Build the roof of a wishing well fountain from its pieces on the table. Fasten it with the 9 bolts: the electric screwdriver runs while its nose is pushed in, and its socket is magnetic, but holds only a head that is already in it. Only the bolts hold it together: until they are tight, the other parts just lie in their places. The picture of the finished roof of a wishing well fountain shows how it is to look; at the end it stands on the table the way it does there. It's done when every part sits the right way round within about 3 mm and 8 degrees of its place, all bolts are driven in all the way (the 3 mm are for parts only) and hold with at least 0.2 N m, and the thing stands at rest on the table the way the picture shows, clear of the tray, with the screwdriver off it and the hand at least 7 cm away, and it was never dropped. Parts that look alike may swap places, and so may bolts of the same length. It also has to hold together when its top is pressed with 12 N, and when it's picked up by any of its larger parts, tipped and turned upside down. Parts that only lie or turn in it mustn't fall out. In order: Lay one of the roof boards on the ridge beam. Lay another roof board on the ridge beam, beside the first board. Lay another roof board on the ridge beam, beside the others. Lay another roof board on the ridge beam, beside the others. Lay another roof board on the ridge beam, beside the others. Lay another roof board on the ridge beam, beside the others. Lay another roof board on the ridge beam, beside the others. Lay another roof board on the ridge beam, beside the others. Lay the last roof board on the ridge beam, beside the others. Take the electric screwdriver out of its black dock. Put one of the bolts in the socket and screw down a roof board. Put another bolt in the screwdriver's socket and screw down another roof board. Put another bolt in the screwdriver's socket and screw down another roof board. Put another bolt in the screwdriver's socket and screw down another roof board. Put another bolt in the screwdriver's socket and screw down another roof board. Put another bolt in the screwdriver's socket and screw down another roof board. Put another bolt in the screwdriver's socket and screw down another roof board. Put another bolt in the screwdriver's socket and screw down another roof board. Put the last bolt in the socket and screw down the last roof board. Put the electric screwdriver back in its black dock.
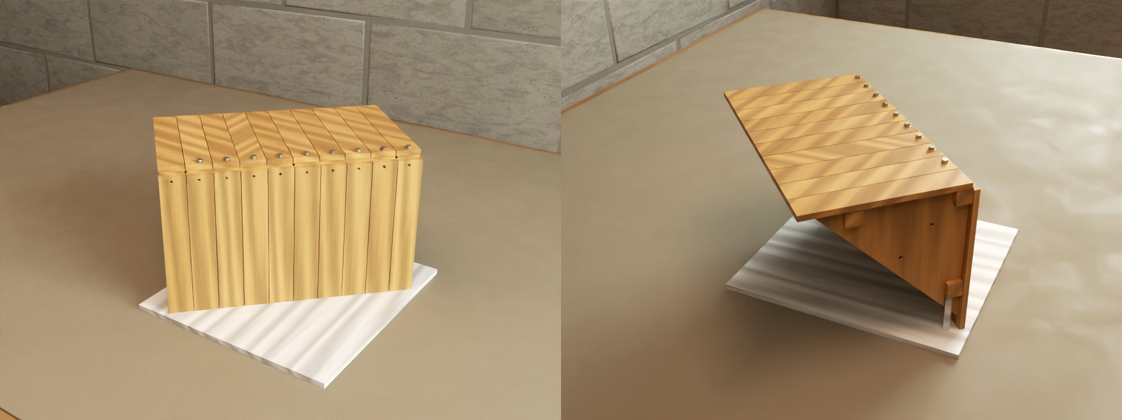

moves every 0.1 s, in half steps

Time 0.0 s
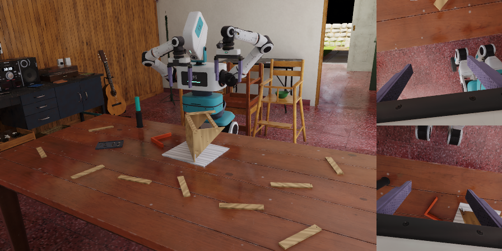C520 R486601712499600500585501447128e434562759 L554591680500600501415500552128e614546719

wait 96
R500500503
R495504512499496493500e477498516
R491508523500494487500e459496532
R486510527500494487500e457494536
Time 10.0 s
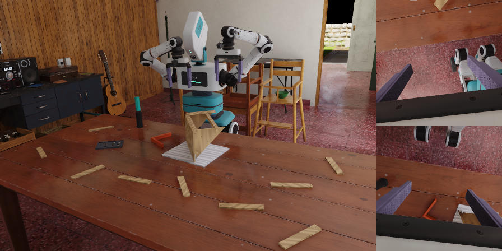C520 R485602713502600499586498448128e429562763 L555591680500600501415499552128e614546719

R491508523501494489500e464494532
R495504512
R500502503500500497500
hold
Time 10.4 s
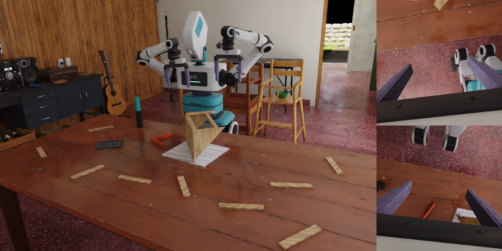C520 R483603717509600500587492451128e425561767 L554590680500600501415500552128e614546719

R500500500
hold
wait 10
R498500501 B500500497
R493500504500502500500 L492500499500502500500 B500500488
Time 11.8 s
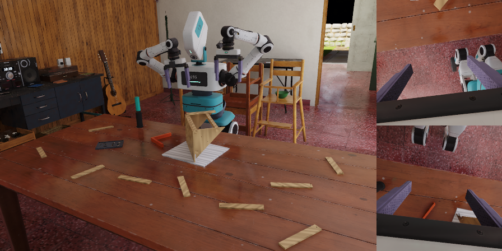C520 R483603717509600500587492451128e424561767 L554591680500600501415500552128e614546719

R485500507500504500500 L478500495500506500500 B500500475
R477500514500508500500 L464500494500508500500 B500500463
R473500517500510500500 L458500493500510500500 B500500452
R474500519500510500500 L459500495500510500500 B500500443
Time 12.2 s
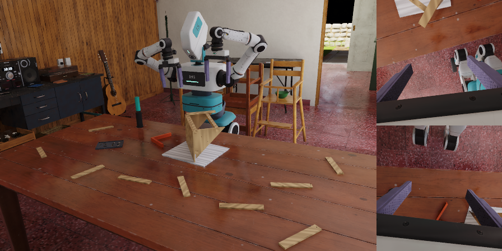C520 R471603725509600498578492438128e419562782 L535591677500600501425499566128e600543709

R480500519500508500500 L462500498500508500500 B500500436
R483500517500508500500 L467500501500508500500 B500500430
R486500514500506500500 L474500503498506501500 B500500426
R490500513502504499500 L481498503498504501500 B500500424
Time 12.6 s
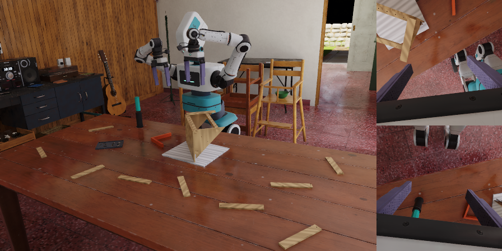C520 R454604743508600496558492419128e416562809 L503591679501600501445500583128e574541695

R496500508 L488500502 B500500424
R498500501500502500500 L496500501500502500500 B500500427
R500500497 L504500499 B500500432
R504498492500498500500 L512500495501498502500 B500500438
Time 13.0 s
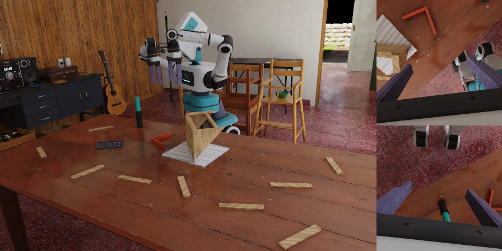C520 R444604761508600494537491408128e421563835 L477590687501600500466500594128e549541688

R507498486501494502500 L519500492501494502500 B500500446
R507500481501492502500e509492482 L524500488500492500500 B500500456
R509500477500492500500 L528500484500492500500 B500500467
R509500474500492500500 L531500482500492500500 B500500479
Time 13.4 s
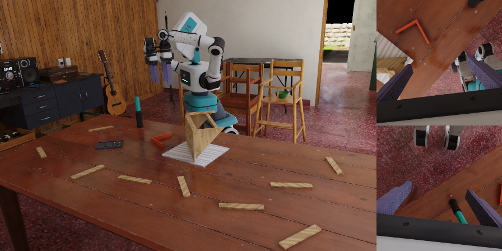C520 R441603769507600493529492405128e429562845 L467590693501600501475499597128e539543684

R511500470500490500500 L537500479500490500500
R511500467500490500500 L539500478500490500500 B507500504
R511500467500488500500 L542500478500488500500 B520500517
R509502467500488500500 L539502478500488500500 B535501529
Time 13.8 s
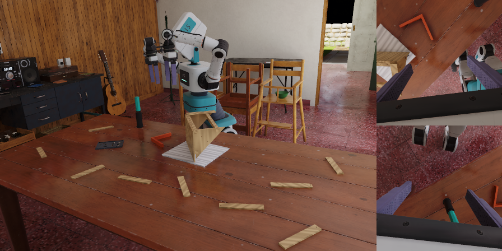C520 R442603763507600494535492407128e426561836 L472590689500600501469499595128e544546680

R507504468500490500500 L536504480500490500500 B548502539
R511502473500490500500 L535502486500490497500 B555502546
R509500480500492500500 L528500490500492497500 B558502548
R507500489 L517500496 B556502547
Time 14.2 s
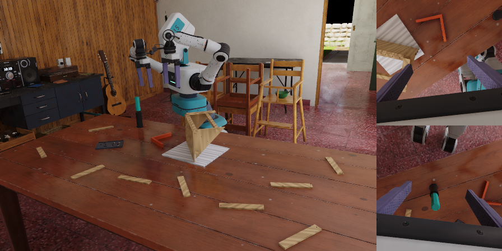C520 R428604736508600496555492417128e403561808 L474591670500600501448499585128e545550674

L504500499 B549502541
R498500504 L493500501 B538502533
R493498514500504500500 L483498504500504500500 B524501521
R488498520500508500500 L471498506500508500500 B510500509
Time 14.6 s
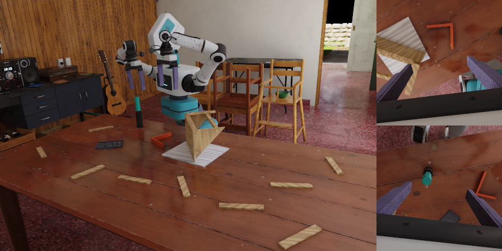C520 R417604720509600497563492423128e385561789 L469591659500600501440499580128e539549670

R485498523498510501500 L468498508500510500500 B501500506
R490500516 L480498507 B498500512
R502500499500500500500 L502500499498500501500 B499500523
R511500485502496499500 L520500493498496501500 B500500533
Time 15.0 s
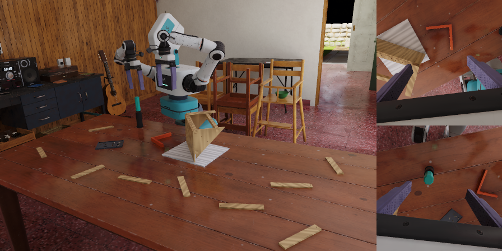C520 R417603721508600496562492422128e383562788 L468590659501600501441500581128e540547672

R517500480500492500500 L532500494500492500500 B500500542
R517500480500492500500 L534500497500492500500 B500500550
R517500483500492500500 L533500499500492500500 B500500558
R517500486500494500500 L530500501500492500500 B500500564
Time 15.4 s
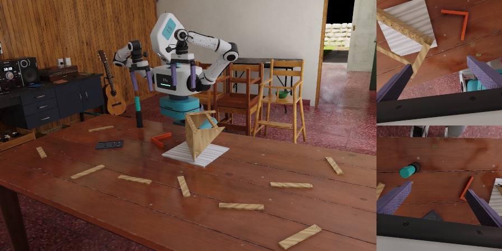C520 R431603707509600499577492437128e386562768 L495590658500600500425500566128e560551682

R517500489498494501500 L527500504500494500500 B500500570
R515500490498494501500e512492493 L524500504500496500500 B500500574
R512500493500496500500 L518500503502496499500 B499500577
R509500495500496500500 L514500504502496499500 B499500579
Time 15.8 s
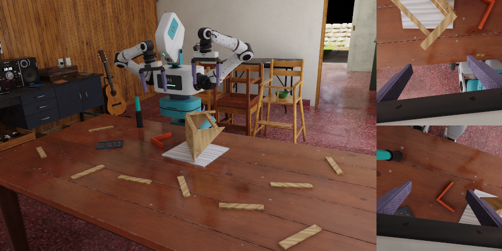C520 R451603695509600501591492460128e393561744 L526591664499600501410499544128e583553702

R506500498 L509498505 B499500580
R504500499 L507500502499498498500 B499500579
R502500499 L503500500 B499500578
R497500500 L497500500500500500500 B500500575
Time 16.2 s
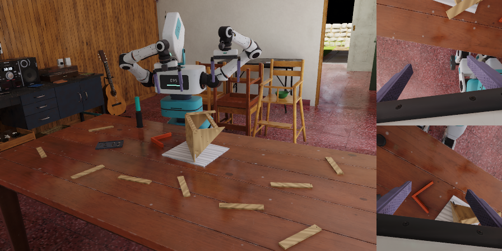C520 R471604689508600503598492481128e405561723 L550591676500600501403499523128e600554729

R493500501 L492500496500502500500 B500500571
R490500501500502500500 L489500493 B500500566
R488500502500504500500 L487498490500504500500 B499500560
R486500502500506500500 L486498486500506500500 B499500553
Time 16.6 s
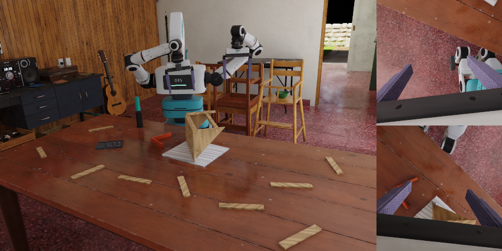C520 R490603688507600505600492503128e416561707 L570591692499600500400499501128e606553752

R482500500502506499500 L483500483500506500500 B500500545
R477500498502506499500 L479500481500506500500 B500500536
R477500498500508500500 L478500480502508499500 B500500527
R476500499499508498500 L478500477500508500500 B500500518
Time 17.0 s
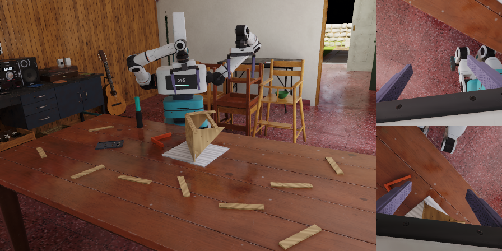C520 R496603688507600506599492509128e420561700 L576590698499600501400500495128e605549762

R475500498500508500500 L478500474500508500500 B500500508
R473500496500508500500 L477500475500508500500
R477500498500506500500 L478500480500506500500
R487500500500504500500 L487500487500504500500
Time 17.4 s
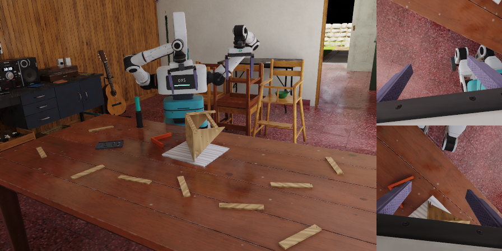C520 R492603688508600505600491505128e416562699 L572590694500600501400500499128e602546759

R496500501
L499500498
hold
hold
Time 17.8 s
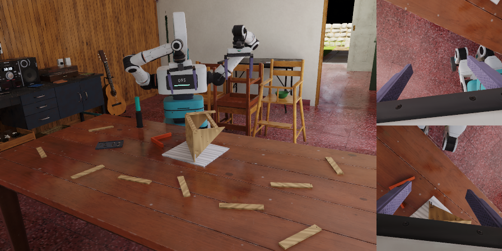C520 R491603688508600505600492504128e415562699 L571590693499600501400499500128e601546758

hold
R500500500
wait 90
R500500500500500500492
R471508493500512503500
R431518482499528506485
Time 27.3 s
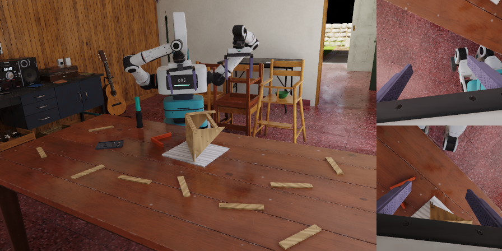C520 R491604688508600505600492503128e413562700 L571590693499600501400499500128e602546758

R407524476498538507500
R403524474496542508477
R401524476498544510500e431506526
R400526474496548511493
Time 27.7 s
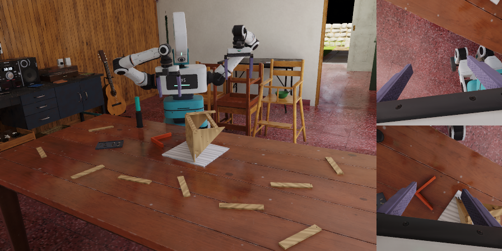C520 R471609683503600501597497474105e397564704 L571590693499600501400499500128e602546758

R396526472493554511500
R393528472493558511492
R393528472492560509500
R395526471489560509493e444512539
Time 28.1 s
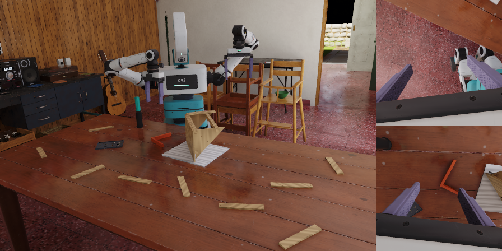C520 R445616675495600496574501433090e382568711 L571590693499600501400499500128e602546758

R396524472489562509500
R397522474486564509492
R396524472485566507500
R396524472484568506493e458518540
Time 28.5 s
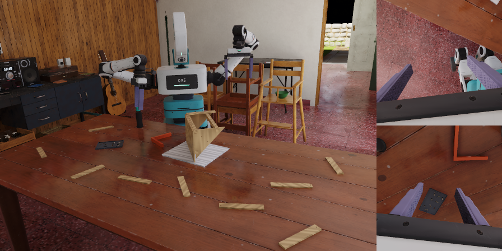C520 R425620670487599492539497408075e371572720 L571590693499600501400499500128e602546758

R394526474481568505500
R396524475478568505492
R396526475477568504500
R396526472474570503493
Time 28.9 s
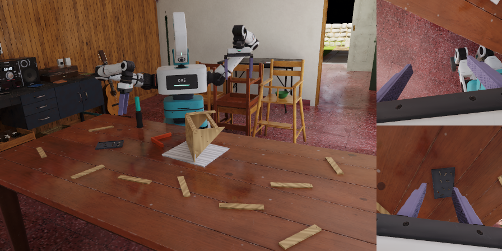C520 R399627663478596485482481403060e363578728 L571590693499600501400499500128e602546758

R396526472473570502500
R396526472472568500500e476524533
R396526472470566499500
R395524471467566499489
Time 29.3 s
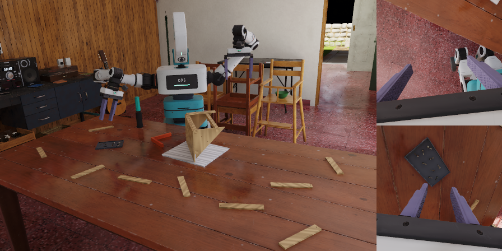C520 R378632658470593480442466426053e358583735 L571590693499600501400499500128e602546758

R395524471466564497500
R396524472465562495500
R397524474465562495500
R397526474464560494500
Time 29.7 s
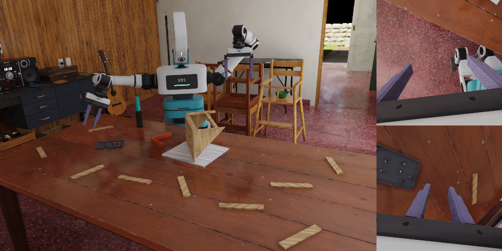C520 R352638652461588474413455479042e354589740 L571590693499600501400499500128e602546758

R396526472462556492500e493514516
R395526471462554492500
R396526469462552492500
R399528470462550492500
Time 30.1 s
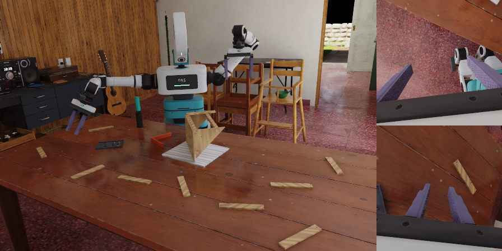C520 R329644646454583469412462529042e353593742 L571590693499600501400499500128e601546758

R399526470462546492500
R399526470465542493500
R400526471465540493500
R400526471465538493500
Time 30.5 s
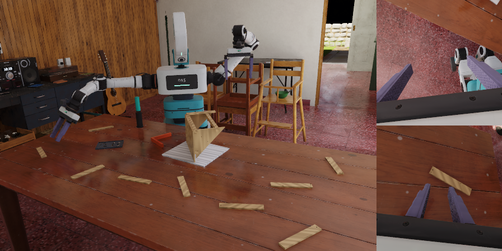C520 R307651641448577465426480565042e355595738 L571590693499600501400499500128e601546758

R402526473468532493500e515508459
R407526473471528493500
R427524478478520495500
R450522484487510497500
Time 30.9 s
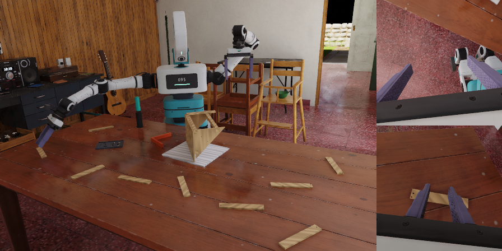C520 R287657636444573461442498581042e359599728 L571591693500600501400500500128e602545758

R474512488494504499500
R492504491
hold
hold
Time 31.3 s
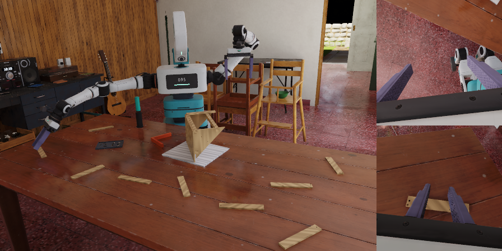C520 R283658635443572461443501582042e362601723 L571590693499600501400499500128e602545758

R500500500
hold
hold
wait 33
R497510500498500501500
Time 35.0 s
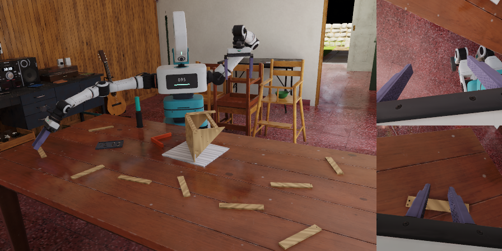C520 R283658635443572461443500582042e362601724 L571590693499600501400499500128e602545758

R494524502
R493532504498500501500
R496530501
R500522500500500503500
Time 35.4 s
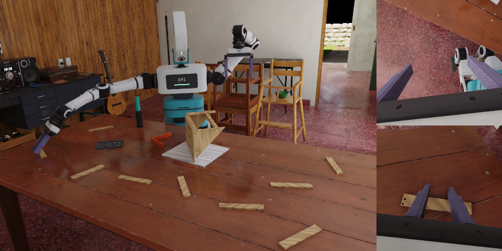C520 R282665635443571460443501582042e362604723 L571590693499600501400499500128e602545758

R500514500
R508506506503500495500
R522502513508500488500
R535504523513500481500
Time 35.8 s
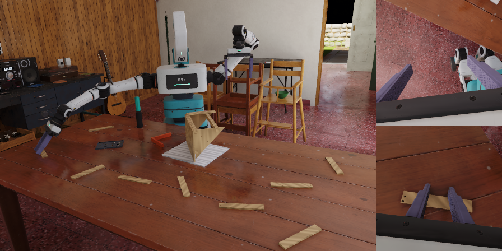C520 R285666637446576463444500583042e362603724 L571590693499600501400499500128e602545758

R544506531517500473500
R549506534520500471500
R554506533521500472500
R557504533518500475500
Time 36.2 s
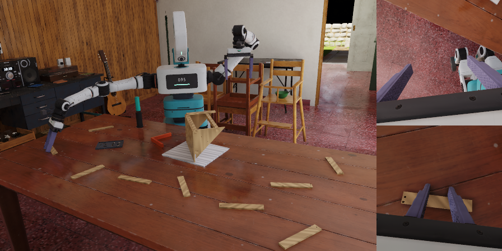C520 R294666643462588473444500583042e362601723 L571590693499600501400499500128e602545758

R556504536518500475500
R553504539517500473500
R554504536517500473500
R552504537516500479500
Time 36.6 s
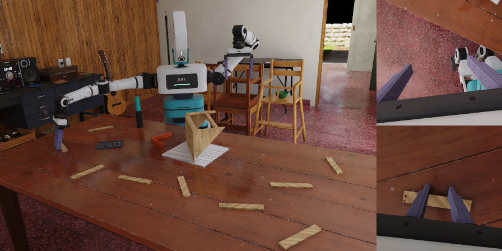C520 R307667652481597486444501583042e361599724 L571590693499600501400499500128e602545758

R551504533511500485500
R541502531506502492500
R531500524
R516498510
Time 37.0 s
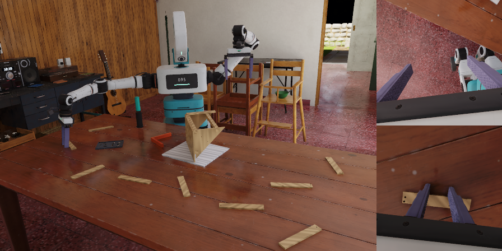C520 R316667658486598490444500583042e357598732 L571590693499600501400499500128e602545758

R500494500
R497484497499504498500
R502474499499510496504
R506476501498530494500
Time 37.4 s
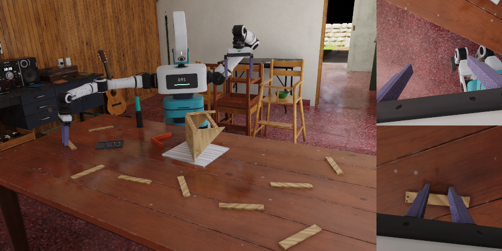C520 R316663658487599490450502586042e357597732 L571590693499600501400499500128e602545758

R510484502495552491500
R510490502497566490500
R510492502498572488500
R513494500498574488500
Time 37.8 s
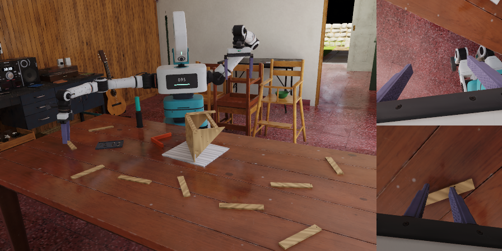C520 R318661658491599493498507600046e358596729 L571590693499600501400499500128e602545758

R513494503498574488500
R513496503499574490500
R511496504499576490500
R514498504502574490500
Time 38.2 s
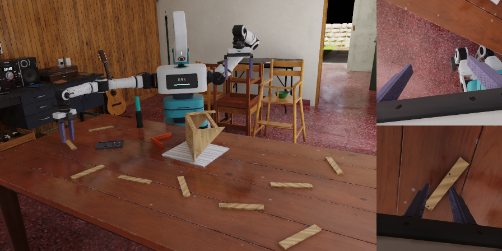C520 R321660659495600496547506588046e360596726 L571590693499600501400500500128e602545758

R514498504504570492500
R513498503503558495500e505492491
R510498502502544496500 Le500500500
R507500502500526497500e503496497
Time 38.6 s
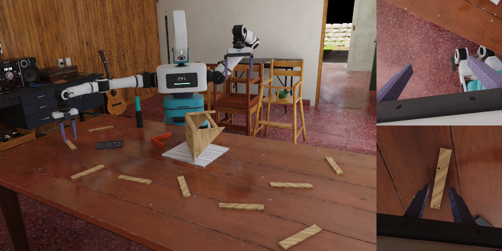C520 R324660659499600499582501557046e361596724 L571591694499600501400499500128e602544758

R503500500502510499500 Le496508498
R500494500
hold
hold
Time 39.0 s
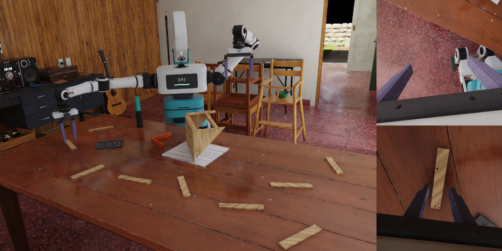C520 R324660659500600500583500556046e362594723 L571590693500600501400500500128e602545758

hold
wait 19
R502502499
R505506491
R512512480
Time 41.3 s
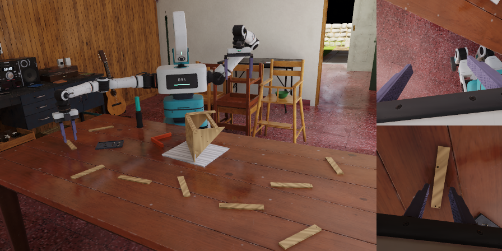C520 R325660658500600500583501556046e363594722 L571590693499600501400499500128e602545758

R518518472500498500500
R518524469
R514526476
R508524485
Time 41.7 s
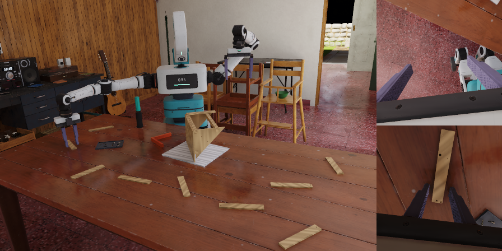C520 R328666652500600500582500557046e367597716 L571590693499600501400499500128e602545758

R503516495
R500508497
R500504500
hold
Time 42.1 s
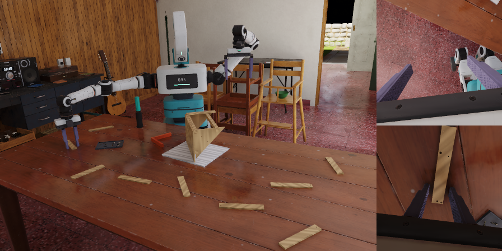C520 R329667652500600500582500557046e368598715 L571590693499600501400499500128e602545758

hold
R500500500500498500477
hold
R500500500500500500500
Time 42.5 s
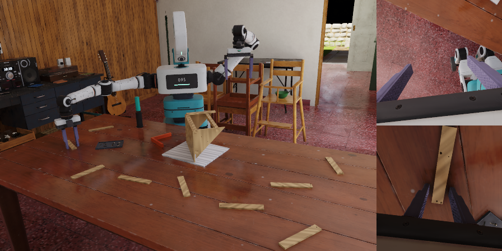C520 R329667652500600500582500557046e368598715 L571590693499600501400499500128e602545758

hold
hold
hold
hold
R500500500500500500495
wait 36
R500498500 L505502493497500500493
R508490501 L526514460485502497500
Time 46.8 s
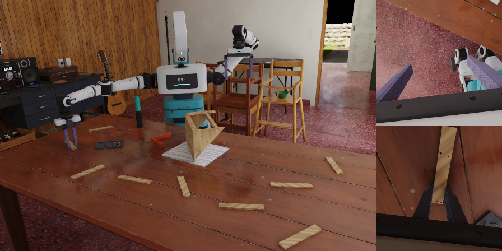C520 R328667652500600500582500557027e368598715 L572591693500600500400500500128e602545758

R520478502 L551528424471502493486
R537468503499498496500 L564532408465502490500
R552462503498496488500 L567528405463504490478
R565458503498494486500 L568522407461508488500
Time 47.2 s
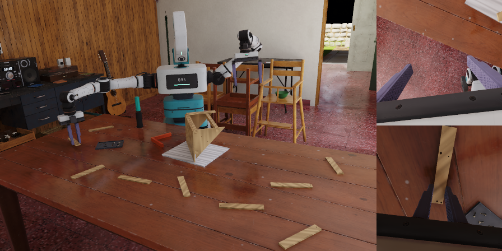C520 R336661652503600499581498558027e363594721 L584597675505597477400506501128e608552758

R573454504499492483500 L571518407460510484471
R578454506497492481500 L572514406459512482500
R578456506498492478500 L571510404456514479487
R578456506496492477500 L571502401453518474500
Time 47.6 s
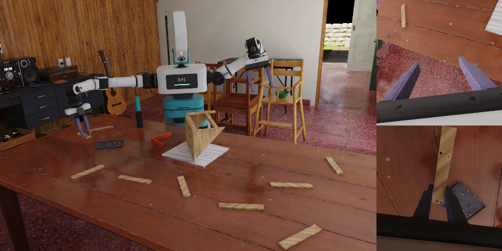C520 R350652653514599497578491562027e360592727 L598600657513587453402517506092e615561758

R578458506496490477500 L567496400452522470493
R579458504495490478500 L556488401448528465500
R581460503495490478500 L544482406445532460493
R582458505495490475500 L523476418446534454500
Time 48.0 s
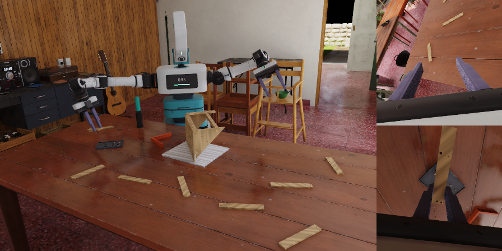C520 R369642654532595495570480569027e358591730 L612598633518556419413547513078e621577758

R580458506494490474500 L500470432447536453492
R579460504493490472500 L475468448449538451500
R579460504491490474500 L455472462451540450493
R581458503491490474500 L431478477453542450500
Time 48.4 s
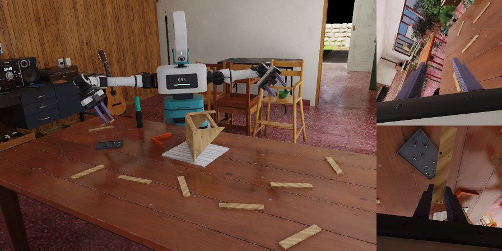C520 R387633656550587493559472575027e357592732 L608592621506517402440579511063e625596759

R582456505491490474500 L410486489455544452493e499572498
R580456506491490474500e495506507 L393492503456544453500
R579456507489490475500 L384498514457542455500
R578458506488492473500 L381498516458538457500
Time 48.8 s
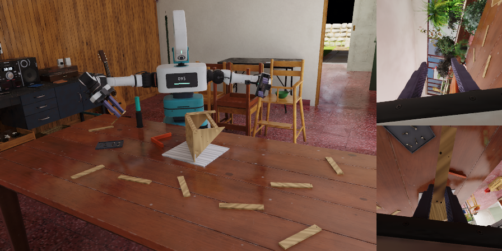C520 R404623657565575492548467582027e356593734 L586591621474489404474596496056e624611757

R579454504488492473500 L380492522458536459490
R579454504488492473500 L381494529458534465500
R579456504488492473500 L385498534458534465500
R578456503488492473500 L386498538458534465500
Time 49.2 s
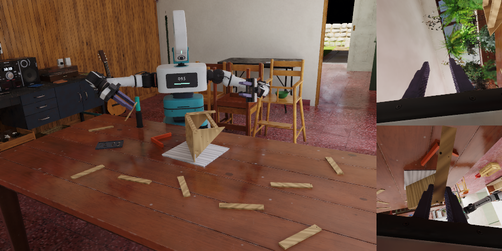C520 R420615658578562490538467587027e356595734 L563590626449473418495596472046e620622750

R576456504488494473500 L388496541457532468500
R578456506488494476500 L391498541457532471500
R578456506488496476500 L391498544456530472500
R578456506488496476500 L392500546456530472500
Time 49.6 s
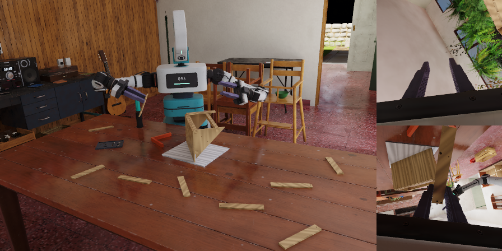C520 R439604659589544489526469591027e356596733 L535589636422465447507578438046e615629739

R578456506486496477500 L393504550457530473500
R578456506488496479500e507500486 L397508555458530472500
R576456504488498479500 L400512558460530474500
R576456504489498481500 L402518561458530475500
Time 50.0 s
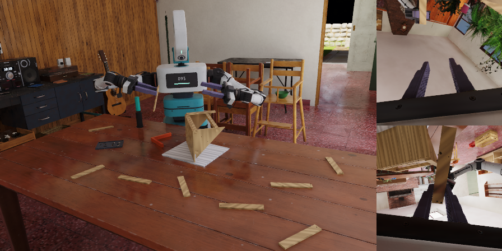C520 R456595660595528488519474595027e358597730 L512591648407471478504552415046e607631727

R576458504490498482500 L404522560458530475500
R569462505492498484500 L408522556462528477500
R562466506493500485500 L415522551468524480500
R558468504493500485500 L431516539477518485500
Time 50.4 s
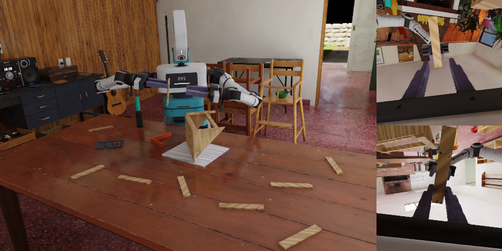C520 R471586661598515488515479597027e361598724 L492596660401485505492526404046e598631715

R555470504493500488500 L451510525487510490500
R533480501 L476504512493504495500
R511492501
hold
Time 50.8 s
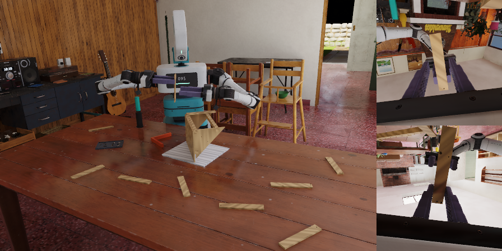C520 R479582662599510488514481597027e363598721 L485597664401490510488520403046e595630711

hold
hold
hold
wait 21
L490500501
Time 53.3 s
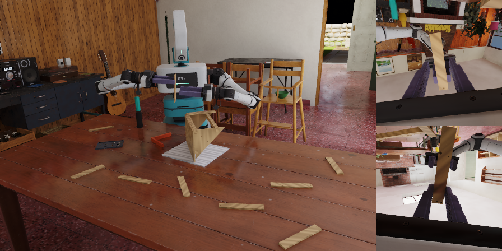C520 R479582662599510488514481597027e363598721 L485597664401490510488520403046e595630712

L478500502
L474500503500502500500
L474500503
L478500502
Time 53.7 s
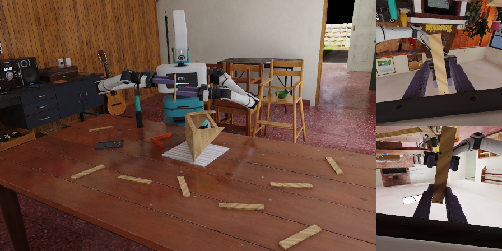C520 R479582662599510488514481597027e363598721 L480597664401490511487520403046e592630709

L487498500
L496498501
hold
hold
L500500500500500500477
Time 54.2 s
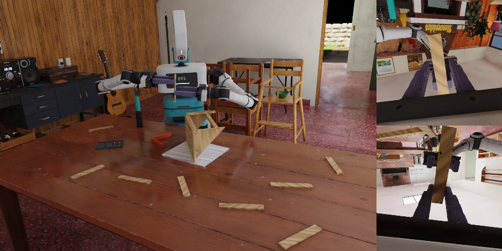C520 R479582662599510488514481597027e363598721 L478597664401490511487520403046e592630709

hold
hold
hold
hold
hold
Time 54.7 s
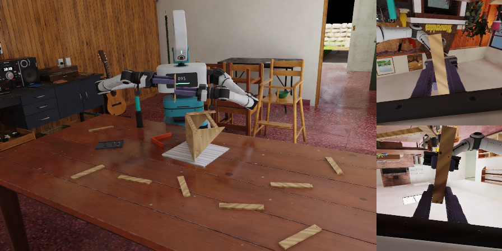C520 R479582662599510488514481597027e363598721 L478597664401490511487520403026e592630709

hold
hold
L499500498500500500495
hold
hold
L500500500
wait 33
R500500500500500500519
hold
hold
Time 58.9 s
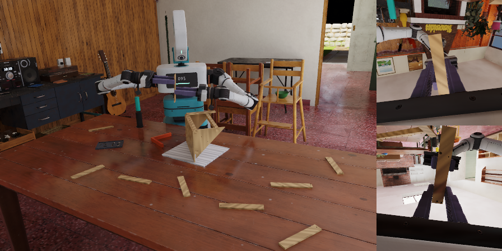C520 R479582662599510488514481597027e363598721 L478597664401490511487520403027e591630709

hold
hold
hold
R490502503 L503500500
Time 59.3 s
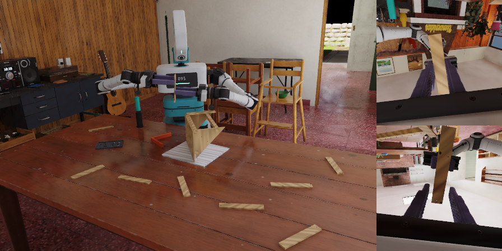C520 R479582662599510488514481597046e363598721 L478597664401490511487520403027e591630709

R471504509 L510500499
R446512516490496503500 L516502497500500497500
R425526526472492510500 L520504493499500490500
R412534532456490516500 L522506489499500483500
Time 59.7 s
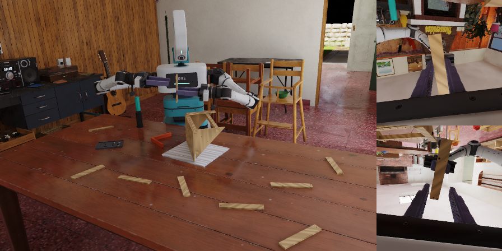C520 R471584664599511489513487598046e359600728 L481597664401491511487521403027e593629709

R409540537449486520500 L524508488498500476500
R407544539443482522500 L525512487497500471500
R406546537438480523500 L527512483496500467500
R407548539435476523500 L526512481496500464500
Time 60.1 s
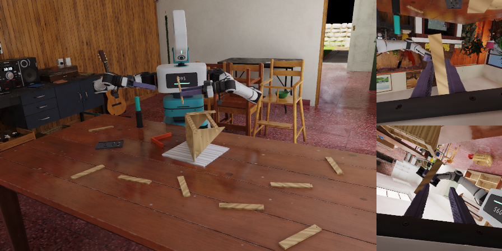C520 R448595673597523493499534594046e353601742 L487599660402513511492521402027e596619707

R408552540433472522500 L524510482498500463500
R411552540433468522500 L524510482498498463500
R413550539433466522500 L524510482498498463500
R414550538434464521500 L524510482496500464500
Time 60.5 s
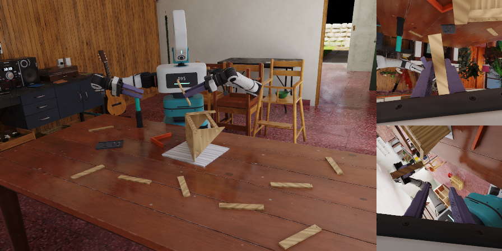C520 R428605681593537499472573563046e350600753 L493601656409540510498520402027e595606703

R416548536436462520500 L523510484496500464500
R417546535436458520500 L523514484498498463500
R419546534437456519500 L521516485498498463500
R420548535439454517500 L521518485496500464500
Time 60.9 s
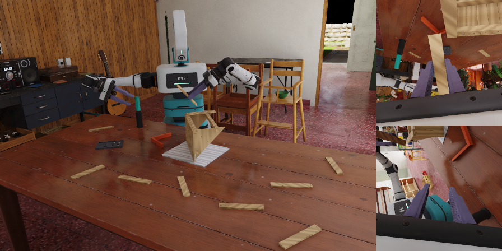C520 R410616689586550505450586511046e350598759 L498604653423564509504518402027e590595699

R419546537440452516500 L521518485496500464500
R419544537442450515500 L524518485496498464500
R419546537443448513500 L525518487496498464500
R419548537446446514500 L527518485496498464500
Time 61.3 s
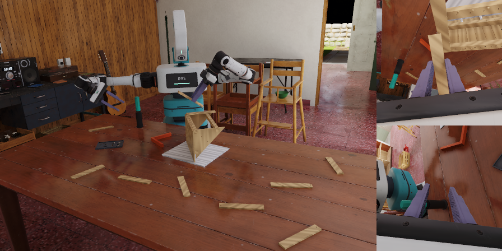C520 R392625696578562510448573455046e349596764 L503608650443582506509514401027e584587696

R417548538448444512500 L526518484496498464500
R414550538449442511500 L526518484495500463500
R413552539451440510500 L527518483495500463500
R410552542455438509500 L527520483496498464500
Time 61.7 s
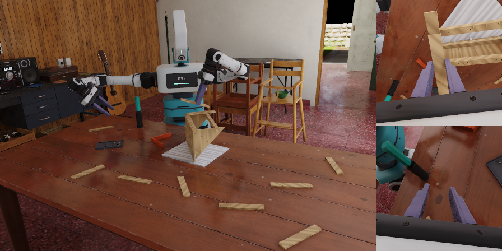C520 R373636704567573515473543414046e349595767 L509612646468595503513508401027e576580694

R407554541458438509500 L528522484496498464500
R407556539460440508500 L527524485496498467500e466472497
R407554539464442507500 L523522486496498470500e472470500
R411554537471446506500 L517522489496500477500
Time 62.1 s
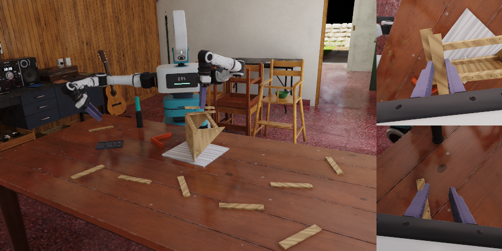C520 R353647713556581519513514402046e349595768 L514617643492600501516502401027e568574693

R417552535475452505500 L512524493498500486500
R435548528480464504500 L507524496
R456538519488478505500 L502516499
R476526509495490504500 L500510500500500500500
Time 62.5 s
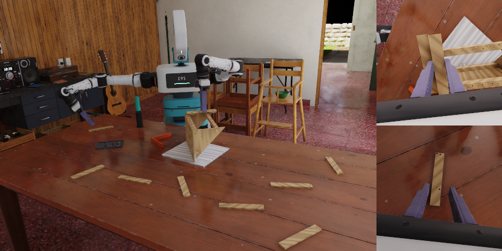C520 R339657720549585522539501408046e349595767 L516622642499600500516500401027e567575693

R491512502498496501500
hold
hold
hold
hold
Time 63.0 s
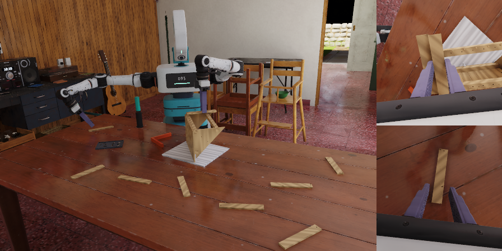C520 R338659720548585522541501409046e349596767 L516622642499600500516500401027e567575693

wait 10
L502502499
L503506500499502498500
L504508499
L503508500
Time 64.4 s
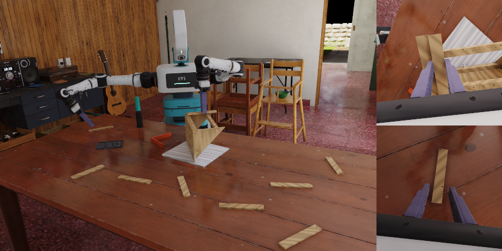C520 R338658720548585522541501409046e349595767 L516623642500600499515499401027e568575693

L501508502
L501506502
L500504500500500500515
L500502500500500500511
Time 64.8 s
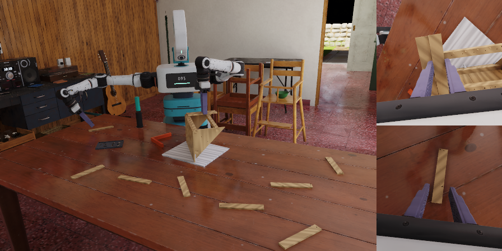C520 R338658720548585522541501409046e349595767 L517625642500600499515499401027e569576693

hold
hold
hold
hold
hold
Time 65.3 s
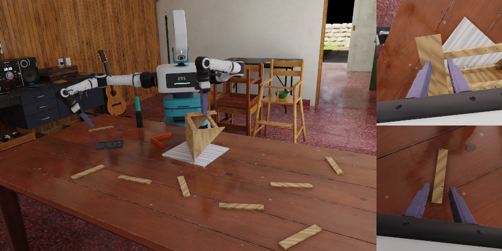C520 R338659720548585522541501409046e349596767 L517625642500600499515499401038e569576693

L498492501
L498486501
L499482498
L499482498
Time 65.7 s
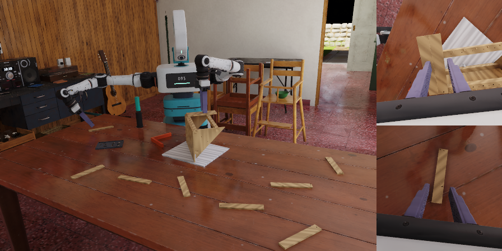C520 R338659720548585522541501409046e349596767 L516622642500600499515499401038e568575693

L500488500
hold
hold
hold
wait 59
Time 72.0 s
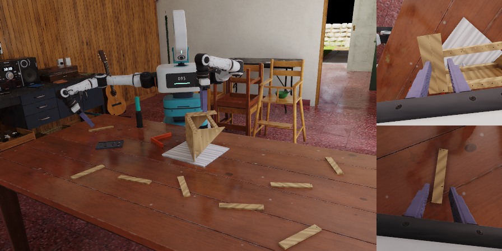C520 R338659720548585522541501409046e349596767 L517621642500600499515499401038e567574693

R500502500498500507500e500500516
R501504502493500516500 Le500492503
R503504503487500529500e507476565
R503504503482500541500
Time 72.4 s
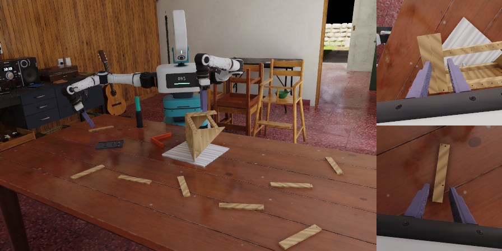C520 R338660721533593516541501409046e350593775 L516621642500600499515499401038e567573693

R503504500479500546500
R503502500479500544500
R503502500483500535500
R503500500486500524500
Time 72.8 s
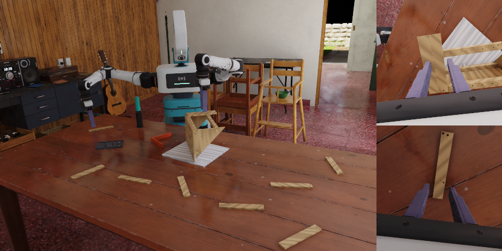C520 R339660721503600502540501409046e355586791 L517621642500600499515499401038e567573693

R503500500493500514500
hold
hold
hold
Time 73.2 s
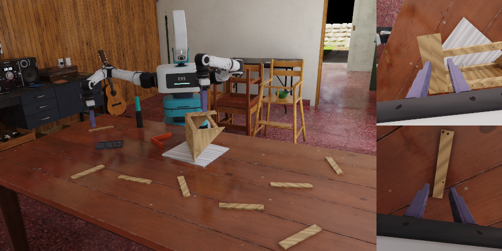C520 R339660721499600500540501409046e356585794 L516621642500600499515499401038e567573693

hold
hold
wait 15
R500500500502500493500
R497500500507500484500
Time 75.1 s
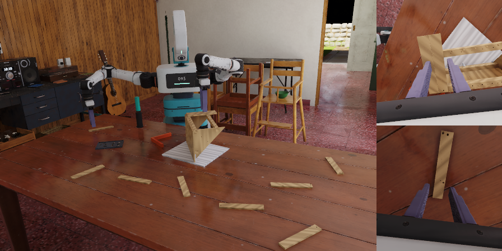C520 R339660721501600501540501409046e356585794 L517621642500600499515499401038e567573693

R496500498513500471500
R497498500519500461500
R497496500521500454500
R499496498520500455500
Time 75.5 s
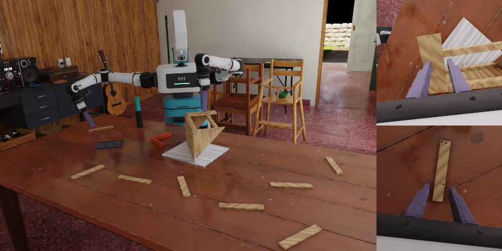C520 R338659721533593515541500409046e351590780 L517621642500600499515499401038e567573693

R499494498516500463500
R499496498512500474500
R499498498507500486500
hold
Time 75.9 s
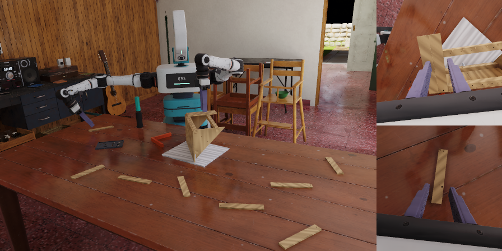C520 R338659720549585522541500409046e349596767 L516621642500600499515499401038e567573693

hold
hold
hold
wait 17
R500500500500500503500
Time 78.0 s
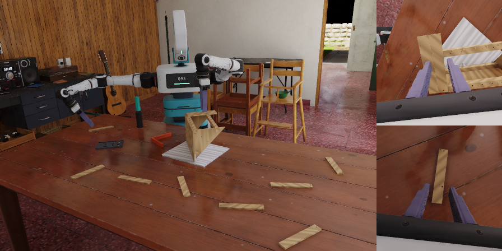C520 R338658720548585522541501409046e349596767 L517621642500600499515499401038e567573693

R501502502496500511500
R503502503491500520500
R503504503486500533500
R501506502482500541500e517470582
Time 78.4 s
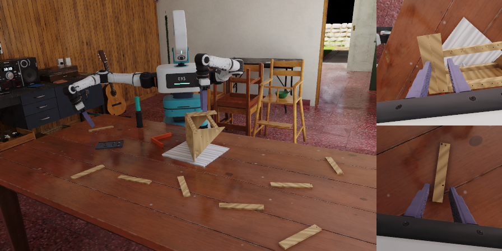C520 R338659721530594515541502409046e350591776 L517621642500600499515499401038e567573693

R501504502479500544500
R503502500481500542500
R504500499484500534500
R504500499490500522500
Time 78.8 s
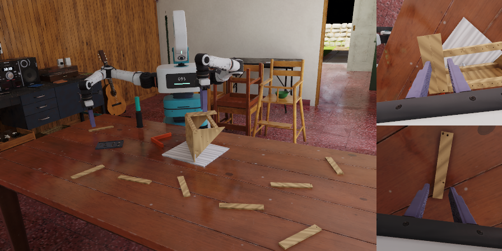C520 R339660721501600502541501409046e355585792 L517621642500600499515499401038e567573693

R503502500495500509500
hold
R500500500
hold
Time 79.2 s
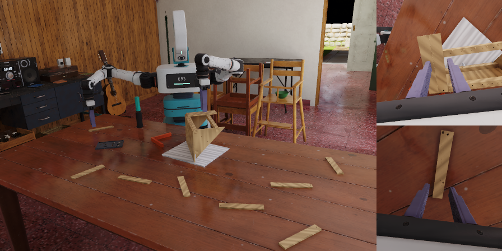C520 R339660721499600501540501409046e356585794 L517621642500600499515499401038e567573693

hold
hold
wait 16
R497500500504500492500
R497500500507500481500
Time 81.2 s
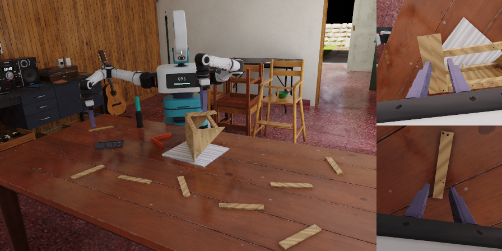C520 R339660721502600502540501409046e356585793 L517621642500600499515499401038e567573693

R497500500514500467500
R497496500519500458500
R497496497521498456500
R499496498519498458500
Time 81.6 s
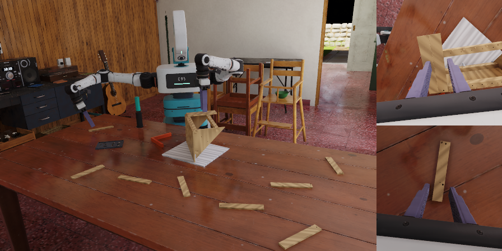C520 R338659721534593516541501409046e351590779 L516621642500600499515499401038e567573693

R497496500516500466500
R496496498511502475500
hold
R500500500502500499500
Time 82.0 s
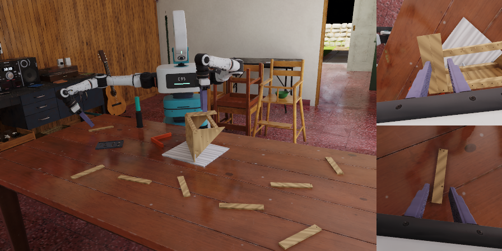C520 R338658720548585522541500409046e349596767 L516621642500600499515499401038e567573693

hold
hold
hold
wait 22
R500502500498500507500
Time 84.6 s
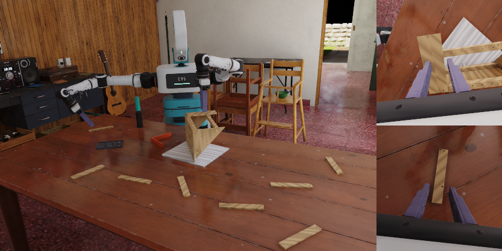C520 R338658720547585522541501409046e349596767 L517621642500600499515499401038e567573693

R501502502493500516500
R503504503487500529500
R503506503482500541500
R501504502480500545500e519468586
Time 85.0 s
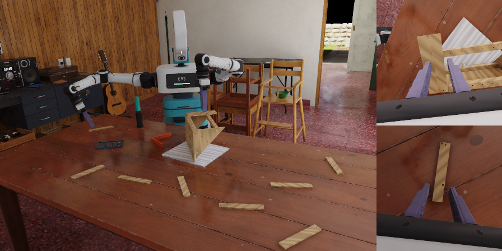C520 R338660721528595514541502409046e351590780 L517621642500600499515499401038e567573693

R503502500479500544500
R504504499483500535500
R504502502489500525500
R503500500493500514500
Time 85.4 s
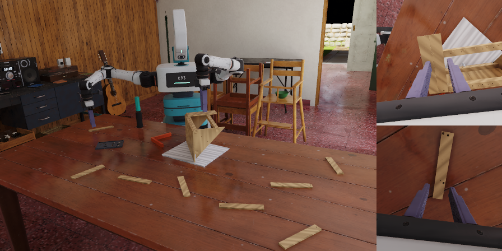C520 R339660721501600502541502409046e356585793 L517621642500600499515499401038e568573693

hold
hold
hold
hold
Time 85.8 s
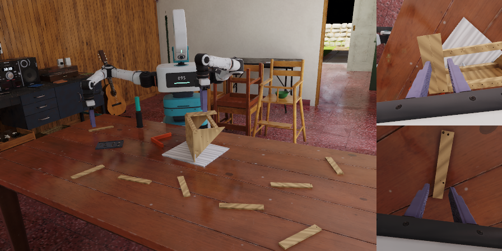C520 R339660721499600501541501409046e356585794 L517621642500600499515499401038e568573693

hold
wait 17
R500504500
R500516500
R502526499500498500500
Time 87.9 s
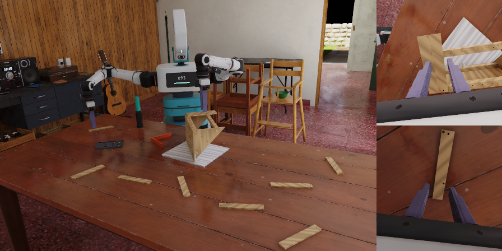C520 R339662721499600501541501409046e356585794 L517621642500600499515499401038e568573693

R502530499
R502526499
R500516500
R498508501
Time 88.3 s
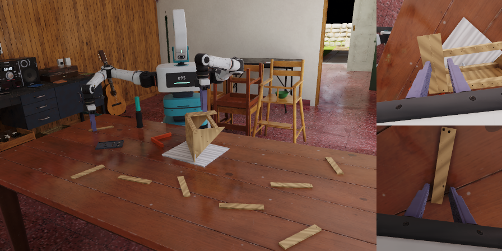C520 R340667721499600501541501409046e355585793 L517621642500600499515499401038e568573693

hold
R500500500
R500500500500500500477
hold
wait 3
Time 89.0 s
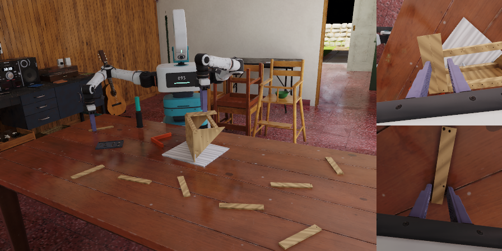C520 R339667721499600501541501409027e355585793 L517621642500600499515499401038e568573693

hold
hold
R500500500500500500495
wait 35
R505496496 L500498500
R518482493499502498500 L498492501
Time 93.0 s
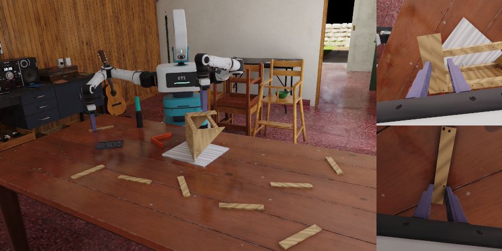C520 R340667721499600501541501409027e355585793 L517621642500600499515499401038e568573693

R537470485498506494500 L493484504501500502500
R562460471496514483500 L484478506502500506500
R585456458496520470500 L472476507503496513504
R599456454496526461500e489520481 L459476513505492522500
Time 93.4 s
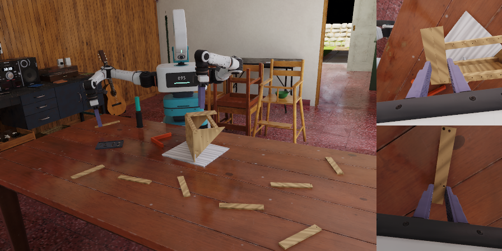C520 R352659715511599497532494405027e355585792 L513616643495600501516502401038e566571693

R604458452497530456500 L449476517509492529500
R605458451497532450500 L446480519513490534500
R605456448500532448500 L444482518512488537500
R607456450504532445500 L444484518514488538500
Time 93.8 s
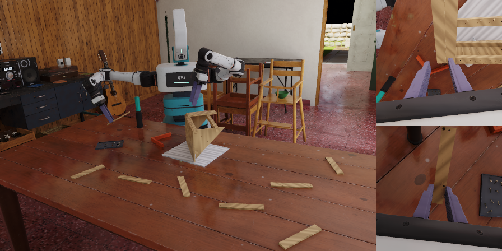C520 R375649704543590490505487401027e353589787 L501612647471595507522514403042e569574693

R607456450508534441500 L444484518514488538500
R605454451511532439500 L446484516515490537500
R604454452514528436500 L447484518516490538500
R602454451516526435500 L449484517516490538500
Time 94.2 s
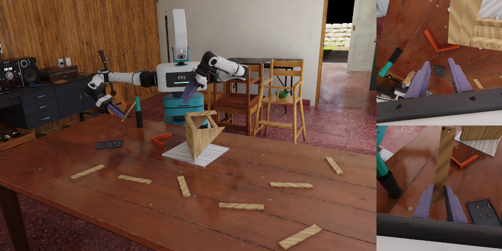C520 R401638693579559482476503403027e351591781 L488608651441580514523533409042e573581693

R602454451519524435500 L449484517518490537504
R601452452521520435500 L449484517518492537500
R599452454523514437500 L448486515518492537500
R598452452524510438500 L444486518518492537500
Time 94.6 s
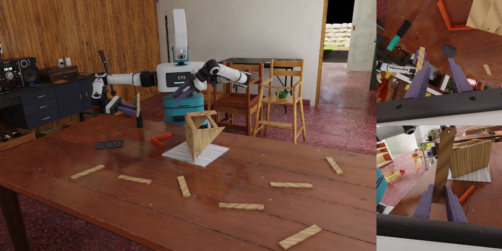C520 R423628682596520478473532409027e350594772 L476604655421558519517551416046e577591692

R596454453522506440500 L444488518520494536500
R595456455522502442500 L446490516518496531500
R592458454520500446500 L450494515513496525500
R589460457518498453500 L459500513507498515500
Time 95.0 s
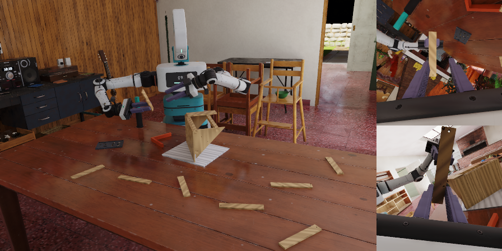C520 R443618672596483478491555417027e350602755 L465603658410538521508563423046e577601692

R586462459515496459500 L469502510504500507500
R576468463513496466500e524536423 L477504506
R559476471511498475500 L485506504e496498498
R531486484505500488500
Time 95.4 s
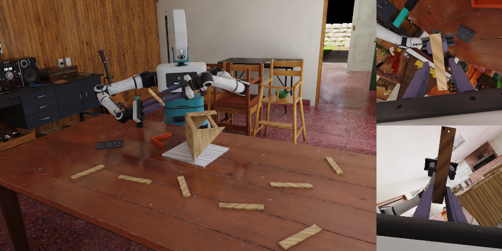C520 R457612666591464478506563422027e355609738 L461604659410536522507564423046e575603692

R510498497
hold
hold
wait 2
L499500498
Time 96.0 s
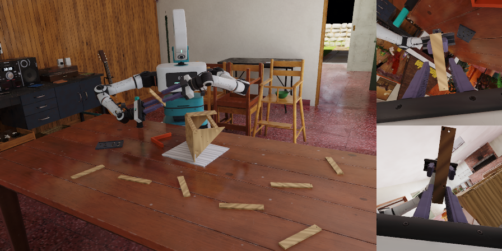C520 R458612665590463478507563423027e356610737 L461603660409536522507564423046e575603692

hold
L500500500
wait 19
L496502501
L488506505
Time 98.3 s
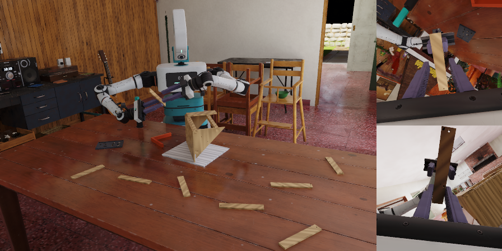C520 R458612665590463478507563423027e356610737 L461603659409536522507564423046e574603692

L482510507
L480510507
L481508505499502498500
L487506503
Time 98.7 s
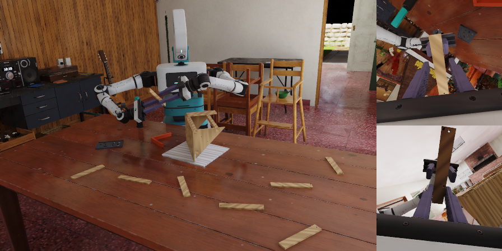C520 R458612665590463478507563423027e356610737 L457606661410537523507563423046e572603691

L493502501500500500500
hold
hold
L500500500500500500477
hold
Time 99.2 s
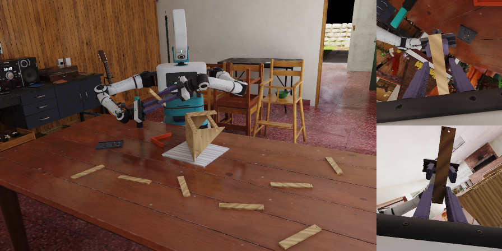C520 R458612665590463478507563423027e356610737 L456606661410537523507564423046e572603691

hold
hold
hold
hold
L500500500500500500496
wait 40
R500500500500500500519
hold
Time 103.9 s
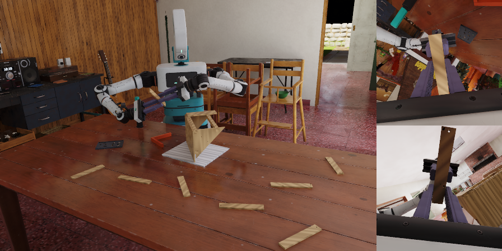C520 R458612665590463478507563423027e356610737 L456606661410537523507564423026e572603691

hold
hold
R497500500 L502500499
R490502501 L518496493497500497500
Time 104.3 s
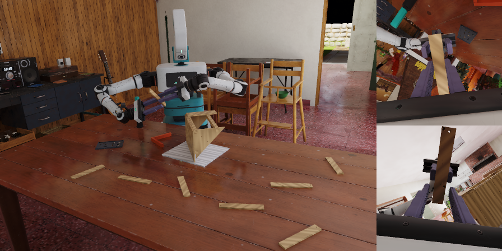C520 R458612665590463478507563423046e356610737 L456606661410537523507564423026e572603691

R482502500498500501500 L538494486495500491500
R478494490497500505500 L565494475486504477500
R479484478495502512500 L585500465478508461500
R487478472489504525500 L599506459472510448500
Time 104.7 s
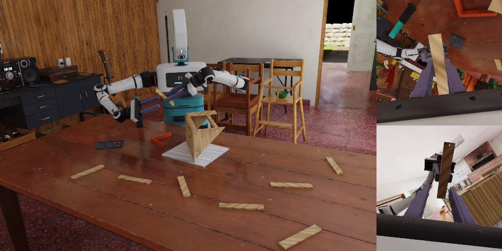C520 R454611663592466478504561421046e355608738 L469605656418553521514554417026e574595691

R497474469483506535500 L606512456468512440500
R503474466482506541500 L609516453469516435500
R504478468481506542500 L609522453471518431500
R504478471479504541500 L609528453472518432500
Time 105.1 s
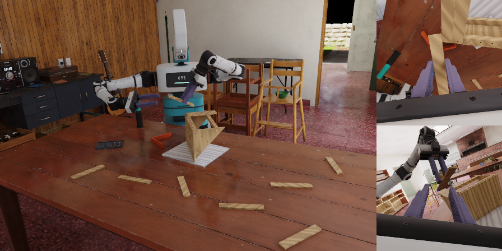C520 R454605656597491477484548414046e354601738 L492609646453587512522525406026e567578692

R505478472481502539500 L609532453475518435500
R508480472484500537500 L601540455481516443500
R506482476486498530500 L586546462486514452500
R505484481488498523500 L558546475491510471500
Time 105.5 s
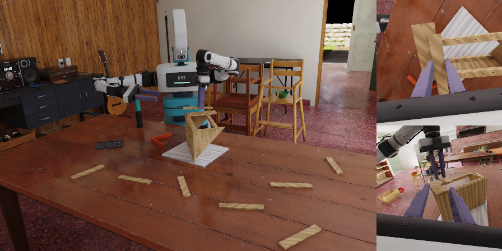C520 R455600650596514477474531408046e356594733 L514617637494600501516502401026e562572692

R503486485493498516500 L527538488495504488500
R504492492496500508500 L510524497
R500498497
R500500500500500500500
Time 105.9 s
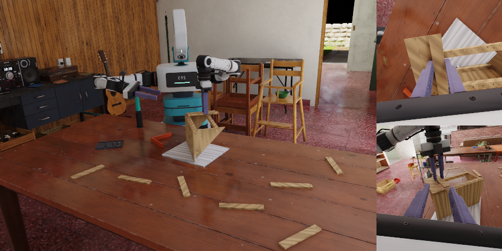C520 R456598648595521477472525407046e358591731 L518622635499600499515500401026e563574692

hold
R500500500
hold
hold
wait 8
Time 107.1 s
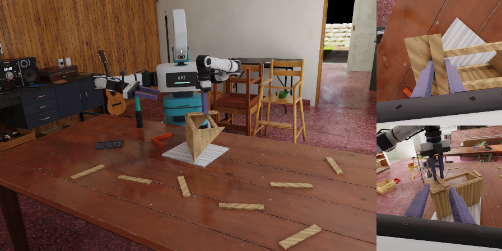C520 R456598648595521477472525407046e358591731 L517622635499600499514500401026e563574692

L500504500
L499508498
L502510499
L500510500
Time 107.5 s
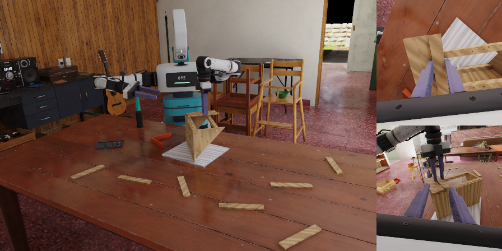C520 R456598648595521477472525407046e358591731 L517624635499600499514500401026e564575692

L500510500
L498506501500500500514
L501502502502500499511
hold
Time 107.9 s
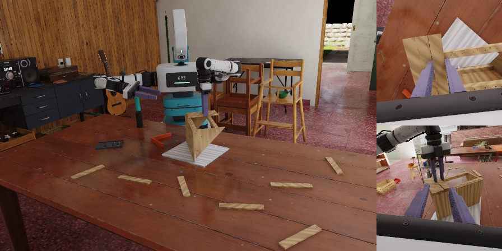C520 R456598648595521477472525407046e358591731 L518625635499600500515500401026e564575691

hold
hold
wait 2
L497496500
L498490501
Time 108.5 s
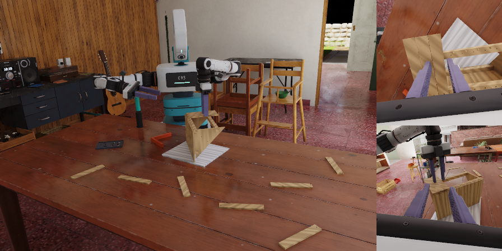C520 R456598648595521477472525407046e358591731 L517625635499600500515500401037e563575691

L500484500
L502480499
L500484500
hold
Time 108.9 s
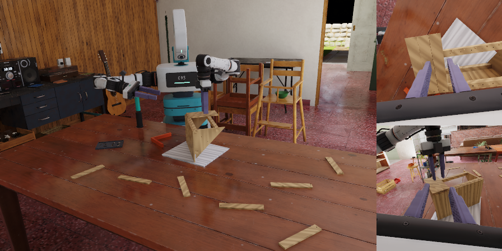C520 R456598648595521477472525407046e358591731 L517621635499600500514500401037e562573692

hold
hold
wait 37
L501498502497500500500
L511490507
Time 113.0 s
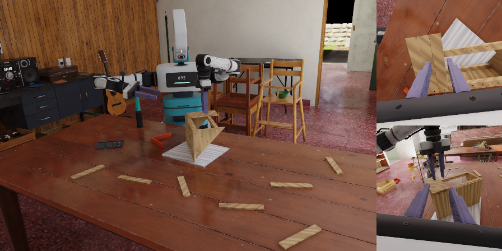C520 R456598648595521477472525407046e358591731 L517621635500600499515499401037e563573692

L522486513494502499500
L527500514489502499500
L527516514487500497500
L515516508493500498500
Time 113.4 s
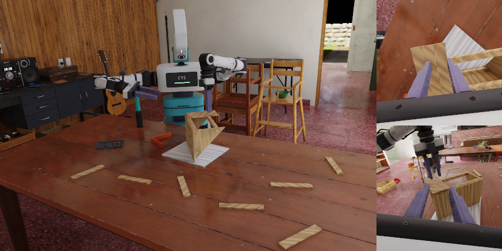C520 R456598648595521477472525407046e358591731 L523621639501600491514491401037e573573695

hold
L498500501
hold
hold
hold
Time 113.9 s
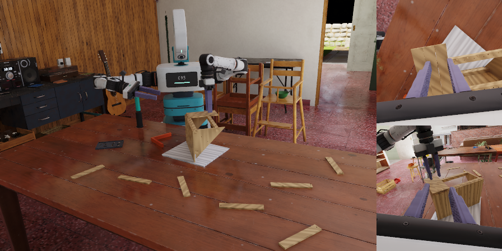C520 R456598648595521477472525407046e358591731 L523622639501600491514491401037e574573695

R500494500e500488500 L500494500e503486503
R500478500e500474500 L500478500
R500462500e500462500 L500462500e503460503
R500456500e500454500 L500456500e501456502
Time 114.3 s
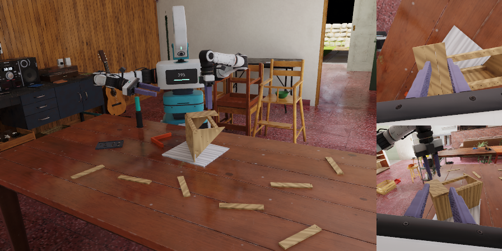C520 R456592648595521477472525407046e358586731 L523616639501600491514491401037e574568695

R500456500e500454500 L500456500e501456502
R500464500e500462500 L500464500
R500480500 L500480500
hold
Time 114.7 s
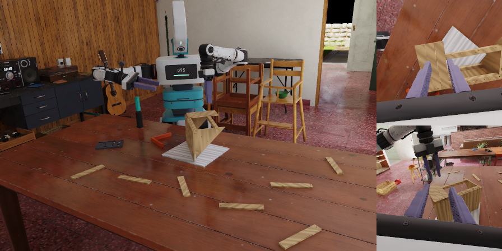C520 R456586648595521477472525407046e358578731 L523609639501600491514491401037e574560695

hold
hold
hold
R500500500
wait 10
B499500501
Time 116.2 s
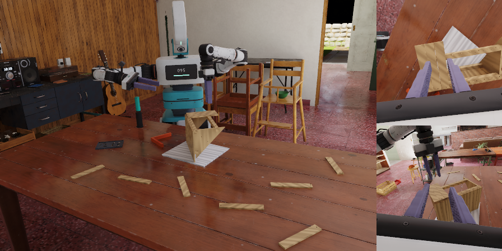C520 R456586648595521477472525407046e358579731 L523609639501600491514491401037e574560695

R506500498 L507500502 B492500509
R522500495500496500500 L524500506498496501500 B478500524
R546498496500490500500 L547498516498490501500 B463499541
R561496498498488501500 L563496523498488501500 B452498554
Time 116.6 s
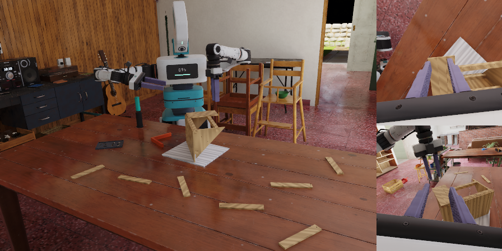C520 R465587651597521484479526406046e364578726 L533610647502600491521491403037e584561712

R558496498498488501500 L559498524500488500500 B445497561
R541498499500492500500 L541498521500492500500 B444496562
R520500502 L519498513500496500500 B448497558
R496500498 L497498500 B457498549
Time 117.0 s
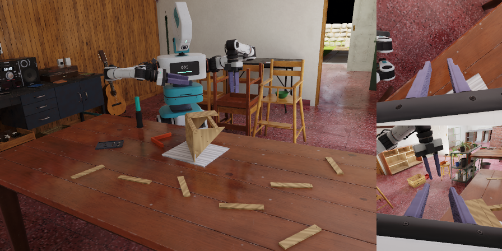C520 R497586675597521510504525403046e380578722 L564609688503600491545491411037e599562761

R476502494500504500500 L479502484502504499500 B469499535
R455502490500510500500e465498529 L459502469502510499500 B484499518
R443502488502512499500 L450502461502512499500 B500500509
R454502489502508499500 L459502469502508499500 B516500514
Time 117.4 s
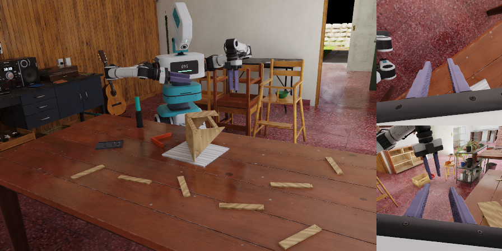C520 R498586686597521513507525403046e378578728 L564609702504600491548490413037e594561772

R491504495 L492504491 B529501529
R530502501500494500500 L526504512501494502500 B540501543
R548502507498490501500 L542502528500490503500 B549502554
R545502507500490500500 L536502530498490501500 B556503561
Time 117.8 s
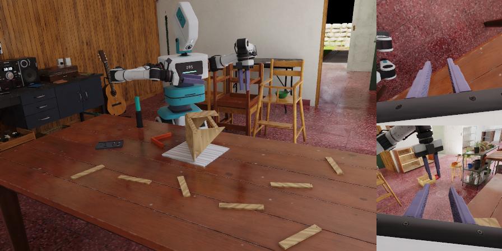C520 R522586674594521526521525405046e397578699 L586609699505600492560491421037e606562772

R535500507500492500500 L527502527500492500500 B560504566
R525500508500494500500 L519500520 B561504566
R514500507 L509500511501498502500 B558504563
R498500501 L499498498 B551503557
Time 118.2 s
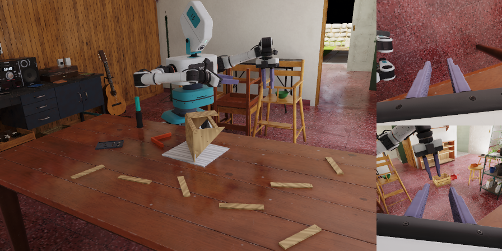C520 R566586663585521549543525413046e439578659 L622610703506600494577491437037e626562778

R485498494500504500500 L491498489502502499500 B542502547
R473498486500506500500 L484498477502506499500e489490478 B532501535
R463498481500510500500 L478498464500510500500 B519501521
R457500476500512500500 L473498455499512498500
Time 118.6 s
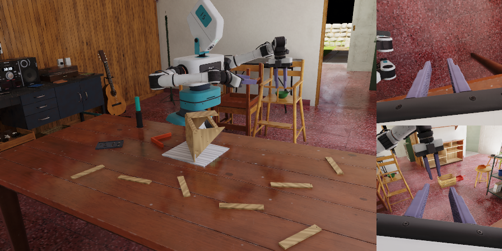C520 R584586657581521554549525417046e457578643 L637610700506600495582492443037e633561776

R454498476500512500500 L468498456499510498500
R462496480499508498500 L475496464499508498500
R481500487500504500500 L488500479
L498502491500502500500
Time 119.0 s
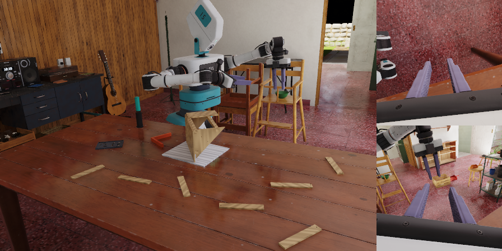C520 R576586653585521549544525414046e448579645 L631609693507600494578491438037e630560769

R498500501
L500500500
hold
L500500500
hold
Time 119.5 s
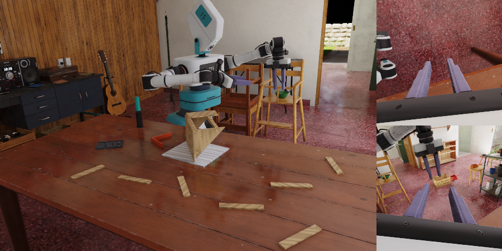C520 R576586653585521549544525414046e448579645 L631609692507600494578491438037e630560769

L500500500
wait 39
R497500497500500500496
R480504485502502506500
R457510468503506513500
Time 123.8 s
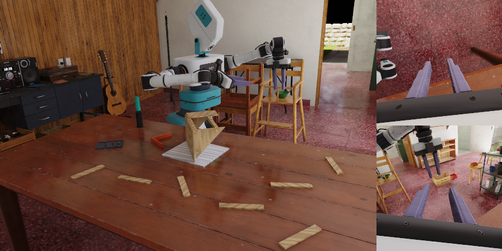C520 R573587650585523548542528414046e447579646 L632609692507600494578491438037e630560769

R436514452505510519506
R422518440508512525500
R414522434508516532500
R414524434510518534500
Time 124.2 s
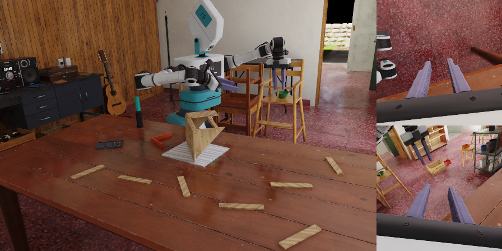C520 R556591637584537541525539412042e438579650 L631609692507600494578491438037e630560769

R414524431510520534500
R414526431508522535500
R414528431510526536500
R414528431510528536500
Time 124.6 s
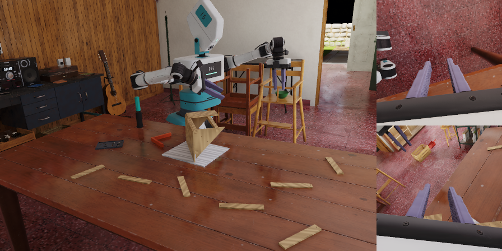C520 R537597622578555529498549413042e432579653 L631609692507600494578491438037e630560769

R413530430510530536500e489490509
R411532431507532536500
R410532429505536535500
R410534429505538535500
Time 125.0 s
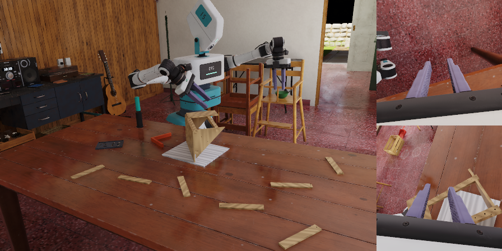C520 R517603607567573514463549421042e429578655 L631609692507600494578491438037e630560769

R410534429505540535500
R410536429504542533500
R410540429500544531500
R411542431499544530500
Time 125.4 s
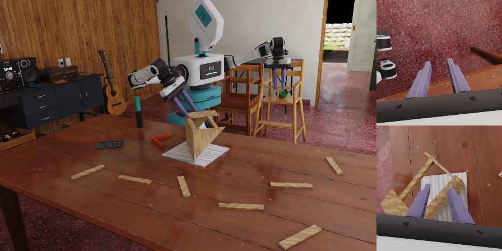C520 R499610594552585500434540437042e429578656 L631609692507600494578491438037e630560769

R411542431497546528500
R412544433496546527500
R414546431494546524500
R415550433491546523500
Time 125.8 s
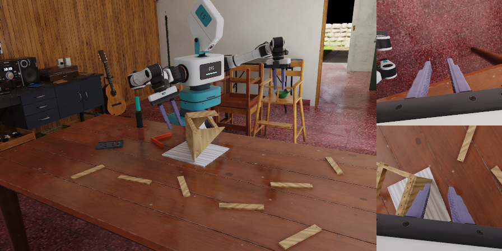C520 R477621577529594481408522468042e428579656 L631609692507600494578491438037e630560769

R416552434488546520500
R418554436487544519500
R419556437486542517500e500500500
R419558437484540516500
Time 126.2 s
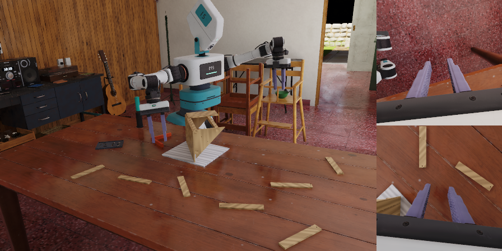C520 R459633564508594467400508499042e428580656 L631609692507600494578491438037e630560769

R420556439483538514500
R420558439483536511500
R423560439482534510500
R426562442482532510500
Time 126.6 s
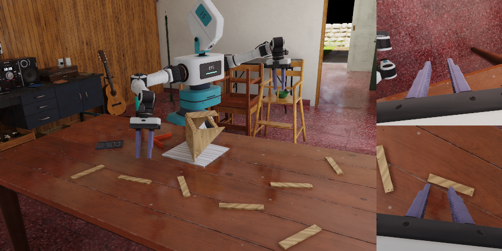C520 R443644553492590458403502523042e431581654 L631609692507600494578491438037e630560769

R431560446484528508500
R436558452484524506500e540512477
R454548463488516505500 Le497506497
R472536476493508504500e530516486
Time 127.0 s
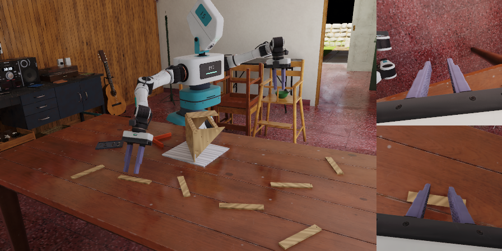C520 R430656543479585452408500540042e439585649 L631609692507600494578491438037e630560769

R488520489
R498502494
hold
hold
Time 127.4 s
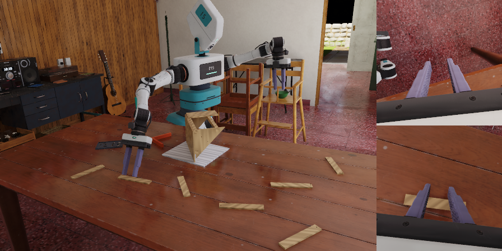C520 R428659542478584451409500541042e442586648 L631609692507600494578491438037e630560769

hold
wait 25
R500506500
R502516499497500500500
R503526497
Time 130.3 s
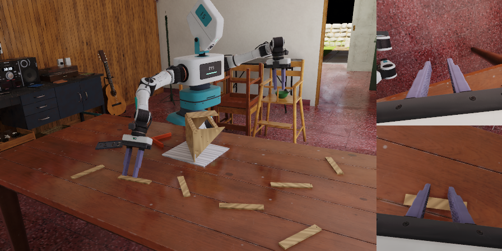C520 R429660541478584450409501541042e442587648 L631609692507600494578491438037e630560769

R502530499498500501500
R503526497
R502518499
R501510504502500499500
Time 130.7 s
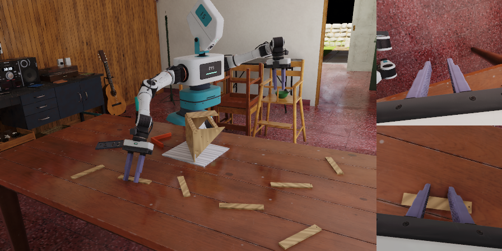C520 R429666541478583449409500541042e444589647 L631609692507600494578491438037e630560769

R506504516507500496500
R512502529515500493500
R519504541521500490500
R523504549525500489500
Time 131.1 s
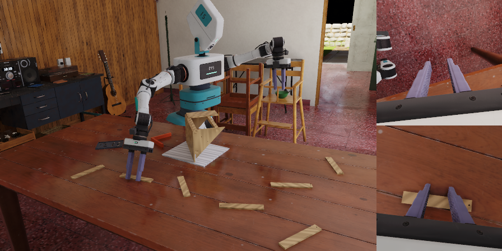C520 R430666545481588456409501541042e443588647 L631609692507600494578491438037e630560769

R525504552528500487500
R525504555528500487500
R528502555527500488500
R525502555521500490500
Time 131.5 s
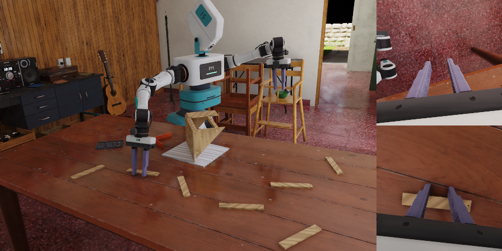C520 R437667558490597477409501541042e443587647 L631609692507600494578491438037e630560769

R524502550515500493500
R517502546509500495500
R514500535504500499500
R511498522
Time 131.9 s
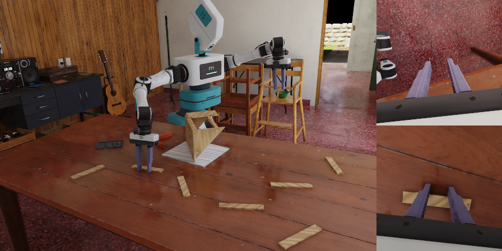C520 R441667568493598484409501541042e435585651 L631609692507600494578491438037e630560769

R502496506
R499490496502502499500
R502480496500508497500
R507474502501522494504
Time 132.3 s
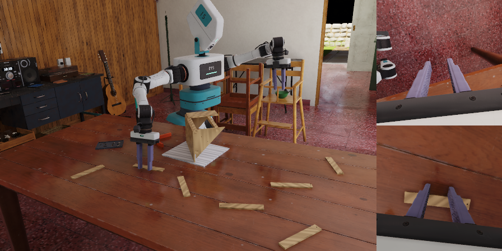C520 R441665568494599484410501543042e435584651 L631609692507600494578491438037e630560769

R506478508501544492500
R508486506502562490500
R506492508504570489500
R508494506505572488500
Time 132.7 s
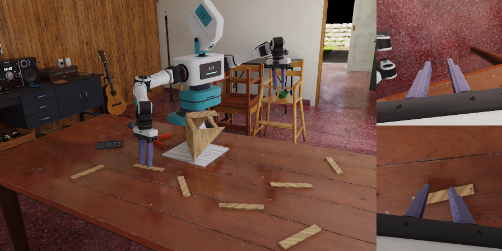C520 R443661570495599488431505572045e436584651 L631609692507600494578491438037e630560769

R506494508504574489500
R509496508505576491500
R508496509506576492500e515492493
R511496509505574493500 Le499502498
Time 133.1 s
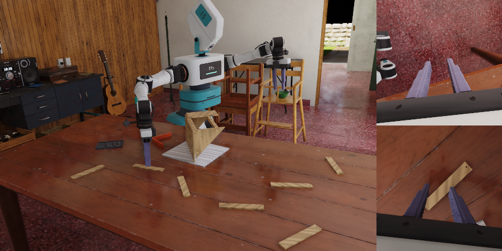C520 R445660572498600493481506598046e439583649 L631609692507600494578491438037e630560769

R511498509506570495500e510496494
R508498509506562495500 Le499504498
R508496509505550496500e507494496
R506500508504534499500 Le499506498
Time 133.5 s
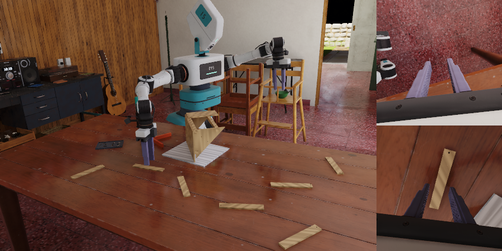C520 R447660574500600498531502595046e441583648 L631610692507600494578491438037e630560769

R504498502502516499500e506494498
hold
hold
hold
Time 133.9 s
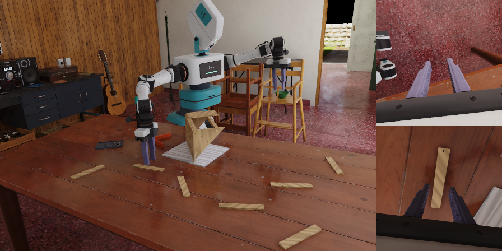C520 R448659574500600499541501591046e441582648 L631609692507600494578491438037e630560769

hold
R500500500
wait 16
R500504500
R502516499
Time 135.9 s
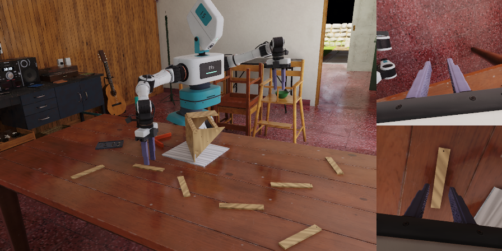C520 R448660574500600499541501591046e441583648 L631609692507600494578491438037e630560769

R500528497
R500532497
R499528498
R500518500
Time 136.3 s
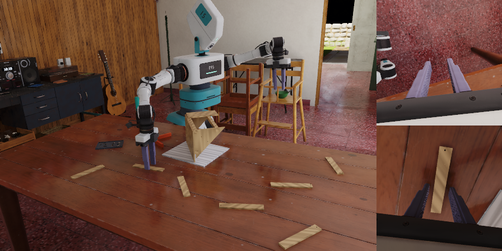C520 R448666574500600499541500591046e443585647 L631609692507600494578491438037e630560769

R502508499
hold
R500502500
R498502501500500500477
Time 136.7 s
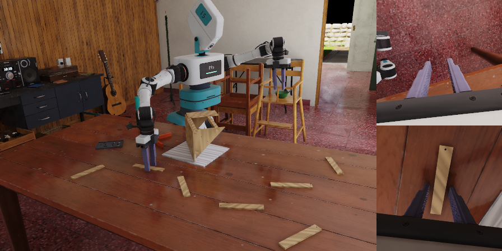C520 R448667574500600499541501591046e444586647 L631609692507600494578491438037e630560769

hold
hold
hold
hold
hold
R500500500500500500495
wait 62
R500498500
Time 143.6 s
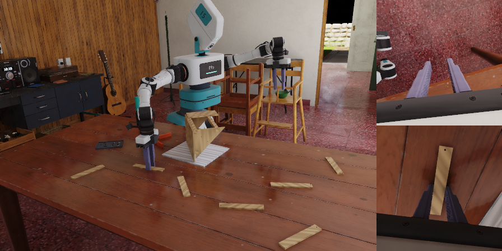C520 R448667574500600499541501591027e444586647 L631609692507600494578491438037e630560769

R501484502
R504464505
R513438510500496500500
R521418516500492500500
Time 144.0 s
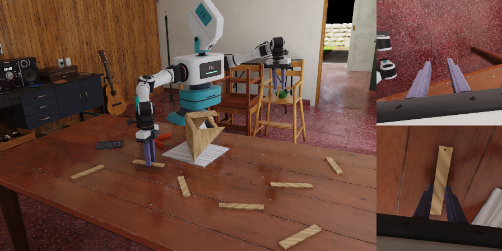C520 R449660575500600499540501592027e440582649 L631609692507600494578491438037e630560769

R529408522500490500500
R532406526501488502500
R537406529503486500500
R540406532503486500500
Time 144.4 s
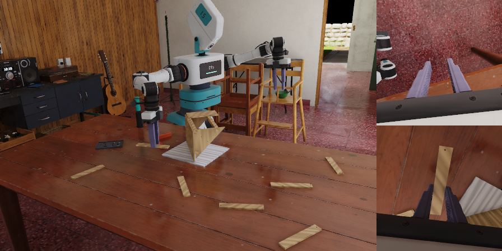C520 R455641579500600498533502595027e434578652 L631609692507600494578491438037e630560769

R545412535502484499500
R552418540502484499500
R560430547503482500500
R568442550503482500500
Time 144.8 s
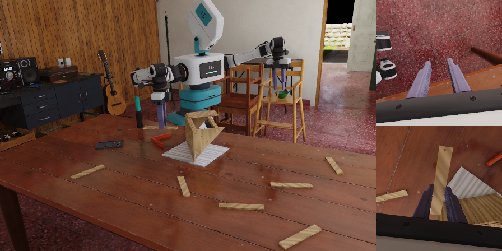C520 R467621589500600498519501598027e433575653 L631609692507600494578491438037e630560769

R576458556503482500500e504484499
R583472561502482499500
R585486564502484499500
R584498566502484499500
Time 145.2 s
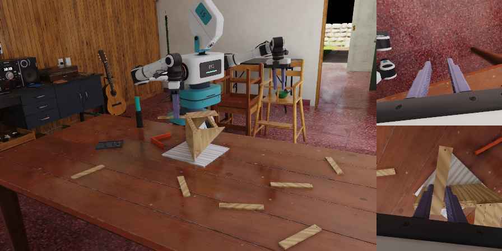C520 R484614602500600498506502600027e434572652 L631609692507600494578491438037e630559769

R585504564502484499500
R586504566502484499500e524486491
R586506566503486500500
R585506564503486497500
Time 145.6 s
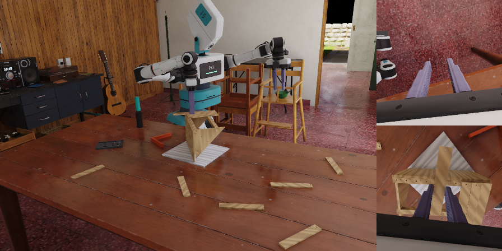C520 R500614614500600498496502600027e439570650 L631610692507600494578491438037e630560769

R581514560503488497500
R575522555502490499500
R553530539
R528534521502496499500
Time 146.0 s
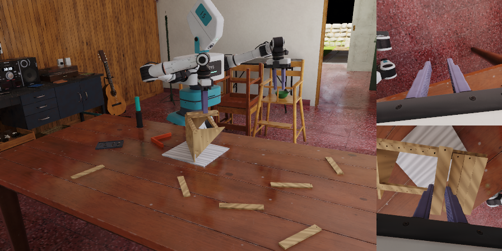C520 R517619628500600498487501599027e447568647 L632609692507600494578491438037e630560769

R508524506
hold
R500500500
hold
hold
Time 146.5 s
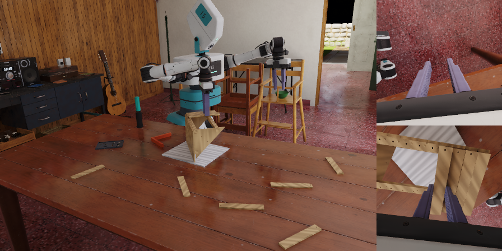C520 R518622628500600499487501599027e447569647 L631609692507600494578491438037e630560769

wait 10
R500502500
R500506500
R498510501
R498510501
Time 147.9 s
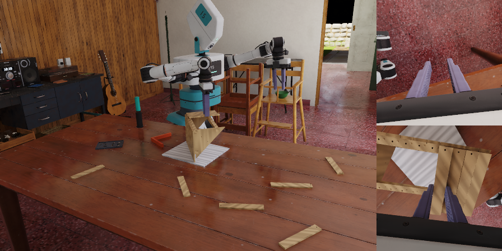C520 R518623629500600499486501599027e447569647 L631609692507600494578491438037e630560769

R498508501
hold
R498502501500500500514
R500502500500500500511
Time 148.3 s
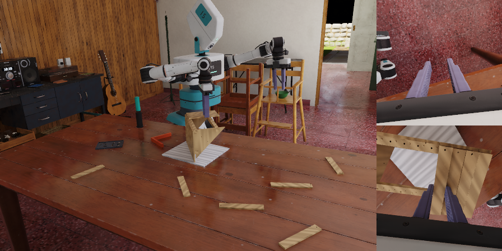C520 R518624629501600499487501599027e446570647 L631609692507600494578491438037e630560769

hold
R500500500
hold
hold
R500498500
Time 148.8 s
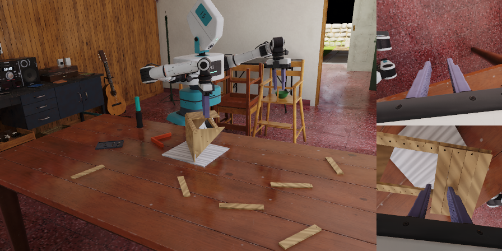C520 R518624629501600499487501599038e446570647 L631609692507600494578491438037e630560769

R500492500
R500486500
R500482500e501486502
R500482500
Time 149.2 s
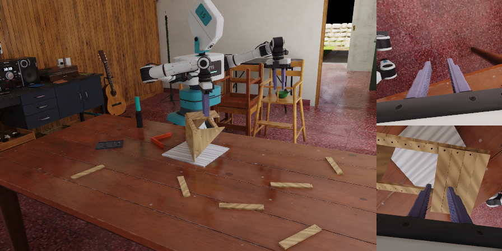C520 R518622629500600499487501599038e447568647 L631609692507600494578491438037e630560769

R500488500
hold
hold
hold
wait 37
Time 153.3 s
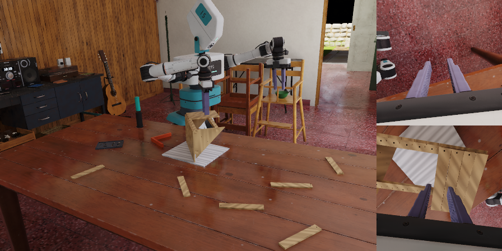C520 R518620629501600499487501599038e447568647 L631609692507600494578491438037e630559769

R500488500
R500470500
R497460500499498498500
R496462498497498497500
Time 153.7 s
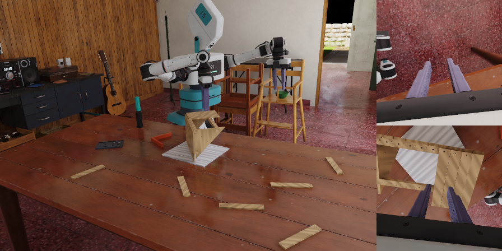C520 R518614629501600499486502599038e447566647 L631609692507600494578491438037e630559769

R496476498
hold
R500498500
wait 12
B500500501
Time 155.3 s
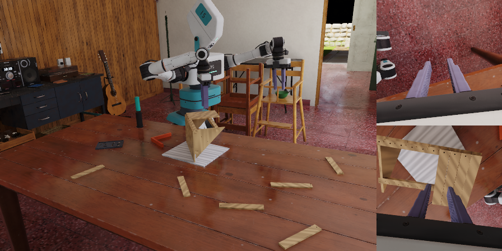C520 R517612629502600498486502599038e447566648 L631609692507600494578491438037e630559769

R508500501500498500500 L504500507500498500500 B504500511
R525500502500494500500 L514500523500494500500 B510500527
R549500503500490500500 L529502541500490500500 B516501543
R563500507500488500500 L532502554500488500500 B521501556
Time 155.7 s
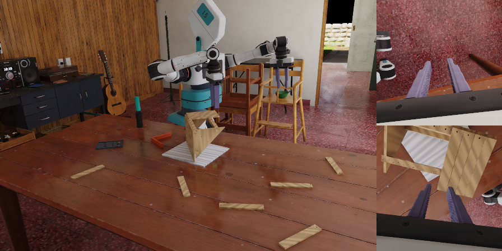C520 R535612627502600499474502597038e463564640 L642609704508600495584490447037e634560780

R559500511498488501500 L524500553498488501500 B524501563
R542502509498490501500 L516500541500492503500 B525501565
R524500506 L506500523501496502500 B523502562
R503500500 L500500503 B520501554
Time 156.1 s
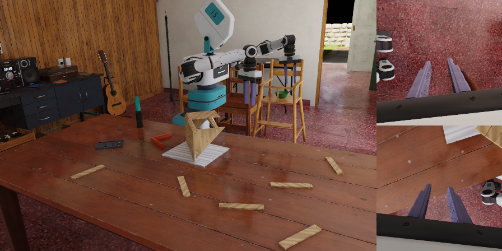C520 R579612631502600499450502587038e506562627 L662610733508600496595491470037e638561805

R481500493500504497500 L496498483502504499500 B515501541
R459500482500508497500 L491498458502508499500 B509500524
R445498475500512500500 L487498441500512500500
R441498473500514500500 L487498438500514500500 B504500499
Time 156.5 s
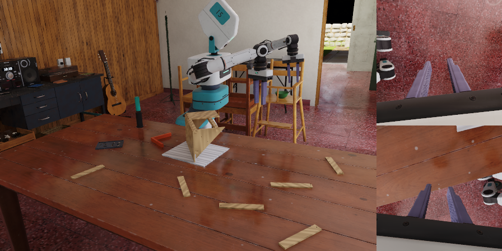C520 R586612631502600499448502585038e514564622 L667609735508600497596491473037e638560805

R454500479500510500500 L490500451502510499500 B511500497
R475502489500506500500 L496502470500506500500 B520500498
R493502495 L503504487 B528500499
R499500498 L502502496 B534500498
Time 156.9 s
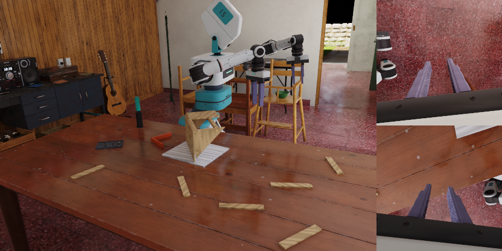C520 R586612624503600499453503588038e513566618 L672609723508600497594491467037e645560794

R499500498 L500502497 B540500497
R497502497 L499500496 B546500496
R499502498 B551500496
L500500497 B556500496
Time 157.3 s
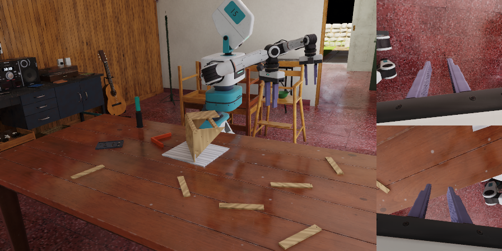C520 R599612616503600499454503589038e528566609 L686609713508600496594491467037e663560784

R499500498501502502500 L500500497 B560500495
R499500498 B564499495
L500502497500502500500 B567499495
B569500495
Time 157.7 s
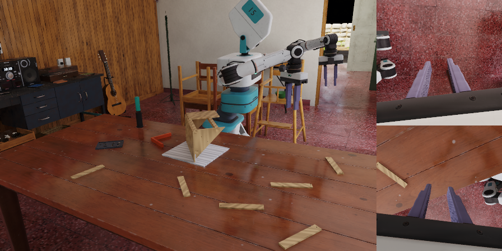C520 R623612600502600499456502590038e551566596 L712609696508600496593491465037e688560768

R500500500 B570500494
B571500494
B571499494
B571499494
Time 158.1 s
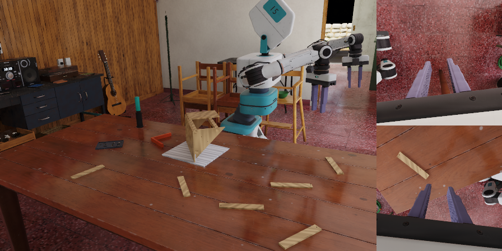C520 R645612586502600499457502590038e575566582 L736609680508600496592491463037e715560751

B569500495
B567500495
B564500495
B561500495
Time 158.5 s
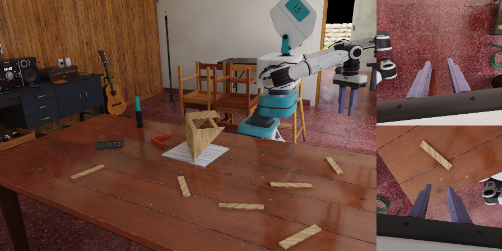C520 R672612568502600499459502591038e599566567 L764609661508600496592491461037e742560734

B557500495
B552499496
R500500500 L500498503 B546499497
R501500502 L500498503 B540500497
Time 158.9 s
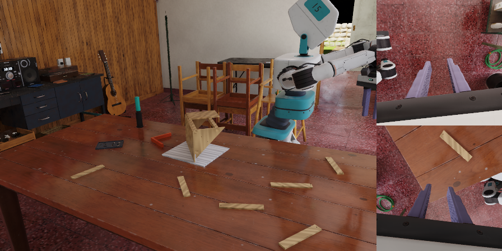C520 R688612557502600499460502592038e617566555 L782609648508600496591491460037e762560720

L500500503500498500500 B534500497
L500500503 B528500498
R500500500499498498500 L500500503 B521500498
R501500502 L500498503 B514500499
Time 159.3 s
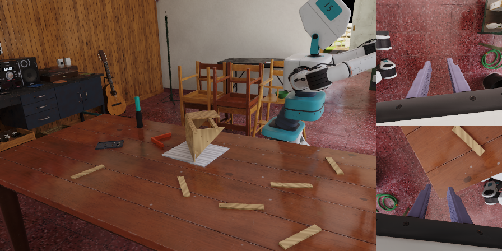C520 R699612549502600499461502592038e627566549 L793610640508600496591491460037e773560713

R501498502 L500498503
R501498502 L500498503 B501500498
R496498501 L497498500 B500500495
R490500498500502500500 L496500493500502500500 B500500491
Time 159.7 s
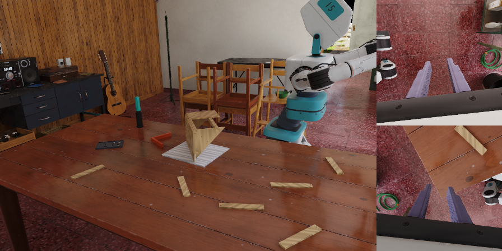C520 R700611548502600498461502592038e628566548 L795609638508600496591491459037e775560712

R488502495500504500500 L496502485 B501500486
R482500494500504500500 L493500482500504500500 B501500481
R482500494500504500500 L493500480 B501500477
R482500494500504500500 L492500481500504500500 B500500473
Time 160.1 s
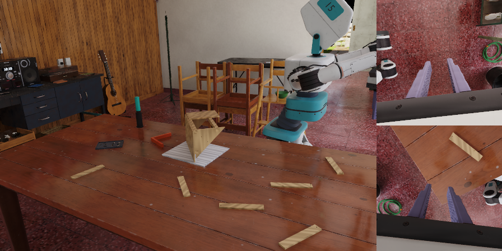C520 R692612545502600498467502594038e618567550 L792609629507600495588491453037e775560702

R481500495500504500500 L493500482499504498500 B500500469
R480500498500504500500 L492500484499504498500 B501500465
R482500497500504500500 L492500484500504500500 B501500460
R482500497 L492500481500504500500 B501500456
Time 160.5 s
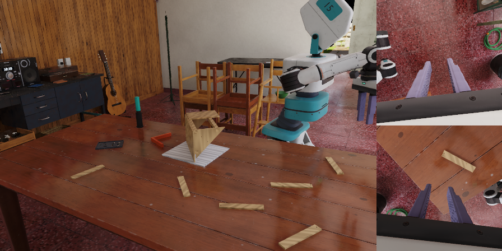C520 R674612542502600498480503598038e601569556 L785609612507600494581491443037e776560686

R480500498500504500500 L490500482500504500500 B501500453
R483500498 L490498485500504500500 B501500449
R484500500501504502500 L490500488500504500500 B501500445
R483500501 L490500488 B501500442
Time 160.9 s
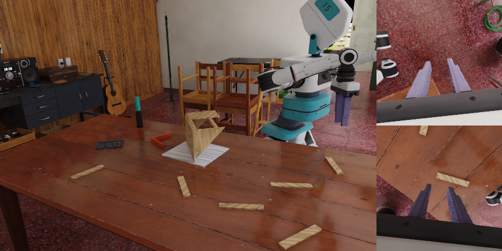C520 R646612541502600498500502600038e580570568 L768609588505600493568492427037e773560664

R484500503500502500500 L490500488499502498500 B501500439
R486500502500504500500 L488500489499504498500 B501500436
R485500504 L489500491 B501500433
R487500503500502500500 L489500491500502500500 B501500430
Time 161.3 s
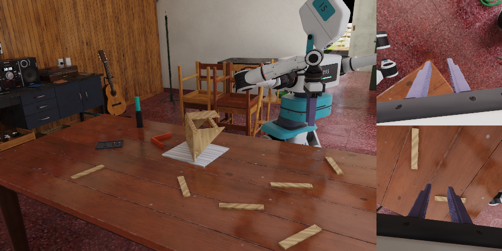C520 R616612547501600498522502598038e557571587 L746609566504600492551491414037e766560640

R488500505500502500500 L488500492500504500500 B501500427
R488500505 L489498493 B501500425
R490500506500502500500 L491498495 B501500423
R491498505500502500500 L491500495500502500500 B501500421
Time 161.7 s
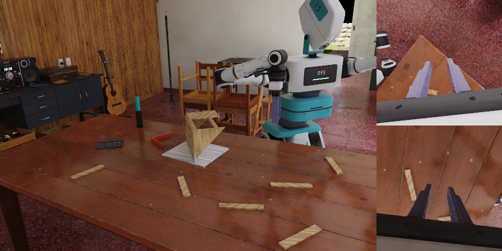C520 R589612559501600497542502591038e538572614 L720609550502600492531491405037e751560616

R491498505500502500500 L492500496 B501500419
R494500505 L492500496 B501500418
R494500505501502502500 L492500499497502500500 B502500417
R495500504 L494500499 B502500416
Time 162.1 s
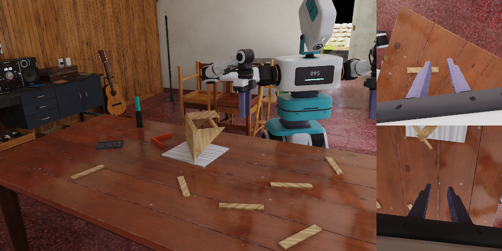C520 R560612581500600497564502577038e525573647 L684609538500600492506492401037e731560594

R497500503500502500500 L496500498500502500500 B501500414
R497500505 L494500499 B501499414
L494498502 B501499414
B502500414
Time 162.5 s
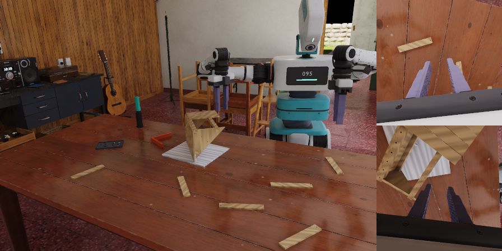C520 R535612615499600497584502554038e521574684 L640609537498600492475491404037e705559578

L502500499 B502500413
B501500414
B501500415
R502500499 L503500500 B501500416
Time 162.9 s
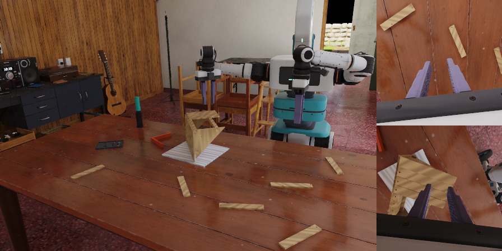C520 R523612645499600498594502533038e527574720 L608609545496600493454491412037e677559569

B501500416
R502500496 L503500497 B501500418
R502500496 L504500499 B502500419
R501500494500498500500 L506500495498498501500 B502500421
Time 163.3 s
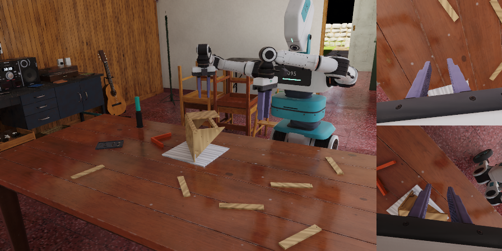C520 R519612679498600498600502508038e541573750 L576609561494600494433491426037e649560567

R499500493 L506500495 B501500423
R498500491 L506498495500498500500 B501500425
R498500491500498500500 L506498495 B501500427
R498500491 L506500492501498502500 B501500430
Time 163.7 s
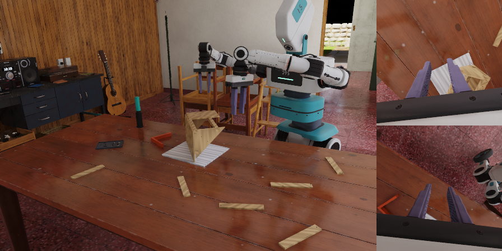C520 R523612710497600498599502486038e560573774 L552609582493600495418491443037e625559571

R499500490502498499500 L508500491501498502500 B501500433
R498500488502496499500 L508500491500498500500 B501500436
R495500488 L508502491500498500500 B501500439
R494500490500498500500 L507500489500496500500 B501500442
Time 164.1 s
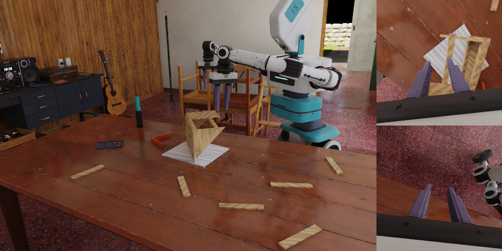C520 R532612737498600499594502466038e579572790 L534609606491600497408491461037e606560577

R494498487 L507500486500496500500 B501500445
R494500487501496502500 L507500486 B501500449
R491500486e494488492 L507500486500498500500 B501500453
R491500486500496500500 L506500485500496500500 B501500457
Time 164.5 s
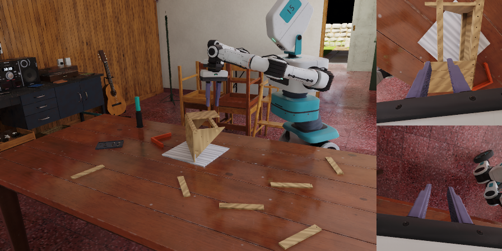C520 R540612752497600500589502455038e595570800 L526609622491600498404491473037e591560584

R491498486 L506500485500496500500 B500500461
R491500486500496500500 L507498484500496500500 B500500465
R490500485 L507500484500496500500 B501500468
R490500485500496500500 L506500482 B501500473
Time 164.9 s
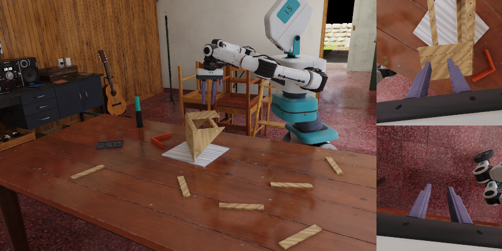C520 R547612762497600500585502447038e606568804 L522609634491600499402491481037e582560589

R488500486 L503502482500496500500 B500500477
R487500485500496500500 L505500481e509494482 B500500482
R487500485500496500500 L507500481500496500500 B500500486
R487500485500496500500 L505500481500496500500 B500500491
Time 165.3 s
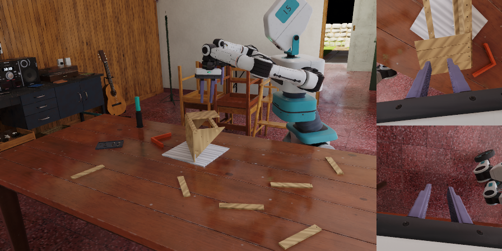C520 R550612766497600500583502444038e611567805 L520609639491600499402491485037e579559590

R487500485500496500500 L505500481500496500500 B500500495
R489500483500496500500 L505500481500496500500
R491500486500496500500 L504500483502496499500
R492500491 L504500489
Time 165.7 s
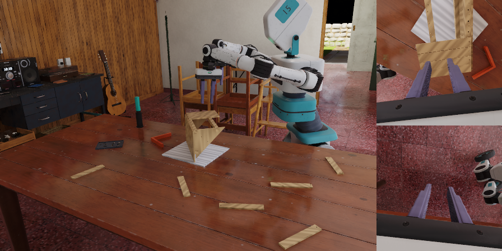C520 R548612764498600500584502446038e609566804 L520609636491600499402491483037e579560587

R496500495 L502500493500498500500
R499500498
hold
hold
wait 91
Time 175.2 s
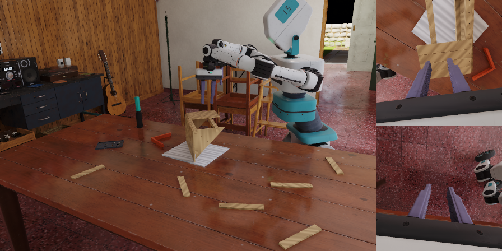C520 R548612763498600500584502446038e608566804 L521609635491600499402491482037e579560586

L501500494500498500504
L504500473500492500500
L506500445498482501500
L509502417498472501500
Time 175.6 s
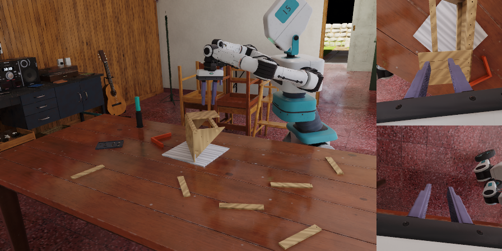C520 R548612763498600500584502446038e608566804 L522609627490600497404490473041e581560582

L510502400496464501500
L511506392496456501500
L513508390495452504500
L513508390495448504500
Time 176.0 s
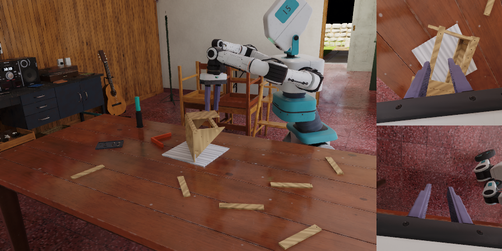C520 R548612763498600500584502446038e608566804 L524611603490599491419487443041e589562569

L513508390495446504500
L513512390495444507500
L513514390494442508500
L511516389494440508500e539506465
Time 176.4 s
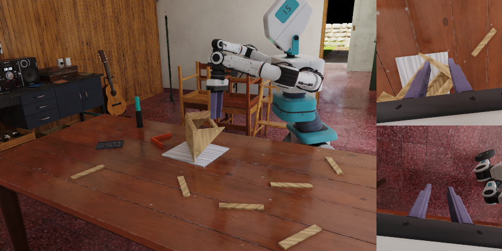C520 R548612763498600500584502446038e608566804 L527614579491598484452481414041e598565559

L511518389493440511500
L511520392493438514500
L511524392493438514500
L510528393494438515500
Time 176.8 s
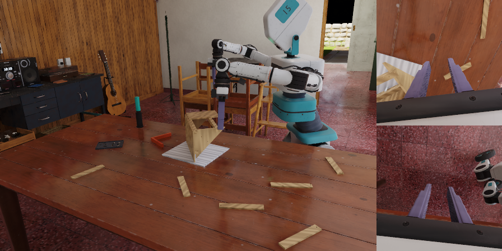C520 R548612763498600500584502446038e608566804 L530618555491597475498475403041e605567553

L511532394493438516500
L512536396494438518500
L511538397494440518500
L512540399493442519500
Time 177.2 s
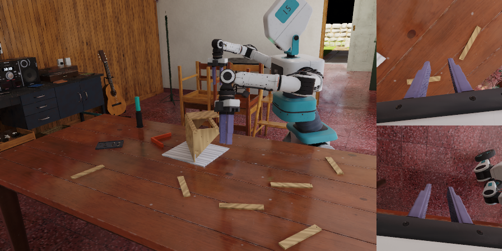C520 R548612763498600500584502446038e608566804 L532627532492594467545474415041e611572548

L510544400492442522500
L510548403494444524500e518514490
L510552406495448522500
L510552406494450521500
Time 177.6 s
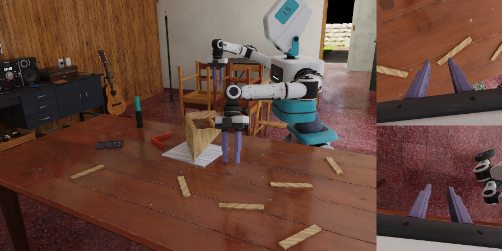C520 R548612763498600500584502446038e608567804 L534637511492591460580482442041e614576546

L511556407494452521500
L510558409494456521500
L510558409494460521500
L509558414495464519500
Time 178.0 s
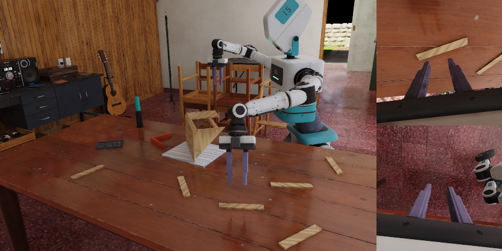C520 R548612763498600500584502446038e608566804 L537650490493589454596493473041e612581547

L508556425496470517500
L505546446496482511500
L500534469498492507500
L498518486
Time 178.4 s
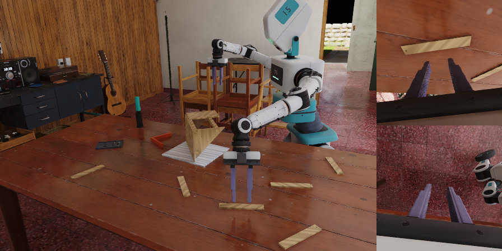C520 R548612763498600500584502446038e608566804 L538659480493587452599500485041e608587549

hold
hold
L500500500
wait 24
L500502500
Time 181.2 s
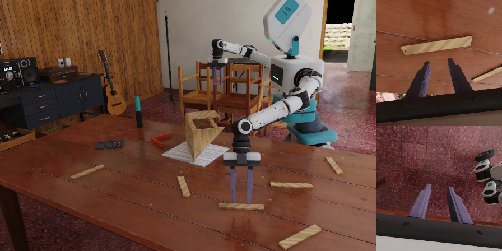C520 R548612763498600500584502446038e608566804 L538659480493587452599500485041e607587550

L500514500
L500528500
L500532500
L500530500
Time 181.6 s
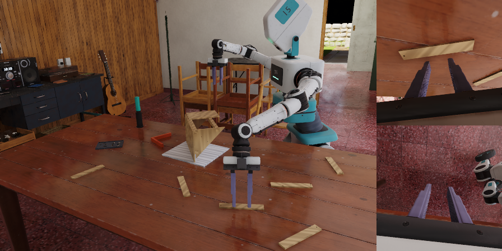C520 R548612763498600500584502446038e608566804 L538663480493587452599500485041e606590550

L498520501
L498510504
L502504514507500499500
L506502526514500498500
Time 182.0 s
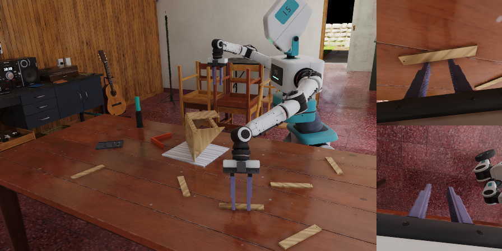C520 R548612763498600500584502446038e608566803 L538667480493588452599500485041e606591551

L509502542523500496500
L511504554527500495500
L509504560529500494500
L510504562529500494500
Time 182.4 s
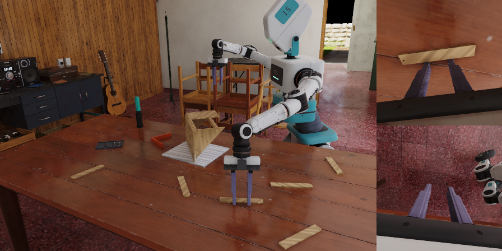C520 R548612763498600500584502446038e608566803 L540667490495595468599500485041e606590550

L509504560523500496500
L509502555513500497500
L507502546506500498500
L506500532
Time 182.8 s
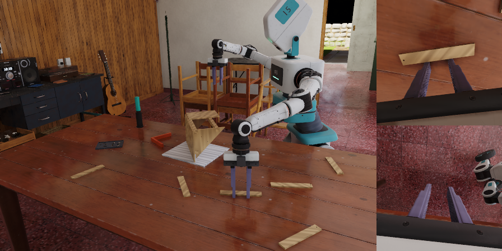C520 R548612763498600500584502446038e608566804 L542668502498598481599500485041e610589548

L503496513
L500492497
L499482496502506499500
L501474502502516499504
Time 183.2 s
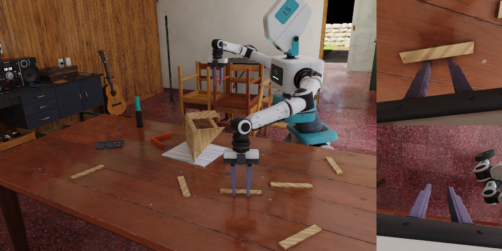C520 R548612763498600500584502446038e608566804 L542667505498598482599499485041e611588547

L505476506503538495500
L506486508505558491500
L505492509505568488500
L503492510507572489500
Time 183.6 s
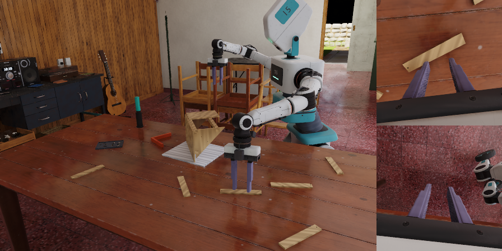C520 R548612763498600500584502446038e608566803 L543662506498599486585495447045e613587547

L503492510508574491500
L505494509506576492500
L506496510506576492500
L507498512508574494500
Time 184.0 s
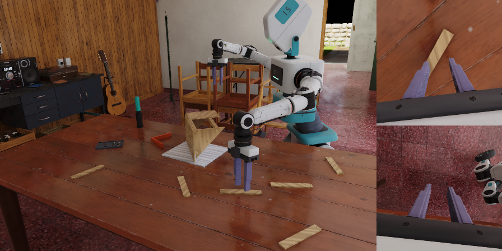C520 R548612763498600500584502446038e608566803 L544661508498600492549494413045e612586547

L507498512509572495500
L509498511507568496500
L506498510506554498500
L506498508504540499500
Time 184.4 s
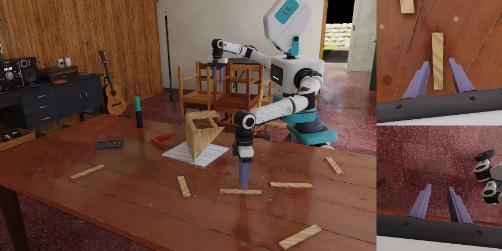C520 R548612763498600500584502446038e608566804 L546660511499600499495499400045e613587547

L504500505502522499500
hold
hold
hold
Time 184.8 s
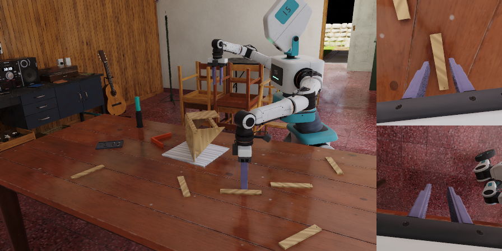C520 R548612763498600500584502446038e608566804 L547660512499600500485500401045e613587547

hold
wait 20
L500510500
L499524498
L499530498
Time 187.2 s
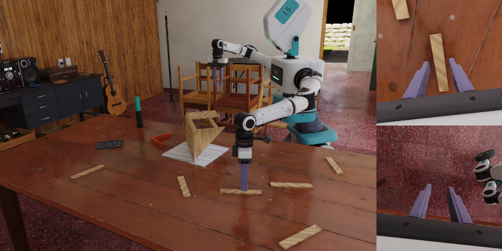C520 R548612763498600500584502446038e608566804 L547663511499600500485499401045e612588547

L500530500
L500522500
L500512500
hold
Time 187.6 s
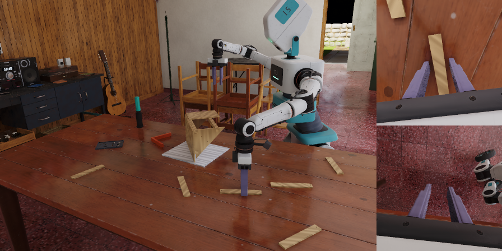C520 R548612763498600500584502446038e608566804 L547668511499600500485500401045e612589547

hold
L500500500500500500477
hold
hold
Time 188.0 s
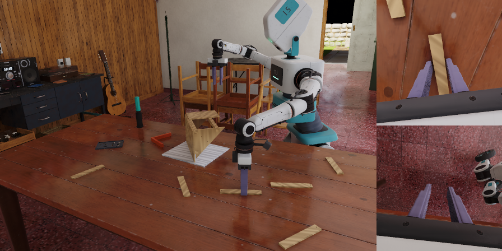C520 R548612763498600500584502446038e608566804 L547668511499600500485500401026e612590547

hold
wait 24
L498492501
L496476508
L495456522500498500500e514474491
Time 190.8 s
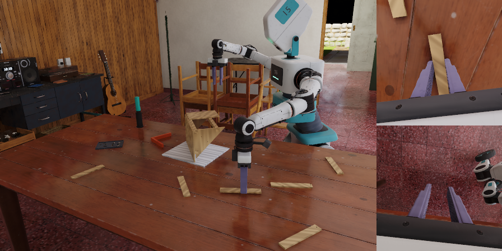C520 R548612763498600500584502446038e608566803 L546666512499600500485500401026e612589547

L492440543500496500500
L488430560500496500500
L482428569502494499500
L481430574502494499500
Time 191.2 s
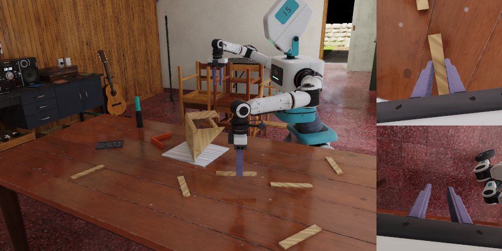C520 R548612763498600500584502446038e608566803 L544653522499600499488499401026e616583545

L480432579502494499500
L481434581502492499500
L480436582502492499500
L478438583502492499500
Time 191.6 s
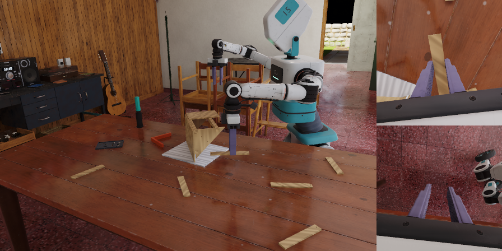C520 R548612763498600500584502446038e608566803 L539636542499600499494499400026e613578547

L478442583500492500500
L478446586500492500500
L479450588502492499500
L480456592503492500500
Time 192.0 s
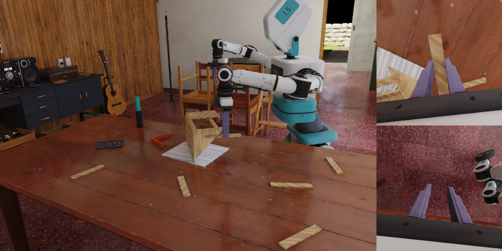C520 R548612763498600500584502446038e608566803 L534624560500600499500499400026e606574551

L479462596501492502500e465474529
L478470599500492500500
L477476600500492500500
L475484601502494499500
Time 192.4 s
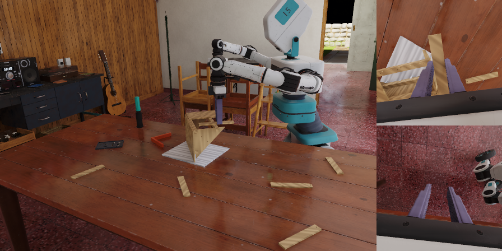C520 R548612763498600500584502446038e608567803 L529617582499600499507499400026e598569558

L475490601502494499500
L474498600501492502500
L474504600501494502500
L476510599500494500500
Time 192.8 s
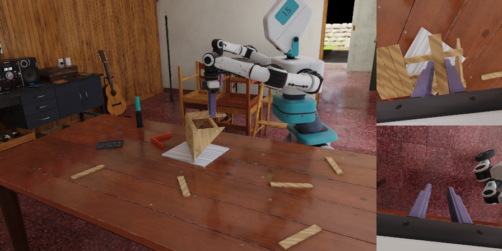C520 R548612763498600500584502446038e608567803 L524616604500600500512500401026e588567569

L476516593
L480522576501496502500
L489526549
L494524524
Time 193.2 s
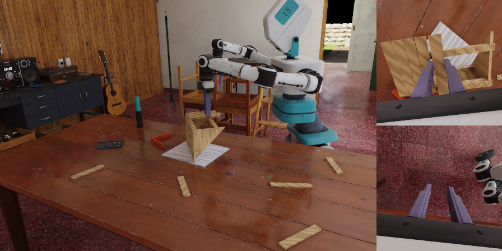C520 R548612763498600500584502446038e608567803 L520621620500600499515500401026e581568580

L496512508
hold
hold
hold
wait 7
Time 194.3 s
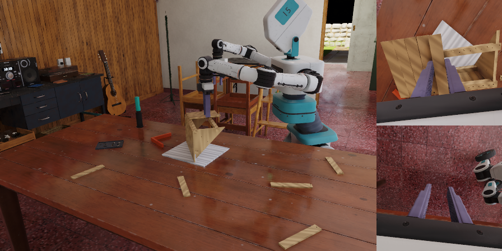C520 R548612763498600500584502446038e608567803 L519622621499600500515500401026e580569580

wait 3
L500502500
L502506499498502501500
L502510499
L500512500
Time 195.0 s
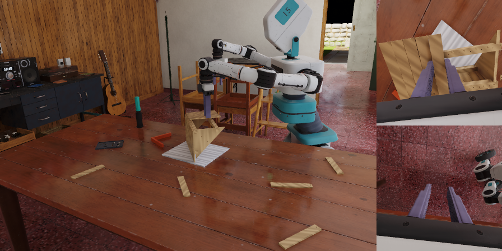C520 R548612763498600500584502446038e608567803 L519623621499600499514499401026e581569579

L500510503
L500506503
L501504502500500500515
L500502500500500500512
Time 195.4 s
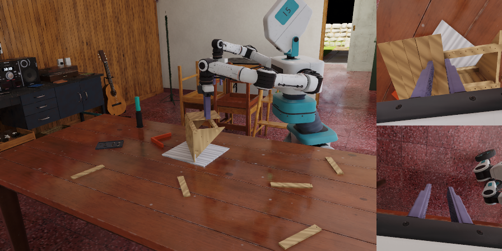C520 R548612763498600500584502446038e608567803 L519625622499600499514499401026e580570579

hold
hold
L500498500
L500492500
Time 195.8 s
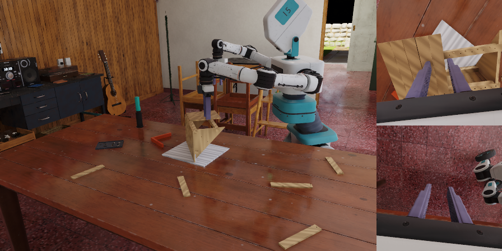C520 R548612763498600500584502446038e608567803 L519625622499600499514499401038e580570579

L500484500
L500480500
L500482500
hold
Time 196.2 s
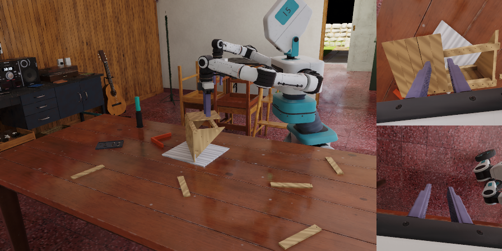C520 R548612763498600500584502446038e608567803 L519621622499600499514499401038e581568580

hold
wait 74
L499498498
L496484493
L495468481
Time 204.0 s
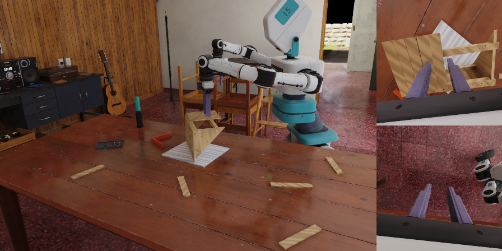C520 R548612763498600500584502446038e608567803 L519620621499600499514499401038e581568580

L490458454498498504500
L485458426497496505500
L481464409498496507500
L482474403496496508500e523486468
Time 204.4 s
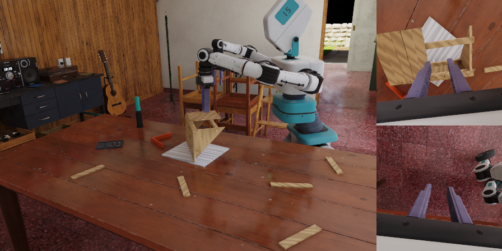C520 R548612763498600500584502446038e608567803 L516611607495600498516499401038e584565576

L485482398495496509500
L491490396495496509503
L495498395495494509500
L498504395495494509500
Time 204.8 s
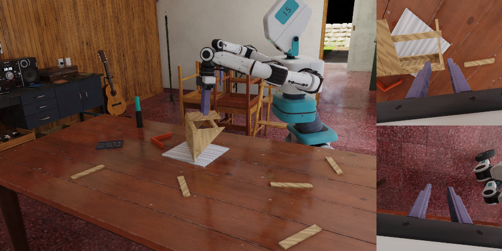C520 R548612763498600500584502446038e608567803 L514608587489599495519497402038e590564568

L502508394495494509500
L505514394495494509500
L509518396493496511500
L512518399495496512500
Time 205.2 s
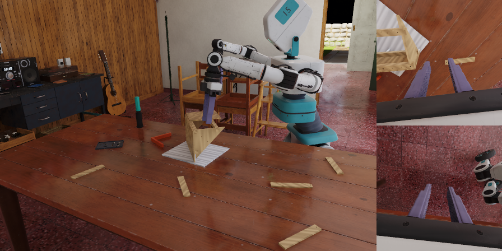C520 R548612763498600500584502446038e608567803 L515611561482598490524495403041e598567558

L516520401495494512500
L520522400495492512500
L525522399495494512500
L526520400495494512500e556514467
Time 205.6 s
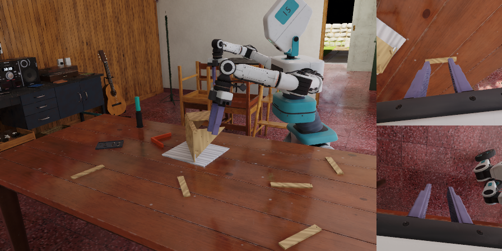C520 R548612763498600500584502446038e608567803 L520616538473595486529494404041e610572549

L530520402495494512500
L533518405496494514500
L538520405496494514500
L542520407495494512505
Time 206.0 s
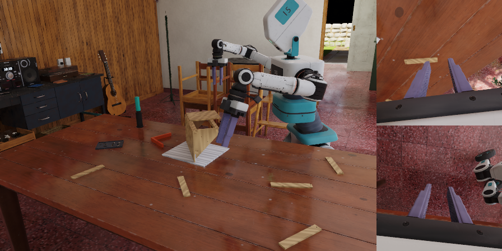C520 R548612763498600500584502446038e608567803 L526620520466592482533494406041e622576543

L544518409495494512500
L548518411496494514500
L551520411497494513500
L553522414497494513500
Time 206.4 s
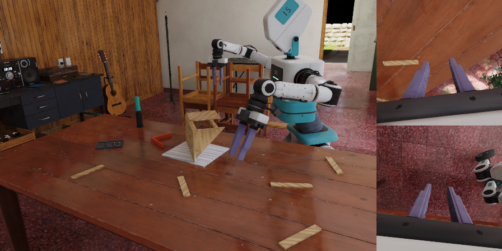C520 R548612763498600500584502446038e608567803 L536624500458588477538494408046e634581540

L553526417495494512500
L556528417495494512500
L558530420497496513500
L562534425497496513500
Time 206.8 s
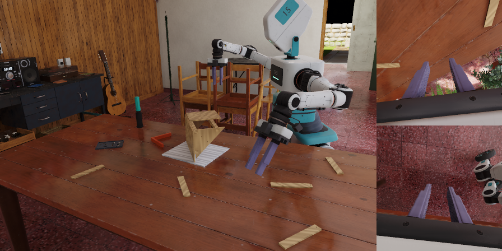C520 R548612763498600500584502446038e608567803 L550631479450582473542496410046e645584539

L563538429497496513500
L564540431496496511500
L565544435498496510500
L567548439498496510500
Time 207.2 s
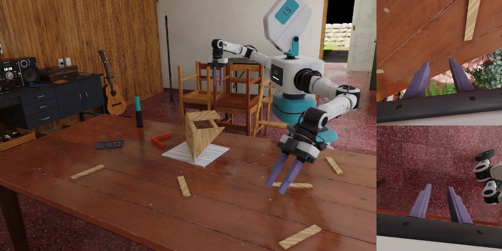C520 R548612763498600500584502446038e608567803 L562638466445578470545497411046e653586539

L566550442498496510500
L565552443499496508500
L551546455498496507500
L537538466499498506500
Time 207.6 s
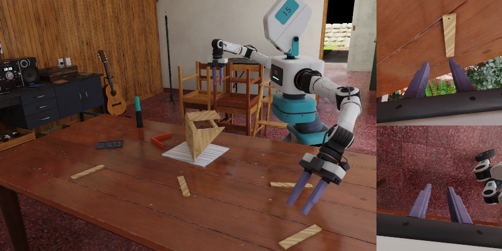C520 R548612763498600500584502446038e608567803 L578650452440573467548500412046e653587539

L532534473501498504500
L523530478
L517528483498500501500
L508520488
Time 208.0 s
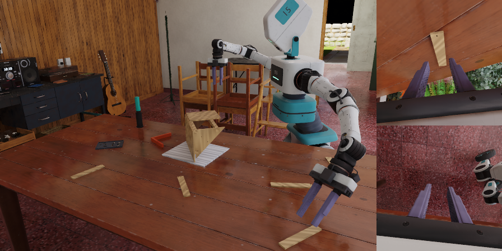C520 R548612763498600500584502446038e608567803 L583657448439572467548501412046e646588539

L503508495498498501500
hold
hold
hold
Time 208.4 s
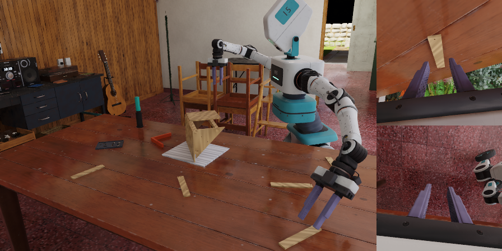C520 R548612763498600500584502446038e608567803 L584658447439571466549500413046e645588539

hold
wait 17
L500502500
L500512500
L500524500
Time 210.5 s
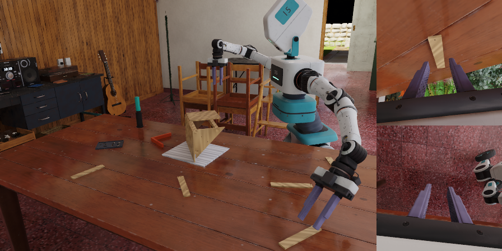C520 R548612763498600500584502446038e608567803 L584659447439571466549500413046e644589539

L500530500
L500532500
L500524500
L500514500
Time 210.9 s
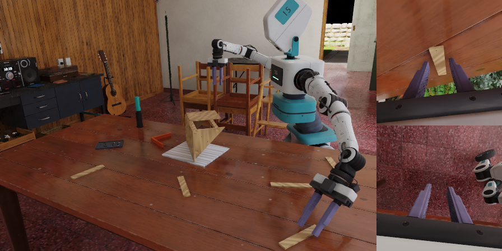C520 R548612763498600500584502446038e608567803 L584666447439571466549500413046e639593539

hold
hold
L500500500500500500472
hold
L502500499
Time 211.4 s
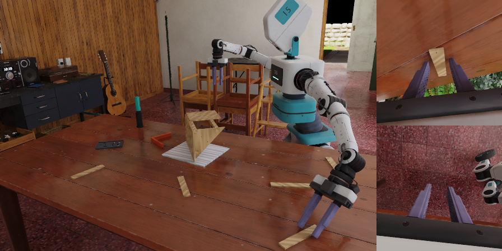C520 R548612763498600500584502446038e608567803 L584666447439571466549500413046e638594540

hold
hold
hold
hold
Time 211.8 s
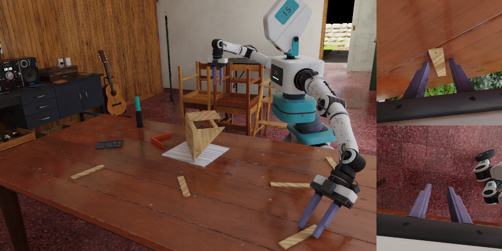C520 R548612763498600500584502446038e608567803 L584666447439571466549500413041e638594540

hold
hold
hold
hold
L500500500500500500490
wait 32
L500498500
L497490505502502499500
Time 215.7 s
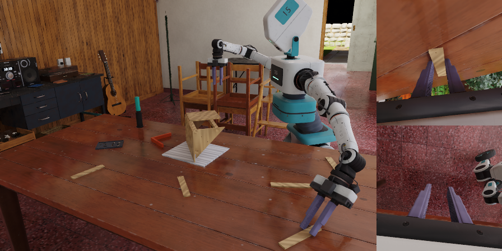C520 R548612763498600500584502446038e608567803 L584666447439571466549500413026e638594540

L495480512502504499500
L491476520502506499500
L484478534502512499500
L476478543500518497500
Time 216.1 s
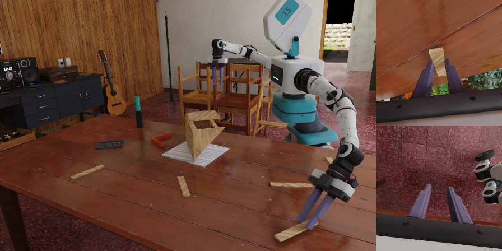C520 R548612763498600500584502446038e608567803 L582662450438572469546501411026e646588539

L473474552499522496500e543488501
L466472568501532494500
L457474586502542493500
L456484594503548495500
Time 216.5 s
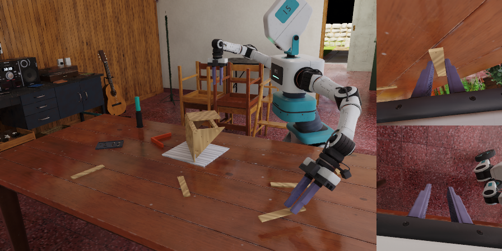C520 R548612763498600500584502446038e608566804 L574656466435575485522499403026e653586539

L454490598503550497500
L453500599503552500500
L451508601501552502500
L451518598503548503500e469506500
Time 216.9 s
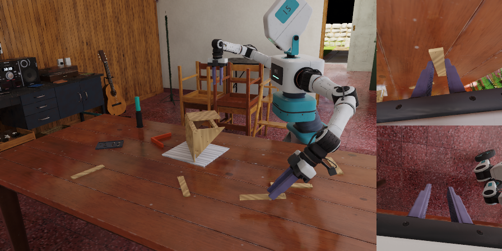C520 R548612763498600500584502446038e608566804 L564656487435575511484500401026e650586539

L455524595502544506500
L458530587504538507500
L465532576502532506500
L477530553501520504500
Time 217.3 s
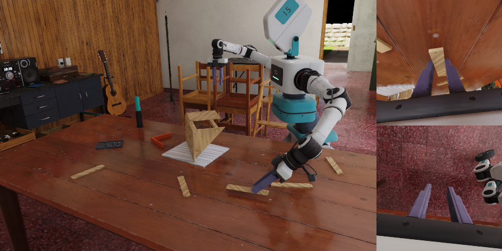C520 R548612763498600500584502446038e608566803 L555661504437572529459501409026e642587539

L489524530501510502500
L496516511
L500510503
L500506500
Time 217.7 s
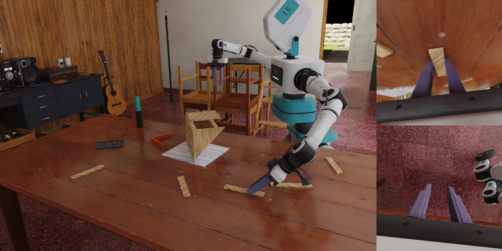C520 R548612763498600500584502446038e608566803 L553666510439572534452501412026e639588539

L500502500500500500520
hold
hold
hold
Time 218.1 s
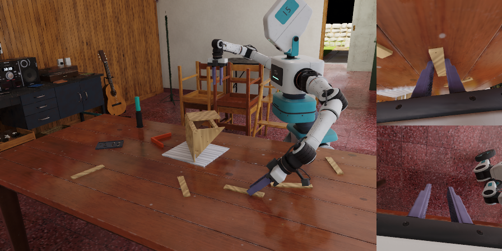C520 R548612763498600500584502446038e608566803 L553666510439571534452500412026e639588539

hold
hold
L498498501
L496486501499500498500
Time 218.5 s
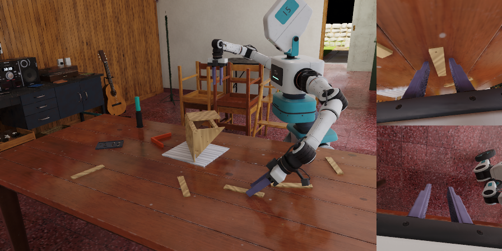C520 R548612763498600500584502446038e608566803 L553666510439572534452501412046e639588539

L494476502496500493500
L495478507488500476500
L495486507478500461500
L493492501472500451500e463492505
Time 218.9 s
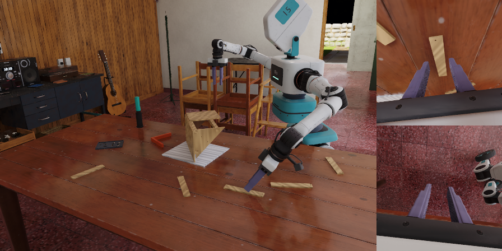C520 R548612763498600500584502446038e608566803 L551662511452583527452501412046e640586539

L494496499468500446500
L494496499469500448500
L494494502473500452500
L495496504479500463500
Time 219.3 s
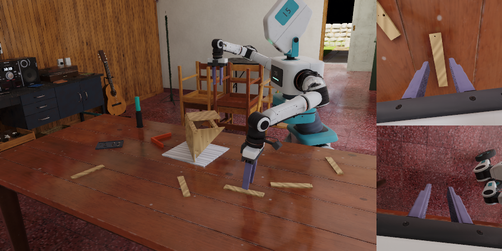C520 R548612763498600500584502446038e608567803 L550660512487599507452500412046e623582542

L495496504484500474500e444498521
Re501494502 L498500501491500486500
Le490502503
L500500500500500500500
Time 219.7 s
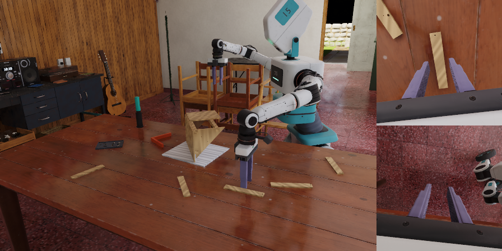C520 R548612763498600500584502446038e608567803 L549660512499600500452499412046e616581545

hold
hold
hold
hold
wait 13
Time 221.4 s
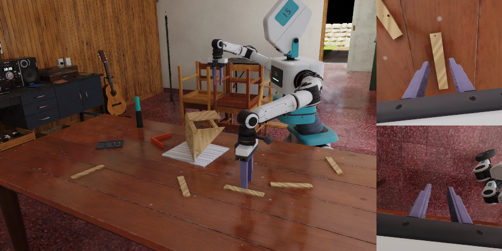C520 R548612763498600500584502446038e608567803 L549660512499600500452499412046e616582545

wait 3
L500504500
L502516499
L502526499
L502530499
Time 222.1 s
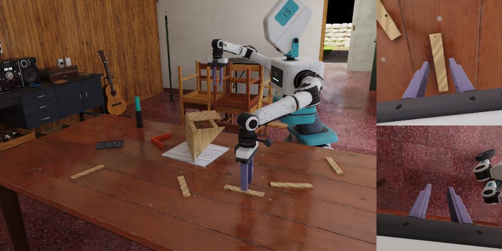C520 R548612763498600500584502446038e608567803 L549662512499600500452499412046e616583545

L502528499
L500520500
L500510500
hold
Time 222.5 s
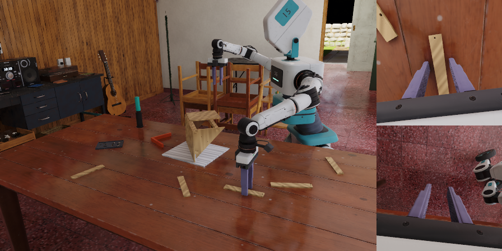C520 R548612763498600500584502446038e608567803 L550668512499600500452499412046e615584545

hold
L500500500500502500477
hold
hold
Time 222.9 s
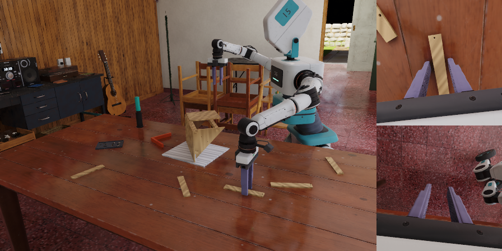C520 R548612763498600500584502446038e608567803 L550668512499600500451499413030e615584545

hold
hold
hold
L500500500500500500496
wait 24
L499486506
L500468513500504500500
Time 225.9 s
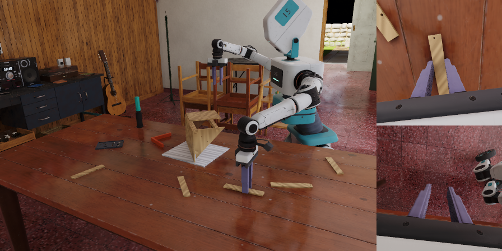C520 R548612763498600500584502446038e608567803 L550667512499600500451499413026e616584545

L501448533500516500500
L502434553502530499500
L504428567502542499500
L506430576502550499500
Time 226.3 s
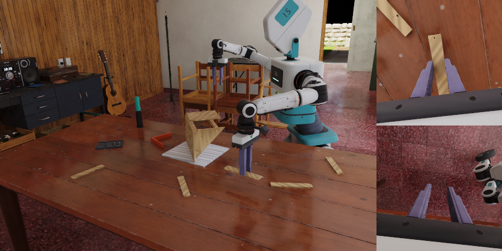C520 R548612763498600500584502446038e608567803 L550651525499600500431499428026e622580543

L509432579502554499500
L510436580500558497500
L505436581500562497500
L502436584502566499500e495478504
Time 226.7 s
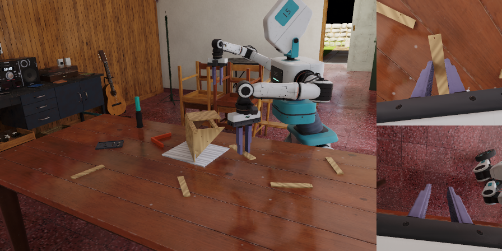C520 R548612763498600500584502446038e608567803 L551637542499600500406499465026e626577542

L499438587503568497500
L496440589502570499500
L489446593502570499500
L480452592502570499500
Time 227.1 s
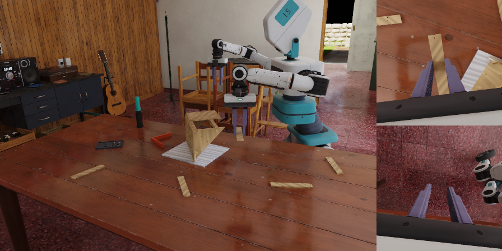C520 R548612763498600500584502446038e608567803 L550624562499600501402499518026e622572544

L472458591502570499500e451464528
L465464592502570499500
L456470591500568500500
L449480589500566500500
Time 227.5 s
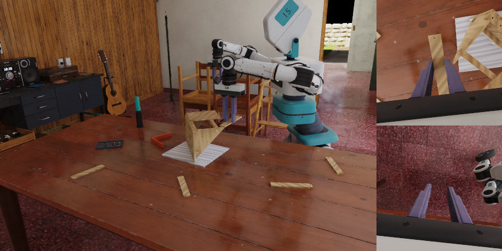C520 R548612763498600500584502446038e608567803 L542617579500600501420500560026e610565551

L441488586500564500500
L436496582501562502500
L432502580501558502500e433486566
L430506579501554502500
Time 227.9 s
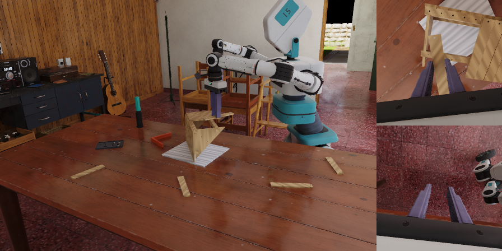C520 R548612763498600500584502446038e608567803 L529616597501600501456500590026e594561565

L434512574501546502500
L439520567500540503500
L454526548500526503500
L472528529500512503500
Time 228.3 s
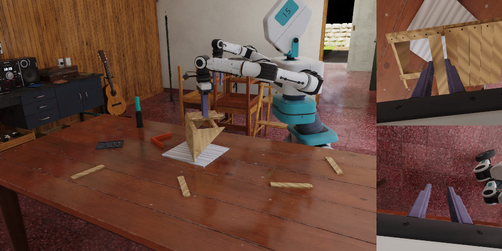C520 R548612763498600500584502446038e608567803 L515621613501600500485500599026e583563580

L486518512
hold
hold
hold
hold
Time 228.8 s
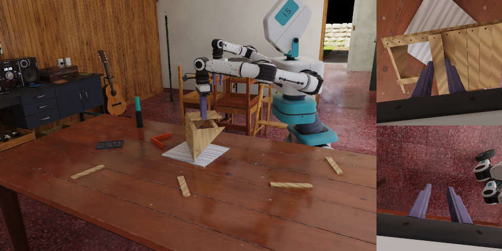C520 R548612763498600500584502446038e608567803 L514622613500600501486499599026e582564581

L500500500
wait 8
L500502500
L499506498
L497508497
L497510497
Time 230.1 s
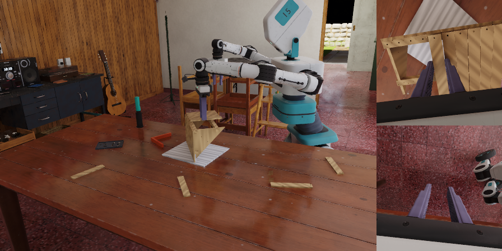C520 R548612763498600500584502446038e608567803 L514623613500600501486499599026e581564581

L498510501
hold
L500504500499500498514
L500502500499500498512
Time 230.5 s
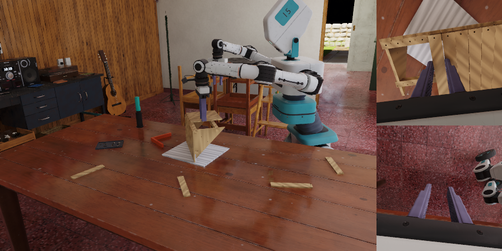C520 R548612763498600500584502446038e608567803 L514625613501600500486500599026e581565581

hold
hold
hold
hold
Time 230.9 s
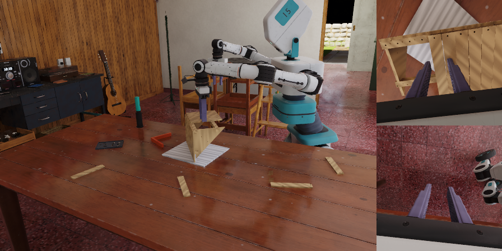C520 R548612763498600500584502446038e608567803 L514625613501600500486500599038e581565582

L500496500
L500490500
L500484500
L500482500
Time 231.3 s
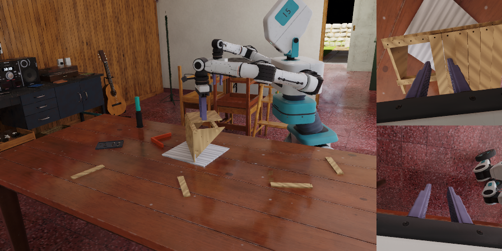C520 R548612763498600500584502446038e608567803 L514623613501600500486500599038e581564582

L500484500
L500490500
hold
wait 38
L500498500
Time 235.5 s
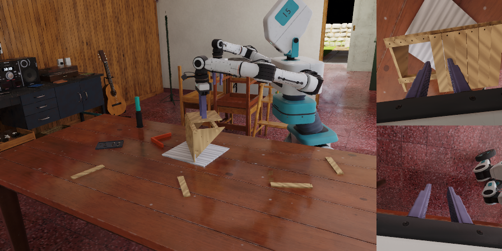C520 R548612763498600500584502446038e608567803 L514621613501600500486500599038e581564583

R498500501498498501500 L502486499501500502500
R497498503497498503500 L502474496503500503500
R495498504497498505500 L507464489511498509500
R494498502497496505500 L510462484520496517500
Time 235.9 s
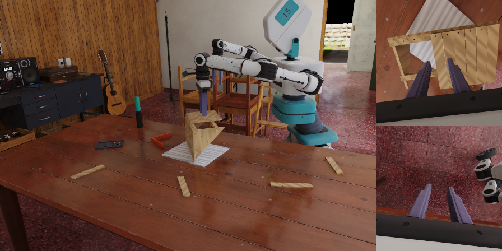C520 R547612764496600498585503447038e609568804 L514616612498600503485496599038e583562579

R496496501498496504500 L513468481518496516500
R497498503500498503500 L511480485513498510500
L505490493507500505500
R498500501498500501500
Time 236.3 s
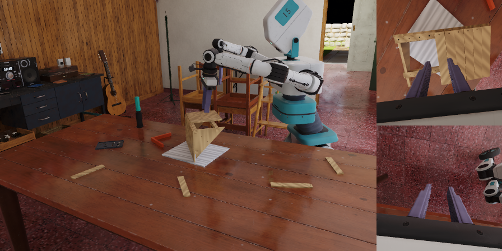C520 R546611764493600497586504448038e610568804 L516611609488598514484485598038e591562569

hold
L500502500
hold
hold
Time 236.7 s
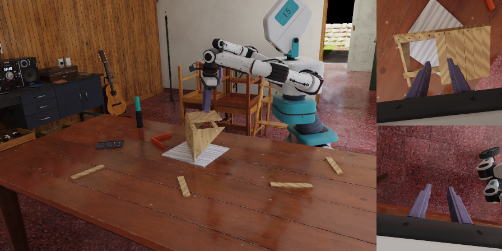C520 R546611764493600496586504448038e610568805 L516611609488598514484485598038e591562569

hold
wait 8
B499500498
R505500506 L496500508 B493500490
R515500518500504500500 L491498523500504500500 B484500477
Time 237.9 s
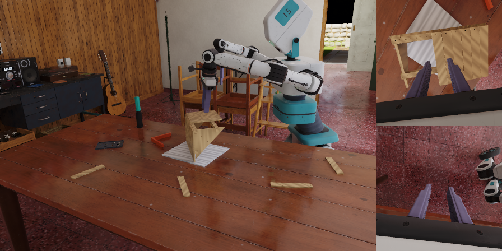C520 R550611767493600497584504446038e613569805 L516611613489598514487485598038e590562570

R528498534500508500500 L485496544500508500500 B474501463
R537498542500510500500 L482496557500512500500e476490543 B465502451
R539500540500512500500 L483500558500512503500 B458502442
R539500535500510500500 L490498553500510503500 B453502434
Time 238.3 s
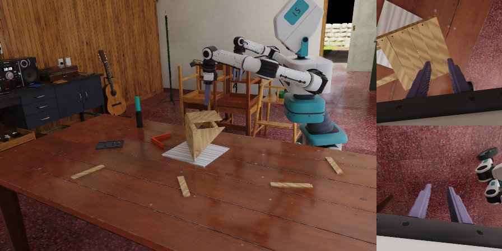C520 R591611790493600499569504428038e653572813 L522611647492598516510484598038e586561589

R535500526500508500500 L494500546500508500500 B450503429
R528498518500506500500 L495500535500506500500 B449504426
R518498509500504500500 L498500520 B449504427
B451503430
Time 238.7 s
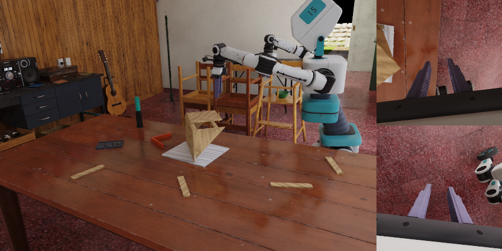C520 R645611802492600500548504413038e712575808 L542611683497598517535485592038e590561613

R496500498 L498500494 B455503435
R484500493502498499500 L495500481501498502500 B460503443
R470500489502494499500 L492500468501494502500 B467502453
R460500486500492500500 L490502456500492500500 B475501465
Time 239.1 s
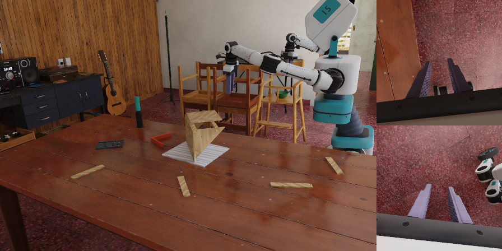C520 R678611800492600502536505407038e750574796 L560610696499598518548485587038e597561621

R453502487499490498500 L487502451500490500500 B485500477
R447502487499490498500 L485502442502490499500
R446500485500490500500 L485502442500490497500 B505500498
R457500486502492499500 L490502454499492498500 B516500499
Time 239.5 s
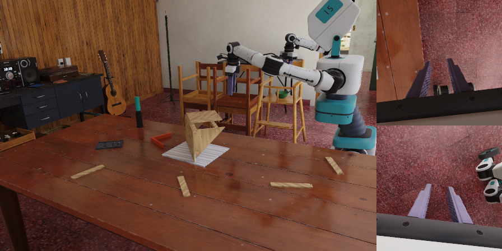C520 R672611798493600501540504409038e749570794 L559611688498598518543484589038e598562613

R476500494500496500500 L495502478 B527500496
R494502502 B537499494
L499502506 B546499493
R503502503 L501502507 B554500492
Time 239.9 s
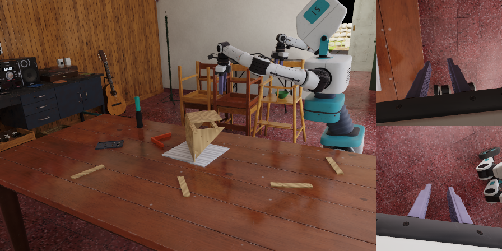C520 R659611808492600501540504408038e736569802 L545611699498598518544485588038e584562621

R503500500 B560500491
R503500500 L498502504 B563499490
R504500502 B565499490
L501498504 B565500490
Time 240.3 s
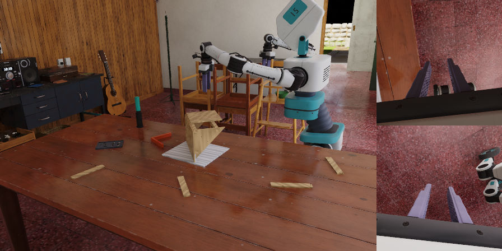C520 R641611825492600501537504407038e718570816 L522611720499598518547485587038e560562641

B564500490
L500500500 B561499491
R500500500 L502500499 B555499492
R497500500 L502500496 B547500493
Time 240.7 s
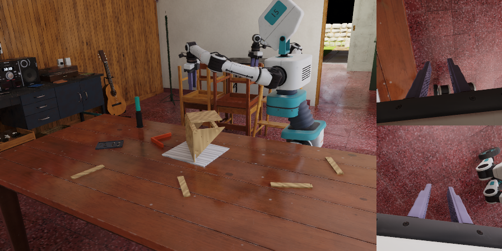C520 R623611841493600501534504406038e699570831 L502611740500598518549485586038e537562660

L499498493 B539500494
R497498497 L499498493 B529500496
R496500498 L501498494 B519500497
R496500498500498500500 L501498492500498500500 B508500499
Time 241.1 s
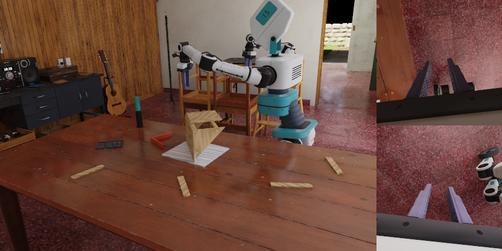C520 R615611848493600501533504406038e689569839 L493611747500598518550485585038e525562669

R495498497 L499498490 B502500502
R489498496500498500500 L498498486500496500500 B501500508
R481500495501496502500 L495500478 B504500515
R474502493500494500500 L493502472500496500500 B507500522
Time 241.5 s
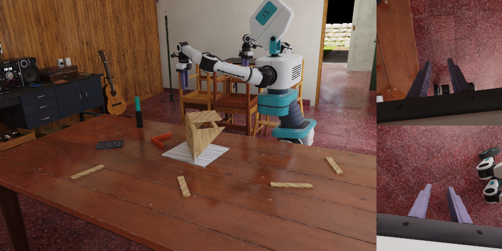C520 R606611846492600501539504408038e683569840 L490611739499598518545485588038e525562664

R472500492502494499500 L493502470500494500500 B510500528
R472500492500494500500 L494500468500494500500 B511500534
R472500492500494500500 L496500470502494499500e507498474 B512500540
R474500491e479488497 L497500471502494499500 B514501545
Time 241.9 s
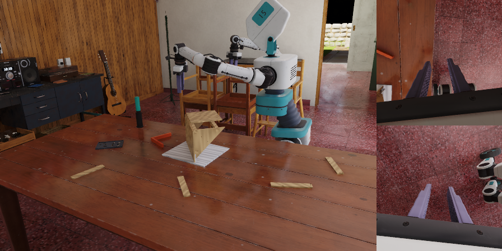C520 R581611842493600500553504415038e661567846 L484611718496598518531484594038e528563648

R475498489500496500500 L498500473500494500500 B516501551
R478498490500494500500 L500502472 B517501556
R480502488500494500500 L502500475500496500500 B518501561
R483500488501496502500 L504498476500494500500 B520501565
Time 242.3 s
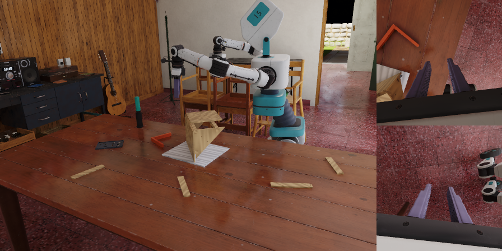C520 R548611829493600498569503428038e627565849 L479611687492598517510484598038e536563629

R483500488501496502500 L503500479 B521501569
R485500489500496500500 L503502479499496498500 B522501572
R488500489 L506500482 B523502575
R490500488500498500500 L507500484500498500500 B524502578
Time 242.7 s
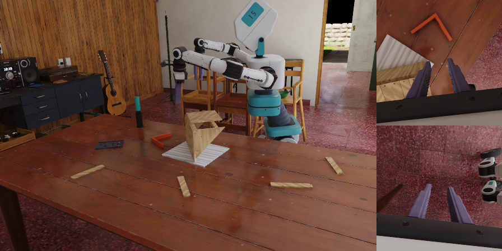C520 R513611807494600497585503447038e585564845 L482611652489598514486484598038e550564609

R491500489501496502500 L506500485500498500500 B524502581
R492500491 L505500488500496500500 B524502582
R494500492 L506500492 B525502583
R498500494 L505500493 B525502584
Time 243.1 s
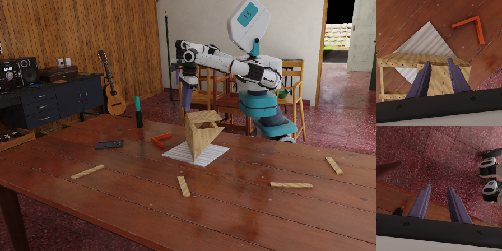C520 R482611774494600496596504472038e542564829 L493611616485598510460484590038e571564592

R499500496500498500500 B526502584
B525502584
B525502583
R501500502 B525502582
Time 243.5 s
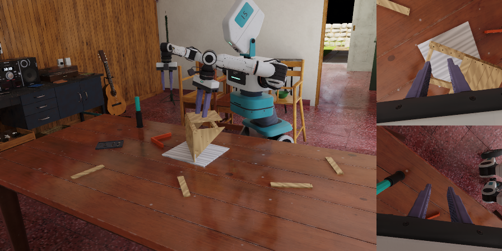C520 R463611740496600494600504495038e505564804 L510611589483598507441484579038e594564583

R501500504498502501500 L497500503 B524502580
R501500507 L494500505 B523501577
R501498510500502500500 L492500506500502500500 B522501574
R500500513500502500500 L490500506 B522501572
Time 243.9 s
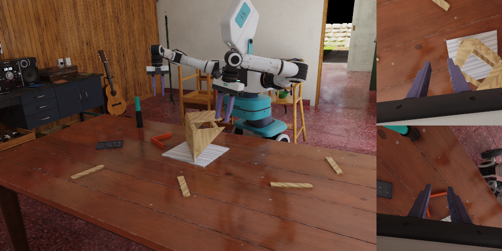C520 R451611699497600493598504520038e478564775 L535611565482598502422484561038e615564580

R500500513500502500500 L487500503500502500500 B521502568
R500500513500504500500 L485500504500504500500 B519501564
R498500517 L484500506 B517501559
R497500521500504500500 L482498507499504498500 B516501554
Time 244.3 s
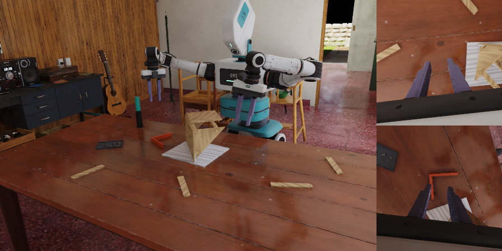C520 R449611670499600493593504536038e461565748 L554611551482598499413484547038e631564580

R495500519498504501500 L478498505499504498500 B515501549
R495500519498504501500 L475500505500504500500 B514500544
R494498524500506500500 L475500505500504500500 B512500538
R492498525500506500500 L473500505500506500500 B510500532
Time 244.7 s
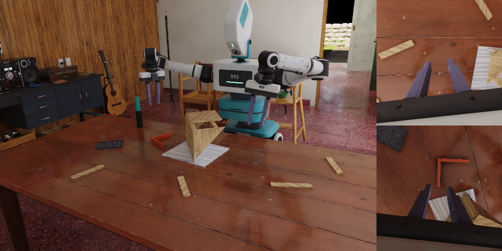C520 R450611653499600493589504544038e453566730 L565611544482598497409485539038e639563582

R492500525500504500500 L473500505500506500500 B507500526
R492500525500504500500 L471500503500506500500 B505500519
R492500528500506500500 L471498503500506500500 B504500513
R491500526500506500500 L468500506500506500500 B502500506
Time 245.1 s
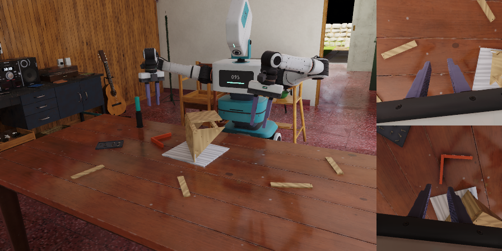C520 R449611649499600493589504546038e449568725 L565611542482598498409484538038e640563583

R491500526500506500500 L470500504500504500500
R494500524500506500500 L474500503500504500500
R494500515 L483500501
R497500505 L493502501
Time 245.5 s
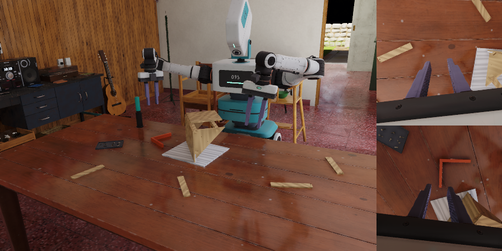C520 R448611653499600492590504543038e449569729 L560611543482598498410485540038e635562582

hold
L500498500
R498500501 L497498500498502501500
hold
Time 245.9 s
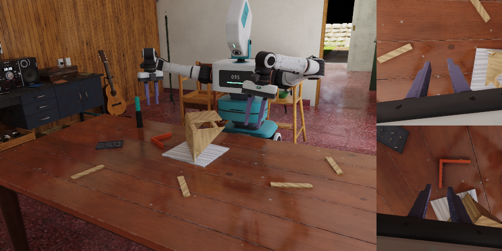C520 R447611654499600493590504543038e449569729 L560611543482598498410484541038e635562582

L500500500500500500500
hold
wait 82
L505510496500492500500
L515528487504478499500
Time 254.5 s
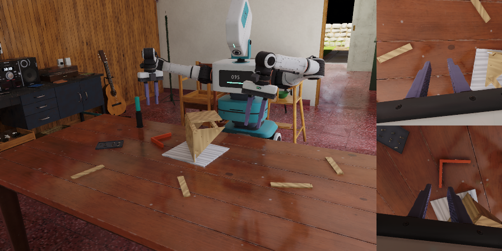C520 R447611654499600493590504543038e449569729 L560612542482598498409484539038e635563582

L525546477507460496503
L531558469510442497500
L534564469512432495500
L532562470510428494500
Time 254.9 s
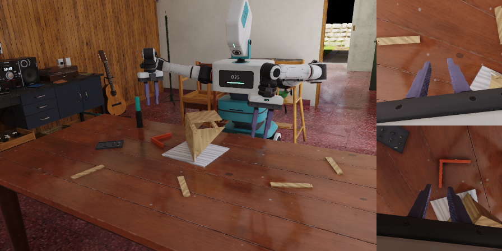C520 R447611654499600493590504543038e449569729 L567623537485599499401485499040e637567581

L532560470509428492500
L531556472508426494500
L531556474506426495505e497512497
L531556474506426495500
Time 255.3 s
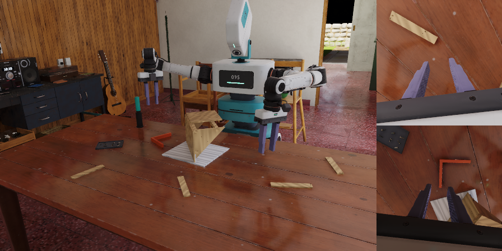C520 R447611654499600493590504543038e449569729 L574636531491600499416492446046e636571580

L529558473506426495500
L529562473505426493500
L532564473502428493500
L531566472502432493500
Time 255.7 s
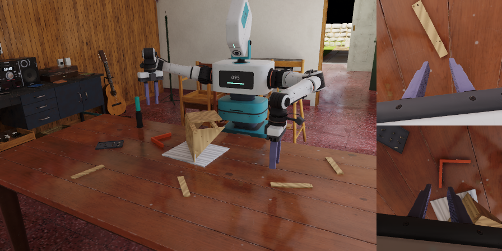C520 R447611654499600493590504543038e449570729 L580650525497600499458498409046e634576579

L526562475501448494500
L517550483500470497500
L511530491499488498500
hold
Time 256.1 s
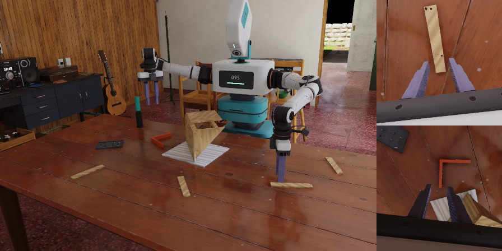C520 R447611654499600493590504543038e449570729 L585661521500600500484500401046e632581578

L500502500498500501500
hold
L500498500500500500500
hold
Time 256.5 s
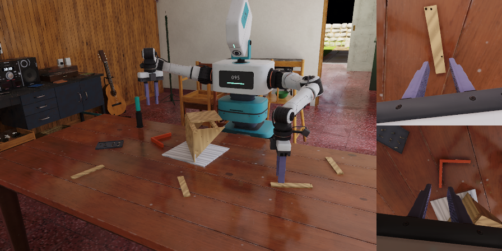C520 R447611654499600493590504543038e449570729 L585661521499600499484499401046e632581578

hold
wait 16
L500504500
L500516500
L500526500
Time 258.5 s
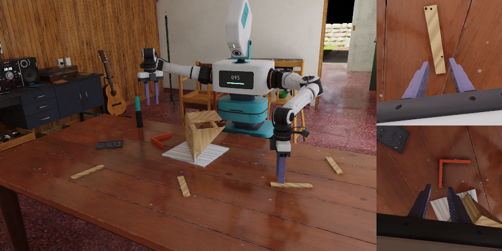C520 R447611654499600493590504543038e449570729 L585662521499600500484499401046e632582578

L500530500
L500526500
L500516500
L500508500
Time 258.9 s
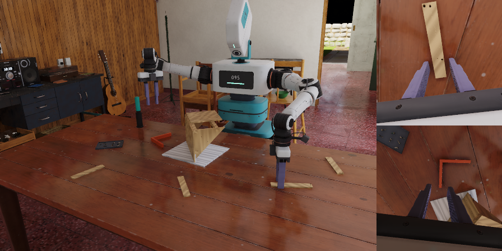C520 R447611654499600493590504543038e449570729 L585667521499600500484500401046e631585578

L500504500500498500500
hold
hold
L500500500500500500477
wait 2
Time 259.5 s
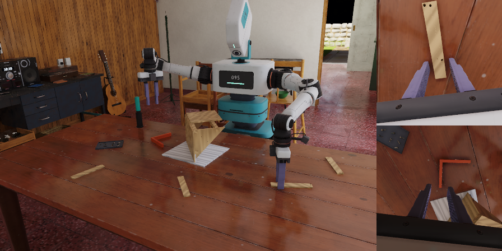C520 R447611654499600493590504543038e449570729 L585668521499600500485500401046e631585578

hold
hold
hold
hold
hold
L500500500500500500496
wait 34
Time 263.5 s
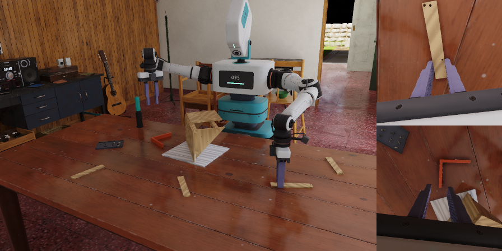C520 R447611654499600493590504543038e449570729 L585668521499600500485500401026e631585578

R513498487497498497500 L497490503
R531494466492494491500 L491474508501502502500
R552492444487490482500 L480454519506504510500
R568490425482486476504 L467440533515506521500
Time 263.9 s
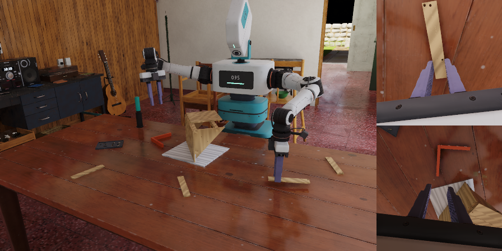C520 R456610645509599486588499548038e449569725 L582661524494600503483502402026e633583578

R577486417477484472500e499494467 L453430544521510532500e521480503
R580484415473484471500 L444424549525514539500
R583484415470482468500 L440422553527516545500
R584484414466480466500 L440424556528516549500
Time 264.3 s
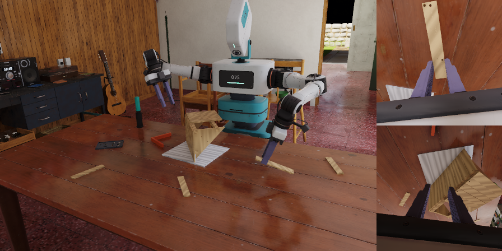C520 R471607629530591472581491558042e449569718 L571646533470593520472511405026e637580579

R583482415463480465500 L440424556529516554500
R581478416461482465504 L440420556527514558500
R580478415459484467500 L438418554527514561500
R580478415459484467500 L440416556527512561500
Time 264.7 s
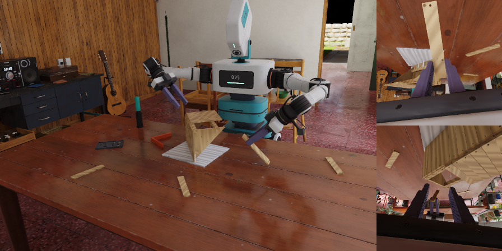C520 R489603610556570456569490572046e448576711 L558629546439567541456514411026e641585579

R581478416459484467500 L441416554524510560500
R580478418459488469500 L441414552523508562500
R578478419460490471500 L444412549522506560500
R577478420463492474500 L449414548522504557500e504536505
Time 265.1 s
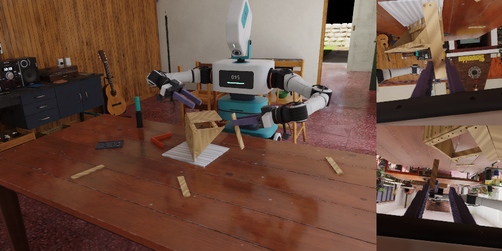C520 R508598590576537446558499581046e449586700 L544607558419521555445504417026e644594580

R574482423467494476500 L450418547520504551500
R572484427471496480500 L450422547516502547500
R559494440481500487500 L455434543514500538500
R545496457491500495500 L466444534512498529500
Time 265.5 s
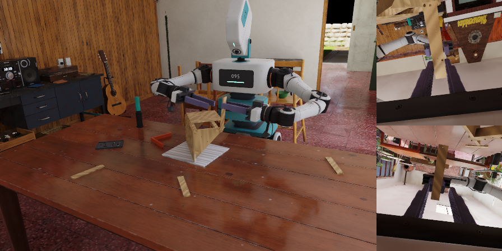C520 R523595576581518444556506582046e454595687 L534591568418488556444496417026e643601581

R528500477496500498500 L480464522507498518500
L492486509
hold
hold
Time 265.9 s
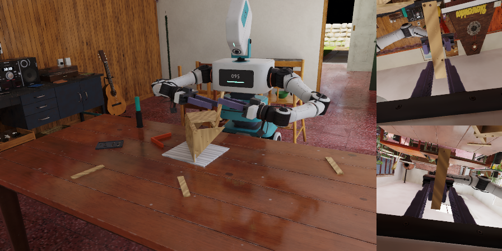C520 R525595574581517443556507582046e456596684 L532588569419483555445495417026e643603581

R500500500 L500500500
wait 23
R502500499
R510500494
R518502487
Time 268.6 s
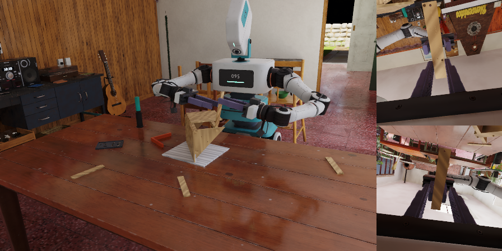C520 R525595574581517443556507582046e456596683 L532588570419483555445495417026e643603581

R521504485
R520502486500500497500
R512500490
R505502493500500500500
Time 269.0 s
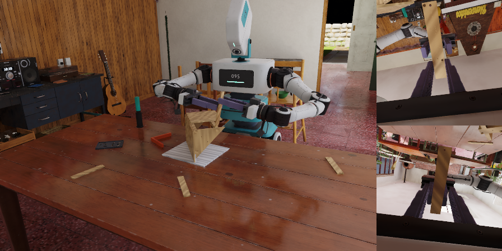C520 R530596571581516444556506583046e458597680 L532588569419483555445495417026e643603581

hold
hold
R501500502500500500477
hold
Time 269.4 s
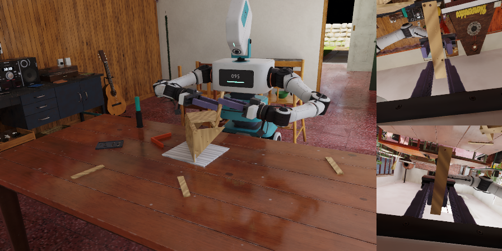C520 R530596571581516444556506583043e458597680 L532588569419483555445495417026e643603581

R500500500
hold
hold
hold
R500500500500500500496
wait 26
L500500500498500501519
hold
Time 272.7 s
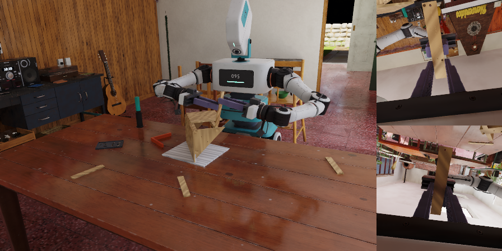C520 R530596570581516444556506583027e458597679 L532588570419483555445494417026e643603581

hold
hold
hold
hold
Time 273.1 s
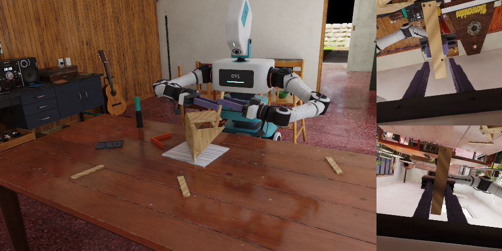C520 R530596570581516444556506583027e458597680 L532588569419483555445494417045e643603581

hold
R497498503 L512504495
R491498508 L528510487
R486498517501500507500 L549520480495502497500
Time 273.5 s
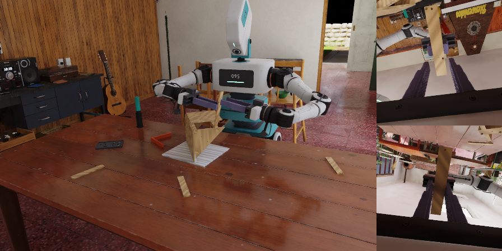C520 R529596572581517444556506583027e458596680 L536590568419483556445493417045e644603582

R484500524503498516500 L570532481485506492500
R486502530505498525500 L586542481477508488500
R490506535506496532500 L592550483473508486500
R494510539508494538500 L596554487470510483500
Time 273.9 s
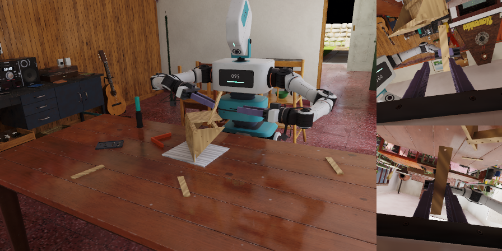C520 R526597579577535446552515584027e455588685 L555600564421501561440485422045e651600583

R496510539508492540500 L597556492466512481500
R498512538509490542500 L597556492463516481500e524470504
R497516537511490541500 L598560489462518480500
R496520532511490541500 L599560488462518480500
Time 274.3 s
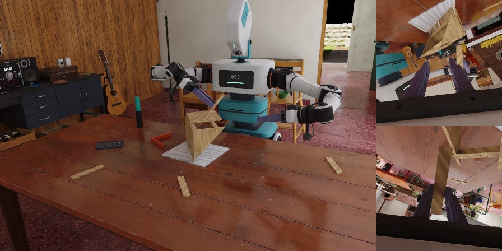C520 R525600587566560454540523588027e455575686 L576612561430529565429475435045e656595584

R496524527509488539500 L600558489462520480500
R495530522512486539500 L600560489462522477500
R492532522512486539500 L599560488462524477500
R494528524512486539500 L599558488462526477500
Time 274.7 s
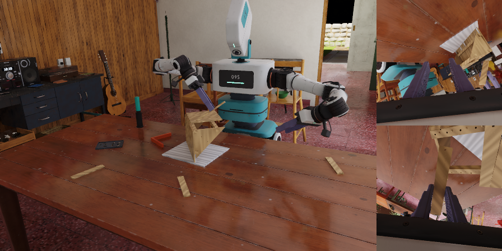C520 R524606592549580466524526594027e459565682 L598625559448557563415472455045e661592586

R495524528512486537500 L600556489464526478500
R494524531515484537500 L602558488465526477500e528484515
R493524532517482536500 L602556485468526477500
R494522534517482536500 L599556485471526478500
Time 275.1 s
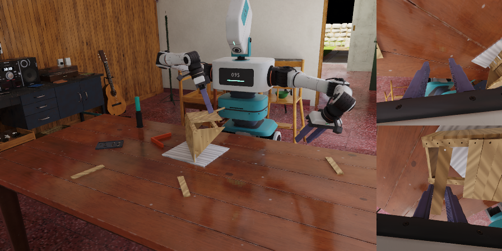C520 R522611599528594481505519598027e466556676 L621637556470579554405478479045e667589589

R493524535518484534500 L599560485472526476500
R493524535517484533500 L599556485474526478500
R493526532517484530500 L599554485478524480500
R496530527515486524500 L593554487480522483500
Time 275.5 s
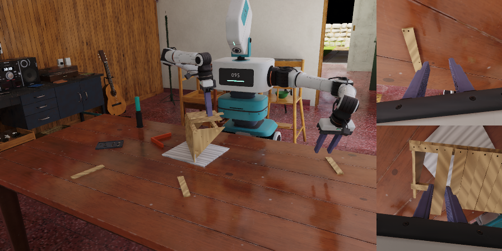C520 R521616605508599493492507599027e473551670 L640648553491590543400490498045e674589594

R497530518511490517500 L586554488484518484500
R497526513506494508500 L568546490487514487500
R499520506503498503500 L543536493
R498512501 L523522496497502497500
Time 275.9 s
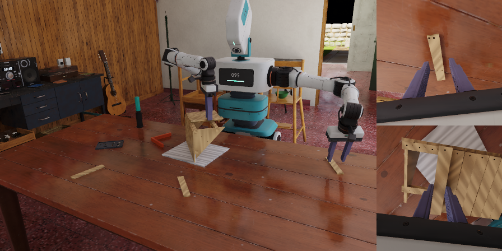C520 R520621608500600499486501599027e476552668 L655659551502594535400499509045e679589598

R500506500
hold
hold
L500500500
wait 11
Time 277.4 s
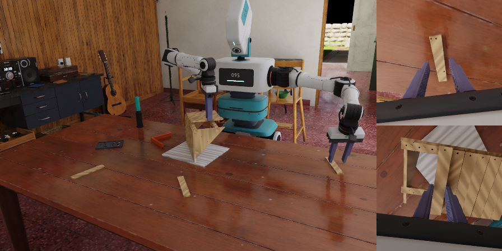C520 R520622608500600499486501599027e476552667 L656659551503594535400500509045e679589598

R503504500
R503508500
R501510502
R501508502
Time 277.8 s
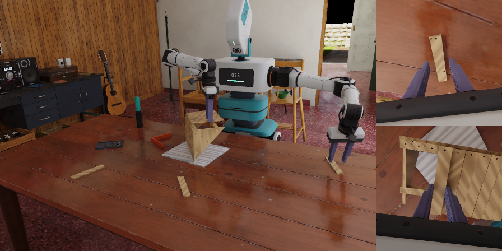C520 R521623608500600499486501599027e476552667 L656659551503594535400500509045e679589598

R500506500
R500504500500502500514
R500502500500502500511
R500500500500500500500
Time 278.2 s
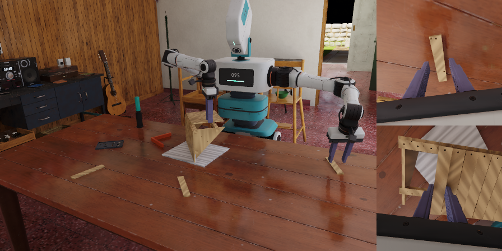C520 R521624608500600499487501599030e476553667 L656659551503594535400500509045e679589598

hold
hold
hold
hold
R501492502
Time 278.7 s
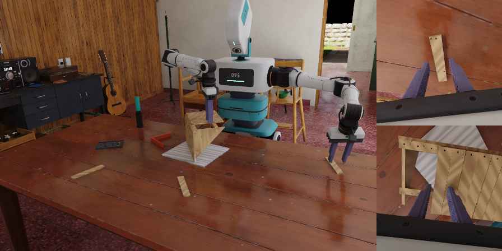C520 R521624608500600499487501599038e476553667 L656659551503594535400500509045e679589598

R501486502
R500482500
R500482500
hold
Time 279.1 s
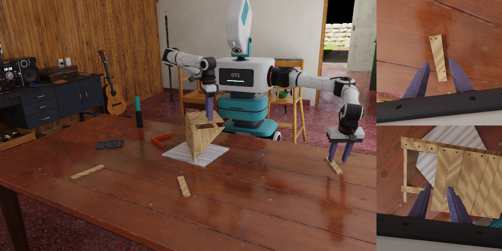C520 R521621608500600499487501599038e476551668 L656659551503594535400500509045e679589598

hold
R500500500
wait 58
L500510500
L500524500
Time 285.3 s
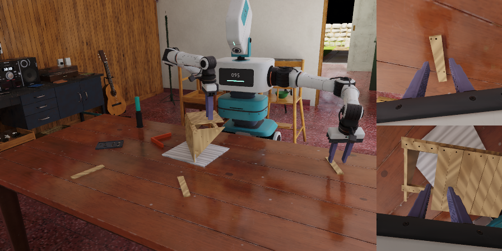C520 R521620608500600499487501599038e476551668 L656660551503594535400500509045e679589598

L499532498
L499532498
L500524500
L500512500
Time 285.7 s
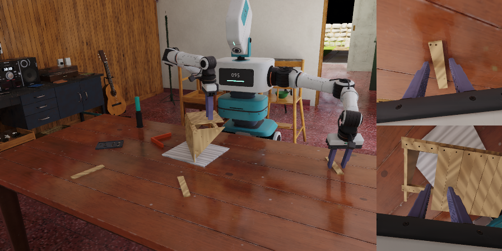C520 R521620608500600499487501599038e476551668 L656667551503594535400500509045e678591598

L502504499
hold
L500500500
L500500500500500500473
hold
L500502500
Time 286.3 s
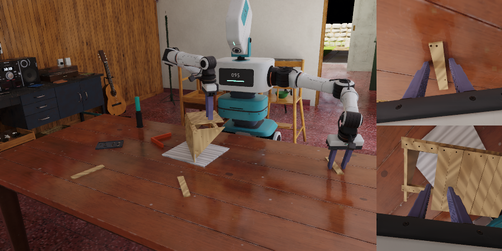C520 R521620608500600499487501599038e476551668 L656667551503594535400500509045e678591598

hold
hold
hold
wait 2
L500500500500502500490
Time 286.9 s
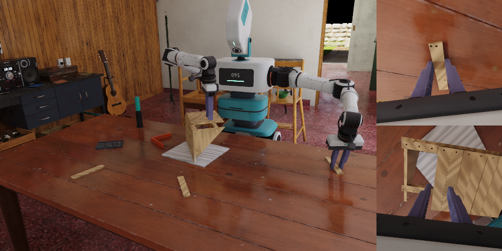C520 R521620608500600499487501599038e476551668 L656667551503594535400500509026e678591598

hold
L500500500500500500500
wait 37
R500498500 L497498500
R500490497 L487486503501498502500
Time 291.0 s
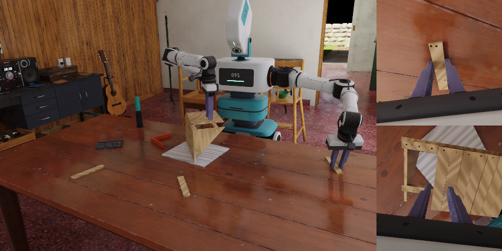C520 R521620608500600499487501599038e476551668 L656667551503594535400500510026e678591598

R504482492499500498500 L470470507501494504500
R507474481497506490500 L442456512506482513500
R511468470496512480504 L419450518514468523500
R515470459494518468500 L402448520523458530500
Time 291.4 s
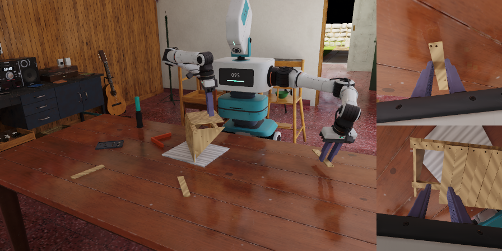C520 R523615604508600497492503600038e476551668 L644659553490592538401490496026e678590597

R520472452494520461500 L396446519527454535500
R523474452495522457500 L393446519532450538500
R522476455497522456500 L393448519538448539500
R520478455497522456500 L395448518543450539500
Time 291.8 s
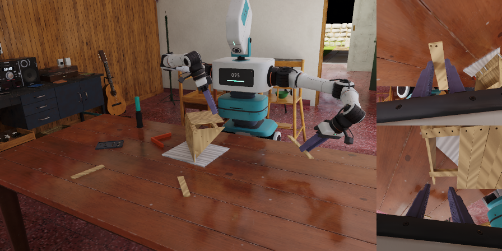C520 R528608593541591490512506599042e472558667 L618646558446570547418470451026e677592597

R520480455498522454500 L398448515546452540500
R521480456501520455500 L401446512549456540500
R519478458501520455504 L405446511550460539500
R519478458504518455500 L408446509553464539500e506510508
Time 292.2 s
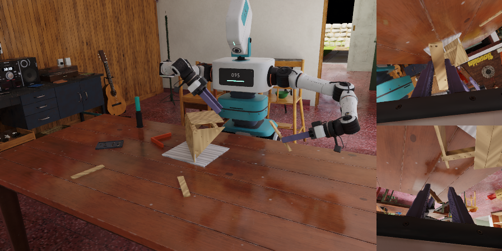C520 R532604584567572482528498596042e470568666 L597634561416532545447475419026e679595599

R518478456506516454500 L411446509556466542500
R524478454507514452500 L410444508557472543500
R524478454507514452500 L408446509559476542500
R528478453508512454500 L407446510557482543500
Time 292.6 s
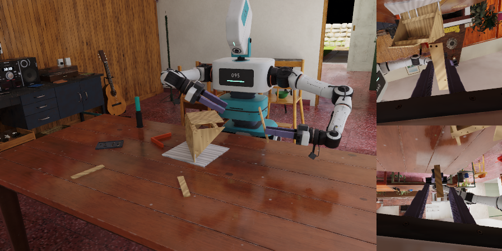C520 R536600575584550479534483593046e472578662 L579623563406492533467497406026e678599599

R530480452508510457500 L407446510556486545500
R533486459507508468500 L410448510552490540500
R533494467505504481500 L417452510545494535500
R527496480501502489500 L427460509534496531500
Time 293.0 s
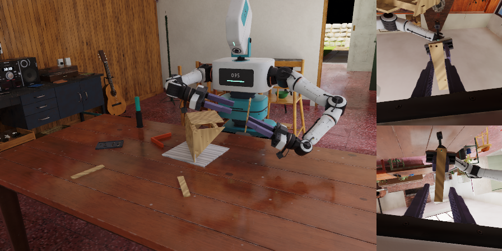C520 R544596566593528476532469590046e479586656 L558610565414450514470526408026e671611597

R521504488 L441470508525498524500e457538489
R510502494 L467482504513500513500
hold
L500500500
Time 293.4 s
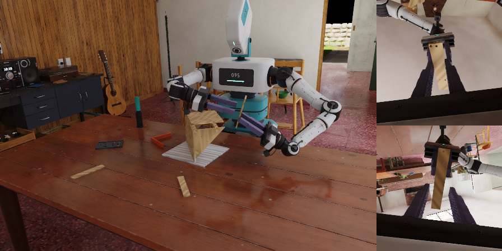C520 R546597564593527476532469589046e481586654 L552607565419442509468532411026e665616596

hold
hold
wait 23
R504502499
R515506496499502498500
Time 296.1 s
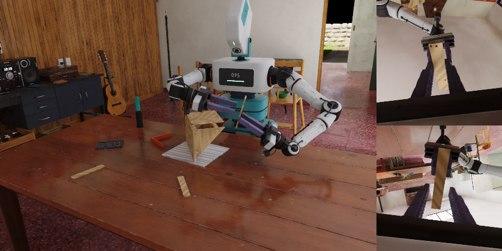C520 R546597564593527476532469589046e481586654 L552607566419443509468532411026e665616596

R523510494497502497500
R523508494
R519506495
R513504497
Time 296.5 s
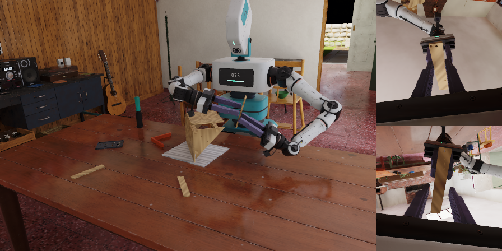C520 R551599563593526475533469589046e482588654 L552607565419443509468532411026e665616596

hold
hold
R500500500499502498477
hold
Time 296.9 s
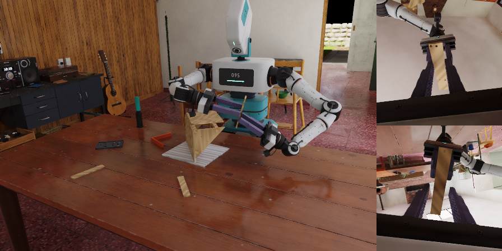C520 R552599563593525474533470589046e482589654 L552607565419443509468532411026e665616596

R499500498500500500500
hold
hold
R500500500
hold
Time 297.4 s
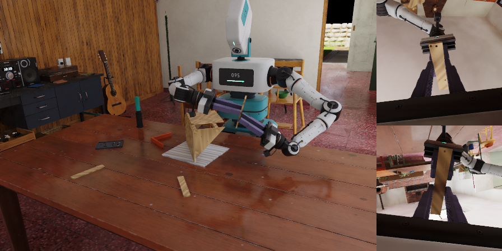C520 R552599563593525474533470589027e482589654 L552607565419443509468532411026e665616596

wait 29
L500500500500500500520
hold
hold
hold
hold
hold
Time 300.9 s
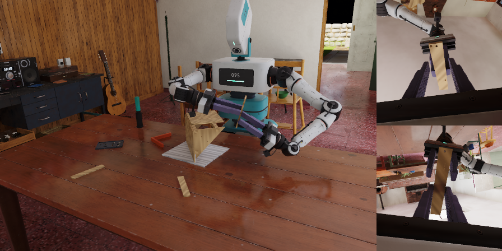C520 R552599563593525474533470589027e482589654 L552607565419443509468532411046e665616596

R494498505500500503500 L506504498
R477496514498498510500 L515508493
R462494532494496524500 L527512485499498496500
R454496554490490545500 L539516472498498488500
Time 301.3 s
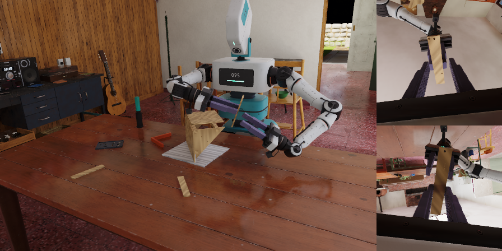C520 R547598566591533475534475590027e478585657 L555609564418444508469532410046e666615596

R451500569489484564500 L545518460495500478500
R452510574489480571500 L549518449492500468500
R454520570492476572500 L549516441489498459500
R455530564495472572500 L547514437490498454500
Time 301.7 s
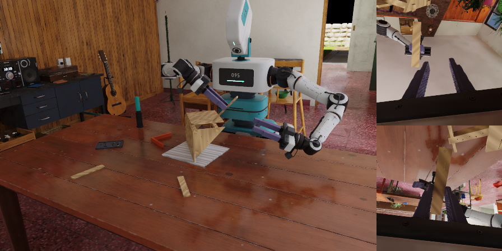C520 R537600581568571481528499596027e472567664 L565613553407464510477533408046e673606597

R455540561499468574500 L547512435489498452500
R456550560502466571500 L547512432487498451500
R458556559505466569500 L546512433488498455500
R457564554509468563500 L542508438491498461500
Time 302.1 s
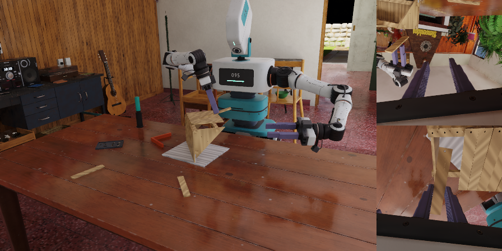C520 R528609593530595491505508600027e477554665 L574615541401496511488531406046e675597596

R465562545510474549500 L536506449493500470500
R479552528507484528500 L526504463493500480500
R490536513505494512500 L516502476497500487500
L507500489
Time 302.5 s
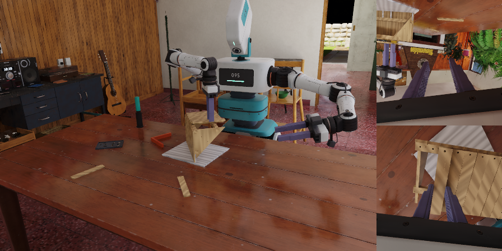C520 R522621601500600499487501599027e480553663 L582616530402517511495528404046e672594593

R501504502500500500500 L500500497
R502500499
hold
hold
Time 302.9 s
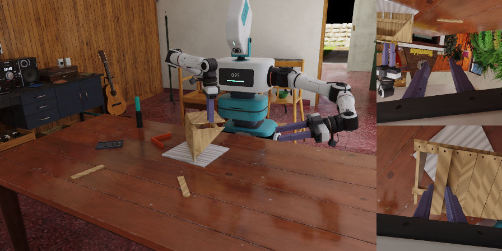C520 R522622601500600499487501599027e480553663 L582616530402518510495528404046e672594593

hold
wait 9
R499504498500500497500
R497508500
R498510501500500497500
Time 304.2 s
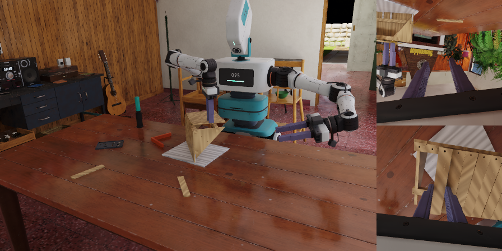C520 R521623601502600499487501599027e480554663 L582616530402518510495528404046e672594593

R501510502
R500508500
R500504500500500500515
R500502500500500500512
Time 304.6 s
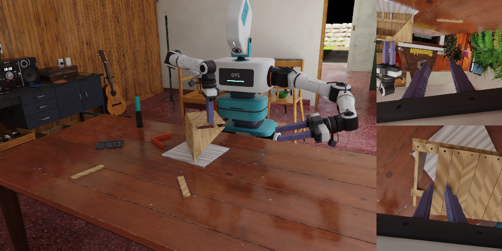C520 R522624601502600500487501599027e479555663 L582616530402518510495528404046e672594593

hold
R500500500
hold
hold
R500498500
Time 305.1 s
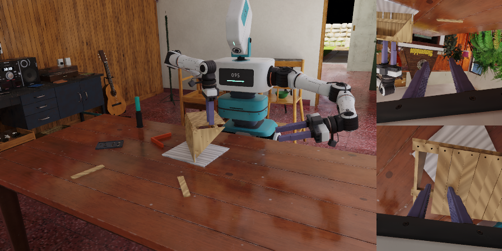C520 R522624601502600500487501599039e479555663 L582616530402518510495528404046e672594593

R500492500
R500486500
R498482501
R498484501
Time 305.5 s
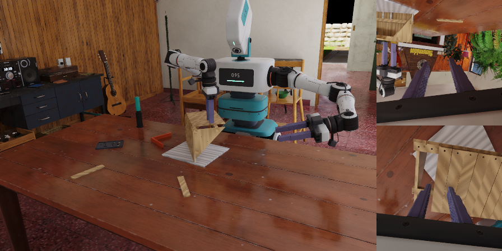C520 R522622601502600499487501599039e479553663 L582616530402518510495528404046e672594593

R500490500
hold
hold
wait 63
R499498498
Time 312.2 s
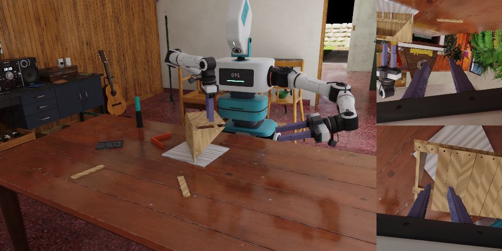C520 R521620601502600500487501599039e480553664 L582616530402518510495528404046e672594593

R496486493500498500500
R490472482497494500500
R475468458492482499500
R462474433484470500504
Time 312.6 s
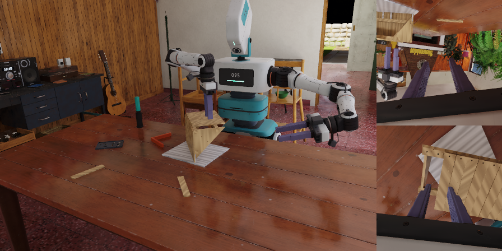C520 R519615596503600497480504598039e481552663 L582616530402518510495528404046e672594593

R454486416480460501500
R451496410476452502500
R450512409470446504500
R448526410467444507500
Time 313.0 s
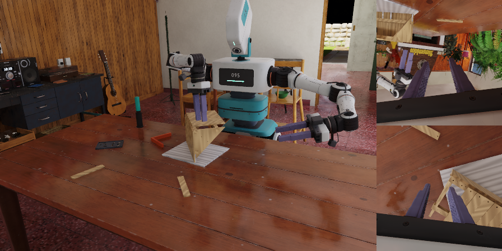C520 R508615578505598481448519583043e481558660 L582616530402518510495528404046e672594593

R451540413468442511500
R456550419466442515504
R461560426463442518500
R462566430463444521500
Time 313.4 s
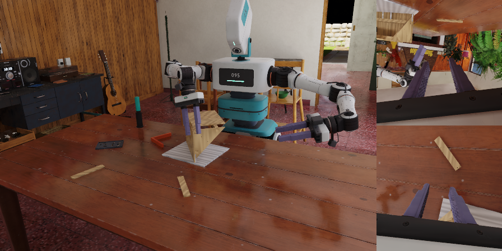C520 R498625560509592461416528547047e477568659 L582616530402518510495528404046e672594593

R465572433462446524500
R467574436464450525500
R470576439466454525500
R471578441468458527500
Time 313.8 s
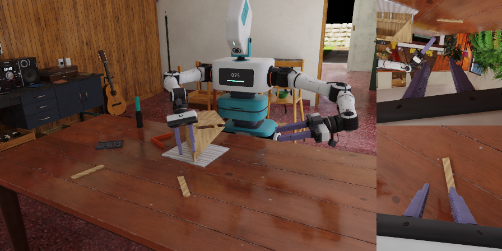C520 R491641546512581443402518505047e475583659 L582616530402518510495528404046e672594593

R474574447472466526500
R478566455478474521500
R483554470485484513500
R490540482491494505500
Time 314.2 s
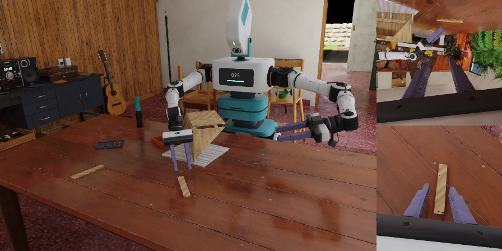C520 R486655537513573433402502483047e480596656 L582616530402518510495528404046e672594593

R496520493497498503500
R500506497
hold
hold
hold
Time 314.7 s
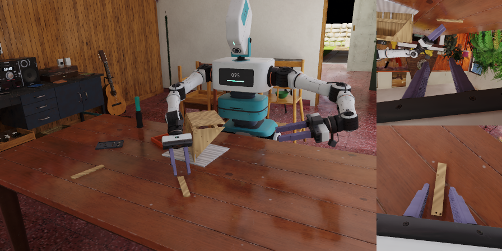C520 R485658536513573432402500482047e482598655 L582616530402518510495528404046e672594593

hold
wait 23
R500508500
R497520500
R497530500
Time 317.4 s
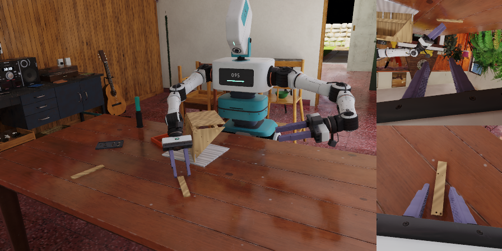C520 R485661536513573432402501482047e482599655 L582616530402518510495528404046e672594593

R497532500
R497526500497500500500
R500516500
R500506500500500500500
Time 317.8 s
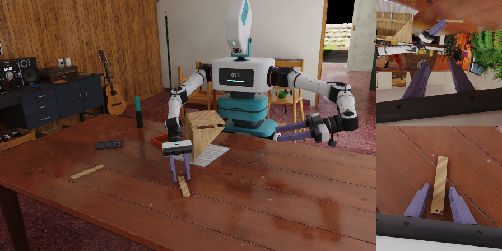C520 R485666536513572432402501482047e484602655 L582616530402518510495528404046e672594593

R500502500
hold
R500500500
R500500500500500500472
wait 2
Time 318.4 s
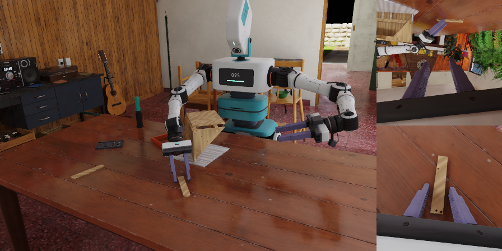C520 R485666536513572432402501482047e484602655 L582616530402518510495528404046e672594593

hold
hold
hold
hold
hold
R500500500500500500490
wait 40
R500498500 L498500501
R503484503500500497500 L486494512493500501500
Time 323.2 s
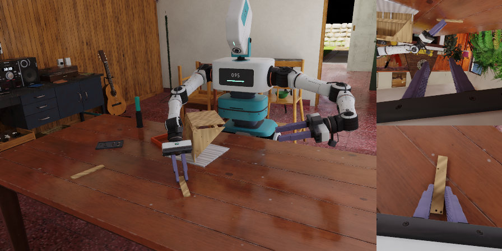C520 R485666536513572432402501482026e484602655 L582616530402518510495528404046e672594593

R504462507501502494500 L471488527484500500500e520484512
R510436521499508480500 L455480546476502499500
R517418536499514459500 L442476556467502499500
R523408546501516442500e428476557 L435476562460502499500
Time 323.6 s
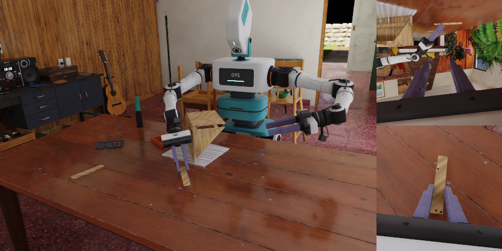C520 R487653540520569431402516488026e474597661 L572612539402520508494511401046e677591597

R530406551503518429500 L435474565455504499500
R532408554508518425500 L435474565449506498500
R531410555512516424500 L432472565448506497500
R529418557517514423500 L430476563448506497500
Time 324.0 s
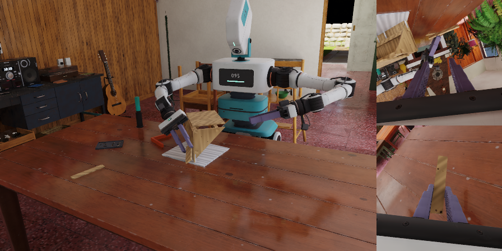C520 R493634552544556430423564503026e462595674 L558607553403524503491474404046e680589599

R529424559521510422500 L430478563446506495500e489486491
R530424561524508423500 L429478562448506494500
R530424564527504426500 L429478562451508494500
R532428570531500427500 L428480560454508494500
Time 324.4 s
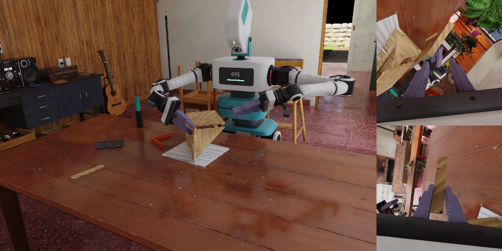C520 R500618565565537434470593522026e456597684 L542602566404528498484440422046e676587596

R533424574535498429500 L427480559458508493500
R533424580534496435500 L427482556464506494500e445466462
R531430581532492442500e482506547 L432486549469504494500
R525444568525492455500 L444492533482504497500e447482471
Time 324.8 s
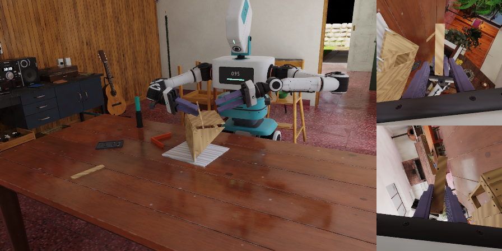C520 R507602582580517442514588546026e452598695 L526598579405531494478421443046e664582588

R520460549518492472500e492506528 L459500516493500498500
R512474527508494485500 L477498506e475492489
L491504502
hold
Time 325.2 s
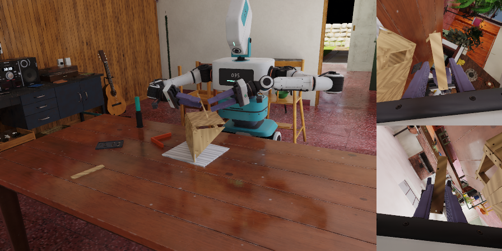C520 R509596589584511447524581554026e451599699 L520598581405532493477420445046e658580585

hold
R500500500
hold
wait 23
L494502499
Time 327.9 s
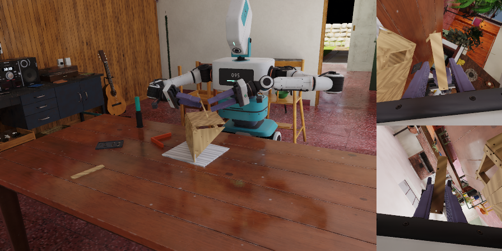C520 R509596589584511447524581554026e451599699 L520598581405532493477420445046e658580585

L485506497
L476510496
L473510496
L480508498
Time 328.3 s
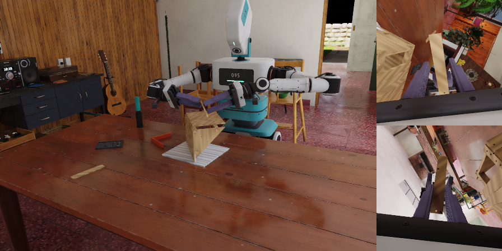C520 R509596589584511447524581554026e451599699 L515600580405532493477420445046e654581583

L487504497
hold
hold
hold
L500500500500500500477
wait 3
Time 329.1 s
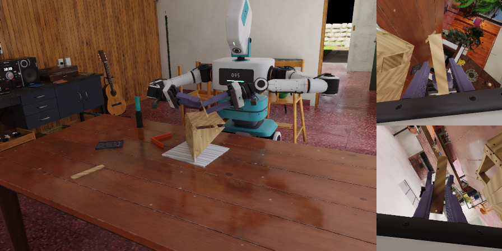C520 R509596589584511447524581554026e451599699 L514600580405532493477420445046e652581582

hold
hold
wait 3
L500502500500500500495
hold
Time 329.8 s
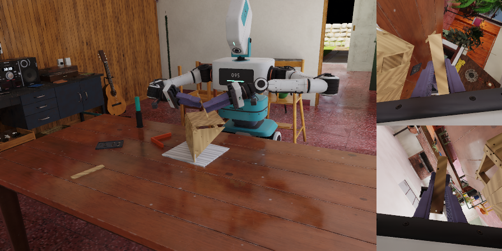C520 R509596589584511447524581554026e451599699 L514600580405532493477420445027e652582582

hold
L500500500
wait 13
R500500500500500500520
hold
hold
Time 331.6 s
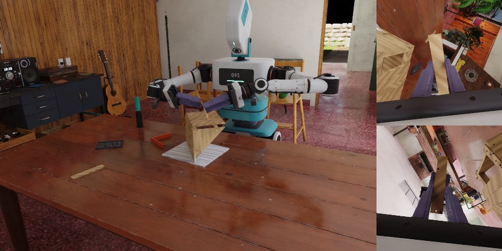C520 R509596589584511447524581554028e451599698 L514600580405532493477420445026e652582582

hold
hold
R488502505 L504498502
R469504510500502500500 L514498504
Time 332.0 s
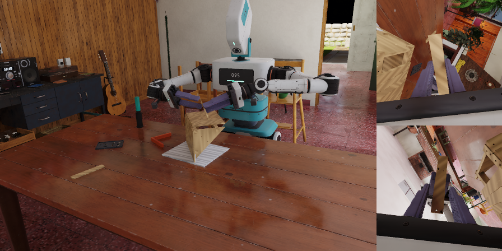C520 R508596589584511447524581554046e451599699 L514601580405532493477420445026e653582582

R444512511496506508500 L516500507503498495500
R423524507494512518500 L515506511513496487500
R409536500491518526500 L510512515519492479500
R402544498489520533500 L508518516525490474500
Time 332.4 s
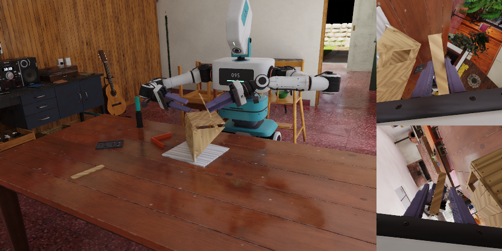C520 R493601591577518439518586548046e449598705 L517602582409541493472427438026e653579583

R398548494489522540500 L507518515525488471500e471464493
R397552489489524543500 L505520512527486470500
R400552490490524547500 L505520512526482468500
R399552491493524550500 L503518513526482468500
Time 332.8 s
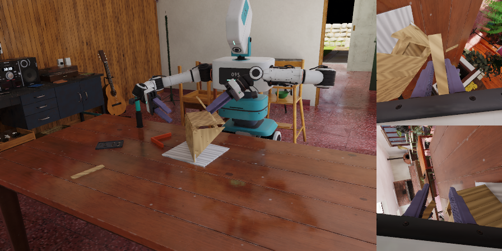C520 R471612589557534425497592539046e448595712 L519606586421561494466448422026e646572581

R397550489495524554500 L505516512523480468500
R397554489498522557500 L506516510523480468500
R399554488501522557500 L505516509520478468500
R399552488503522557500 L503516510518476469500
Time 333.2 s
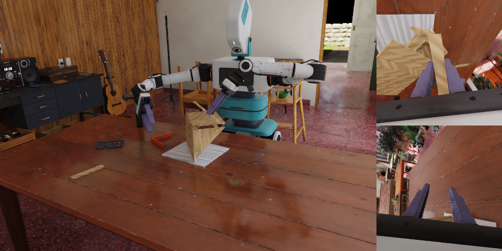C520 R448623586526550417466585540046e447592715 L520609588439579496469471409026e634565580

R399552491508520559500 L505516512517476467500e442464509
R397552492510520559500e499480483 L506516510517476467500
R397550492513518557500 L508516509514474467500
R397548492515516555500 L508516509513472468500
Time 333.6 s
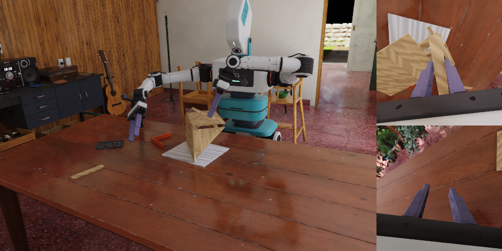C520 R429633585495558419442564550046e447589711 L521612590458591497480488403026e621558582

R398550494517516551500 L508516509510472468500
R400548492520516549500 L506518508509472467500
R401550494522516545500 L506518508507474468500
R402552496522516542500 L506518508505474472500
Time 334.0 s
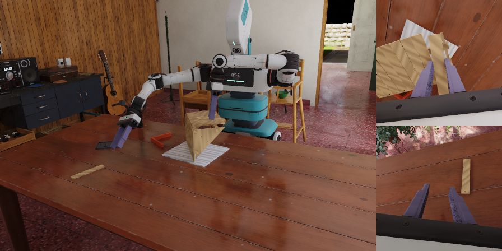C520 R404645583461561431429528565046e449591701 L522617593486599499502499400026e606555586

R408552496520514536500 L506518508502478477500
R418550495517512530500 L504520505502486483500
R438546497512508521500 L503520503502492490500
R461538496507504512500 L501518502
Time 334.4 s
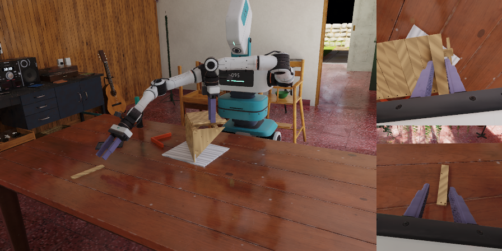C520 R387655582443558442430503572046e455597687 L523621594499600500515500401026e599556589

R480522498 L501512502
R494508499
R500502500500502500500
hold
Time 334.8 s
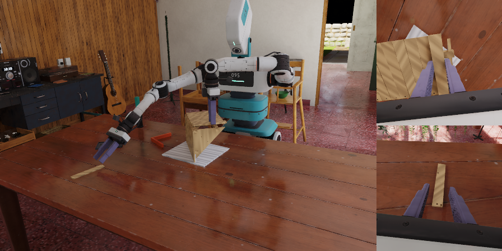C520 R384658582441557443431500572046e456598684 L523622594499600500515500401026e599556588

hold
hold
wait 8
L498502501
L497506500499500498500
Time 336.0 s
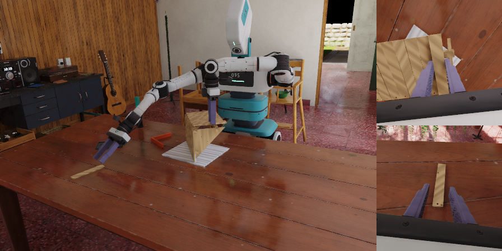C520 R384658582441557444431500573046e457599684 L523623594499600500515500401026e599556588

L499510498
L500510500
L498508501
L498506501
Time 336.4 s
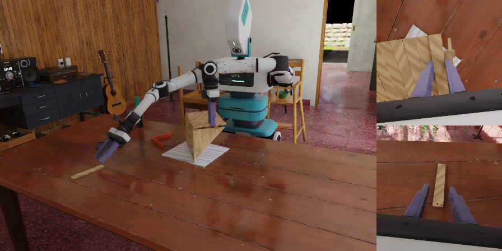C520 R384658582441557444431500573046e457599684 L523625594500600500515500401026e598557588

L500502500500500500515
L501500502500500500511
hold
L500500500
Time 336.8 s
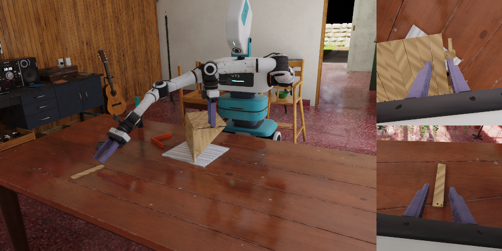C520 R384658582441557444431500573046e457599684 L523625594500600500515500401038e598557588

hold
hold
L500496500
L500490500
L500484500
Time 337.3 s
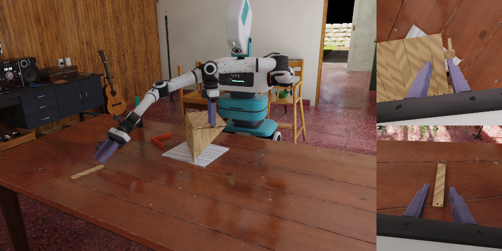C520 R384658582441557444431500573046e457599684 L523624594500600500515500401037e598557588

L500482500
L500484500
hold
hold
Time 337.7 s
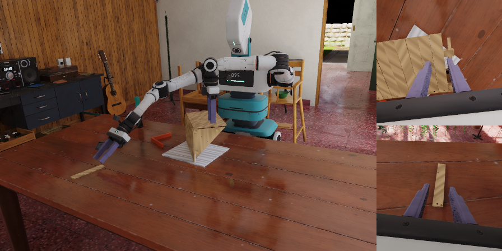C520 R384658582441557444431500573046e457599684 L523621594499600499515500401037e598556589

hold
hold
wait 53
R500504500
R497516500
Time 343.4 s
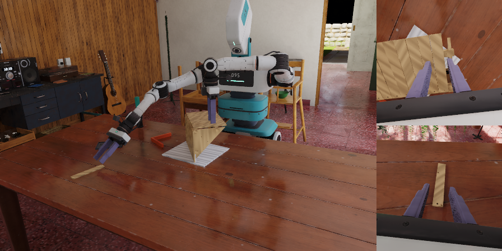C520 R384658582441557444431500573046e457599684 L523621594500600500515500401037e598556589

R496528501
R497532500
R500528500
R500518500
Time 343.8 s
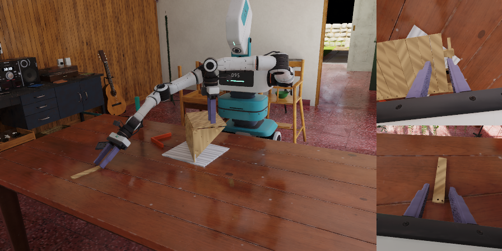C520 R384665582441558444431500573046e459602681 L523621594500600500515500401037e598556589

R498508501
hold
hold
R500500500500500500472
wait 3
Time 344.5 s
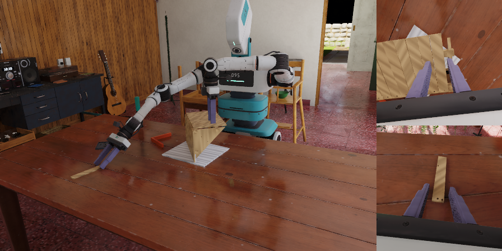C520 R383665582441557444431500573046e459603681 L523621594500600500515500401037e598556589

hold
hold
hold
hold
hold
R500500500500500500490
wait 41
R506484501499500498500e489482509 L500496500
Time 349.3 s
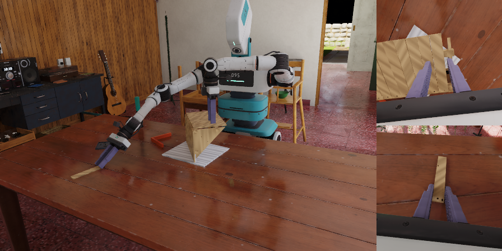C520 R383665582441557444431500573026e459603681 L523621594500600500515500401037e598556589

R514464501496500495500 L500490500
R528442505490498482500 L498484501500502500500
R548428504482496466500 L497480503501502502504
R565420509477494451500 L495476504501504507500
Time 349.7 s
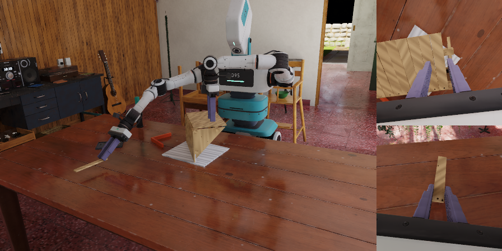C520 R389654583449560438432515571026e453595690 L523618594499600500514500401037e598555590

R577416508474494441500 L494472502503508513500
R583416509475494432500 L493468504503512519500
R586418509478492427500 L490468503502514522500
R588418512481492424500 L490468503504516523500
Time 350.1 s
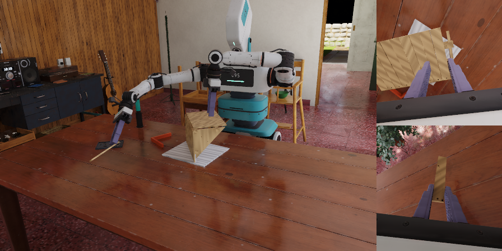C520 R406637585482565426447557563026e448590703 L521611595486599502506503400041e604554588

R590420514487492422500 L491470505503516526500
R592424514494492421500 L490470506502516527500
R591430515499490420500 L488470505501516526500
R593436518504490421500 L487470506501516526500
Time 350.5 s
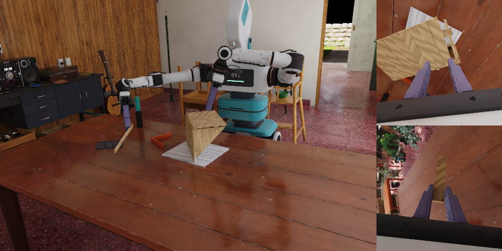C520 R423622588517561423480579558026e448588705 L519605596470595506494504400041e613555584

R595440520510488421500 L487468506501516526504
R599442522516486422500 L488466505499514527500e538506492
R601444525522484424500 L488466507499514527500
R604446525528482427500 L486468509498514525500
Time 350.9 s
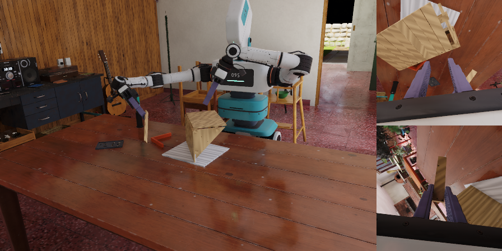C520 R444610593555546431521573565026e449588700 L516598597452588509482501402041e621557583

R607450525530478430500 L484470508498512523500
R610454528531476435500 L478476508498510517500
R609456531534474438500 L476486509497506513500
R608460532535474448500 L478498508
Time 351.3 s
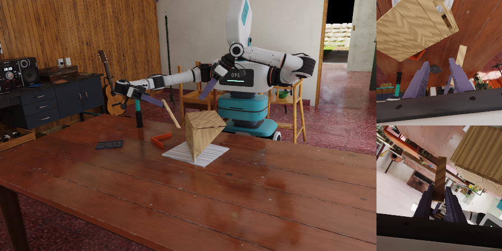C520 R467599599583525450538539584026e451591695 L512592599441580512474495404045e623560582

R605466529531474456500 L484508506
R586472525524480467500 L488512502501500502500
R564482520518484477500 L493510501
R536488512511492488500 L496506501
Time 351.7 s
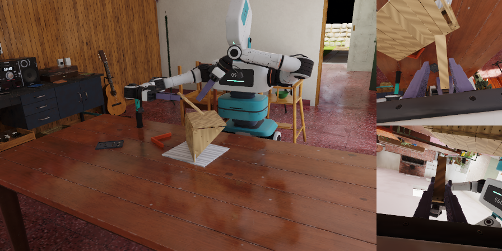C520 R488592605595507469530509595026e451595694 L509594600439578512474495404045e622561581

hold
R500500500
hold
hold
hold
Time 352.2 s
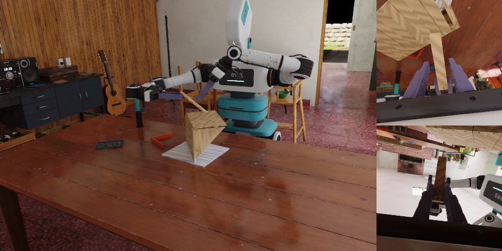C520 R491591606596505471528505596026e451595695 L509594600439578512474495404045e621561581

hold
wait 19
L497506500
L490516501500502500500
L485522504
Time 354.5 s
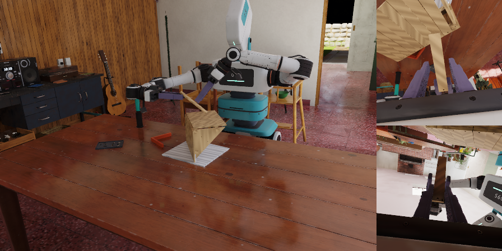C520 R491591606596505471528505596026e451595695 L507596600439578513473495404045e620561581

L485524504
L487520503
L491512502501500502500
hold
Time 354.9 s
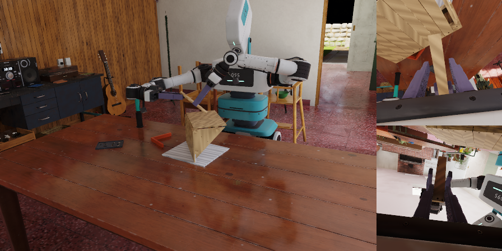C520 R491591606596505471528505596026e451595695 L505600601439578513473495404045e618563581

hold
L500500500
L500500500500500500477
hold
L500502500
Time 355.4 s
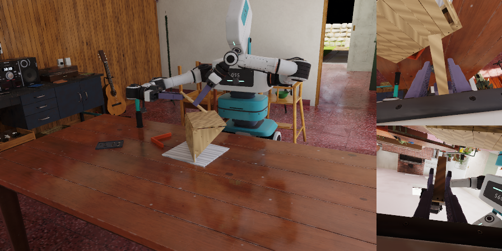C520 R491591606596505471528505596026e451595695 L505600601439578513473495404029e618563581

hold
R500500500499498498500
hold
hold
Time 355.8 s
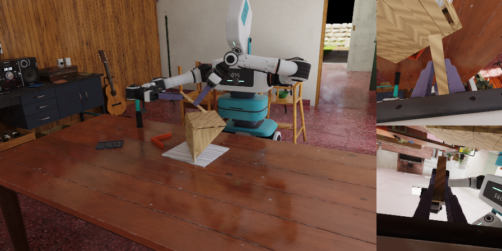C520 R491591606596505472528506596026e452596694 L505600601438578513473495404026e619563581

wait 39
R501500502500500500520
hold
hold
hold
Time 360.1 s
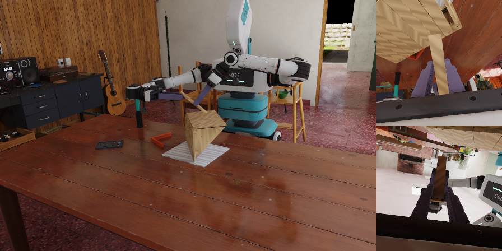C520 R491591606596505472528506596043e451596695 L505600601439578513473495404026e618563581

R500500500
hold
L500498500
R487500506 L509498495500498497500
R472502513500500503500 L524496488501496492500
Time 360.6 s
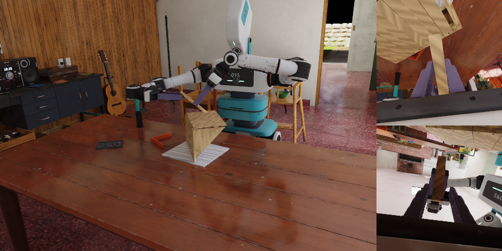C520 R490591607596505472528506596046e451595695 L506600601439578513474495404026e619563581

R476508518488498520500 L539512475504488476500
R493516516473494543500e492464512 L547534466504478458500
R503520513465490558500 L547550463504470445500
R506522510464484564500 L547556463500464440500
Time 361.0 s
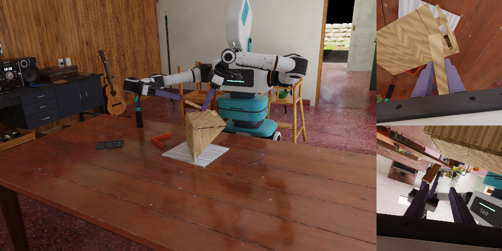C520 R487594610594521473522524595046e450589697 L514605595457590509485503401026e614559583

R508520509466480562500 L544560466495464441500
R508520506469476560500 L541562468492466447500e431484526
R507516505474478550500 L530556477493476464500
R507512505481480539500 L515542487496490485500
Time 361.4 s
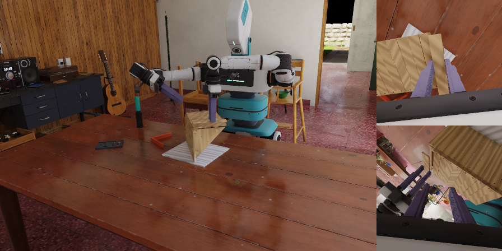C520 R488598611578558477486552584046e450581696 L523619588497600500513501401026e600556588

R505508503491488523500 L506526495499498496500
R501502502498496510500 L502510499
hold
hold
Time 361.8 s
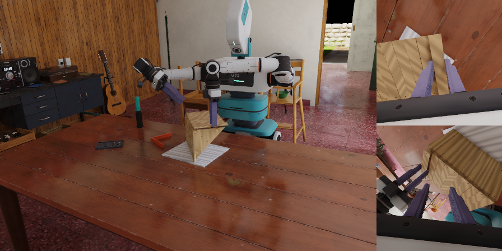C520 R489599612572566479476553581046e450579696 L524622587499600500514500401026e600557588

hold
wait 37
L500502500
L498506501500500497500
L500512503501498494500
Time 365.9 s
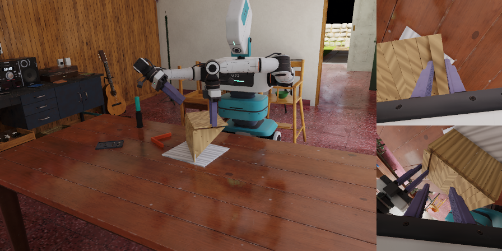C520 R489599612573565479476553581046e450579696 L524623587500600500514500401026e599558588

L500512503
L498510501
L500506500
L501502502500502500515
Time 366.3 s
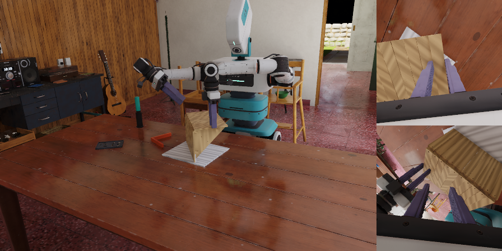C520 R489599612573565479476553581046e450579696 L524625587501600500515500401026e598558588

L501502502500502500511
hold
hold
L500500500
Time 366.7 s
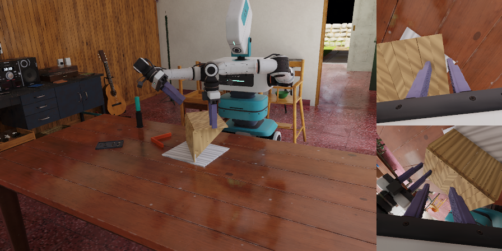C520 R489599612573565478476553581046e450579696 L524625588501600500514500401037e598558588

L499494498
L500486500
L500480500
L500482500
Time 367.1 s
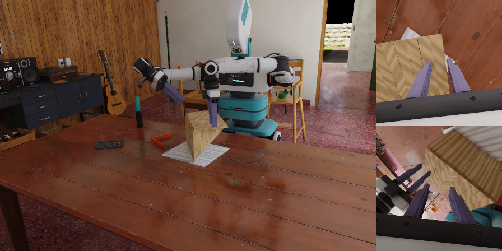C520 R489599612573565479476553581046e450579696 L524622588501600500514500401037e598557588

L500490500
hold
hold
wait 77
L503492500
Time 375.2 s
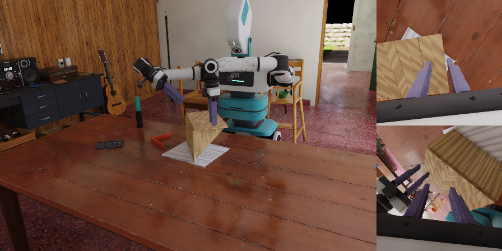C520 R489599612573565479476553581046e450579696 L524621588501600500514500401037e598557588

L506478501
L510466502508498506500
L518458506518496516500
R502500499 L524462506520496517500
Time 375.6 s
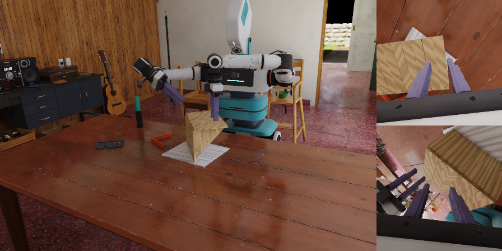C520 R489599612573565478476553581046e450579696 L526614588496600506515507401037e604556587

L522474505514498514500
L512486505509498508500
L505496503
hold
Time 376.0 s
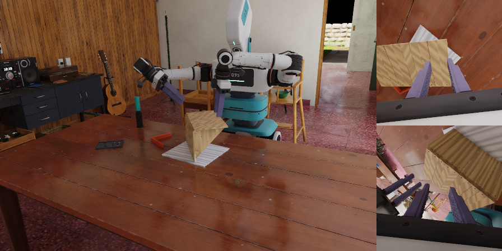C520 R489599612573565479476553581046e450579696 L530610589488598513516515403037e611556584

hold
hold
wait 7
B500500501
R503500497500498500500 L503500497 B499500505
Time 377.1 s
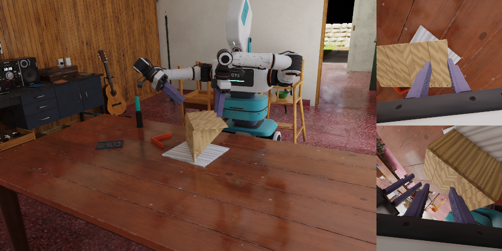C520 R489599612573565479476553581046e450579696 L530611589489598514516515403037e611556584

R508500494 L509500495500498500500 B497500511
R513500487500496500500 L516500492500496500500 B495500517
R517500483500494500500 L521498490500494500500 B493500524
R520500483500494500500 L524500491500494500500 B491500531
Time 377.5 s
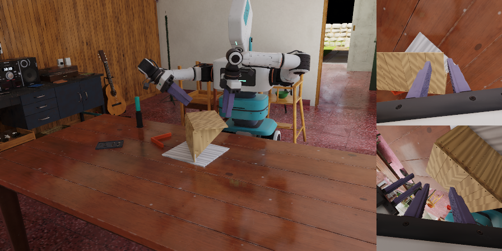C520 R497599606574565485470553579046e453579687 L539611587488598513524515404037e621556587

R520500483500494500500 L524500491500494500500 B489500537
R520498483500494500500 L523498494500494500500 B488499542
R520500486 L522498495500496500500 B486499547
R518500487500496500500 L520500496500496500500 B485499553
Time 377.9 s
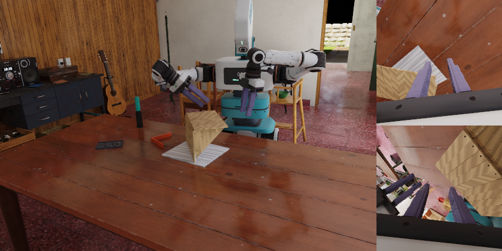C520 R519599597576565499455553572046e461578671 L564611586485598510541515410037e642557598

R519500489498494501500 L522500495500494500500 B483499558
R522500489 L523500496 B482499563
R519500492500496500500 L520500499500496500500 B481499567
R518498493 L517498502500496500500 B480499571
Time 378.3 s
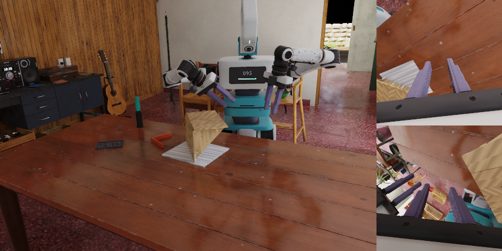C520 R544599593574565515441553561046e476578652 L591611591483598507559515420037e668557619

R516500494500496500500 L516500500502496499500 B479499574
R513500497 L514500501 B478498576
R510500497499498498500 L511500501500498500500 B477498579
R510500499499498498500 L508498504499498498500 B477498581
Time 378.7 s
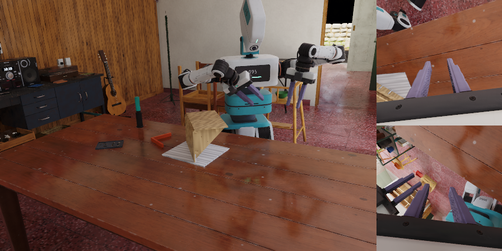C520 R581599596567565536426554542046e497578635 L626611608482598502579516441037e690558651

R511500501 L511498504499496498500 B477498583
R510500499 L508500504 B476498584
R506500501500500500500 L504500502 B476498584
L503500503 B476499584
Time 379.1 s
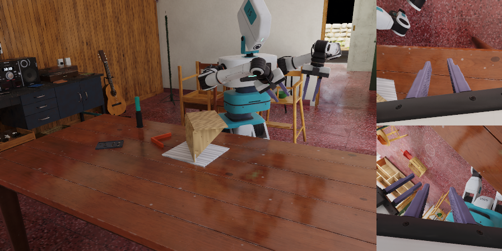C520 R613599609556565552418553521046e522578625 L653611633483598497592515464037e704557691

R500500500 B476499583
L500500500 B477498582
R496500498 L496500498 B477498581
R493500495 L493500495e493492495 B478498579
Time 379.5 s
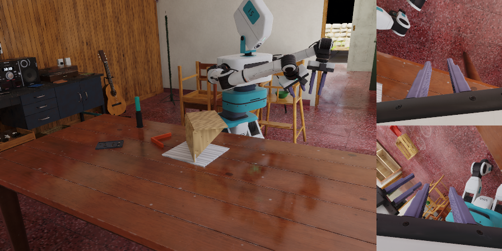C520 R638599629541565564415553500046e546577622 L671611662484598493598515488037e706558732

R495500497 L495500494500502500500 B478498576
R492498496500502500500 L494498492 B479499573
R489500493500504500500 L492500491500504500500 B480499569
R488500492 L494500490 B482499565
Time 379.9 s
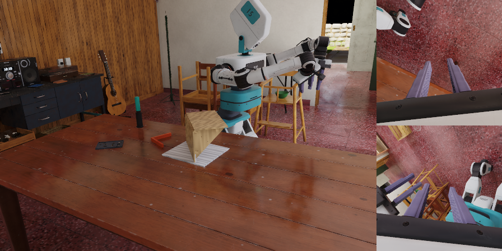C520 R654599650527565571417553483046e566578623 L680611688486598490599515508037e699557765

R487500490500504500500 L493500488500504500500 B483499561
R487500490500504500500 L491500486 B484499557
R487500487500504500500 L492500484501504502500 B485499552
R486500486500504500500 L490500482501504502500 B487499546
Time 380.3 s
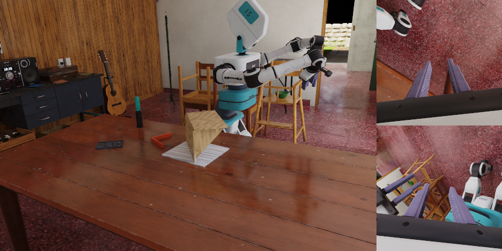C520 R662599666516565574420553471046e579578626 L682610708487598488596516522037e688557788

R486500483500506500500 L492502481500504500500 B488500540
R485500482500506500500 L493500480500506497500 B490500534
R483500483500504500500 L492500481502506499500 B492500528
R485500482502504499500 L492500478500504500500 B494500522
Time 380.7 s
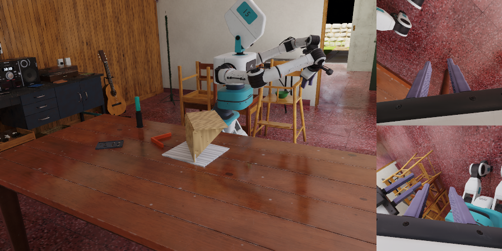C520 R663599673512565575422553466046e584579628 L681611717488598488595515528037e679556798

R485502479500506500500 L492500475500504500500 B496500516
R483500480500506500500 L491500476500506500500 B497500509
R483500480500506500500 L491500476500506500500
R483500480500506500500 L491500476500506500500 B495500496
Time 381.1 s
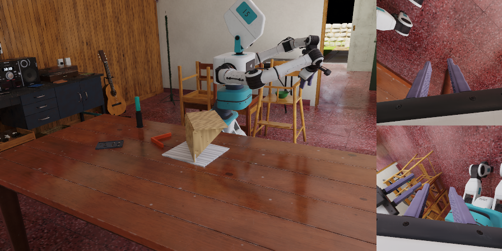C520 R661599672514565575422553468046e581580626 L679611715488598488595515526037e676556797

R482500481500506500500 L491500476500506500500 B487500490
R479498481500506500500 L489500478500506500500 B478500484
R479496484500504500500 L488498479499506498500 B471501479
R482500484500504500500 L490500479499506498500 B464501473
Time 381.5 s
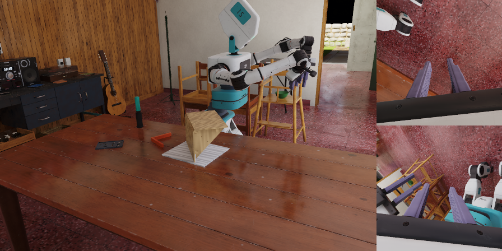C520 R643599668521565573419553476046e563580627 L665611709486598489598515516037e670556790

R484500484500506500500 L492500481500504500500 B457501468
R482498484 L487498482500504500500 B450501463
R480498485500504500500 L486498483499504498500 B445502459
R483500488500504500500 L490500485499504498500 B440503455
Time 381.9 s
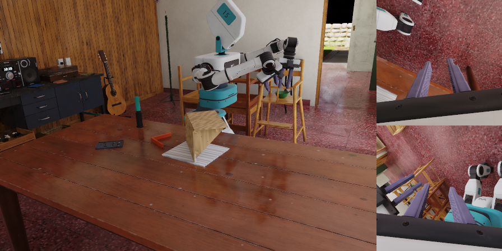C520 R608599668532565569416553489046e525581638 L637611705485598491599515501037e653556785

R485500492500504500500 L491500486500504500500 B437503452
R486500493500504500500 L491498489500504500500 B434503450
R489500493 L491498492 B431503448
R492500496 L492500494 B430504447
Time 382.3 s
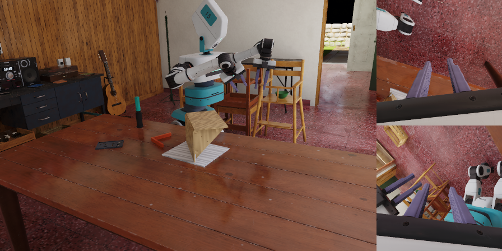C520 R571599675543565563415553502046e479581661 L605611707484598494598515486037e630556783

R494498499 B430504447
L500500497 B431503448
B432503449
R503500500 L501500502 B435503451
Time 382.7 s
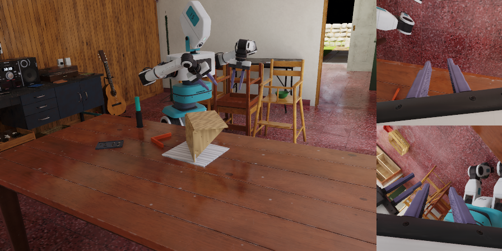C520 R527599693553565554417554517046e438581693 L566611718483599497594515468037e607556788

R507500502 L507500505 B439503453
R511500501 L509500505 B443502457
R514502501500498500500 L512500505500498500500 B448502461
R515500503500496500500 L514500507500496500500 B453501465
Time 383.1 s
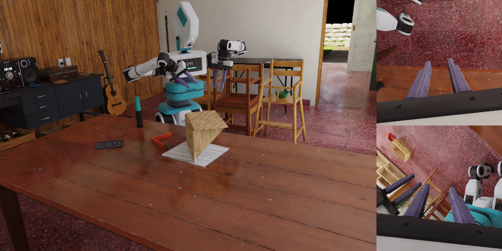C520 R503599709559565548420554526046e411581723 L545611731483599499590515458037e590556797

R518500503500496500500 L516502507 B460501470
R520502502500496500500 L516502507500496500500 B467501475
R523502502500496500500 L519500507501494502500 B475501480
R525502502501494502500 L520500509501494502500 B482500486
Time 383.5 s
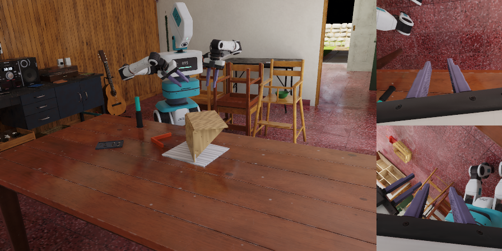C520 R490599724561565545421554530046e399581741 L533610742483598499588515454037e584557804

R524500501501494502500 L522502510500496500500 B490500493
R523502502500494500500 L520502509500496500500 B498500496
R517502502 L515500506 B507500491
R500502497500500500500 L499502498e498494501 B514500481
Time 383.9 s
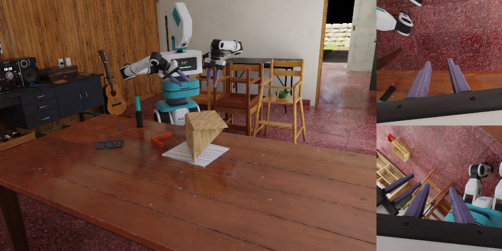C520 R491599723561565546421553529046e401580742 L534610742482598499588515454037e585557806

R478500495500506500500 L480502488500504500500 B521499470
R463500497500508500500 L469500484500508500500 B527499460
R461500496500508500500 L466500484500510500500 B534498451
R465502498500508500500 L468502487500510500500 B539498443
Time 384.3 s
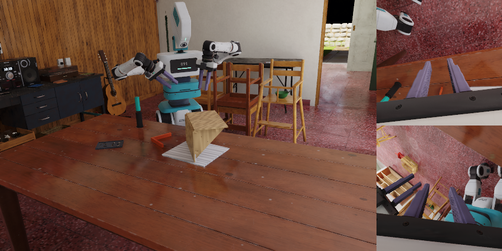C520 R471599711568565533428554543046e387581744 L517610721482598502577515439037e578556780

R467500501502508499500 L471502490500508500500 B544497436
R471500506502506499500 L474500493500506500500 B548497430
R475500505500506500500 L475500495500506500500 B551497425
R480500504 L481500495 B553496423
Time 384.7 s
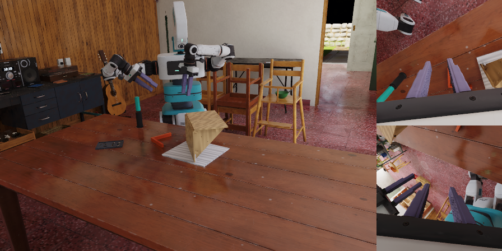C520 R442599697575565513442554561046e367581751 L488611695484598508558516420037e562556739

R487500506500502500500 L486500499500504500500 B554496422
R491500505500502500500 L490500501 B554496422
B552496423
R502500499 L503498500 B550496426
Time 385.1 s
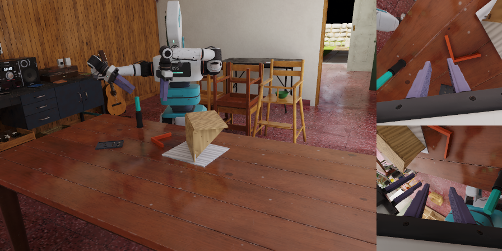C520 R415599689576565497457554573046e352582760 L460611677486598511539516409037e537557700

R505500496 L507498499498498501500 B547497431
R512500493500496500500 L513500497498496501500 B543498438
R517500489500494500500 L519500495500494500500 B538498445
R518500485501494502500 L522500492500494500500 B532498453
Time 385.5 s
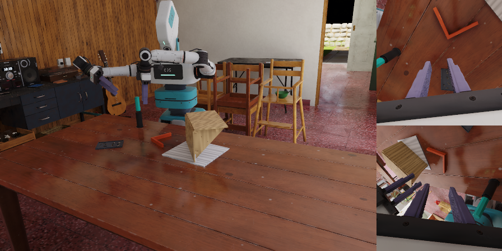C520 R390599683574565483471554579046e343582764 L433611663488598513522516404037e515556672

R520500483500494500500 L523500494500494500500 B526499462
R525498479500492500500 L529498491500492500500 B519500472
R528498474500492500500 L534498487500492500500 B512500483
R529498473500492500500e512490461 L535500486498492501500 B505500493
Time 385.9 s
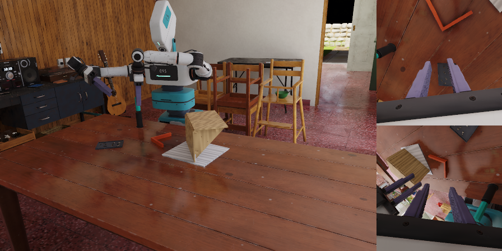C520 R386599677574565482472553580046e341581760 L428611657488598513520515403037e508556659

R528500477500492500500 L534500487500490500500
R523500481498492501500 L528500490500492500500
R513502487 L516502494
R505500493 L506498498
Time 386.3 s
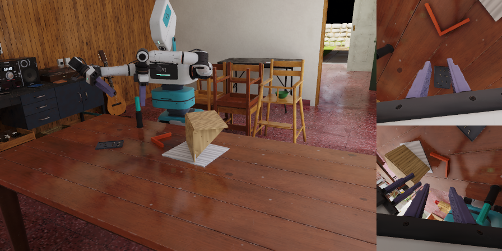C520 R390599674574565486468553578046e344580754 L433611655487598512525515404037e514555658

R502500499500500500500 L503498500
hold
hold
hold
hold
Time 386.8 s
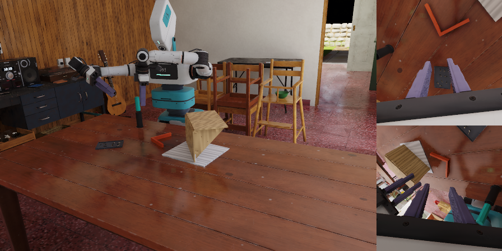C520 R390599674574565486468553578046e344580754 L433611655487598512525515404037e515555657

hold
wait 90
R500504500498498501491 L498500504500498500508
R497518497495494507500 L492502525505490496500
R495538494492490515482 L484506550510478494516
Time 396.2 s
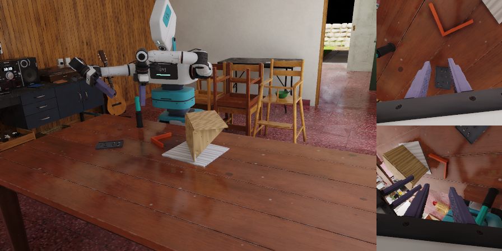C520 R390602673572567486464554576043e344580753 L432611659488598514530517406051e514555658

R489562491485480526500 L476508575515464490500
R487580487480470535488 L472510591520452486507
R484588487479462544500 L468510602525442479500
R481588487479456546500 L468512605526436475500
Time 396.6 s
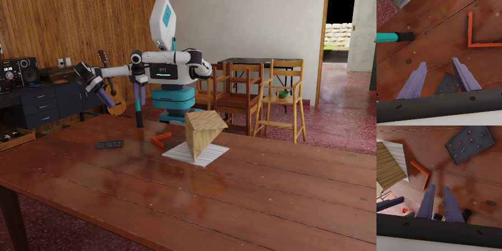C520 R386619670554584491433549555020e345581750 L425613679493596526565524428060e506554659

R481586487480454548500 L469512604527434473500
R481584490484452547490 L471512602524434469509
R481582490489450546500 L471514602524438467500
R480582488493450545500 L469516604521442466500e451496523
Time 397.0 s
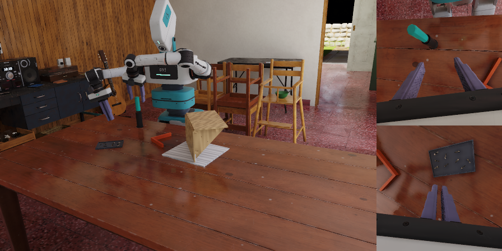C520 R382637668525597496405525520010e349583744 L418616702499591541595514471069e495554663

R481580487498452541500 L471522600518448469500
R484576487500456534500 L476524590514460476500
R487560490501470526500 L485526567508476485500
R492540494500482516500 L491524542
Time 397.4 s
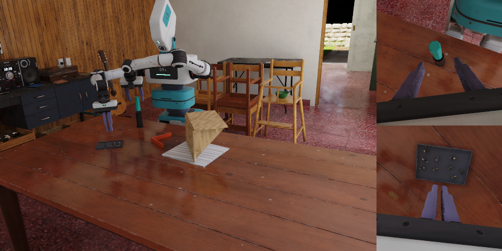C520 R380651665504600500400504493010e354585737 L414621718502587549600500496069e486554668

R497520497501492507500 L495514519503498500500
R499506498500498503500 L499504506
hold
hold
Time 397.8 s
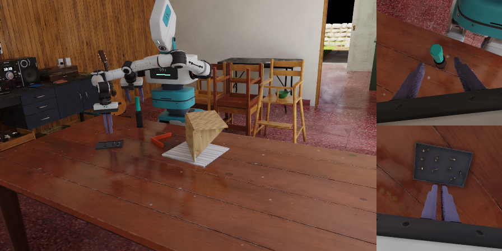C520 R379654665500600500401500489010e354586736 L414623720502587550600500497069e485555668

hold
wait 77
R500502500500504500500
R502506496500514500500
R504510492500530500500
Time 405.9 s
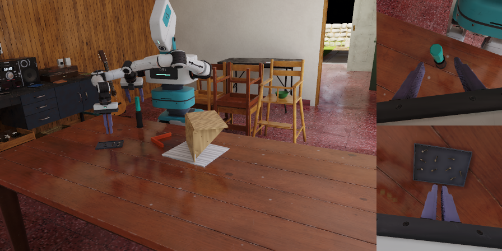C520 R379654664500600500400500494010e355586736 L414623720502587550600500497069e485555668

R504512489500548500500
R504514486500560500500
R504514486500566500500
R504514486500568500500
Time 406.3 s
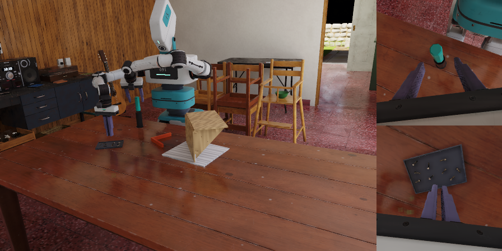C520 R380657662501600500407500536010e357588733 L414623720502587550600500497069e485555668

R504514486500566500500
R504512486500558500500
R504510489498544501500
R502508493498528501500
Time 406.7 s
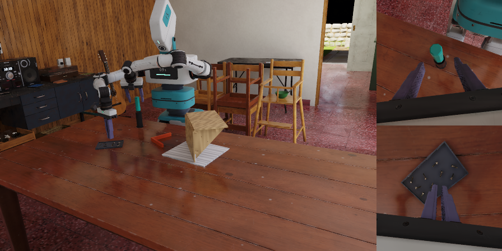C520 R381660659501600500430500572010e359590731 L414623720502587550600500497069e485555668

R500504497500512500500
hold
R500500500500500500500
hold
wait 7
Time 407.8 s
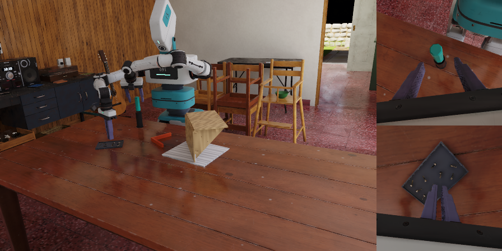C520 R381660659501600500435500576010e359590730 L414623720502587550600500497069e485555668

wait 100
R497502497 L498506504
R492508491 L499518511500502500500
R487514487 L501532520500504500500
R487520487 L500546528500506500500
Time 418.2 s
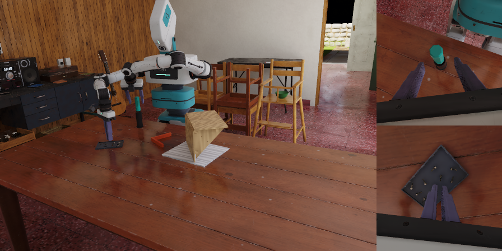C520 R380662657501600500435500576010e360591729 L414626723502587550600500496069e484556668

R488522489 L500556534500506500500
R491522492 L500558537500506500500
R493518495 L501550533500504500480
R496512498 L501540523
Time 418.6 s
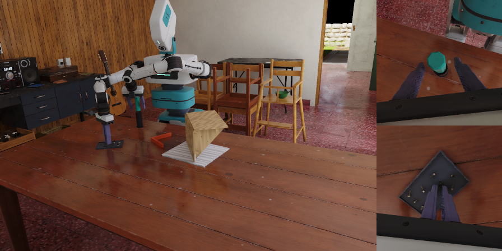C520 R378666656501600500435500576010e362593728 L413638730505587550600499491069e478562670

R499506498 L502526514498500501466
R500506500 L502514509
L501506504
hold
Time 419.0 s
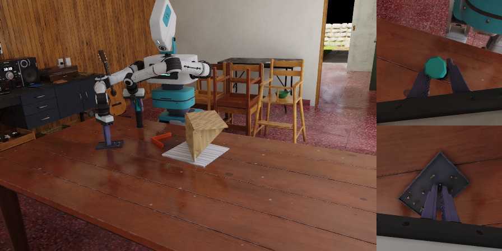C520 R377667656500600500435501576010e362593728 L414642732504587549600500491035e477563670

R500506500500500500497 L498502501502500499464
hold
R500504500 L500502500500500500500
R501504502500500500497
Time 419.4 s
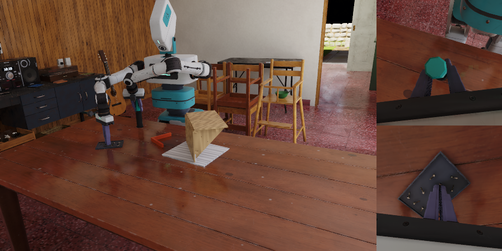C520 R377667655500600500435501576003e362593728 L414642732505587549600499491027e477563670

hold
hold
hold
hold
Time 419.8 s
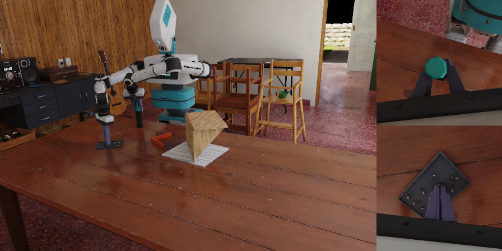C520 R378667655500600499435501576002e362593728 L414642732505587549600499491027e477563670

R498504501502500499506
hold
hold
R501504502500500500506
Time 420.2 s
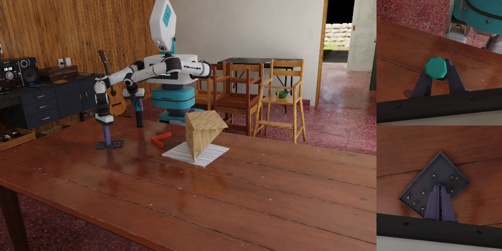C520 R378667655501600500434501576002e362593728 L414642732505587549600500491027e477563670

hold
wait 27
R501500502 L500494500
R506492501 L500474500
R516482500500496497500 L500444500
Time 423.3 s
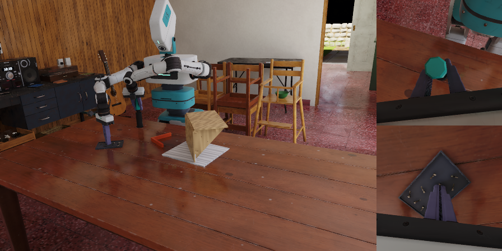C520 R378666655501600500434501575002e362593728 L414638732505587549600499491027e478562670

R529472497498488491500 L499418498
R539470496496478485500 L499404498498502501500
R546470496492470478500 L499398498498508504500
R550472495489464475500 L511404491496522511500
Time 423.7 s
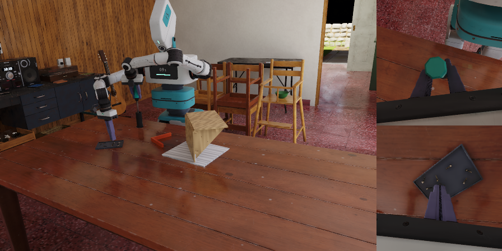C520 R387660655514599497422513562002e361592729 L414618732505588548599502487027e480552672

R549476493488462473500 L532418470492542525500
R547478494485460473500 L550438453487558534500
R547478494484462474500 L556458445484564534500
R545478494481462474500 L553474445483566530500
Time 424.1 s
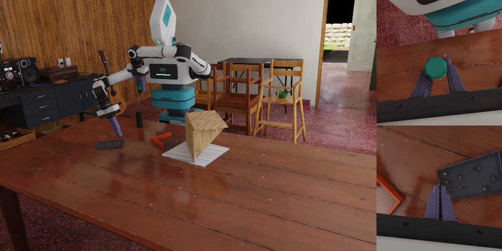C520 R397655653534594493412535534002e360594731 L424605722501593537581521446027e492547668

R542480494479464475500 L552482444482566528500
R540480495477464475500 L546486443481568527500
R541480497477466475500 L541486443481568524500e544502484
R540482495475466476500 L535488442481570521500
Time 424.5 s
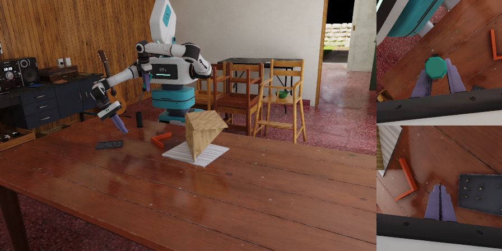C520 R405651652551585490415552506002e359598733 L433603711497597525545523414027e503547663

R540482495472468476500 L530488439480570519500
R540480495469468476500 L524488435477570516500
R539480496468470477500 L520488436477570514500
R541480497468472477500 L517488436478570511500
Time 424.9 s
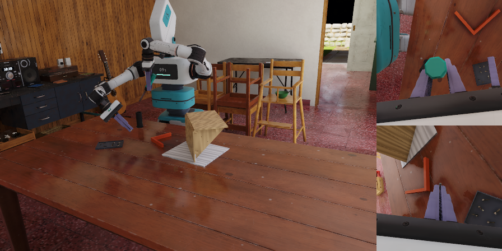C520 R415646651570570486430564470002e359604735 L440600696493599509485508402027e510550660

R541480497466474479500 L516488435476570509500
R540478495464474478500 L512490433475572508500
R540478495462476480500 L509490433474572503500e522504495
R540480495462478480500 L508490431474570501500e528486503
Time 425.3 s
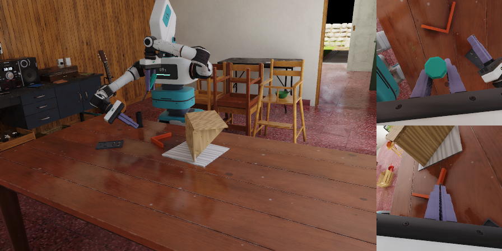C520 R423642650581556484446562444002e361611736 L442598683490599497441492420027e515553658

R540478495461480478500 L508490431473570499500
R540478495461482478500 L506488430473572496500e526500499
R541478497459484479500 L505490425474570493500e524496501
R544476497458486481500 L504488421472570492500e529488504
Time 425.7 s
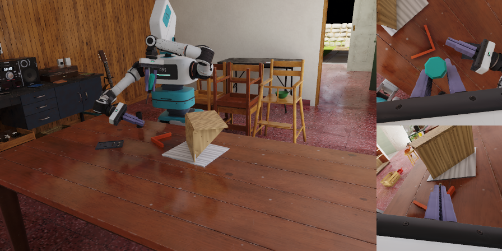C520 R432638649591537482465549420002e366619737 L444596667488598484409482463027e521552659

R543474495458488481500 L506488417471570490500
R543476495461490481500 L506490414471566487500
R540478495465494483500 L507496411472562485500
R537480498467496486500 L504500421477550485500
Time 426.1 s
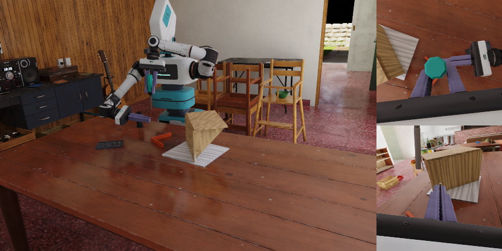C520 R441632648596518481476527407002e372626737 L445595648485594470402489516027e526553658

R534482497471496487500 L504508445485530492500
R526486497481498490500 L503510469493514498500
R513494500 L501506489
R503498500497500500500
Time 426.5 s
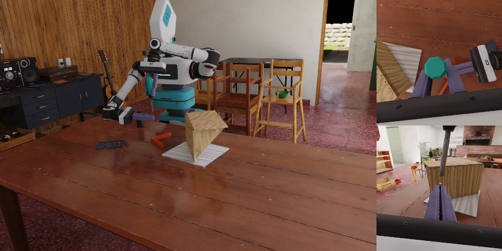C520 R447629647598508481480514403002e376629736 L446596639483593466405494530027e528555657

hold
hold
hold
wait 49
L502504499
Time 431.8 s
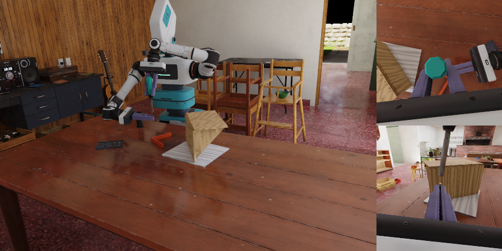C520 R447629647598509481480514403002e376629736 L446596639484593466405494530027e528555657

L503512497
L503516500
L501514502
L500510503
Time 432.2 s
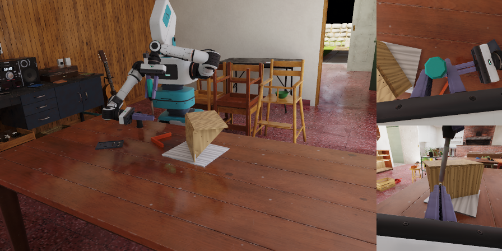C520 R447629647598509481480514403002e376629736 L446600639484593466405494530027e529557657

R500498500 L501508502
L501508502e501496502
L500508503
L500512503
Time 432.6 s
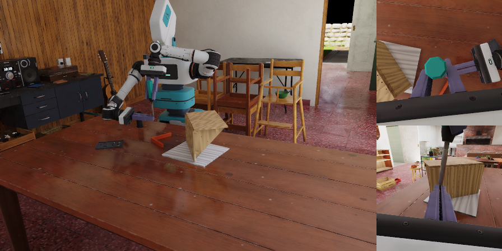C520 R447630647598509481480514403002e376629736 L446601640483593466405494530027e530557657

R500496500500500500506 L501516502
L501516502
R500492500500500497506 L501514502
R500492500 L501512502
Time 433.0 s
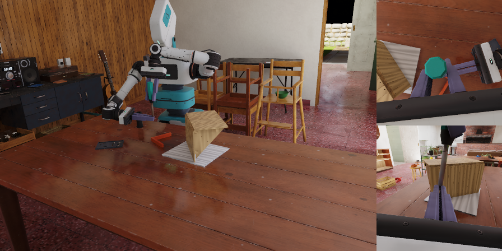C520 R447630648598510481480515403003e376629736 L446603640483593466405494530027e530558657

hold
hold
L501508502
L500508503
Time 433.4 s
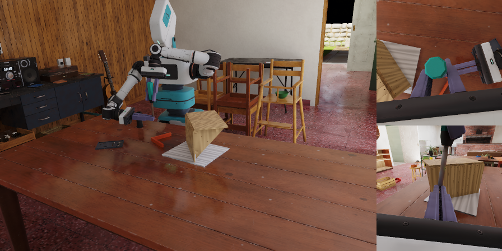C520 R447630648598510481479515403003e376629736 L446603640483592466405494530027e530558656

hold
L498502501
R500496500 L500496500
L502494499
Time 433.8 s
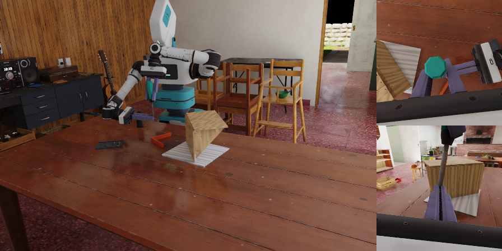C520 R447629648598509481480514403002e376629736 L446602640483593466405494530027e530557657

R500498500499500498500
hold
hold
hold
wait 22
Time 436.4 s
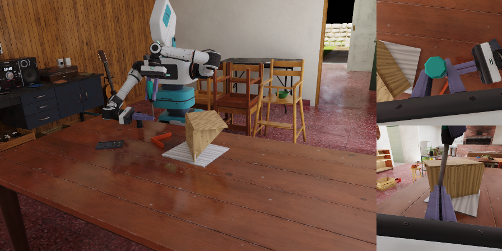C520 R447629648598509481480514403002e376629736 L446602640483593466405494530027e530557657

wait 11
R500500500500500500514
R500500500500500500511
hold
R500498500
R498502501
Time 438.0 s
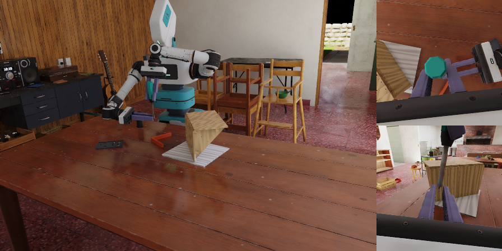C520 R447629647598509481480514403013e376629736 L446603640484593466405494530027e530557657

R483502504498500501500 L499486498
R461504506497500505500 L500474497
R435516507491498526500 L520470496499498498500
R418532508484494550497 L545472494496494498500
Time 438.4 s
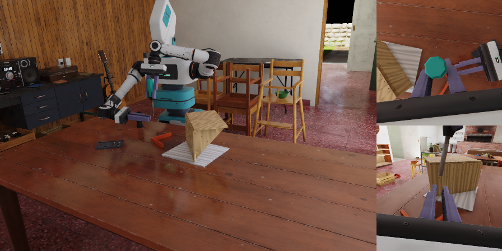C520 R439631648597517481479509403013e372626737 L448599639484593466405495530027e531556657

R411542506480488564506 L565476493494490499500
R411546506480484569514 L576478494496486498500
R413546505481480574500 L580482493495484497500
R414544507483476574500 L579484491493484498500
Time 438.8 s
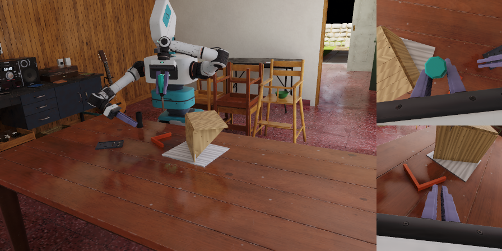C520 R419640650579559485492485401012e363612735 L463594638489591461402497521027e542555659

R414542507487472571500 L582486492493484498500
R411542506490470569497 L582488492493484498500
R407540504494466568500 L580490493493486498500e559504524
R404540504498464569500 L579492494493486498500
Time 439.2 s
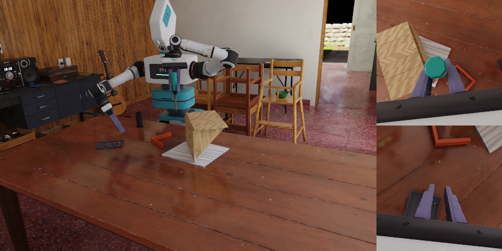C520 R400649651542591493525481405023e362600730 L481592636494589454400498510027e556557664

R406540506501466564497 L571498495494488499500
R407542507505468556497 L559504495496492498500
R429538505505478540497 L539510496
R457532502502488522497 L522514498
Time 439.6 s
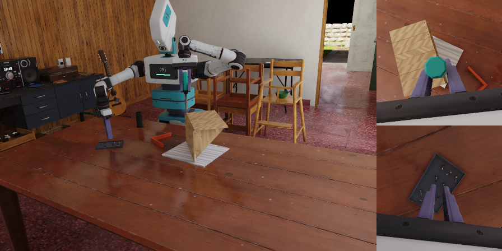C520 R383657652506600500549497413017e364594726 L493592635498587451400499503027e565561668

R480520501502494509497 L510510499
R496508501500498503497
R500500500500500500497
hold
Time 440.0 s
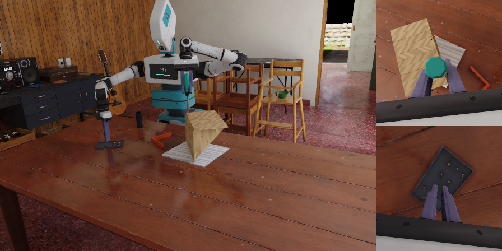C520 R379660652499600500553501415011e365595726 L495594635498587451400499503027e567562669

hold
hold
hold
R500500500500500500503
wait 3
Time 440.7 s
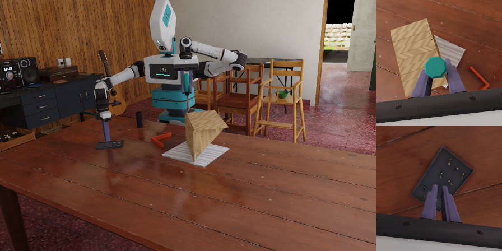C520 R379660652499600501552501415011e365595726 L495594635498587451400499503027e567562669

R501500502500500500503
R501500502500500500497
R500500500
hold
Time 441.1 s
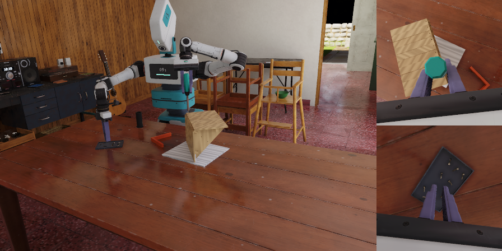C520 R379660652499600501552501415014e365595726 L495594635498587451400499503027e567562669

hold
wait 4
R500500500498500501503
hold
hold
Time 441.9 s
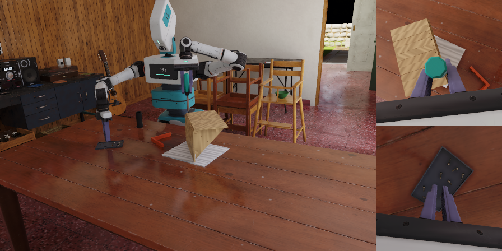C520 R379660652499600500553501415014e365595726 L495594635498587451400499503027e567562669

R500500500502502499497
hold
R500498500500500500500
hold
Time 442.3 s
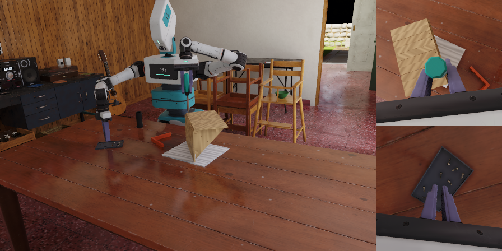C520 R379660652499600501552501415011e365595726 L495594635498587451400499503027e567562669

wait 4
R500500500500500500503
hold
hold
hold
R500500500500500500497
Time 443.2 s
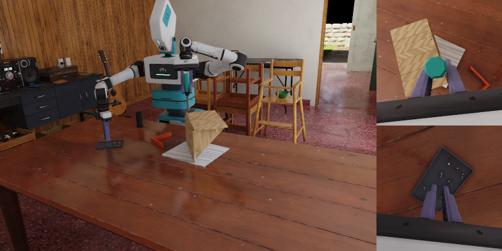C520 R379660652499600501552501415014e365595726 L495594635498587451400499503027e567562669

hold
R500500500500500500497
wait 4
R500500500500500500503
hold
hold
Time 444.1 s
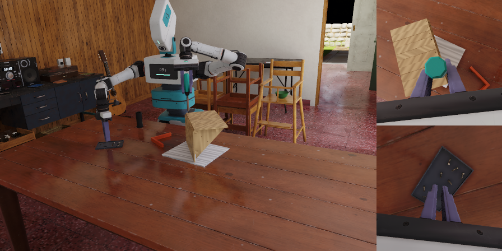C520 R379660652499600501552501415011e365595726 L495594635498587451400499503027e567562669

hold
R501500502500500500503
R501500502500500500497
hold
hold
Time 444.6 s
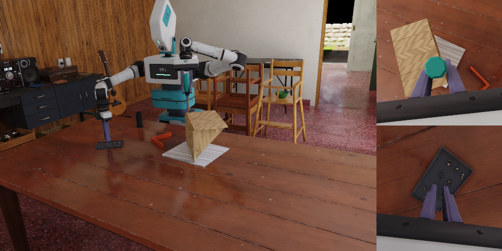C520 R379660652499600501552501415014e365595726 L495594635498587451400499503027e567562669

hold
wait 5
R500500500500500500503
hold
hold
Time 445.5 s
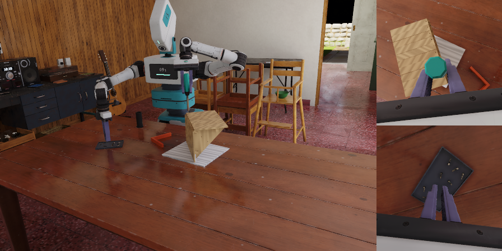C520 R379660652499600501552501415011e365595726 L495594635498587451400499503027e567562669

hold
R500500500500500500497
hold
hold
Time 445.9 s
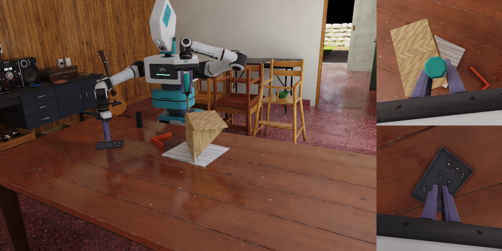C520 R379660652499600501552501415010e365595726 L495594635498587451400499503027e567562669

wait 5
R501502502
R511510507 L499504498
R519520510 L497510497
R517528512 L499512498
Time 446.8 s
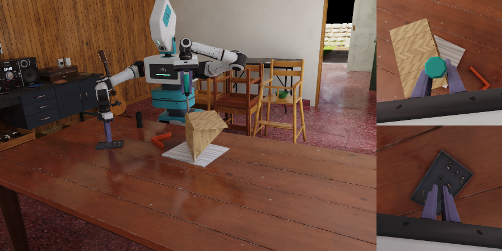C520 R381662653499600501552501415010e365596727 L495595634498587451400499503027e567562669

R513528510 L500510500
R508520506 L500508500
R501510502 L500508500
R500506500 L500506500
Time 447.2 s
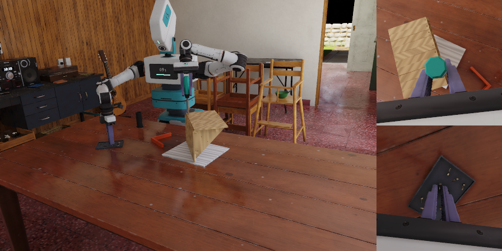C520 R383667654499600501552501415010e364599727 L495597634498587451400500503027e567563669

R500506500500500500497 L500506500
hold
L500502500
L498504501
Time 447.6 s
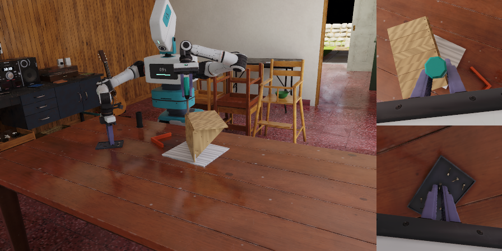C520 R383667654499600501552501415010e365599727 L495598634498587451400499503027e567564669

L500508503
R500502503500500500497 L500510503500500500500
L500512500
hold
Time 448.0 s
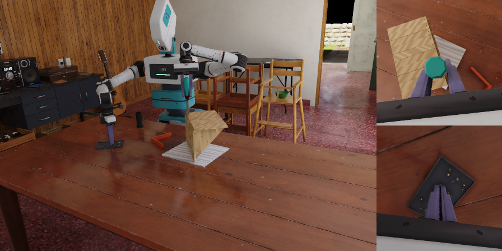C520 R384667655499600500552501415002e364599728 L495599634498587450400499503027e568564669

hold
hold
R500502500500500500506
hold
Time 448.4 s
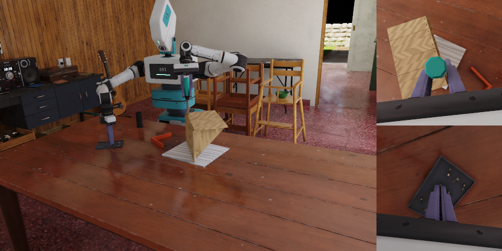C520 R383667655499600500552501415002e364599728 L495599634498587450400499503027e567564669

hold
hold
hold
hold
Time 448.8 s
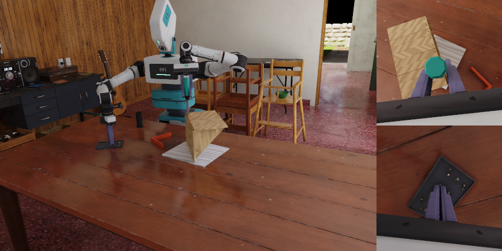C520 R383667655499600500552501415002e364599728 L495599634498587450400499503027e567564669

hold
hold
hold
hold
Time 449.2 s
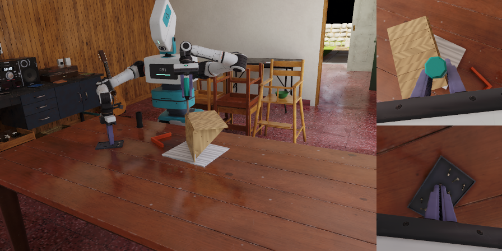C520 R383667655499600500552501415002e364599728 L495599634498587450400499503027e567564669

hold
hold
hold
hold
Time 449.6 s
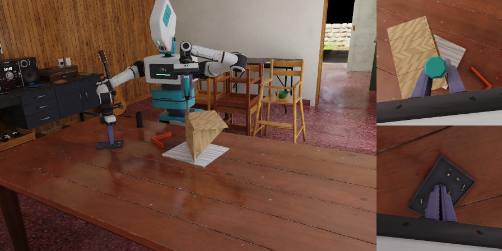C520 R383667655499600500552501415002e364599728 L495599634498587450400499503027e567564669

hold
hold
hold
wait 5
R507490499 L500508500
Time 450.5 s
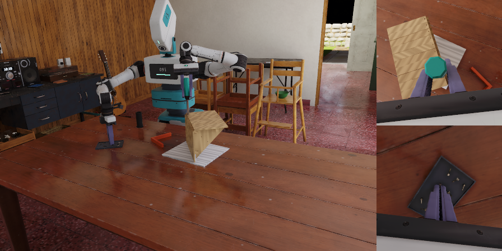C520 R384667655499600500552501415002e364599728 L495599634498587450400499503027e567564669

R520474496499502496500 L500510500
R548458491498512478500 L500512500
R572450489495524460500 L500512500
R586450488496532446500 L500512500
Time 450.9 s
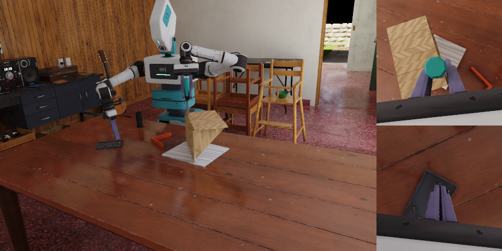C520 R395658653519598496540489409002e363598728 L495600634498587450400499503027e568564669

R592452488498534439500 L500514500
R589454488501534436500
R583456488505532434500
R582458489509530433500
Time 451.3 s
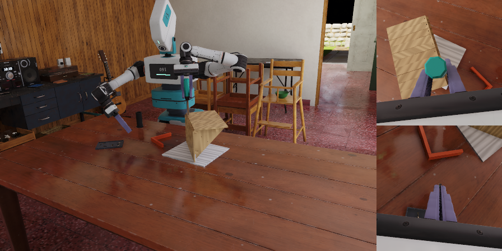C520 R412649651556582489512480403002e362605732 L495600634498587450400499503027e568564669

R583458490513528432500
R583456490516524432500
R583454490516520432500
R585452489517516433500
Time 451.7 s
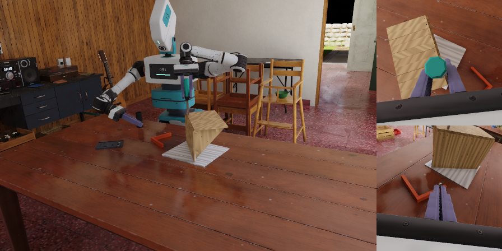C520 R432638649590541483483495402002e366618736 L495600634498587450400499503027e568564669

R582452489520512436500
R570458491517508449500
R556468495513504463500
R534482497506502479500
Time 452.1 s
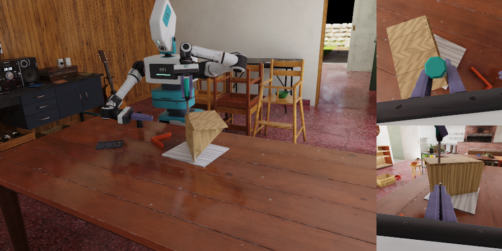C520 R446630648598510481480514403002e375627736 L495600634498587450400499503027e568564669

L500512500
R502500499 L500514500
R500500500500500500500
hold
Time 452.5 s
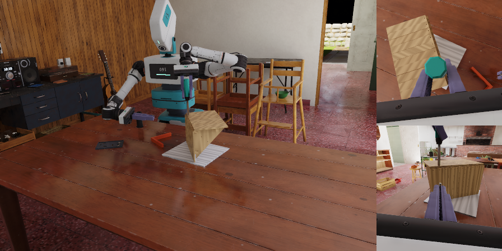C520 R447629648598509481480514403002e376629736 L495601634498587450400499503027e568565669

hold
hold
hold
hold
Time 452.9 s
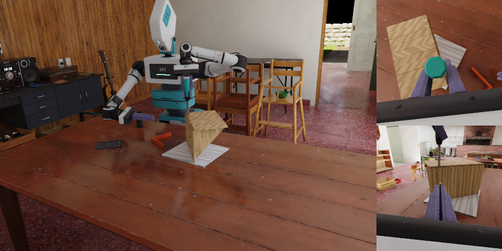C520 R447629648598509481480514403002e376629736 L495601634498587450400499502027e568565669

hold
hold
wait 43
L500510500
L500504500
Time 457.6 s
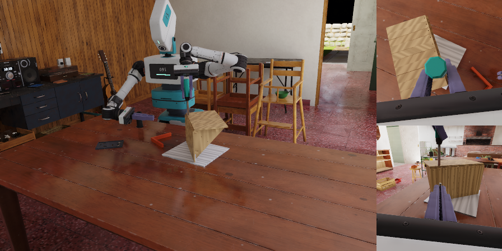C520 R447629648598509481480514403002e376629736 L495601634498587450400499503027e568565669

L500494500
L500466500
L496440501
L465440505503504500500e464460491
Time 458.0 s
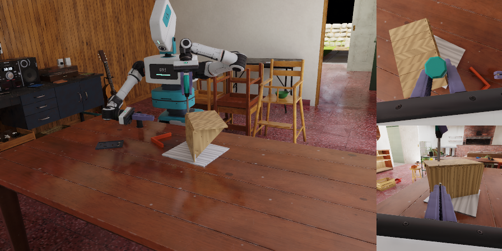C520 R447630647598509481480514403002e376629736 L495594634498587451400499503027e566562668

L430468506504508499500e446448485
L404488507506514501500
L393498509510518502500e425468476
L388506510511522504500
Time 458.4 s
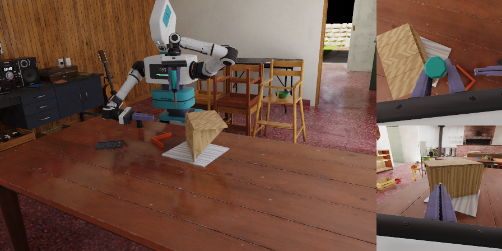C520 R447629648598509481480514403002e376629736 L479589636494589455401499511027e551553664

L386508510510522502500
L390512511508522504500
L398516512507518505500
L427522509504512505500
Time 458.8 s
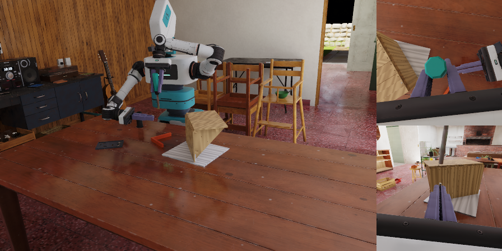C520 R447630648598509481480514403002e375629736 L455592638487592464404496526027e533551659

L455524509
L481516505501502502500
hold
L500500500
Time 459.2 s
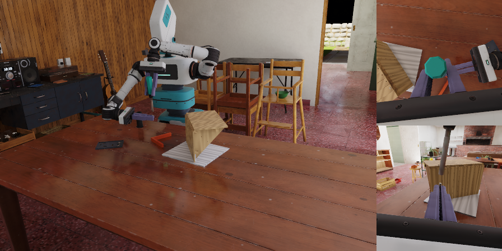C520 R447630648598509481480514403002e376629736 L446596639484593466405495530027e529552658

hold
hold
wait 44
L500504500
L500514500
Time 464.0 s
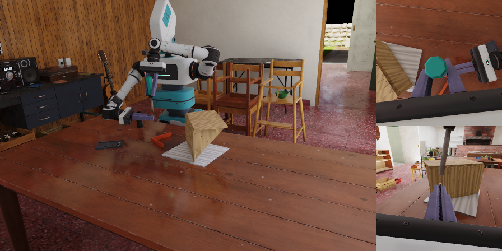C520 R447630648598509481480514403002e376629736 L446596639484593466405494530027e529553658

L500520500
L498514501
L500508503
L500508503e504496502
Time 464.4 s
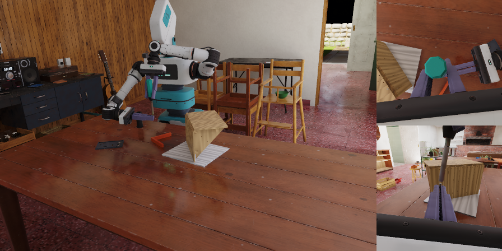C520 R447630648598509481480514403002e376629736 L446600639484593466405495530027e529554658

L501510502
L501508502
R500498500 L500512503
L500514503
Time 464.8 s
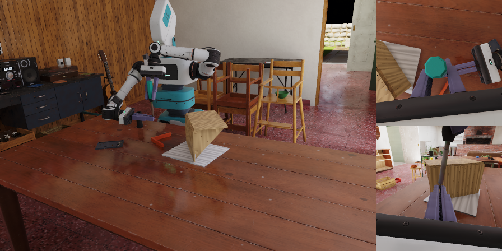C520 R447630648598510481480514403003e375629736 L446602639484593466405494530027e530554658

R500494500499500498506 L500516503
L501514502
L501512502
L502512499
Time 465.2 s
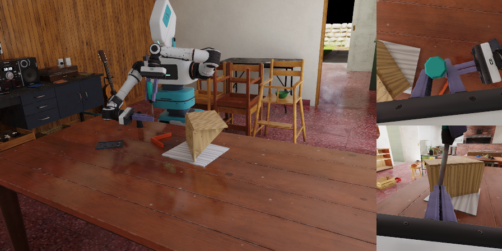C520 R447630648598510481480514403003e375629736 L446603640484593466405494530027e530555658

L503510500
L503508503499500498500
hold
L500510500
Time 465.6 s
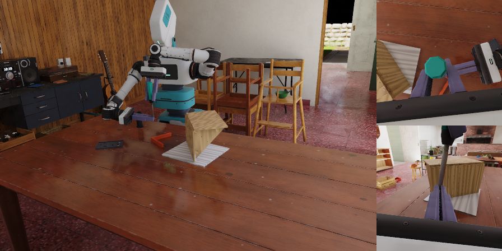C520 R447630648598510481480514403003e375629736 L446603640483593466405494530027e530555658

L499506498
R500494500500500497500 L502500499
R500494500 L502496499
hold
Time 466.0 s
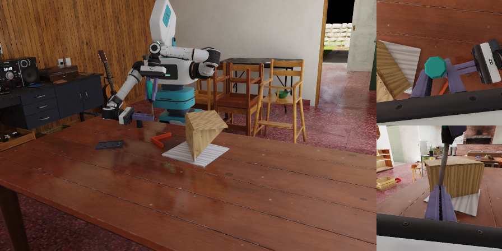C520 R447630648598510481480514403003e375629736 L446602640484593466405494530027e530554658

hold
hold
hold
R500498500
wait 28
L502498499
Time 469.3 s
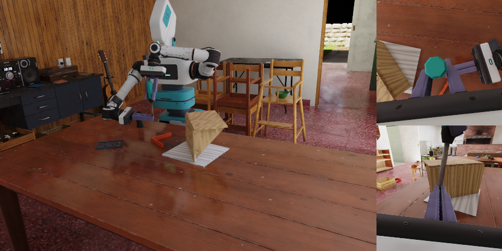C520 R447630647598509481480514403003e375629736 L446602640484593466405494530027e530554658

L502490499
L500484497
L500478497
L500472497
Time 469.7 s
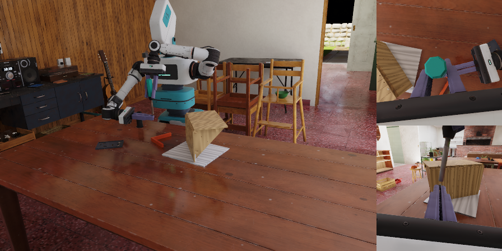C520 R447629647598509481480514403003e376629736 L446598639484593466405495530027e529553658

L500474497
L500484497
hold
R500502500
hold
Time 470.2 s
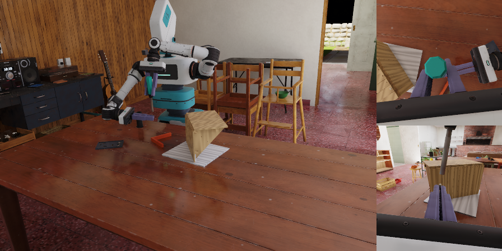C520 R447629647598509481480514403003e376629736 L446596638484593466405495530027e529552659

hold
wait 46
L500504503
L498516504
L498524504
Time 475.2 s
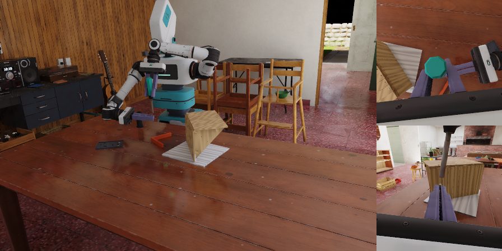C520 R447630647598509481480514403003e376629736 L446598639484593466405495530027e529553658

L498520504
L500512503
L501508504
L500506503
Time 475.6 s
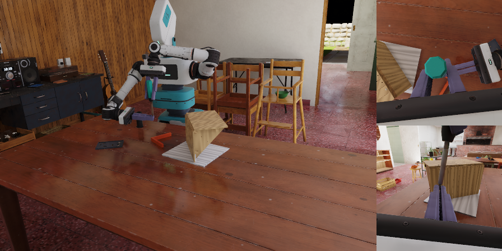C520 R447630647598509481480514403003e376629736 L446601640484593466405495530027e529554658

L501506502
L501508502
R500498500 L501512502
L500514503
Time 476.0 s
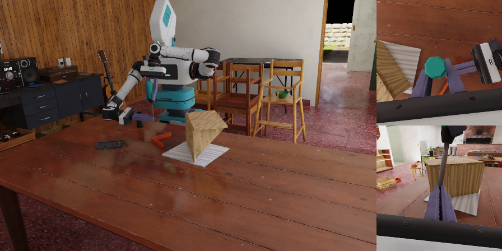C520 R447630648598510481480514403003e376629736 L446602640484593466405494530027e530555658

L500514503
L500512503
L501510502
hold
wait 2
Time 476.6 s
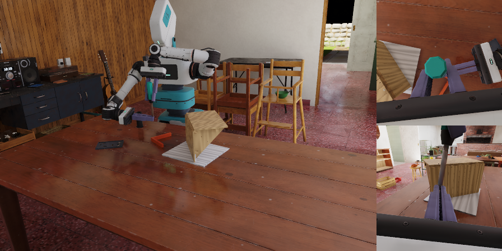C520 R447630648598510481480514403003e375629736 L446603640484593466405494530027e530555657

L500510503
hold
L500510500
hold
L503510500
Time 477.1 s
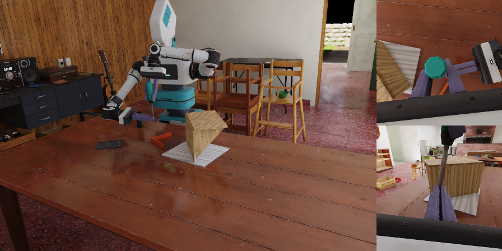C520 R447630647598510481480514403003e375629736 L445603640484593466405495530027e530555657

L503510503
L501510504
hold
L498510504
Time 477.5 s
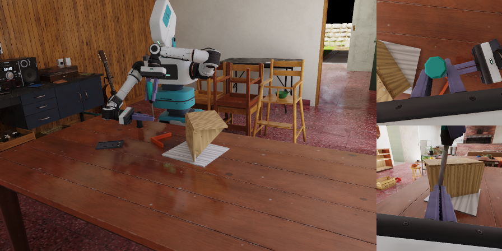C520 R447630648598510481480514403003e375629736 L446603640484592465405495530027e530555657

L498510501
hold
L501508502
L503502500
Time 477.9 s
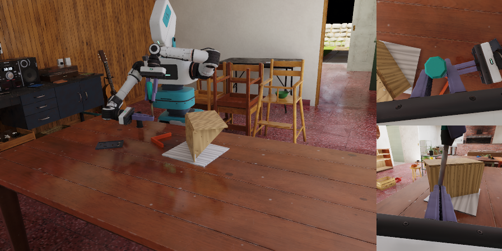C520 R447630647598510481480514403003e375629736 L445603640484593466405495530027e530555657

L502496499
hold
hold
hold
hold
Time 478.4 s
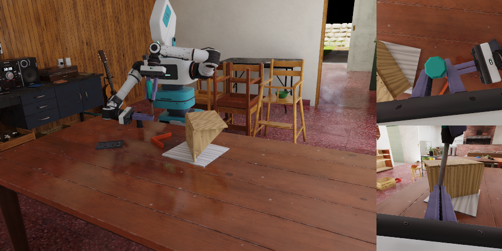C520 R447630647598509481480514403003e375629736 L446602640484593466405494530027e530555658

hold
hold
hold
hold
hold
hold
hold
hold
hold
hold
hold
hold
hold
L501504502
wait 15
L500502500
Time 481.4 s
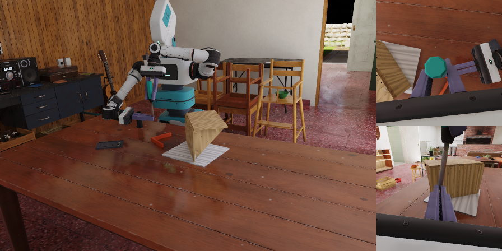C520 R447630647598509481480514403003e376629736 L446602640484593466405494530027e530555658

L500494500
L502488499
L500482497
L499474496
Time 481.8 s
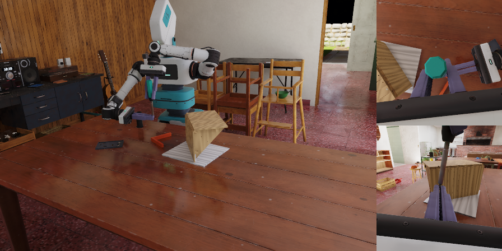C520 R447629647598509481480514403003e376629736 L446600639484593466405495530027e529554658

L499472496
L499478498
L500488500
hold
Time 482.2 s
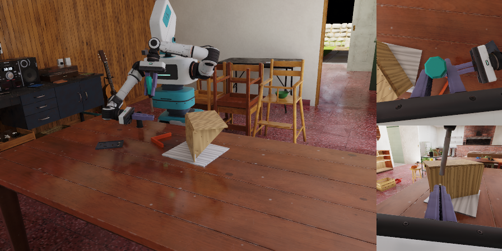C520 R447629647598509481480514403003e376629736 L446596639484593466405495530027e529552658

hold
hold
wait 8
R496502501
R480506504498500504500
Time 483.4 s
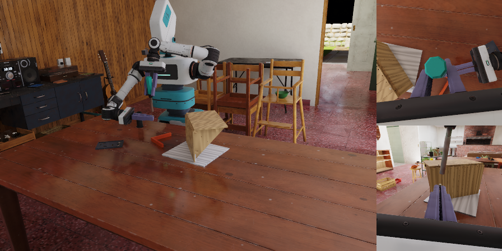C520 R446630648598509481480514403003e375629736 L446596639484593466405495530027e529552658

R460512508495500512500
R438526513489496533500
R423542514481492555500
R418550514477486566500
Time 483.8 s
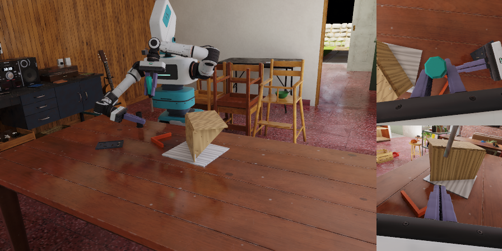C520 R434635650594530481480500402003e368623738 L446596639484593466405495530027e529552658

R421550514477482569500
R422550513478478570500
R422548513481474571500
R422546513485470570500
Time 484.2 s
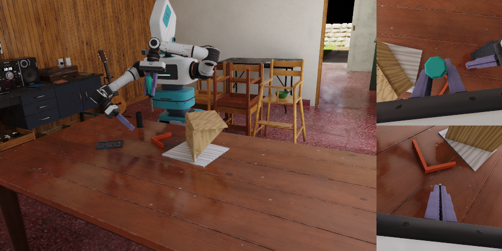C520 R417646653569571486503478402003e361611736 L446596639484593466405495530027e529552658

R422546513490466569500
R419546513494464568500
R417546512498462567500
R415548514503464563500
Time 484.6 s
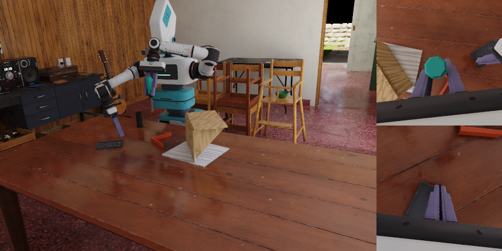C520 R399656655528596495540484410003e361601732 L446596639484593466405495530027e529552658

R419550513505466556500
R441544510504476536500
R467534507503488519500
R485522504
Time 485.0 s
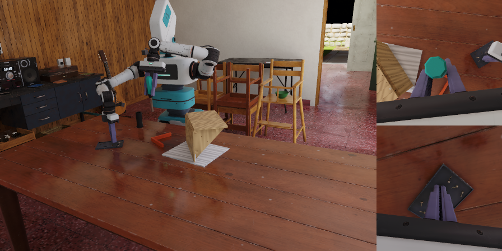C520 R387665657500600500558501418003e363599729 L446596639484593466405495530027e529552658

R496510501498500501514
R500504500500500500507
hold
hold
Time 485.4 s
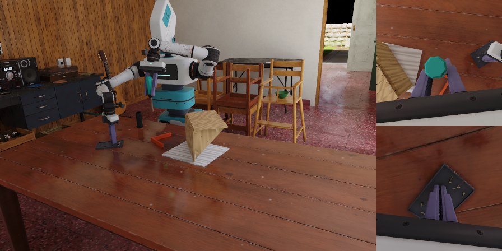C520 R386667658499600501558501419003e363600729 L446596639484593466405495530027e529552658

hold
hold
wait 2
R500498500
R500492500
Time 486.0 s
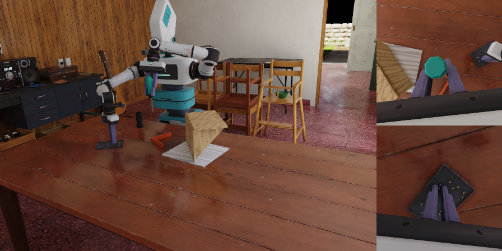C520 R386666657499600501558501419009e363599729 L446596639484593466405495530027e529552658

R500486500
R500478500
R497474500
R483476488
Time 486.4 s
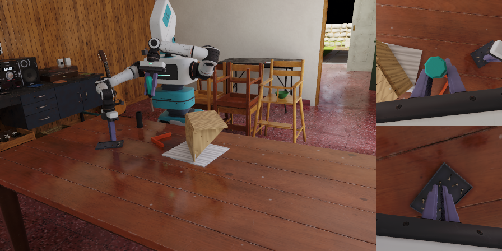C520 R385662657499600500558501419009e362597729 L446596639484593466405495530027e529552658

R471482480
R480490485
R493496495
hold
hold
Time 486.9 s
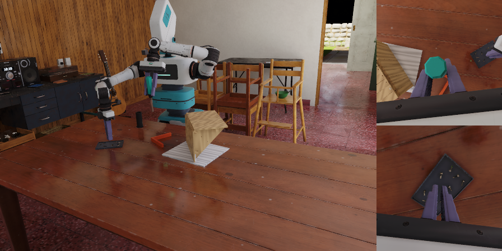C520 R382660655499600501558501419009e363596728 L446596639484593466405495530027e529552658

hold
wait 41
R505506503
R515516511
R520526515
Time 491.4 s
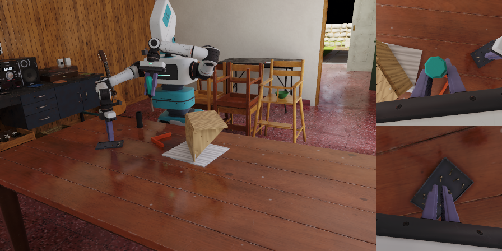C520 R384662656499600501558501419009e363597728 L446596639484593466405495530027e529552658

R517530512
R509526508
R503516503
R500508500
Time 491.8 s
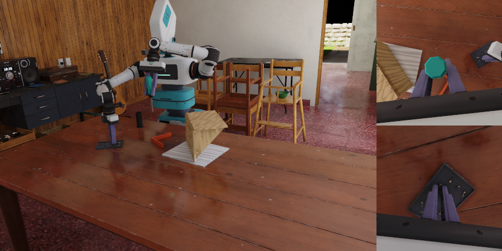C520 R386667657499600501558501419009e363599729 L446596639484593466405495530027e529552658

R500506500
hold
hold
R500502500500500500497
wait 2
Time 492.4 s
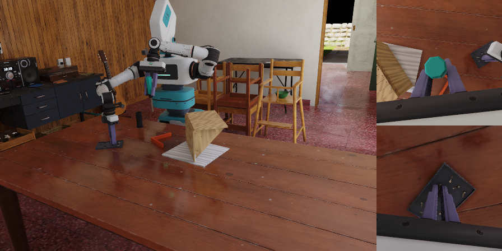C520 R386667657499600500558501419008e363600729 L446596639484593466405495530027e529552658

hold
R500502500500500500497
hold
hold
R500502503500500500506
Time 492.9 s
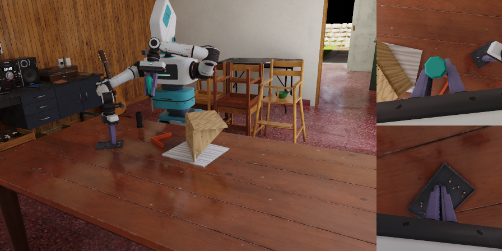C520 R386667657499600500558501419002e363600729 L446596639484593466405495530027e529552658

hold
hold
R500502500
hold
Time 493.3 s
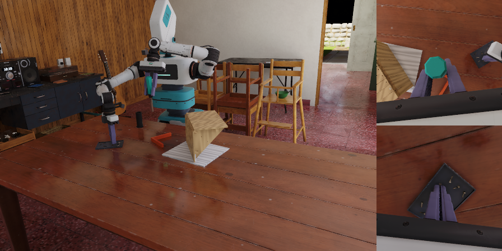C520 R386667657499600500558501419002e363600729 L446596639484593466405495530027e529552658

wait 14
R502500499
R509488498499502498500
R523472496498504494500
R550456492496516477500
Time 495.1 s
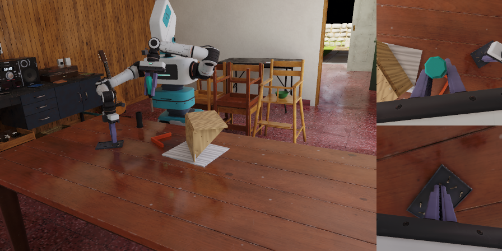C520 R388664657501600500557499418002e363599729 L446596639484593466405495530027e529552658

R575450487495528457500
R585450486498534444500
R588452487500536438500
R586454488503536435500
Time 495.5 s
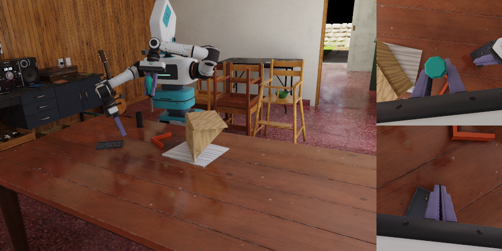C520 R405653654537593493531481407002e361602732 L446596639484593466405495530027e529552658

R582456489506534435500
R578458487510532434500
R578456487515528433500
R578454487519524432500
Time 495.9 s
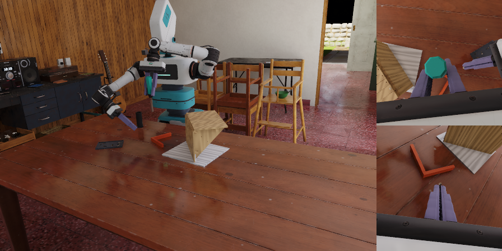C520 R420645652571569487501480402002e362612736 L446596639484593466405495530027e529552658

R578452487519522432500
R579452486520518434500
R581452487521514438500
R569458489517508449500
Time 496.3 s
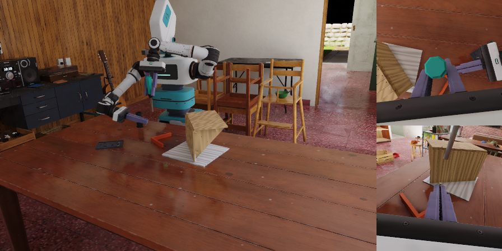C520 R440634649595525482480504402002e370624737 L446596639484593466405495530027e529552658

R553466492513504463500
R530482496509502480500
R510494499
hold
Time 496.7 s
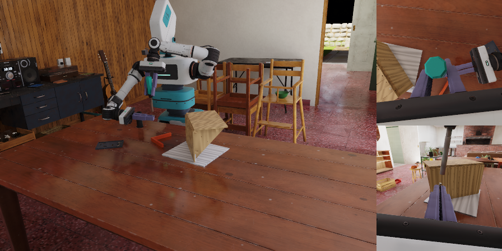C520 R447629648598509481480515403002e375629736 L446596639484593466405495530027e529552658

hold
hold
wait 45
L501502502
L501512504
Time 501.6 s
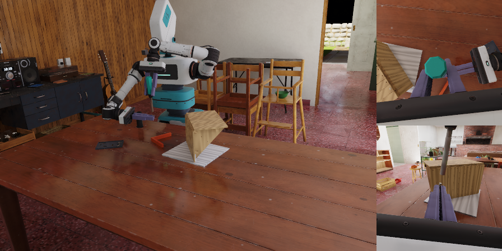C520 R447629648598509481480514403002e375629736 L446596639484593466405495530027e529552658

L501520504
L501518504
L500512503
L500508503
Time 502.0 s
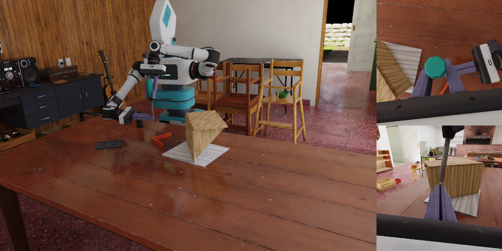C520 R447629648598509481480514403002e375629736 L446600639484593466405495530027e529554658

L500508503
L501508502
L501510502
R500496500499500498500 L501514502
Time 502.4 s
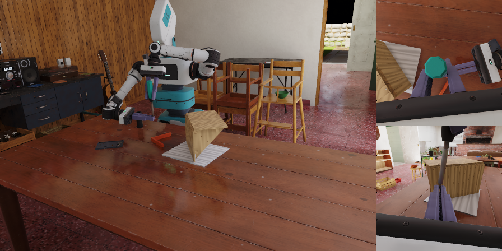C520 R447630648598510481479515403002e375629737 L446601640484593466405495530027e530555658

L500516503e503500500
R502494499499500498506 L501514502
L501512502
hold
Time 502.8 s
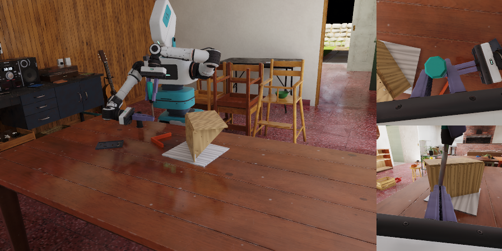C520 R447630648598510481479514403003e375629736 L446603640484592466405494530027e530555658

hold
L500506503
L501506504
L500506503
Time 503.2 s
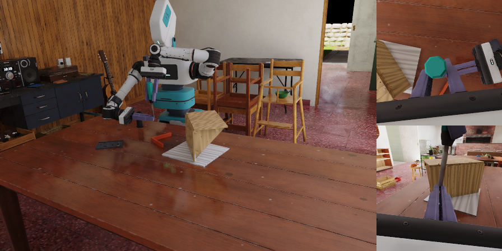C520 R447630648598510481479514403003e375629736 L446603640484592465405495530027e530555658

L498506501
L498498501
L501494502
R500496500 L501496502
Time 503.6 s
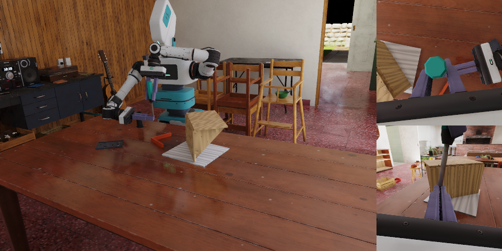C520 R447629648598509481480514403002e375629736 L446602640484593466405495530027e530554658

hold
hold
hold
hold
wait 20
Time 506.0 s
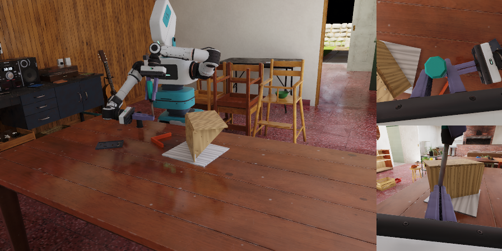C520 R447630648598509481480514403002e375629736 L446602640484593466405495530027e530554658

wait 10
R500500500500500500514
R500500500500500500511
hold
hold
hold
hold
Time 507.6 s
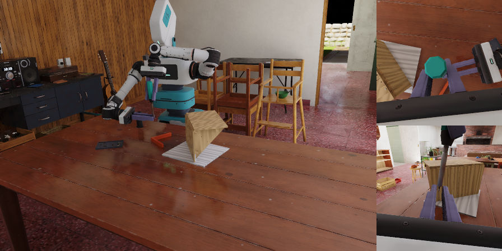C520 R447629648598509481480514403013e375629736 L446602640484593466405495530027e530554658

R498500501
R487500503 L500494500
R470500507503500500500 L499488498
R455506506524504506500 L503480497
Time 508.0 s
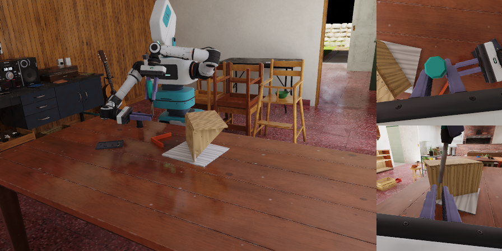C520 R442630649598510481479517404013e374628737 L446601640484593466405495530027e530554658

R450518503548506514497 L507478496
R449524501561510520506 L519480495497498500500
R449526498565516521500 L531482490497496500500
R452526499566520523500 L539484488497494500500
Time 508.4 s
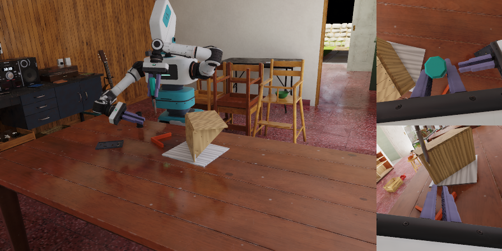C520 R431635649593533481465554423009e366619737 L451597638485592464404495528027e533553659

R453526497566524523500 L545488488497492500500
R453526497565528521500 L548490489496492498500
R457524499563532523500 L549488487496492498500
R457524499560536525500 L551488489496490498500
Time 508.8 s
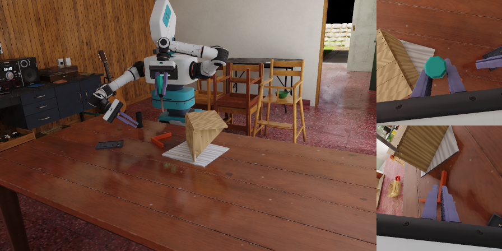C520 R421640648581557484442574466009e361609735 L461595635488591461403497522027e541553660

R457522499557540525500 L551488489496490498500
R457522499555544525500 L549490487496490498500
R457522499552546525500 L549490487496490498500
R457522499549548524500 L549490487494490499500e537498513
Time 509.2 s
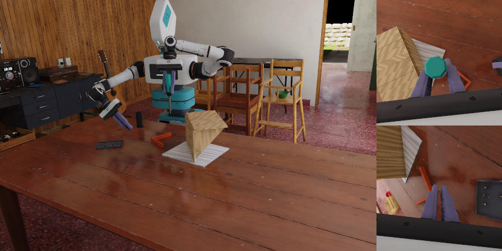C520 R412645648563576487426565518009e360599732 L472593633492590457401498515027e549554662

R457520499546552527500 L551490489494490499500
R456520500542554528500 L549492490496490498500
R455522499539556528500 L551494489496492498500
R452522499534558529500 L548494489496492498500
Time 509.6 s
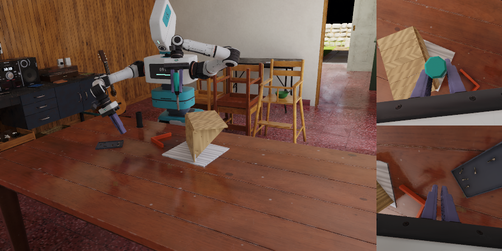C520 R403649648544589491430541559009e362591728 L482592631495588453400499509027e557555665

R453520500531560531500 L549496490497492500500
R450522500526562531500 L545498491497494500500
R449524498523564530500 L539500491497494500500
R448524500518562531500 L530504493497496500500
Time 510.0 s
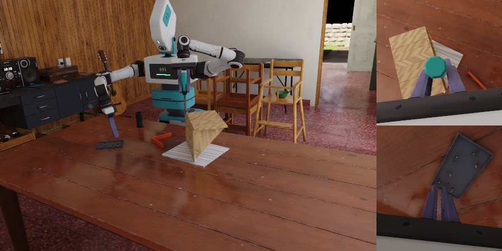C520 R391654648516599496466509593009e366586724 L493592628498587451400499504027e564558668

R449526498514558530500 L525506495
R457526499508542522500 L516508497
R469524500504524515500 L509510498
R483518501501512507500 L503508500
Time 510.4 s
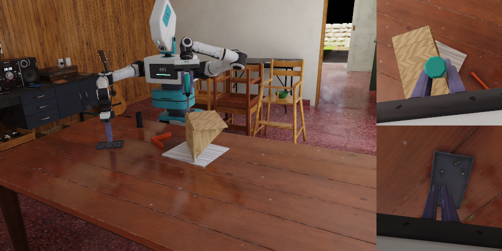C520 R383660648501600500492500600009e370585721 L496594627498587450400499503027e567561669

L501502502
hold
hold
hold
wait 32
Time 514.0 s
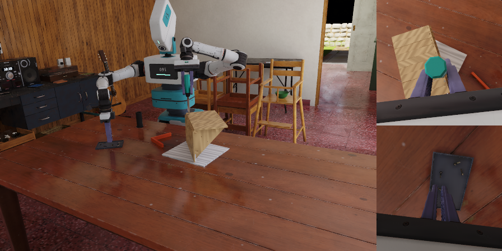C520 R383660648500600499492501600009e369586721 L496594628498587451400499503027e567561670

hold
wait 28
R494504499 L500502500
R486510499 L500508500
R480516498 L500512500
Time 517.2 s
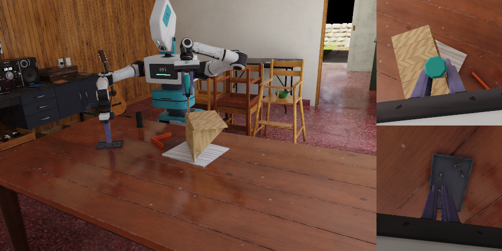C520 R382661648500600499492501600009e369586721 L496595627498587451400499503027e568561670

R479520497 L500510500
R483522498 L500508500
R489522499 L500508500
R494516499 L501508502
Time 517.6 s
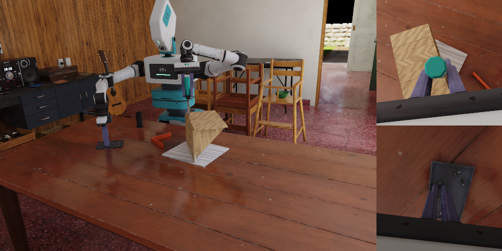C520 R378666648500600499492501600009e370589721 L496597627498587450400499503027e568562670

R499510498 L501508502
R500506500
R500504500500500500497 L500502500
R500502500 L500504500
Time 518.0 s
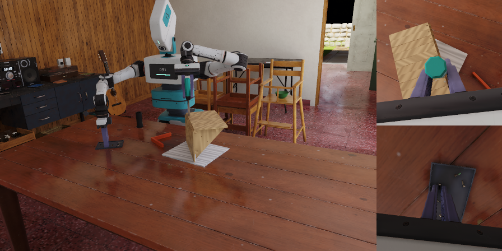C520 R378667647500600499492501600009e370589721 L496598627497587450400499503027e568563670

L500506500
R500502500500500500497 L500510500
L500512500
hold
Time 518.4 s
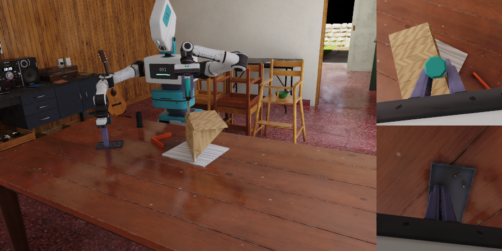C520 R378667648500600499493501600002e370590721 L496599628498587450400499503027e568563670

R500502497500500500506
hold
hold
hold
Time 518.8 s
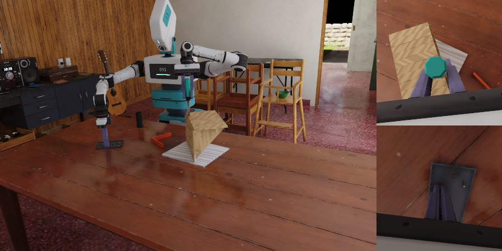C520 R378667647500600499492501600002e371590721 L496599628498587450400499503027e568563670

hold
hold
hold
hold
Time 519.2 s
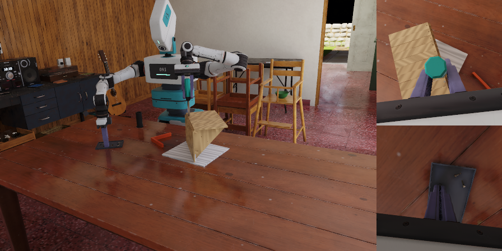C520 R378667647500600499492501600002e371590721 L496599628498587450400499503027e568563670

hold
hold
hold
hold
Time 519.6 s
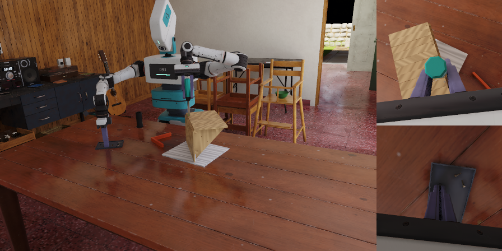C520 R378667647500600499492501600002e370590721 L496599628498587450400499503027e568563670

hold
hold
hold
hold
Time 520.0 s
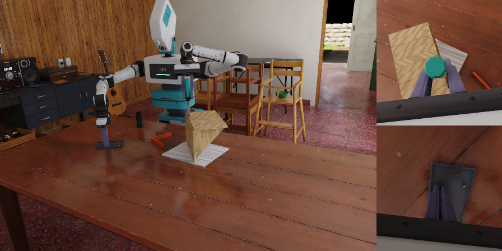C520 R378667647500600499492501600002e371590721 L496599628498587450400499503027e568563670

hold
hold
hold
hold
R500502500
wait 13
R508492501502498499500 L500508500
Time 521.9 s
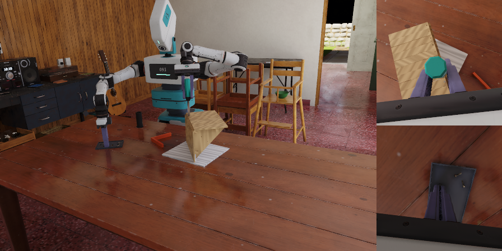C520 R378667647500600499493501600002e370590721 L496599628498587450400499503027e568563670

R520478502500494497500 L500510500
R537464500495476488500 L500512500
R552462500491456476500 L500512500500500500500
R560466500487442469500 L500514500
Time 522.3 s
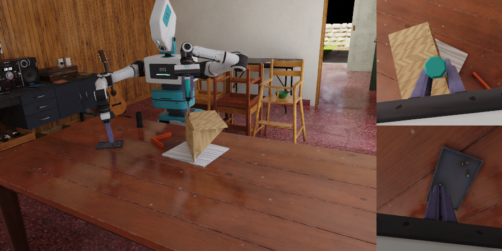C520 R385661648510599497475506597002e367588723 L496600628498586450400499503027e569564670

R564470499483436467500
R561472498477434467500
R558472498473436468500
R556474498469438469500
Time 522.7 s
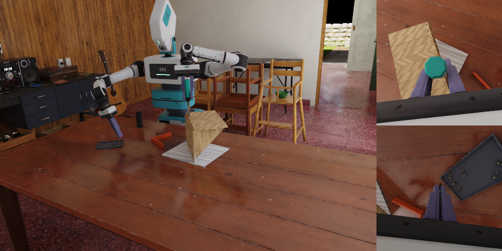C520 R400653647539592492434535566002e364591726 L496600628498586450400499503027e569564670

R554476499464440470500
R554476499459442469500
R553476498454444470500
R551476499451446473500
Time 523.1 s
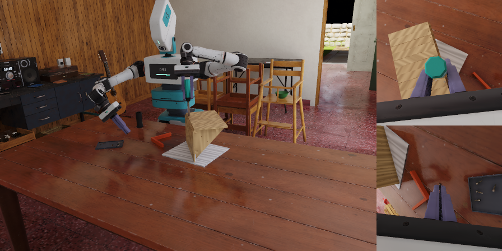C520 R410649647560579488425561525002e361598730 L496600628498586450400499503027e569564670

R551474499450450474500
R551474499445454475500
R550474500441456473500
R550474500440460475500 L502512499
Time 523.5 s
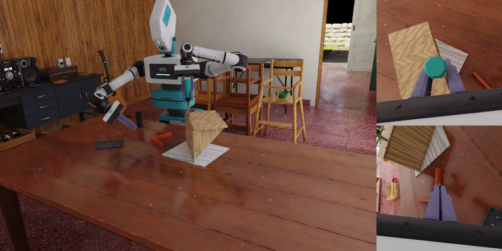C520 R421643647579559484439574471002e362607733 L496600628498586450400499503027e569564670

R552474500435464476500 L502514499
R555472501434470477500
R555470501433474476500
R557470499431476477500
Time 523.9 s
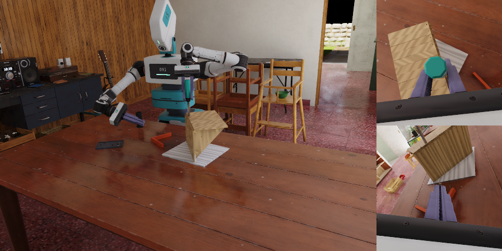C520 R434636647593531481467552421002e366617736 L496600628497586450400499503027e569564670

R560468500430480478500
R557470502436488480500
R551476502450492484500
R534482500468496490500
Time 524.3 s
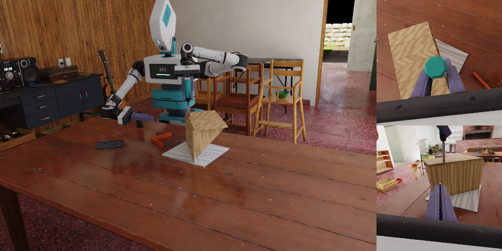C520 R446630648598510481479517404002e374627736 L496601628498586450400499503027e569564670

R514494498486498496500
R503500500
hold
hold
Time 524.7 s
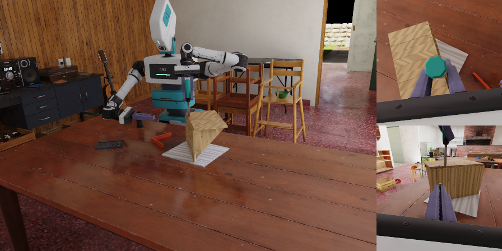C520 R447629648598509481480514403002e375628736 L496601628498586450400499503027e569564670

R499502498
hold
hold
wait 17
L500506500
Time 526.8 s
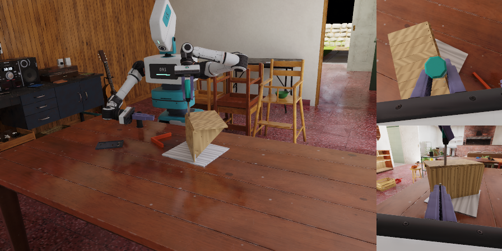C520 R447629648598509481480514403002e375628736 L496601628497586450400499503027e569564670

L500498500
L502476499
L502446499e490474503
L481436503500502500500
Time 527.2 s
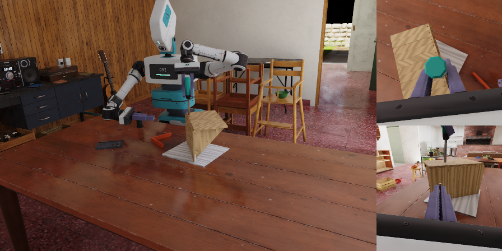C520 R447630647598509481480514403002e375629736 L496595627498587451400499503027e568561670

L451458513502504499500
L425482516504508499500
L412494519507514502500
L406500521510518502500
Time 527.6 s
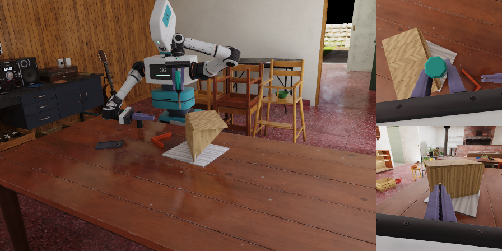C520 R447629648598509481480514403002e375629736 L484589630496588453400500508027e556555665

L404504523510518502500e434478480
L403506521507518502500
L403508521507520502500
L409512522508518504500
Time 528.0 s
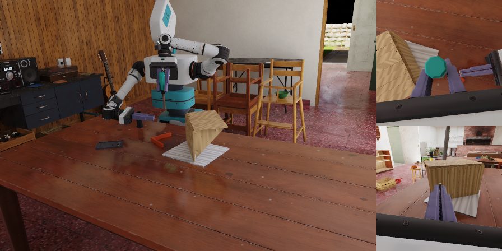C520 R447629648598509481480514403002e375628736 L461591635488591461403497523027e540551661

L419516521505514503500
L439518517503508503500
L463520512501504502500
L482516507501502502500
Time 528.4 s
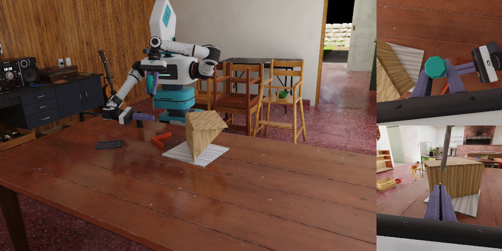C520 R447629648598509481480514403002e375628736 L447594638485592465405495530027e530552659

hold
hold
hold
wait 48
L500504500
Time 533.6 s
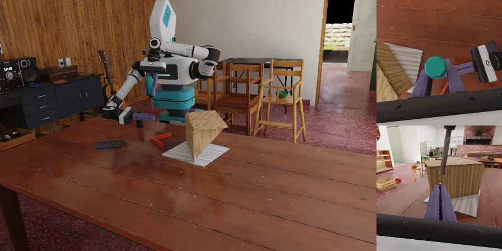C520 R447629648598509481480514403002e375628736 L446596639484592465405495530027e529552659

L500516503
L501522504
L500516503
L500510503
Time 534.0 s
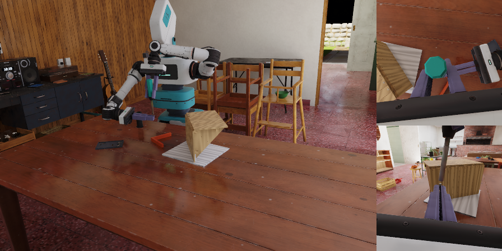C520 R447629648598509481480514403002e375628736 L446599639484592465405495530027e530554658

L500506503
L500506503
L500508503
L501512502
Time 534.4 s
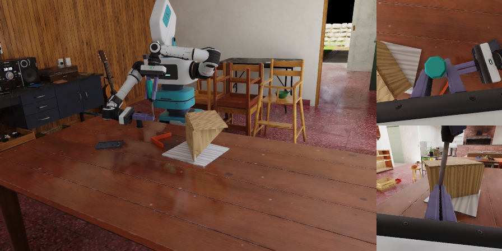C520 R447630648598509481480514403002e375628736 L446601640484592465405495530027e530554658

R500496500 L500514503
L500516503
R500492500499500498506 L501514502
L501512502
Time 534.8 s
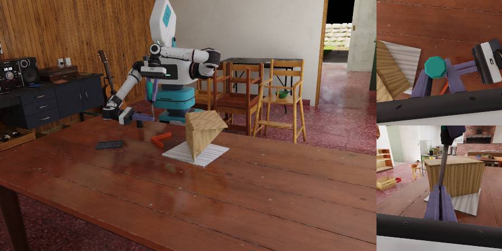C520 R447630648598510481480514403003e375628736 L446603640484592465405495530027e530555657

L501510502
hold
L501508502
L501508502
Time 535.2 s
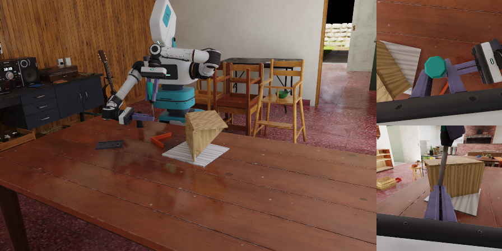C520 R447630648598510481480514403003e375628736 L446604640484592465405495530027e530555657

L498508501
L498504501
R502496499 L500498500
L503496500e503492503
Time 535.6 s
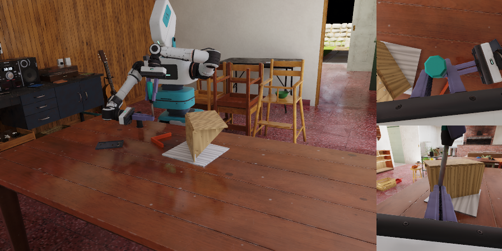C520 R447630648598509481480514403003e375628736 L446603640484592465405495530027e530555657

L501500502
hold
hold
hold
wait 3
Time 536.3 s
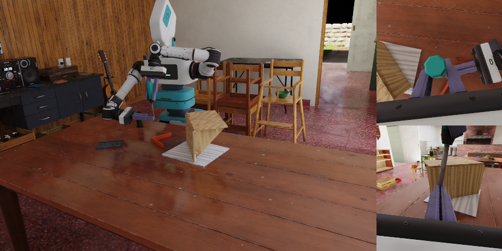C520 R447630648598509481480514403002e375628736 L446602640484592465405494530028e530554658

hold
hold
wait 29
R500498500499502498515
R500498500499502498511
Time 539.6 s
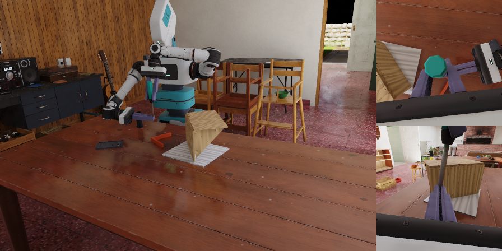C520 R447630648598509481480514403002e375628736 L446602640484592465405494530028e530554658

hold
hold
hold
hold
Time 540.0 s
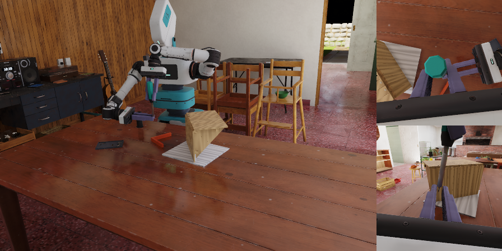C520 R447629648598509480479514403013e375629736 L446603640484592465405495530028e530554658

R491500502 L500494500
R475500505498500501500 L499484498
R456508503490498513500 L506474495
R440522500477494532500 L518472490500498500500
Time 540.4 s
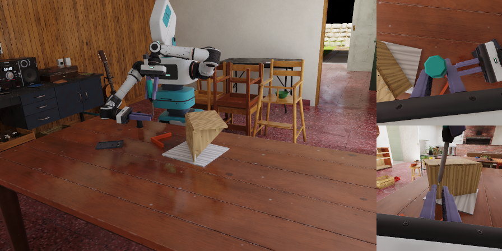C520 R442630648597512480479510403013e373627737 L446600639484593466405495530028e530554658

R432532497467490548497 L537476485497494500500
R432536494461484556506 L550480479496492498500
R435536491461480559500 L559482477496490498500
R438536492463476559500 L563484476496490498500
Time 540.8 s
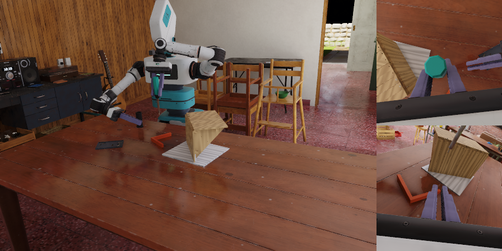C520 R429636647590539483490480403010e367616734 L455596636486592463404496526028e538553659

R438534492465472558500 L565486477494490499500
R440532493469468557500 L565486477493488498500
R441530495472464557500 L565488477493486498500
R440528493474460556500 L565488477494486499500e547502516
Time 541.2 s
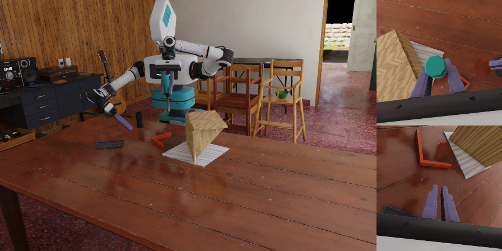C520 R414643645566574487530458415009e366605729 L471593630491590457401498516028e548555662

R438530492478458555500 L566490476494488499500
R440530493482454554500 L566490476493488498500
R437530493487452553500 L565494477493490498500
R433528491491450552500 L561494480496490498500
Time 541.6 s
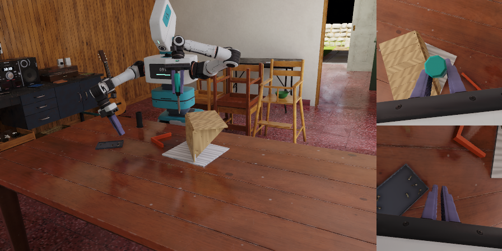C520 R403649644540591492567465435009e369596723 L483592626495588453400499509028e559557665

R431530492495450551500 L556498479497492500500
R431532492499452545500 L546504483497494500500
R438534492502460537500 L534510487497496500500
R455530493502474524500 L520510493
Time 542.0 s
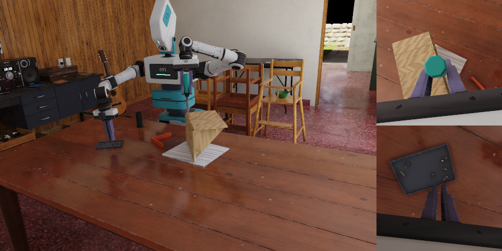C520 R387657642505600499595495469009e376592717 L496593621498587450400499503028e566561669

R476522496500488513500 L510510497
R489512499
hold
R500500500
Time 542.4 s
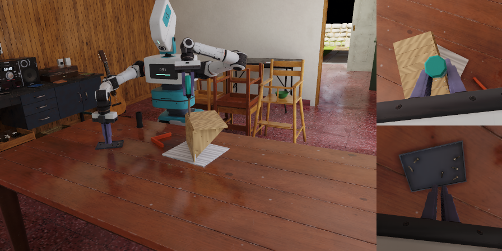C520 R383660641499600500597501474009e378592717 L497594621498587450400499503028e567562669

hold
hold
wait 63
R502504506 L500502500
R506510513 L502508499
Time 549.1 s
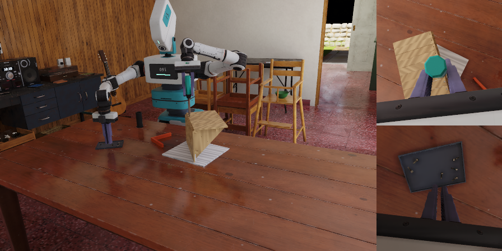C520 R384661642499600499597501474009e377592717 L497595621498587450400499503028e567562669

R505516519 L502510499
R505518522 L500510500
R504520517 L498508501
R503522510 L498508501
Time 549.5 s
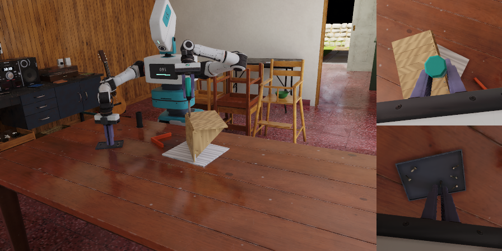C520 R385664646499600499597501474009e372595720 L497597620498587450400499503028e568563669

R502518506 L500506500
R500510503 L500506500
R500506500 L501504502
R500506500500500500497 L501504502
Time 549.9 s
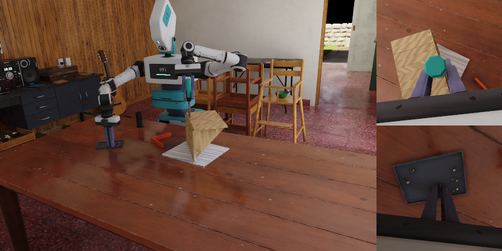C520 R385667647499600499597501474009e372597721 L497598621498587450400499503028e568564669

L500504500
L500506500
L500508500
R500504500502500499497 L502510499
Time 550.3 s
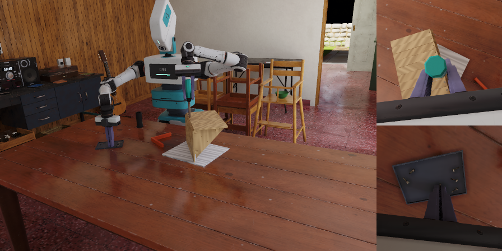C520 R385667647499600499597501474002e372597721 L497599621498586450400499503028e568564669

L502510499
hold
R498504501500500500506
hold
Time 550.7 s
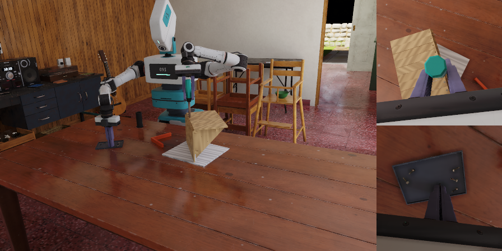C520 R385667647500600499597500474002e372597721 L497599621497586450400499503028e568564669

hold
R500504500501500502500
hold
hold
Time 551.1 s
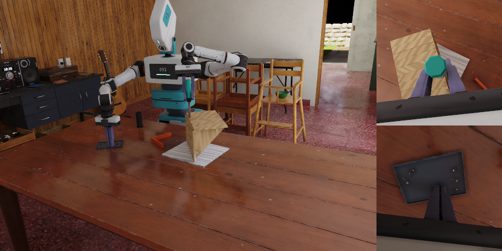C520 R385667647499600500597501474002e373597721 L497599621497587450400499503028e568564669

hold
hold
hold
hold
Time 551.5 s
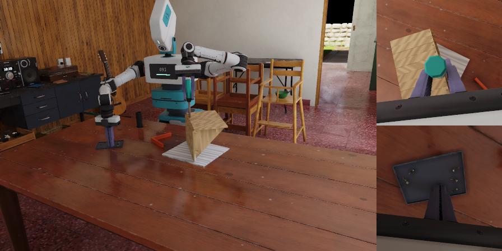C520 R385667647499600500597501474002e373597721 L497599621497587450400499503028e568564669

hold
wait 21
R506496501
R516480500499504496500 L500510500
R536462499498516486500 L500512500
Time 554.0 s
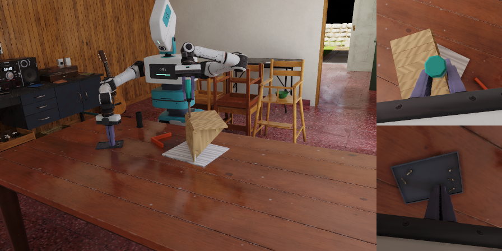C520 R388664647502600499596498471002e372596721 L497599621498586450400499503028e568564669

R560454500497534469500 L500514500
R574454501498548454500 L502514499
R577458501503554448506 L502514499
R575462500508554444500
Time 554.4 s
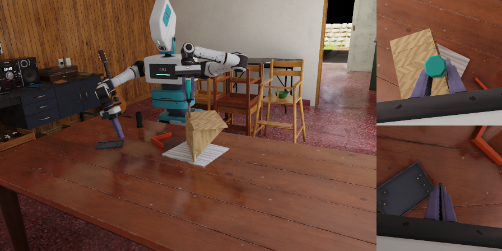C520 R403654647533594493574470440002e368598725 L497600621498586450400499503028e569564669

R572464499512552443500e488542523
R570464499518550443500
R568466500522546442500
R568464500527542441500
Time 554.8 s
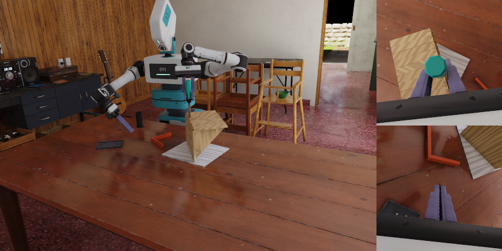C520 R416647647563577488536458417002e366607730 L497600621498586450400499503028e569564669

R568464500531540440500
R565462500535536439500
R565462500537530438500
R568460500540524438500
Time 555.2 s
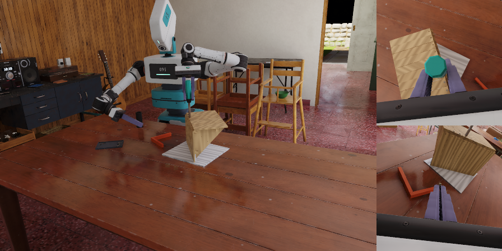C520 R430639647587546483494475403002e368617734 L497600621498586450400499503028e569564669

R571458501541520440500
R568460500536514446500 L500512500
R561466501529508457500 L500514500
R543474501521504469500
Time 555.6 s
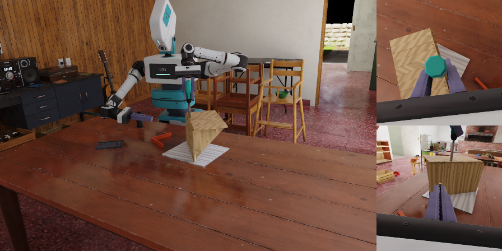C520 R446630648597512481480511403002e374627736 L497600621498586450400499503028e569564669

R521488500
hold
R499502498500500500500
R499502498
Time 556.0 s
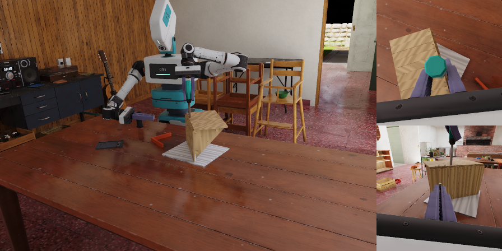C520 R447629648598508481480514403002e376629736 L497600621498586450400499503028e569564669

hold
hold
L502512499
hold
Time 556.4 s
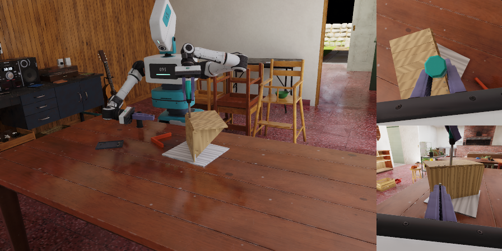C520 R447629648598509481480514403002e376629736 L497601621498586450400499503028e569565669

hold
hold
hold
hold
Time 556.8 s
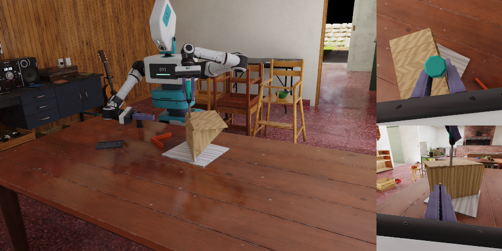C520 R447629648598509481480514403002e376629736 L497601621497586450400499503028e569565669

hold
hold
hold
hold
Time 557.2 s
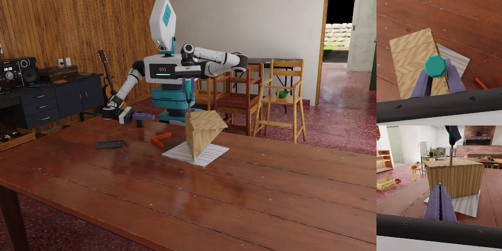C520 R447629648598509481480514403002e376629736 L497601621498586450400499503028e569565669

hold
hold
hold
hold
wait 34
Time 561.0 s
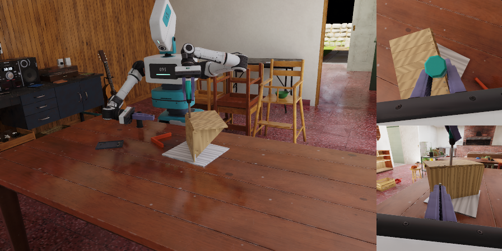C520 R447629648598509481480514403002e376629736 L497601621497586450400499503028e569565669

hold
hold
hold
hold
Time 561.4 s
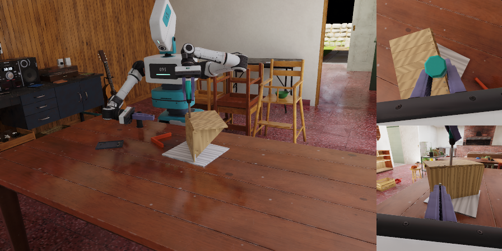C520 R447629648598509481480514403002e376629736 L497601621497586450400499503028e569565669

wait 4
L500508500
L500502500
L500484500
L500454500e491476502
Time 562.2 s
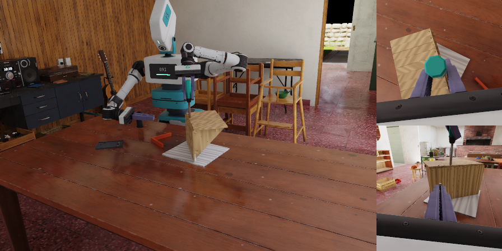C520 R447629648598509481480514403002e376629736 L497600621498587450400499503028e568564669

L490434503
L460450515503504500500
L433478522504508499500
L412492529506512501500
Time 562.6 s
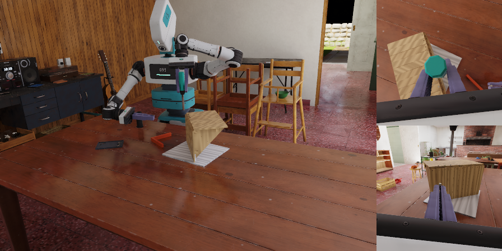C520 R447629648598509481480514403002e376629736 L489590623496588452400499506028e561557667

L403498534507516502500
L402504535508518501500
L403506534510520502500e436480483
L405508535508520504500
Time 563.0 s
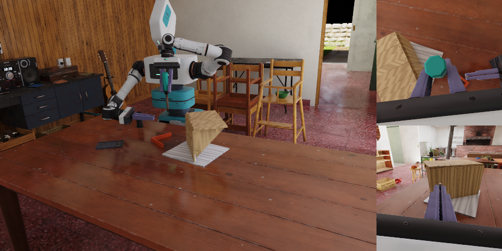C520 R447629648598509481480514403002e376629736 L465590631489591460402497521028e546552662

L407510536505518503500
L415516532505514503500
L428518526505510503500
L453520518
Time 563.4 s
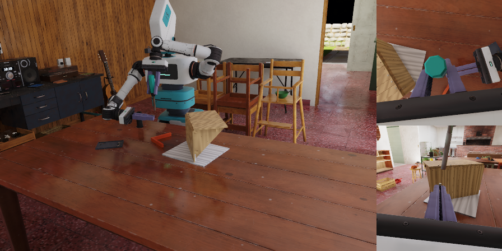C520 R447629648598509481480514403002e376629736 L448594638484592465405495529028e532551659

L475516511501502502500
L491508505500502500500
hold
hold
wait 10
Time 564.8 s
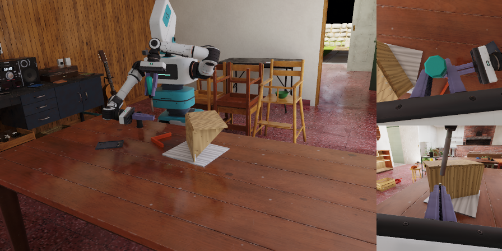C520 R447629648598509481480514403002e376629736 L446596639484592465405495530028e529552658

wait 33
L501502502
L500510503
L501518504
L501518504
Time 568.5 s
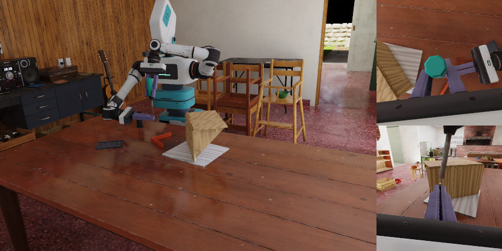C520 R447629648598509481480514403002e376629736 L446598639484592465405495530028e530553658

L500512503
L501508502
L501508502
L501508502
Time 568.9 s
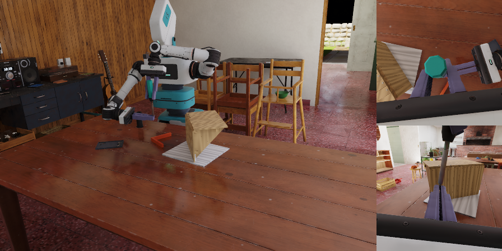C520 R447629648598509481480514403002e376629736 L446601640484592465405495530028e530554658

L500510503
R500496500 L500512503
L500514503
L500514503
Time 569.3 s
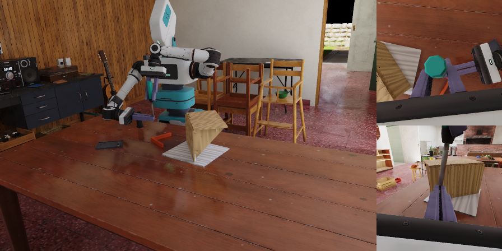C520 R447630648598509481480514403003e376629736 L446602640483592465405494530028e530555657

L501514502
hold
R500492500499500498506
L503508503
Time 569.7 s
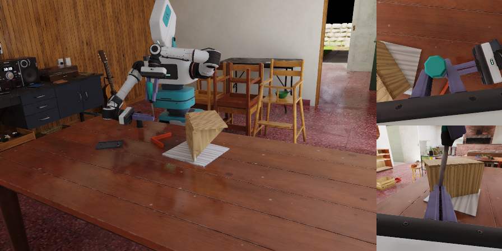C520 R447630648598510481479514403003e376629736 L446603640484592465405495530028e530555657

hold
L500508503
L498506501
L500500500
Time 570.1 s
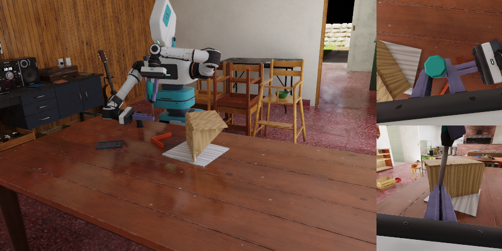C520 R447630648598510481480514403003e376629736 L446603640484592464405495530027e530555657

L502494499
R502498499
R500500500
hold
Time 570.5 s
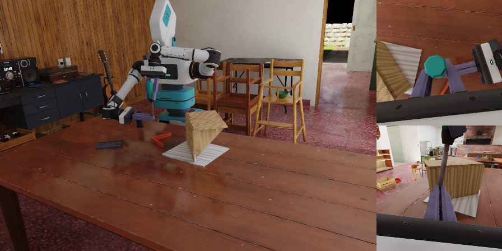C520 R447629648598509481480514403003e376629736 L446602640484592465405495530028e530555657

hold
hold
hold
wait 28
R500498500502500499514
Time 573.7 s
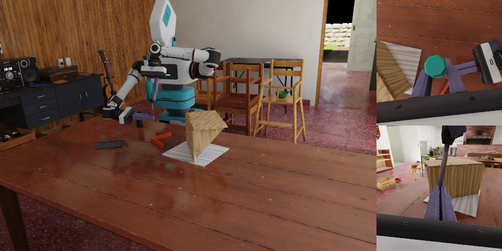C520 R447630648598509481480514403003e376629736 L446602640484592465405495530028e530555657

R500498500502500499510
hold
hold
hold
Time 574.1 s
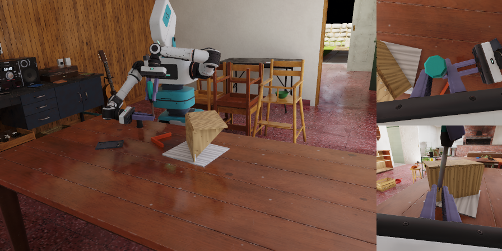C520 R447629648598509481480514403013e376629736 L446603640484592465405495530028e530555657

R487502503498500501500 L503486497e505490506
R467502507501500504500 L506472492
R442514509505500522500 L527466483497496500500
R421536509510500546497 L555470469494492499500
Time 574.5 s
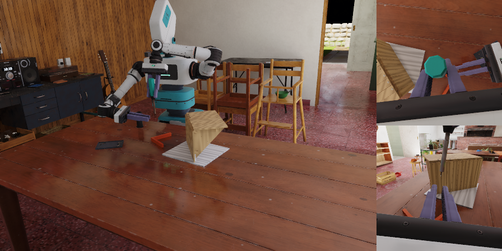C520 R440630649597516481479514403013e372626737 L449598638485592464404495529028e532553659

R408552509513500565507 L579476460494488499500
R407554510516500575500 L591480456494484499500
R408554509517500577500 L595482455493482498500
R407552507517500577500 L593484456492482496500e562506518
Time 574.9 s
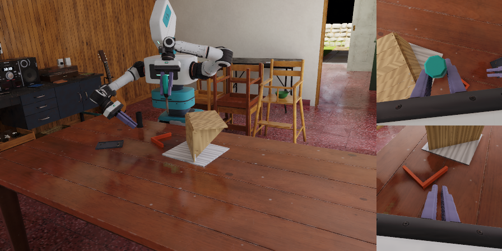C520 R420641650575564485472511405010e361610735 L468594629489590458402497519028e547555661

R406550509517500580500 L592486454490484498500
R404548510517500580500 L592486454490484498500
R402548511516502575500 L590492458493484498500
R401550510515502571500 L582496460493488498500
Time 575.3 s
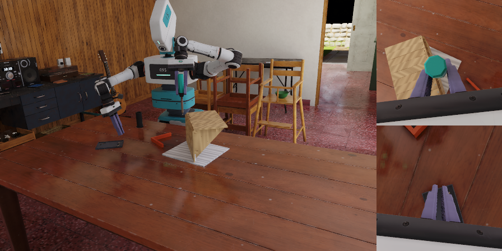C520 R397654653521598496465504406010e362596729 L490592618496587451400499506028e560558666

R418544508511500554500 L564504470494492499500
R447536505507500530500 L541514481
R473524505503500513500 L521512490
R491510502
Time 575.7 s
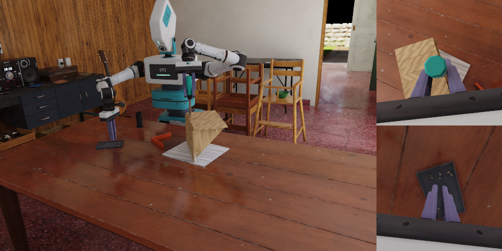C520 R386660654500600501465501406010e365594726 L498594614497586450400499504028e567562669

hold
hold
hold
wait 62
R509508498 L500504500
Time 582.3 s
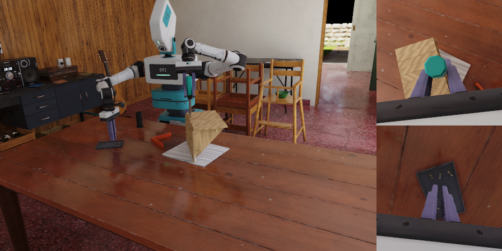C520 R387660654500600501465501406010e365594726 L498594614497586450400499503028e567562669

R519518495 L500510500
R522526492 L500512500
R516530492 L498510501
R509524495 L498508501
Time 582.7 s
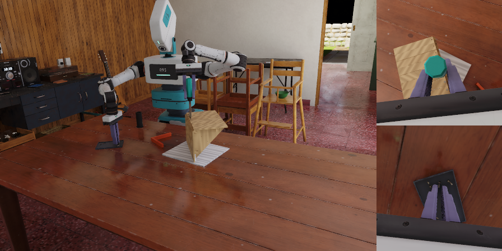C520 R390665652500600501465501406010e367597724 L498596614498586450400499503028e567563669

R502512499 L498508501
R500506500 L500508500e503496503
R500504500498500501497 L500506500
R500502500 L501502502
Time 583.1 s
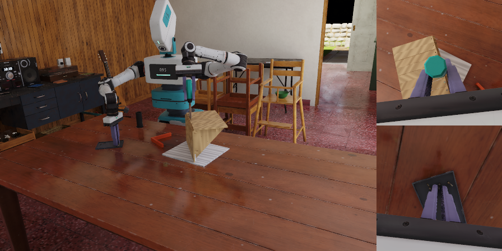C520 R391667652499600500465500406008e368597724 L498598614497586450400499503028e568563669

L500502500
R499502498500500500497 L500504500
L500506500
L500508500
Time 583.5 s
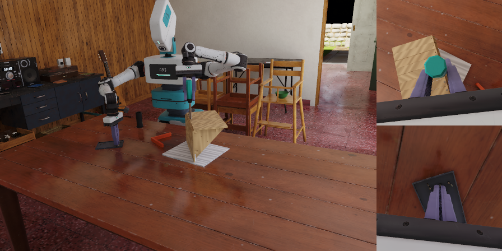C520 R391667652500600500465500406002e368597724 L498599614497586449400499503028e568564669

R500502500500500500506 L499510498
L499510498
hold
hold
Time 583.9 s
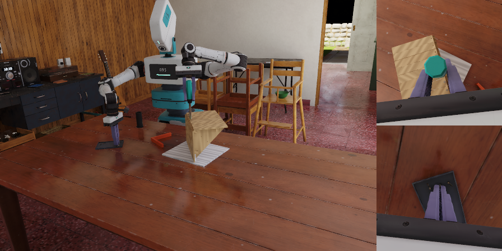C520 R391667652500600500465500406002e368597724 L498599614498586449400499503028e568564669

hold
hold
hold
hold
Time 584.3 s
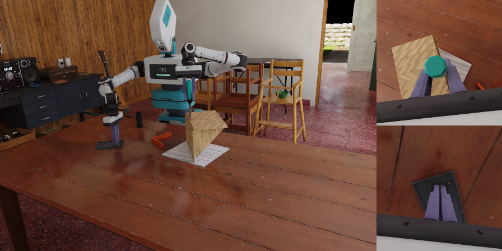C520 R391667652500600500465500406002e368598724 L498599614498586449400499503028e568564669

hold
hold
hold
hold
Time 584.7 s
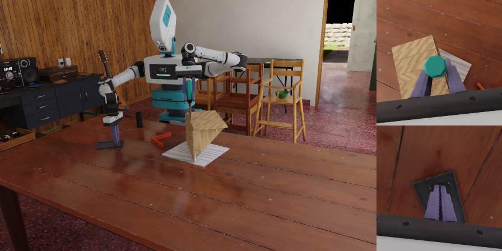C520 R391667652500600500465500406002e368598724 L498599614498586449400499503028e568564669

hold
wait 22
R507492499502500499500 L500508500
R517476499499500496500 L500510500
R540460495496500480500 L500512500
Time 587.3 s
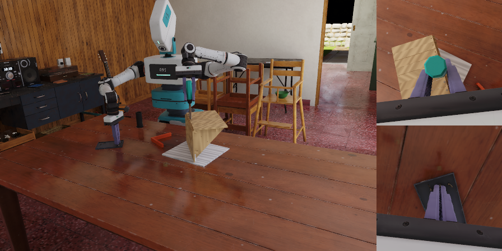C520 R392666652501600501465501406002e368597724 L498599614498586449400499503028e568564669

R569448492491500458500 L502514499
R586444491488500439500 L502514499
R592444491486498431500 L500514500
R592446491484498425500 L500514500
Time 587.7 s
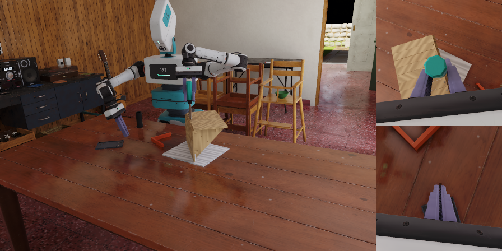C520 R407655651534594494466506406002e364600729 L498600614497586449400499503028e568564669

R589446491484500425500
R586446491484500425500
R586446491484500425500
R589446491484500428500
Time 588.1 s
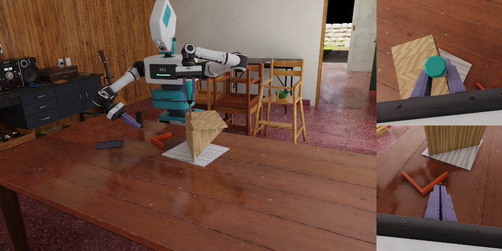C520 R428641649582554484473513405002e364614735 L498600614497586449400499503028e568564669

R590444490485500432500
R579450491488500442500
R563462494490500456500
R539476496494500474500
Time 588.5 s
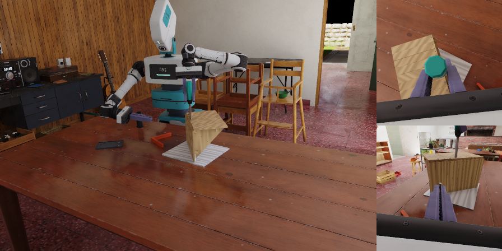C520 R445631648597513481479514403002e374628736 L498600614497586449400499503028e568564669

R516490497
hold
L500514500
R500502500
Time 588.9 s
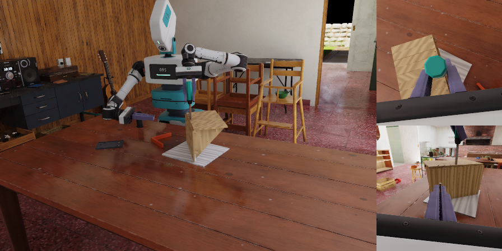C520 R447629647598509481480514403002e376629736 L498600614498586449400499503028e568564669

L502514499
hold
hold
hold
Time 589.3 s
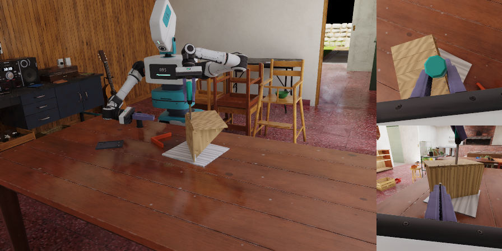C520 R447629648598509481480514403002e376629736 L498600614497586449400499503028e568564669

hold
hold
hold
hold
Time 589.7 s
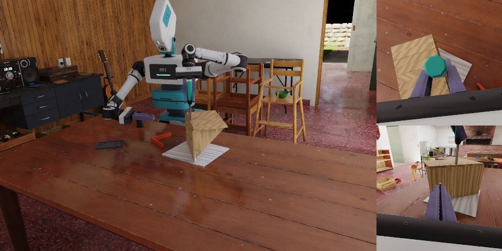C520 R447629648598509481480514403002e376629736 L498601614497586449400499503028e568564669

hold
hold
hold
hold
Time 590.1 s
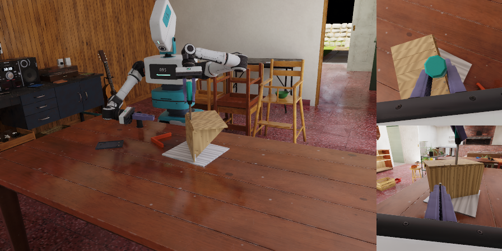C520 R447629648598509481480514403002e376629736 L498601614497586449400499503028e568564669

hold
hold
hold
hold
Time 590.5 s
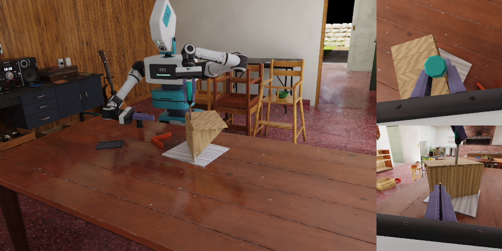C520 R447629648598509481480514403002e376629736 L498601614498586449400499503028e568564669

hold
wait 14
L500508500
L500502500
L500484500
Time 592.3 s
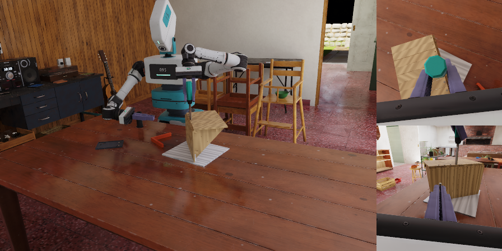C520 R447630648598509481480514403002e376629736 L498600614498586449400499503028e568564669

L502454499
L491434505
L460450521502504499500
L430476532504508499500
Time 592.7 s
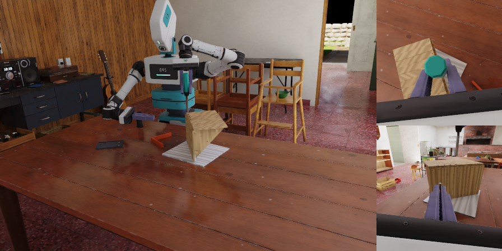C520 R447629647598509481480514403002e376629736 L492590617497587451400499506028e564560668

L414492541506512501500e446470480
L406500547507514502500
L403504550508518501500
L402508548510518502500
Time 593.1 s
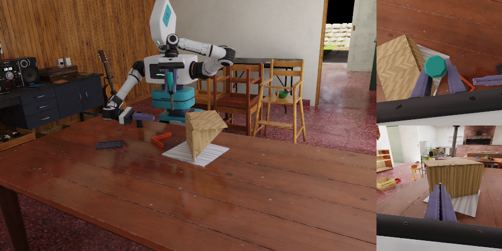C520 R447630647598509481480514403002e376629736 L472590627491590457401498517028e550554663

L402508545510518502500
L405512545508518504500e436486489
L412514545505516503500
L427516537504512502500
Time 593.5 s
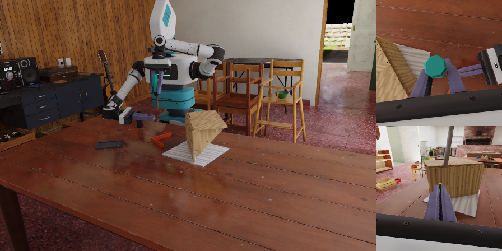C520 R447630647598509481480514403002e376629736 L452593636485592463404496528028e536551660

L449518527504506502500
L472518516
hold
hold
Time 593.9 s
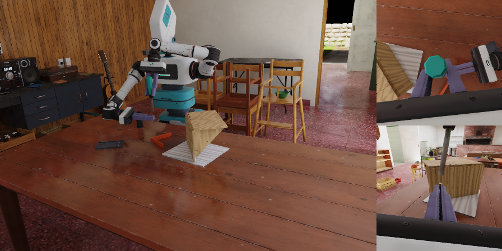C520 R447630647598509481480514403002e376629736 L446596639484592465405495530028e530552659

L500498500
L500498500500502500500
hold
hold
hold
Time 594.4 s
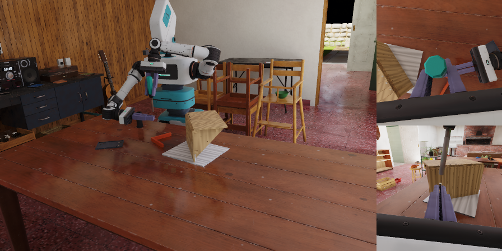C520 R447630647598509481480514403002e376629736 L446596639484592465405495531028e530552659

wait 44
L500502500
L498512501
L500520503
L500518503
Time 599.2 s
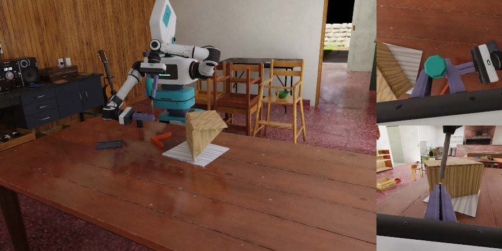C520 R447630647598509481480514403002e376629736 L446599639484592465405495531028e530553658

L501512502
L501508502
L501508502
L498510501
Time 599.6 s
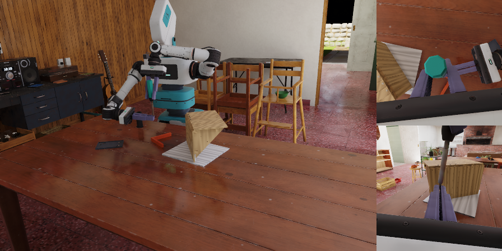C520 R447630647598509481480514403002e376629736 L446601640484592465405495530028e530554658

L498510501
L500514503
L500516503
R500492500499500498506 L501514502
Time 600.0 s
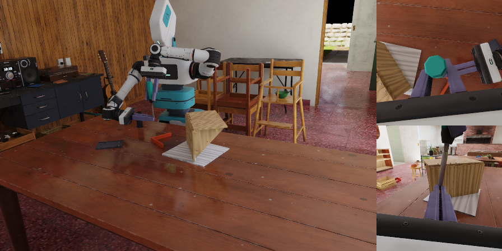C520 R447630648598510481480514403003e376629736 L446603640483592465405495531028e530555658

L501512502
hold
L503508500
L501506502
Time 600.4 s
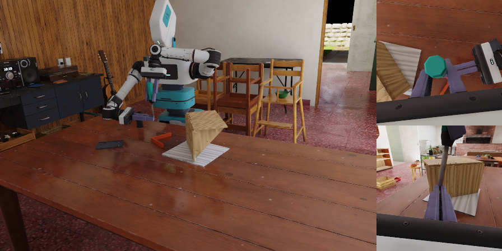C520 R447630648598510480479514403003e375629736 L446604640483592465405494530027e531555657

hold
L500508503
L498506501
L500500500
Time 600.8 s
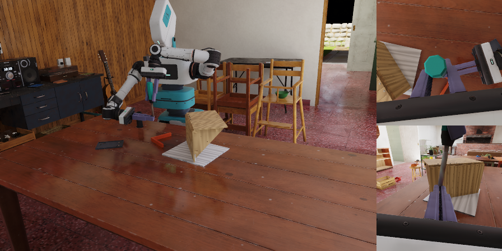C520 R447630648598510481480514403003e375628736 L446603640483592465405495530028e530555657

R502496499 L502494499
R500498500500500497500 L501498502500500500500
L501502502
hold
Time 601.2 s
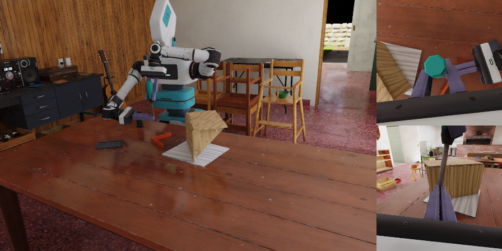C520 R447630647598509481480514403003e376629736 L446602640483592464405494530028e530555658

L500502500
hold
hold
hold
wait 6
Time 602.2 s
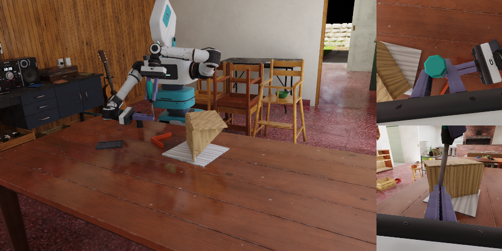C520 R447630647598509481480514403003e376629736 L446603640483592465405494530028e530555658

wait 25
R500498500500500500514
R500498500500500500510
hold
hold
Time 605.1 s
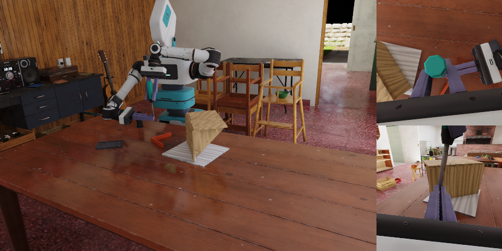C520 R447630647598509481480514403010e376629736 L446603640483592465405495530028e530555658

R500500500
hold
L500496500
R485500504 L503486497
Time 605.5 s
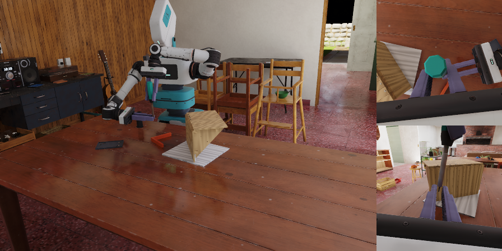C520 R447630647598509481480514403013e376629736 L446603640484592465405495530028e530555658

R464502507503500503500 L508472494
R435514510513502518500 L527468483497496500500
R412526511523504533500 L551472468496492498500
R397538511531506547500 L568478456496490498500e553498510
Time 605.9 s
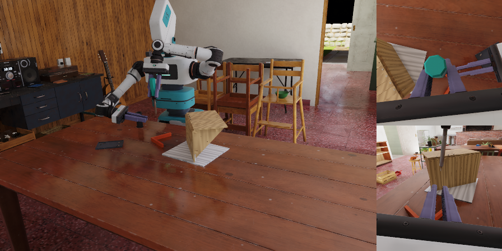C520 R437631649596519481477518404013e368623738 L450598637485592463404495528028e535554659

R390546511537508557500 L577480452494488499500
R387546511540514563500 L580482452493486498500
R388544513540518566500 L580484452493486498500
R388544513537520566500 L580486452493484498500
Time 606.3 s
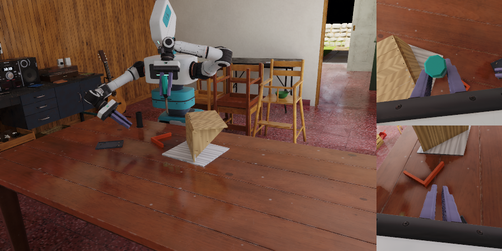C520 R410642652572567485455530416013e358606737 L469594625489590458402497518028e547555661

R384542511534524566500 L581486450492484499500
R382540512530526567500 L581488450492486499500e552510519
R381538513527526566500 L581490450493488498500
R385538512522526560500 L577496454493488498500
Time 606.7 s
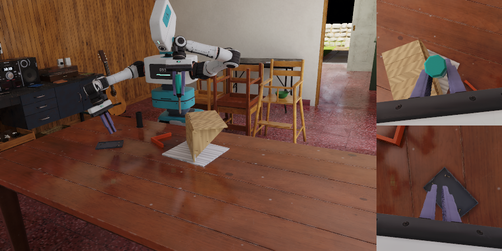C520 R387650654535593493430521432013e357594733 L485592616494588452400498509028e558558665

R392538512515522552500 L566502460494490499500
R421534509510514536500 L547508472497494500500
R450530505504508520500 L530514483
R476520502 L515512493
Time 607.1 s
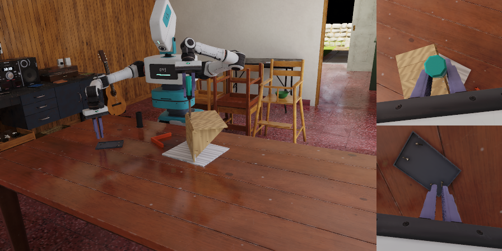C520 R367657656502600501417502444013e359592731 L498593608497586450400499503028e565562668

hold
R500500500 L498498501
hold
hold
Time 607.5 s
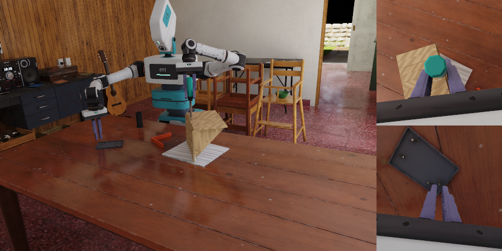C520 R365659656500600500417501445013e359592732 L499594607498586450400499503028e565562668

hold
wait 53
R502502499501502502500
R505510491501514502500 L500504500
R510520481500526500500 L500510500
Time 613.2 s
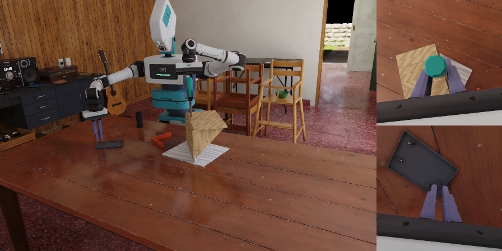C520 R366660655500600501413500451013e360592730 L499595607498586450400499503028e565562668

R512530480500526500500 L500512500
R508530485500520500500 L500510500
R505520493 L500508500
R503512497 L501508502
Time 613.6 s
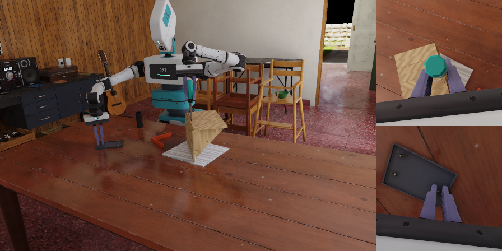C520 R367666652500600501408501461013e364595727 L499597607498586450400499503028e566563668

R500508500 L501506502
R500506500500500500497 L500506500
L500504500
L500502500
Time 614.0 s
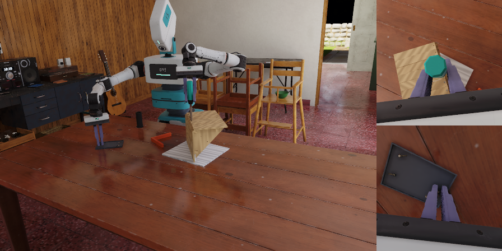C520 R367666652500600501408500461009e364595727 L499599607498586450400499503028e566564668

R501504502500500500497 L500504500
L500506500
L500508500
L500510500
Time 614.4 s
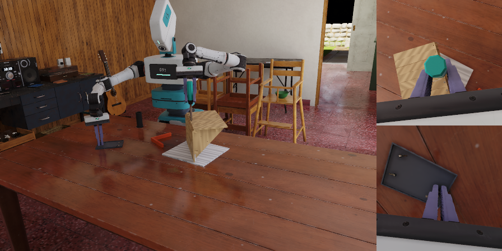C520 R367666652500600501408500461007e364595727 L499599607497586449400499503028e566564668

L500510500500500500500
hold
hold
hold
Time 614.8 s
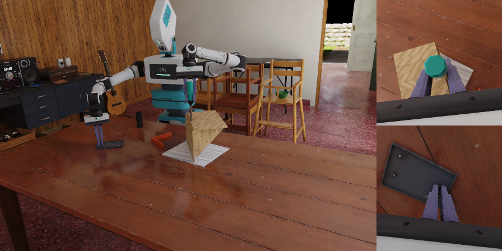C520 R367666652500600501408500461007e364595727 L499599607497586449400499503028e567564668

hold
hold
hold
hold
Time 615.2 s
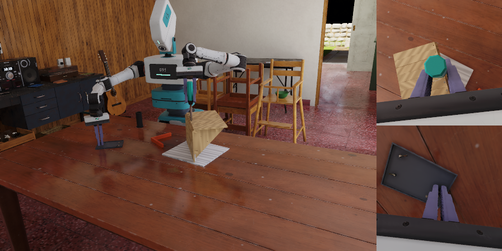C520 R367666652500600501408500461007e364595727 L499599607497586449400499503028e567564668

hold
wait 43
R501502502
R500500500 L499512498
R503498495 L499514498
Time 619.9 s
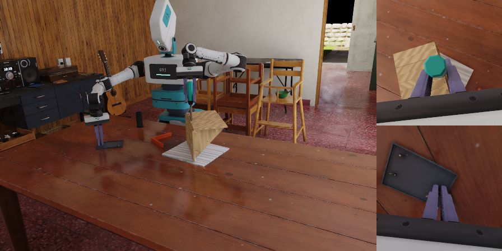C520 R367666652500600501408500462007e364595727 L499599607498586449400499503028e567565668

R513498484500502500500 L499514498
R521500475 L499514498
R521500472500502500500 L499516498
R516500479500502500506
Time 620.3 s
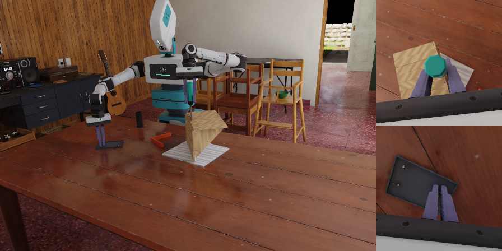C520 R371666647500600501407500463007e369595723 L499600607498586449400499503028e567565668

hold
R502502496
hold
hold
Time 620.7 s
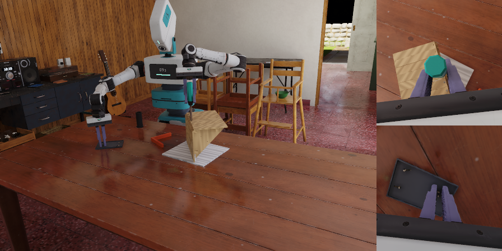C520 R372666647500600501407500463013e370595722 L499600607498586449400499503028e567565668

hold
R498494501
R497482503
R493476514
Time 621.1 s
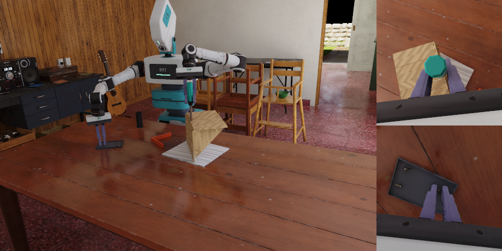C520 R372663647500600501407500463013e369594722 L499600607498586449400499503028e567565668

R487478534
R482484544500500500497
R484490537502500499507
R491498526
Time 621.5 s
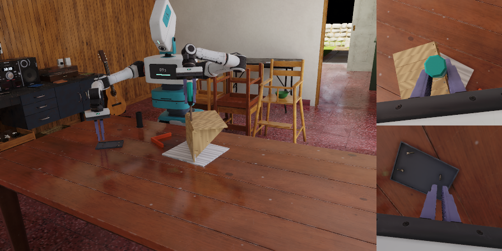C520 R369660655500600500407500463012e360593730 L499600607498586449400499503028e567565668

hold
R500500503500500500500
R502500499 L499514498
hold
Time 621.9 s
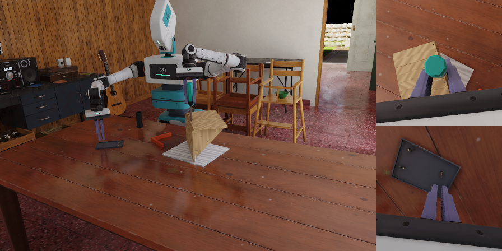C520 R368660656500600500407500463010e359593731 L499600607498586449400499503028e567565668

L499514498
hold
hold
hold
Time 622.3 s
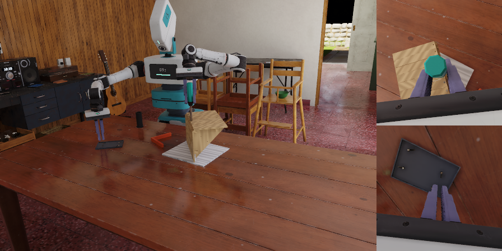C520 R368660656500600501407500463010e359593731 L499601607498586449400499503028e567565668

hold
hold
hold
hold
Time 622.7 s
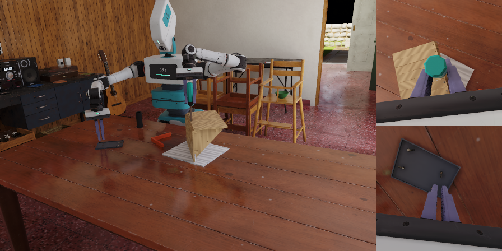C520 R368660656500600501407500463010e359593731 L499601607498586449400499503028e567565668

hold
hold
hold
hold
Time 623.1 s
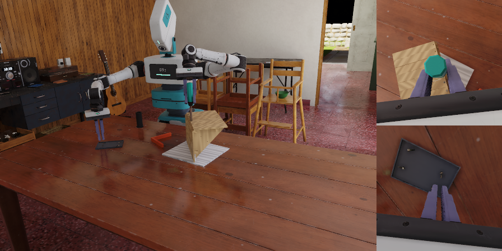C520 R368660656500600501407500463010e359593731 L499601607498586449400499503028e567565668

hold
hold
hold
hold
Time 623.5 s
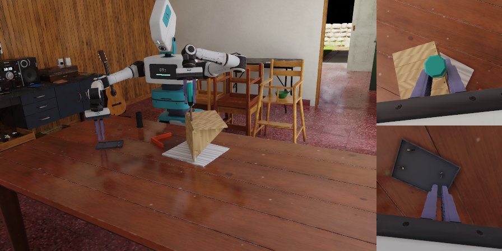C520 R368660656500600501407500463010e359593731 L499601607498586449400499503028e567565668

hold
hold
hold
hold
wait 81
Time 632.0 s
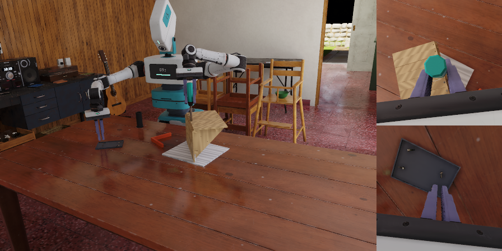C520 R368660656500600501407500463010e359593731 L499601607498586449400499503028e567565668

hold
hold
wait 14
R500502497 L499510498
R502506490500498500500 L500502497
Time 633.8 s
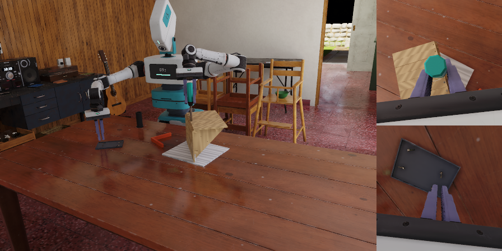C520 R368660656500600501407500463010e359593731 L499601607498586449400499503028e567565668

R506512485500494500500 L500490497
R506518482500492500500 L499464498
R506520482500490500500 L494436502e484468500
R505520488 L467440523500504500500
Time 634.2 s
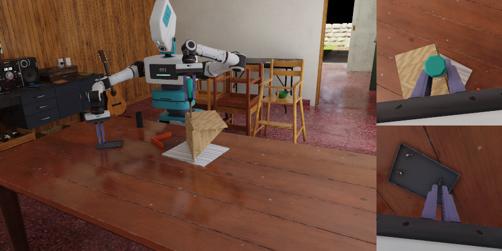C520 R370664652500600501409501458010e363594728 L498593607497586450400499503028e565562668

R504520492500496500500 L437470537502506499500
R501516494 L415490548504510499500
R499510498 L406498555508514501500
R500506500 L402502561510518502500
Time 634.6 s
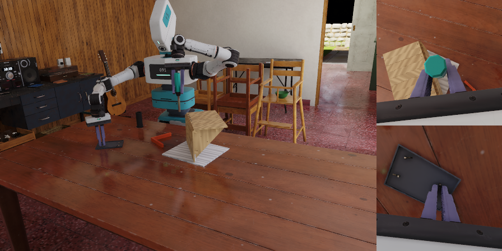C520 R370667651500600501410501456010e365596726 L481590617494588453401499510028e554556664

R500504500498500501497 L404506562510518502500
L404506560510518502500e439480486
L405508558510518502500
L408512556507516502500
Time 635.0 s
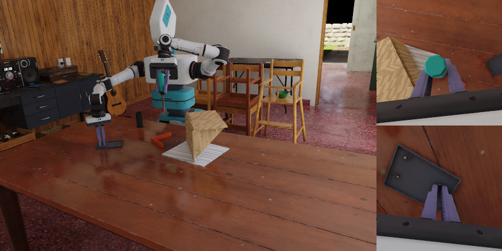C520 R370667651500600500410500456010e365596727 L460591630487591461403496524028e540552660

R500504500500500500506 L416518552504514502500
R500504500500500500497 L438520538503508503500
L465520524503504503500
L485512510
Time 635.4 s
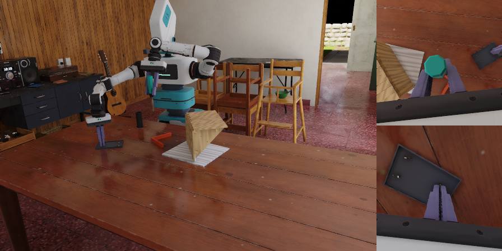C520 R370667651500600501410500456003e365596727 L447595639484592464405495530028e530552659

R500502500500500500506
hold
hold
hold
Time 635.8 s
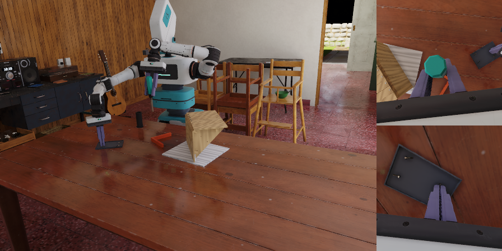C520 R370667651500600501410500456002e365596727 L446596639483592464405494530028e530552659

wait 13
L500500500
R503498500
R514484501500500497500
R533468499498496491500
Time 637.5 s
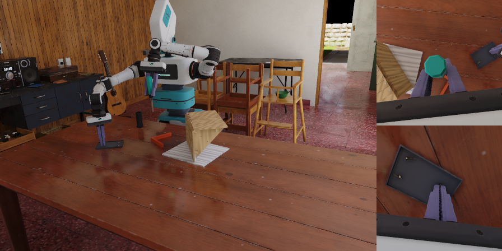C520 R371667651500600501410501456003e364595727 L446596639483592464405494530028e530552659

R563456497494488477500
R588454497489478459500
R603454495484472446500
R610454494478470440500
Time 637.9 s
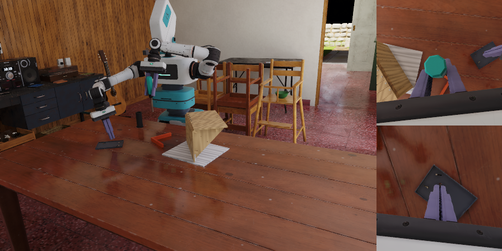C520 R386657651522597496418516445003e362596730 L446596639483592464405494530028e530552659

R610452494473470439500
R609452493469470438500
R604452491464472439500
R603452492462476438500
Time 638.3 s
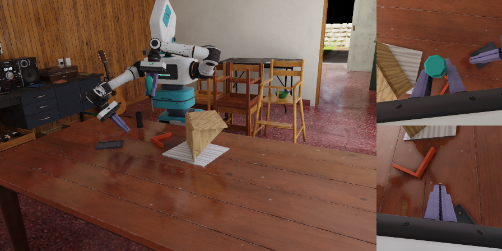C520 R409647649565575487445534423003e361606734 L446596639483592464405494530028e530552659

R604450494459480438500
R603450495458484441500
R601450496459488445500
R594452497464492454500
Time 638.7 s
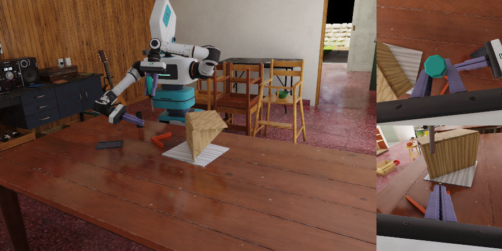C520 R435635648594529481474524406003e368622736 L446596639483592464405494530028e530552659

R576462497472496466500
R553474498482498479500
R526488499491500489500
hold
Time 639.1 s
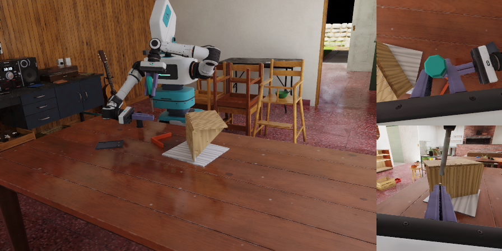C520 R447629647598509480479514403003e376629736 L446596639483592464405494530028e530552659

hold
hold
hold
R500500500
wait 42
L501500502
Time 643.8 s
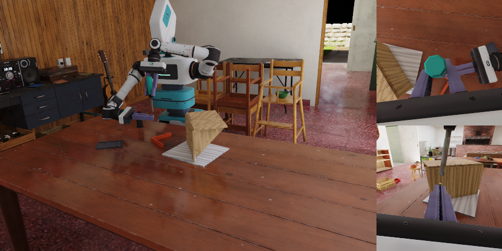C520 R447629647598509480479514403003e376629736 L446596639483592464405494530028e530552659

L500510503
L500518503
L501518502
L501512502
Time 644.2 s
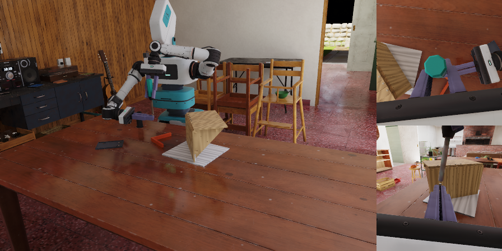C520 R447629647598509480479514403003e376629736 L446600639483592464405494530028e530553658

L500508500
L500506500
L501508502e501496502
L500510503
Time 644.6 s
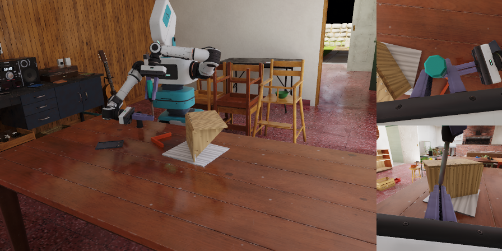C520 R447630647598509480479514403003e376629736 L446602640483592464405494530028e531554658

L500512503
L500514503
L503514503
L501512502
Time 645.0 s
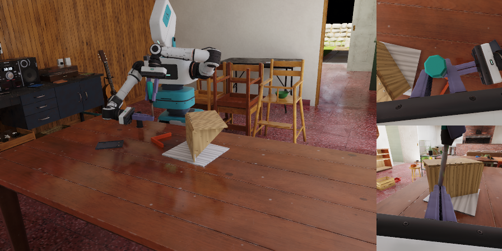C520 R447630648598510480479514403002e375629737 L446603640483592464405494530028e531554658

L501510502
hold
hold
L503508503
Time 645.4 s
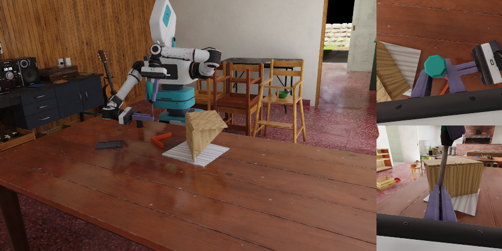C520 R447630648598510481479514403003e375629737 L446603640483592464405494530028e531554658

L500508503
R500494500 L498506501
L498500501
L500494500
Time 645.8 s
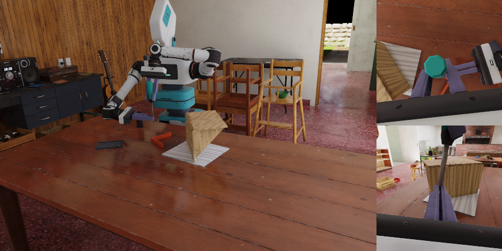C520 R447630647598510480479514403003e375629737 L446603640483592464405494530028e531554658

hold
hold
hold
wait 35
R500498500502500499514
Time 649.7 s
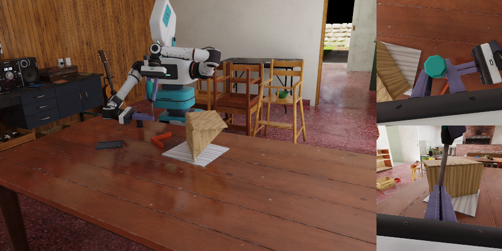C520 R447630648598510480479514403003e375629736 L446602640483592464405494530028e531554658

R500498500502500499510
R500498500499500498500
hold
R494502502 L500492497
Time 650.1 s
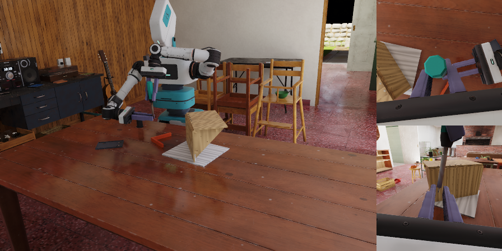C520 R447629647598509480479514403016e376629736 L446603640483592464405494530028e531554658

R478502505 L502478496
R455506509498498510500 L509468489
R430516509491498526500 L529470476497496500500
R414530509486496543497 L552478462496492498500
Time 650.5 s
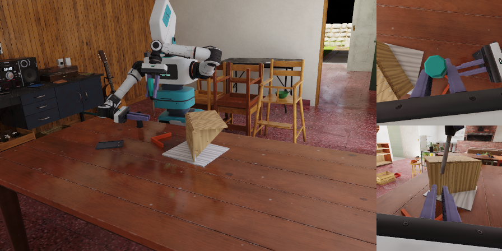C520 R440630649597514481479511403013e371626738 L448599638483592464405494530028e533553659

R407540510482490554507 L564482452496490498500
R403544508482486562500 L569484448494490499500
R401544507481482565500 L573484447493488498500
R404542507483480567500 L574486448493486498500
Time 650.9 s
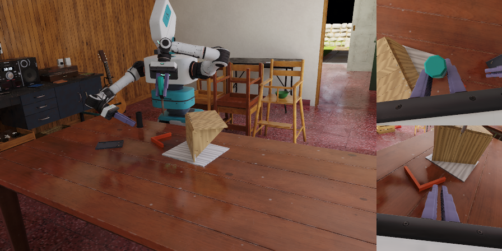C520 R416639651582554484489487401009e362613737 L464595626488590459402496522028e544555660

R403538508485476567500 L573486450493486498500e546504514
R403538508488472567500 L573488450493486498500
R400538508491470565500 L571488448493488498500
R397536508494468565500 L571492448494488499500
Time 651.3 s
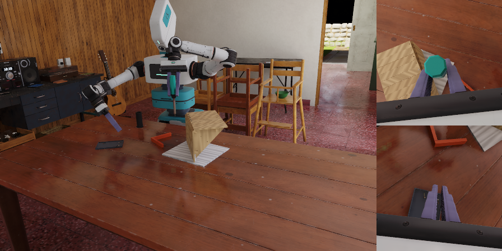C520 R398646652554583490514479403010e359601734 L478592616492588454401498513028e553557663

R393536509499466564500 L571492448494488499500
R396536509502468558500 L568494451494490499500
R404538507504472549500 L561500457494492499500
R420536507505478537500 L549506465496494498500
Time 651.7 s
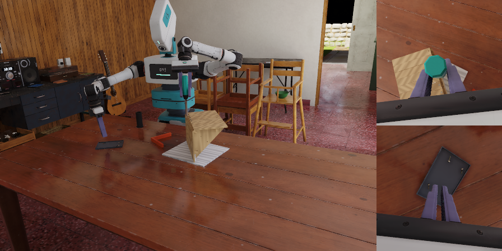C520 R373656654510599498547494412010e360595731 L495592604497586450400499505028e561560666

R447530505504486523500 L533512477497496500500
R469522503502494512500 L517512489
R488512502 L507506496
hold
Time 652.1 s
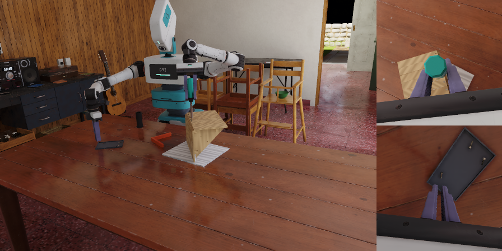C520 R365660655499600501553501415010e361595730 L499594601498586449400499503028e564563667

R500500500
L498498501
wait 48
R505504503 L500502500
R516512510 L502508499
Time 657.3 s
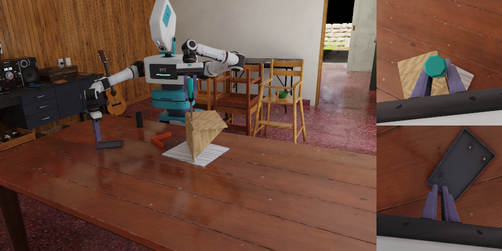C520 R365660655499600500553501415010e361595730 L499594601498586449400499503028e564563667

R520522512 L502510499
R517528512 L500510500
R512526508 L501508502e503496503
R505516503 L501508502
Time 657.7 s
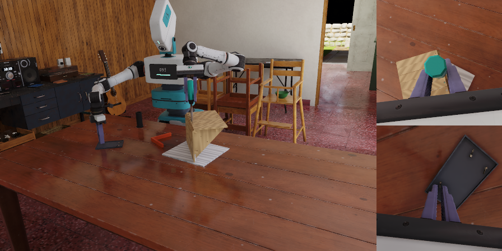C520 R369666657499600500553501415010e360598732 L500597600498586449400499503028e565563667

R501508502 L500506500
R500506500 L500508500
R500504500500500500497 L500506500
hold
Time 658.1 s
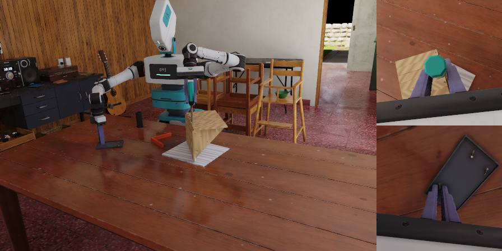C520 R369667657499600500553501415009e360599732 L500598600498586449400499503028e565564667

L500502500
L500504500
L500506500
R500502500500500500497 L500510500
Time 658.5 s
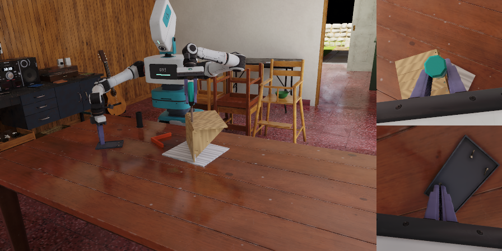C520 R369667657499600500553501415003e360599732 L500599600497586448400499503028e565564667

hold
hold
R500502500500500500506
hold
hold
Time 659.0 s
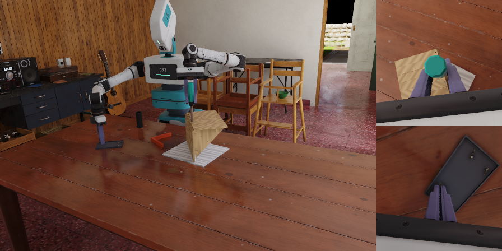C520 R369667657499600500553500415002e360599732 L500599601498586448400499503028e565564667

hold
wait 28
R504496499 L500510500
R519482497500502497500 L500512500
R539466494498506488500 L500514500
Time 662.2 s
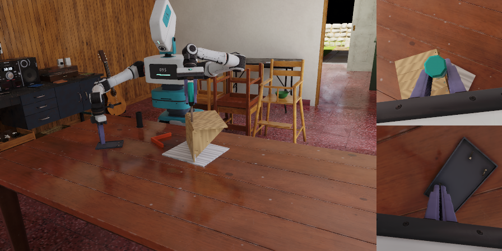C520 R370666657499600500553501415002e360598732 L500599601498586448400499503028e565564667

R569456489495516473500e501506502 L500514500
R593454487495526457500 L500516500
R609454487498532444500
R612452484499536436500
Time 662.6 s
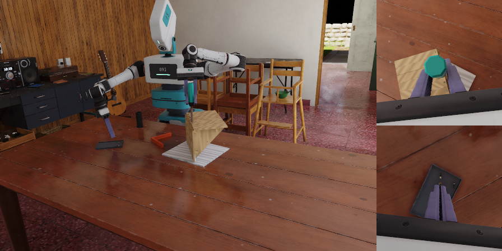C520 R390655655528596495534485407002e360601733 L500600601498585448400499503028e566564667

R609454484503536432500
R607454484509534430500
R604452484512530427500
R604452484513528429500
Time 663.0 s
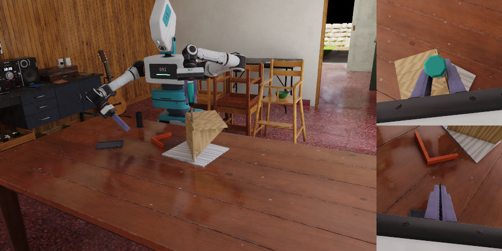C520 R413645652570570487500482402002e362610736 L500600601498585448400499503028e566564667

R605452485518524428500 L500514500
R603452487519518429500
R603452487520514434500
R593456487518510443500
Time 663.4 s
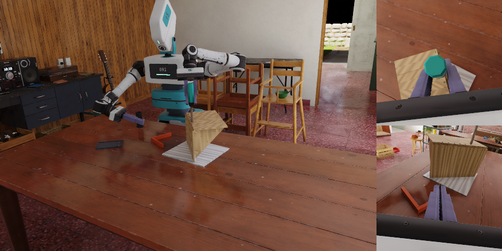C520 R435635649594529482481502402002e370624737 L500600601498585448400499503028e566564667

R576464488515506459500
R553476492509502474500
R526490497 L500516497
R504500499500500497500
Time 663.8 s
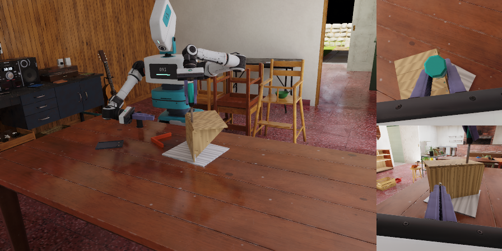C520 R447629648598509481480514403002e377629736 L500600601498585448400499503028e566564667

hold
hold
L500514500
R502500499
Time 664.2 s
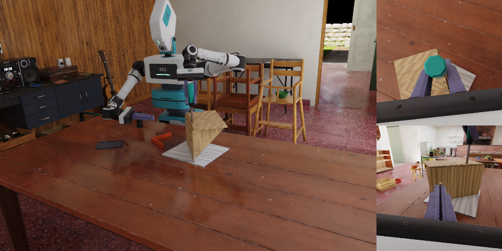C520 R447629648598509481480514403002e377629736 L500600601498585448400499503028e566564667

hold
hold
hold
hold
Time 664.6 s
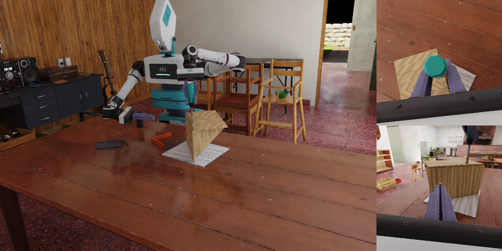C520 R447629648598509481480514403002e377629736 L500600601498585448400499503028e566564667

hold
hold
hold
hold
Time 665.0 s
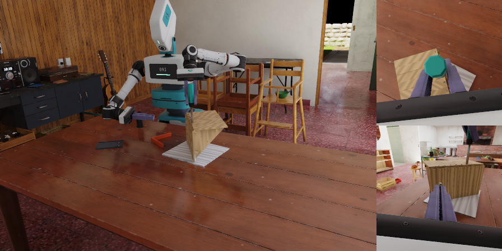C520 R447629648598509481480514403002e377629736 L500600601498585448400499503028e566564667

hold
hold
hold
hold
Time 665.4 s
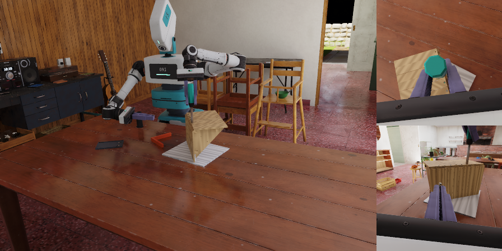C520 R447629648598509481480514403002e377629736 L500601601498585448400499503028e566564667

hold
hold
hold
hold
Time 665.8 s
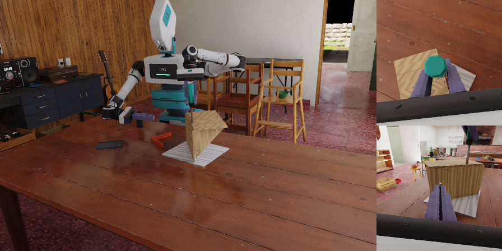C520 R447629648598509481480514403002e377629736 L500601601498585448400499503028e566564667

hold
hold
hold
hold
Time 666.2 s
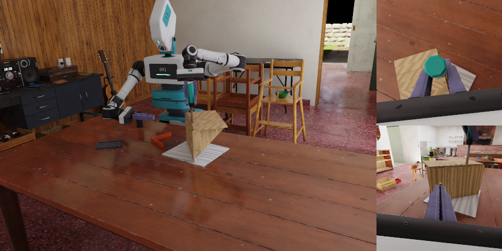C520 R447629648598509481480514403002e377629736 L500601601498585448400499503028e566564667

hold
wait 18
L500510500
L500502500
L500486500
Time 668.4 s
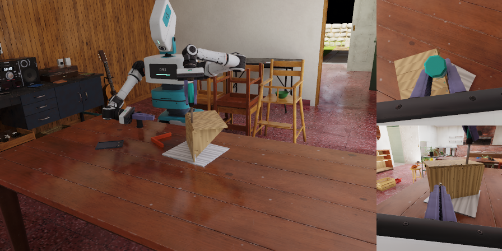C520 R447629648598509481480514403002e377629736 L500600601498585448400499503028e566564667

L500458500
L492432506
L466446525502504499500
L442476540504506499500
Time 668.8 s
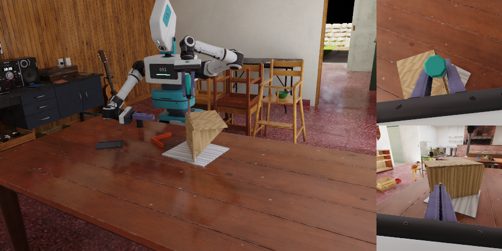C520 R447629648598509481480514403002e377629736 L497590603497586449400499504028e562560666

L427492550504510499500
L418498558506512501500
L415502561507514502500e456478488
L415504561508514501500
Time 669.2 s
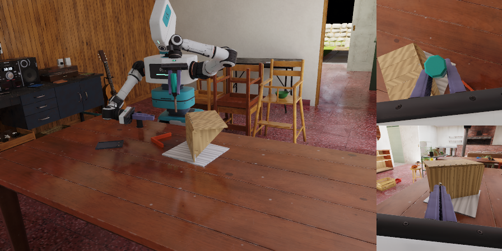C520 R447629648598509481480514403002e377629736 L479590615493588453401499512028e553556663

L417502559510516502500
L417506559508516504500
L417508559507516502500
L418510558507514502500
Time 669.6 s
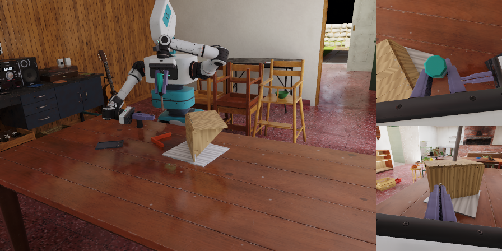C520 R447629648598509481480514403002e377629736 L459591629487591461403497525028e541553660

L424512556507512502500e446488495
L436516548504508502500
R500500500 L457518536501506502500
L477518522
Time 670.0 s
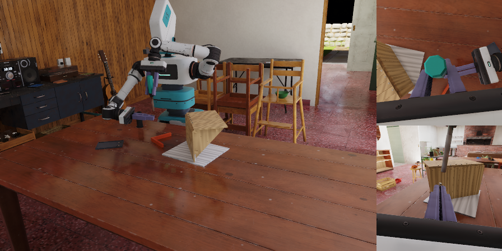C520 R447629648598509481480514403002e377629736 L447595638484592464405495530028e531551659

L491510508
hold
hold
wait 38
L501500502
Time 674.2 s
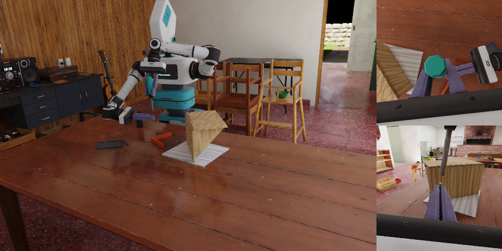C520 R447629648598509481480514403002e377629736 L446596639483592464405495530028e530552659

L501508502
L501518504
L501518504
L501512502
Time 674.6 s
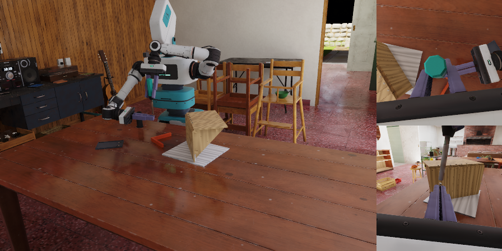C520 R447629648598509481480514403002e377629736 L446599639483592464405495530028e530553658

L501508502
L501508502
L500508503
L500510503
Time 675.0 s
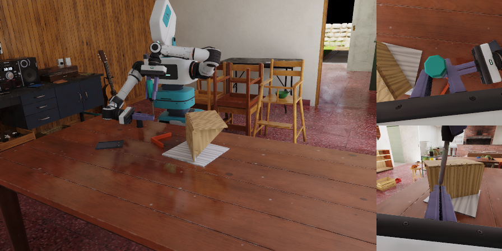C520 R447630648598509481480514403002e377629736 L446601640483592464405495530028e531554658

L500514503
L501516502
R500492500499502498506 L501514502
L501512502
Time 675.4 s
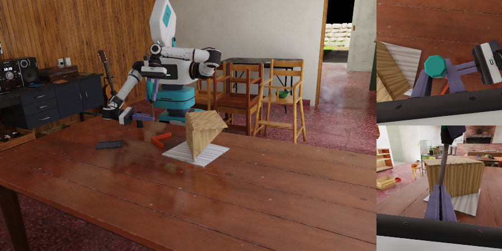C520 R447630648598510481479514403003e376630736 L446603640483592464405494530028e531555658

L501512502
hold
L501508502
hold
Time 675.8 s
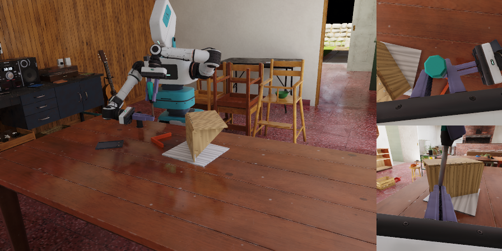C520 R447630648598511481479514403003e376629736 L446604640483592464405494530028e531555658

R502494499499500496500
L500508503
R500496500 L500502503
L501494502
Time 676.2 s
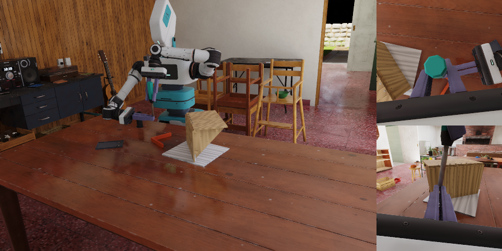C520 R447630648598509480479514403003e377630737 L446603640483592464405494530028e531555658

hold
hold
L500502500
hold
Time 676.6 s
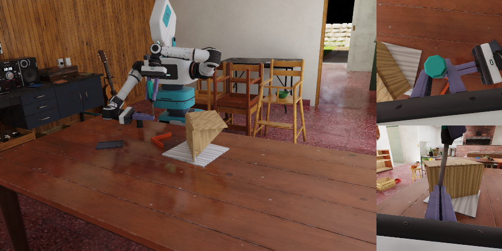C520 R447629648598509481480514403002e377630736 L446602640483592464405494530028e531554658

L501502502
hold
hold
hold
R500498500500500500500
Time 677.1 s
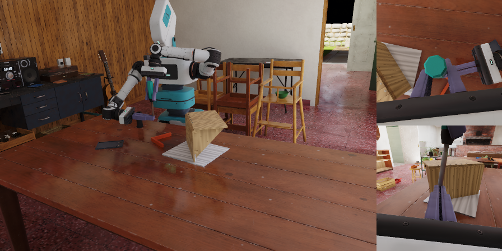C520 R447629648598509481480514403002e377630736 L446602640483592464405494530028e531554658

hold
hold
hold
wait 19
R499498498500500500514
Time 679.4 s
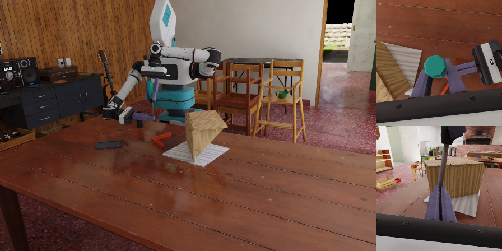C520 R447629648598509481480514403002e377630736 L446602640483592464405494530028e531554658

R499498498500500500511
hold
hold
R493498504502500499500 L499494498
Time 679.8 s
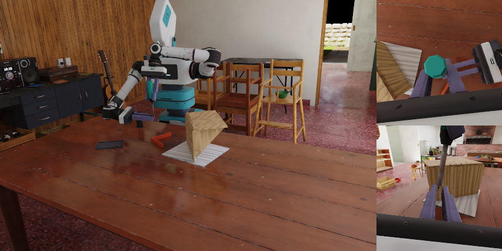C520 R447629647598510481480514403013e377629736 L446603640483592464405495530028e531554658

R474498506504500499500 L497484497
R461506509518502506500 L505476491
R454518510541506515500 L516474482498498501500
R456526510559510521500 L531478472497496500500
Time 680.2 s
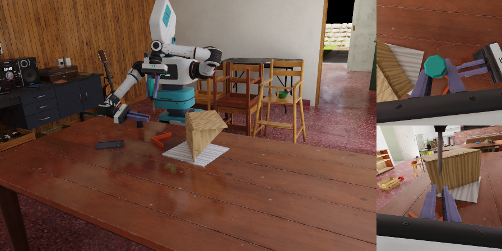C520 R438631649596520481475533409013e371626738 L449598637484592463405495530028e532553658

R456530510567516524500 L543482461497494500500
R458530509567520524500 L551486458497492500500e540498508
R461528509566524526500 L552488456496492498500
R464528510564530527500 L552488456496490498500
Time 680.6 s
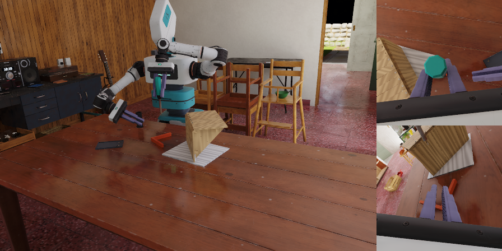C520 R430637651588544483456562435013e363616738 L458596629486591461403496525028e540554660

R462528508561534527500 L554488455496490498500
R464528507559536527500 L555490454494490499500
R462526508557540528500 L555490454494490499500
R462524508553544529500 L554490455496490498500
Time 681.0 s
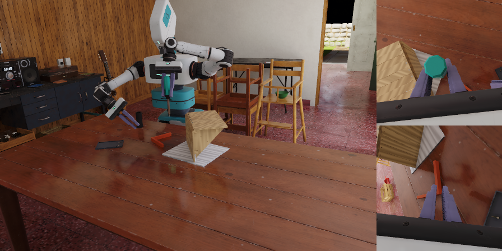C520 R421644653569571486428568489013e359606736 L472594618490589456402497517028e548556661

R462522508550548529500 L554490455496490498500
R462524508548552530500 L554490455494490499500
R462524508544554531500 L554490455494490499500
R461522509537556532500 L554492455494492499500
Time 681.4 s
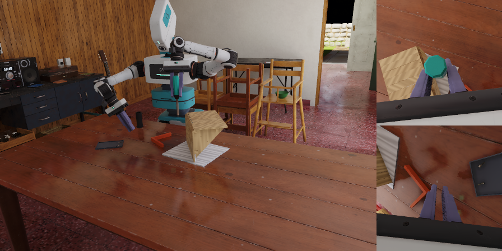C520 R413649655546588491421546540013e359597733 L483592608494588453401498510028e554558663

R459524511533558533500 L554492455494492499500
R459524511531560534500 L554494455494492499500
R458524509527562535500 L552498456494492499500e522504510
R455526509521562535500 L545502463
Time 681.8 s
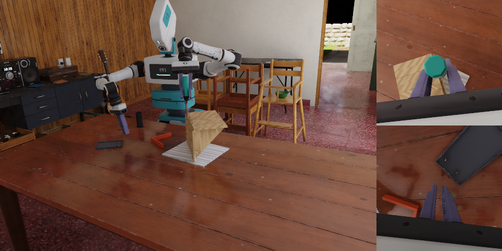C520 R405653657522597495437518576013e361590729 L494591599497586450400499505028e559560665

R456528510516558531500 L537502469497496500500
R462528508511546525500 L528506477
R474528506507530518500 L517512489
R485520504502514509500 L507510496
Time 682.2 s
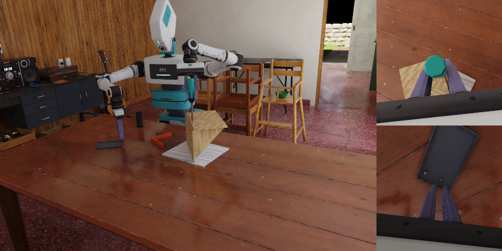C520 R397660659501600500466500594013e364589726 L500594594498586449400499503028e562561666

R494510502500506503500 L502504499
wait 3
L501498502
hold
hold
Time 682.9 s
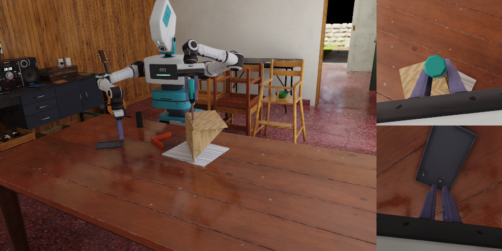C520 R397660659501600499467501595013e364589726 L501594594498586449400499503028e562562666

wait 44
R497502500 L500500500
R486510496 L500506500
R475520492 L500510500
R478528492 L499512498
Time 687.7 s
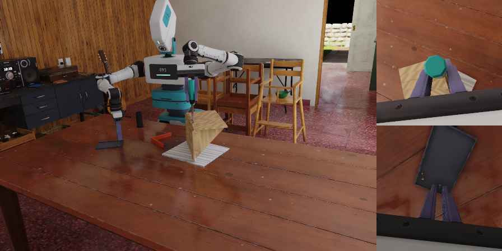C520 R394662658501600500467501595013e364590726 L501595594498586449400499503028e562562666

R485528494 L500510500
R493520498 L500508500
R497510500 L498506501
R500506500 L498506501
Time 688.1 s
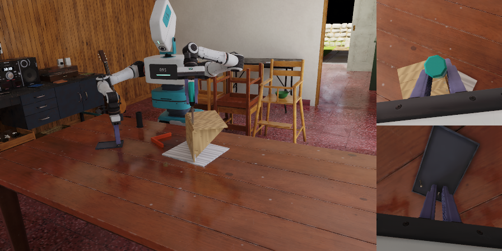C520 R392667657501600500467501595013e364593726 L500597593498586449400499503028e563563666

R500504500500500500497 L501506502
L501504502
L498504501
L498504501
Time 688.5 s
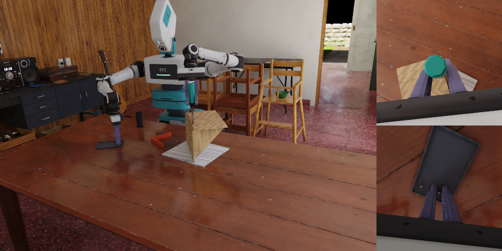C520 R392667657501600500467501595013e364593726 L501599594498586448400499503028e563564666

R500502500500500500497 L500506500
L500508500
R500502500500500500497 L500510500
hold
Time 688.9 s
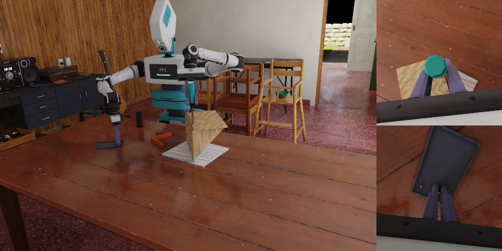C520 R392667657501600499467501595007e364593726 L500599594498585448400499503028e563564666

hold
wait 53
L500510500
R500500500 L500512500
R493500501 L500514500
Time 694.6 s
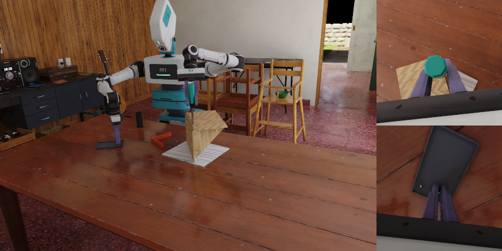C520 R392667657501600499467501595006e364593726 L500599594498585448400499503028e563564666

R484500503 L502514499
R480500501500502500500 L502514499
R482498500500502500506 L502516499
R489500499
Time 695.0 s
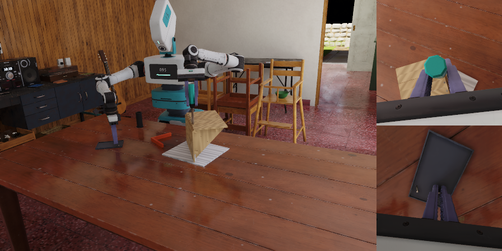C520 R388667658501600499468501595006e363592728 L500600594498585448400499503028e563564666

R494500499
hold
hold
R503490500
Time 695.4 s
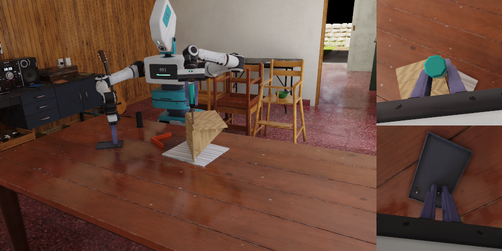C520 R387667658501600499468501595012e362592728 L500600594498585448400499503028e563565666

R506476501
R522472505
R541476512500500500497
R544482515501500502507
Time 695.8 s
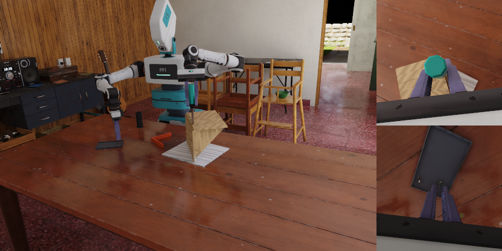C520 R394661660500600499468501595012e362590728 L500600594498585448400499503028e563565666

R535490510
R521496506
hold
hold
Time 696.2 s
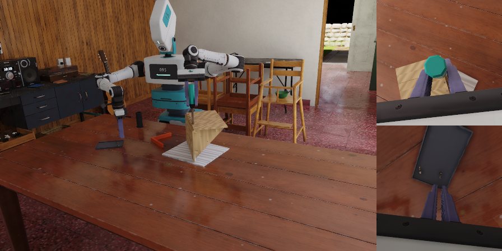C520 R397660661500600499468501595009e363589727 L500600594498585448400499503028e564565666

L500514500
hold
hold
L502514499
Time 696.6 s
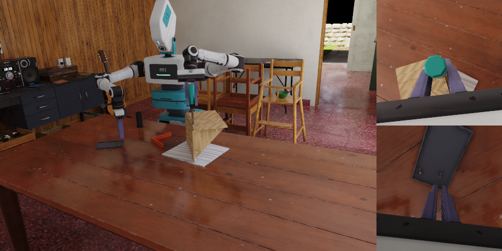C520 R397660661500600500468500595009e363589727 L500600594498585448400499503028e564565666

hold
hold
hold
hold
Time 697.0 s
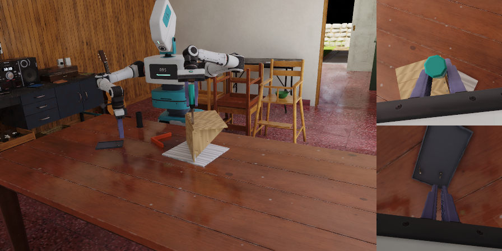C520 R397660661500600500468500595009e363589727 L500600594498585448400499503028e564565666

hold
hold
hold
hold
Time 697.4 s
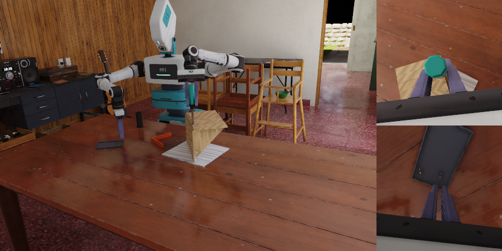C520 R397660661500600500468500595009e363589727 L500600594498585448400499503028e564565666

hold
hold
hold
hold
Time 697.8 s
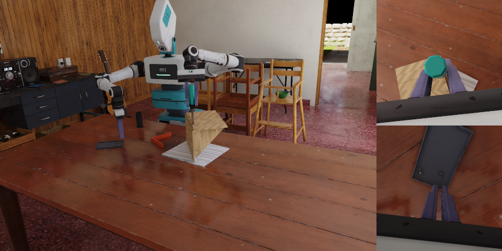C520 R397660661500600500468500595009e363589727 L500601594498585448400499503028e564565666

hold
hold
hold
hold
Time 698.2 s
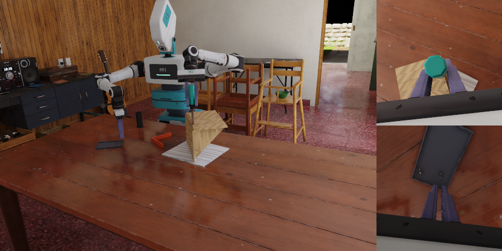C520 R397660661500600500468500595009e363589727 L500601594498585448400499503028e564565666

hold
hold
hold
hold
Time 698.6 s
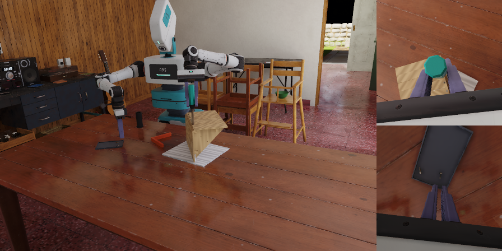C520 R397660661500600500468500595009e363589727 L500601594498585448400499503028e563565666

hold
hold
hold
hold
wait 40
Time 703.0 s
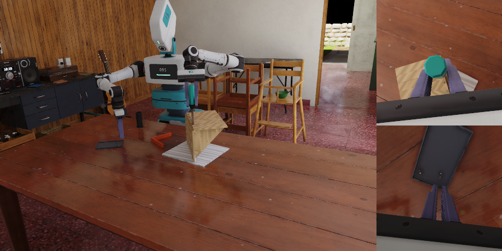C520 R397660661500600500468500595009e363589727 L500601594498585448400499503028e564565666

hold
hold
hold
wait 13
R495506497 L500508500
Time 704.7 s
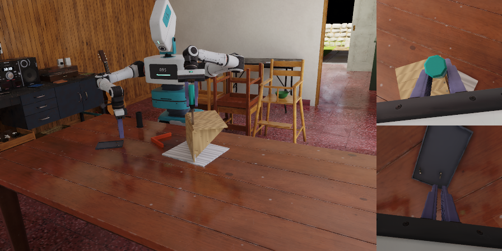C520 R397660661500600500468500595009e363589727 L500601594498585448400499503028e564565666

R484514493 L500500500
R480524491 L500480500
R481530493 L500450500
R487528497 L488432510
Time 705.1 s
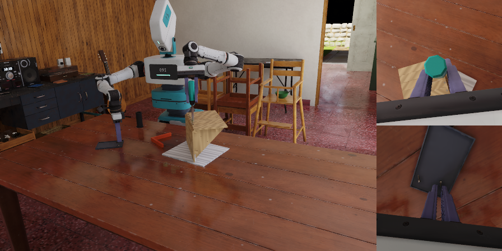C520 R393665660500600500468500595009e363591727 L501596593498586449400499503028e562563666

R493516501 L460452533502504499500
R499508498 L437478550503506500500e472474492
R500506500 L425494563506510501500
R501506502500500500497 L420498569507512499500
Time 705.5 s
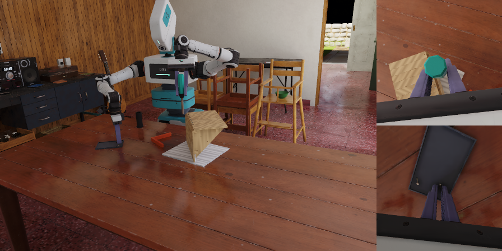C520 R393667660500600500468500595010e363592727 L486589605495587451400499509028e556557664

L416504571508514501500
R500504500 L414506569510516502500
R500504500500500500506 L417506569508516501500e457482492
R500504503500500500497 L416506571507516502500
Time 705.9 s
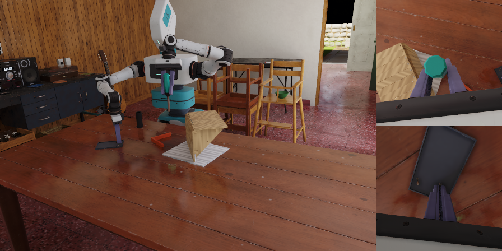C520 R393667659500600500468500595003e363592727 L470591619490590457402498519028e546554661

L414506569507514502500
R500504500500500500497 L417510566507512502500
L423514564507512502500
L438518554504510502500
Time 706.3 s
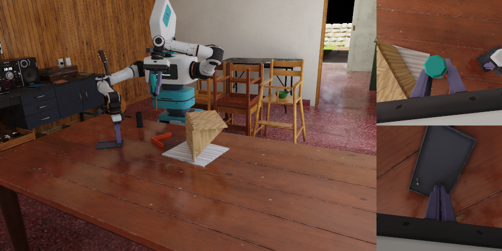C520 R393667660500600499468501595002e363593727 L450593635485592463404496529028e534552659

L458520537
L477518522501502502500
R500504500500500500506
hold
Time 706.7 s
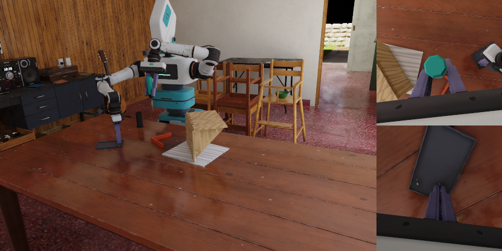C520 R393667660500600500468501595002e363593727 L446596639484592464405495530028e530552659

R500504500500500500506 L500498500
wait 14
R503500500
R510488499499498498500
R520472496498492494500
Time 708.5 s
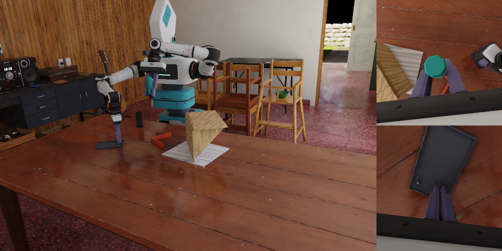C520 R393667660501600500468501595002e363592727 L446596639484592464405495530028e530552659

R530462493494472484500
R544462490491454474500
R549466490487444469500
R549468490482440466500
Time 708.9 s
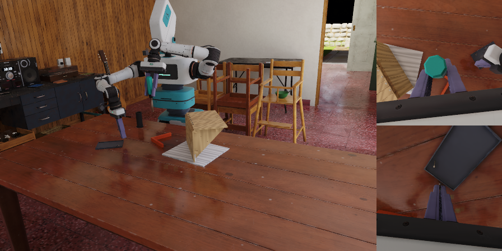C520 R401659658515599496446511584002e361592729 L446596639483592464405495530028e530552659

R549470490476440465500
R545474491473442468500
R544474490467444470500
R544474490464446470500
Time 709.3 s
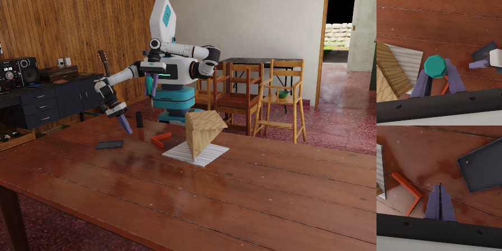C520 R412653655544589491421544543002e359597732 L446596639483592464405495530028e530552658

R543474493462448470500
R542474491457450471500
R542474491453452472500
R542474491450454471500
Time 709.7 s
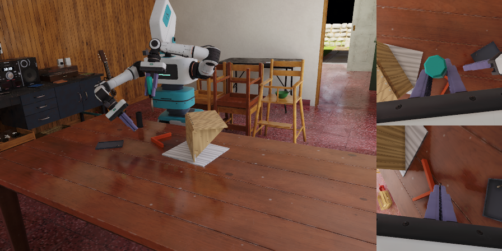C520 R421647653567573487426567494002e359604735 L446596639483592464405495530028e530552658

R542474491446458472500
R540474492444462474500
R540472492443466475500
R542472491440470475500
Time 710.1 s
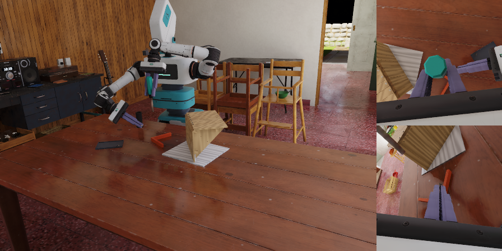C520 R429642651583554484445569452002e362614737 L446596639484592464405495530028e530552658

R543470493437472474500
R543468493435476476500
R545468491437482477500
R546468490440486478500
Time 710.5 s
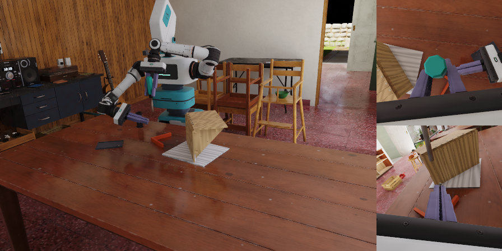C520 R440634649595526481472540413002e369624737 L446596639484592464405495530028e530552659

R542472491448490481500
R533478493459496485500
R517486496477498491500
hold
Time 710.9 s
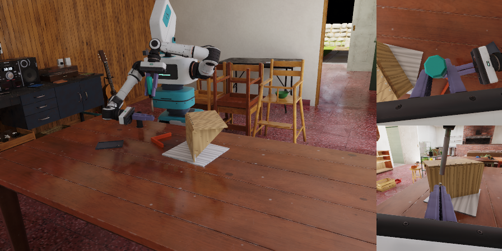C520 R447630648598509481479515403002e376629736 L446596639484592464405495530028e530552659

R500500500
hold
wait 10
R500500500498500501500
hold
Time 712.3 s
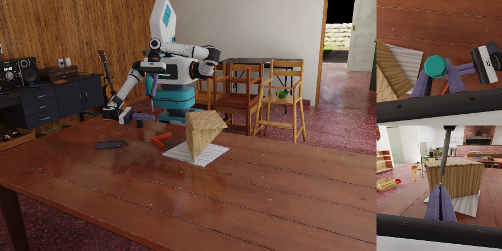C520 R447629648598509481480514403002e376629736 L446596639484592464405495530028e530552659

hold
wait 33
L500500500
L500508503
L500516503e503500500
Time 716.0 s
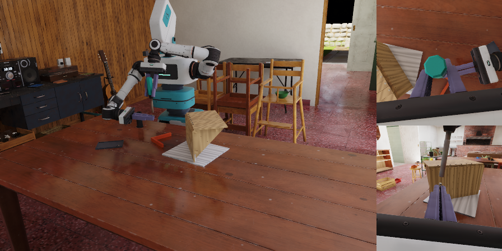C520 R447629648598509481480514403002e376629736 L446597639483592464405495530028e530552658

L500516503
L500512503
L500510503
L501508502
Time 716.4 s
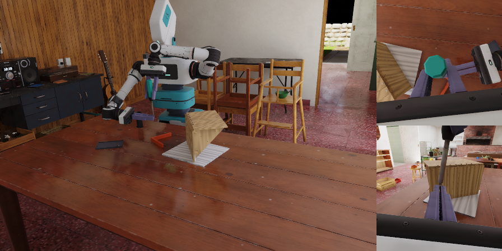C520 R447629648598509481480514403002e376629736 L446601640484592464405495530028e530553658

L501508502
L500508500
L500512503
L500516503
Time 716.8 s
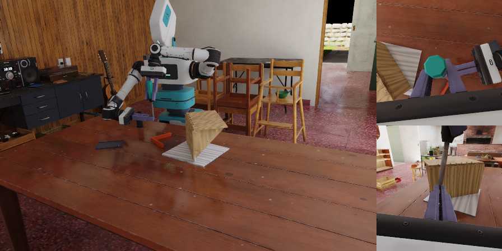C520 R447630648598509481480514403001e376629736 L446603640483592464405495530028e530554658

R500492500500500497506 L500514503
R501494502500500497506 L501510502
R502494499499500498506
R502494499 L502508499
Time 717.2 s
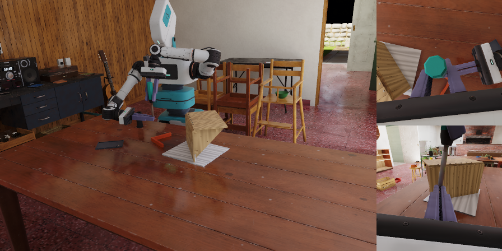C520 R447630647598510481479514403003e376629736 L446604640483592464405494530028e530554658

R500494500499500498506
L501508502
R501494502
R501494502500500497506 L498506501
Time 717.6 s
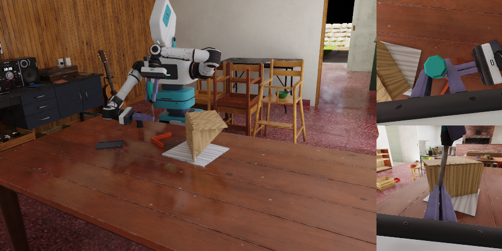C520 R447630648598510480479514403003e376629737 L446604640483592464405494530028e531554658

L498500501
L502496499
L503498500
hold
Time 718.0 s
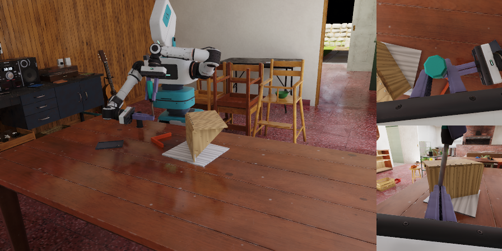C520 R447629648598509480479514403002e376629737 L446602640483592464405494530028e531554658

hold
hold
hold
hold
hold
hold
hold
hold
hold
hold
hold
L500500500
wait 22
R500498500500500500514
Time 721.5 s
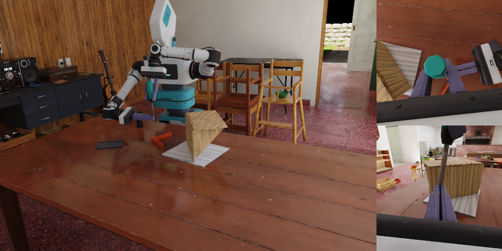C520 R447630648598509480479514403003e376629737 L446603640483592464405494530028e531554658

R500498500500500500510
hold
hold
hold
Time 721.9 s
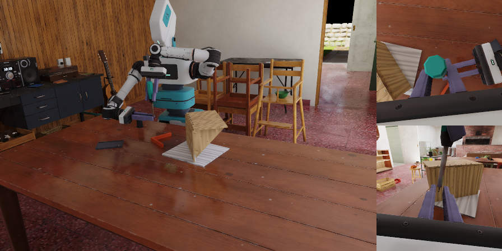C520 R447629648598509480479514403017e376629737 L446603640484592464405495530028e530554658

R500504500
R488502502498500501500 L503488497
R471500506498498504500 L507474489
R451510504494498518500 L524466472498496501500
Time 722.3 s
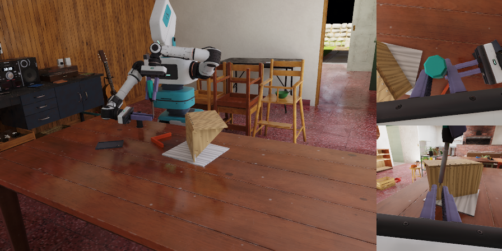C520 R444629648598510481480513403013e375628737 L447601639484592464405495530028e531553658

R433530498486496543500 L547470450497494500500
R428540495480490561500 L569476432496490498500
R428544495478486568500 L578482425493488498500
R431544495478482570500 L581486425493486498500
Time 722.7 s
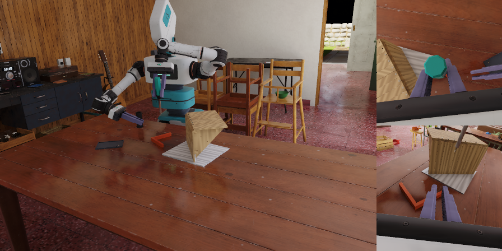C520 R429637647588545483485492401013e367617734 L460595625487591460403496524028e541555659

R431542495481478571500 L582486424493486498500e550506513
R431540495485474570500 L582486424492486499500
R431538495490470569500 L581484425492486499500
R430538494492468569500 L579486426493486498500
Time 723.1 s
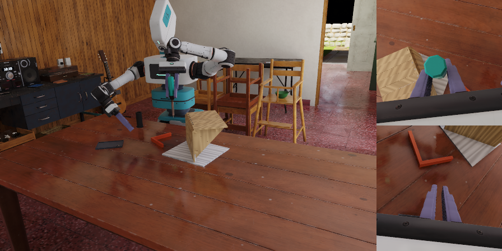C520 R414645646557582489512479403013e366603728 L478593609492589454401498514028e551557662

R427538493497466568500 L579490423493486498500
R424538493500464565500 L579494426492488499500
R424540493503466560500 L577498430493490501500
R436538496503472547500 L562504443494492499500
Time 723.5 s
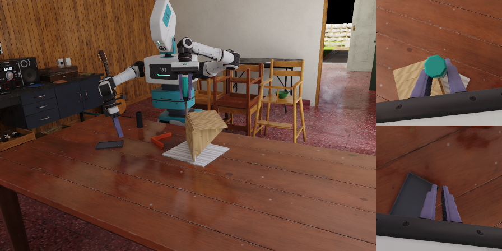C520 R398654645513599498545492411013e373594720 L496592593496586450400499505028e557560664

R456532497503482529500 L540512461
R473524499502492514500 L522512479
hold
hold
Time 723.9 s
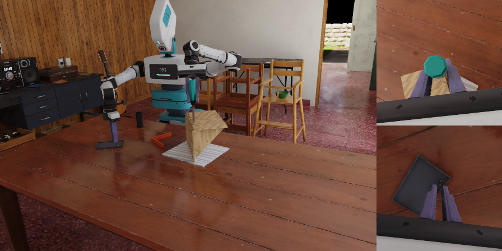C520 R392659644499600500553500415013e375593718 L502594587498586448400499503028e559562664

hold
R500500500
hold
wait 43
R501502502 L500500500
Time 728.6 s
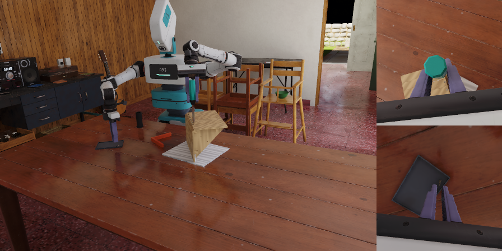C520 R392659644500600500553500415013e375593718 L501594587498586448400499503028e559562664

R511510507 L499506498
R519520513 L500512497
R517528512 L500512497
R512530508 L500510500
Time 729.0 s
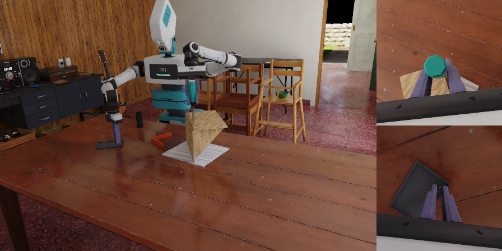C520 R395663646499600500553500415013e374596719 L501596586498586448400499503028e559563664

R507522505 L498508501
R503510503 L501508502
R500504500 L501506502
R500504500500500500497 L500506500
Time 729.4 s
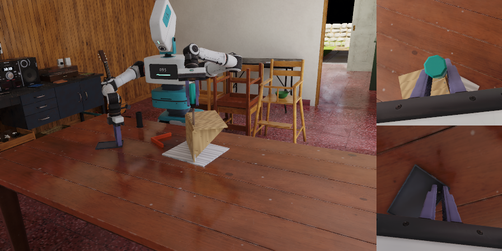C520 R396666647499600500553500415012e374597720 L501598586498586448400499503028e560564664

L498504501e501494502
L498504501
L500502500
R500502500501500502497 L500506500
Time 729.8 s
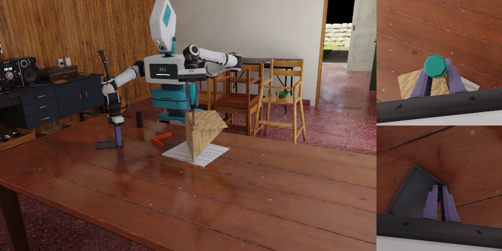C520 R396666647499600500553500415009e374597720 L501599587498585448400499503028e560563664

L500508500
L500512500
hold
hold
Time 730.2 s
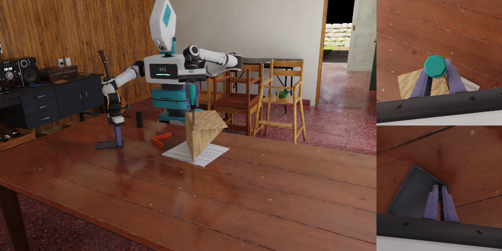C520 R396666647499600500553501415007e375597719 L501599587498585448400499503028e561563664

hold
R498502501
hold
hold
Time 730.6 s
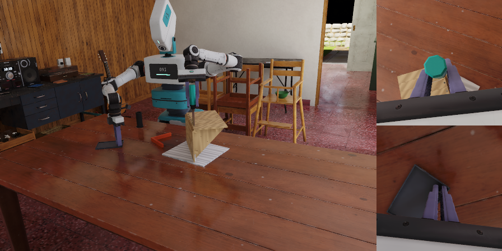C520 R396666647499600500553501415007e375597719 L501599587498585448400499503028e561563664

hold
hold
hold
hold
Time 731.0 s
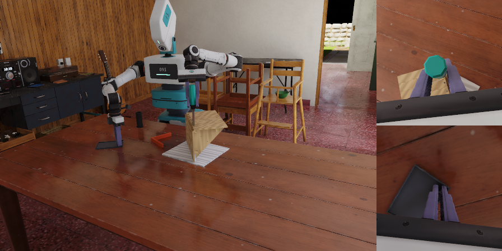C520 R396666647499600500553501415007e375597719 L501599587498585448400499503028e561564664

hold
hold
hold
hold
hold
hold
hold
hold
hold
R500502500
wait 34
R500500500 L502512499
R497500505500498500500 L502514499
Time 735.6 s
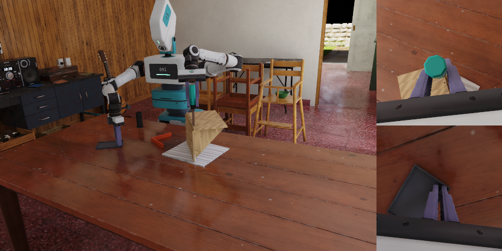C520 R396666647499600500553501415007e375597719 L501599587498585448400499503028e561564664

R492500515500494500500 L502514499
R488500520500492500500 L500514497
R488500520502492499500 L500516497
R492500515502496499506
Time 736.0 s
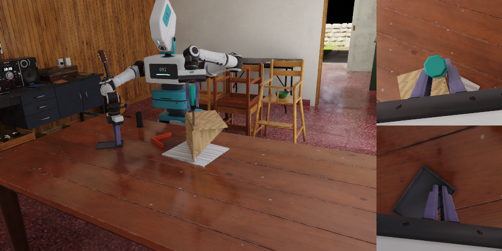C520 R394666650499600500557500418007e370597723 L501600587498585448400499503028e561564664

R497500505500498500500 L502514499
hold
hold
hold
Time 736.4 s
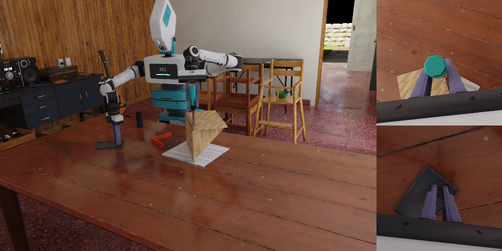C520 R393666652499600500558500419013e369598723 L501600587498585448400499503028e561564664

hold
R499494498
R496480495
R485474489
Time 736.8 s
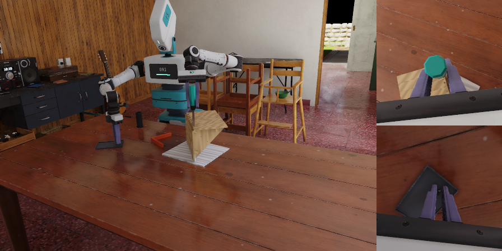C520 R393665652499600500558500419013e369596723 L501600587498585448400499503028e561564664

R469478476
R463486471500500500497
R468492474
R480496483
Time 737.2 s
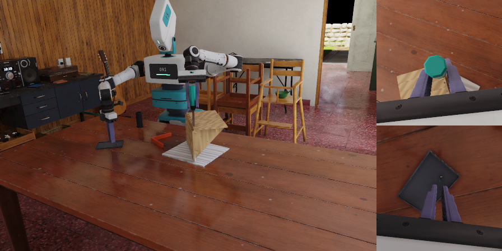C520 R386660647499600500558501419012e372593721 L501600587498585448400499503028e561564664

R491498492
hold
L502514499
hold
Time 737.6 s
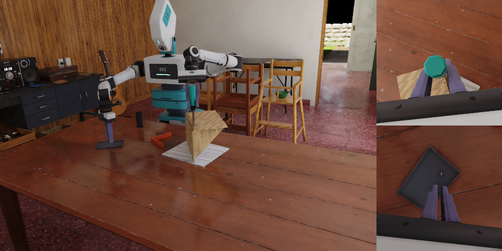C520 R385660646499600500558500419009e372593720 L501600587498585448400499503028e561564664

L502514499
hold
hold
hold
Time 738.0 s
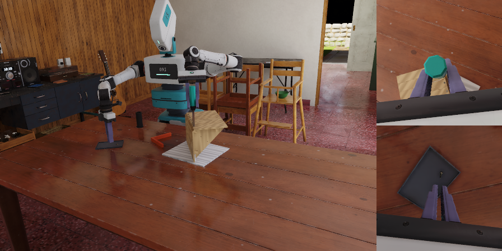C520 R385660646499600500558500419009e372593720 L501601587498585448400499503028e561564664

hold
hold
hold
hold
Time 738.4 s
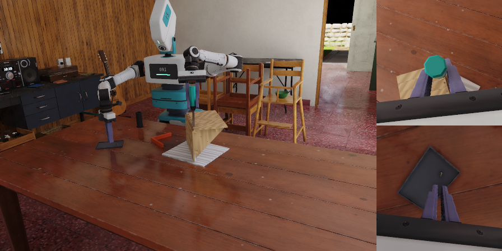C520 R385660646499600500558500419009e372593720 L501601587498585448400499503028e561564664

hold
hold
hold
hold
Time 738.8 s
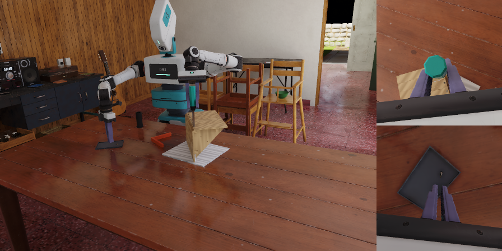C520 R385660646499600500558500419009e372593720 L501601587497585448400499503028e561564664

hold
hold
hold
hold
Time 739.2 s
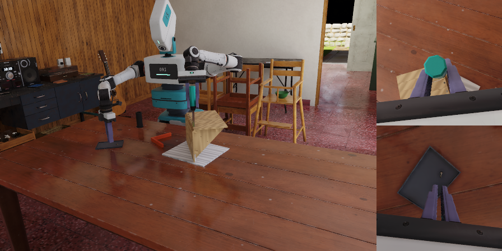C520 R385660646499600500558500419009e372593720 L501601587498585448400499503028e561564664

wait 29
R504504502 L502508499
R511510507 L502500499
R515516511 L500480500
R516518513 L499450498
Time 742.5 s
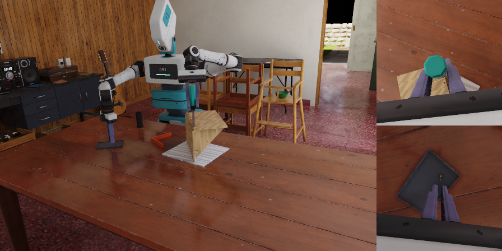C520 R387662647499600500558501419009e371594721 L501600586498586449400499503028e561564664

R515520511 L489430509
R509522508 L469452534503502500500
R504520505 L447480552503506500500
R501512502 L433494561504508499500
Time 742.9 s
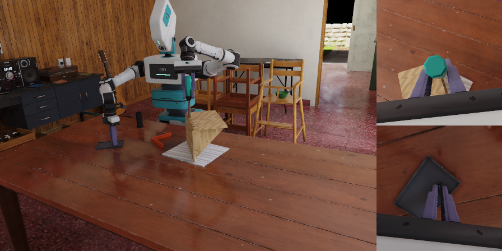C520 R389666649499600500558501418009e370597722 L495590592496586449400499505028e557559664

R501506502 L426498567506510501500
R501506502 L424502568506512501500e472484495
R500506500500500500497 L427504569507512502500
L426504570508514501500
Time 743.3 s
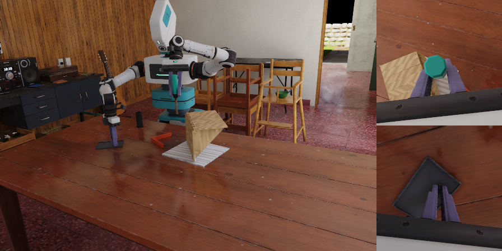C520 R389667649499600500558501419009e370597722 L479590607492588453401498513028e550556662

L426504570508514501500
R500504500500500500506 L426506570507512502500
L427506569507512502500
R500504500500500500497 L427508569507512502500e458484496
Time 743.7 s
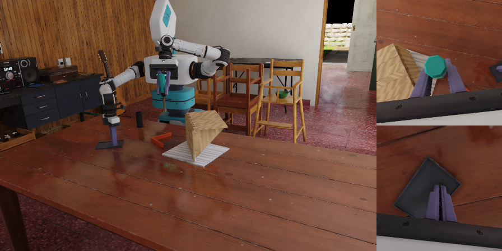C520 R389667649499600500558501418003e371597722 L462591623487590459403497523028e541554660

L430510569506512501500
L435514565504510502500
R502504499499500498497 L447518552504508502500
R500504500500500500500 L467520535
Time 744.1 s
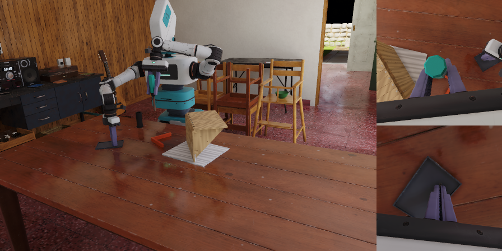C520 R389667649499600500558501418002e371597722 L449594636484591463405495530028e532551659

L481516521
hold
R500504500500500500506 L498500501
hold
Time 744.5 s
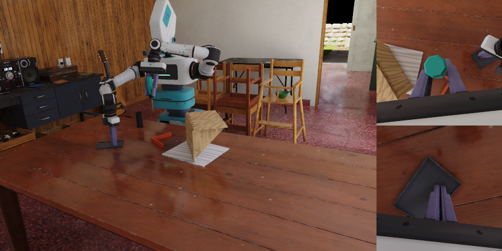C520 R389667649499600500558501418002e371597722 L446597639483592464405495530028e530552659

hold
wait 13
R503500500
R511486501499502498500
R524470501499504493500
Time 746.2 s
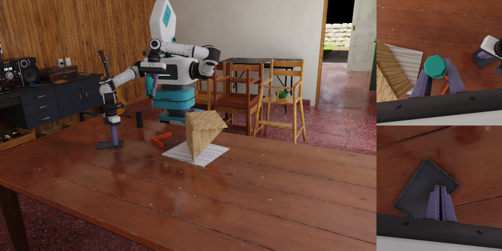C520 R390666649499600500557500418002e370597722 L446597639484592464405495530028e530552659

R548456499497516474500
R573450497496528454500
R581452497497536443500
R584454498500538438500
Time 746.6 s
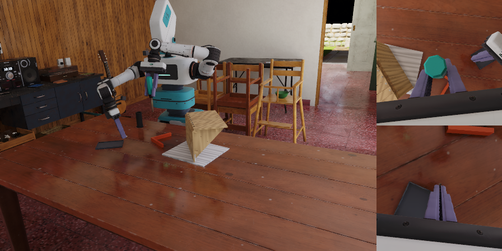C520 R406655648533594494534482408002e367599725 L446597639483592464405495530028e530552659

R580456499503536435500
R576456497507534434500
R574456495512530433500
R573456497515528433500
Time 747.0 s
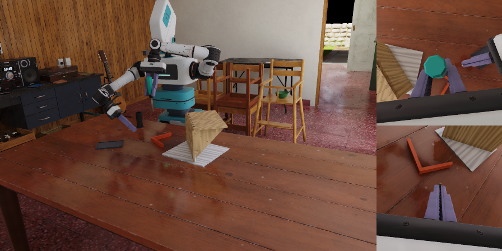C520 R420646648568573487504479402002e364608731 L446597639483592464405495530028e530552659

R574454498517524433500
R574452498520520434500
R575450500523516434500
R574450501521512438500e543564514
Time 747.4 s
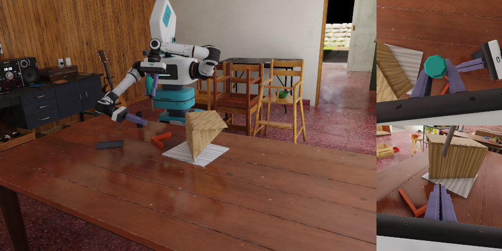C520 R436636648592534483482499402002e369621735 L446597639484592464405495530028e530552659

R565458500517508449500
R550468500512504464500
R527482501507502481500
R510494499
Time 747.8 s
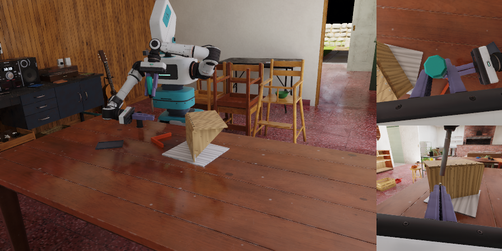C520 R447629648598509481480515403002e376629736 L446597639483592464405495530028e530552659

hold
hold
hold
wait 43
L500504500
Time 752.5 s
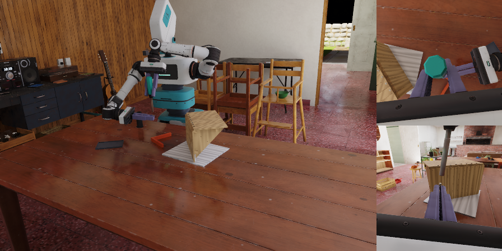C520 R447629648598509481480514403002e376629736 L446597639483592464405495530028e530552659

L500514503
L501518504
L501514502
L500510500
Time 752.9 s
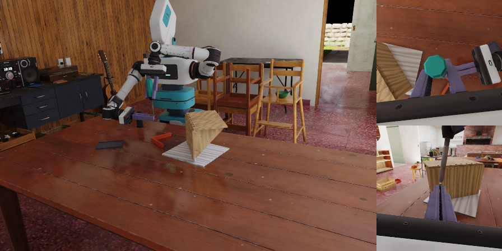C520 R447629648598509481480514403002e376629736 L446600639484592464405495530028e530553658

L501508502
L500508503
L500508503
L500510503
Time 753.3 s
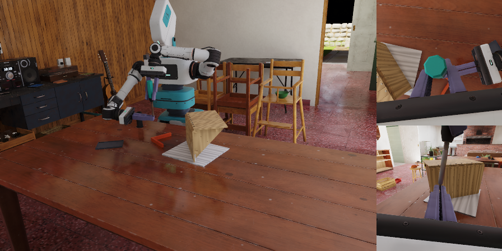C520 R447630648598509481480515403002e376629736 L446602640483592463405495530028e531554658

L501514502
R500494500499500498506 L501516502
L503514503
L501512502
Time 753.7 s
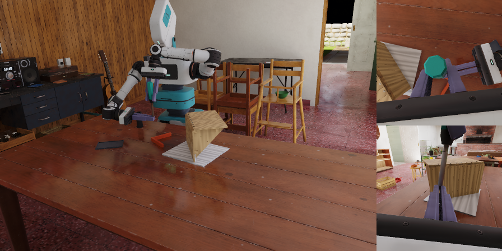C520 R447630648598510481480514403003e376629736 L446604640483592463405494530028e531555658

R500492500499500498506
hold
L501508504
hold
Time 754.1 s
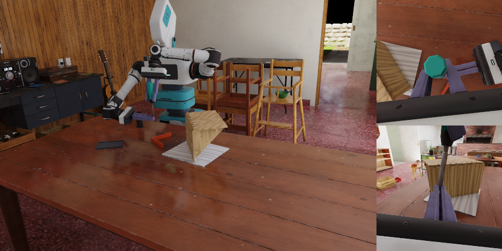C520 R447630648598510481480514403003e376629736 L446604640483591463405495530028e531555658

L498508501
L500504500
L500498500
L500496500
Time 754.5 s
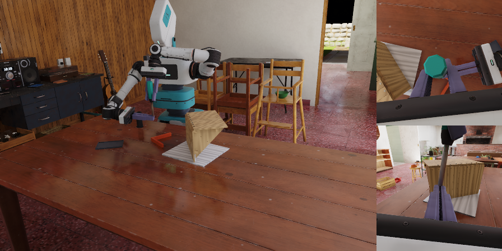C520 R447629648598510481480514403002e376629736 L446603640483592463405495530029e531554658

L501498502
hold
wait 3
L500502500
hold
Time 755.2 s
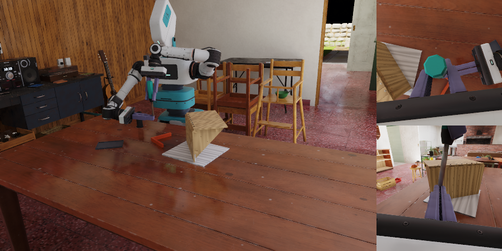C520 R447629648598510481480514403002e376629736 L446603640483592463405495530029e531554658

hold
hold
hold
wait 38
R500500500499500498514
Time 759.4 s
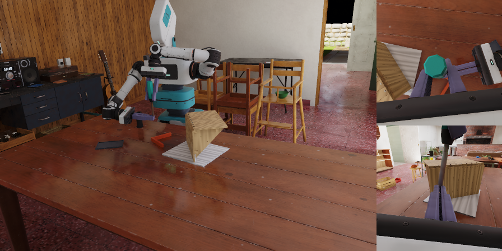C520 R447629648598510481480514403002e376629736 L446603640483592464405495530029e531554658

R500500500499500498511
hold
hold
R498500501 L502494499
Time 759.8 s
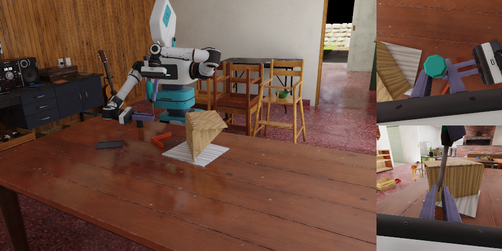C520 R447629648598509481480514403013e376629736 L446603640484592464405495530029e530554658

R491500502 L505482493
R481500505 L512470483498498501500
R470498507500500503500 L532470463497496500500
R461498509498500507540 L553476442497494500500
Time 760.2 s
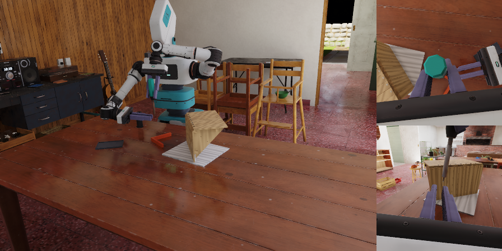C520 R444629648598509481480514403013e374629737 L448599637484591463405495529029e533554658

R453494513494498515540 L569482429497490500500e553504508
R446494514491498520540 L573486426494488499500
R442494517491496523533 L572486424493488498500
R439494517491496526500 L571486423493488498500
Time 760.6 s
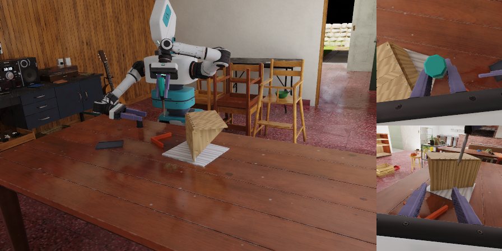C520 R431628651596522481480505402060e367623740 L465595619487590459402496522029e544556660

R437494519489496530500 L569488424493488498500
R437494519489494530500 L568488425493488498500
R436494517489492530500 L569488424493488498500
R436494517489492530500 L569488424493488498500
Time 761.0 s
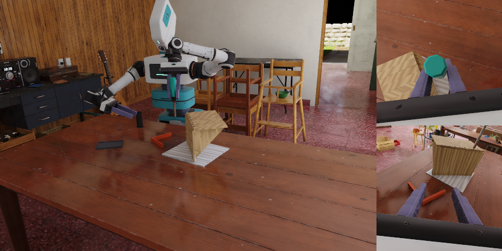C520 R418626655589541482484492402060e359615742 L480593603493588454401498513029e551558661

R439492517492492528500 L571490425493488501500e523504509
R443492516492492525500 L572492427493488501500
R449492514494492521500 L567496431494492499500
R456494513494494515500 L557502437494494499500
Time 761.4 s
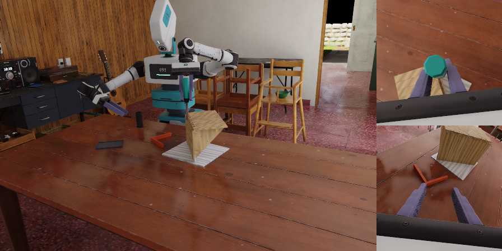C520 R405624659581556484492484402060e355608743 L496592587496586450400499505029e555560663

R466496510498496510500 L541510455
R475496508498498507500 L524514475497498500500
R485496504 L511508491499498498500
L502500499
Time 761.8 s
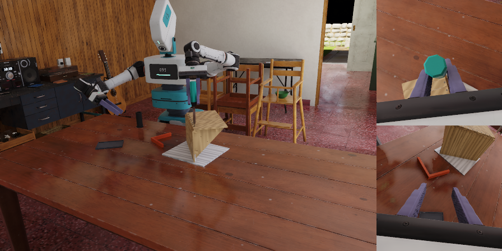C520 R399623660578560484495481402060e353605744 L502594580498585448400499503029e556562663

hold
hold
hold
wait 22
L500500500
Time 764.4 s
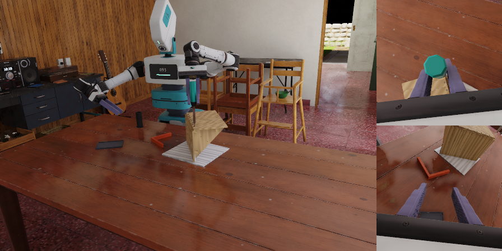C520 R399623660578560484495481402060e353605744 L502594580498585448400499503029e556561663

L500506500
L500510500
L498512501
L500510503
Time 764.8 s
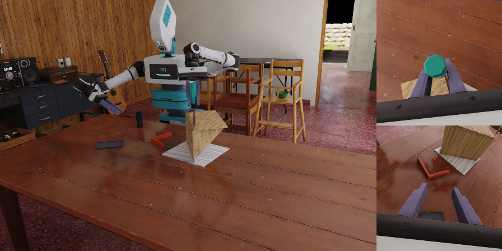C520 R399623660578560484495481402060e353605744 L502596580498585448400499503029e556562663

L501508502
L500506500
L500506500
L500504500
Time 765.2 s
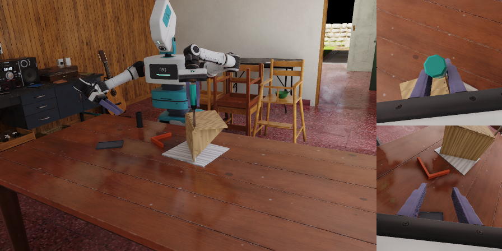C520 R399623660578560484495481402060e353605744 L502598580498585448400499503029e557563663

L500502500
L498502501
L500504503
L501506502
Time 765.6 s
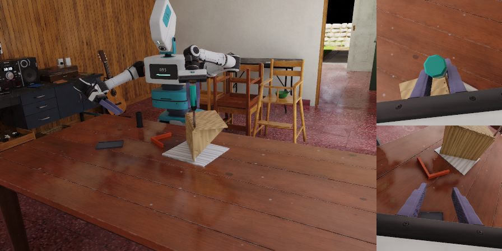C520 R399623660578560484495481402060e353605744 L502599580498585448400500503029e557563663

L500508500
L500510500
L500510500
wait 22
L500510500
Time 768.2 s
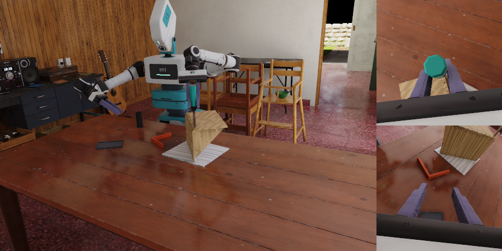C520 R399623660578560484495481402060e353605744 L502599580498585447400499503028e557564663

L500512500
L500514500
L500514500
L500516500
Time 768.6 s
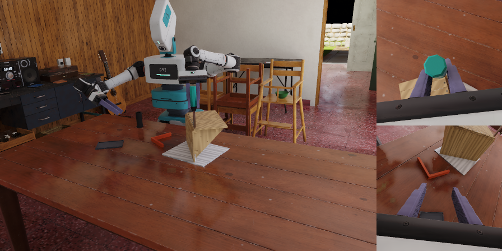C520 R399623660578560484495481402060e353605744 L502600580498585447400500503028e558564663

L500516500
hold
hold
hold
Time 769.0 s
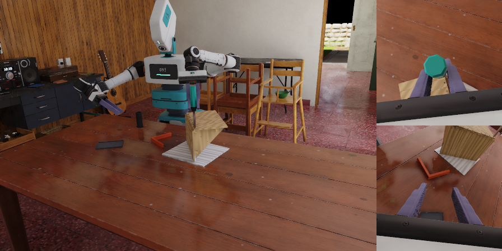C520 R399623660578560484495481402060e353605744 L502600580498585447400499503028e558564663

hold
L500514500
hold
hold
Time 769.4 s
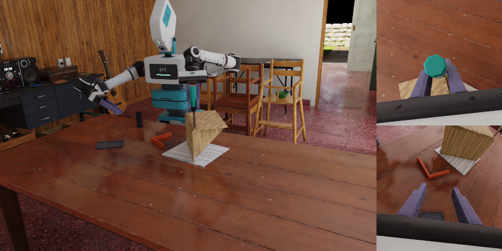C520 R399623660578560484495481402060e353605744 L502600580498585447400499503028e558564663

hold
hold
hold
L500514500
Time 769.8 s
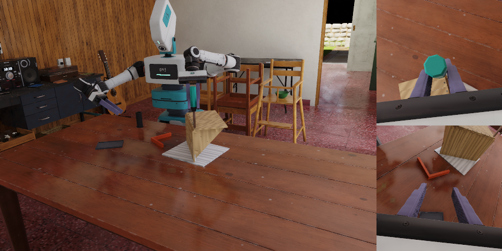C520 R399623660578560484495481402060e353605744 L502600580498585447400499503028e558564663

L500516500
hold
L500516500
hold
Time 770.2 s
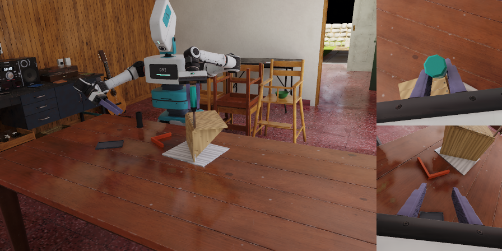C520 R399623660578560484495481402060e353605744 L502600580498585447400499503028e558564663

hold
hold
hold
hold
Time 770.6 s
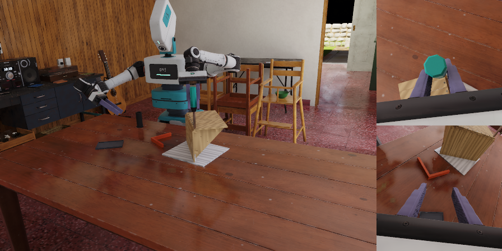C520 R399623660578560484495481402060e353605744 L502601580498585447400499503028e558564663

hold
hold
hold
hold
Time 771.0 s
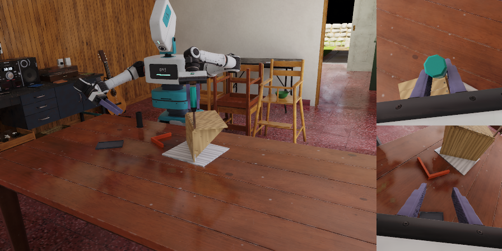C520 R399623660578560484495481402060e353605744 L502601580498585447400499503028e558564663

hold
hold
hold
hold
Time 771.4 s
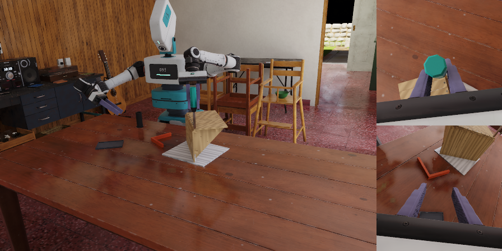C520 R399623660578560484495481402060e353605744 L502601580498585447400499503028e558564663

hold
hold
hold
hold
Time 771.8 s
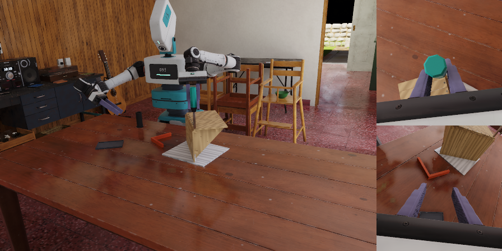C520 R399623660578560484495481402060e353605744 L502601580498585447400499503028e558564663

hold
hold
hold
hold
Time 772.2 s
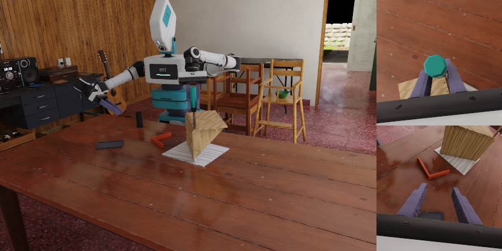C520 R399623660578560484495481402060e353605744 L502601580498585447400499503028e558564663

hold
hold
hold
hold
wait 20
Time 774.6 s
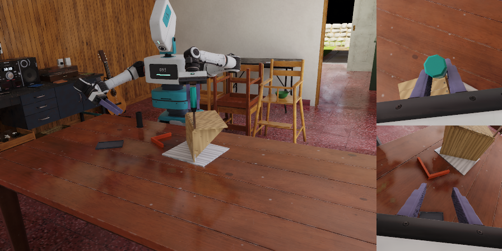C520 R399623660578560484495481402060e353605744 L502601580498585447400499503028e558564663

hold
hold
hold
hold
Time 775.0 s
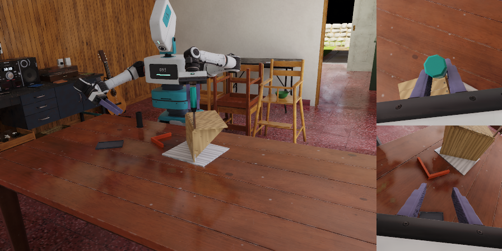C520 R399623660578560484495481402060e353605744 L502601580498585447400499503028e558564663

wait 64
L500508500
L500500500
L500482500
L500452500
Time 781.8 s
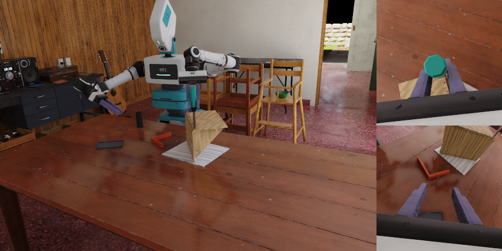C520 R399623660578560484494481402060e353605744 L502600580498585448400499503028e557564663

R501500502 L492430515503496503500
L475444545504488507500
L460474567507478512500e493476504
L450490584513468515500
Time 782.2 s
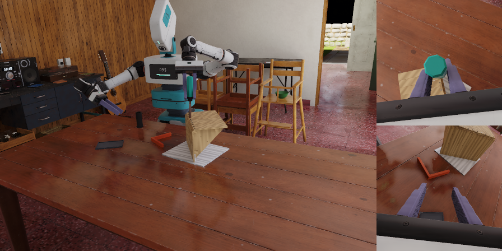C520 R400623660578560484495481402060e353605744 L497589588498587451400494494028e555559663

L445496593517462520500
L445502596519458520500
L446506597519454520500
L446506597521450519500
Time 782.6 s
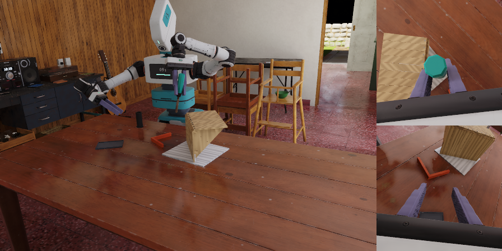C520 R400623660578560484495481402060e353605744 L487589606498592460407484466028e550556662

L446506597524446519500e466482497
L446508597524442519500e466468503
L444508599523440515500
L444508599524438514500e460474499
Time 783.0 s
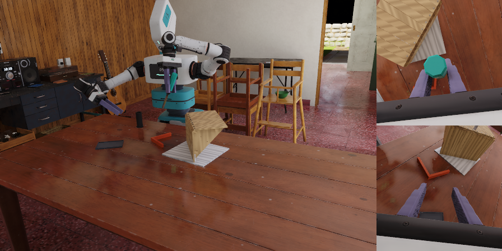C520 R400623660578560484495481402060e353605744 L475591627499597474432480429028e543550662

L444510599525436511500
L446510597523436509500
L446508597524434506500
L443508597525432505500
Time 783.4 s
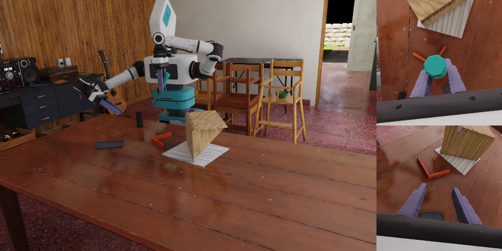C520 R400623660578560484495481402060e353605744 L461593651500600493481493402028e533546661

L443508597524432501500e453482506
L445508596524432498500
L446508597525434495500
L446510597525434492500
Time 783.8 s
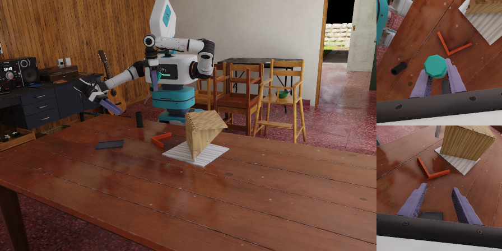C520 R400623660578560484495481402060e353605744 L449595672501599511531511406028e522543663

L443512597522436489500e449484514
L443514597523438486500
L443514597521438485500
L445514596520440483500
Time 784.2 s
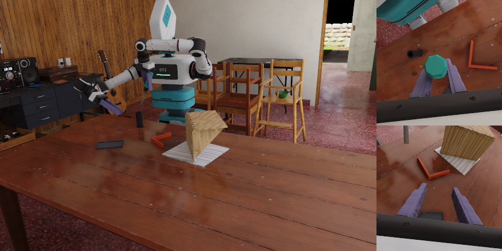C520 R400623660578560484495481402060e353605744 L438598691502597526568518429028e510540666

L445518593519446482500
L446522592519448482500
L447526589519452482500
L447528589517456480500
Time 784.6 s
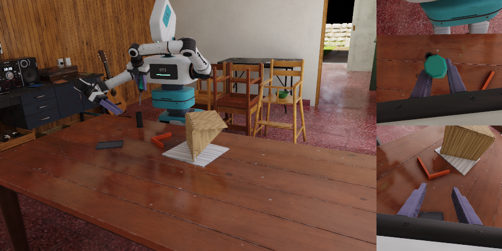C520 R400623660578560484495481402060e353605744 L426603711502592540593514465028e497540670

L448534585515460480500
L455540577513464481500
L465540561510474487500
L478536536506486495500
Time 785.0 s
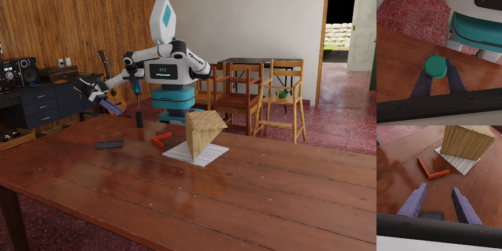C520 R399623660578560484495481402060e353605744 L416611729503586550600501493028e485543675

L488528517504494499500
L497514505
hold
L500498500498500501500
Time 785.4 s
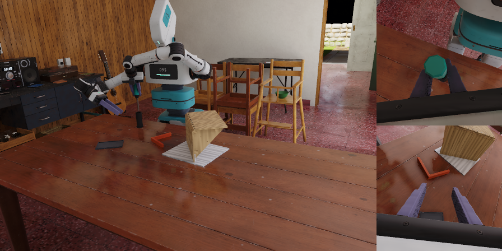C520 R400623660578560484495481402060e353605744 L414616733502585552600499497028e483545675

hold
hold
hold
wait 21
L500504500
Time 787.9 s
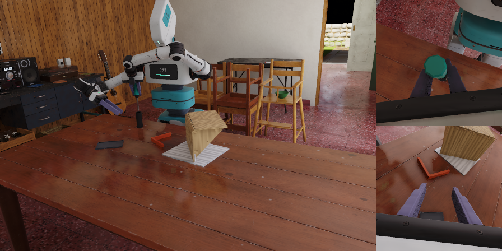C520 R400623660578560484495481402060e353605744 L414616733502585552600500497028e483545675

L500510500
L500514500
L500514500
L500516500
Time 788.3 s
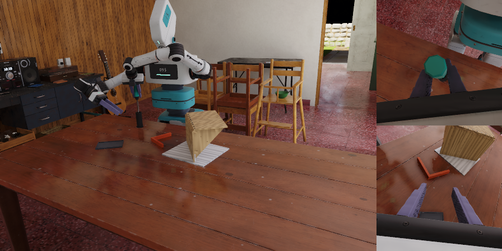C520 R400623660578560484495481402060e353605744 L414619733502585552600500497028e483546674

L500518500
L499526498
L500536497
L502548499
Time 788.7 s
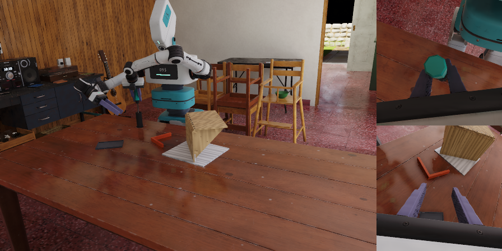C520 R400623660578560484495481402060e353605744 L414625733502585552600500497028e482549673

L500556500
L500558503
L500558500
L500546500
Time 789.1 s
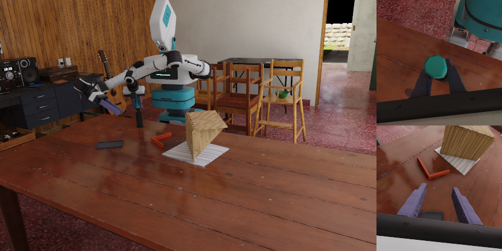C520 R400623660578560484495481402060e353605744 L414638733502585552600500497028e479555672

L500534500500500500536
L500518500
hold
hold
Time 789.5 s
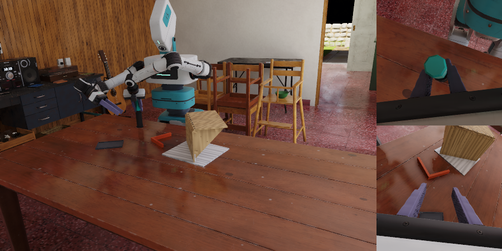C520 R400623660578560484495481402060e353605744 L413642733502585552600500497036e478557672

hold
hold
hold
L499484490
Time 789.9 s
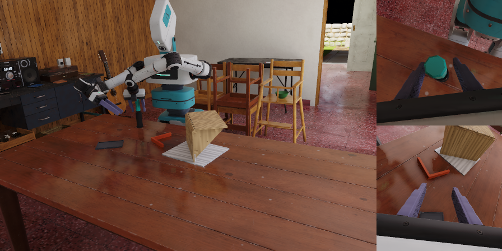C520 R400623660578560484494481402060e353605744 L414642733502585552600499497064e478557672

L500464479
L499440467
L497422459
L497412456
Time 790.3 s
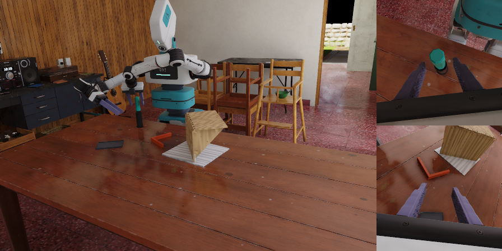C520 R400623660578560484494481402060e353605744 L413628725502585552600500497064e482552671

L499410459
L500424469
L500444479
L501470489
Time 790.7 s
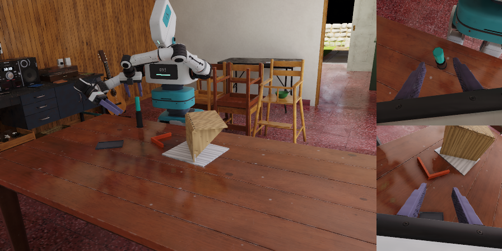C520 R400623660578560484494481402060e353605744 L413613719502585552600500497064e486547671

hold
L500500500
hold
hold
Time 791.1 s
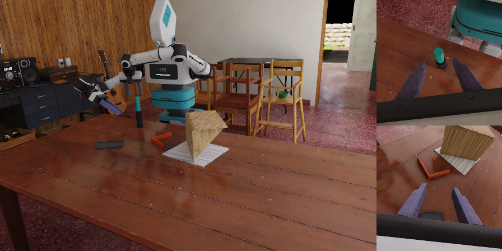C520 R400623660578560484495481402060e353605744 L413612718502585552600500497064e486546672

hold
L500500500
hold
hold
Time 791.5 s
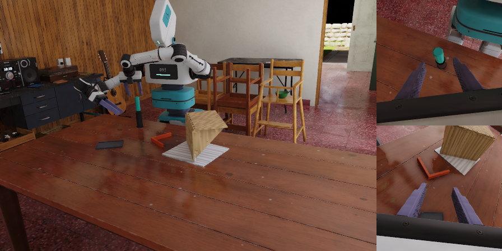C520 R400623660578560484495481402060e353605744 L413612718502585552600500497064e486546672

done
